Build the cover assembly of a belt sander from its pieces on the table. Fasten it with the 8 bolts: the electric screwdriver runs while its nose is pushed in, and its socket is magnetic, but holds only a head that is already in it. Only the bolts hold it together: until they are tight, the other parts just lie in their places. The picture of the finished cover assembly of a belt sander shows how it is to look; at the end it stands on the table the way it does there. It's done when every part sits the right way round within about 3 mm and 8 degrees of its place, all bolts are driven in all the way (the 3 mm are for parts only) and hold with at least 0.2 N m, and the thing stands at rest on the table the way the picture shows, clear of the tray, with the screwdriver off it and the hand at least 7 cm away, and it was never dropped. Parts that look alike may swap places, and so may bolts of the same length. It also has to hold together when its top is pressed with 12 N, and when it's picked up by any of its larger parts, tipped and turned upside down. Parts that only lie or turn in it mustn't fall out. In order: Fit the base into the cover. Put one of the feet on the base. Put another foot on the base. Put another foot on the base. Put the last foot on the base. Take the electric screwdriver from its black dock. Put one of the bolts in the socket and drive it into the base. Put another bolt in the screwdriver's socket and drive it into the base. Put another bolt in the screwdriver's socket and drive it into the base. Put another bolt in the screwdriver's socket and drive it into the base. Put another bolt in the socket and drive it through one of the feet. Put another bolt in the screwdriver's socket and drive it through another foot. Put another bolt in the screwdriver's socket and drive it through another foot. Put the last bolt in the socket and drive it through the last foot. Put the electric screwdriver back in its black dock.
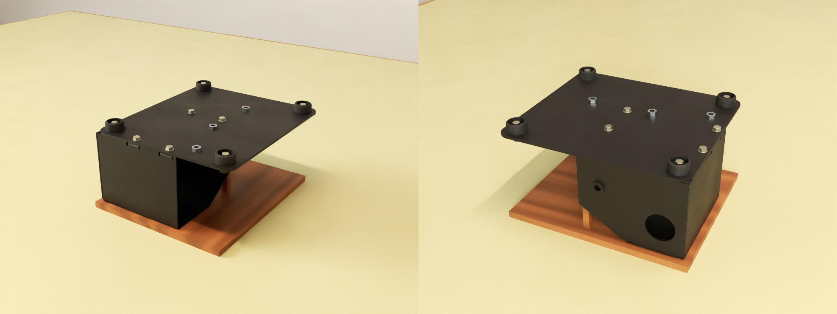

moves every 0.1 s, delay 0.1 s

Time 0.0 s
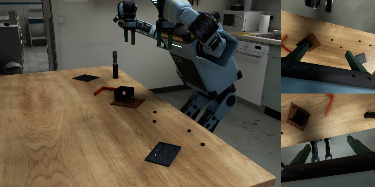C519 R483563679501600501460500592110e474536750 L531557602500600500539500408110e565527536

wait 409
B500499500
B503494500
B507486500
B511478500
B514473500
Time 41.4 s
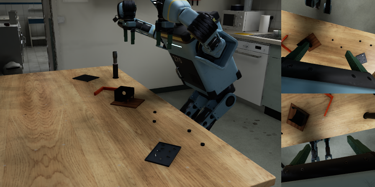C519 R480563681501600501460499592110e470536754 L528557604500600501539501408110e560527540

B514473500
B512477500
B509483500
B504492500
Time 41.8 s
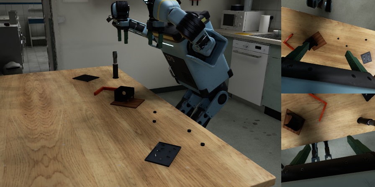C519 R469563690501600501460500592110e461536761 L518557613500600500539500408110e551527547

hold
hold
hold
hold
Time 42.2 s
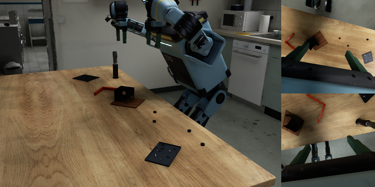C519 R469563690501600501460500592110e461536761 L518557613500600501539500408110e551527548

hold
hold
hold
hold
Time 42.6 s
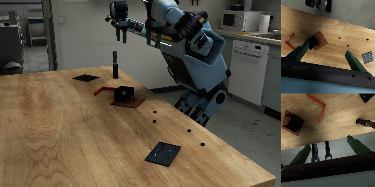C519 R469563690501600501460500592110e461536762 L517557613500600500539500408110e551527548

hold
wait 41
R499501501500502500466
R493506506500509500500e506496511
R486511512500518500500
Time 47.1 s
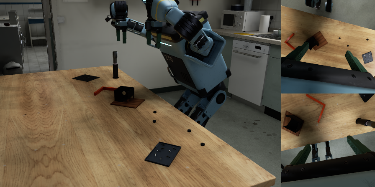C519 R468564691501600501465500594094e461535763 L517557613500600501539500408110e551527548

R480515517500528500500e508504521
R477517518500535500500
R477517518500539500500
R479517518500541500500
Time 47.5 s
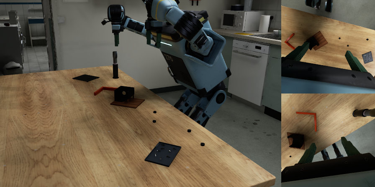C519 R457572699502600500521499598076e464539772 L517557613500600500539500408110e551526548

R479515519500542501500e509507517
R479513519500543501500
R481513516500543500500
R483513514500542500500
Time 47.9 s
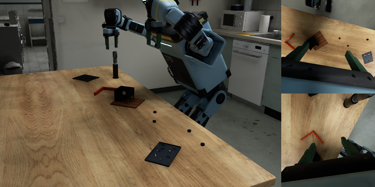C519 R450577706502600500570499571076e468542778 L517557613500600500539500408110e551527548

R483513514500542501500e506504510
R483512514500542501500
R483511513500542500500
R484511513500542500500
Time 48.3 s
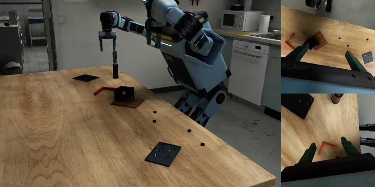C519 R443583712501600499599499515076e470544782 L517557613500600500539500408110e551527548

R484510514500543500500e505502507
R485510514500542500500
R485509513500542501500
R486510512500543500500
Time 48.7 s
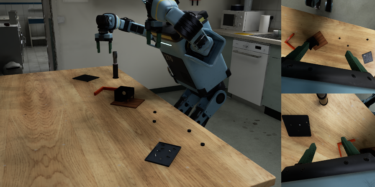C519 R435588719501600499584499446076e471546785 L517557613500600500539500408110e551526548

R485510512500543500500
R485510511500542500500e502501502
R485511512500542500500
R485511512500542501500
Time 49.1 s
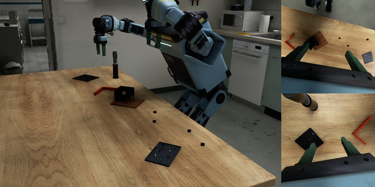C519 R430592723501600499543499410076e472547786 L517557613500600501539500408110e551527548

R485511512501542501500
R485512513500542500500
R484513513500543500500e501501501
R484513514500542500500
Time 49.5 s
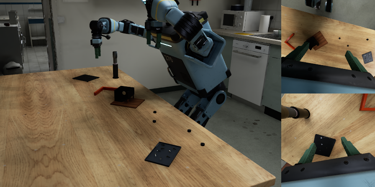C519 R422598729500600500472500404076e473549787 L517557613500600500539500408110e551527548

R483511514500542500500
R483511515500542500500
R482513514500542500500
R482514513500542500500
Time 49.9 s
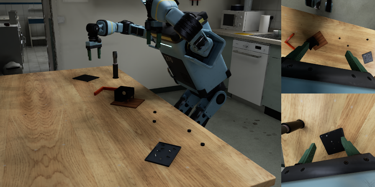C519 R415602734501600499426500433076e472551786 L517557613500600500539500408110e551527548

R483514513501543500500
R483515514501543501500
R482517515500542501500
R482520516500542500500
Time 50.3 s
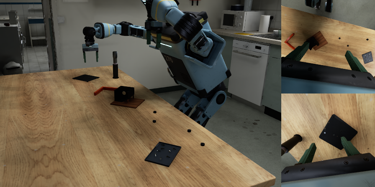C519 R407609740500600500400500491076e470553785 L517557613500600500539500408110e551527548

R481523516500541500500e494504493
R482525515500538500500
R485527512500530500500
R489528509500521500500
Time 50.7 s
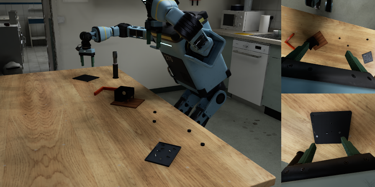C519 R400620746502600500411502545076e468556782 L517557613500600500539500408110e551527548

R493522505500511501500
R498517501
R500509500
hold
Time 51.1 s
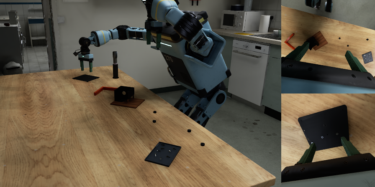C519 R398628747501600500416501554076e467559780 L517557613500600500539500408110e551527548

hold
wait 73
R499503500
R498510501
R497517501
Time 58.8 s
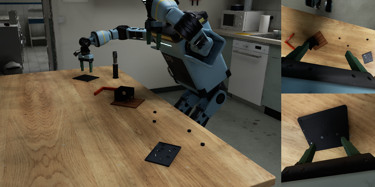C519 R398628748501600500415501553076e466559780 L517557613500600500539500408110e551527548

R498521500
R498522500
R498518501
R499511500500499500500
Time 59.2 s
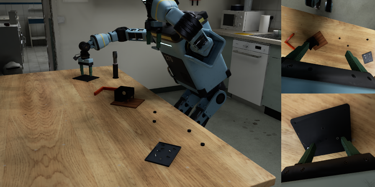C519 R397637748501600500415501553076e465563778 L517557613500600500539500408110e551527548

R500504500
R500503500500500500460
R500503500500500500460
R502503499500500499460
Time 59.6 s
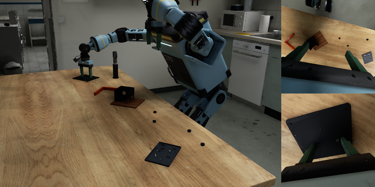C519 R396638748500600500415500553063e465563778 L517557613500600500539500408110e551527548

R501503500500500499490
R501503500500500499490
R501503500500500499490
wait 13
R501498500
R501489501
R501476501
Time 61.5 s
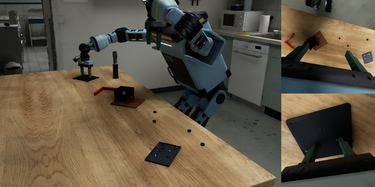C519 R396637748501600501415501553062e465563778 L517557613500600500539500408110e551527548

R501465500
R501459499e504483505
R500459500
R499463499
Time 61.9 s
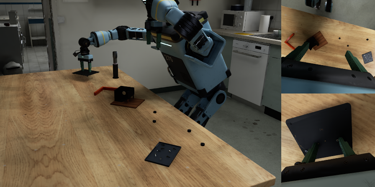C519 R397623748501600500415500553062e467556780 L517557613500600500539500408110e551526548

R499471499
R499476499
R500482500
R500488500
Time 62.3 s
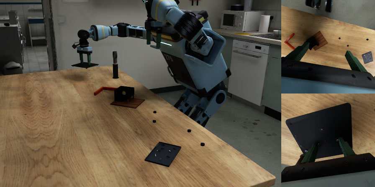C519 R396612748501600500415501553062e467553780 L517557613500600500539500408110e551526548

hold
hold
hold
hold
hold
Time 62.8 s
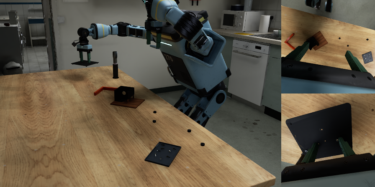C519 R396610748501600500415501553062e467553780 L517557613500600500539500408110e551526548

hold
R500499500499500500500
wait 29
B499502500
B498505500
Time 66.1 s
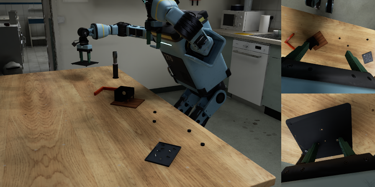C519 R396610748501600500415501553062e467553780 L517557613500600500539500408110e552526547

B495510500
B493515500
B491520500
B489523500
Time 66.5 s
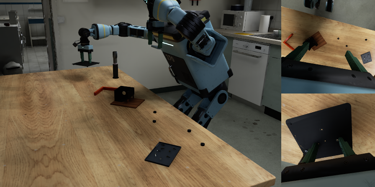C519 R400610745501600500415501553062e472553776 L521557610500600500539500408110e556526543

B487527501
B486530501
B485533500
B484535500
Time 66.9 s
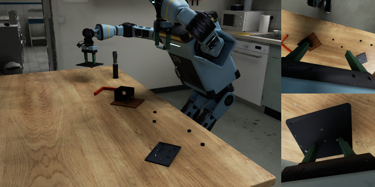C519 R410610736501600500415501553062e482553766 L531557601500600500540500408110e567526534

B483537501
B483537501
B483537500
B483537500
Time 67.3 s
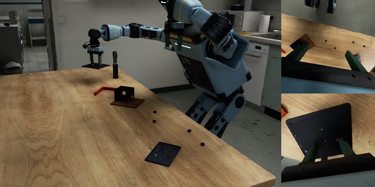C519 R423610723501600500415501553062e495553754 L545557588500600500540500408110e580526522

B483536500
B484534501
B485532501
B486529500
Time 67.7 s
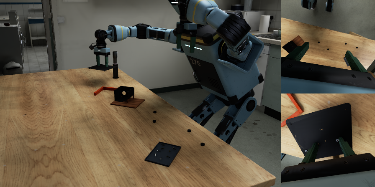C519 R436610712501600500415501553062e508553743 L558557577500600500540500408110e593526511

B488525500
B490521500
B492518500
B494514500
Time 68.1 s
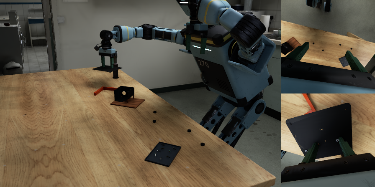C519 R445610703501600500415501553062e516553736 L567557569500600500540500408110e601526503

B496509500
hold
hold
hold
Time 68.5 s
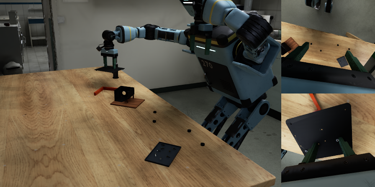C519 R447610702501600500415501553062e518553734 L569557567500600501540500408110e603526502

hold
hold
hold
hold
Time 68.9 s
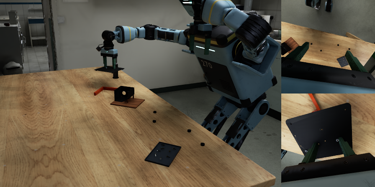C519 R447610702501600500415501553062e518553734 L569557567500600500540500408110e603526502

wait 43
L500500500
L498500501500501501500
L495501502501502502500
L492501504502503502500
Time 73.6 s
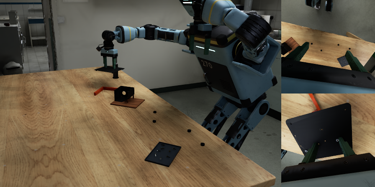C519 R447610702501600500415501553062e518553734 L567557568499600501538502408110e603526502

L489501506503504503500e498501501
L485501507504505505500
L481501508504506507500e497501500
L478501510505508508500
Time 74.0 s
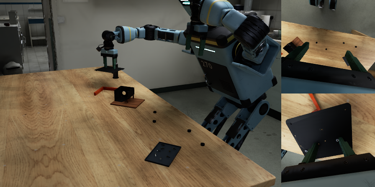C519 R447610702501600500415501553062e518553734 L561558571492599507531509405110e601527502

L474501511505510510500e495502501
L471501512505511511500
L468499513505512513500e494503502
L465498514504513515500
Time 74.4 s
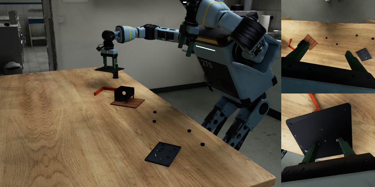C519 R447610702501600500415501553062e518553734 L549558576479596516513519403110e598529503

L462496514504514517500e493504503
L459495514503515518500
L457494514501516520500e491505503
L455491515500517523500
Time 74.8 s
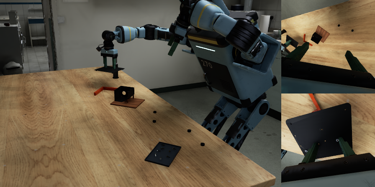C519 R447610702501600500415501553062e518553734 L531556582459587527485523404110e594531505

L454489514498518525500e491507503
L455488514496519527500e491507504
L455485514494520529500
L457483514492520530500e490509504
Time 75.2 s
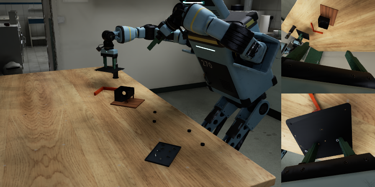C519 R447610702501600500415501553062e518553734 L511551588438569537453504412110e589534507

L458482514490519532500
L461481514487519534500e490509505
L465481515485519536500
L469481516483518537500
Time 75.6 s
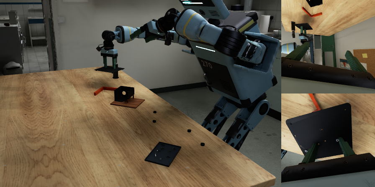C519 R447610702501600500415501553062e518553734 L494544594422542547438461432110e584539509

L475482517481517538500
L481481519478517541500
L490479523476517543500
L498479525474517545500
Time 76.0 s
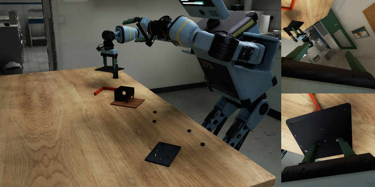C519 R447610702501600500415501553062e518553734 L486535602421511560463413468110e579543512

L506483527474517546500
L512489529474516546500
L519494530473515547500
L530490531473515548500
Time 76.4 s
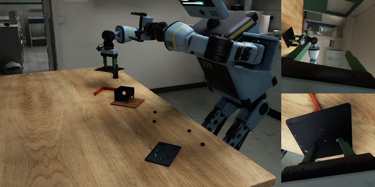C519 R447610702501600500415501553062e518553734 L491530616441488580537408514110e575546515

L541488531473516550500
L547493530473517550500e499491504
Re500499500 L548503527474518550500
L546511523475518549500
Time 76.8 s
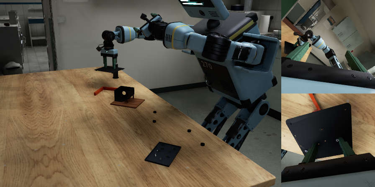C519 R447610702501600500415501553062e518554734 L509528628469490595588458524110e575543517

L543518517475518547500
L540527512475519545500
L536531507476520544500
L530535501476521542500
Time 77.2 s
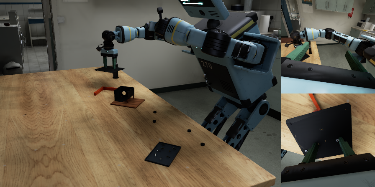C519 R447610702501600500415501553062e518553734 L526538634496515599595531499110e575539518

L524537495476521540500
L519537491477521537500
L513536486478521534500
L508534482478521532500
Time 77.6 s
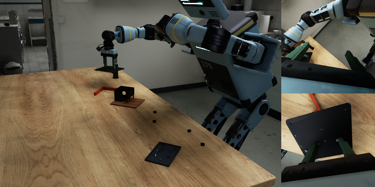C519 R447610702501600500415501553062e518553734 L535554630508550586558568455110e575535520

L503531479478520529500e500492503
L499528477478519527500
L496525475479518524500e500494504
L494521475479517521500
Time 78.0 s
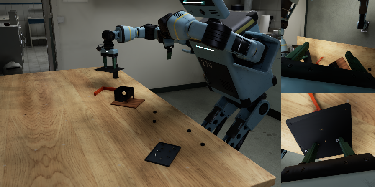C519 R447610702501600500415501553062e518553734 L535567620503577563511563423110e575532521

L492516475480516519500e499494504
L490512475481515517500
L490510475482514515500e500496502
L490507477483512513500
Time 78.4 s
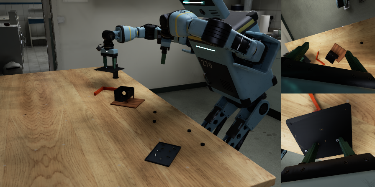C519 R447610702501600500415501553062e518553734 L531573609493592539478537410110e575530522

L490504480485510512500e500496502
L491502482487509510500
L492501483488507508500e500497502
L493500485489506506500
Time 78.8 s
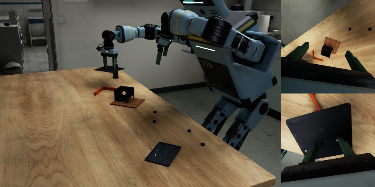C519 R447610702501600500415501553062e518553734 L527574601483596521462513409110e575528523

L494500489491505505500
L496499491493504504500
L498499493496503503500e500501500
L498499496498501502500
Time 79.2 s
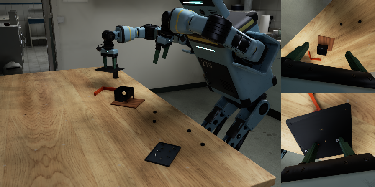C519 R447610702501600500415501553062e518553734 L525574597478597512455501411110e576527523

hold
L500500500
hold
hold
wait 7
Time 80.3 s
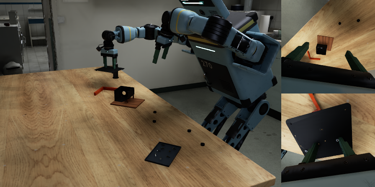C519 R447610702501600500415501553062e518553734 L525574597477597512455500411110e575528523

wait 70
R502499496500498500500
R506500487500492500500
R510500477500484500500
R513499467500476500500
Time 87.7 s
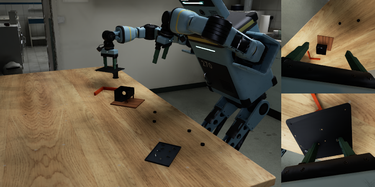C519 R449610698501600500411501545062e517553734 L525574597477597512455500411110e575528523

R515498462499469500500
R516499460499463500500
R516500460500459500500
R515500462500458500500
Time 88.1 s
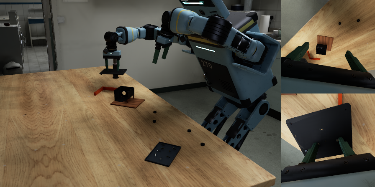C519 R456610682501600500400501497062e515553730 L525574597477597512455500411110e575528523

R514499465500459500500
R513498466499458500500e493496486
R513498466499458500500 Le499500500
R513499467499459500500e492497484
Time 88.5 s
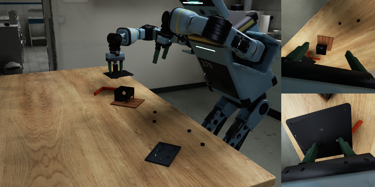C519 R462610667500600500422500438062e512552724 L525573597477597512455500411110e575527523

R514502469500459499500
R512496467499458500500
R515501467500458500500
R514499467500459500500
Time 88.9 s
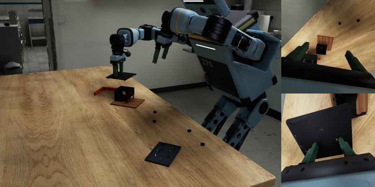C519 R468610653500600499474500404062e509552717 L525574597477597512455500411110e575527523

R514499467500459500500e492497479
R514499467500458500500
R514499466500458499500
R513498463500459499500
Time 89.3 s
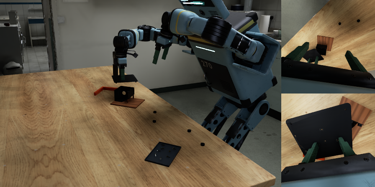C519 R474611639500600500536500407062e505552707 L525574596477597512455500411110e575528523

R515503461500460500500
R516504459500461500500
R517506461500466500500e496501468
R515511468500474500500
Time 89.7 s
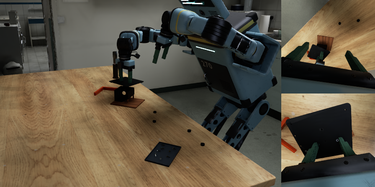C519 R480612622501600500582499443062e503553693 L525574597477597512455500411110e575529523

R511515478500483500500
R505515488500492499500
R502512495
R501505499500500500500
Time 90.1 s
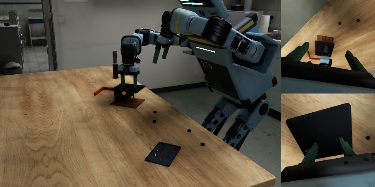C519 R484619613502600500593498462062e503557687 L525574596477597512455500411110e575529523

hold
R500498500
hold
hold
hold
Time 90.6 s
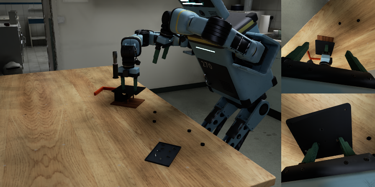C519 R484620613502600500593499462062e503557687 L525574596477597512455500411110e575529523

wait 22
R500499500
R498501500501499500500
R495504499501499501500
R495504499
hold
hold
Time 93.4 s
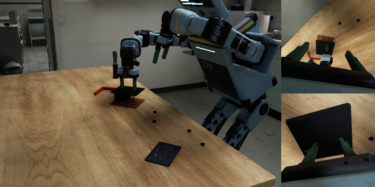C519 R483621613501600501593500463062e503558686 L525574596477597512455500411110e575529523

hold
hold
hold
hold
hold
hold
R500499500
R500500500
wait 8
Re500513501
hold
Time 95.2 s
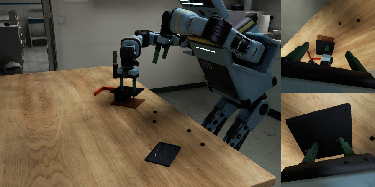C519 R483621613500600501593500463062e503560686 L525574596477597512455500411110e575529523

R500500501
hold
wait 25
R502501499
R503501499
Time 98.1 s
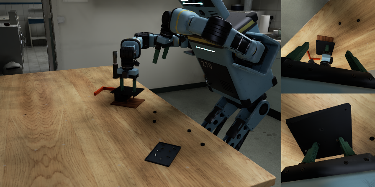C519 R483621613500600501593500463062e503561686 L525574597477597512455500411110e575529523

hold
R502501499
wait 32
R501500500
hold
hold
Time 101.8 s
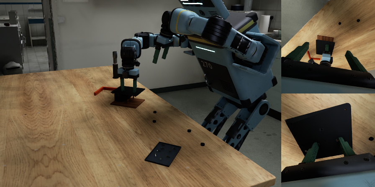C519 R483621613500600501593500463062e503561686 L525574596477597512455500411110e575529523

hold
hold
hold
hold
hold
hold
hold
hold
hold
hold
hold
hold
hold
hold
hold
hold
R500500500
hold
hold
hold
hold
hold
hold
hold
hold
hold
hold
hold
hold
hold
R499500501
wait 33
R499499500
hold
hold
hold
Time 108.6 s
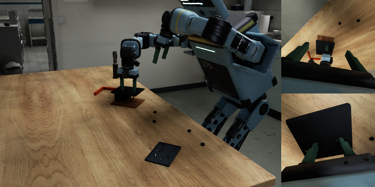C519 R483621613501600501593500463062e503561686 L525574597477597512455500411110e575529523

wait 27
R500499501500500499515
R500500501500500500512
hold
hold
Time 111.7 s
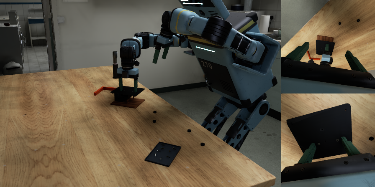C519 R483621613501600501593500463074e503561686 L525574597477597512455500411110e575529523

hold
R500500500
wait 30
R500500500500500500460
R500500500500500500460
R500500500500500500460
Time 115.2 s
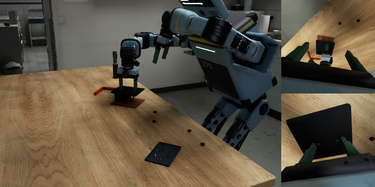C519 R483621613501600501593500463063e503561686 L525574597477597512455500411110e575529523

R500500500500500500460
R500500500500500500490
R500500500500500500490
R500500500500500500490
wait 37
R501500499
hold
hold
hold
R500500500
hold
hold
hold
hold
hold
hold
hold
hold
hold
hold
hold
hold
hold
hold
hold
hold
hold
hold
hold
hold
hold
hold
hold
hold
hold
hold
hold
R501500500
hold
hold
hold
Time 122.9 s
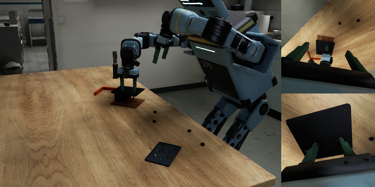C519 R483621613500600501593500463062e503561686 L525574597477597512455500411110e575529523

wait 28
R500500500500500499514
R500500500500500499512
R500500500500500500500
hold
R500500500
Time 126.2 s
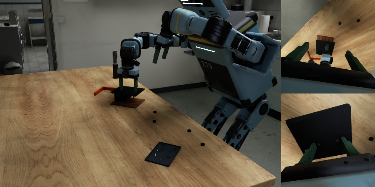C519 R483621613501600501593500463074e503561686 L525574596477597512455500411110e575529523

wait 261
R500496500 L501498497
R499486500 L504494491500499499500
R497473498496498499500 L508497481500496498500
R494463495489494496500 L512508471501491497500
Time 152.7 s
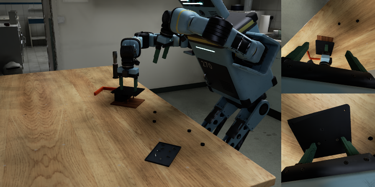C519 R483615613501600498593498464074e503559687 L526573592478597511458501409110e578528520

R490459491482491493460 L515519464502487496460
R486461487476488492460 L517524462502483495460
R485465483472486492460 L518527462502480495460e526512473
R483470482471486493469 L519529462502478494460
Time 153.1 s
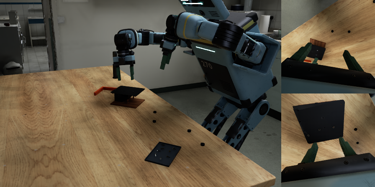C519 R478600608513595472596481481050e503559693 L533581579481598510477505403082e588534508

R484472482470487495500 L519529462502476493460
R489471483469488497500 L519530462501475493468
R497470486469490498500 L518531463501474493500e526513481
R506468490469491498500 L518530463501474494500
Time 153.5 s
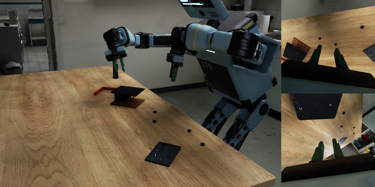C519 R473587601528573437596473511026e503566695 L541594562488599507514508401028e599541499

R514468493468491499500 L518529463500474494500
R522471496467492500500 L516529462499474494500
R529473498468494501500e511532524 L515530462499476495500
R533474499469496501500 L515532464499477496500
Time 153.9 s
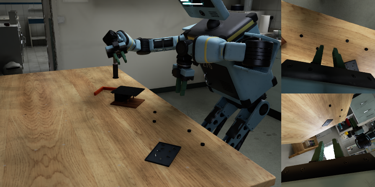C519 R479574599537536414593483533026e506578704 L548607546494600504552506415028e611548492

R533476497472497501500 L515535467499479496500
R530481493477498501500 L513537469499482496500e518513494
R524487489484499500500 L510536473499485497500
R518494486492499500500 L507532481499489498500
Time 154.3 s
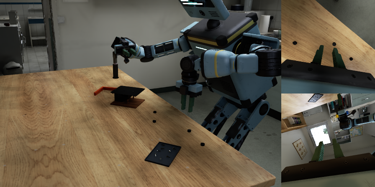C519 R492564597540503408592499540026e511590707 L554622532500600502575501434028e619554490

R511498488 L505526489499494499500
L502519495
L501513498
R501501500 L501506500
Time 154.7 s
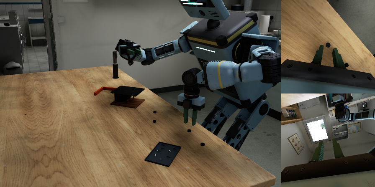C519 R496564593540499408592500540026e511591705 L556632527501600501580500440028e620558489

hold
hold
R500500500
hold
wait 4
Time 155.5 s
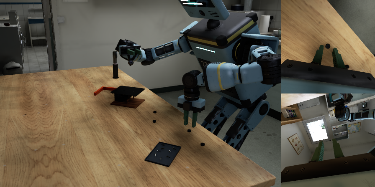C519 R496564593540499408592500540026e511591705 L556633528501600501580500440028e620558489

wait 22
L499502500500500500503
L499509500
L498516499500500500495
L499515499
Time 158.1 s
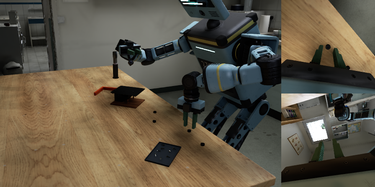C519 R496564593540499408592500540026e511591705 L556637527501600501580500440026e619560489

L500510500
L500504501
hold
L500500500
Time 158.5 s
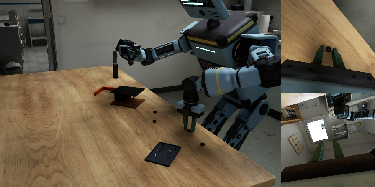C519 R496564593540499408592500540026e511591705 L556640527501600501580500440026e618561489

hold
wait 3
L500500500500500500497
hold
L500500500500500500497
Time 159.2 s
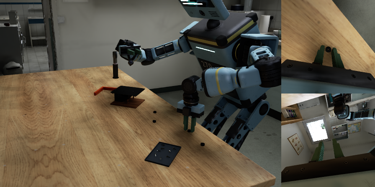C519 R496564593540499408592500540026e511591705 L556640527501600501580500440023e618561489

hold
L500500500500500500497
hold
L500500500500500500497
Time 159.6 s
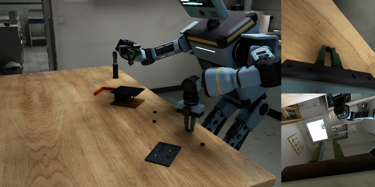C519 R496564593540499408592500540026e511591705 L556640527501600501580500440017e618561489

hold
hold
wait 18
L500495500
L499485500
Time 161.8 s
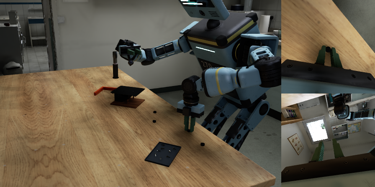C519 R496564593540499408592500540026e511591705 L556639527501600501580500440016e619561489

L497473503503498501500e505488499
L494464507507494503500
L489458511512491504500
L485455514516489505500
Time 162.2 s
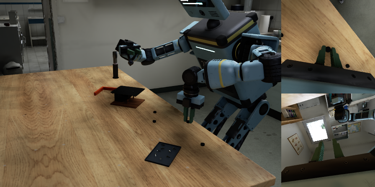C519 R496564593540499408592500540026e511591705 L553624530496599511584509447016e622556489

L481455517519488505500
L479456518521487504500e505492500
Re500499501 L478457520523486504500
L477459521526485503500e502498500
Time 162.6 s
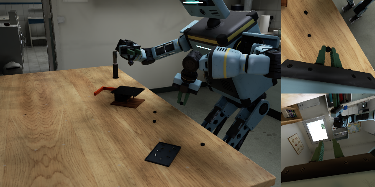C519 R496563593540499408592501540026e511590705 L544604538484591538591528470016e624553489

Re498504500 L478462522528485501500
L476459523528485502500e499499500
L478466525530487499500
L473462526530488499500
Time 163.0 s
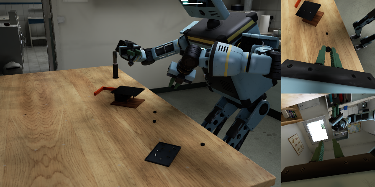C519 R496563593540499408592501540026e511590705 L534587548472568568594535504016e623554489

L471468527530490497500
L470469527530491496500
L468472529529492496500e476513505
L467478532527494496500
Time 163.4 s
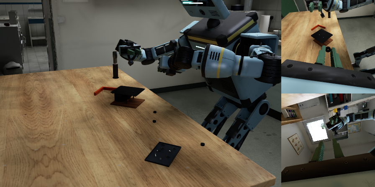C519 R496564593540499408592500540026e511591705 L521573559464535586593522530016e615559490

L465482534525496496500
L465483533523498497500
L469487531519498497500
L475490528514499497500e473514516
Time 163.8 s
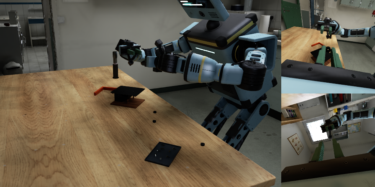C519 R496564593540499408592500540026e510591705 L505565575461505592592503539016e600568496

L482493524509499498500
L489497520505500500500
L494500514502500500500
L497499506
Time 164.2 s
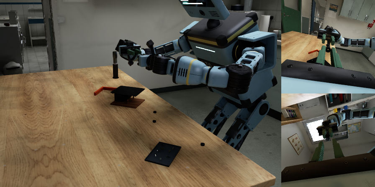C519 R496564593540499408592500540026e511591705 L500564582461499592592500539016e592571501

hold
hold
hold
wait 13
R502501495
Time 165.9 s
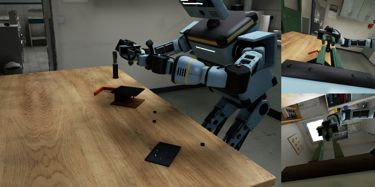C519 R496564593540499408592500540026e511591705 L500564582461499592592500539016e592571501

R507502482
R510503474 L500500500
R508502478 L500500500
R505500487
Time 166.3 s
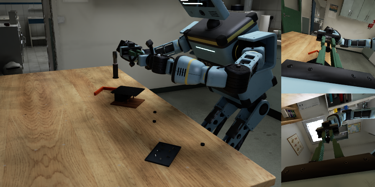C519 R499565585540499409591500540026e510591699 L500564582461499592592500539016e592571501

hold
hold
hold
hold
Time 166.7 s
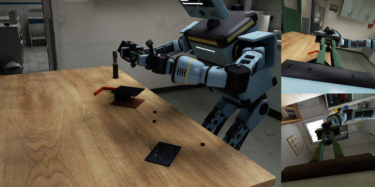C519 R500565583540499408592500540026e510591698 L500564582461499592592500539016e592571501

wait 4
R499499499
hold
R500499499
hold
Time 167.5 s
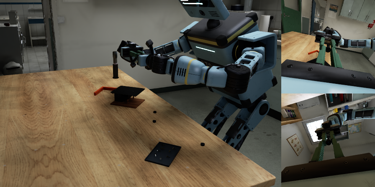C519 R500564583540499408592500540026e510591698 L500564582461499592592500539016e592571501

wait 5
R500500500500500500497
hold
R500500500500500500497
hold
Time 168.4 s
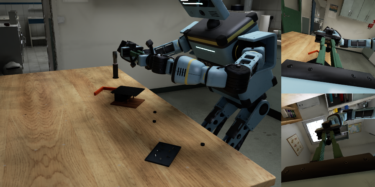C519 R500564583540499408592500540020e510591698 L500564582461499592592500539016e592571501

R500500500500500500497
hold
R500500500500500500497
hold
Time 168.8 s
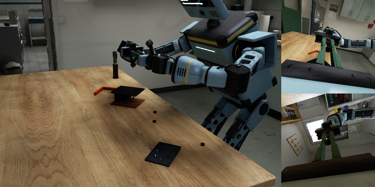C519 R500564583540499409591500540016e510591698 L500564582461499592592500539016e592571501

R499500500500500500497
hold
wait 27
L501500500500500500512
hold
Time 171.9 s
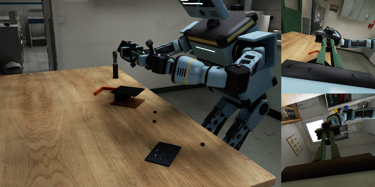C519 R500564583541499409591500541016e510591698 L500564582461499592592500539018e592571501

hold
hold
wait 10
L501500497
L503499492
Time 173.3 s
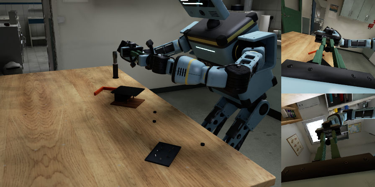C519 R500564583540499408592500540016e510591698 L500564582461499592592500539028e593571501

R497500505 L506499485
R491500513501500501500 L509500481
R480500517505500506500 L511503480499500500500e515497491
R469498513510499513500 L512508482496500501500
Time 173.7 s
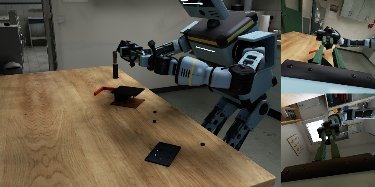C519 R497564587540501408592501540016e509589700 L503564575460499592592500540028e598570498

R462501506515498520500 L515513480492501502500
R461507498519497524500 L520519475489501502500
R471515497521495525500 L524523470485501503500
R486526501522493525500 L528524468481502503500
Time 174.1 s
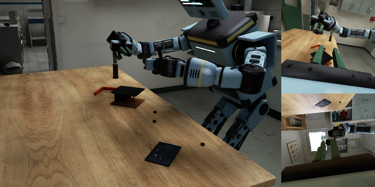C519 R481566588538534414587519546016e504572691 L511570566461510591592508539028e608568493

R500532506522492525500 L528524467478503504500e528483490
R509533508522491524500 L525525467477504504500
R512531510523489523500 L524525465476505503500
R514532510524487521500 L525526465474507503500
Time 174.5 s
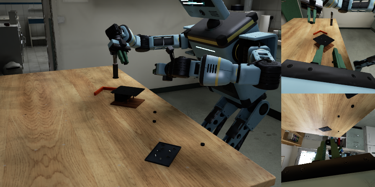C519 R482579591529571436570530565016e503564688 L522581551463537585593524529028e619562489

R515532510524486519500 L526525465473508503500
R514534510524486518500 L527526466473509502500
R513537509524485517500 L527526466473511501500e515490498
R513540507524485514500 L527526466473512501500
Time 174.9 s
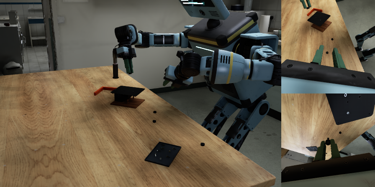C519 R488594595514595471546520586016e503559681 L534592536471567569593535505028e627558488

R511539505521488511500 L527527467474512500500
R509535503515491507500e502502481 L526527468475513498500
R506529501508494504500 L524525467476513497500
R502522500503498502500 L525525466478513497500e509497500
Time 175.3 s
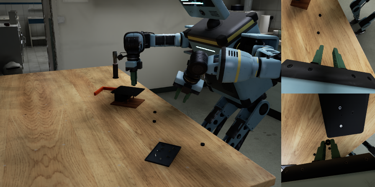C519 R492610597502600499529500596016e504560673 L546604522483589543592530474028e632557488

R501514499 L526526466479513496500
R500506500 L527529466481513495500
L525532469483511495500
L523531472485510495500
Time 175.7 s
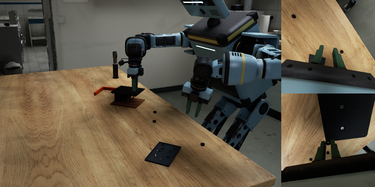C519 R492615597501600500528499596016e504561673 L557616507494598517586514451028e637558488

L519530477488508496500
L514529483492505497500
L509526490495503498500
L504521495
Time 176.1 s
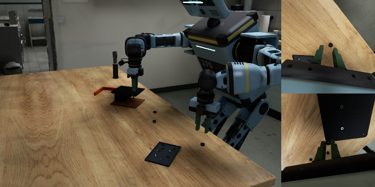C519 R492615597501600500528500596016e504561673 L564629499500600502581501441028e640561488

L501514498
hold
hold
L499500500
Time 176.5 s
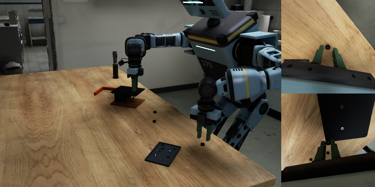C519 R492615597501600500528500596016e504561673 L565634498501600501580500440028e639562488

hold
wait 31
R500501500
R500506501
R499513502
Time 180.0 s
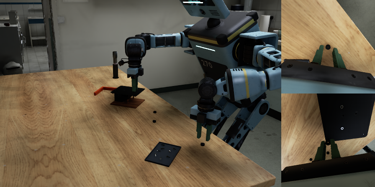C519 R492615597501600500528500596016e504562673 L565634498501600501580500440028e639562488

R499513502
R500509502
R501504501
hold
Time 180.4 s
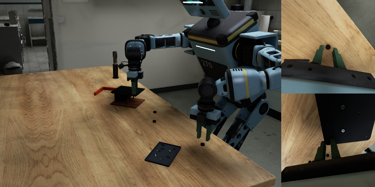C519 R492620598501600500528500596016e504564674 L565634498501600501580500440028e639562488

hold
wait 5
R500501500
R500502500
R500502500
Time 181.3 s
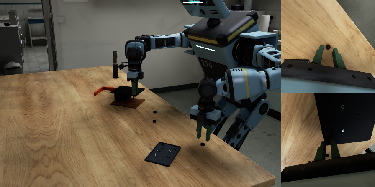C519 R492620598501600500528500596016e504564674 L565634498501600501580500440028e639562488

R500501500
R500501500500500500510
hold
hold
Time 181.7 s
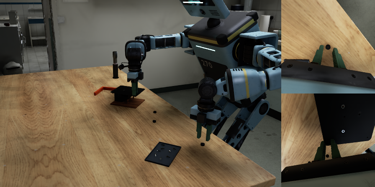C519 R492621598501600500528500596026e504564674 L565634498501600501580500440028e639562488

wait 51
R500496500
R501485500
R498474499497502498500
R492467496490506495500
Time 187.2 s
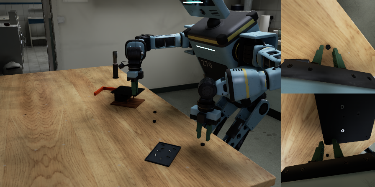C519 R492616597502600499529500596026e504561675 L565634498501600501580500440028e639562488

R486464494483510491500
R481464493479514488500
R479467493476515485500
R479469492475515483500
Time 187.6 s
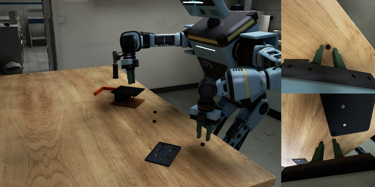C519 R486601595514595472546519587026e503562683 L565634498501600501580500440028e639562488

R480471492476514482500
R483471494477513481500
R488471497477512479500
R497470501478511477500
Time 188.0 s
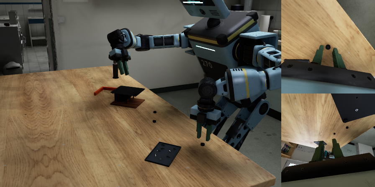C519 R478588592528573438569530566026e503568690 L565634498501600501580500440028e639562488

R505470504478510477500
R514471507478508476500
R521472509479507475500
R526472508480505475500e512526527
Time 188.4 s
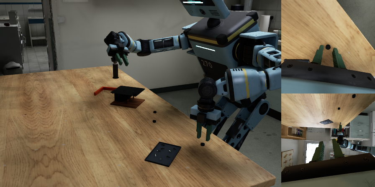C519 R481575595538537415586520547026e507579701 L565634498501600501580500440028e639562488

R528473505482503477500
R527477500485501482500
R524484495489500487500
R518491490494499493500
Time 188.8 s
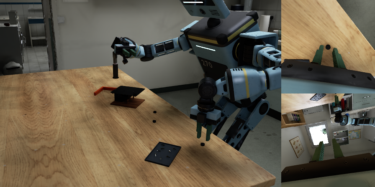C519 R492564596540503408592503540026e511588707 L565634498501600501580500440028e639561488

R511496489
hold
R501500499500500500500
hold
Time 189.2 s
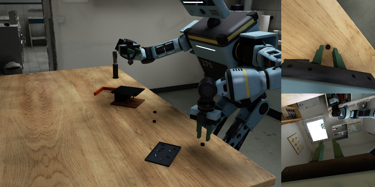C519 R496563593540499408592500540026e511589706 L565634498501600501580500440028e639561488

hold
hold
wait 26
L500505499500500500503
L501514498
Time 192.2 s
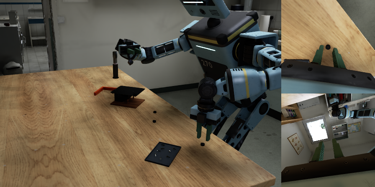C519 R496563593540499408592500540026e511589706 L565635497501600501580500440031e639562488

L501517498500500500497
L499512499
L499506499
R500500500
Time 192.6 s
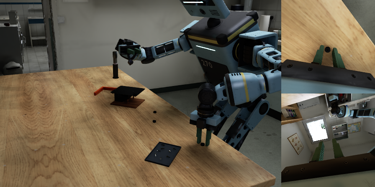C519 R496563593540499408592500540026e511589706 L565640497501600501580500440026e638563488

L500501500
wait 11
L499499500
L498498500
hold
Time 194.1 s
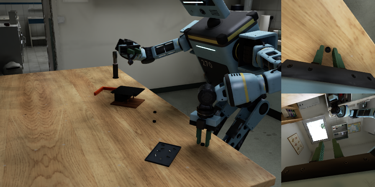C519 R496563593540499408592500540026e511589706 L564640497501600501580500440026e638563488

hold
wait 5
L500500500500500500497
hold
L500500500500500500497
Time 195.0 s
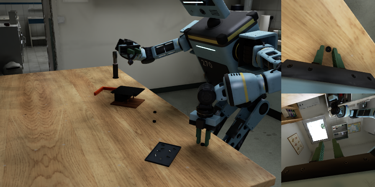C519 R496563593540499408592500540026e511589706 L564640497501600501580500440023e638563488

hold
L500500500500500500497
hold
L500500500500500500497
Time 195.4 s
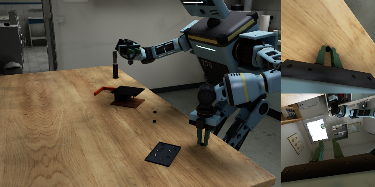C519 R496563593540499408592500540026e511589706 L564639497501600501580500440017e638563488

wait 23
L500495501
L499485502
L496473505502499501500
L491464509506496502500
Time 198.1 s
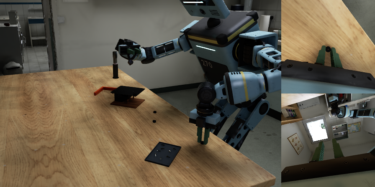C519 R496563593540499408592500540026e511589706 L564635498501600501580500440016e638562488

L487459514510493503500
L483458519512492504500
L481458523514490504500
L480459526516489504500
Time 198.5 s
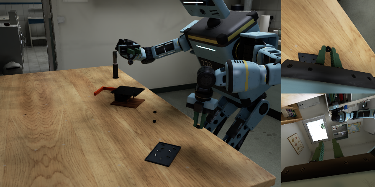C519 R496563593540499408592500540026e511589706 L558617504494599516586513450016e637559488

L480461528518489504500e493491500
L479461530520488504500
L477463531521487503500
L476466532522488502500
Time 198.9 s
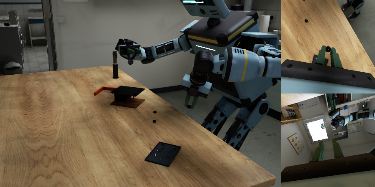C519 R496563593540499408592500540026e511589706 L549600517484590540592529472016e634556488

L476468532523488501500
L476469531525488501500
L476469532525489500500e489501501
L476470534525490499500
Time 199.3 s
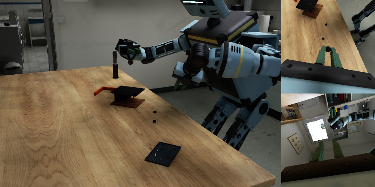C519 R496563593540499408592500540026e511589706 L537584532472568567594535504016e629556488

L474473537525491498500
L473478538525492497500
L472480539524493497500e479508504
L471482538524494497500
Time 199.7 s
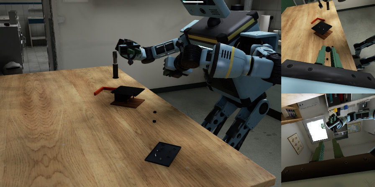C519 R496563593540499408592500540026e511588706 L526575546466545583593527524016e620559489

L470484538523496497500
L470487539521497497500
L470488540519497497500e468515512
L470488540518498497500
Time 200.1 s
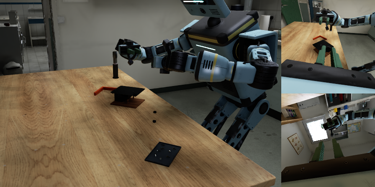C519 R496563593540499408592500540026e511588706 L513568563462518591592512536016e607566494

L473489537515499498500
L478491532511499499500
L484493526507499499500
L489495520e485500508
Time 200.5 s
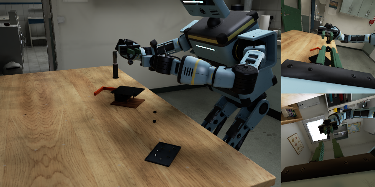C519 R496563593540499408592500540026e511588706 L502564578461501592592501539016e594571500

L493497512501500500500
L497499505501500500500
hold
hold
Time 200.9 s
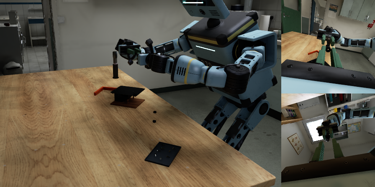C519 R496563593540499408592500540026e511589706 L500563583461499592592500539016e592571502

hold
hold
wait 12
R502500494
R507500481
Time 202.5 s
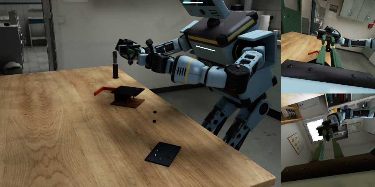C519 R496563593540499408592500540026e511589705 L500563582461499592592500539016e592571502

R510500474
R509500478
R505500488
R502500496
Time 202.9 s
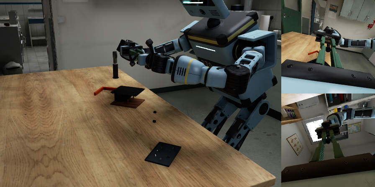C519 R499563584540499409591500540026e509589699 L500563582461499592592500539016e592571502

hold
hold
hold
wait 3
R500500500500500500497
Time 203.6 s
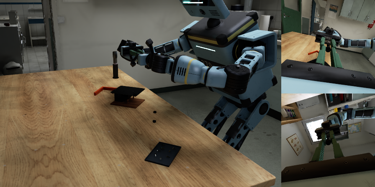C519 R500563583540499408592500540026e509589699 L500563582461499592592500539016e592571502

hold
R500500500500500500497
hold
R500500500500500500497
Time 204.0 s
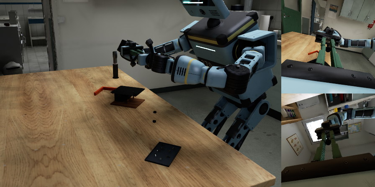C519 R500563583540499408592500540020e509589699 L500563582461499592592500539016e592571502

hold
R500500500500500500497
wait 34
L501500500500500500512
hold
hold
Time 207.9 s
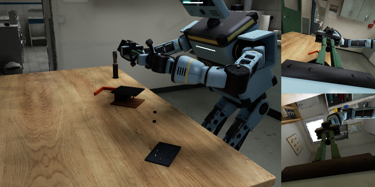C519 R500563583540499408592500540016e509589699 L500563582461499592592500539023e592571501

L499500500
hold
hold
hold
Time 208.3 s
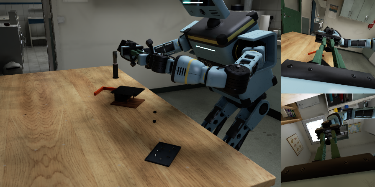C519 R500563583540499408592500540016e509589699 L500563583461499592592500539028e592571502

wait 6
L501500498
L503501493
R499501503 L506501487
R494502512501500500500 L508500481
R489505522504500502500 L506501479498500500500
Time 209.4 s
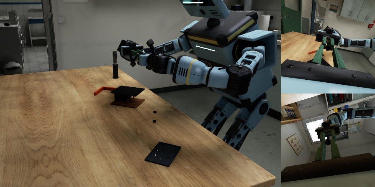C519 R499563584540499408592500540016e510589700 L502563579461499592592500539028e596572499

R486511530510500506500 L498508483495500501500
R484516534517500509500 L490516486490501502500
R481521535522499512500 L485525482483501503500e490485504
R480523534525499514500 L483532477476502504500
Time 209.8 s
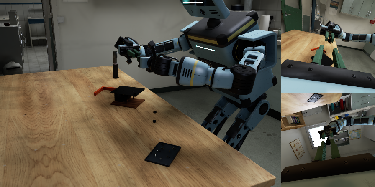C519 R493569598539520410591502540016e509580710 L500568571461508592592506538028e595568499

R482525532527499515500 L482538475471504505500
R485526530527498514500 L484543476468506505500
R485525530527498514500 L490540478466508505500
R484526530527498514500 L497537481466510504500
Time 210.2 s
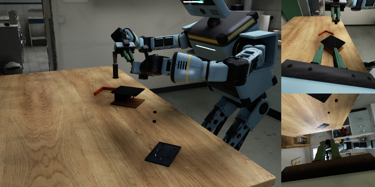C519 R485579611533560427589505544016e508568713 L493585561466544583593527524028e588561504

R484525529527497514500 L504536485466512503500e489477508
R485526528527497514500e496480493 L511536488467514502500
R486528528528497513500 L519534492468515500500
R486529528527497513500 L526531494468516499500
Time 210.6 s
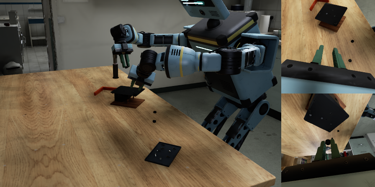C519 R478590624519589458586505550016e506560710 L496600555477579557593535490028e584551507

R488536528526497512500 L532536497469517496500
R489536526523497510500 L533534498471518495500
R491533520516498507500 L533536498474517494500
R494529513510499505500 L529537498478514494500
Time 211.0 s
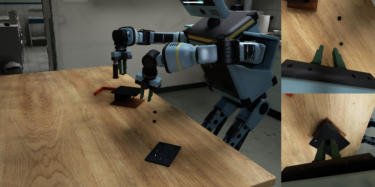C519 R473605635505600493584500555016e505561707 L510615553492597521587517454028e582545509

R497524507 L521535499484510494500
R500518502 L512530500491507496500
R500509501501500500500 L506524500496503498500
L503517500
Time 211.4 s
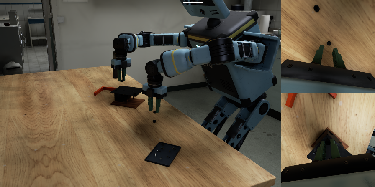C519 R472614638501600499583499555016e505563707 L517630553500600501580500440028e578548513

L501508501500500500500e498501502
hold
hold
hold
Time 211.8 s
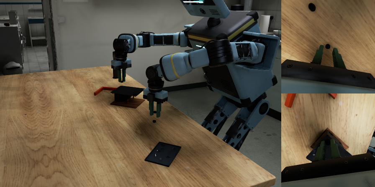C519 R472614638501600500583499555016e505563707 L518633553501600501580500440028e577549513

R500500499
hold
hold
hold
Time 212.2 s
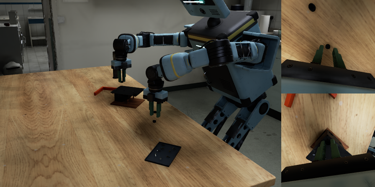C519 R472614638501600500583499555016e505563707 L518633553501600501580500440028e577549513

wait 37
R500503500
R500509499
R500512499
R500510499
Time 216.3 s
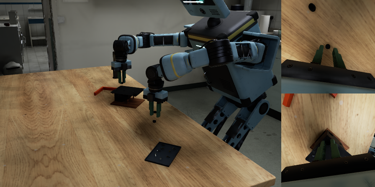C519 R472618637502600500583499555016e505564706 L518633553501600501580500440028e577549513

R500506499
hold
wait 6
R500501500
R499501499
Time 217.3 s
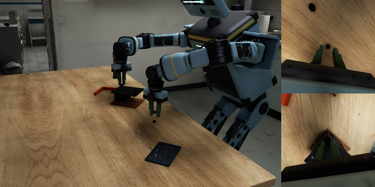C519 R472619637501600500583499555016e505565706 L518633553501600501580500440028e577549513

R499501498
hold
hold
hold
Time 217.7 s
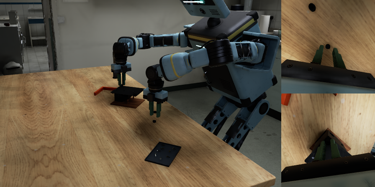C519 R472619636501600500583499555016e505565706 L518633553501600501580500440028e577549513

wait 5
R500501500
hold
R500501500
R500501500500500500510
hold
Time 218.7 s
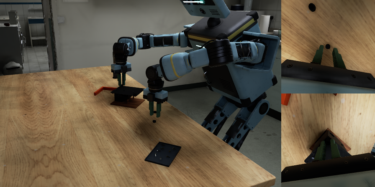C519 R472620637501600500583499555025e505566706 L518633553501600501580500440028e577549513

hold
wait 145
R499496499
R499487499
R498476496497500499500
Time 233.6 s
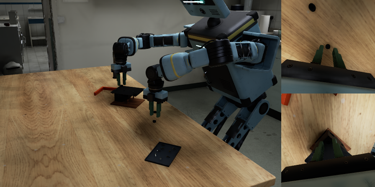C519 R472618636501600500583499555026e505565705 L518633553501600501580500440028e577549513

R495466490491501496500
R491462483485502493500
R487463475479503490500
R485468470475503489500
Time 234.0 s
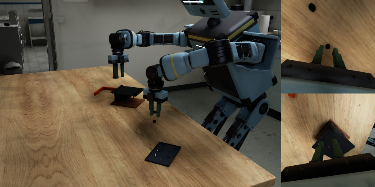C519 R468602629511597479585502553026e505561704 L518633553501600501580500440028e577548513

R484473468473503488500
R485478468473503487500
R490479467473503487500
R497478467473503487500
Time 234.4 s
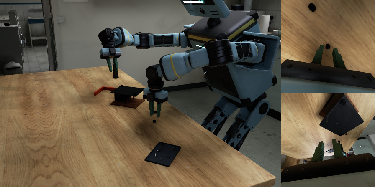C519 R462591615526577442588505547026e504565698 L518633553501600501580500440028e577549513

R505477468473503486500
R513477472473502486500e503521502
R521477477473502486500
R528476482474502486500
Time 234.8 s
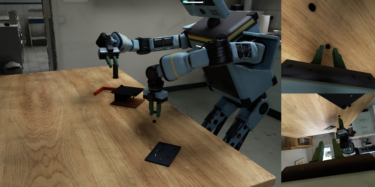C519 R467582603537542417591504542026e505574697 L518633553501600501580500440028e577549513

R533476482475501486500
R534479480477500488500
R531484478482500490500
R526488479487500493500
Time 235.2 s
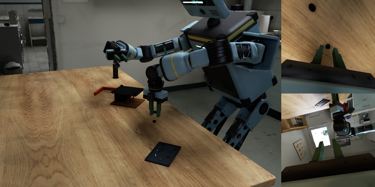C519 R482572594540503408592500540026e509588700 L518633553501600501580500440028e577549513

R517493482493500496500
R510497487
R505499493
R502500498
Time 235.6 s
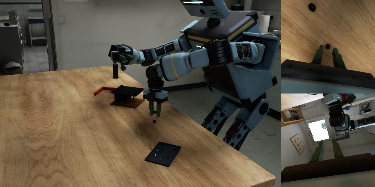C519 R486571589540499408592500540026e510591698 L518633553501600501580500440028e577549513

hold
hold
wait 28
L500505499500500500503
L499514498
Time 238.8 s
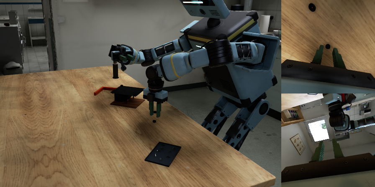C519 R486571589540499408592500540026e510591698 L518633553501600501580500440030e577549513

L499519497500500500497
L499514497
L500508499
hold
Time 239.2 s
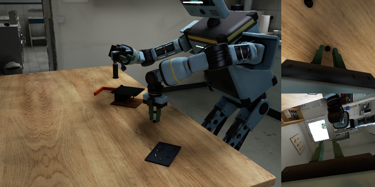C519 R486571589540499408592500540026e510591698 L517639552501600501580500440028e576553513

hold
hold
L500500500500500500503
hold
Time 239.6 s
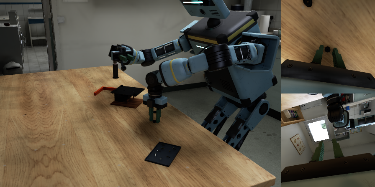C519 R486571589540499408592500540026e510591698 L518640552501600501580500440031e576553513

L500500500500500500497
hold
hold
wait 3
L500500500500500500503
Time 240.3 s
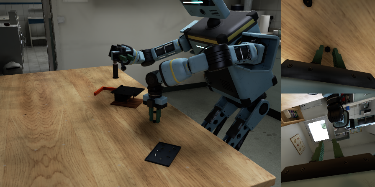C519 R486571589540499408592500540026e510591698 L518640552501600501580500440028e576553513

L500500500500500500497
L500500500500500500497
L500500500500500500497
hold
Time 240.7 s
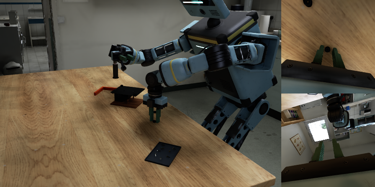C519 R486571589540499408592500540026e510591698 L518640552501600501580500440024e576553513

hold
L500500500500500500497
hold
L500500499500500500497
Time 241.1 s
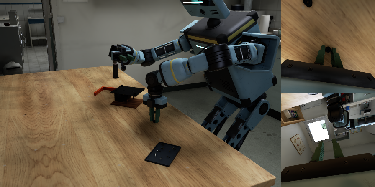C519 R486571589540499408592500540026e510591698 L518640552501600501580500440019e576553513

hold
L500500500500500500497
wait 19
L500499500
L500492500
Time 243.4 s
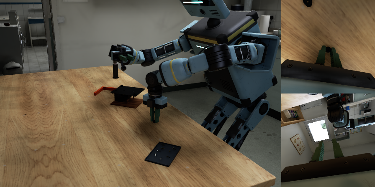C519 R486571589540499408592500540026e510591698 L518640552501600501580500440016e576553513

L500481501501499500500
L498470503506496502500e510485492
L496461504513491505500
L493455506520486506500
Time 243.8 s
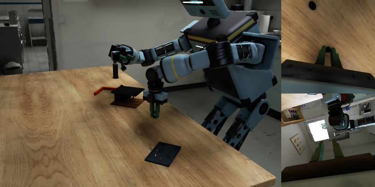C519 R486571589540499408592500540026e510591698 L517630553498600507582506444016e581548509

L491452508526483506500
L489453509529482505500
L489457508530482504500e525508482
L488460509532483502500
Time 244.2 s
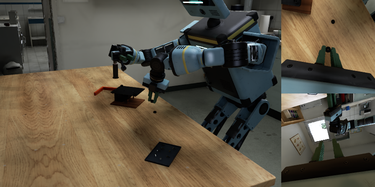C519 R486571589540499408592500540026e510591698 L513610556483589542592529473016e593549501

L487461510533484501500
L488463510533486499500
L487461511534487497500
L485461513535489496500
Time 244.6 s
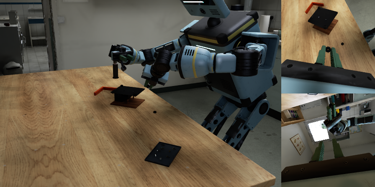C519 R486571589540499408592500540026e510591698 L508592560470561573594534511016e598557497

L483462516535491495500
L479465521534493495500e489523507
L476469526532495495500
L476478528527497495500
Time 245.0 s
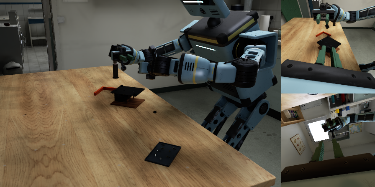C519 R486571589540499408592500540026e510591698 L500576567462521590592514536016e594567500

L479486527520499496500
L485493523512500498500
L490497518506500499500
L494499511
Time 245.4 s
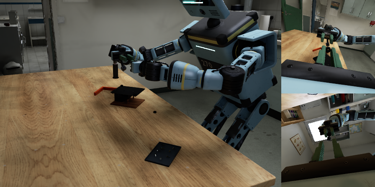C519 R486571589540499408592500540026e510591698 L492571577461500592592500539016e587574506

hold
hold
hold
hold
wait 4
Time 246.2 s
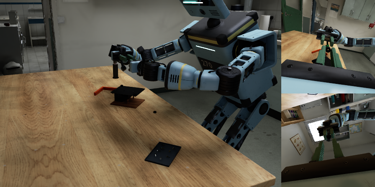C519 R486571589540499408592500540026e510591698 L491570579461499592592500539016e586574507

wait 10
R504500491
R510501478
R512501474
R509500482
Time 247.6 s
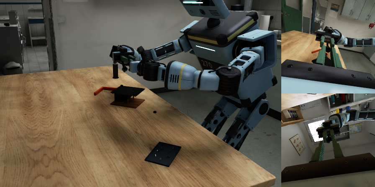C519 R490571581540499408592500540026e510592693 L491570579461499592592500539016e586574507

R505500491
hold
hold
hold
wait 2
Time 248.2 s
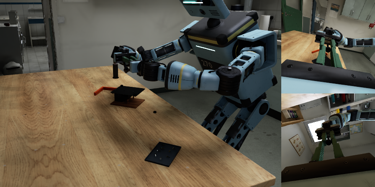C519 R490571580540499408592500540026e510592692 L491570579461499592592500539016e586574506

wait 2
R500500500500500500497
hold
R501500499500499500497
hold
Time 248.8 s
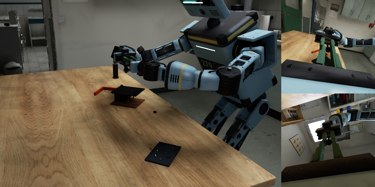C519 R490571580540499408592500540020e510592692 L491570579461499592592500539016e586574506

R500500499500500500497
hold
R500500500499500500497
hold
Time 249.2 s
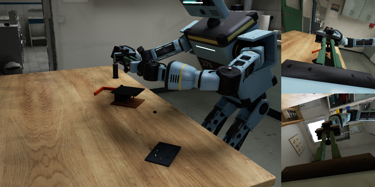C519 R490571580540499408592500540016e510592692 L490570579461499592592500539016e586574506

R500500499500500500497
hold
hold
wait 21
L500500502500500500512
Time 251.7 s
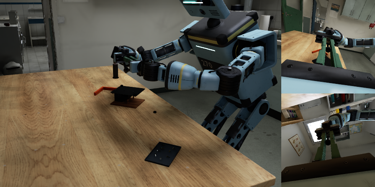C519 R490571580540499408592500540016e510592692 L490570579461499592592500539016e586574506

hold
hold
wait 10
L500500498
L502500492
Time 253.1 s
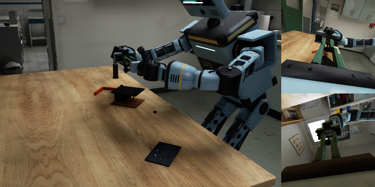C519 R490571580540499408592500540016e510592692 L491570579461499592592500539028e586574506

R499500503 L505500485
R494501513501500501500 L508500480
R489504523504500505500 L510500478
R483511529509499512500 L511499477
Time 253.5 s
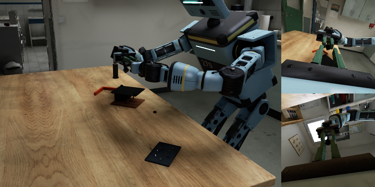C519 R488572585540502408592502540016e510591695 L494570571460499592592500540028e591574503

R480519530514498518500 L513495475499501500500e514492489
R479526526518497523500e492470512 L518488473497503500500
R484529523521496525500 L524480473496505499500
R495528524522494525500 L531474476494506498500
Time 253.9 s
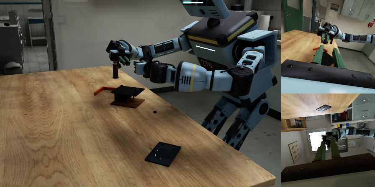C519 R480580595538532413587518545016e507579701 L500567561463502593593501537028e598569498

R506527525522492524500 L535479478493507498500
R512522525522490524500 L537493479494507498500
R517520524523489523500 L535509481495507498500
R521518523523487521500 L530518485495506498500
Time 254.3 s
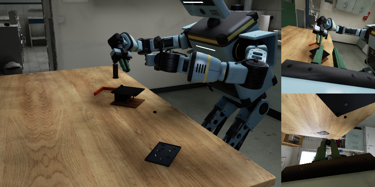C519 R483591606529570435571530564016e506571706 L515561552472511595596500528028e608564493

R524517524524486519500 L522520489496504499500
R526516525525486518500 L515517493
R527517525525485517500 L510512495499501500500
R527522524524485514500
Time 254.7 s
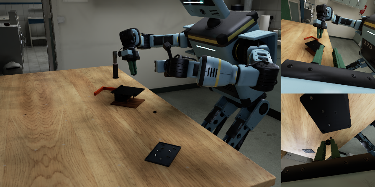C519 R494599616515594469548521586016e505564705 L524569548477516596597500523028e614566491

R524527521521487511500 L501501500
R517529516516490508500
R511527510510494504500
R505522504505497501500e500504497
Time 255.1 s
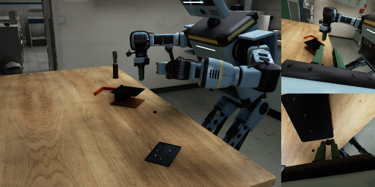C519 R503610624502600498530501596016e504565702 L525569547477516596597501523028e614566491

R501515501
R500507500500500500500 L500501500
hold
hold
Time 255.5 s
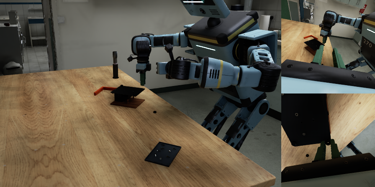C519 R504615625502600501528499596016e504565701 L525569547477516596597500523028e614566491

hold
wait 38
R500504499
R499511498
R498513499
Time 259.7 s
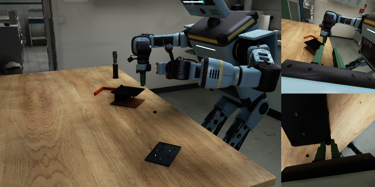C519 R503617624502600500528499596016e505566701 L525569547477516596597501523028e615566491

R499509500
R500504500
R500502500
hold
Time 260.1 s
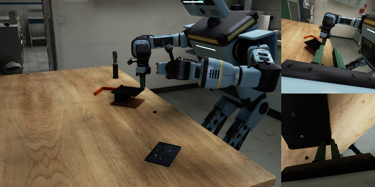C519 R503620624502600500528499596016e505568701 L525569547477516596597501523028e614566491

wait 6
R500501500
hold
R500501500500500500510
hold
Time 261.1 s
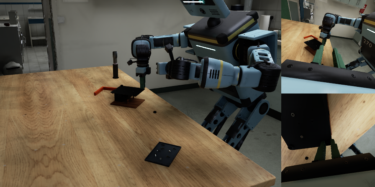C519 R503620624502600500528499596016e505568701 L525569547477516596597500523028e614566491

hold
hold
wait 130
R500495500
R499485500
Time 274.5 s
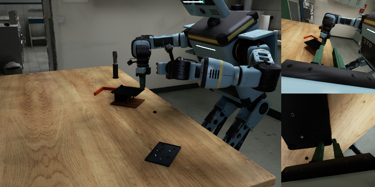C519 R503620624502600500528499596026e505567701 L525569547477516596597500523028e614566491

R496476494
R491472483500499500500
R485477471500498500505
R479490462500497500500
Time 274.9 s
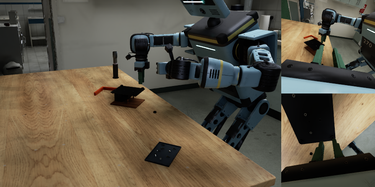C519 R499609618502600500527499596031e503563694 L525569547477516596597501523028e614566491

R477502456500496500497
R480510452500495500500
R491514452500496501500
R509517457500496501500
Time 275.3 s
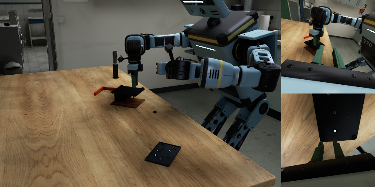C519 R492612598502600501521499598028e504563673 L525569547477516596597500523028e614566491

R526517464499495501500
R539517473499495501500
R544518480500496501500
R543521484500497500500
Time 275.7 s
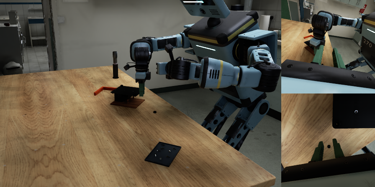C519 R507620585501600501514499599028e507567662 L525569547477516596597501523028e614566491

R537524488500497499500
R525525492499498500500
R514524496
R506520498
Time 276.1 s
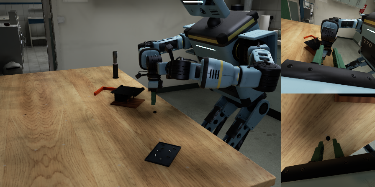C519 R518630581501600500512500599028e510573658 L525569547477516596597500523028e614566491

R503513500
R501505500
R500501500
hold
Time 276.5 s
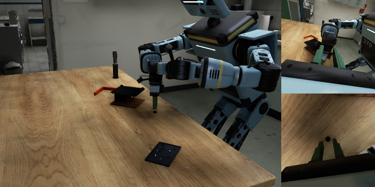C519 R519633581501600500512500599028e510575658 L525569547477516596597500523028e614566491

hold
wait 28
R500506500
R500514499
R500516499
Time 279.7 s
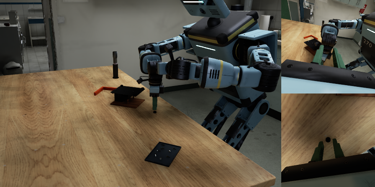C519 R519636581501600500512500599028e510577658 L525569547477516596597501523028e615566491

R500512500
R500507500
hold
hold
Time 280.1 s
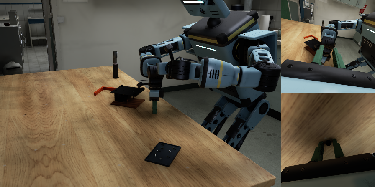C519 R519640581501600500512500599028e511578657 L525569547477516596597500523028e614566491

R500500500500499500497
hold
R500500500500500500497
hold
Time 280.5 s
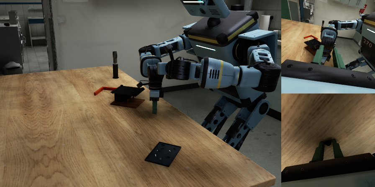C519 R519640581501600500511500599022e511578657 L525569547477516596597500523028e614566491

R500500500500500500497
hold
R500500500500500500497
hold
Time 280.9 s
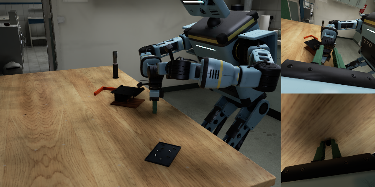C519 R519640581501600500511500599016e511578657 L525569547477516596597500523028e614566491

R500500500500500500497
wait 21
R500497500
R500487501
R496477503500502500500
R487469507500506500500
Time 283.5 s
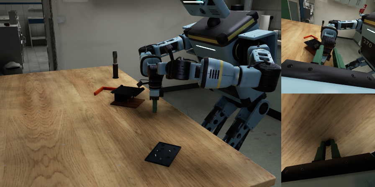C519 R519636581501600500511500599016e510576658 L525569547477516596597500523028e614566491

R478465512501510500500
R470467516501514500500
R463472518500517500500
R458476521500520500500
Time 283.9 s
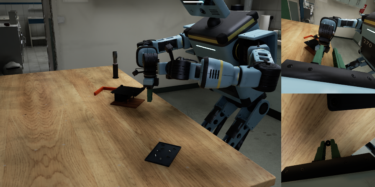C519 R508622587501600501528499596016e507568665 L525569547477516596597501523028e615566491

R455479522500522500500
R455482523500522500500
R455485523500522500500
R454486522500522500500
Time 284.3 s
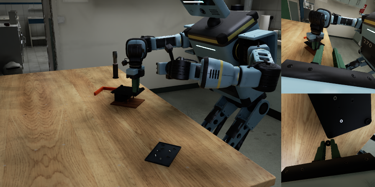C519 R489613596502600500557499582016e504564672 L525569547477516596597500523028e615566491

R453487521500520500500
R454491521500518500500
R457496520500515500500
R466506517500510501500
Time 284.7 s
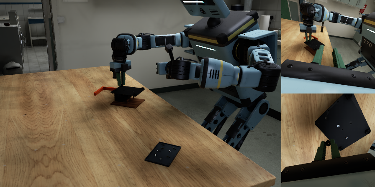C519 R469609606502600499579499562016e504561673 L525569547477516596597500523028e615566491

R476514512500506501500
R488517507
R497514502
R500508500
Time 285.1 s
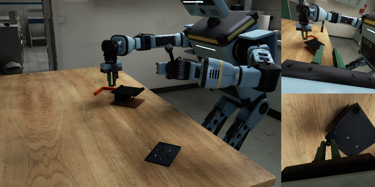C519 R460614610502600499583499555016e504563673 L525569547477516596597500523028e615566491

hold
hold
hold
R500500500
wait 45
R500501500
R501506501
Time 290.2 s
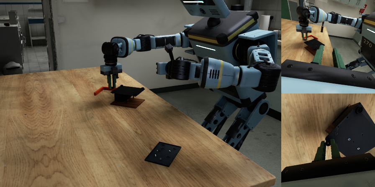C519 R460615610502600499583499556016e504564673 L525569547477516596597500523028e614566491

R502511502
R501510501
R501506500
R501503500
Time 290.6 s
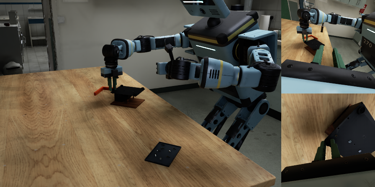C519 R461619610502600499583499556016e504566674 L525569547477516596597500523028e614566491

hold
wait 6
R500501499
R500502499
hold
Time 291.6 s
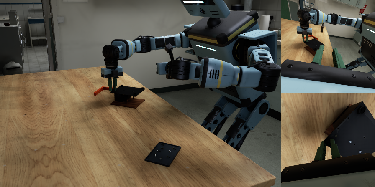C519 R461620610502600499583499556016e504566674 L525569547477516596597500523028e615566491

R500501500500500500510
hold
hold
hold
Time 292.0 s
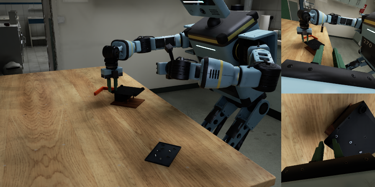C519 R461620610502600499583499556026e504566674 L525569547477516596597500523028e614566491

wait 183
R500498500
R499489502
R498478505
R494470515500501500500
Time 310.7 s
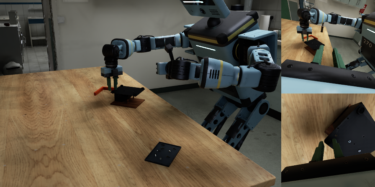C519 R460614612501600499583499556026e504564675 L525569547477516596597500523028e614566491

R490468526500501500538
R487471537
R486477543
R483481546500501500500
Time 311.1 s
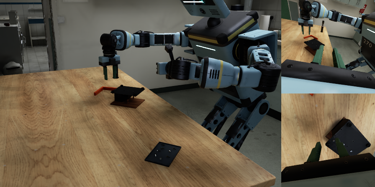C519 R455603626501600499584500555057e503558686 L525569547477516596597500523028e615566491

R481484546
R481485546
R482486546501501500500
R483489547
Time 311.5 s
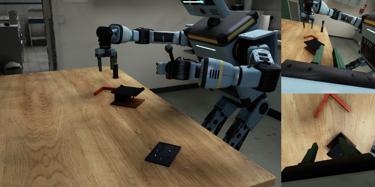C519 R447596645501600499584500554064e504555697 L525569547477516596597500523028e615566491

R484491548500501500500
R485490550500501500500
R488489550500501500500
R493489549500501500500
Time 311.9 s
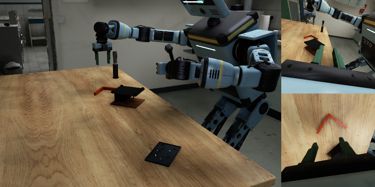C519 R441592667501600499585500553064e505553707 L525569547477516596597500523028e615566491

R497489549500502500500
R500488549
R503489549
R505491550501501500500
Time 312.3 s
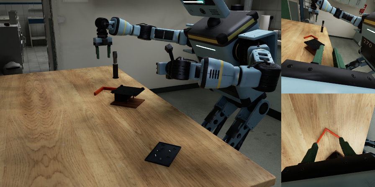C519 R440587688501600498586500551064e509551718 L525569547477516596597501523028e615566491

R507491552
R509491552500501500500
R511491551
R511492549500501499500
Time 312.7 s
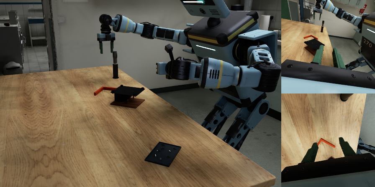C519 R444583711501600498586500550064e516551731 L525569547477516596597501523028e615566491

R511492548
R511492549501501500500
R510493549
R509494548500501500500
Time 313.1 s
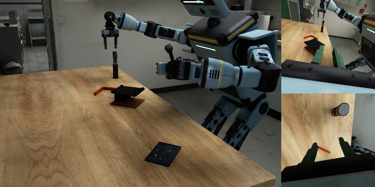C519 R448580732501600499587500549064e521550739 L525569547477516596597501523028e615566491

R508496545
R507498539500501500500
R506499531
R505502522
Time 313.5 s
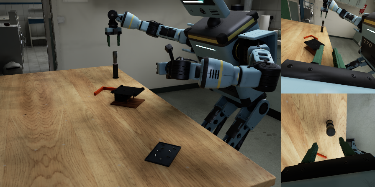C519 R452579750501600498588500548064e524549742 L525569547477516596597500523028e615566491

R503505513
R501504506
hold
R500500500
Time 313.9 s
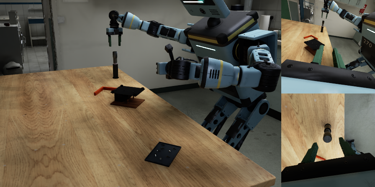C519 R452580752501600498588500548064e525549743 L525569547477516596597500523028e615566491

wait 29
R500506498
R499514496
R500525495
R501534494
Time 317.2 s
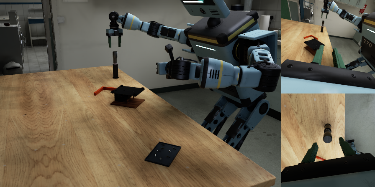C519 R452584751501600498588500548064e526552745 L525569547477516596597501523028e615566491

R502538497
R501538500
R500535501
R500530501
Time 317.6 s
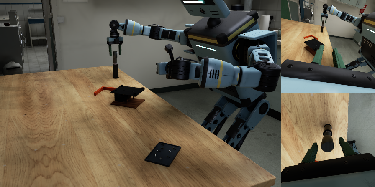C519 R453600750501600499588500548064e529557748 L525569547477516596597500523028e615566491

R500522500
R500516499
R500509499e500498501
hold
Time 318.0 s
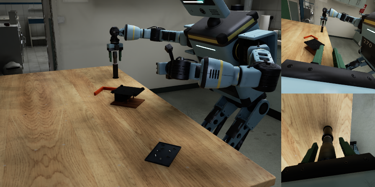C519 R453609750501600498588500548064e530559748 L525569547477516596597500523028e614566491

hold
hold
R500500500500500500460
R500500500500500500460
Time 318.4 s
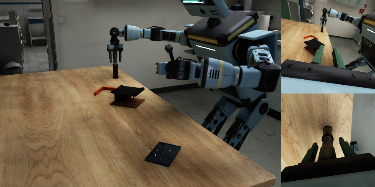C519 R453610750501600498588500548062e530558748 L525569547477516596597501523028e614566491

R500500500500500500460
R500500500500500500460
R500500501500500500490
R500500501500500500490
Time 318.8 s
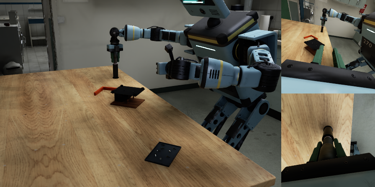C519 R452610750500600498588501548034e530558748 L525569547477516596597500523028e615566491

R500500501500500500490
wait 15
R501491501
R501480502
R500466500
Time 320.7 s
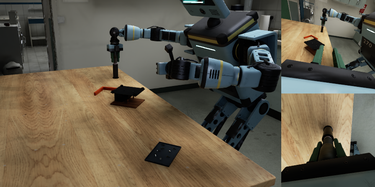C519 R453607750501600498588500548034e530557748 L525569547477516596597500523028e614566491

R499459499
R499456498
R500457499
R500460500
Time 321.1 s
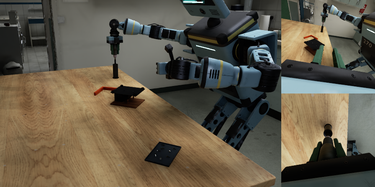C519 R452590750500600498588501548034e527552746 L525569547477516596597500523028e614566491

R499465501
R499474501
R500482500
R500490500
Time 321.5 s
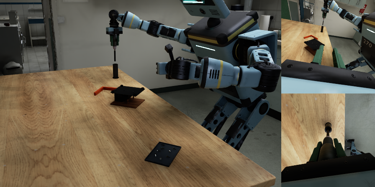C519 R452577751500600498588501548034e525548742 L525569547477516596597500523028e614566491

hold
hold
hold
hold
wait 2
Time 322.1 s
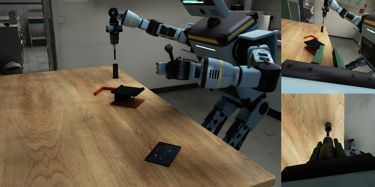C519 R452575751500600498588500548034e524547742 L525569547477516596597500523028e614566491

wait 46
B502503500
B505510500
B508518500
R500497496501500500500 B511524500
B514529500
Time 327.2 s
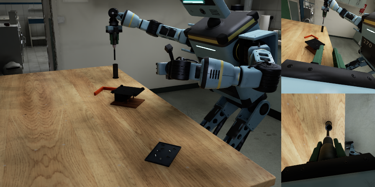C519 R452576745501600498588500548034e524547734 L525569542477517596597500523028e614566484

R500499499 B515531499
B515532499
B515531500
B514529500
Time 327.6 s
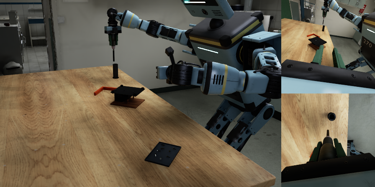C519 R451575730501600499588500548034e524547719 L524569527477516596597500523028e613566468

B511524500
B508517500
B504510500
hold
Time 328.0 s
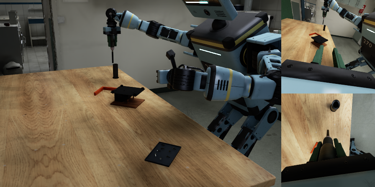C519 R451575719501600499588500548034e523547710 L524570516477516596597500523028e613566459

hold
hold
hold
L500500499
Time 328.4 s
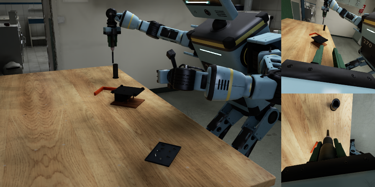C519 R451575720501600499588500548034e524547711 L524569516477516596597500523028e613566460

hold
hold
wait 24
R501499499 L500500499
R504497491500498500500 L500497494499500499500
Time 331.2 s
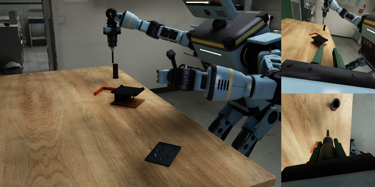C519 R451575719501600499588500548034e524547711 L524569516477516596597500523028e613566459

R508494481500497500500 L500496486497500498500
R512492470500494500500 L501507476491499496500
R514491462500492500500 L502521469484497493481
R514490457500490500500 L503529465478496490500
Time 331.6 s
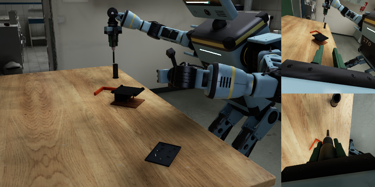C519 R455573710500600499584500554034e527549714 L524571508477526594597498524028e614563459

R515488454499489499500e503494502 L504531463474495488500
R517488453499487499500e503489501 L504532465473494488500
R517488453499486500500 L503531468473493488500
R517489454500485500500e498492495 L504534469472492488500
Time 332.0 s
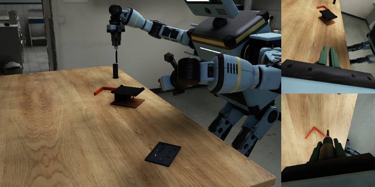C519 R462569690501600499573500568034e528547715 L525585493478562575594492534008e614555459

R516487453500484500500 L503529470472492490500e498489500
R517486454500484499500 L504530469473492490500
R518485453499483499500e492487488 L503528467474493491500
R518488453499483500500 L503530470479494493500
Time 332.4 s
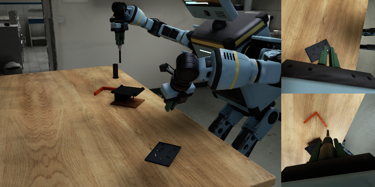C519 R471563668501600500553499585034e525542711 L527600478485592537587495549008e613552459

R518488453500482500500 L504525475483495495500
R518490451500481500500 L504519481488496497500
R517492451500481500500 L503514488493498498500
R516493453500482500500e487488478 L501508494497499499500
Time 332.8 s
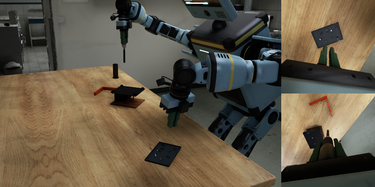C519 R478559650501600500531500595034e520538703 L528608470488597519584499554008e612552460

R516495454500482499500e489485477 L500503498
R516498453499481499500e491483476
R516501453500481500500
R517502453500482500500
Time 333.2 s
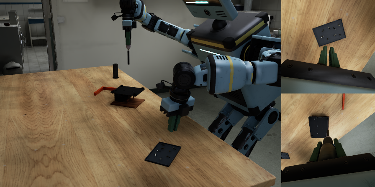C519 R485558629502600500503499600034e515532692 L529610469489598518584500555008e612552460

R518505453499482500500e488493470
R518507454499482500500
R518507454500483500500
R517509453500483500500e491496463
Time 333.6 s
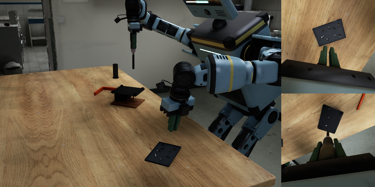C519 R494561607501600501473499596034e510530678 L529609469488598518584500555008e612551460

R516508452500484500500
R516507453500485500500
R516507453499485500500
R516507454499486500500e498499459
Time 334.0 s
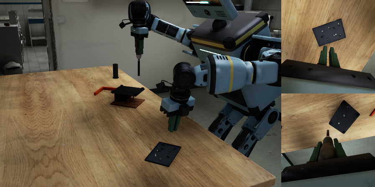C519 R500564588501600501454499589034e507529660 L529609469488598518584500555008e612552460

R517508454500487500500
R516509456500488500500
R514510458499489500500
R512511464499492500500e505502467
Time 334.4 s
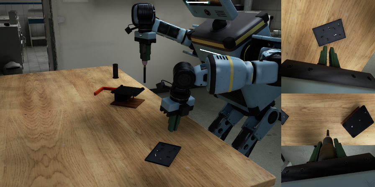C519 R507568569502600501437500578034e508530642 L529609469488598518584500555008e612552460

R510511470500494500500
R507510479500496500500
R505510488
R502507496
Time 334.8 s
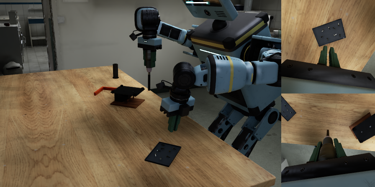C519 R511573557502600502431500573034e510532633 L529609469488598518584500555008e612552460

R501502499
hold
hold
hold
hold
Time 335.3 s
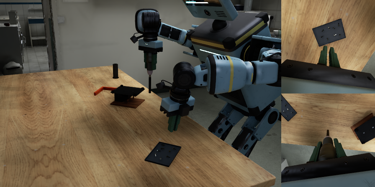C519 R511574556502600501431500573034e510532632 L529609469488598518584500555008e612552460

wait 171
L496506501498503500500
L491514502497507500500
L485522505494514499500
L480527507491521498500
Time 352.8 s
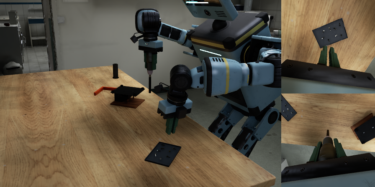C519 R512574556502600501431500573034e510532632 L524616470492599513591502541008e607554461

L478531507490525497500
L479535506490526497500
L484534505492521497500
L490530504495513498500
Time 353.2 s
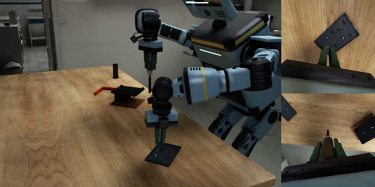C519 R511574557502600501431500573034e510532632 L516629473499600503599501511008e593559468

L495523502498506499500
L497516500499502500500e494504504
L499509499
hold
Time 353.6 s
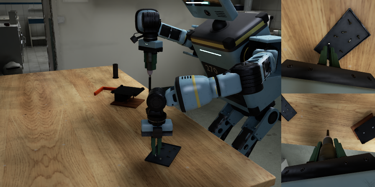C519 R511575556502600501431500573034e510532632 L515637473500600500600500505008e589562470

L500500500
hold
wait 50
L501503500
L501506500499500500500
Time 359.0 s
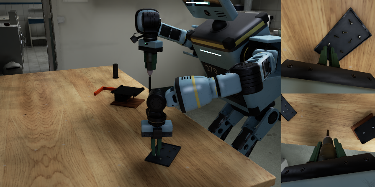C519 R511574557502600501431500573034e510532632 L515637473500600500600500505008e589562470

L501507500498500500500
L500507500498500500500
L500505501
L500504501499500500500
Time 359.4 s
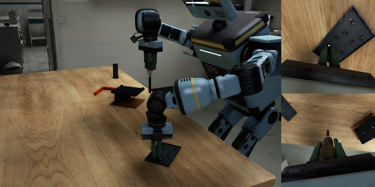C519 R512574557502600501431500573034e510532632 L515640473500600498600500505008e589563470

hold
hold
L501503501500500500492
hold
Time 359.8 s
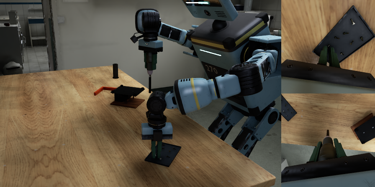C519 R512574557502600501431500573034e510532632 L515640473500600497600500505002e589563470

L500503500
hold
hold
hold
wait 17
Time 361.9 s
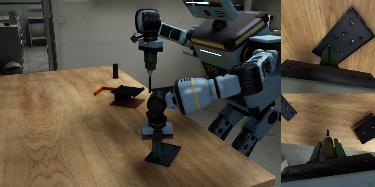C519 R512574557502600501431500573034e510532632 L515640473500600497600500505002e589563470

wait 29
L500500500
L500490500
L499478501501500500500
L495467507505501499500
L491463514510501499500
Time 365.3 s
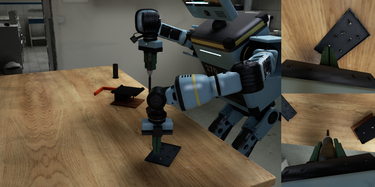C519 R512574556502600501431500573034e510532632 L514632474500600500600500505002e590559470

L483467524516501498500
L478475532521502498500
L477486539524502498500
L479493542526502499500
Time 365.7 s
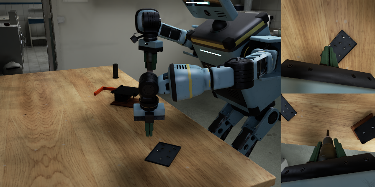C519 R511574557502600501431500573034e510532632 L506620487503596529600496502002e581560476

L484496546528502499500
L490495548529502499500
L498495548529502499500
L505495548529502499500
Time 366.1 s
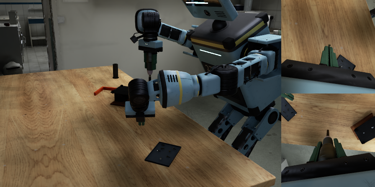C519 R511574557502600501431500573034e510532632 L501618508506575566600495497002e574569484

L510495548529501500500e507523499
L513494549528501500500
L514494549527501500500
L515496550526501499500
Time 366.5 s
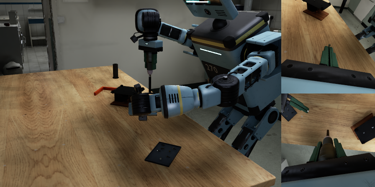C519 R512575556502600501431500573034e509532632 L506616529508542590600497493002e578580483

L514496549523501500500
L513497546519500500500
L510499539513500500500
L507501532508500500500
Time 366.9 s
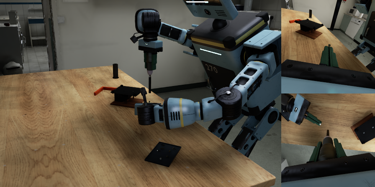C519 R512574556502600501431500573034e510532632 L512614550508514599600500492002e582592485

L504501524504500500500
L503501517
L501500508
hold
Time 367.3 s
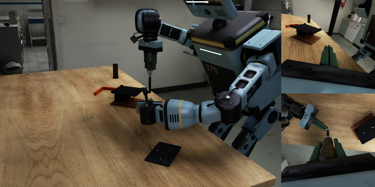C519 R511574557502600501431500573034e510532632 L513615556508511599600500492002e583595487

L500501500
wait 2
L501500500500500500509
hold
L500500499500500500509
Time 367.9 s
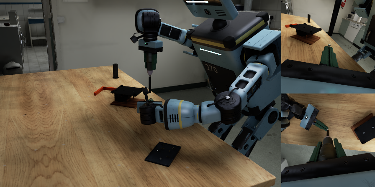C519 R511574556502600501431500573034e510532632 L513615556508512599600500492002e583595487

L500500500500500500509
L500499500500500500509
L500500500500500500509
L500500500500500500509
hold
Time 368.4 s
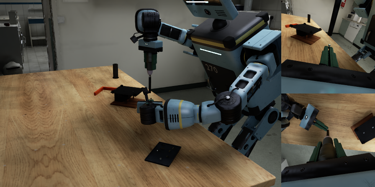C519 R511574556502600501431500573034e510532632 L513615556508512599600500492003e583595487

L500500500500500500509
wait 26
R501504500
R504512499
R504515498
R502511499
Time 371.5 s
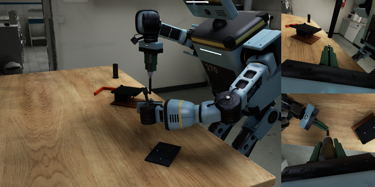C519 R512578556502600501431500573034e509534632 L513615556508512599600500492003e583595487

R501506500 L500499500
hold
hold
hold
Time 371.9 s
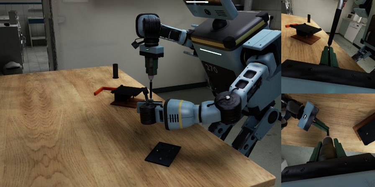C519 R513580556502600501431500573034e509535632 L513615556508512599600500492003e583595487

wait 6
R501499499
R501498499
R501498499
hold
hold
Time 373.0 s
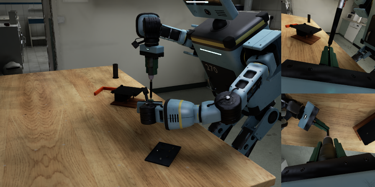C519 R513580556502600501431500573034e509534632 L513615556508512599600500492003e583595487

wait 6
R500500500
R501502500
R501504500
R500505500
R500507500 L500499500500500500509
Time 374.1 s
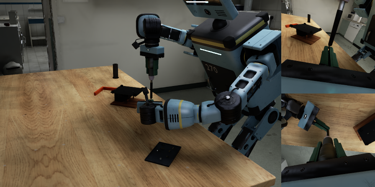C519 R513581556502600501431500573034e509535632 L513615556508512599600500492003e583595487

R500508500 L500499500500500500509
R500507500
R500506500
L500497501502500500500
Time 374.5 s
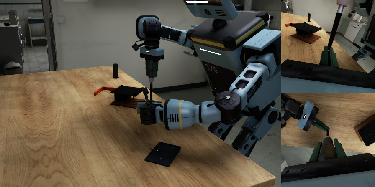C519 R513583556502600501431500573034e508536632 L513616556508513599600499492003e583595487

L500497501505500500500
R501503500 L499497501508500500500
L499497501509500500500
L500498501508500499500
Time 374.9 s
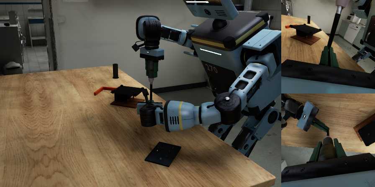C519 R513583556501600502431500573034e508536632 L513615556508506599600500492003e583598489

L501499501505500499509
hold
R501500499 L500498500
R500498499
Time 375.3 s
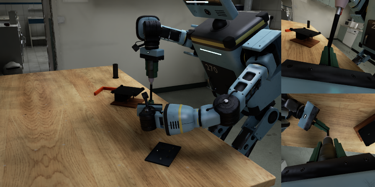C519 R513583556501600502431500573034e508536632 L513615556508500600600500492003e583599490

hold
hold
hold
hold
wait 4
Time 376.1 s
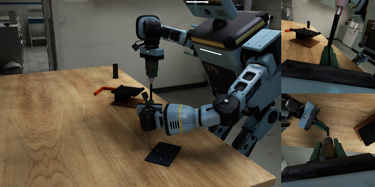C519 R513583555501600502431500573034e508536632 L513615556509500600600500491003e583599490

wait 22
L500500501501500500514
L500500501501500500511
hold
R500499500
hold
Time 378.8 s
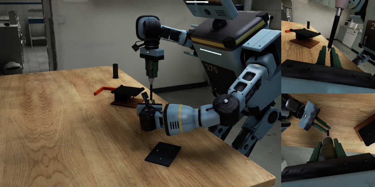C519 R513583555502600501431500573034e508536632 L513615556509499600600500491014e583599490

hold
R500497500
R499492500
R499486502
R495482510
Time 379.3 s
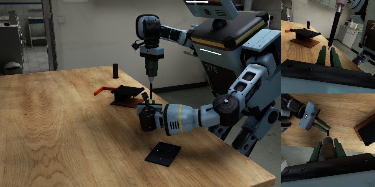C519 R513580556502600501431500573034e509535632 L513615556509499600600500491014e583599490

R490482521 L500500498
R484489534 L500500489498500499500
R480497543e493500542 L499501479495500496500e501489489
R477501547 L500503467488498488500
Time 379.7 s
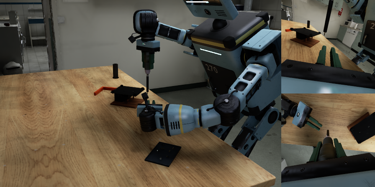C519 R506576569502600501431500573034e506534645 L513615552508502600600497492014e583597488

R476501548 L503504459480497479495
R477501548 L506504455473494472500
R479502549e502506545 L508505456470491469500
R479501548 L509505458469487469500e511457476
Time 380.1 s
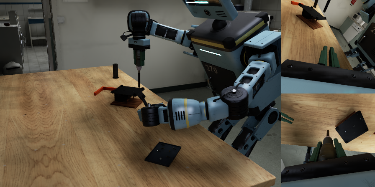C519 R495577593502600501431501573034e505537665 L515618531507540591588454513008e587583476

R479500546 L509505460468483471500
R478499543 L509503462468479473500
R478501540 L510506464468476474500
R482505533 L509504466469473478500
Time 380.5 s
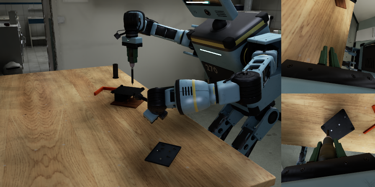C519 R487577609502600501431501573034e508539681 L519620517505572569558442557008e592566469

R487512524 L508505467469470481500
R493516513 L507507466470468484500e505466497
R498514505e502504506 L507510465470467487500
R500508501 L507514464472467491500
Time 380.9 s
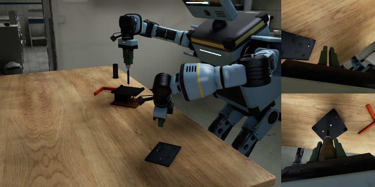C519 R483584616502600501431500573034e509543686 L522623502502595532510468594008e594552467

L506517465474468495500
L505521471479475498500
L503523479486483500500
L502521488493491500500
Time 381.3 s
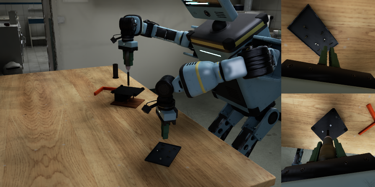C519 R483584616502600501431500573034e510543686 L525632489499600502472498596008e594548468

L501516495
L500509499
hold
hold
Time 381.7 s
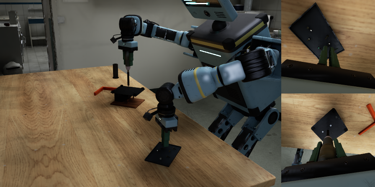C519 R483584615502600501431500573034e510543686 L525636488500600500470500595008e593550468

hold
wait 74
R500502500 L500501500
R499508499 L500505500500501499500
R498511499 L500508500
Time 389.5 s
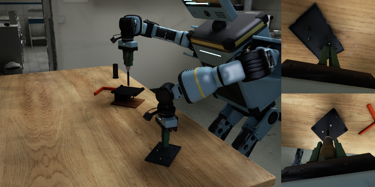C519 R483585615502600501431500573034e509544686 L525637488500600500470500596008e592550468

R498509499 L500509500500501499500
R499505499 L500507500501501499500
R501502500 L501506500501502498500
R501500500 L501504500
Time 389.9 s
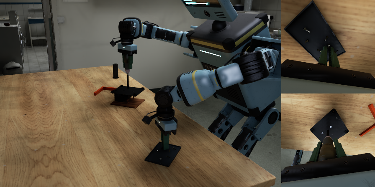C519 R482588615502600501431500573034e509545686 L525640488502600501472500596008e591552469

hold
L500503500500500500493
hold
hold
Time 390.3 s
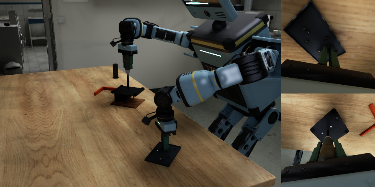C519 R483588615502600501431500573034e509545686 L525640488502600500473500596002e591552469

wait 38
R499499500
R498499500
hold
R499500500
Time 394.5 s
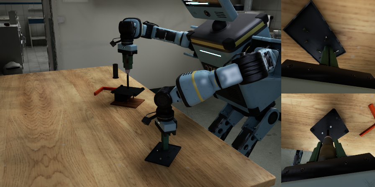C519 R482588615502600501431500573034e509545686 L525640488502600500473500596002e591552469

hold
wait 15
R501500499
hold
hold
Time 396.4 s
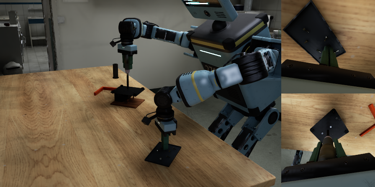C519 R482589615502600501431500573034e509545686 L525640488502600500473500596002e591552469

hold
hold
hold
hold
hold
hold
hold
R499499500
hold
hold
R500499500
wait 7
R499500500
R499501500
R500502500
hold
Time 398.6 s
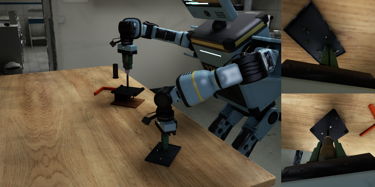C519 R482589615502600501431500573034e509545687 L525640488502600500473500596002e591552469

R500501500
R500501500
R500501500
R500501500
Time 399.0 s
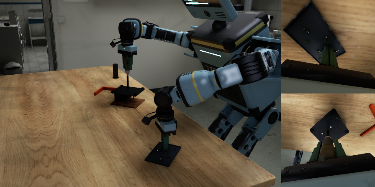C519 R482590615502600501431501573034e509546687 L525640488502600500473500596002e591552469

R500501500
hold
hold
R499500500
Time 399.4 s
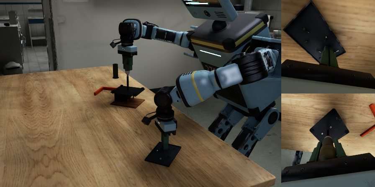C519 R482590615502600501431501573034e509546687 L525640488502600500473500596002e591552469

hold
hold
Re495525497
hold
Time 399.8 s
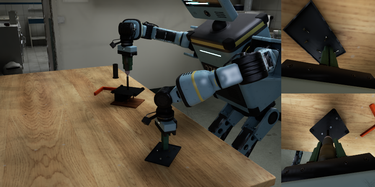C519 R482590615502600501431501573034e508550686 L525640488502600500473500596002e591553469

L501503500500500499500
R500499499
R500503499
R500505500
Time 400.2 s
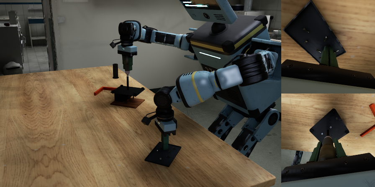C519 R482591615502600501431500573034e508552686 L525640488503600500473500596002e591554469

R500506500
R499507500
hold
R499505500
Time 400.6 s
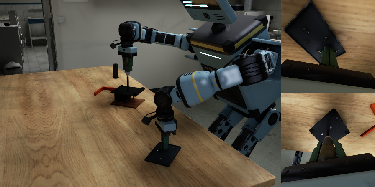C519 R482591615502600501431501573034e508553686 L525640488502600500473500596002e591554469

hold
hold
R499506500
hold
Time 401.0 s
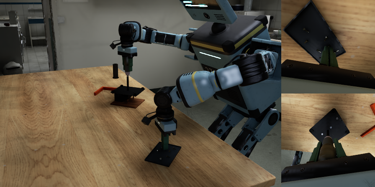C519 R482592615502600501431501573034e508553686 L525640488502600500473500596002e591554469

hold
hold
R499506500
hold
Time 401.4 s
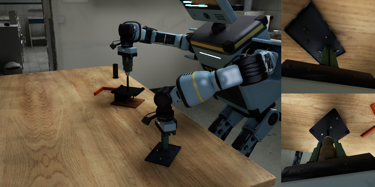C519 R482592615502600501431501573034e508553686 L525640488502600500473500596002e591554469

hold
hold
hold
hold
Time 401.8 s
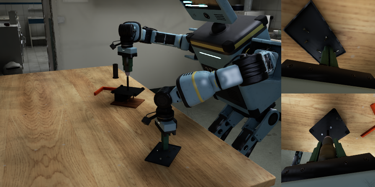C519 R482592615502600501431501573034e508553686 L525640488502600500473500596002e591554469

hold
hold
Re496534495
hold
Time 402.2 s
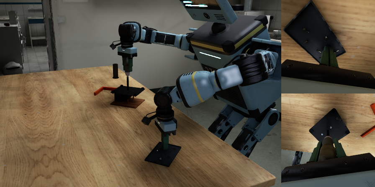C519 R482592615502600501431500572034e507557685 L525640488502600500473500596002e591554469

hold
R499506500
hold
hold
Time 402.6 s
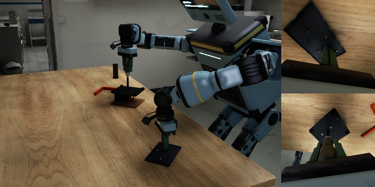C519 R482592615502600501431501573034e507561684 L525640488502600500473500596002e591554469

hold
hold
hold
R499506500
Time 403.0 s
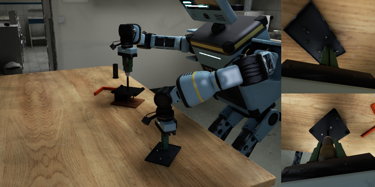C519 R482592615502600501431501573034e507561684 L525640488502600500473500596002e591554469

hold
hold
hold
hold
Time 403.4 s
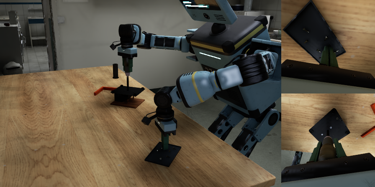C519 R482593615502600501431501573034e507561684 L525640488502600500473500596002e591554469

hold
R499506500
hold
hold
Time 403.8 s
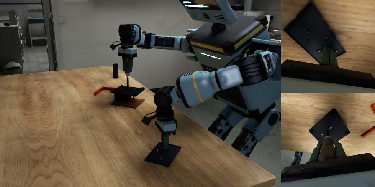C519 R482593615502600501431501573034e507562684 L525640488502600500473500596002e591554469

hold
hold
hold
R499506500
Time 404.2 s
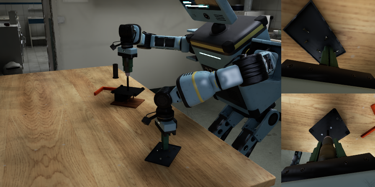C519 R482593615502600501431501572034e507562684 L525640488502600500473500596002e591554469

hold
hold
Re499524495
hold
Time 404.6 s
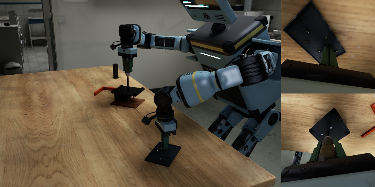C519 R482593615501600501431500572034e506565683 L525640488502600500473500596002e591554469

hold
hold
hold
hold
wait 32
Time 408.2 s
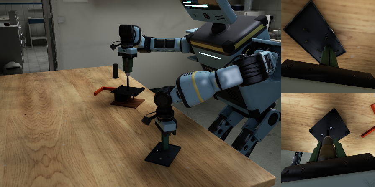C519 R482593615502600501431501572034e506567683 L525640488503600500473500596002e591554469

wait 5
R499504501 L500499500
R499500502499500501500 L500489501
R499498505496500501500e505494513 L499477504503503500500
R500500510492500502500 L498468512508510500500
R501502514488500502500e516500535 L496466520515519501500
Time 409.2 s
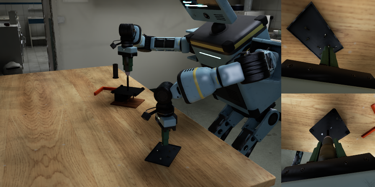C519 R483592617501600494431505572034e508566688 L525631490503600506479495598002e593551468

R502502516485500502500 L494469528523529503500
R502503517485500502500 L493474533528534506500
R502504516485500502500 L492481536530535510500
R501504516486500502500 L491488537532535515500
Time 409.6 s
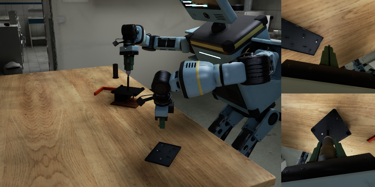C519 R483593624498595470431520569034e518568705 L522620504505591541527459587002e593556467

R501504514487500502500 L491493538532533519500
R501503512489501502500 L491496538532530522500
R500501508493501502500 L490497539532528525500
R500498504497500501500 L489497541533525529500e488537513
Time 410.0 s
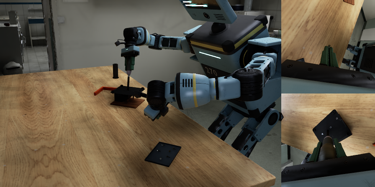C519 R484594629495589455430530565034e528567716 L517617521508565576574445539002e589571470

R500496501 L489497544533520531500
R500492499 L490496546531516532500
R501485497501500500500 L491496547529512531500
R503478491502500500500 L493498546525508527500
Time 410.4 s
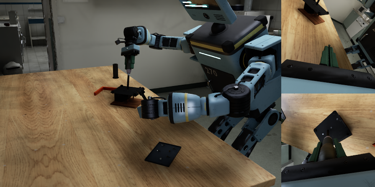C519 R484591629496589455430530565034e527567715 L513615540508528596598479498002e584588478

R507473482504500499500 L497498540517504519500
R511473472506500499500e474492471 L500498531510502512500
R513476463507500499500 L502500522
R514482457508500499500 L502501515
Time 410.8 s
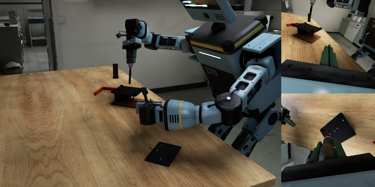C519 R488580618497592462430525567034e517564703 L512614554509512599600500491002e582596485

R516489456509500499500 L501502507
R517491455509500499500
R517493456509500499500e480481450
R517494456509500499500e486473451 Le500499498
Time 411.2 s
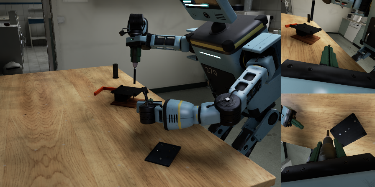C519 R495576599498597476431517570034e505559680 L512615556509512599600500491002e582597485

R516494456509500499500e491468452
R517494455509500499500e496466450
R518497455508500499500e500468449 Le501503498
R518498456508500499500 Le501508495
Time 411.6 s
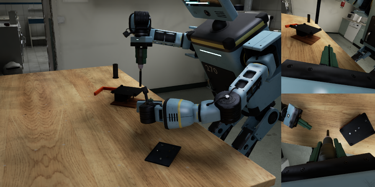C519 R503574579500599489431507572034e503545658 L512614556509512599600500491002e582593486

R518498457507500499500e508477448 Le501512492
R517497459506500499500e512478453 Le500509492
R514498466504500500500 Le500508492
R511501474503500500500 Le500508492
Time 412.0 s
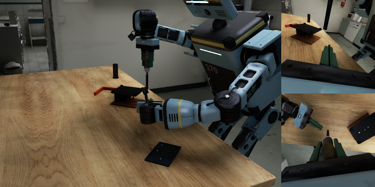C519 R510574560501600500431501573034e507537638 L513615556508512599600500491002e582594486

R507501482 Le500508492
R505502489 Le500509492
R503501495 Le500509492
Le500509492
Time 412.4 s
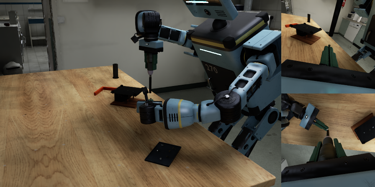C519 R512575556501600501431500573034e508537632 L512615556508512599600500492002e582594486

Le500509492
Le500509492
Le500509492
hold
hold
hold
hold
hold
hold
hold
hold
hold
hold
hold
hold
R500499500
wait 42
L500500500501500500509
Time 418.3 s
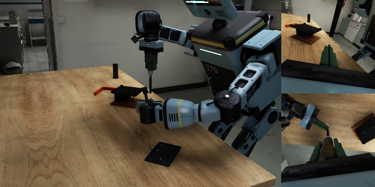C519 R512575556501600501431500573034e508537632 L512615556509512599600500491002e582594486

hold
L500500500500500500509
L500500500500500500509
L500500500500500500509
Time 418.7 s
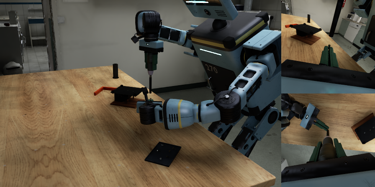C519 R512575556501600501431500573034e508537632 L512615556509511599600500491003e582594487

L500500500500500500509
hold
L501500500500500500509
hold
L500500500
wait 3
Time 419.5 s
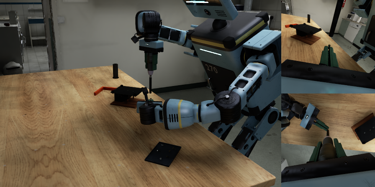C519 R512575556501600501431500573034e508537632 L512615556509511599600500491003e582594487

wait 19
R500500500
R502506500
R503513499
R502513499
R500509499
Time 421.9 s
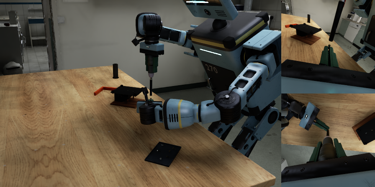C519 R513579556501600501431500573034e508539632 L512615556509511599600500491003e582594487

R500504500 L500499500
R500501500
hold
hold
hold
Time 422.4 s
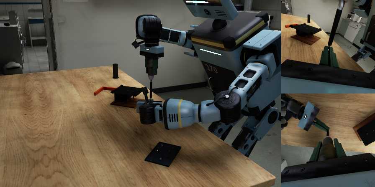C519 R513580556501600501431500573034e507540632 L512615556509511599600500491003e582594487

hold
hold
hold
hold
hold
hold
R500498500
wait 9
R500500501
R500502501
R499504500
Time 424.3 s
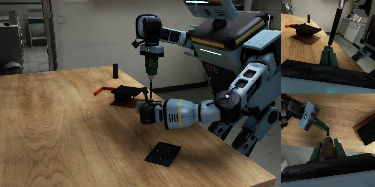C519 R513580556501600501431500573034e507540632 L512615556509511599600500491003e582594487

R500505499
R500506500 L500500500500500500509
R500507500 L500499500500500500509
R500506500 L500498500500500500509
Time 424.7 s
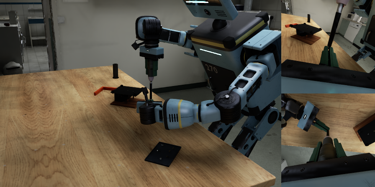C519 R513583556501600501431500573034e507541632 L512615556508512599600500492003e582594486

R500505500
L500498501502500501500
L500498501505500500500
L500498501507500499500
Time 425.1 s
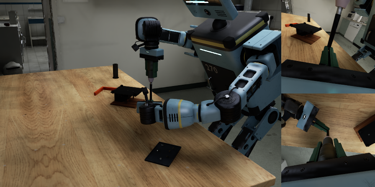C519 R513583556502600501431500573034e507542632 L512615556508511599600500492003e582595487

L501498501508500499509
L501498501508499500500
R500499500 L500500500498500500500
hold
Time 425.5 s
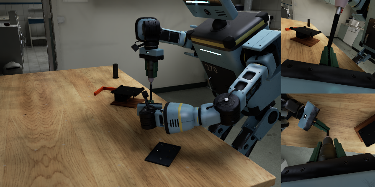C519 R513583556502600501431501573034e507542632 L513616556508503600600500492003e583597488

L500499499
hold
hold
L500499500
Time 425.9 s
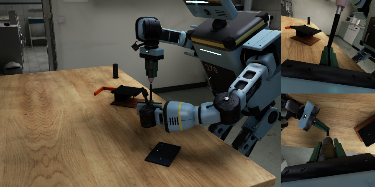C519 R513583556501600500431501573034e507541632 L512615556508507599600499492003e582596488

L500499500501500500500
R501500501 L500498500505500500500
L500497500507500500500
L500497500505500500500
L500498500
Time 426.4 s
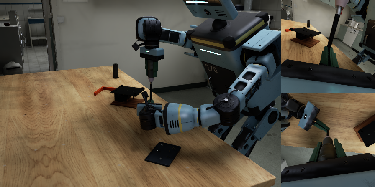C519 R513583556501600500431501573034e507541632 L512615556508501600600500492003e582598489

R500501501
hold
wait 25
L500499499501500500514
L500499499501500500511
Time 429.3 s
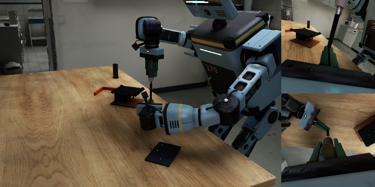C519 R513583556501600500431501573034e507541632 L512615556508500600600500492005e582598489

hold
hold
R500498500500499500500
hold
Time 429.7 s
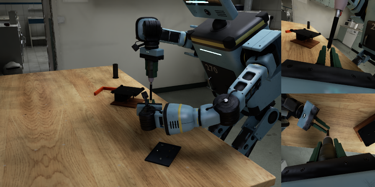C519 R513583556501600501431500572034e507541632 L512615556508500600600500492014e582598489

hold
R500495500
R500489500
R497484506
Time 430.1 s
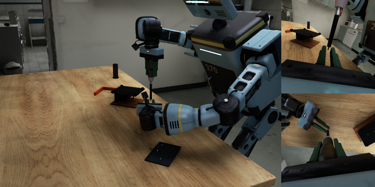C519 R513581556501600501431500572034e507540632 L512615556508500600600500492014e582598489

R492483515
R484488527 L500501494499500500500
R478496537 L500502484497500498500
R475501543 L501502472492500493500
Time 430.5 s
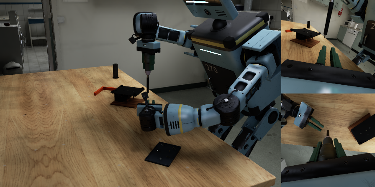C519 R506577567501600501431500572034e505539642 L512615553508501600600499492014e583597488

R476502545 L503503464484499487496
R475500545e498503543 L504504456477496481500
R474499543e502495541 L505505452471494477500
R473499543e505492539 L505506453469491476500
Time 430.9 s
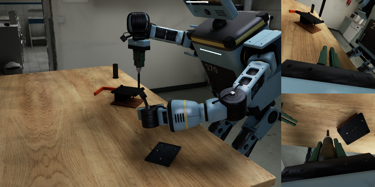C519 R495577586501600500431501572034e504540661 L514617535507530595596471502009e586585479

R472500544 L506506456468488476500e509460478
R472499545 L507505459468484478500
R472497545 L505503461469482480500
R473499545 L505507462469480481500
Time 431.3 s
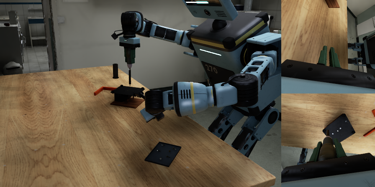C519 R483577605501600500431501572034e506541677 L517619517505568573577451541009e590569470

R473500543 L503506463469477484500
R474501542e509502525 L503507462469475487500
R476500541 L505509461469474490500e504471498
R480503535e507504518 L506512460471474493500
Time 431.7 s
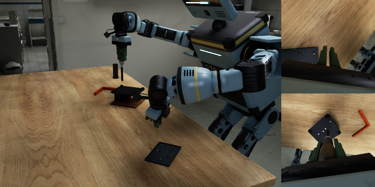C519 R472578624502600500431501572034e510542688 L519623500502593536544467583009e592556468

R484510525 L505515459473474496500e503480499
R491518514 L507523464478478497500
R496511505 L501516472484484500500
R500510501 L502520482490491500500
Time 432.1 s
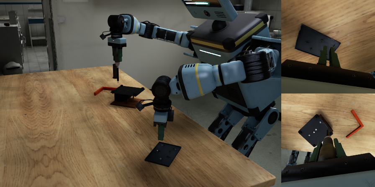C519 R467583631501600500431501572034e511546692 L521630485500600504513496599009e593551468

L500519491
R500500500 L499513497499499500500
L500507500
hold
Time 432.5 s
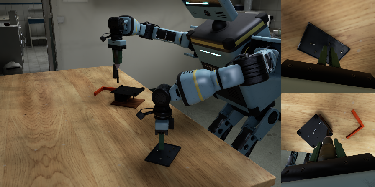C519 R467584631501600500431501572034e511547692 L521636482500600500510500600009e592554469

hold
hold
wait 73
R501502500 L500502500
R501508500 L500505500500500499500
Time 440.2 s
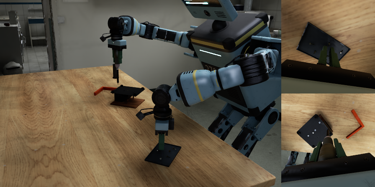C519 R467585631501600500431501572034e511547692 L521636482500600500510500599009e592554469

R501511500 L500508501
R501508500 L500508500500500499500
R501504500 L500507499500500498500
L500505500
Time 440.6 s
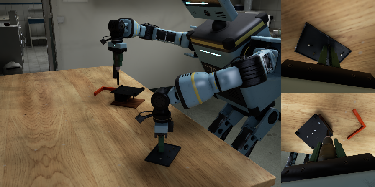C519 R468588631501600500431501572034e511549693 L521640482502600500510500599009e590556470

L500503500500500499500
hold
hold
L500503500500500500491
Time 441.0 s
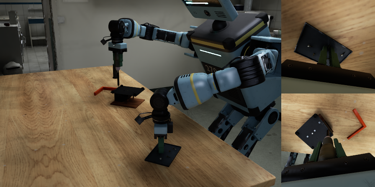C519 R468588631501600500431501572034e512549693 L521640482503600500510500599009e589556470

hold
hold
hold
hold
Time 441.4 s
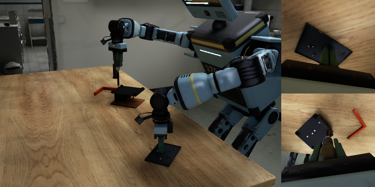C519 R468588631501600500431501572034e511549693 L520640482502600500510500599002e589556470

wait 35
R500500499
hold
hold
hold
hold
hold
hold
hold
hold
hold
R499500499
R499501499
R500502500
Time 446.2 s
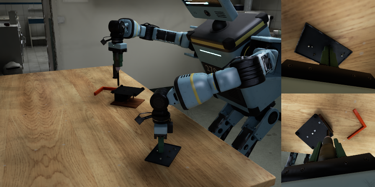C519 R468589631501600500431501572034e511549693 L520640482502600500510500599002e589556470

hold
R500501500
hold
R500501500
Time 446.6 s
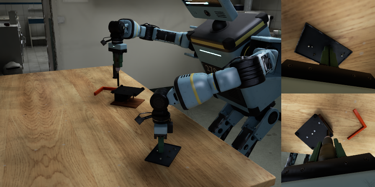C519 R468590631501600500431501572034e511549693 L520640482502600500510500599002e589556470

R500501500
R500501499
hold
hold
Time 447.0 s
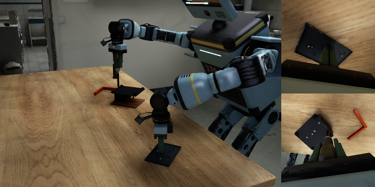C519 R468590631501600500431500572034e511549693 L520640482502600500510500599002e589556470

hold
hold
Re497520497
hold
hold
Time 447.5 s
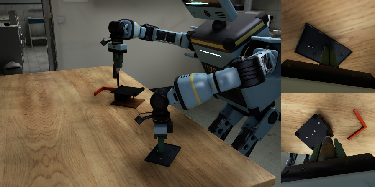C519 R468591631501600501431500572034e510555692 L520640482502600500510500599002e590557469

R500499500
R500503500
R500504500
R500505500
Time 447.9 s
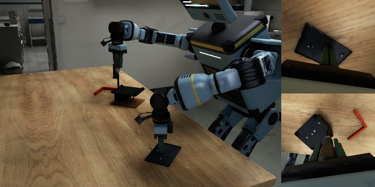C519 R468591631501600500431500572034e511555692 L520640482502600500510500599002e590557469

R500506500
R500506500
hold
hold
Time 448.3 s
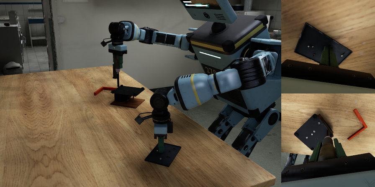C519 R468591631501600500431500572034e511555692 L520640482502600500510500599002e590557469

R499505500
R500506500
hold
hold
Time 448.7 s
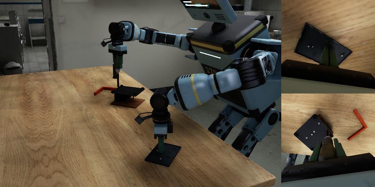C519 R468591631501600500431500572034e511555693 L520640482502600500510500599002e590557469

R500506500
hold
L501502501500500499500
R499506499
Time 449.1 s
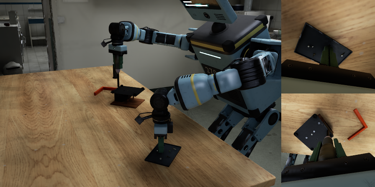C519 R468592631501600500431500572034e511555693 L520640482502600500510500599002e590557469

L500503500
hold
hold
hold
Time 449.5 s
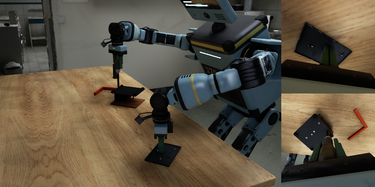C519 R468592631501600501431500572034e510555692 L521640483503600500510500599002e590557469

hold
Re497527496
hold
R499507500
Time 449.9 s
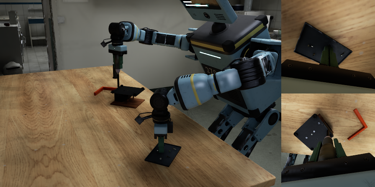C519 R468592631501600501430500572034e509561691 L521640483503600500510500599002e590557469

hold
hold
hold
hold
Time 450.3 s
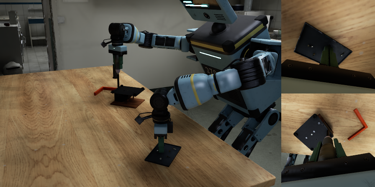C519 R468592631501600500431500572034e510561691 L521640483503600500510500599002e590557469

R499506500
hold
hold
hold
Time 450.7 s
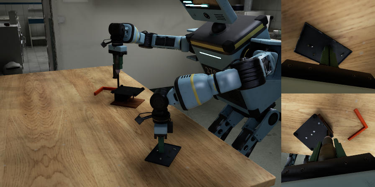C519 R468592631501600500431501572034e510562691 L521640483503600500510500599002e590557469

hold
Re500509498
hold
R499506499
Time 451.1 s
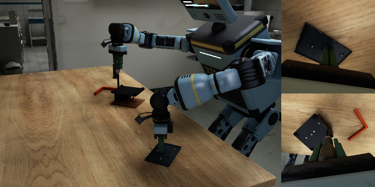C519 R468592631501600500431501572034e510563690 L521640483503600500510500599002e589557470

hold
R500506499
hold
hold
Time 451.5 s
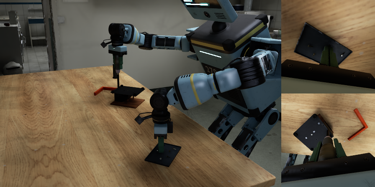C519 R468593631501600501431500572034e509563690 L520640482503600500510500599002e589557470

R499506500
hold
hold
hold
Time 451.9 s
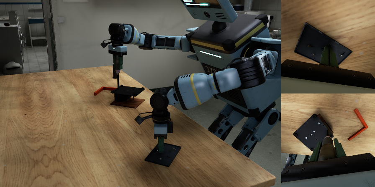C519 R468593631501600500431500572034e510564690 L520640482503600500510500599002e589557470

hold
hold
R499506500
hold
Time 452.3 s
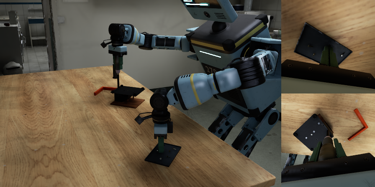C519 R468593631501600500430500571034e510564690 L520640482502600500510500599002e589557470

hold
hold
hold
hold
Re500511498
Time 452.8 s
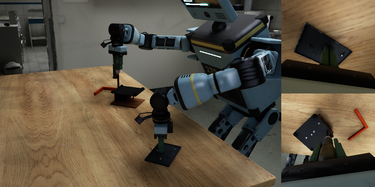C519 R468593631501600500431501572034e510564690 L520640482502600500510500599002e589557470

hold
hold
hold
hold
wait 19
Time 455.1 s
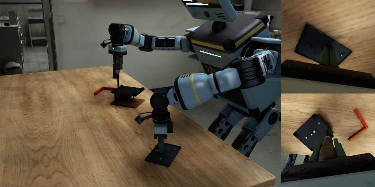C519 R468593631501600500431501572034e509566690 L520640482502600500510500599002e589557470

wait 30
R500506499 L500501500
R500502498501500501500 L500492502
R501499497502500502500e500494500 L500480504501501500500
R504499495504500506500e500490502 L499469511506506500500
R508501493506500510500e500488503 L498464520513513500500
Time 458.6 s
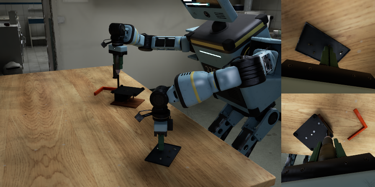C519 R468592630499600503431497572034e509563690 L521634484503600501512498599002e591553469

R510502492508500512500e500488501 L497468530521521501500
R511503491509500513500e500488498 L494473538527526503500
R512505491509500514500e498488495 L494482541530529506500
R512507491510500514500e497488492 L495489541531529510500
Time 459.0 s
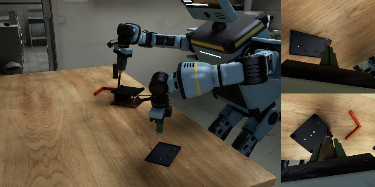C519 R473592626482597515433477570034e509558689 L519621498505594532543469585002e591556469

R512506491509500513500e496488489 L496494541532527513500
R509505492508500511500e496486488 L492492541532525517500
R506504496506500507500 L495501542532523518500
R503499498e499491495 L494495543532520522500
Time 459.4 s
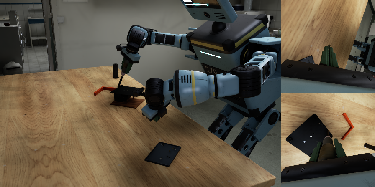C519 R478595623464589527439456566034e507554684 L516618516508571570579452540002e588570471

R501498500501500501500 L493495546532517524500e493535514
R501494500 L493495548532514525500
R501486498500500499500e501484497 L494496549529510525500
R502479494e502476495 L496500549526507522500
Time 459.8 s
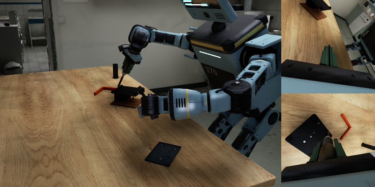C519 R479593622464589529440454565034e507549684 L513615536509534594597476500002e584586479

R506471485498500498500e503466489 L496498542519504517500
R512471477497500496500e504462482 L499501535512502510500
R517472468496500495500e503464476 L500498526506501506500
R521481463496500494500 L502503518
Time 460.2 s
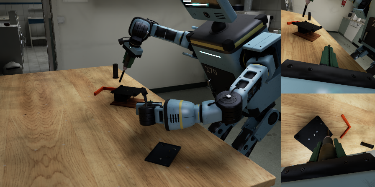C519 R482581615468591525438459567034e509534676 L512614553509512599600499491002e582595485

R520488460495500493500 L500502509
R518492460494500492500
R518493461494500492500e498495472
R519493461494500492500
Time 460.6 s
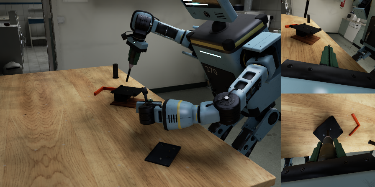C519 R491577598478596518434472570034e507531663 L512615556509511599600500491002e582595486

R518494462493500492500
R516496463493500493500
R516498462494500493500
R518498460495500493500e501500470
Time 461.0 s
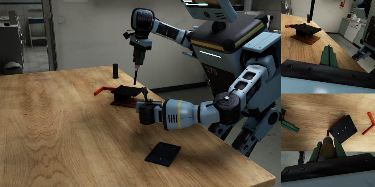C519 R498574582489599509432486572034e507531651 L512615556509512599600500491002e582595486

R519499460495500493500
R519499462495500495500
R518501466496500496500
R516501471497500497500
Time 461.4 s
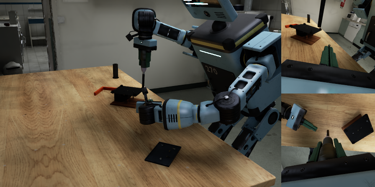C519 R507574565499600503431497572034e508532638 L512615556509512599600500491002e582595486

R512502478
R508502485
R504502493
hold
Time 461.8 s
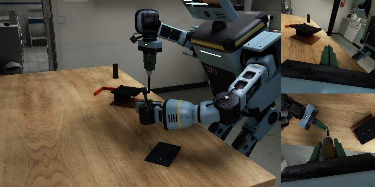C519 R511575556501600501431500572034e510533632 L512615556509512599600500491002e582595486

hold
R500499500
hold
hold
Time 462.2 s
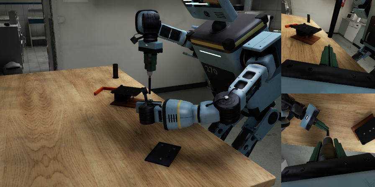C519 R511576556501600501431500572034e509533632 L512615556509512599600500491002e582595486

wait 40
L500500500500500500509
hold
L500500500500500500509
L501500500500500500509
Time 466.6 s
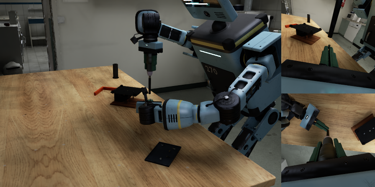C519 R511576556501600501431500572034e509533632 L512615556509512599600500491003e582595486

L501500500500500500509
L500500500500500500509
L500500500500500500509
hold
L500500500500500500509
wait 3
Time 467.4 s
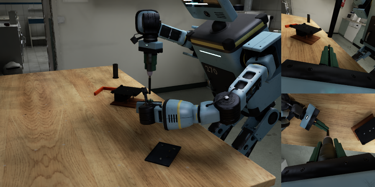C519 R511576556501600501431500572034e509533632 L512615556509512599600500491003e582595486

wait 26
R501503500e501498501
R504510500
R505513500
R503509500
R501505500
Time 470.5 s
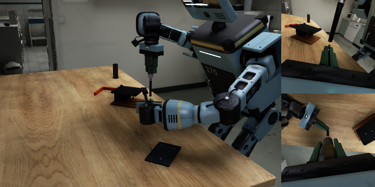C519 R513580556501600501431500572034e509534632 L512615556509512599600500491003e582595486

R500502500
hold
hold
hold
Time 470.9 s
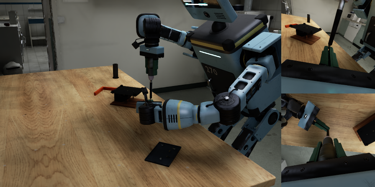C519 R513581556501600501431500572034e509535632 L512615556509512599600500491003e582595486

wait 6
R499498500
hold
R500498501
hold
R500499500
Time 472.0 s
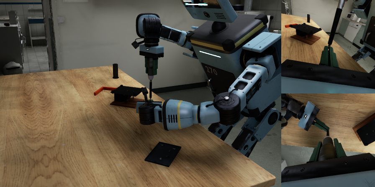C519 R513580556501600501431500572034e509534633 L512615556509512599600500491003e582596486

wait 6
R500501500
R500503500
R500505500
R500505500
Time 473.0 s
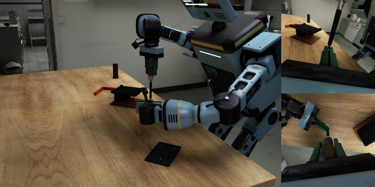C519 R513582556501600501431500572034e509535633 L512615556509512599600500491003e582596486

R499506500 L500499500500500500509
R499508501 L500498500501500500509
R499507501 L500498500501500500500
hold
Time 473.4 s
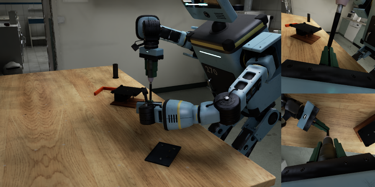C519 R512584556501600500431501572034e508536633 L512616556509512599600500491003e582596486

L500496501503500500500
L501496501506500500500
L501496501508500500500
L501498500509500499500
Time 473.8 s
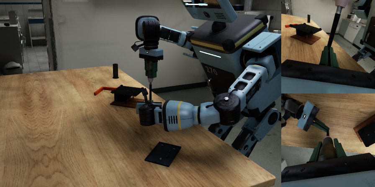C519 R512584556502600501431501572034e508537633 L512615556509508599600500491003e582598487

L500497500507500499500
L500497501504500500500
R499502500
R500500500 L500498500
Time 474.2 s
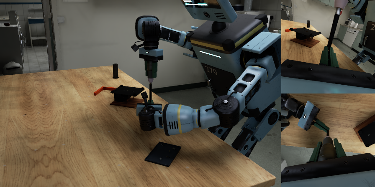C519 R512584556502600501431500572034e508536633 L512615556508500600600500492003e582600488

R500499500 L500498500501500500509
hold
R500500500500500500500 L500500500500500500500
R500500500
hold
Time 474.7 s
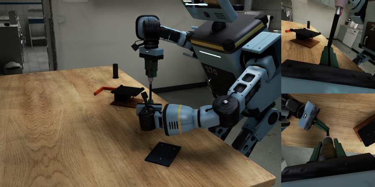C519 R512583556501600501431500572034e508536633 L512615556509500600600500491003e582599488

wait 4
R501501501 L501499500
R501502501 L502499500501500500500
R501502501
hold
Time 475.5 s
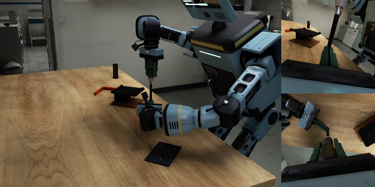C519 R513583556502600500431501572034e508536633 L513615556508500600600500492003e582600488

hold
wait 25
L500499500500500499514
L500499500500500499511
L500499500501500500500
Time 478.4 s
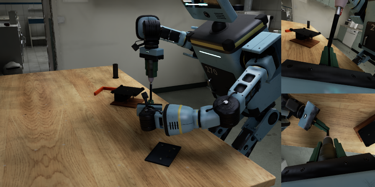C519 R513583556501600500431500572034e508536633 L512615556509500600600499491014e582600488

L500499500
hold
hold
R501500500
R500494500
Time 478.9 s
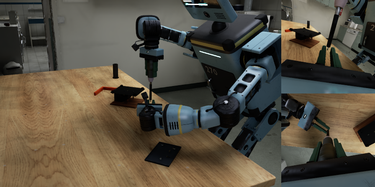C519 R513583556501600501431500572034e508536633 L513615556509500600600499491014e582600488

R499487501
R491482506
R482483513 L501501498
R472490523 L501501489498500498500
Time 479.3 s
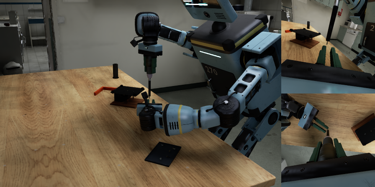C519 R507577560501600501431500572034e508534635 L513615556509499600600499491014e582600488

R466496531 L501502478496499494500
R466499536 L502503467490499484500
R469499540e496502535 L505503459483498474495
R473499543 L505502455478494466500e507465475
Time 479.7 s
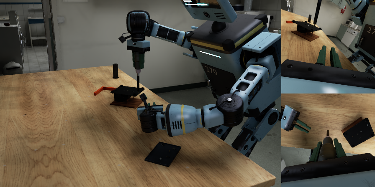C519 R494577574501600500431501572034e506536649 L513616543508512599597476495013e585593481

R477497546 L505503455475491461500
R481497547 L503502458474487461500
R485502548 L505505462474484461500
R490500549 L504502464475480464500
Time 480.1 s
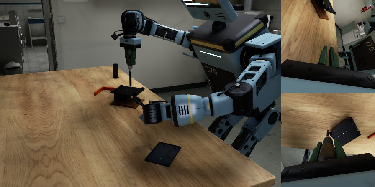C519 R486576594501600500431501572034e506537667 L515618525507544590566431529008e588578473

R494499551 L504502465474477465500
R498500551 L504503467474474467500e505464491
R501502548e513506541 L505503469475471470500
R503507539 L504503469475468472500
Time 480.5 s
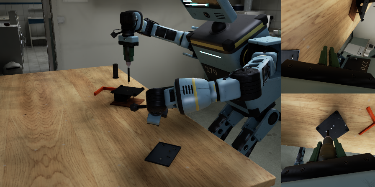C519 R484577616501600500431501572034e510541686 L518619510505572569509431571008e590563469

R503511526 L502502468475466475500
R502517514 L501506468476464477500
R501514505 L499505467476461481500
R501508500 L500508466476460485500
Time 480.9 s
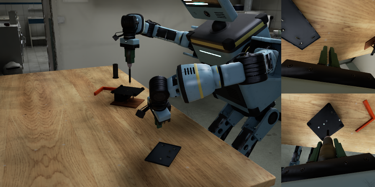C519 R485583623501600500431501572034e513545694 L518621496503591541447466578008e591551469

L502510464477459488500
L503514461478459491500e501490502
Re501498500 L502518460479461494500e501501499
L502522466484469497500e500510498
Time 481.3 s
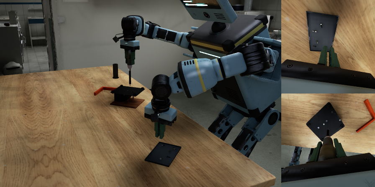C519 R485585624502600501431501572034e513546694 L520627479501600510408497539008e592547469

L500522475489479500500
L503525486494489500500
L500516494
L500510499
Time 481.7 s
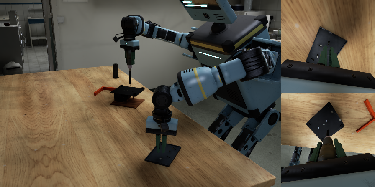C519 R485584623501600500431501572034e513545694 L520636472500600500402500520008e591550469

L500503500
hold
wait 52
R501503500 L500503501
R501509500 L500506501501499499500
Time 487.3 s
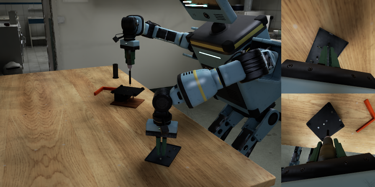C519 R485584623501600500431501572034e513545694 L520637472500600500402500520008e591551469

R501511500 L500508501e500511499
R500508500 L500507500501499500500
R500504500 L500506499502499500500
L500504500
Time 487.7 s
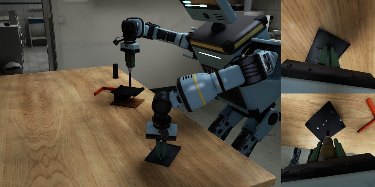C519 R485588623501600500431501572034e513547694 L520640472501600502402500518008e590555469

L500503500501500500500
hold
hold
L500503500500500500493
hold
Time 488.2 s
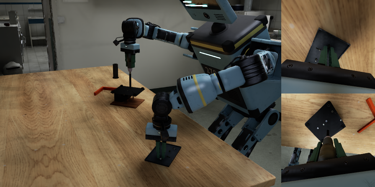C519 R486588623501600500431501572034e513547694 L520640472501600502402500518007e590555469

hold
hold
hold
hold
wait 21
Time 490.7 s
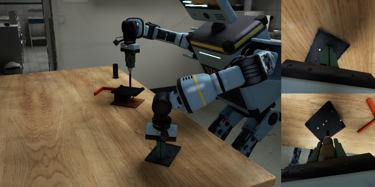C519 R486588623501600500431501572034e513547694 L520640472500600502402500518002e590555469

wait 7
R500500500
R500501500
hold
R500500499
hold
hold
hold
hold
hold
hold
R500500500
R500501500
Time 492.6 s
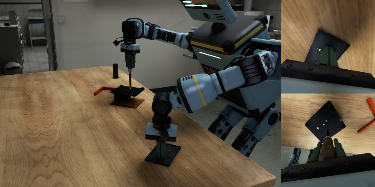C519 R486589623501600500431501572034e513547695 L520640472500600502402500518002e590555469

hold
R500501500
R500502500
hold
R499501500
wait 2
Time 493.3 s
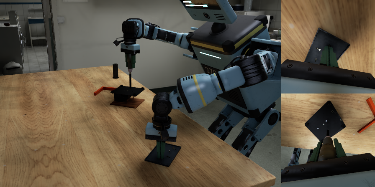C519 R486589623501600500431501572034e513547695 L520640472500600502402500518002e590555469

hold
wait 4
Re494526496
hold
R500500500
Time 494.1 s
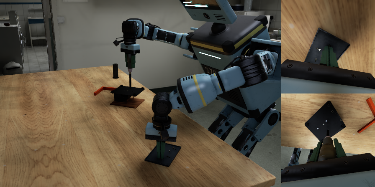C519 R486590623501600500431500572034e511555694 L520640472500600502402500518002e591556468

L501503500
R500498499501500500500
R500497499
R500497500
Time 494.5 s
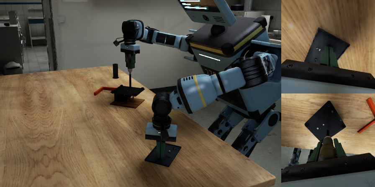C519 R486589623501600501431500572034e511554693 L520640472500600502402500518002e591556468

R500498500
hold
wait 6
R499500499
hold
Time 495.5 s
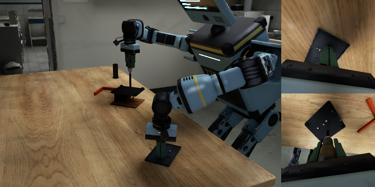C519 R486588623501600501431500572034e511554693 L520640472500600502402500518002e591556468

hold
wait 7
R501499500
hold
R500499500
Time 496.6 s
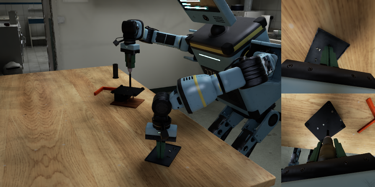C519 R486589623501600501431500572034e511554693 L520640472500600502402500518002e591556468

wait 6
R500500500
hold
R500501500
hold
R500501500
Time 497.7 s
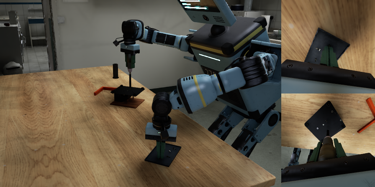C519 R485589623501600501431500572034e511554693 L520640472500600502402500518002e591556468

R500501500
R500501500
R500501500
R500501500
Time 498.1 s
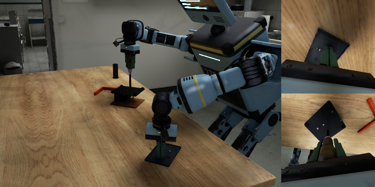C519 R485590623501600501431500572034e511554694 L520640472500600502402500518002e591556468

R500501500
hold
hold
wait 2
Re495523494
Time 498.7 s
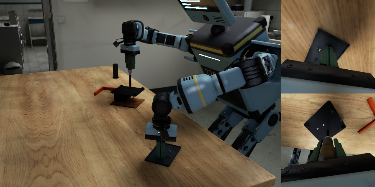C519 R485590623501600501431500572034e511554694 L520640472500600502402500518002e591556468

Le500501500
Re498509498
hold
R501503500
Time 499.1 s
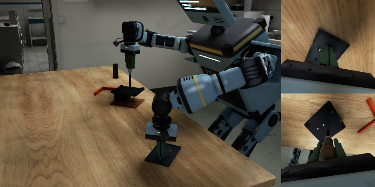C519 R486590623501600501431500572034e510560692 L520640472500600502402500518002e591557468

R500502500
R500506500
R500507500
hold
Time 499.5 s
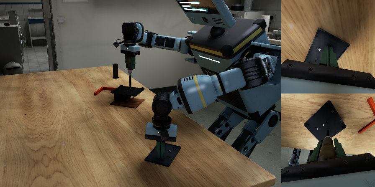C519 R486591623501600501431500572034e510561693 L520640472500600502402500518002e591557468

R499505500
R499505500
hold
R500505500
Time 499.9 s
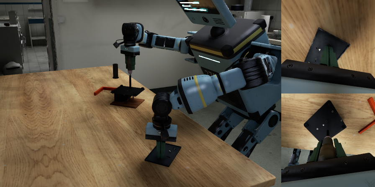C519 R486592623501600501431500572034e510561692 L520640472500600502402500518002e591557468

hold
R500506500
hold
hold
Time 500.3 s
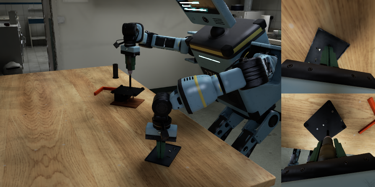C519 R486592623501600501431500572034e510561693 L520640472500600502402500518002e591557468

hold
hold
hold
hold
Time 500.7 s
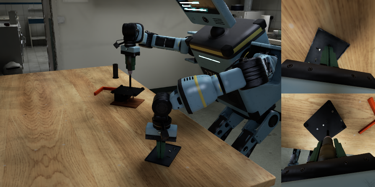C519 R486592623501600501431500572034e510561693 L520640472500600502402500518002e591557468

hold
hold
R499505500
hold
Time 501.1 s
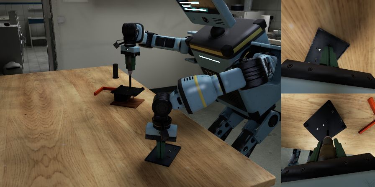C519 R486592623501600501431500572034e510561693 L520640472500600502402500518002e591557468

Re495531492
R500505500
hold
hold
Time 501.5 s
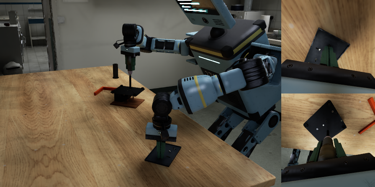C519 R486592623501600501431500572034e509568690 L520640472500600502402500518002e591557468

hold
hold
R499506500
hold
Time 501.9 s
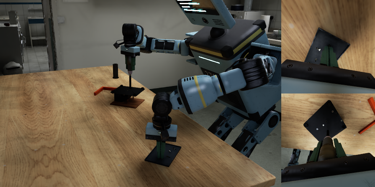C519 R486592623501600501431500572034e509568690 L520640472500600502402500518002e591557468

hold
R500505500
hold
R500506500
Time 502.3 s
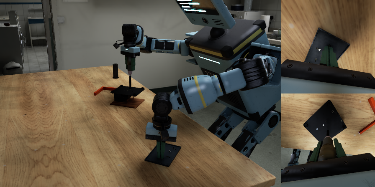C519 R486593623501600501431500572034e509569690 L520640472500600502402500518002e591557468

hold
hold
hold
hold
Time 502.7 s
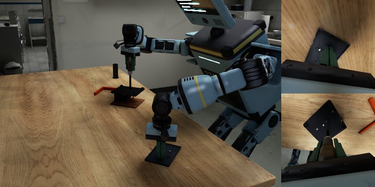C519 R486593623501600501431500572034e509569690 L520640472500600502402500518002e591557468

hold
R499506500
hold
hold
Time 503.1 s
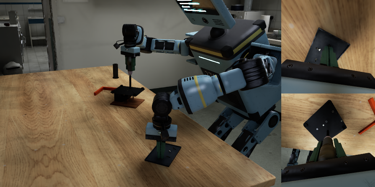C519 R486593623501600501430500572034e509569690 L520640472500600502402500518002e591557468

hold
hold
hold
hold
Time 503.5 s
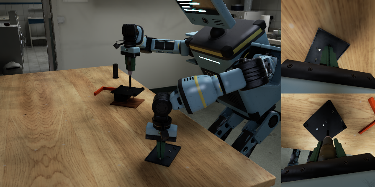C519 R486593623501600501431500572034e509569690 L520640472500600502402500518002e591557468

hold
hold
Re500515496
hold
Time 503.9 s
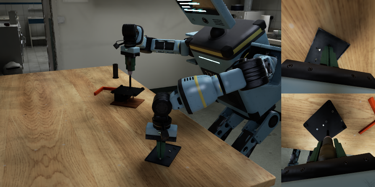C519 R486593623501600501431500572034e508571689 L520640472500600502402500518002e591557468

hold
hold
hold
hold
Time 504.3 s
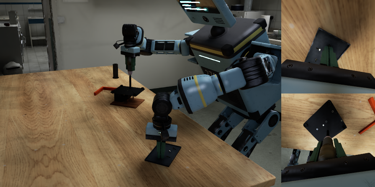C519 R486593623501600501431500572034e508572689 L520640472500600502402500518002e591557468

hold
hold
hold
hold
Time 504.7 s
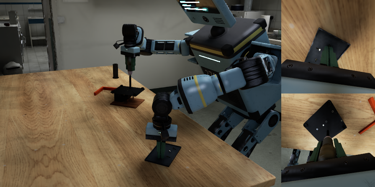C519 R486593623501600501431500572034e508572689 L520640472500600502402500518002e591557468

hold
hold
hold
hold
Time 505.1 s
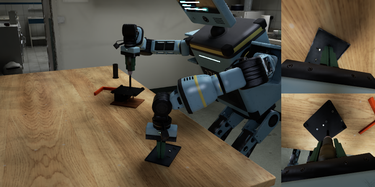C519 R486593623501600501431500572034e508572689 L520640472500600502402500518002e591557468

hold
hold
hold
hold
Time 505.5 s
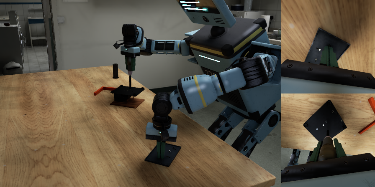C519 R486593623501600501431500572034e508572689 L520640472500600502402500518002e591557468

hold
hold
hold
hold
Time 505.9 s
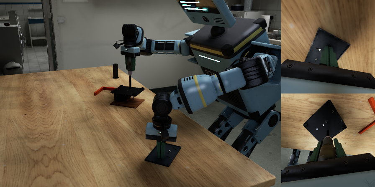C519 R486593623501600501431500572034e508572689 L520640472500600502402500518002e591557468

hold
hold
hold
hold
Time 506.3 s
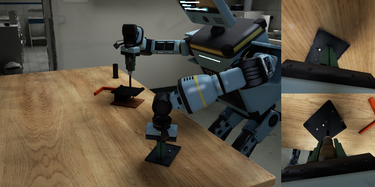C519 R486593623501600501431500572034e508572689 L520640472500600502402500518002e591557468

hold
hold
hold
hold
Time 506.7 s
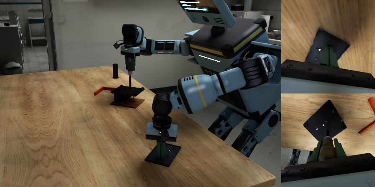C519 R486593623501600501431500572034e508572689 L520640472500600502402500518002e591557468

hold
hold
hold
hold
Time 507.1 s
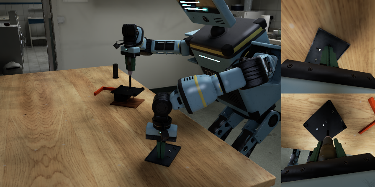C519 R486593623501600501431500572034e508572689 L520640472500600502402500518002e591557468

hold
hold
hold
hold
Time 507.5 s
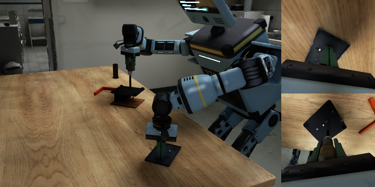C519 R486593623501600501431500572034e508572689 L520640472500600502402500518002e591557468

hold
hold
hold
hold
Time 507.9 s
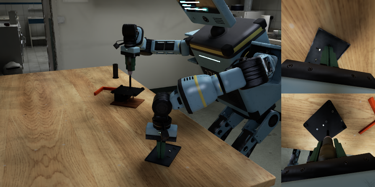C519 R486593623501600501431500572034e508572689 L520640472500600502402500518002e591557468

hold
hold
hold
R499504500 L500498501
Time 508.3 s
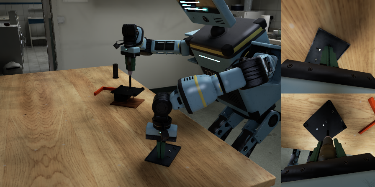C519 R486593623501600501431500572034e508572689 L520640472500600502402500518002e591557468

R499500501499500499500e501496504 L500488502
R498497505496500498500 L499474505502504501500
R497499509492500497500e510493521 L500463510506512502500
R496501512488500495500e515492528 L500457517511521504500
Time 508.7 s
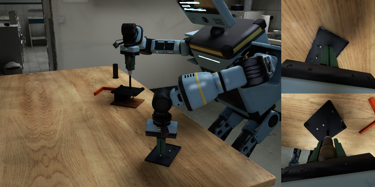C519 R485592625504600494431507572034e510570693 L520630475499600506404498526002e594553467

R495501514486501494500 L501457525515530508500
R495502514486500494500 L502462531518537512500
R495504514486500493500 L502469534519540516500
R495504513486500493500 L502476536519540520500
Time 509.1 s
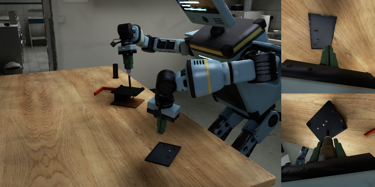C519 R483593631511596476432525569034e518570705 L520615485494596529425476562002e600553464

R494505512486500494500 L502482537518539523500
R495503510489500495500 L502486536517537526500
R497500506494500497500 L501490535517535529500
R499498502498500499500 L500494535517533533500e507523496
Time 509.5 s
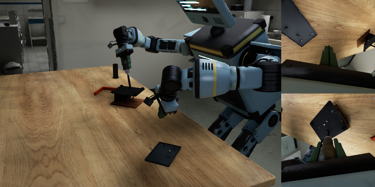C519 R480594636519589458435543563034e522572710 L521607501486581558484441579002e605561461

R500497501 L498498537516530535500
R500492501 L496501539515528538500
R500484501 L494507542514525540500
R502477494502500501500e493491493 L494510544513522542500
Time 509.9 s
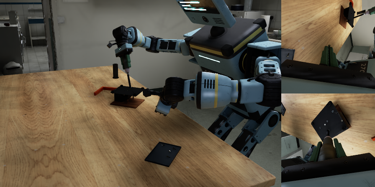C519 R480592636519589458435544562034e522571710 L519607518481555581551435556002e605574461

R506473483503500502500 L495511546513518543500
R511474472505500502500 L494511547512514542500
R513477463506500502500 L492511546511510538500
R514482458506500503500 L492510544509507531500e488537520
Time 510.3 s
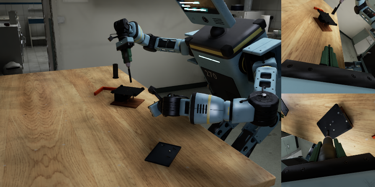C519 R483581628517591463434538565034e515567701 L516611538478526594592473529002e602594467

R515487456507500503500 L493508538506504522500
R516490455507500503500e481487461 L494505531503502514500
R517492454507499503500e484478462 L495504523
R517493455507500503500e487475461 L496502515
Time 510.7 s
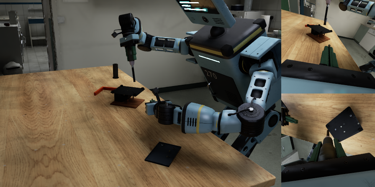C519 R491576606512596475432527568034e506560684 L513614554478512597597500523002e597602474

R518495457508500503500e490474461
R519494457507500504500e493473459 L499498501e499498500
R519498458507500503500e497472458 L501502500500500500500
R518497457507500503500
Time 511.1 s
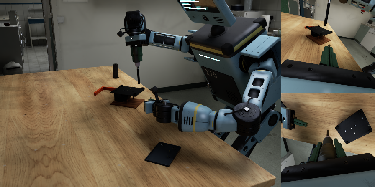C519 R498575590508599485432516571034e503549666 L512615556478512597597499523002e596603474

R518493456507500504500e503472452
R518497458507500503500e507472453
R516499461505500503500
R515502465504500502500
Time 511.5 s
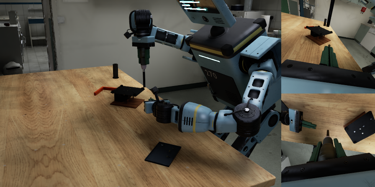C519 R506573571503600496431505572034e506539645 L512614556478512597597500523002e597602475

R512501468503500502500
R510503473502500501500
R508504480 L500500500
R505504489
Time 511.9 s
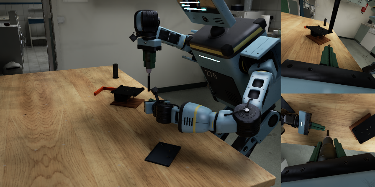C519 R511574558501600501431500572034e509538632 L512614556477512597597500523002e597602475

R502501496500500500500
hold
R500499500
hold
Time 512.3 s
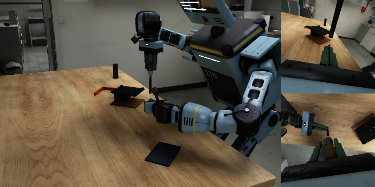C519 R512575556501600501431500572034e509539631 L512615556477512597597500523002e596602475

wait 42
L500500500500500500509
hold
hold
hold
L500500500500500500509
L500500500500500500509
L500500500500500500509
L500500500500500500509
L500500500500500500509
hold
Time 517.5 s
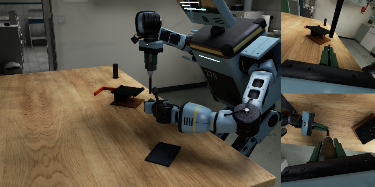C519 R512575556501600501431500572034e509539631 L512615556477512597597500523003e596602475

L500500500500500500509
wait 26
R501501500
R502507499e500500500
R503513499
R502511500
R500506501
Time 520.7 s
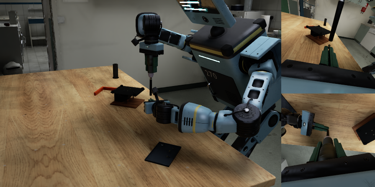C519 R513579556501600501431500572034e508540631 L512615556477512597597500523003e596602475

hold
R501500500 L501499500
hold
L500500500
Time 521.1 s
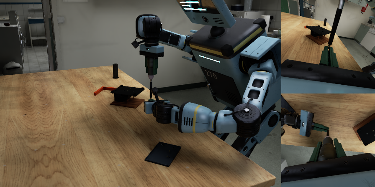C519 R513580556501600501431500572034e508540632 L512614556477512597597500523003e597602474

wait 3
R500499500
hold
hold
R500501500
R499504500
R499505500
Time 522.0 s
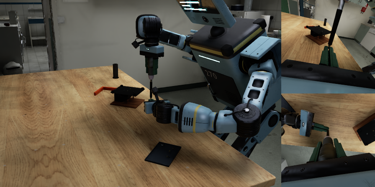C519 R513581556501600501431500572034e508541632 L512614556477512597597500523003e597602475

R500506500 L500499500500500500509
R500507500 L500498500500500500509
R500507501
L500497500501500501500
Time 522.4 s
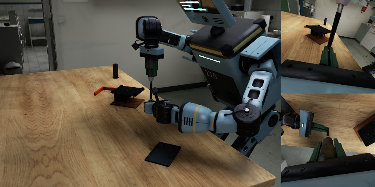C519 R513583556501600501431501572034e508542632 L512615556477513597597499523003e596602474

hold
L500497501504500501500
L500498501507500502500
L500499501509500502500
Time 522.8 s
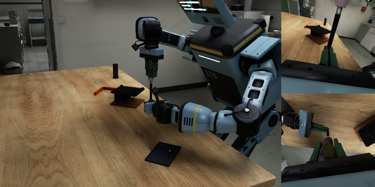C519 R513583556501600501431501572034e508542632 L512615556478510597597500523003e597604476

L500499501509500502500
L500498500506500501500
L500498500
R500500500
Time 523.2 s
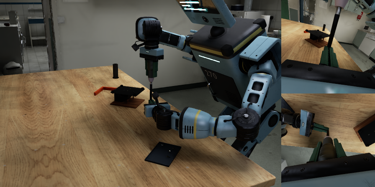C519 R513583556501600500431501572034e508542632 L512615556477500597597500523003e598608478

R500498500
R500498499
hold
R500500500
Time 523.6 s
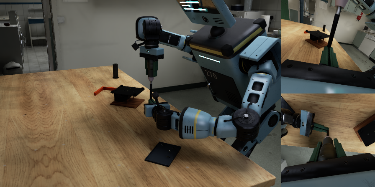C519 R513582556501600501431500572034e508541631 L512615556477500597597500523003e598608478

hold
hold
hold
hold
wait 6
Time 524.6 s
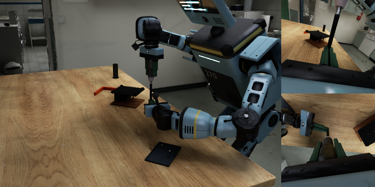C519 R513582556501600501431500572034e508542632 L512615556477500597597499523003e598608478

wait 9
L500500500500500500514
L500500500500500500512
hold
hold
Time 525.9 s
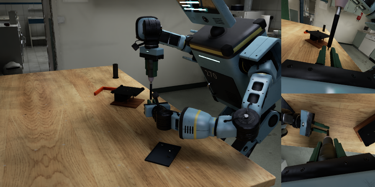C519 R513583556501600501431500572034e508542632 L512615556477500597597499523015e598608478

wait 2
R500496500
R500489500
R497484503
R488482509
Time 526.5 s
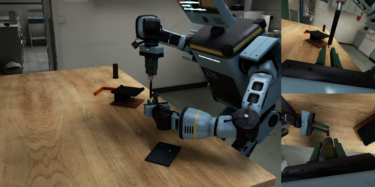C519 R512579556501600501431500572034e508540632 L512615556477500597597499523015e598608478

R476485516 L501500496
R465492521 L503501486498500499500
R460499525 L507502474494500495500
R459502529 L511504464488500490500
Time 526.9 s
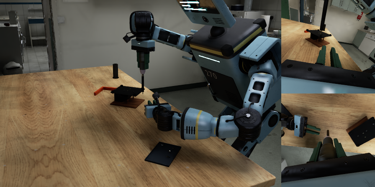C519 R499575565502600500431501572034e506540639 L514615550477504597597497523015e600606475

R459502532e496502525 L514506458482499486494
R461501532 L514506456477498482500e512454474
R464499533 L514506456474497480500
R467499536 L513505458473495481500
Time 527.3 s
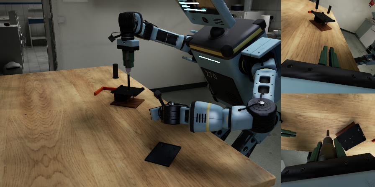C519 R482576578502600500431501572034e505541650 L520617532480540590594481529007e605588464

R470502539 L514508462473494481500
R474500541 L513506464473492482500
R478500543 L513505464472491483500
R483500546 L513505464472490484500
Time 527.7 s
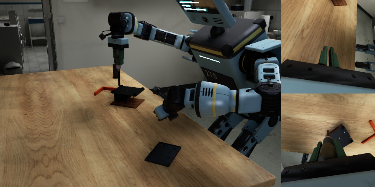C519 R470577596501600500431501572034e504544662 L526621515487576564583473549007e607573460

R486501548 L514505463472489485500
R489502548 L515506462472488487500e497475500
R492505543e507505532 L515509461472488488500
R496510533 L516513459472488490500
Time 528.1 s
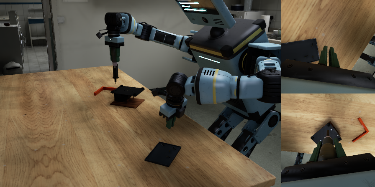C519 R465578616502600500431501572034e506547677 L532624499497597526567483573007e607563460

R498512521 L513517462476490492500
R499516510501500500500 L510523471482492494500
R499512502 L506523481489495497500
R500506500 L504521491495498499500
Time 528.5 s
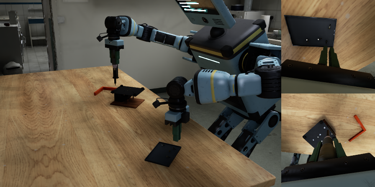C519 R464585622501600501431500572034e507550683 L537633485504600498556500583007e606562461

L502515498
R501499500
L500501500
hold
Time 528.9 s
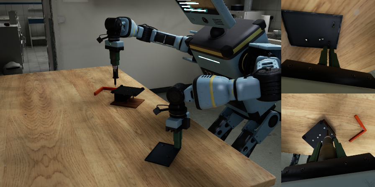C519 R464585622501600501431500572034e507550683 L537636485504600497556500583007e606564461

hold
hold
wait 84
R500503500 L500502501497500496500
R500508500 L499504501493500491500
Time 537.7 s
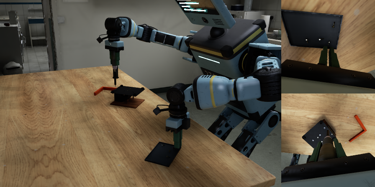C519 R464585622501600501431500572034e507550683 L537636485506600496556500583007e604564461

R500510501 L498506501491500487500
R500507501 L499506500491500486500
R500502501 L500505500491500486500
L500504499490500486500
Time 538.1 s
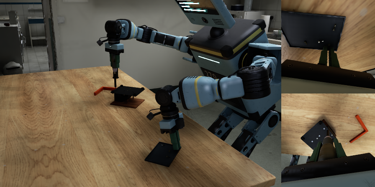C519 R464588622501600501431500572034e507551684 L536639485528594481556500583007e591564467

R500499500 L499502500492500489500
L499501500496500495493
hold
hold
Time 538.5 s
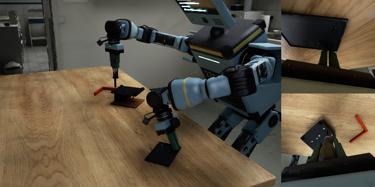C519 R464588622501600501431500572034e507552684 L536639485535591476556500583000e585565472

hold
L500501500
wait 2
L500500500
L499499500
L498498502
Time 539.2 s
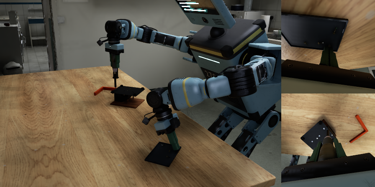C519 R464588622501600501431500572034e507552684 L536639485535591476556501583002e585565472

L496498503
L496500503
L497502503500500500514
L498502502500500500507
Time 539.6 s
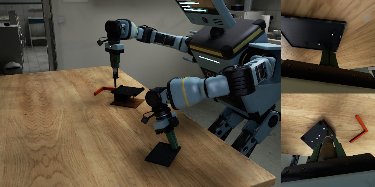C519 R464588622501600501431500572034e507551684 L535639486535591476556501583002e584565473

hold
L500501500503500504500
L500502500507500510500
L500503500510500514500
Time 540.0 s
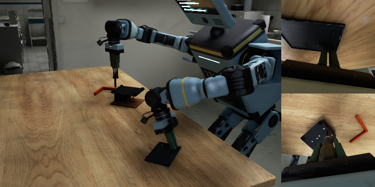C519 R464588622501600501431500572034e507551684 L534639487531593479556500583007e587565470

L500503500510500515500e529499482
L501503500510500515500
L501503500510500514500
L501503500508500510500
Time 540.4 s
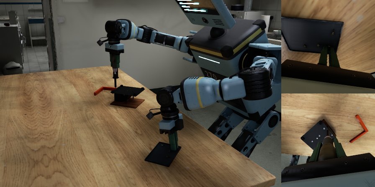C519 R464588622501600501431500572034e507552684 L534640487509599493555501583007e600566463

hold
hold
L500501500500500500493
hold
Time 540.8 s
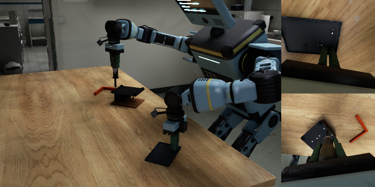C519 R464588622501600501431500572034e507552684 L534640487502600498556500583007e603566461

hold
hold
hold
hold
hold
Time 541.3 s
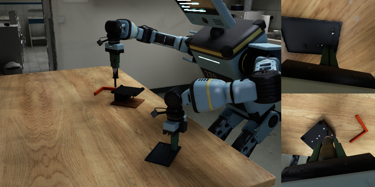C519 R464588622501600501431500572034e507552684 L534640487502600499555500583002e603566462

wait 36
R500500501
hold
hold
hold
hold
hold
L501501499
hold
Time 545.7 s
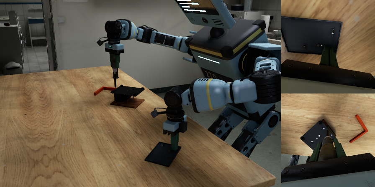C519 R464589623501600501431500572034e507552684 L534640487502600499556500583002e603566461

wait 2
R501499499
R502498499
hold
R500499500
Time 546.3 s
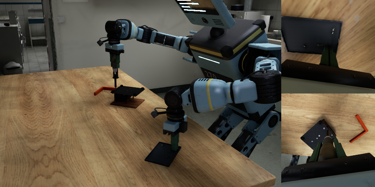C519 R465588622501600501431500572034e507552684 L534640487502600499556500583002e603566461

hold
hold
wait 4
R500500501
hold
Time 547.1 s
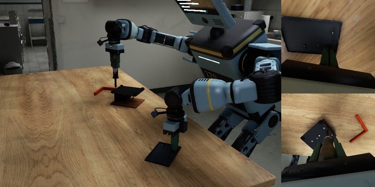C519 R464588622501600501431500572034e507552684 L534640487502600499556500583002e603566461

hold
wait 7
R499498499
hold
hold
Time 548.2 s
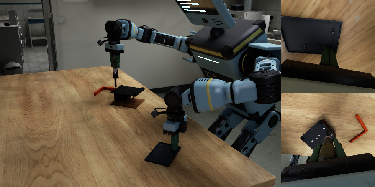C519 R464588622501600501431500572034e507552684 L534640487502600499556500583002e603566461

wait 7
R500500500
R500501500
hold
R500501500
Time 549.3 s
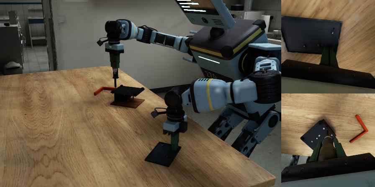C519 R464589622501600501431500572034e507552684 L534640487502600499556500583002e603566461

R500501500
R500501499
R500501500
R500501500
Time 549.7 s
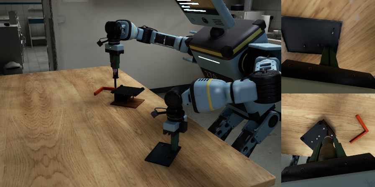C519 R464590622501600501431500572034e507552684 L534640487502600499556500583002e603566461

R500501500
hold
R500500500
hold
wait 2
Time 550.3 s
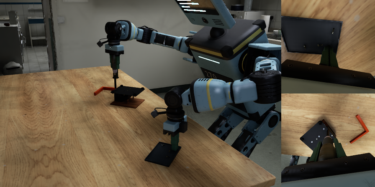C519 R464590622501600500431501572034e507553684 L534640487502600499556500583002e603566461

Re497516498
Le499499501
Re499507499
hold
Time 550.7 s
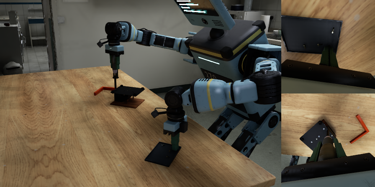C519 R464589622501600500431501572034e507556684 L534640487502600499555500583002e603566461

R501504500
R500502500
R500506500
R500507500
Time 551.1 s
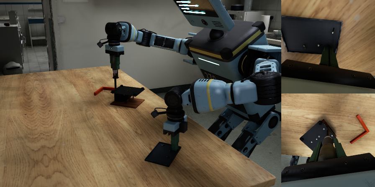C519 R464591622501600500431500572034e506557684 L534640487502600499556500583002e604567461

hold
hold
R499505500
R499506500
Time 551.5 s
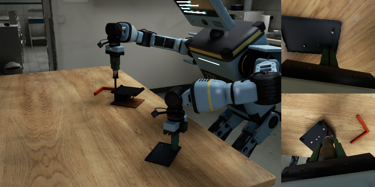C519 R464591622501600500431500572034e506558684 L534640487502600499556500583002e604567461

hold
hold
R500506500
hold
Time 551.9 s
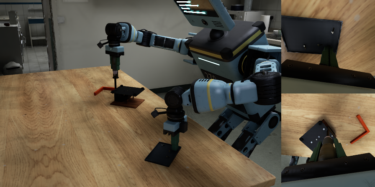C519 R464592622501600500431500572034e506558684 L534640487502600499556500583002e604567461

hold
R499506500
hold
R499506500
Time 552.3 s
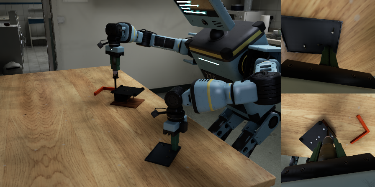C519 R464592622501600500431500572034e506558684 L534640487502600499556500583002e604567461

hold
hold
hold
hold
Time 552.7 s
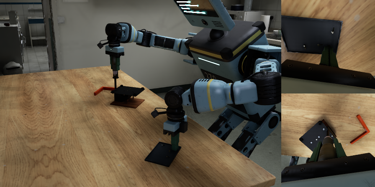C519 R464592622501600500431500572034e506558684 L534640487502600499556500583002e604567461

Re496526496
Le499500500
hold
R499506500
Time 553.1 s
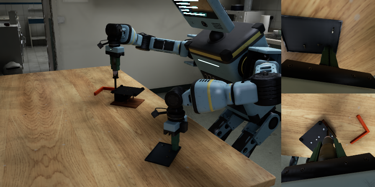C519 R464592622501600501431500572034e505563683 L534640487502600498555500583002e603567461

L500502501
hold
R499506500
hold
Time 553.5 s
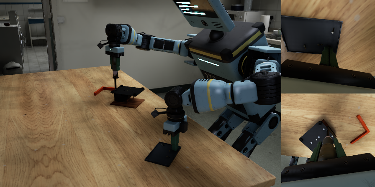C519 R464592622501600501431500572034e505563683 L534640487502600498555500583002e603567461

hold
R500506500
R500507500
hold
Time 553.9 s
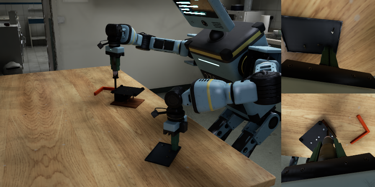C519 R464593622500600501431500572034e505563683 L534640487502600498555500583002e603567461

hold
R499506500
hold
R499506500
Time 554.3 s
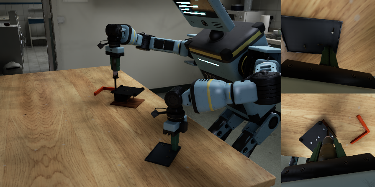C519 R464593622501600501431500572034e505563683 L534640487502600498555500583002e603567461

hold
hold
hold
hold
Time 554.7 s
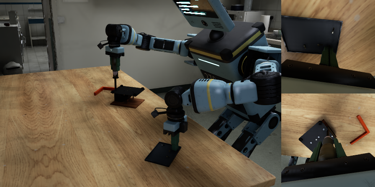C519 R464593622501600501431500572034e505563683 L534640487502600498555500583002e603567461

hold
Re498518497
hold
R499507500
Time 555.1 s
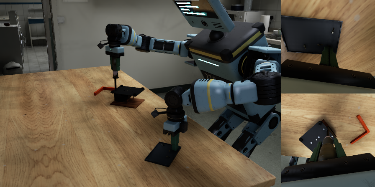C519 R464593622501600501431500572034e505567681 L534640487502600498555500583002e604568461

hold
hold
hold
hold
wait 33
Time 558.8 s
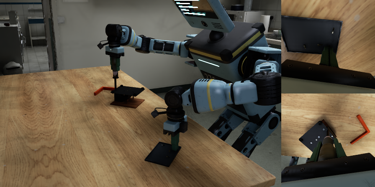C519 R464593622501600501431500572034e505567681 L534640487502600498555500583002e604568461

hold
hold
hold
hold
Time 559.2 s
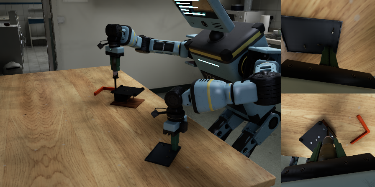C519 R464593622501600501431500572034e505567681 L534640487502600498555500583002e604568461

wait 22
R500504501500500500500 L500496501
R500501501499500501500e502497506 L499486501
R503499503498500504500 L497474506503502500500e500489501
R508500505497500509500 L495467514509507499500
R511502506495500513500 L489467523517512500500
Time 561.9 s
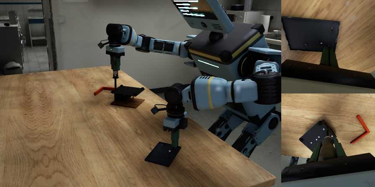C519 R465592623496600498431499572034e507565687 L534632489502600502557497582002e604564461

R512503507494500514500 L487474532524517500500
R512504507494500515500 L484478536529519502500
R512506507495501515500 L484485537530519505500
R512506506495501515500 L484491537531518507500
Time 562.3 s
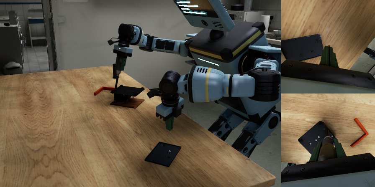C519 R472593626476596489432491573034e514568700 L528621502505593537576472559002e599568463

R512506506495500514500 L483494538531518509500
R509504504496500511500 L483494539531516511500e484526509
R505502503498500506500 L484494538531514513500
R502499502 L485494539531512515500
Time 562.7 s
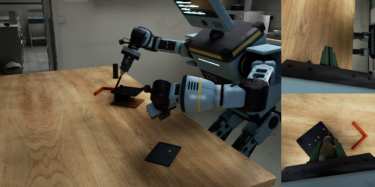C519 R477595628459589482434485574034e520570709 L521618519507568573592466522002e592579467

R501496501e502495501 L486494542531511516500
R501490500 L487495546530509516500e485535520
R500483498e496493495 L486495550528506516500
R503477492501500498500 L489499547523503513500
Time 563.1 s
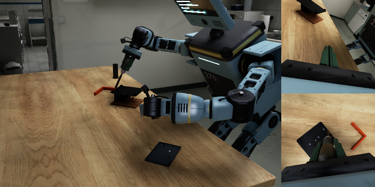C519 R477593628458589482434484574034e520569708 L515616538509531595599486496002e585594476

R509468481501500497500 L492496538516501510500
R516474471503500495500 L497502529509501505500
R519478462503500494500e476482459 L499501522
R521484457503500492500e479475457 L501502514e499506501
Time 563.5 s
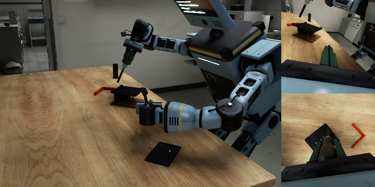C519 R482581619464592485434486573034e511562694 L512614553509511599600500491002e582600483

R521489455503500492500e484470457 L501502506
R521492455504500491500e490468457 Le501505496
R520491455503500491500e494467456
R520495455504500491500e496473455
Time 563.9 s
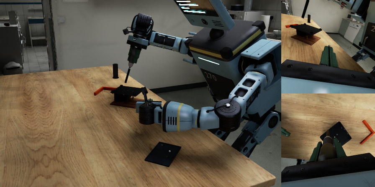C519 R491577599476597491432490573034e506549675 L512615556509512599600499491002e582603482

R520493453503500491500e498475452
R520497454503500491500
R521499455503500491500
R521498457503500492500
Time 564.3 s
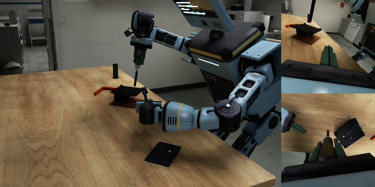C519 R499575579490599496431496572034e505542653 L512615556509512599600499491002e582602482

R521497460503500494500e506493455
R520498464502500495500
R518499470501500496500
R513501477
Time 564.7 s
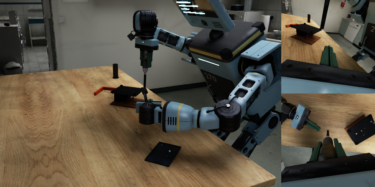C519 R508574563499600501431499572034e508540636 L512615556509512599600500491002e582602482

R509503483500500499500
R505503490
R502502496
hold
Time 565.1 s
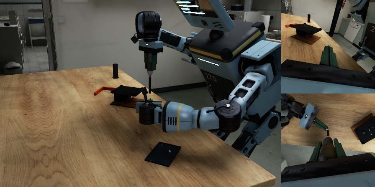C519 R512575556501600501431500573034e509541631 L512615556509512599600499491002e582602482

hold
hold
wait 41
L500499500500500500509
hold
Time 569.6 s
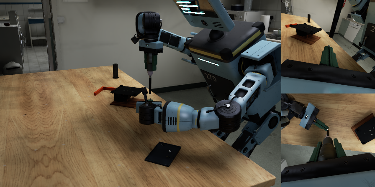C519 R512575556501600501431500572034e509541631 L512615556509512599600499491002e582602482

hold
L501500500500500500509
L501500500500500500509
L500500500500500500509
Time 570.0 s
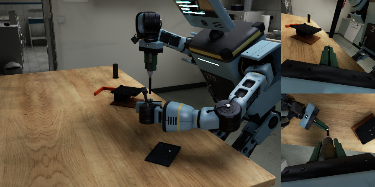C519 R512575556501600501431500572034e509541631 L512615556509512599600499491003e582602482

L500500500500500500509
hold
L500500500500500500509
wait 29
R501504499
R501512498
R501514498
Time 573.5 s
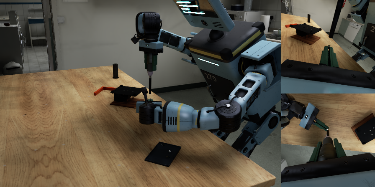C519 R512577556501600501431500572034e509542631 L512615556509512599600499491003e582602482

R500509499
hold
R501500500
hold
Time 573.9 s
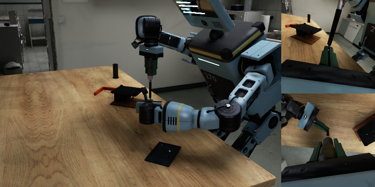C519 R512581556501600501431500573034e508543631 L512615556509512599600499491003e582602482

R500500500
hold
hold
hold
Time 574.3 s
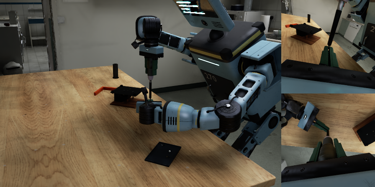C519 R512581556501600501431500572034e508543631 L512615556509512599600499491003e582602482

hold
hold
hold
hold
R501498500
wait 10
R500501500
R501504500
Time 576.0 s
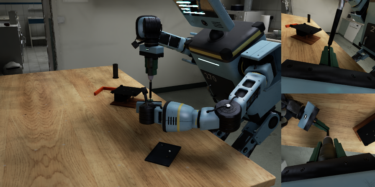C519 R512581556501600501431500572034e508543631 L512615556509512599600499491003e582602482

R501505500
R500505500 L500500500500500500509
R500506500
R499507501 L500498501501500500509
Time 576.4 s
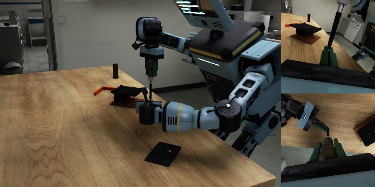C519 R513583556501600501431500573034e508544631 L512615556509512599600499491003e582602482

L500497501
hold
R500503500500500500500 L500496500504500500500
L500498500507499500509
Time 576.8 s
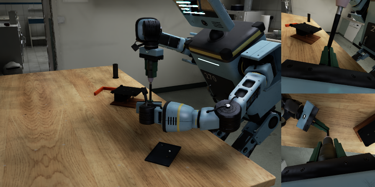C519 R512583556501600501431500572034e508545631 L512615556509511599600499491003e582602482

L500498501509499500500
L501499501509500499500
L501498501506500499500
hold
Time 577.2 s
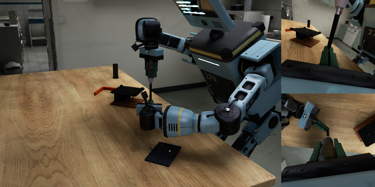C519 R512583556501600501431500572034e507545631 L512615556508500600600499492003e583606484

R500500499
R500498499 L500499500
R499498499 L500499500
hold
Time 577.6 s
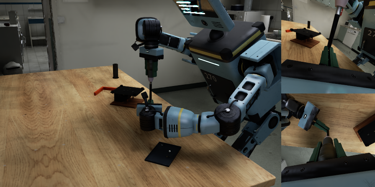C519 R512583556501600501431500572034e508544631 L512615556508500600600500492003e583606484

hold
hold
hold
R500500500
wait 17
L500500500500500500515
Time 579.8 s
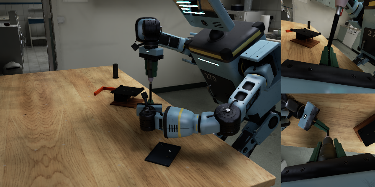C519 R512583556501600501431500572034e508545631 L512615556508500600600499492003e583606484

L500500500500500500511
hold
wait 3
R500498500
R500492500e503493500
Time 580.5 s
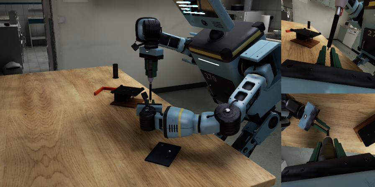C519 R512583556501600501431500572034e508545631 L512615556508500600600499492014e583606484

R498485501
R489483506
R478485512 L500499498
R465493517 L500500490499500498500
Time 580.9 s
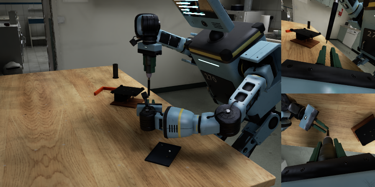C519 R508577558501600501431500572034e508542633 L512615556508500600600499492014e583607484

R457498520 L501501479496500493500
R454500524 L504503469488499482500
R455498527 L508505464481497472495
R457497531 L511504462477494465500e512462474
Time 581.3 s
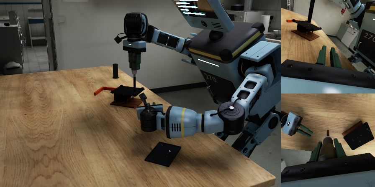C519 R488576568501600501431501572034e506544640 L514616544507514599596473496007e586599477

R461497533 L513504462476491462500
R463499537 L511503464475487462500
R465501539 L510504467474484463500
R470501542e498501528 L509503470474480465500
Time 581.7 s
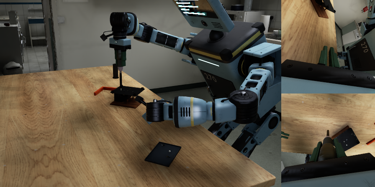C519 R470576586501600500431501572034e504545649 L519618527506549587559428536007e591583468

R476501545 L510503472475477466500
R481500548 L509502473475474468500
R486503548 L509503474475472471500
R491506539 L507502474475469474500e508466496
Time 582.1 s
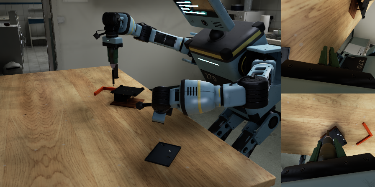C519 R463577604501600500431501572034e504547664 L523619516504573569510431572007e596569465

R496511527e502506523 L508503473476467476500
R498513513 L508504471476464478500
R499512503 L507505471476462481500
R500510499 L506510472477461485500
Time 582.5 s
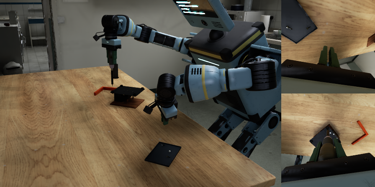C519 R461583611501600500431500572034e504550671 L527621504503591541450466579007e598555465

R500502499 L504510471477460488500
L505514469478460492500
L506517470479463495500e501496501
L504521474484470498500
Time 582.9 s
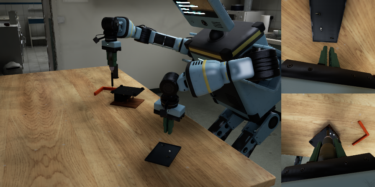C519 R461583611501600500431500572034e504551671 L529627491500600509410496543007e599549466

L502522481489479499500e499513497
L501519489494490500500
L501517495498497500500
L500510498
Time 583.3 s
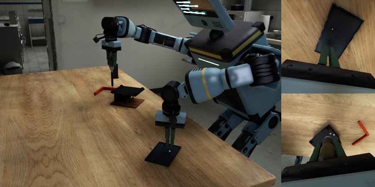C519 R461583611501600500431500572034e504550671 L530636485500600499403501525007e599554465

hold
hold
hold
hold
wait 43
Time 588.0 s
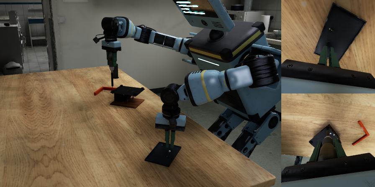C519 R461583611501600500431500572034e504550671 L530636485500600499403500525007e598554465

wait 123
R500501500 L500501500
R500506499 L501505500501499500500
R499511498 L501507500
R499509498 L501507500501500500500
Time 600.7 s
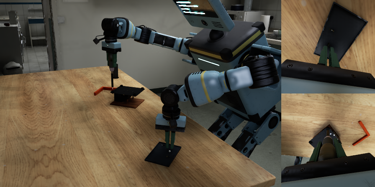C519 R461586610501600500431500572034e504551671 L530638485500600500403500524007e598555465

R500505499 L500506501502500500500
L500506501502499499500
L500504500
L500502500501500500500
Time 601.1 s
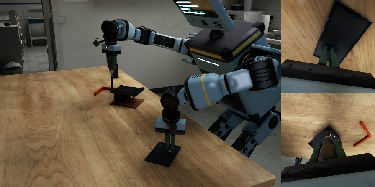C519 R461588610501600500431500572034e504552671 L530640485501600502403501524007e598557465

L500502500501500500493
L501502500500500500500
L501502500
hold
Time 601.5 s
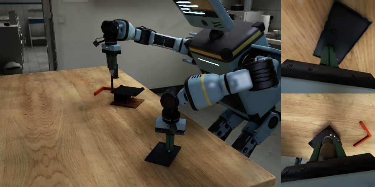C519 R461588610501600500431500572034e504552671 L530640485501600502403500524002e598557464

hold
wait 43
R501500500
hold
R501500500
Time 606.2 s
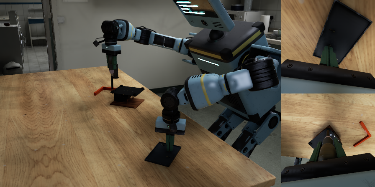C519 R461588610501600500431500572034e504552672 L530640485501600502403500524002e598557464

hold
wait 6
R500498499
hold
R500498500
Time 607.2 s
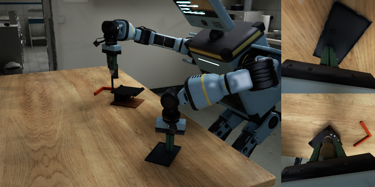C519 R461588610501600500431500572034e504552672 L530640485501600502403500524002e598557464

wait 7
R500500499
R500501499
R500501500
R500501500
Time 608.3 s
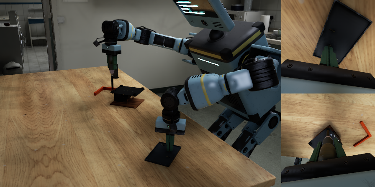C519 R461588610501600500431500572034e504552672 L530640485501600502403500524002e598557464

R500501500
hold
R500500500
hold
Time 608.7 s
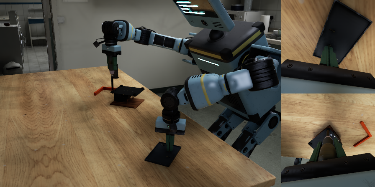C519 R461589610501600500431500572034e504553672 L530640485501600502403500524002e598557464

hold
hold
Re498509498
hold
hold
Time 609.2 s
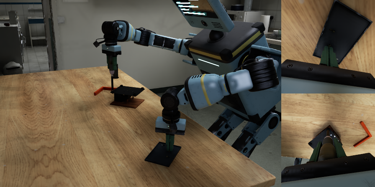C519 R461589610501600500431501572034e503555671 L530640485501600502403500524002e598557464

hold
R500500500
R500502500
R500501501
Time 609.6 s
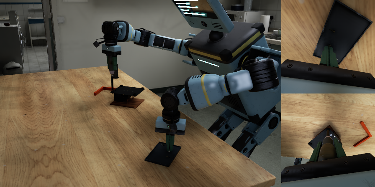C519 R461589610501600500431500572034e503555672 L530640485501600502403500524002e598557464

hold
R500499500
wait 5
R500500500
R500501500
R500501500
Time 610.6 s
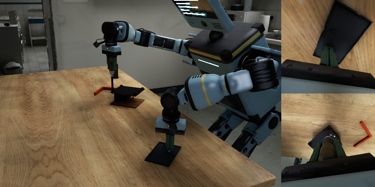C519 R461589610501600500431500572034e503555672 L530640485501600502403500524002e598557464

R500501499
R500501499
R500501500
hold
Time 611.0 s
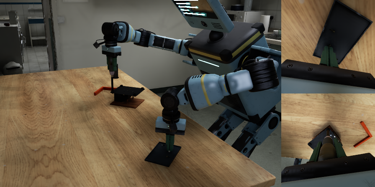C519 R461590610501600500431500572034e503556672 L530640485501600502403500524002e598557464

hold
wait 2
Re498508499
hold
hold
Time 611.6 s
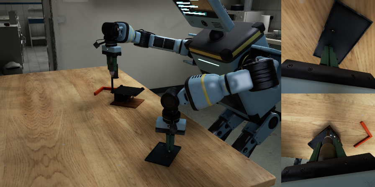C519 R461590610501600500431500572034e503558672 L530640485501600502403500524002e598557464

hold
R500503500
R500504500
R500505500
R500505500
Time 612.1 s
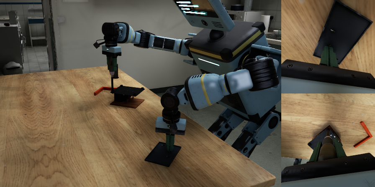C519 R461590610500600500431500572034e503558672 L530640485501600502403500524002e598557464

hold
R500505500
hold
R500505500
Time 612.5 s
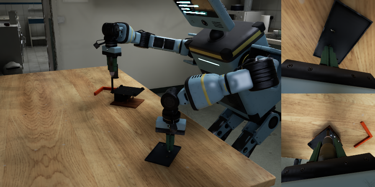C519 R461590610500600500431500572034e503558672 L530640485501600502403500524002e598557464

R500505500
R500506500
hold
hold
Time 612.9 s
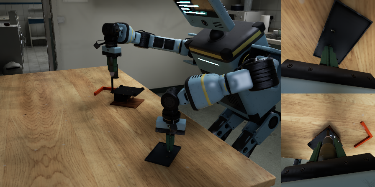C519 R461591610500600500431500572034e503558672 L530640485501600502403500524002e598557464

hold
R499506500
hold
hold
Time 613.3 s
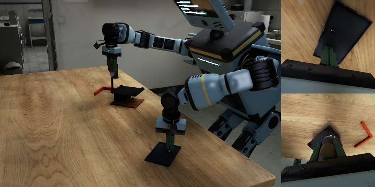C519 R461591610501600500431500572034e503558672 L530640485501600502403500524002e598557464

R500505500 L500502500
hold
hold
hold
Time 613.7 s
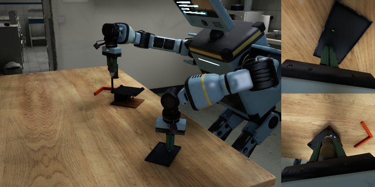C519 R461591610500600500431500572034e503558672 L530640485501600502403500524002e598557464

Re497518496
hold
hold
R499505500
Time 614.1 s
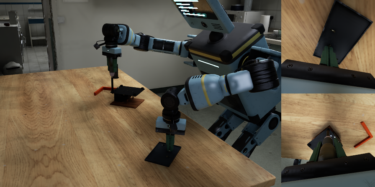C519 R461591610500600500431500572034e502562671 L530640485501600502403500524002e599558464

hold
R500505500
R500505500
R500506500
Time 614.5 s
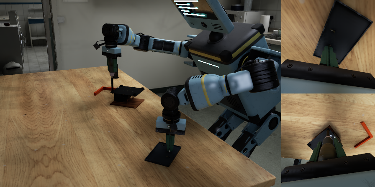C519 R461591610500600500431500572034e502563671 L530640485501600502403500524002e599558464

hold
hold
hold
hold
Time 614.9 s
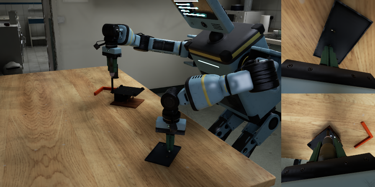C519 R461592610500600500431500572034e502563671 L530640485501600502403500524002e599558464

R500506500
hold
hold
hold
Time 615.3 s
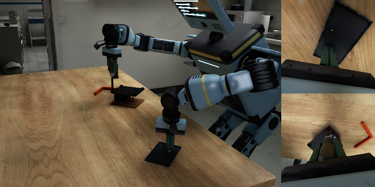C519 R461592610500600500431500572034e502563671 L530640485501600502403500524002e599558464

R499506500
hold
hold
hold
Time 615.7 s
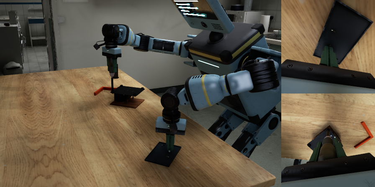C519 R461592610500600500430500572034e502563671 L530640485501600502403500524002e599558464

hold
R500506500
hold
hold
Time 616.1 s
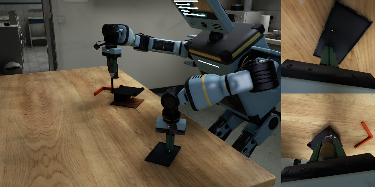C519 R461592610500600500431500572034e502563671 L530640485501600502403500524002e599558464

Re498514497
hold
hold
hold
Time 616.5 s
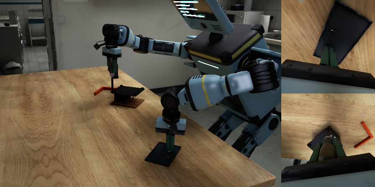C519 R461592610500600500431500572034e502566670 L530640485501600502403500524002e599559464

hold
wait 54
R500504500500500500500 L500496501
R501500501 L499486502
R504498502498500504500e503494513 L498474507503507500500
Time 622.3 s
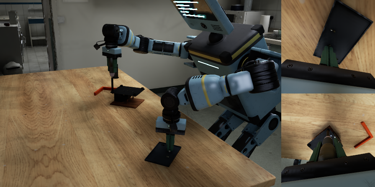C519 R461592610500600500431500572034e502565670 L530639486501600502403500524002e599558464

R509501504496500509500e507493526 L500467515509519501500
R512502505495500512500e510495534 L500466523515530503500
R513503506494500514500 L496470528519537505500
R514504507494500514500 L496480528521541507500
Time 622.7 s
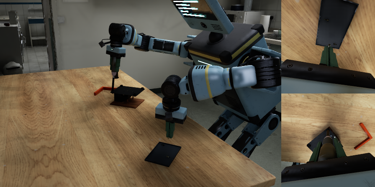C519 R466591612486599494431494572034e505564683 L530625493501598518416491553002e601557463

R514504508494500514500e514503532 L493482528522542512500e496512500
R513505508494500514500 L493489527523541515500
R513505508495500513500 L493491527523539518500
R510505506497501510500 L492494526523537521500
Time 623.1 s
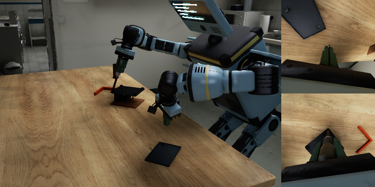C519 R472593615465592484433487573034e511566697 L527618505504588548465456583002e599564463

R506502504499501505500 L492498526523535524500
R502499502500501502500 L491499527523533527500e491525504
R500497501e500498499 L490499528523531530500
R501491499501500499500 L490498529524528532500e489529508
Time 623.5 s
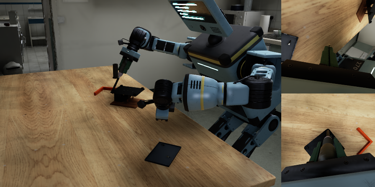C519 R474593616457588482435484574034e513566699 L522616517506569573529429565002e595576464

R502482497e495494492 L490500529524525533500
R505472489501500497500 L488496531524522537500
R513473481502500495500 L490503535524520537500
R518472471503500494500 L489499537523516538500
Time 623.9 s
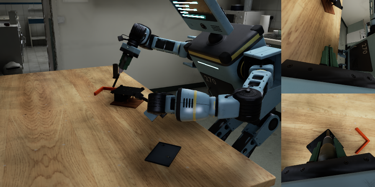C519 R476585613461590483434485574034e510562692 L518616530507542590580443520002e589590470

R523479463503500493500 L489499540523513538500
R525486459504500491500e488477456 L490499540520509534500
R524490459504500490500e493474457 L494500538515505525500
R524492458504500490500e497472456 L497500531509503516500
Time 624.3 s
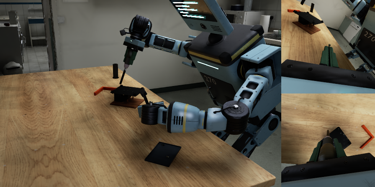C519 R485577597472595489433489573034e505552673 L513615547508516598599490494002e584604479

R525493456504500490500e499475453 L499501523
R526492455504500490500 L499500513501500502500
R527494456504500490500 L500502505
R527496457504500491500e507486454
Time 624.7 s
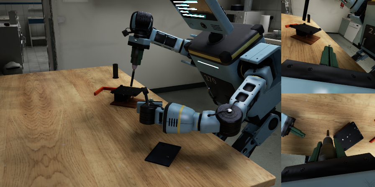C519 R497574578487599495431495573034e505544652 L513615556508511599600500491002e583606482

R525496459503500492500e511482458
R522497464502500493500
R519500471501500495500
R516503478501500497500
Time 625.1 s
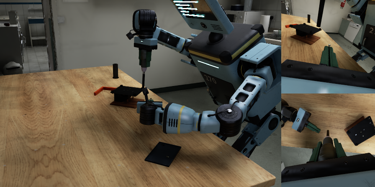C519 R507573562499600500431499573034e509540635 L513615556508511599600500492002e583606482

R513504485
R508504491
hold
hold
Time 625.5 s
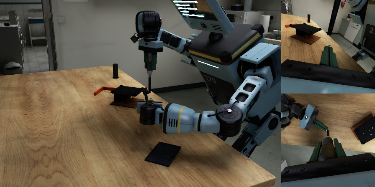C519 R512575556500600501431500572034e510540630 L513615556508512599600500492002e583606482

R500499500
hold
hold
hold
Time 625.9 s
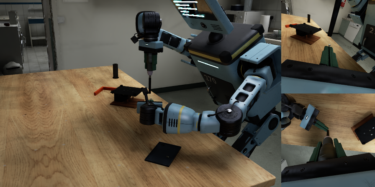C519 R512575556500600501431500573034e510540630 L513615556508512599600500492002e583606482

hold
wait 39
L500500500500500500509
hold
L500500501500500500509
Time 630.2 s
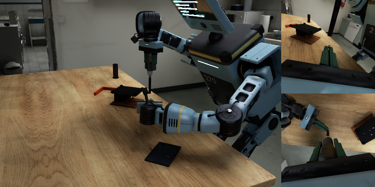C519 R512575556500600501431500573034e510540631 L513615556508512599600500492002e583606482

L500500501500500500509
L500500500500500500509
L500500500500500500509
L500500500500500500509
hold
L501500500500500500509
hold
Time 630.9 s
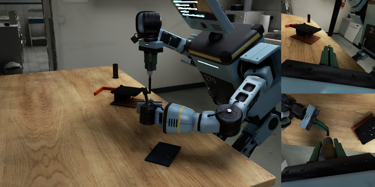C519 R512575556500600501431500573034e510540631 L513615556508512599600500492003e583606482

hold
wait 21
R502504500
R505512500
R505515500e498504502
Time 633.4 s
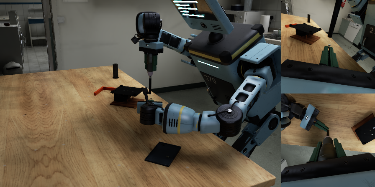C519 R513578556500600501431500573034e509541631 L513615556508512599600500492003e583606482

R503510500
R502504500 L500499500
hold
hold
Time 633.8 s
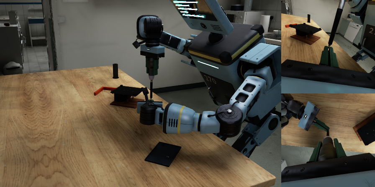C519 R513581556500600501431500573034e509542631 L513615556508512599600500492003e583606482

hold
hold
L500500500
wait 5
R500499499
hold
R499498499
hold
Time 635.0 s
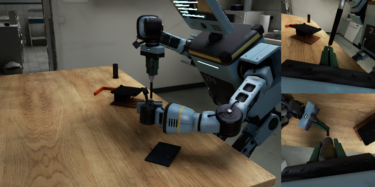C519 R513580556500600501431500573034e509542631 L513615556508512599600500492003e583606482

R500499500
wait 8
R500499501
hold
hold
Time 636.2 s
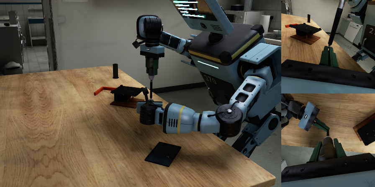C519 R513580556500600501431500573034e509542631 L513615556508512599600500492003e583606482

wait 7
R500500500
R500503500
R500506500
R500507500
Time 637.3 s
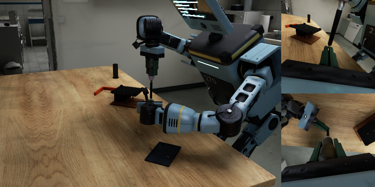C519 R513582556500600501431500573034e509543631 L513615556508512599600500492003e583606482

R500508500 L500499500500500500509
R500508501
R500507501
hold
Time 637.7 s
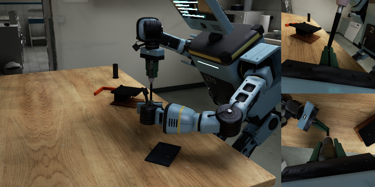C519 R513584556500600500431500573034e508544632 L513616556508513599600500492003e583606482

L500496500502500500500
L500496501506500500500
L500497501508500499500
L500497501509500499509
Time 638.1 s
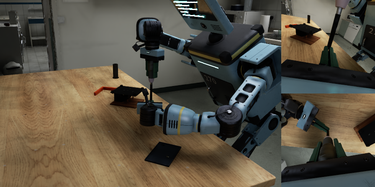C519 R513584556500600501431500572034e508544632 L513616556509507599600500491003e583608483

L500497501508500499500
R500499500 L500500500499500500500
hold
hold
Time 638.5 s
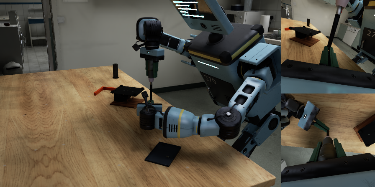C519 R513583556500600500431500573034e508544631 L513615556509505599600499491003e583609483

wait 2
L500499500
hold
L500498500502500500500
R500500501 L500496501505500500500
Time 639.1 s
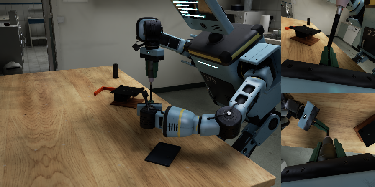C519 R513583556500600500431500573034e508544632 L513616556509504600600499491003e583609483

L500496501506500500500
hold
hold
hold
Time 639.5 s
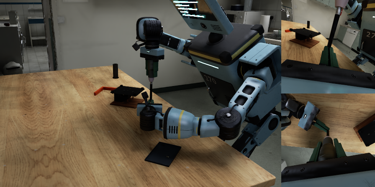C519 R513583556500600500431500573034e508543632 L513615556509500600600500491003e583610484

R500501500501500499500
hold
R501502500
hold
hold
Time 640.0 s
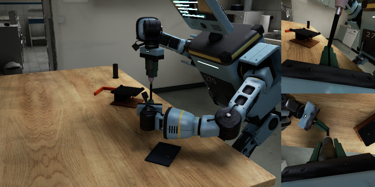C519 R513583556501600501431500573034e508544631 L513615556509500600600500491003e583610484

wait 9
L500499500501499500514
L500499500501499500511
hold
hold
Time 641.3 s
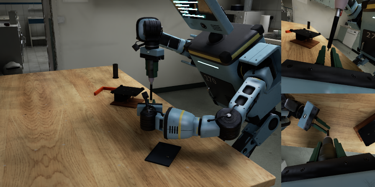C519 R513584556501600501431500573034e508544631 L513614556508499600600500492017e583611484

hold
hold
hold
R500495500
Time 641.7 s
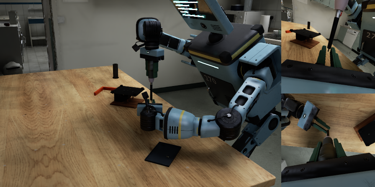C519 R513584556501600501431500573034e508544631 L513615556508499600600500492014e584611484

R500489500499501500500
R499484505499504500500
R495482512500506500500
R490486523501509500500 L500500494499501499500
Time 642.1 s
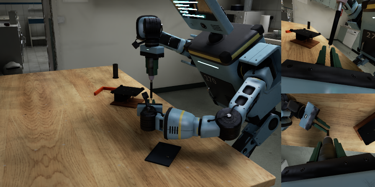C519 R513579557501600500434500575034e509541633 L513615556508499600600500492014e584611484

R485493534500512500500 L499500485498501499500
R481498541500515500500 L501502473494500496500
R480498543500516500500e495500542 L504505463488500492495
R480499542501517500500 L506505455482499488500
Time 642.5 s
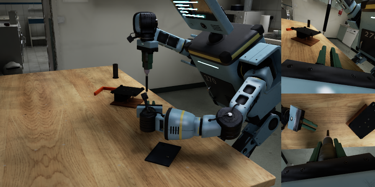C519 R506576572501600500450500586034e506541649 L513616548508505599600495492014e585606480

R481501541501517500500 L507505451476498485500
R481502540500516500500 L509506451472496483500
R482500539500514500500e503503536 L510506453471493482500
R485503532500512500500 L511506456470491482500e511463482
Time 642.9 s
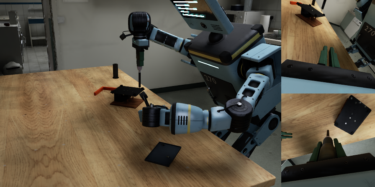C519 R497577590501600500472500596034e506543666 L516618527509539592595470503008e589592470

R490510522500509500500 L511505458470489483500
R494514511500506500500 L511503459470487485500
R498514504501503500500 L510503459469486486500
R500509500501502500500 L509503459469484488500
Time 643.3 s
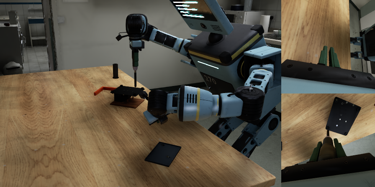C519 R493581598501600500484500599034e506546672 L521620509508573568582457537008e594578465

R501504500500501500500 L509505459470482490500
L509507457471481493500
L508508456471481495500e510481496
R500499499 L508511456473482497500
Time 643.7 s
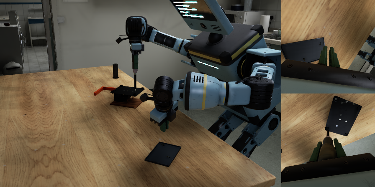C519 R493583598501600501485500599034e506546672 L525623490506595532561471574008e599569463

L508516460477484499500
L509521467482487500500
L506521475487491500500
L503520485493495500500
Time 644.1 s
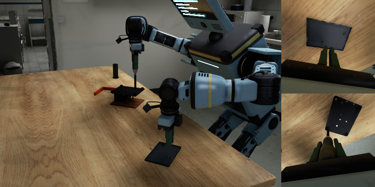C519 R493583598501600501485500599034e506546672 L529631473504600500541498591008e602568461

L501517493
L500511498
hold
hold
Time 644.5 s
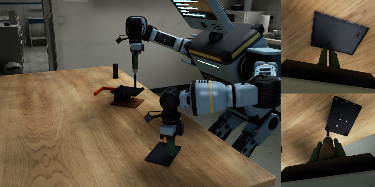C519 R493583598501600501485500599034e506546672 L529636471504600498540500592008e602570461

hold
hold
hold
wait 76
R499502500 L500502500498500497500
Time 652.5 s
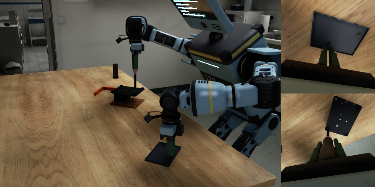C519 R493583598501600501485500599034e506546672 L529636471504600498540500592008e602570461

R497508499 L500505499496500490500
R497511499 L499506499494500486500
R498508499 L499506500493500485500
R500503500 L500505500492500484500e468498518
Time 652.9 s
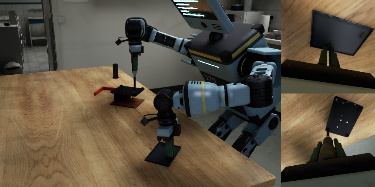C519 R492587598501600501485500599034e505548672 L529638471519598492540500592008e592571466

Re500501501 L500504500493500484500
L500502500495500488500e477502516
R499498499 L500502500497500495500
hold
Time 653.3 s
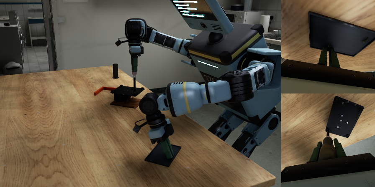C519 R492588598501600500485500599034e505549672 L528639471538591484540500592008e582571472

L501502500
hold
L501502500500500500493
hold
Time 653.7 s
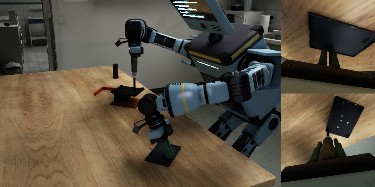C519 R492587598501600501485500599034e505549672 L529639471538591483540501592007e582571473

hold
hold
hold
hold
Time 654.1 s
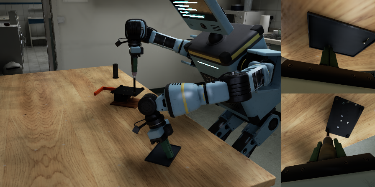C519 R492587598501600501485500599034e505549672 L529639471538591483540501592002e582571473

L501501499
L501499499
L500499500
L498498501
L497499501
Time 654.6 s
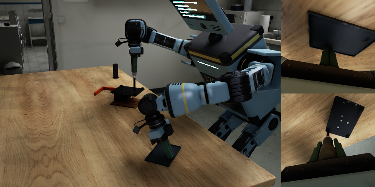C519 R492587598501600501485500599034e505549672 L529639471538591483540501592002e582570473

L497500501
L499502501500500500514
L500501501500500500507
L500500500
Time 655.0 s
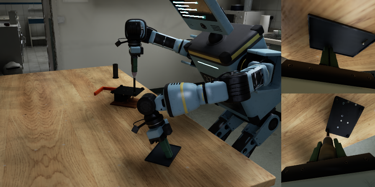C519 R492587598501600501485500599034e505549672 L528639472538591483540501592015e582571473

hold
hold
hold
L500501500502500504500
L499502500505500510500
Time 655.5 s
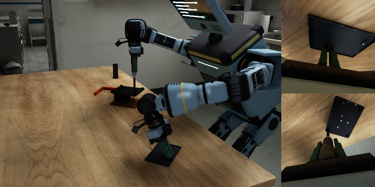C519 R492587598501600501485500599034e505549672 L528639472537591483540501592007e583571472

L499503500507500515500
L500503500507500516500
R500500500 L500504500507500516500
L501504500507500516500
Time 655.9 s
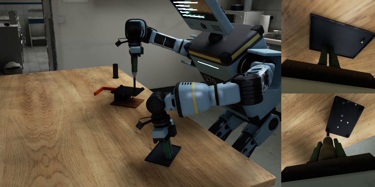C519 R492587598501600501485500599034e505549672 L528640472517598492540501592007e595571464

L501503500506500513500
hold
hold
hold
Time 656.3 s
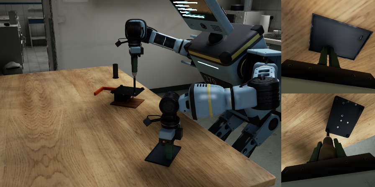C519 R492588598501600501485500599034e505549672 L528640472502600499540500592007e602572461

L501502500500500499493
hold
hold
hold
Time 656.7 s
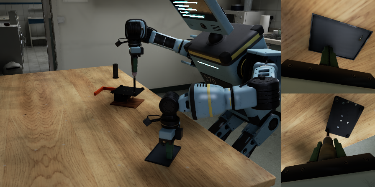C519 R492588598501600501485500599034e505549672 L528640472502600499540500592002e602572461

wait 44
R500500499
hold
hold
hold
hold
hold
hold
hold
hold
hold
R500500500
R500501500
R500502500
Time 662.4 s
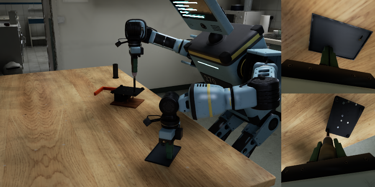C519 R492588598501600501485500599034e505549672 L528640472502600499540500592002e602572461

hold
R500501500
hold
hold
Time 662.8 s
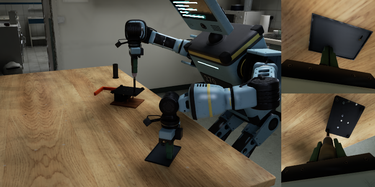C519 R492589598501600501485500599034e505550672 L528640472502600499540500592002e602572461

hold
hold
Re495514497
hold
hold
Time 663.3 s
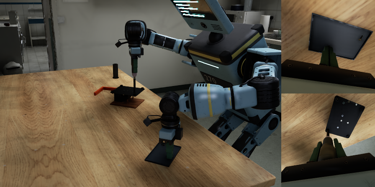C519 R492589598501600500485500599034e504553671 L528640472502600499540500592002e602571462

R500500499
R501499498
R501500498
R501500499
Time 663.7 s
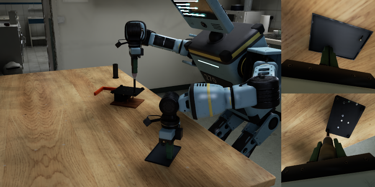C519 R493589597501600501485500599034e504553671 L528640472502600499540500592002e602571462

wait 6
L500502500
hold
R500500500
R500501500
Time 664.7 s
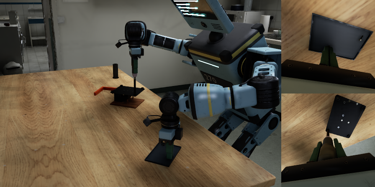C519 R493589597501600501485500599034e504553671 L528640472502600499540500592002e601571462

R500502500
hold
R500501500
hold
hold
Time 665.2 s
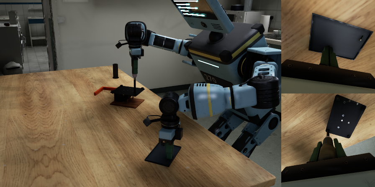C519 R493590597501600500485500599034e504554671 L528640472502600499540500592002e601571462

hold
hold
Re496515496
hold
hold
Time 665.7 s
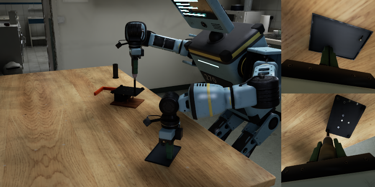C519 R493590597501600500485500599034e503558670 L528640472502600499540500592002e601570462

hold
R500502500
R499504500
hold
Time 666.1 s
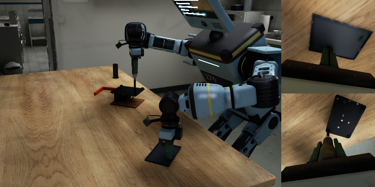C519 R493590597501600500485500599034e503558670 L528640472502600499540500592002e601570462

R500504500
R500504500
hold
R499505500
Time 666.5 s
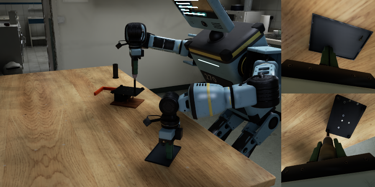C519 R493590597501600500485500599034e503558670 L528640472502600499540500592002e601570462

hold
hold
R500505500
hold
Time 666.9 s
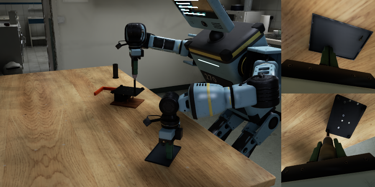C519 R493591597501600500485500599034e503558670 L528640472502600499540500592002e601570462

hold
hold
R499505500
hold
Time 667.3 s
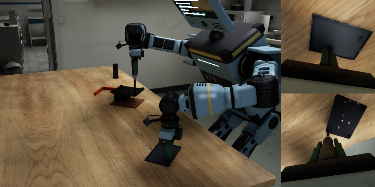C519 R493591597501600500485500599034e503558670 L528640472502600499540500592002e601570462

hold
hold
hold
hold
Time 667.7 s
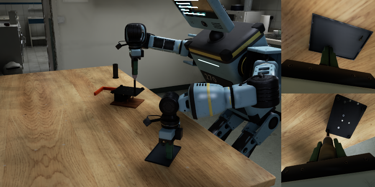C519 R493591597501600500485500599034e503558670 L528640472502600499540500592002e601570462

hold
Re495532491
hold
R499506500
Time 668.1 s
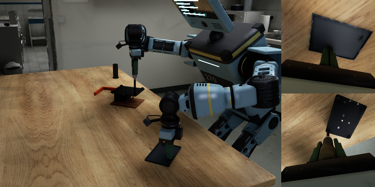C519 R493591597501600500485500599034e501566668 L528640472502600499540500592002e601571462

hold
hold
R499505500
hold
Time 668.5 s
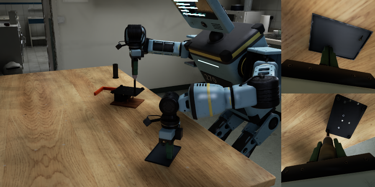C519 R493591597501600500485500599034e501566668 L528640472502600499540500592002e601571462

R499505500
hold
hold
R500505500
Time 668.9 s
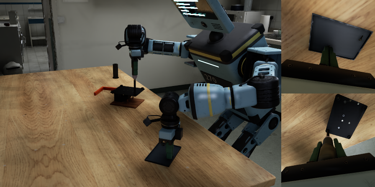C519 R493591597501600500485500599034e501566668 L528640472502600499540500592002e601571462

hold
R499505499
R499505499
hold
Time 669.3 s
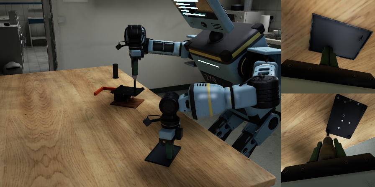C519 R493592597501600501485500599034e501566668 L528640472502600499540500592002e601571462

R500505500
hold
R499505500
hold
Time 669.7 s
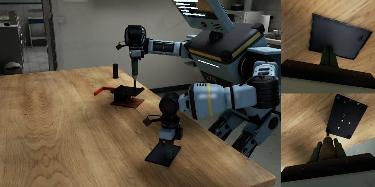C519 R493592597501600500485500599034e501566668 L528640472502600499540500592002e601571462

hold
R500506500
hold
hold
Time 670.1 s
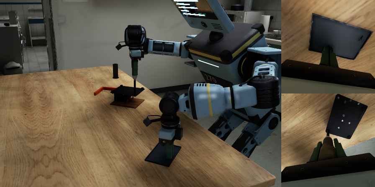C519 R493592597501600500485500599034e501566668 L528640472502600499540500592002e601571462

hold
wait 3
Re498521492
hold
hold
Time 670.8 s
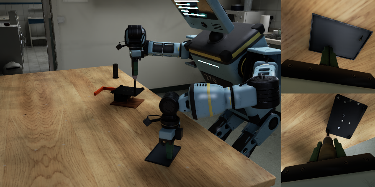C519 R493592597501600500485500599034e501571666 L528640472502600499540500592002e601571462

hold
hold
hold
hold
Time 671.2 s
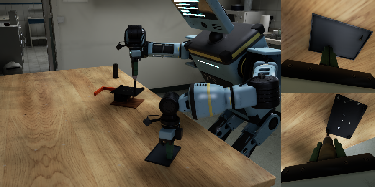C519 R493592597501600500485500599034e501571666 L528640472502600499540500592002e601571462

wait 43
R499505500
R499503500500500499500 L500494501
R499499502499500499500e501496506 L500484502
R498498506495500498500e503494517 L498470506503503500500
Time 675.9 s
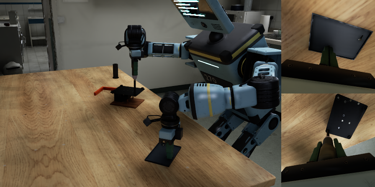C519 R493591597501600500485500599034e501570667 L528638472503600499540500592002e602570462

R497500510490500496500e506496529 L497462512509507500500
R495501513487500494500e509499535 L494459520514512500500
R494502514486500494500 L493461528519516500500
R493503514486500493500 L492466535523518502500
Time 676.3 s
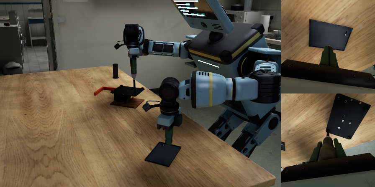C519 R491591602508598484485517598034e504570681 L526622479503599514552487585002e600565462

R492504514485500493500 L492472540526520504500
R493505514486500494500 L490477543529521506500
R495505513487500495500 L489481545531521508500
R496503509490500496500 L489487547531519511500
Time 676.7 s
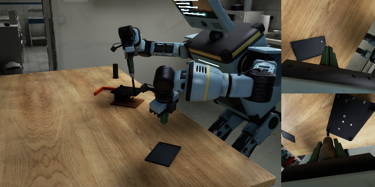C519 R488593608517592464488539591034e510576693 L522610496506586550575463554002e595569465

R498501505495500498500 L490493549531518514500
R499497502 L489499551531516516500
R500494501 L487504552531514517500
R501488499501499501500e498492498 L488508552529511518500e488537514
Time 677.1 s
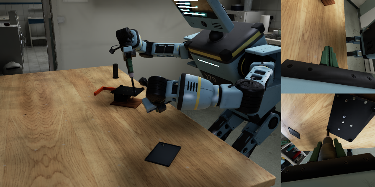C519 R487593610520588457489545588034e511577695 L517607518508557582593466514002e589583470

R502480498501498502500 L491511550527508517500
R506473489503495504500 L494511548524505516500
R511470478505492506500 L495511548520504514500
R515474467507489508500 L497508543515502511500
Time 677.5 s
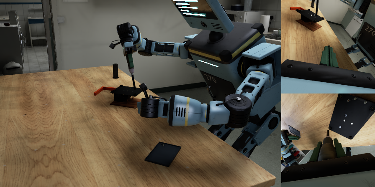C519 R490582606518591463480540589034e507571688 L513612542509521597599492493002e585599477

R517479460508487509500e485475454 L499506537511501507500
R519486456509486509500e489465454 L500504528506500504500e496512508
R518491455509486509500e495461454 L501504520
R518495455510485508500e499462452 L501503511e499504501
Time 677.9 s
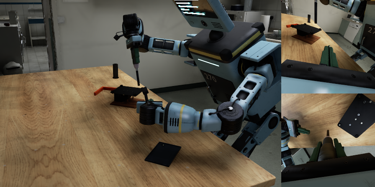C519 R497576590512596477460526588034e502557668 L512614554508511599600500492002e583606481

R519493456510485508500e503466449 L500499503
R520496457509486507500e507468450 L500500500
R520500458509487506500e511475450
R518498462507489504500
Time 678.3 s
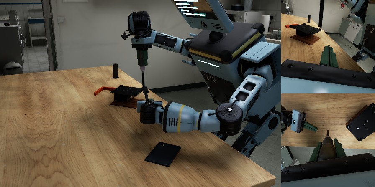C519 R505574571505600493440508579034e505543645 L513614556508511599600500492002e583605482

R517499468505492503500
R513499475503495502500
R508502484502497501500
R504502491
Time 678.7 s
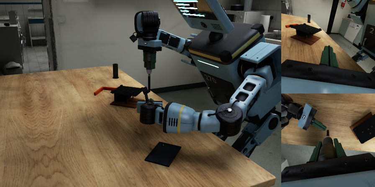C519 R512575558501600501431500573034e509541631 L513614556508512599600500492002e583605482

hold
R500500500
hold
hold
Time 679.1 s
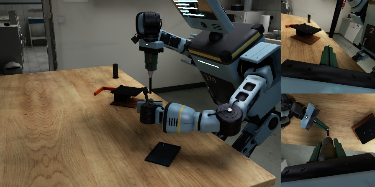C519 R512575556501600501431500572034e509542630 L513615556508512599600500492002e583605482

hold
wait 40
L500500500500500500509
hold
L500500500500500500509
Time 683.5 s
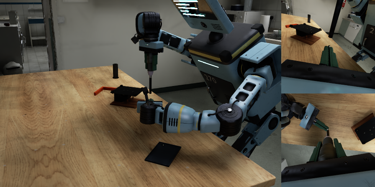C519 R512575556501600501431500572034e509542630 L513615556508512599600500492002e583605482

L500500500500500500509
L500500500500500500509
L500500500500500500509
L500500500500500500509
hold
L501499500500500500509
hold
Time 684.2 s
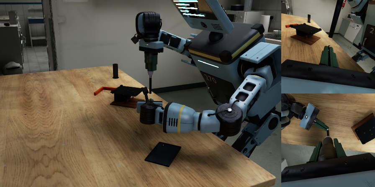C519 R512575556501600501431500572034e509542630 L513614556508512599600500492003e583605482

L500500500
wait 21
R500500500
R502506499
R503514498
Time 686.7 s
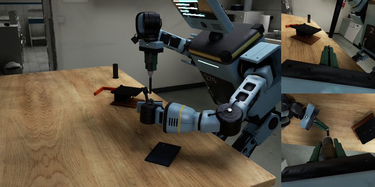C519 R512576556501600501431500572034e509542630 L513615556508512599600500492003e583605482

R502514498
R501508499
R500503500
R500501501
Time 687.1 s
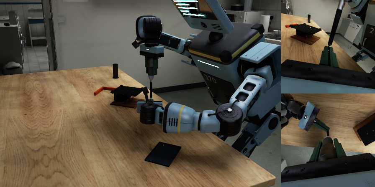C519 R513581556501600501431500572034e508544630 L513615556508512599600500492003e583605482

hold
hold
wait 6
R500501499
R500503499
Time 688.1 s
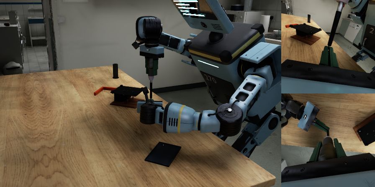C519 R513581556501600501431500572034e508545630 L513615556508512599600500492003e583605482

R500504500
R500505500e500499502
R500506500 L500498500501500500509
R500506500
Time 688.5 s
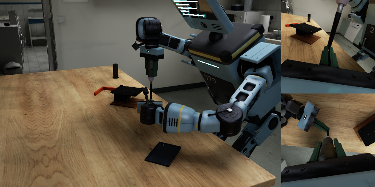C519 R513583556501600501431500572034e508545631 L513615556508512599600499492003e583605482

L500496500501500500509
L500497501502500500500
L500498501505500500509
L499498501507500500500
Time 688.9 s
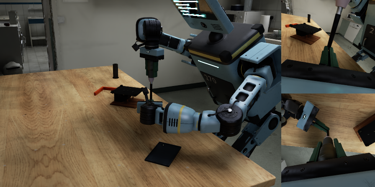C519 R513583556501600501431500572034e508545631 L513615556508509599600500492003e583606482

L499498501508500500500
L500498501508500499500
hold
L500498501502500500500
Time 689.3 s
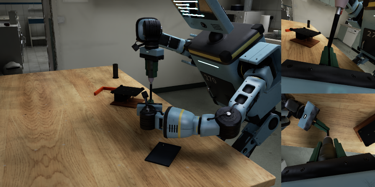C519 R513583556501600501431500572034e508545631 L512615556508500600600500492003e583610484

R500500500 L500499501
R500498500
R500500500500500500500 L500500500500500500500
hold
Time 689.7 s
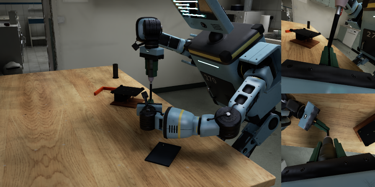C519 R513582556501600501431500572034e508544631 L512615556508500600600500492003e583610484

hold
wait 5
L500499499501500500500
R500500500499501500500
hold
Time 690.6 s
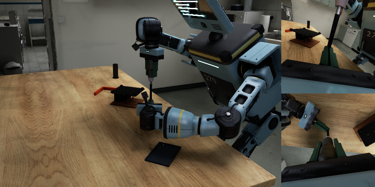C519 R513583556501600501431500572034e508545631 L512615556509500600600500491003e583610484

R501501500500500500500
hold
hold
R500500500
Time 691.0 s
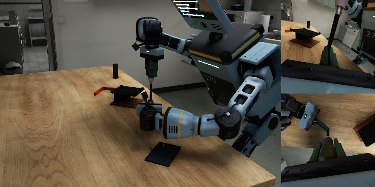C519 R513583556501600501431500572034e508545631 L512615556509500600600500491003e583610484

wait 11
L500499500500500500515
L500499500500500500512
hold
L501501500
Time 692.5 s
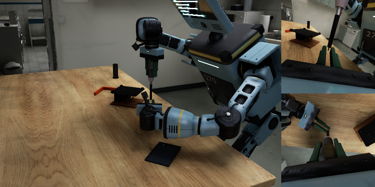C519 R513583556501600501431500572034e508545631 L512614556509500600600500491015e583610484

hold
hold
hold
R500493501500501500500
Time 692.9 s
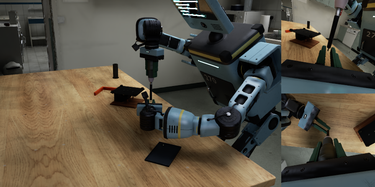C519 R513583556501600501431500573034e508545631 L513615556509500600600500491015e583610484

R499486502500503500500
R495483510500505500500
R490484520500508500500
R484488532500511500500 L499500493
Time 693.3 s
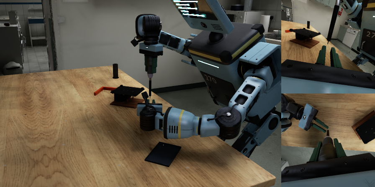C519 R510576562501600501438500579034e508542635 L513615556509500600600500491015e583610484

R480494540500515500500 L498500485
R479499545500518500500e494500544 L498499479
R479501546500519500500 L498498477
R479500546500520500500 L499498480
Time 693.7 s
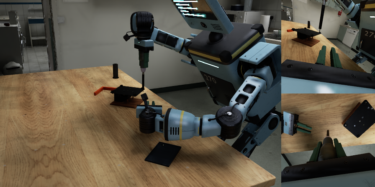C519 R502576579501600500458500591034e505542653 L512615548508500600600500492015e584608483

R478500546501521499500 L500499485
R477500546501522499500 L500500492
R477502545500522500500e506503540
R477502546500522501500
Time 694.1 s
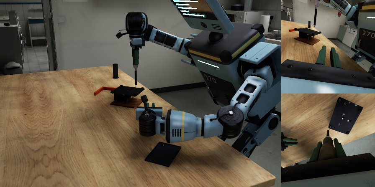C519 R491577598501600500490500599034e506545671 L512614544509500600600500491015e584608482

R476501548500522500500
R475501548500521500500
R473501548501520500500
R476498547501518500500e511504528
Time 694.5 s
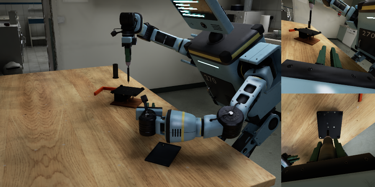C519 R479578622502600500525499597034e510549686 L512614544509500600600500491015e584608482

R480497545500516500500
R483502536500513501500
R485511527500510500500
R490515515500507500500
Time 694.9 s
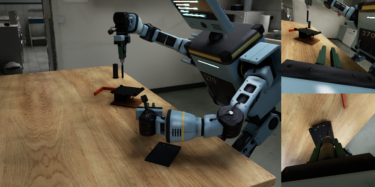C519 R472579635501600500541500591034e513551695 L512614544509500600600500491015e584608482

R496514506500504500500
R500509501
hold
hold
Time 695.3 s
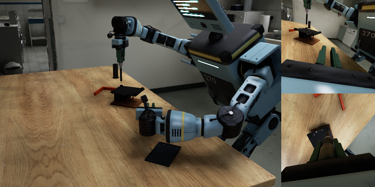C519 R471584637501600500544500590034e514553697 L512614544509500600600500491015e584608482

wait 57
R500501499
R500507498
R500510498
R500508499
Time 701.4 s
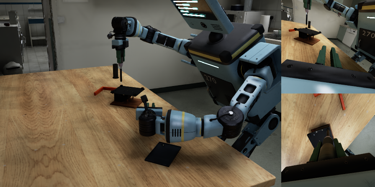C519 R471586636501600500544500590034e514554697 L512614544509500600600500491015e584608482

R501504499
hold
R500499500
hold
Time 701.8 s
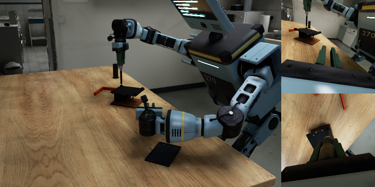C519 R471588636501600500544500590034e514555697 L512614544509500600600500491015e584608482

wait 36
R501499501
hold
hold
hold
hold
hold
hold
hold
hold
hold
R501500500
R501501500
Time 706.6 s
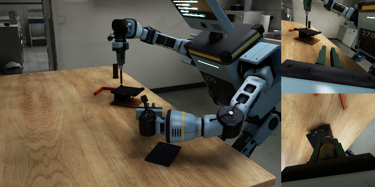C519 R472588636501600500544500590034e514555697 L512614544509500600600500491015e584608482

R500501500
R500501500
R500501500
R500501500
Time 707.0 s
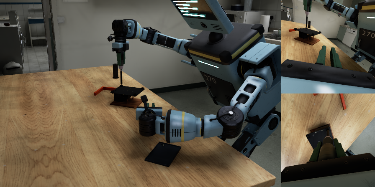C519 R472588636501600500544500590034e514555698 L512614544509500600600500491015e584608482

hold
hold
hold
hold
Re496511498
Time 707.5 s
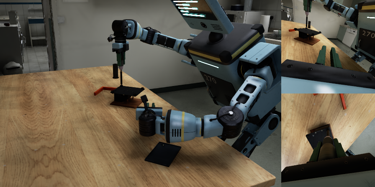C519 R472589636501600500544500590034e514555698 L512614544509500600600500491015e584608482

hold
hold
hold
R500500500
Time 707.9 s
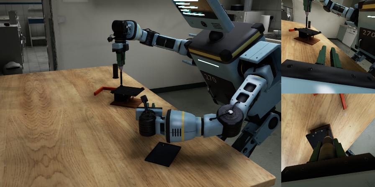C519 R472589636501600500544500590034e513558697 L512615544509500600600500491015e584607483

R500501501
hold
hold
R500499500
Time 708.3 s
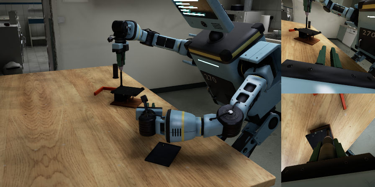C519 R472589637501600500544500590034e513559697 L512614544509500600600500491015e584607483

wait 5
R500500500
R500501500
R500501500
R500501500
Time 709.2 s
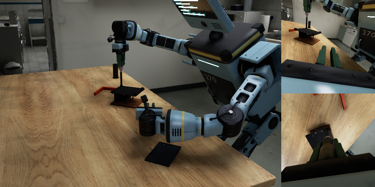C519 R472590637501600500544500590034e513559697 L512614544509500600600500491015e584607483

R500501500
R500502500
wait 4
Re497513497
hold
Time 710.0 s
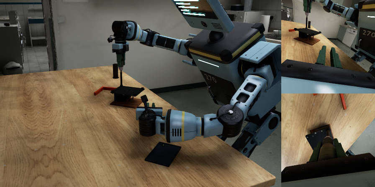C519 R472590637501600500544500590034e512561697 L512614544509500600600500491015e584608482

hold
hold
R500503500
R500504500
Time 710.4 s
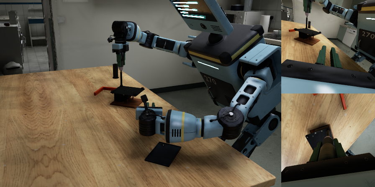C519 R472590637501600500544500590034e512562697 L512614544509500600600500491015e584609482

R500505500
hold
R500504500
R499505500
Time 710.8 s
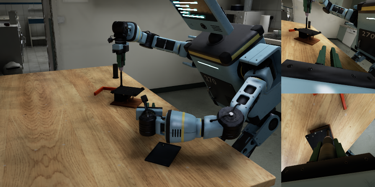C519 R472590637501600500544500590034e512562697 L512614544509500600600500491015e584609482

hold
R500505500
hold
R500505500
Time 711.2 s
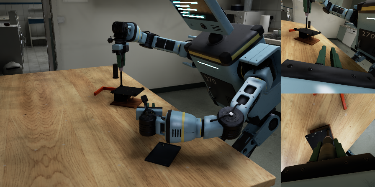C519 R472591637501600500544500590034e512562697 L512614544509500600600500491015e584609482

hold
hold
R499505500
hold
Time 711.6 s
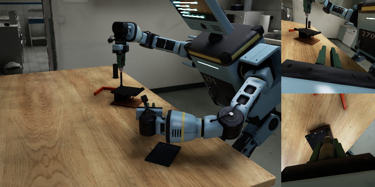C519 R472591637501600500544500590034e512562697 L512614544509500600600500491015e584609482

R500506500
hold
hold
hold
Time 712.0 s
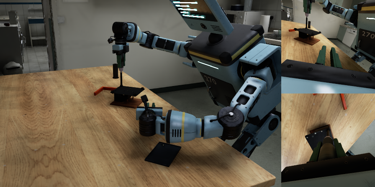C519 R472591637501600500544500590034e512563697 L512614544509500600600500491015e584609482

hold
hold
Re493529492
Le501500500
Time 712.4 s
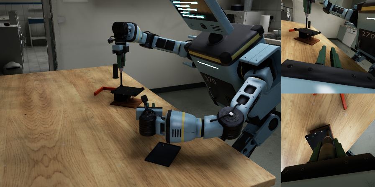C519 R472591637501600500544500590034e511566696 L512614544509500600600500491015e584609481

R499505501500501499500
hold
R500507500
hold
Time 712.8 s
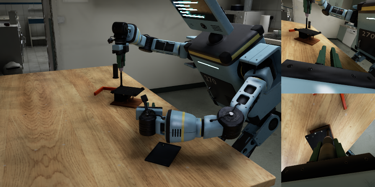C519 R472591637501600500545500590034e511568696 L512614544509500600600500491015e584609482

hold
R499506500
hold
hold
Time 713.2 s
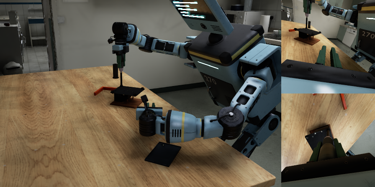C519 R472592637501600500544500590034e511568695 L512614544509500600600500491015e584609482

hold
hold
R500506500
hold
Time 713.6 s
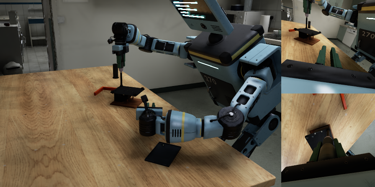C519 R472592637501600500544500590034e511568695 L512614544509500600600500491015e584609482

hold
hold
hold
hold
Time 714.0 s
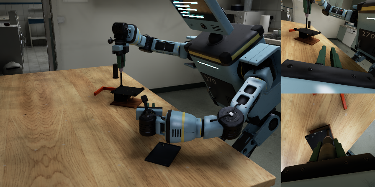C519 R472592637501600500544500590034e511568695 L512614544509500600600500491015e584609482

hold
hold
hold
hold
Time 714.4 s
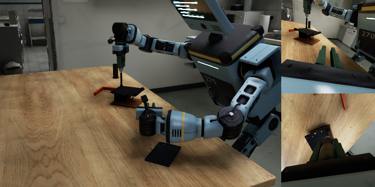C519 R472592637501600500544500590034e511568695 L512614544509500600600500491015e584609482

hold
Re498513497
hold
hold
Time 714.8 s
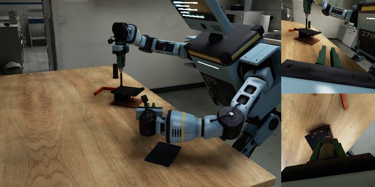C519 R472592637501600500544500590034e510571694 L512614544509500600600500491015e584608482

hold
hold
hold
hold
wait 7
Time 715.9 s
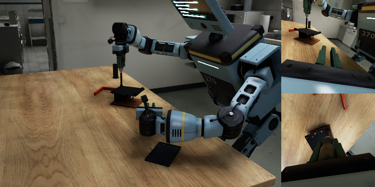C519 R472592637501600500544500590034e510571694 L512614544509500600600500491015e584608482

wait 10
R500501500501500500500
R500498498503500501500e499491498
R503500493508500503500e498484494
R505502489512500505500e496482489 Le501500499
R506504487514500506500e494479485
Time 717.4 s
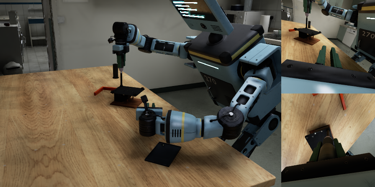C519 R473591634497599510544492589034e509565691 L512614544509500600600501491015e584608482

R506504487514500506500e494479482 Le501505498
R506503486515500506500e494475478
R506505486515501506500e494478475 Le501503499
R505505487515500506500e496478474
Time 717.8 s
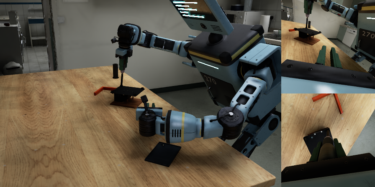C519 R475592628489595528545480587034e507555683 L512614544509500600600500491015e584608482

R505506490513500505500e497483476
R504501493508500503500
R502500498504500501500e500493493
R501498500
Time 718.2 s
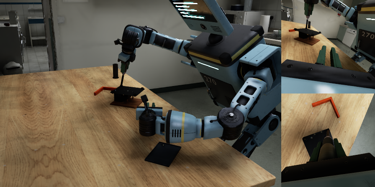C519 R477594624483589543547470583034e506550675 L512614544509500600600500491015e584609481

R500494500e502490498
R501485498500499499500e505482497
R503477494499497498500e507476495
R507472485499494496500e507476489
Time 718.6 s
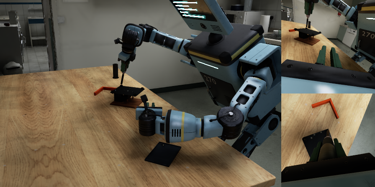C519 R477590623483589543546469583034e508544674 L512615544509500600600500491015e584609482

R512470476498490494500
R516476469497487493500
R518481465496485492500
R518487465496483490500
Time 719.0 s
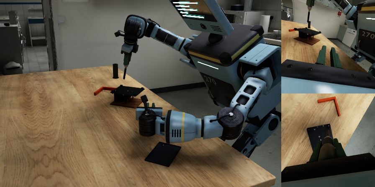C519 R484578611486592536526469591034e509537666 L512614544509500600600500491015e584609482

R518491465496481490500e500495480
R518495465495479490500
R518495465494478491500
R518496465494478491500
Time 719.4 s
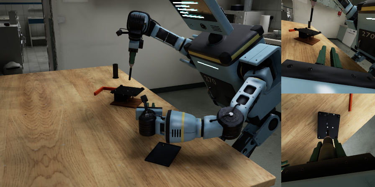C519 R491575597490596527496473596034e508537657 L512614544509500600600500491015e584609482

R518497465493478492500
R517498465493478492500e500501481
R516498465493479493500
R517497464493480495500
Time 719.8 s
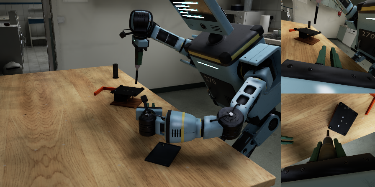C519 R499574582495599514462485591034e508538648 L512614544509500600600500491015e584609482

R517498465494481496500
R517499465495483496500
R515499466495486497500
R513500470496490498500
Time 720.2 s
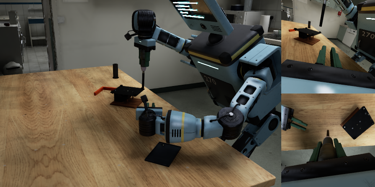C519 R506574567499600505438496578034e509540638 L512614544509500600600500491015e584609482

R512502476497493499500
R509503482498496499500e504499487
R506503488
R503501494
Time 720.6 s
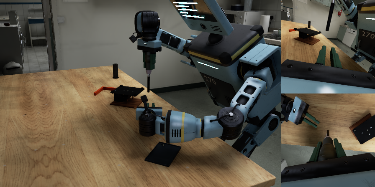C519 R510575557501600501431500573034e510540631 L512614544509500600600500491015e584609482

hold
hold
hold
hold
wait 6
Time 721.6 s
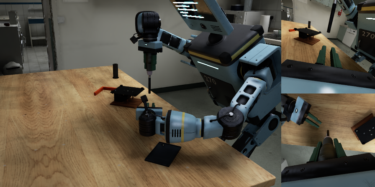C519 R511575556501600501431500573034e510540631 L512614544509500600600500491015e584609482

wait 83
L500500499500500500505
L501502492496500501500
L503504484491500503500
L504505477485500505500
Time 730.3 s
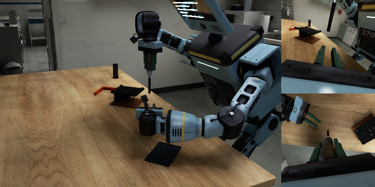C519 R511575556501600501431500573034e510540631 L512615540508506599600501491020e585607480

L504505473481501506500
L505506471477501507500
L506507472474502508500
L506506473473503508500
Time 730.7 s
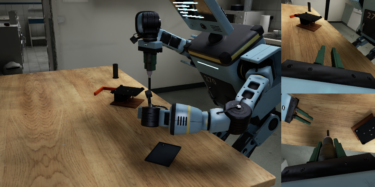C519 R511575556501600501431500573034e510540631 L515618529508539592599508488020e588597473

L506505474473503508500
L506505475473504508500
L506505476473504507500
L506506477473505506500e505475493
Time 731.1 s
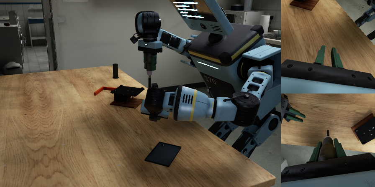C519 R511575556501600501431500573034e510540631 L518621517505576564597513477020e590586468

L507507476473505506500
L507508475473506506500
L506509474474506505500
L506511473474506504500
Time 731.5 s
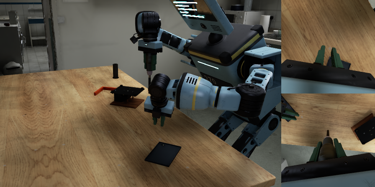C519 R511575556501600501431500573034e510540631 L520624507503594534593510466020e592578466

L506513473475505503500
L506515476480504502500
L506518479485504502500
L504519486491503501500
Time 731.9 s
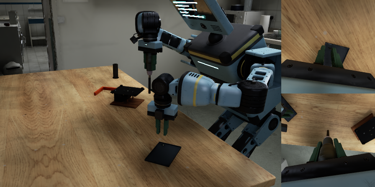C519 R511575556501600501431500573034e510540631 L523631497500600504591501458020e594576465

L502517494
L501510498
hold
hold
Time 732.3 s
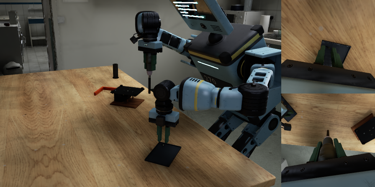C519 R511575556501600501431500573034e510540631 L523635495500600501590500457020e595578465

hold
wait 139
L499500500500503501489
L498500500500511502500
L498500500500520504500
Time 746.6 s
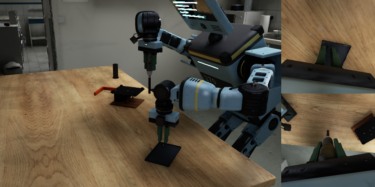C519 R511575556501600501431500573034e510540631 L523635495499600501587501450007e595578465

L497500499500529506500
L497500499499536507500e509498495
L497500501498540508500
L497500501497541509500
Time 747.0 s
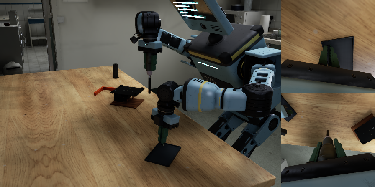C519 R511575556501600501431500573034e510540631 L522635495490599503551507414007e599578463

L497500501496541509500
L498500501496538508500
L499500502496532507500
L499500500496526507500e508498497
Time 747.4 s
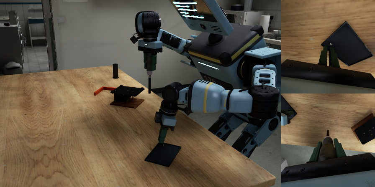C519 R511575556501600501431500573034e510540631 L521636495480598505497505400007e603579461

L499500500496520505500
L499499500497512503500
L500500501499505501500
L500500500
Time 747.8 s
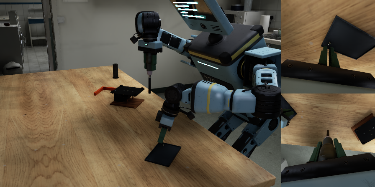C519 R511575556501600501431500573034e510540631 L521635495476597506477500403007e605579460

L500500500500500500500
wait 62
L500501500500501501500
L500502500501502504500
L500503500502504507500
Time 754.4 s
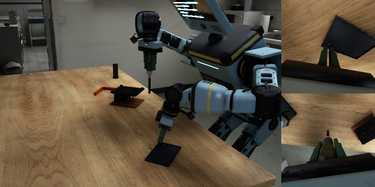C519 R511575556501600501431500573034e510540631 L521636495475597506476500403007e606579460

L500504500503504507500
L500503500502504507500
L500502501502504508500
L501502501502504507500
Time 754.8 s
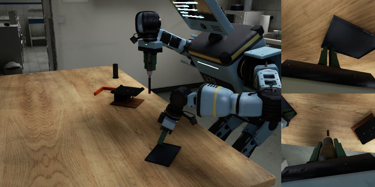C519 R511575556501600501431500573034e510540631 L521637495465593511470500405007e612581458

hold
L500500500
hold
hold
hold
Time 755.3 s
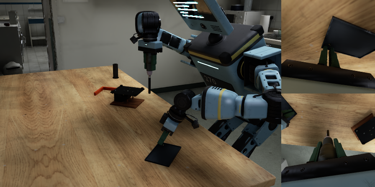C519 R511575556501600501431500573034e510540631 L521638495461591514467500405007e613582458

hold
hold
hold
hold
L501501501
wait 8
L501502500
L501504500
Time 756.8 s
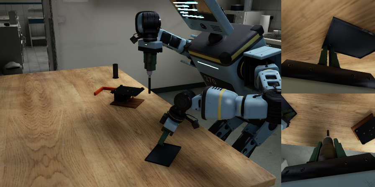C519 R511575556501600501431500573034e510540631 L521638496461591514467500405007e613582458

L500505500
L500504500
L500503500
hold
L500503500500500500493
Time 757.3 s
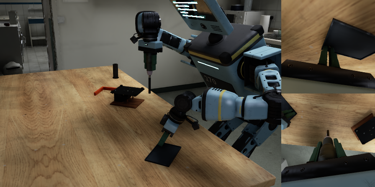C519 R511575556501600501431500573034e510540631 L521639496461591514467500405007e614582458

hold
hold
hold
hold
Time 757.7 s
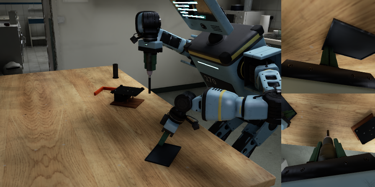C519 R511575556501600501431500573034e510540631 L521639496461591514467500405002e614582458

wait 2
L500502499
L501501498500498500500
L502500495500493500500
L503500494500491500500
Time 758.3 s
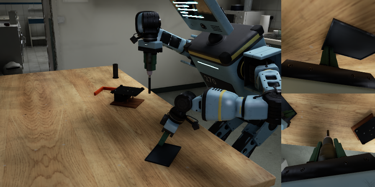C519 R511575556501600501431500573034e510540631 L522639495460591513470500405002e614582458

L503501495500492500500
L502502496500494500515
L501502498500496499507
L501502500500499499500
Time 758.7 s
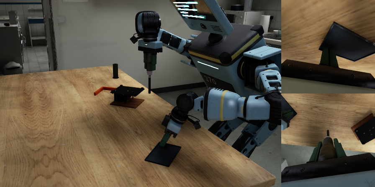C519 R511575556501600501431500573034e510540631 L522639493459591508481500402015e615582458

hold
L500502500500500498500
L500503500499500492500
L500504500497500486500
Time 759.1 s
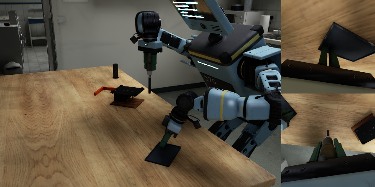C519 R511575556501600501431500573034e510540631 L522639493461592508481500402007e613582458

L500504500496500483500
L500504500496500482500
L500504500496500482500
L500503501497500484500
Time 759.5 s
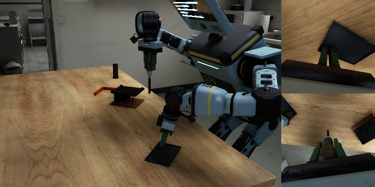C519 R511575556501600501431500573034e510540631 L523640493486599503481500402007e600580462

L499503501498500490500
hold
L500502500500501500493
hold
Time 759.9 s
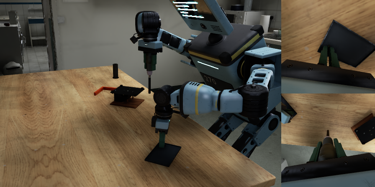C519 R511575556501600501431500573034e510540631 L522640493498600501481500402002e595580465

hold
hold
hold
hold
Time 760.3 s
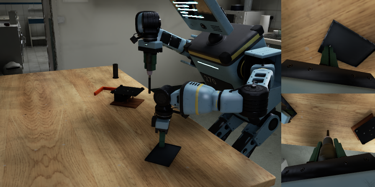C519 R511575556501600501431500573034e510540631 L522640493498600501480500402002e595580465

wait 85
L500498499e500495500
L500488499
L499474501502498500500
L499462505508491499500
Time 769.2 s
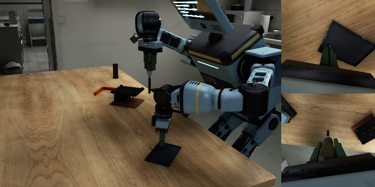C519 R511575556501600501431500573034e510540631 L522635493498600502482501402002e596577464

L498456510514484497500
L496456518521476494500
L494460525526471490500
L493466529528469486500
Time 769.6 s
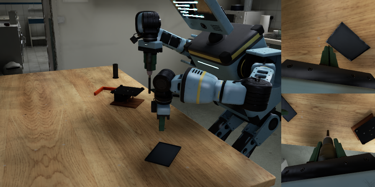C519 R511575556501600501431500573034e510540631 L521618499500597525510525404002e594573465

L492473532529470483500e492503504
L493481535529471480500
L492488537528473476500
L491494540528476473500
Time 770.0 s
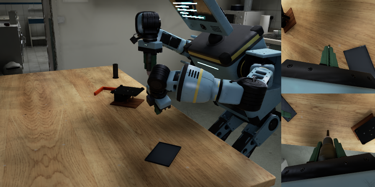C519 R511575556501600501431500573034e510540631 L518607513504577564558550436002e590577467

L491502544528478470500
L492509546527481468500e489528512
L493514547526485468500
L494515548523489470500
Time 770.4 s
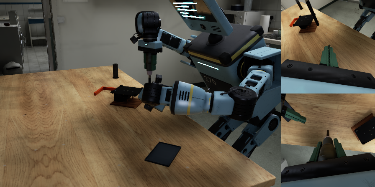C519 R511575556501600501431500573034e510539631 L513609532508542591592532478002e585588472

L496514545520493474500
L499510538514496481500
L502508531508498488500
R501499500 L503504523504499495500e498506504
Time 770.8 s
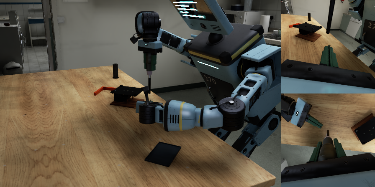C519 R511575556501600501431500573034e510540631 L512614550508514599600502491002e582600478

L503502516
L501501507
L501501502
hold
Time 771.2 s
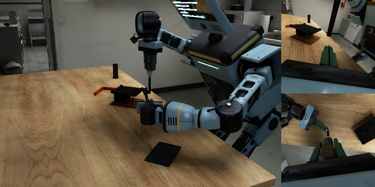C519 R511575556501600501431500573034e510540631 L513615556508511599600500492002e582600479

hold
hold
L500500500500500500509
hold
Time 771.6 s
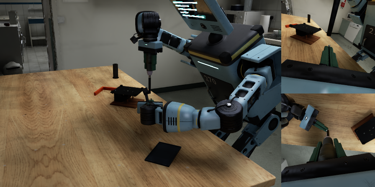C519 R511575556501600501431500573034e510540631 L513615556508511599600500492002e582600479

L500500500500500500509
L500500500500500500509
L500500500500500500509
L500500500500500500509
hold
L500500500500500500509
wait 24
R502505500
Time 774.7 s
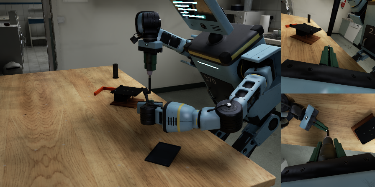C519 R511575556501600501431500573034e510540631 L513615556508511599600500492003e582600479

R506513498
R505516498
R502512498
R500505499 L500499500
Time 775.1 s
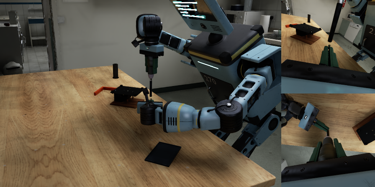C519 R513581555501600501431500573034e509542631 L513615556508511599600500492003e582600479

hold
R501499500
hold
hold
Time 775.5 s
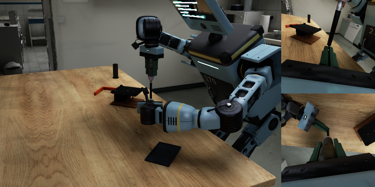C519 R513581555501600501431500573034e509543631 L513615556508511599600500492003e582600479

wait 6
R501497500
hold
hold
hold
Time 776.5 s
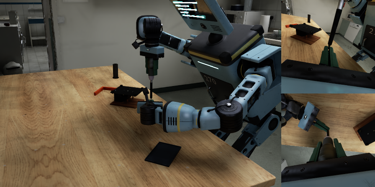C519 R513581555501600501431500573034e509542631 L513615556508511599600500492003e582600479

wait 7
R500501500
R501504500
R500506500
R500506500 L500500500500500500509
R500507500 L500498500500500500509
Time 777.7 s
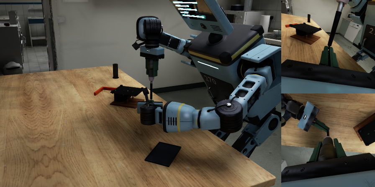C519 R513582555501600501431500573034e509543631 L513615556508512599600500492003e582600479

R500507500
hold
R499504499 L500498501501500500509
L500497501504500500500
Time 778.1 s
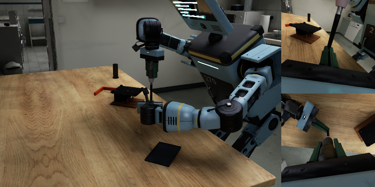C519 R513584555501600501431500573034e509544631 L513616556508513599600500492003e582600479

R500503499 L500497501507500500500
L500498501508500499500
L499498502508500499500
L499498502506500500509
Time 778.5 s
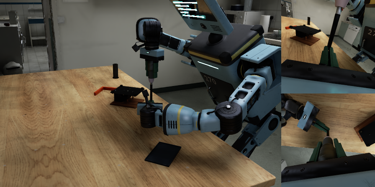C519 R513584555501600501431500573034e509544631 L513615556508504600600499492003e582604481

R500499500 L500500500499500500500
hold
hold
hold
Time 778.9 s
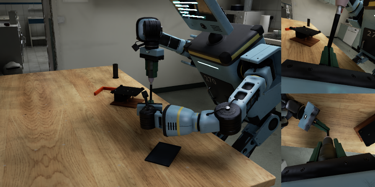C519 R513583555501600501431500573034e509544631 L513615556508504600600500492003e582603480

hold
hold
hold
L500498500502500500500
R501500500 L500496501504500500500
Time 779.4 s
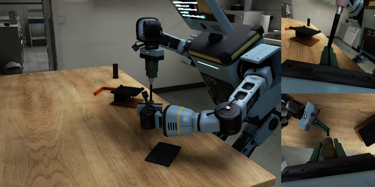C519 R513583555501600501431500573034e509544631 L513616556508503600600499492003e582604481

L500496501504500500500
hold
hold
hold
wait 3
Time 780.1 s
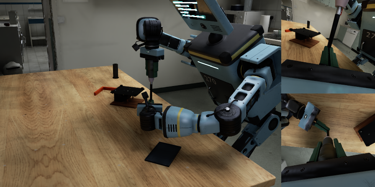C519 R513583555501600501431500573034e509544631 L513615556509500600600500491003e582605481

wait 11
L500499500501500500514
L500499500501500500511
hold
hold
hold
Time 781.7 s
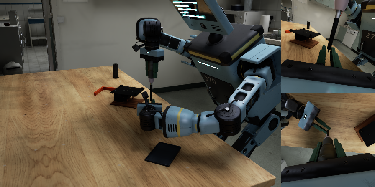C519 R513584555501600501431500573034e509544631 L513614556509499600600500491014e582605481

hold
R500498500
R500494500
R500488500500502500500
R500483506500505500500
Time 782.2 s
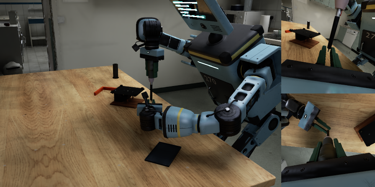C519 R513582555501600501432500573034e509543630 L513615556509499600600500491014e582605481

R499481515500509500500
R496486528500513500500 L500498494
R493494539500517500500 L499495484
R493500545500520500500 L499487475499498500500
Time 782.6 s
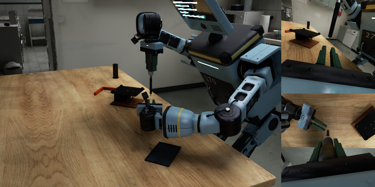C519 R512576564501600501444500583034e507540641 L513614554508499600600500492014e583604480

R494502547500522500500e496498548 L500477470498496500500
R495501548500524500500 L502467470497495500500
R495499549500525500500 L504460472496494500500
R494499548501526499500 L504457476495493500500
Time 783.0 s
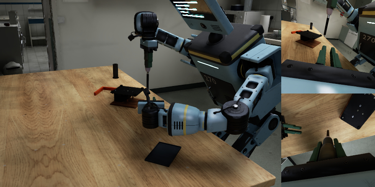C519 R509577584501600500475500597034e507541662 L513603542502503600600499498014e589596472

R494498546501526499500e508501544 L504457478495492500500e519472479
R494499546500525500500 L504458477496491500500
R493501546500524500500 L506459475496491499500
R493501545501521500500 L508462472496492500500
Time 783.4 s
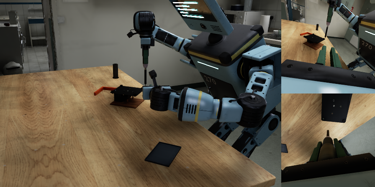C519 R506577607501600500518500598034e510543682 L515582530488511599599499512014e598585464

R494500543501518500500e514506538 L511467470496493500500
R495503534500515500500 L511475471497495500500
R497510524500511500500 L510482474498496500500
R498515513501508500500 L508490478499497499500
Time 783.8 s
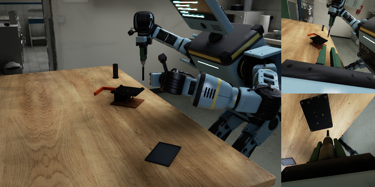C519 R504578621501600500538500592034e515547695 L520572519480515597598500520014e607578460

R499514505501505500500 L507493482499498500500
R500509501 L505497489
R501503500500501500500
hold
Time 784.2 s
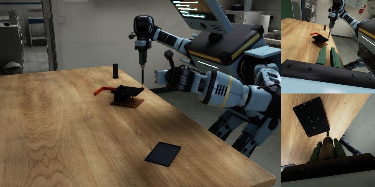C519 R503584624501600501544499590034e515549697 L522569513477517596597500523014e610577459

hold
hold
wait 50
R500500500
R499505500
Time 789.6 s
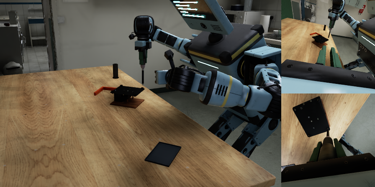C519 R504584624501600501544499590034e515549697 L522569513478517596597500523014e610577459

R498510501
R498509501
R499505500
hold
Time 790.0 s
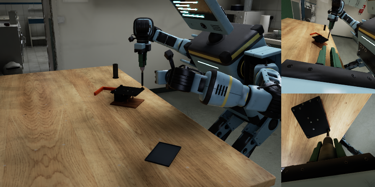C519 R503587624501600501544499590034e515551697 L522569513478517596597500523014e610577459

R500500500
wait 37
R500500500
R500501500
hold
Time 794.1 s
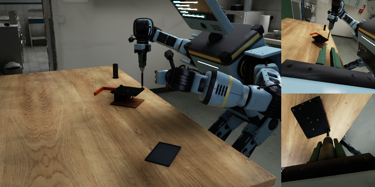C519 R503588624501600501544499590034e515551698 L522569513478517596597500523014e610577459

R500501500
hold
R500501500
hold
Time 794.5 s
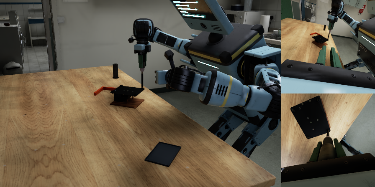C519 R503589624501600501544499590034e515551698 L522569513478517596597500523014e610577459

hold
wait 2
Re494517497
hold
R500500500
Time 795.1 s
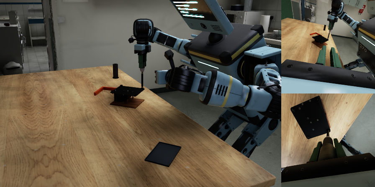C519 R503589624501600500544499590034e514556697 L522570513478517596597500523014e609578459

L501498500
R501500500
R501501500
hold
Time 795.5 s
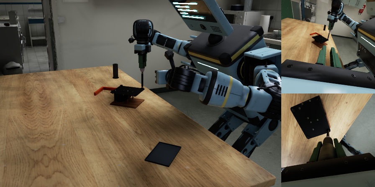C519 R503589624501600501544499590034e514556697 L522569513478517596597500523014e610578459

hold
hold
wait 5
R500500500
R500501500
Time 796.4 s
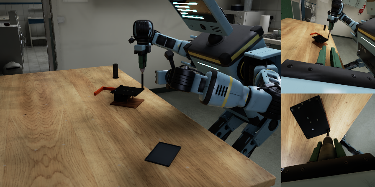C519 R503589624501600501544499590034e514556697 L522569513478517596597500523014e610578459

hold
R500501500
hold
R501501500
hold
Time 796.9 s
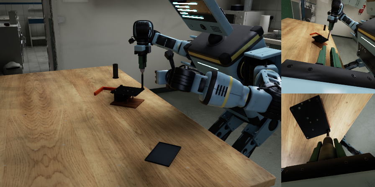C519 R503590624501600501544499590034e514556697 L522569513478517596597500523014e610578459

R500501500
hold
hold
Re494518496
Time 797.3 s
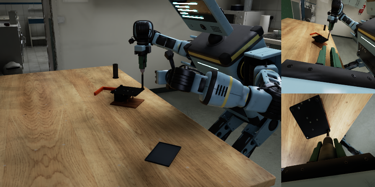C519 R503590624502600501544499590034e514556697 L522569513478517596597500523014e610578459

hold
hold
hold
R500502500
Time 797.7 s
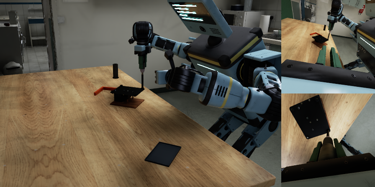C519 R503590624502600501544499590034e512560696 L522569513478517596597500523014e609579458

R500503500
R500504500
hold
R500503500
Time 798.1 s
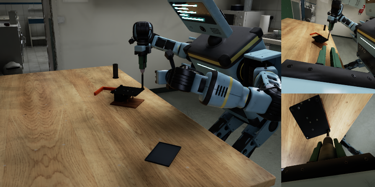C519 R503590624501600501544499590034e512561696 L522569513478517596597500523014e609579458

R500504500
hold
hold
R500504500
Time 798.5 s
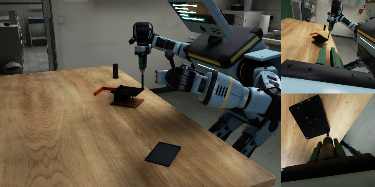C519 R503591624501600501544499590034e512561696 L522569513478517596597500523014e609579458

hold
hold
R499504500
hold
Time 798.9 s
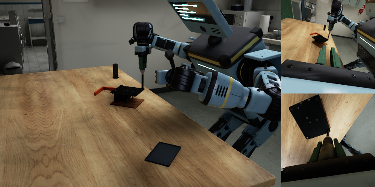C519 R503591624501600501544499590034e512561696 L522569513478517596597500523014e609579458

hold
R500504500
hold
hold
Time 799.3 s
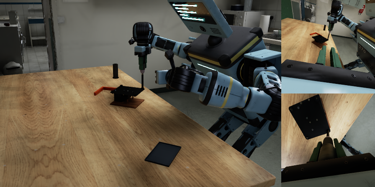C519 R503591624501600501544499590034e512561696 L522569513478517596597500523014e609579458

hold
hold
hold
Re487542486
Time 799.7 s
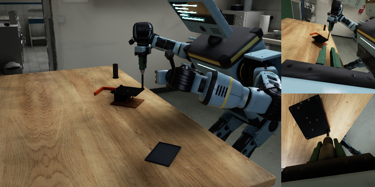C519 R503591624501600501544499590034e512561696 L522569513478517596597500523014e609579458

hold
R499503500
hold
hold
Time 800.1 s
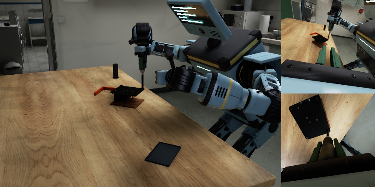C519 R503591624502600501544498590034e508571692 L522569513478517596597500523014e609581458

hold
R499504500
hold
R500504500
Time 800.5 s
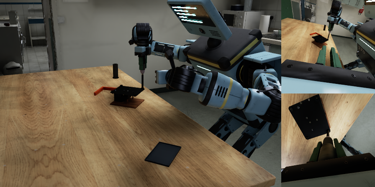C519 R503591624501600501544499590034e508571692 L522569513478517596597500523014e609581458

R500504500
hold
R499504500
hold
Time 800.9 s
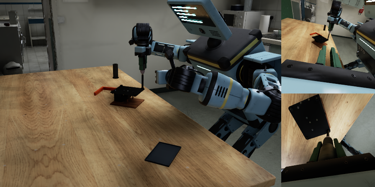C519 R503592624501600501544499590034e508571692 L522569513478517596597500523014e609581458

R499505500
hold
R500504500
hold
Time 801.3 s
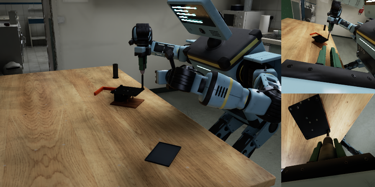C519 R503592624501600501544499590034e508571692 L522569513478517596597500523014e609581458

hold
hold
R499505500
hold
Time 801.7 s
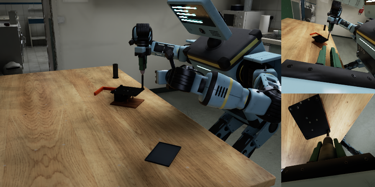C519 R503592624501600501544499590034e508572692 L522569513478517596597500523014e609581458

R499504500
hold
hold
hold
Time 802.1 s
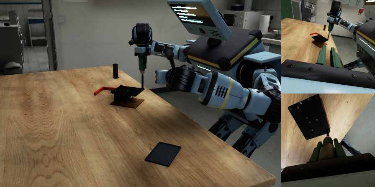C519 R503592624501600501544499590034e508572692 L522569513478517596597500523014e609581458

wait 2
Re500506500
Le500500500
Re500503501
hold
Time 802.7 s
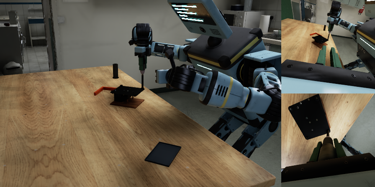C519 R503592624501600501544499590034e508573692 L522570513478517596597500523014e609581458

hold
hold
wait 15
R499502500
R498497500500500499500e501496501
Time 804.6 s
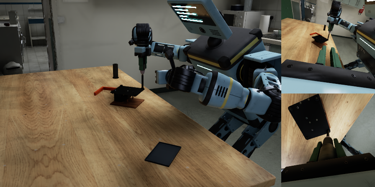C519 R503592624501600501544499590034e508573692 L522569513478517596597500523014e609580458

R494496500499500495500e502493502 Le499502500
R490499500498500490500e502493503
R486500501498500487500e501495501
R484502502498500486500e500494500 Le500500499
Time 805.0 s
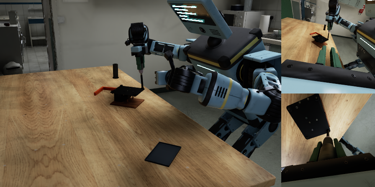C519 R499591624515599499544494590034e509570692 L522569513478516596597500523014e609580458

R484503502498500486500e499496498
R484503502498500486500e498496495
R485503502498500486500e498494494 Le500500500
R485504502498500487500e497495493
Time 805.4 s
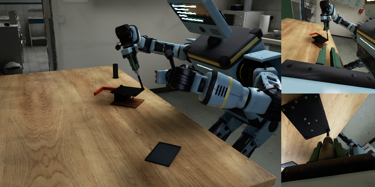C519 R492592625538592496541487590034e508568690 L522569513477516596597500523014e609580458

R488502501499500490500e497496492
R493500500499500495500 Le500500500
R497499500e500494499
R499497500 Le499504499
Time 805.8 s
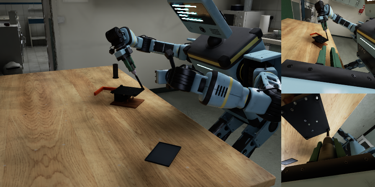C519 R489593625549587495540483590034e507567688 L522570513478517596597499523014e609580458

R501489500500500503500e504484502
R505487500501500504500e505481503
R509477498501500509500
R515477498502500515500e509480508
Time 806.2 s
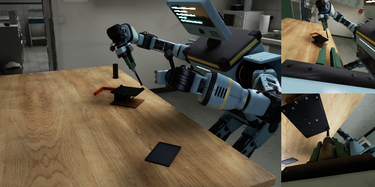C519 R491587625541591495541486590034e509560689 L522569513478517596597500523014e609581458

R519475498502500519500
R521475498502500521500
R521477499503500520500
R518480499502500517500
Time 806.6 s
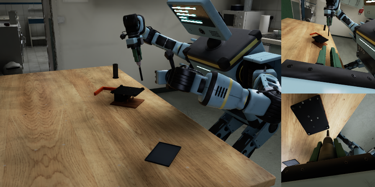C519 R501576624509600499544497590034e513552693 L522569513478517596597500523014e609581458

R512485499501500511500
R506492499501500505500
hold
hold
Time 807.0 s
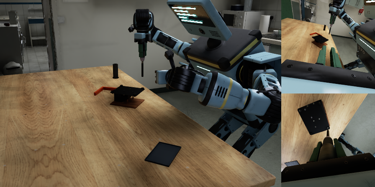C519 R503573624501600500544499590034e515550693 L522569513478517596597500523014e609581458

hold
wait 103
B500499500
B500497500
B499495500
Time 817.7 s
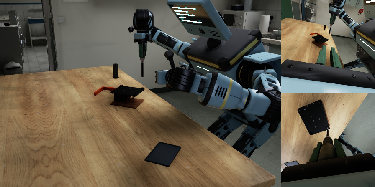C519 R503573624502600501544499590034e514550694 L522569513478516596597500523014e608581459

B499493500
R500499501 B499490500
B499488500
B499486499
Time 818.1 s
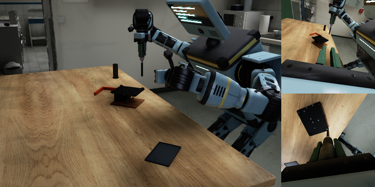C519 R502573628502600501544499590034e513550698 L521569516478516596597500523014e607581463

B499485499
B498482500
B498480500
B498478500
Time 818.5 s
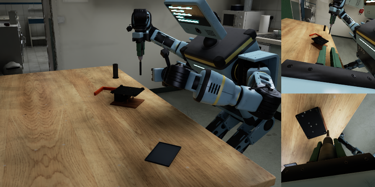C519 R500573635502600501544499590034e511550705 L519569523478516596597500523014e605581470

B498477499
B497475499
B497473499
B497471500
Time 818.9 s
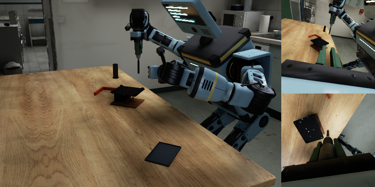C519 R496573645502600501544499590034e508550716 L515569534478516596597500522014e601581480

B497470500
B497469499
B497467499
B497466499
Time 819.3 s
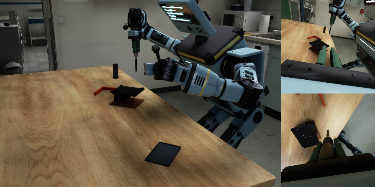C519 R492573658502600501545499590034e504550729 L511569547478516596598500522014e597581493

B496464500
B496463500
B496463499
B496462499
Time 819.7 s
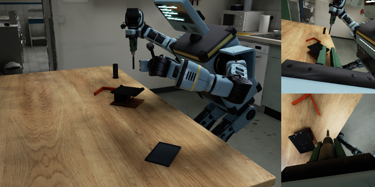C519 R488573673502600500545499589034e499550744 L506569562478517596598500522014e592581509

B496461499
B497461499
B497461499
B496460499
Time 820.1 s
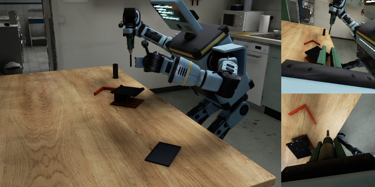C519 R482573692502600500545499589034e494550761 L500569580479517596598500522014e586581525

B496459499
B496459499
B496459500
B496460500
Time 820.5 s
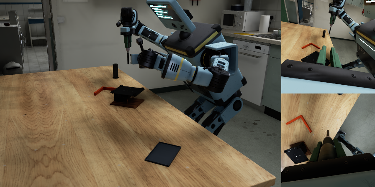C519 R477573707502600500545499589034e489550778 L495569596479517596598500522014e581581542

B496460499
B496460499
B496461499
B496461499
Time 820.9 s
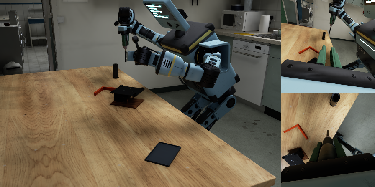C519 R472573724502600500545499589034e485550795 L490569613479517596598500521014e575581559

B496462499
B496463500
B496464499
B497465499
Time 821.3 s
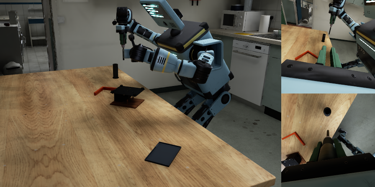C519 R468573740502600500546499589034e480550811 L485569629479517596598500521014e570581575

B497466499
B497467500
B497468500
B497470499
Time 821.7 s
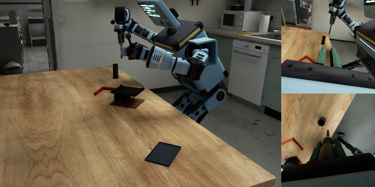C519 R463573755502600500546499589034e476550825 L481569643479517596598500521014e566581588

B497472499
B497474499
B497475500
B498477500
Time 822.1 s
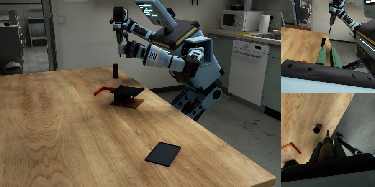C519 R460573768502600500546499589034e473550837 L477569656480517596598500521014e562581600

B498478500
B498480499
B498482499
B499485500
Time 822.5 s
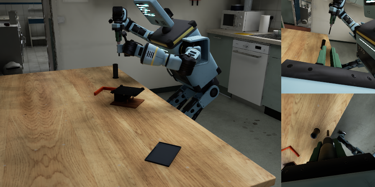C519 R458574776502600500546499589034e471550846 L474569664480517597598500521014e559581608

B499487500
B499489500
B499491500
B499493500
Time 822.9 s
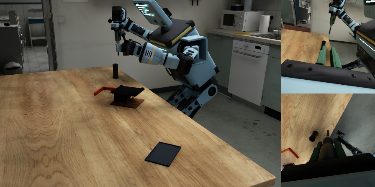C519 R456574781502600500546499589034e469550850 L473569669480517597598500521014e558581613

B499495500
hold
hold
hold
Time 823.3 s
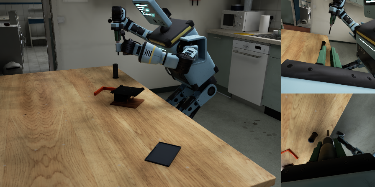C519 R456573783502600500546499589034e469550852 L472569671480517596598500521014e558581614

hold
hold
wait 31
R500499499
R499498491500503500500
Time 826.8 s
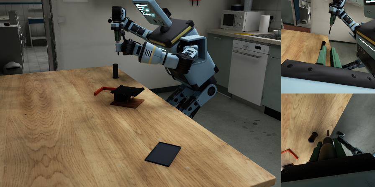C519 R456573782502600500546499589034e469550851 L472569671480517597598500521014e558581614

R498496481500508500500
R496495471500515500500
R495496463500522501500
R494497459500526501500
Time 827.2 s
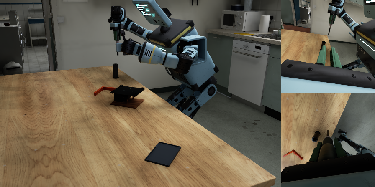C519 R454572773502600500560498580034e465545841 L472569671480517597598500521014e558581614

R494499457500528501500e494484464
R495503461499524500500
R497507468499517500500
R498512479500509500500
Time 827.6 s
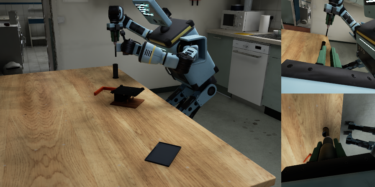C519 R452573756502600500585498553034e463541827 L472569671480517597598500521014e558581614

R500513489500503501500
R500509496
R501503499
hold
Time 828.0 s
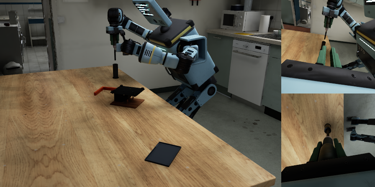C519 R452578751501600500588499548034e462542825 L472569671480517597598500521014e558581614

hold
R500499500
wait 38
R500502499
R500509498
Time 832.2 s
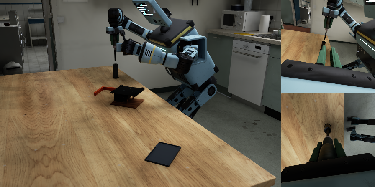C519 R452578751501600500588499548034e462542825 L472569671480517597598500521014e558581614

R500519497
R500528498e497509502
R500534499
R499536500
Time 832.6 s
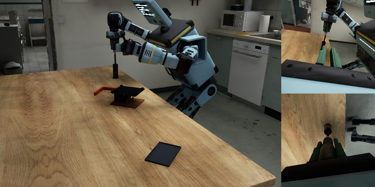C519 R452589750501600500588499548034e460547825 L472569671480517597598500521014e558582614

R498536501
R498531500
R499524500
R500517500e498505501
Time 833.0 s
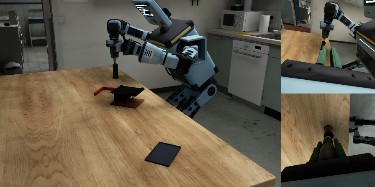C519 R451603750501600500588499548034e458553826 L472569671480517597598500521014e558582614

R501512501
hold
R500502500
hold
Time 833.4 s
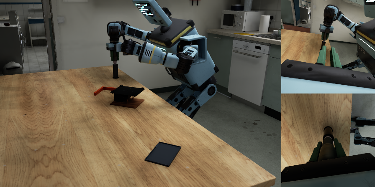C519 R452607750501600500588499548034e457554827 L472569671480517597598500521014e558581614

hold
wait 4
R501499499
R502499499
hold
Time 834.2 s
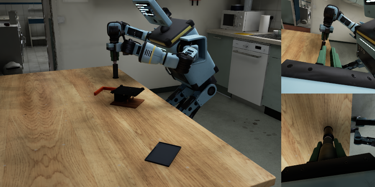C519 R452607750501600500588499548034e457554826 L472569671480517597598500521014e558581614

hold
R500500500
hold
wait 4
R500501500
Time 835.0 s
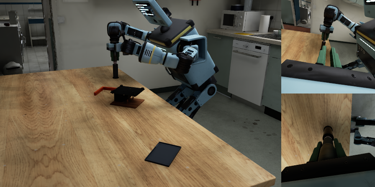C519 R452607750501600500588499548034e457554826 L472569671480517597598500521014e558581614

R501504500
R501506500
R500505500
R500503500
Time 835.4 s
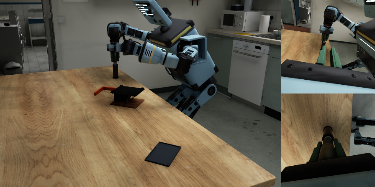C519 R452609750501600500588499548034e457555826 L472569671480517597598500521014e558581614

hold
hold
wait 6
R500500500500501500526
hold
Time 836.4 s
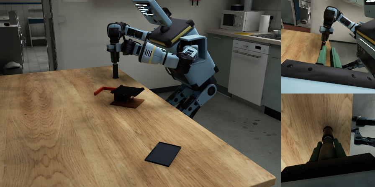C519 R452610750501600500588499547038e457556826 L472569671480517597598500521014e558581614

R500500500500500500500
hold
R500496500
R500487500
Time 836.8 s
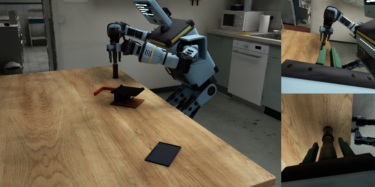C519 R452609750501600500588499547060e457555826 L472569671480517597598500521014e558581614

R499477499
R499468499
R499462500e506481497
R499460500
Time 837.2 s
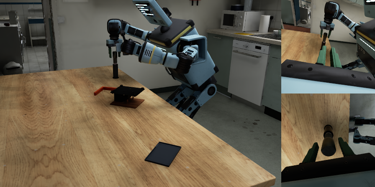C519 R452596750501600500588499547060e459550826 L472569671480517597598500521014e558581614

R500462500
R500467500
R500474501
R500481500
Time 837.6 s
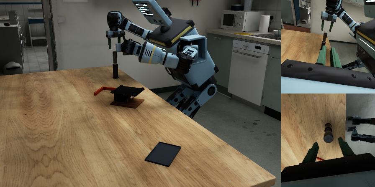C519 R452580750501600500588499548060e461544824 L472569671480517597598500521014e558581614

R501488500
R501494500
hold
hold
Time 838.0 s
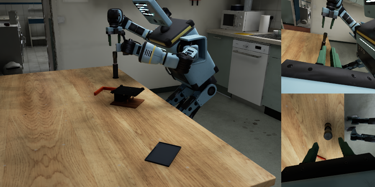C519 R452578750501600500588499548060e461542824 L472569671480517597598500521014e558581614

hold
hold
hold
hold
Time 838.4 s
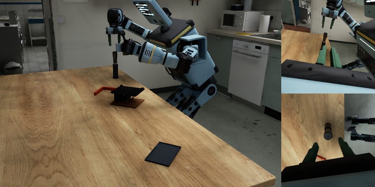C519 R452578750501600500588499548060e461542824 L472569671480517597598500521014e558581614

hold
hold
hold
hold
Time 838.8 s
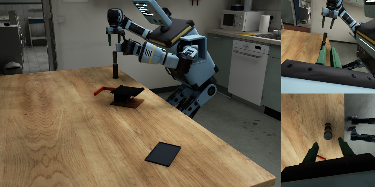C519 R452578750501600500588499548060e461542824 L472569671480517597598500521014e558581614

done
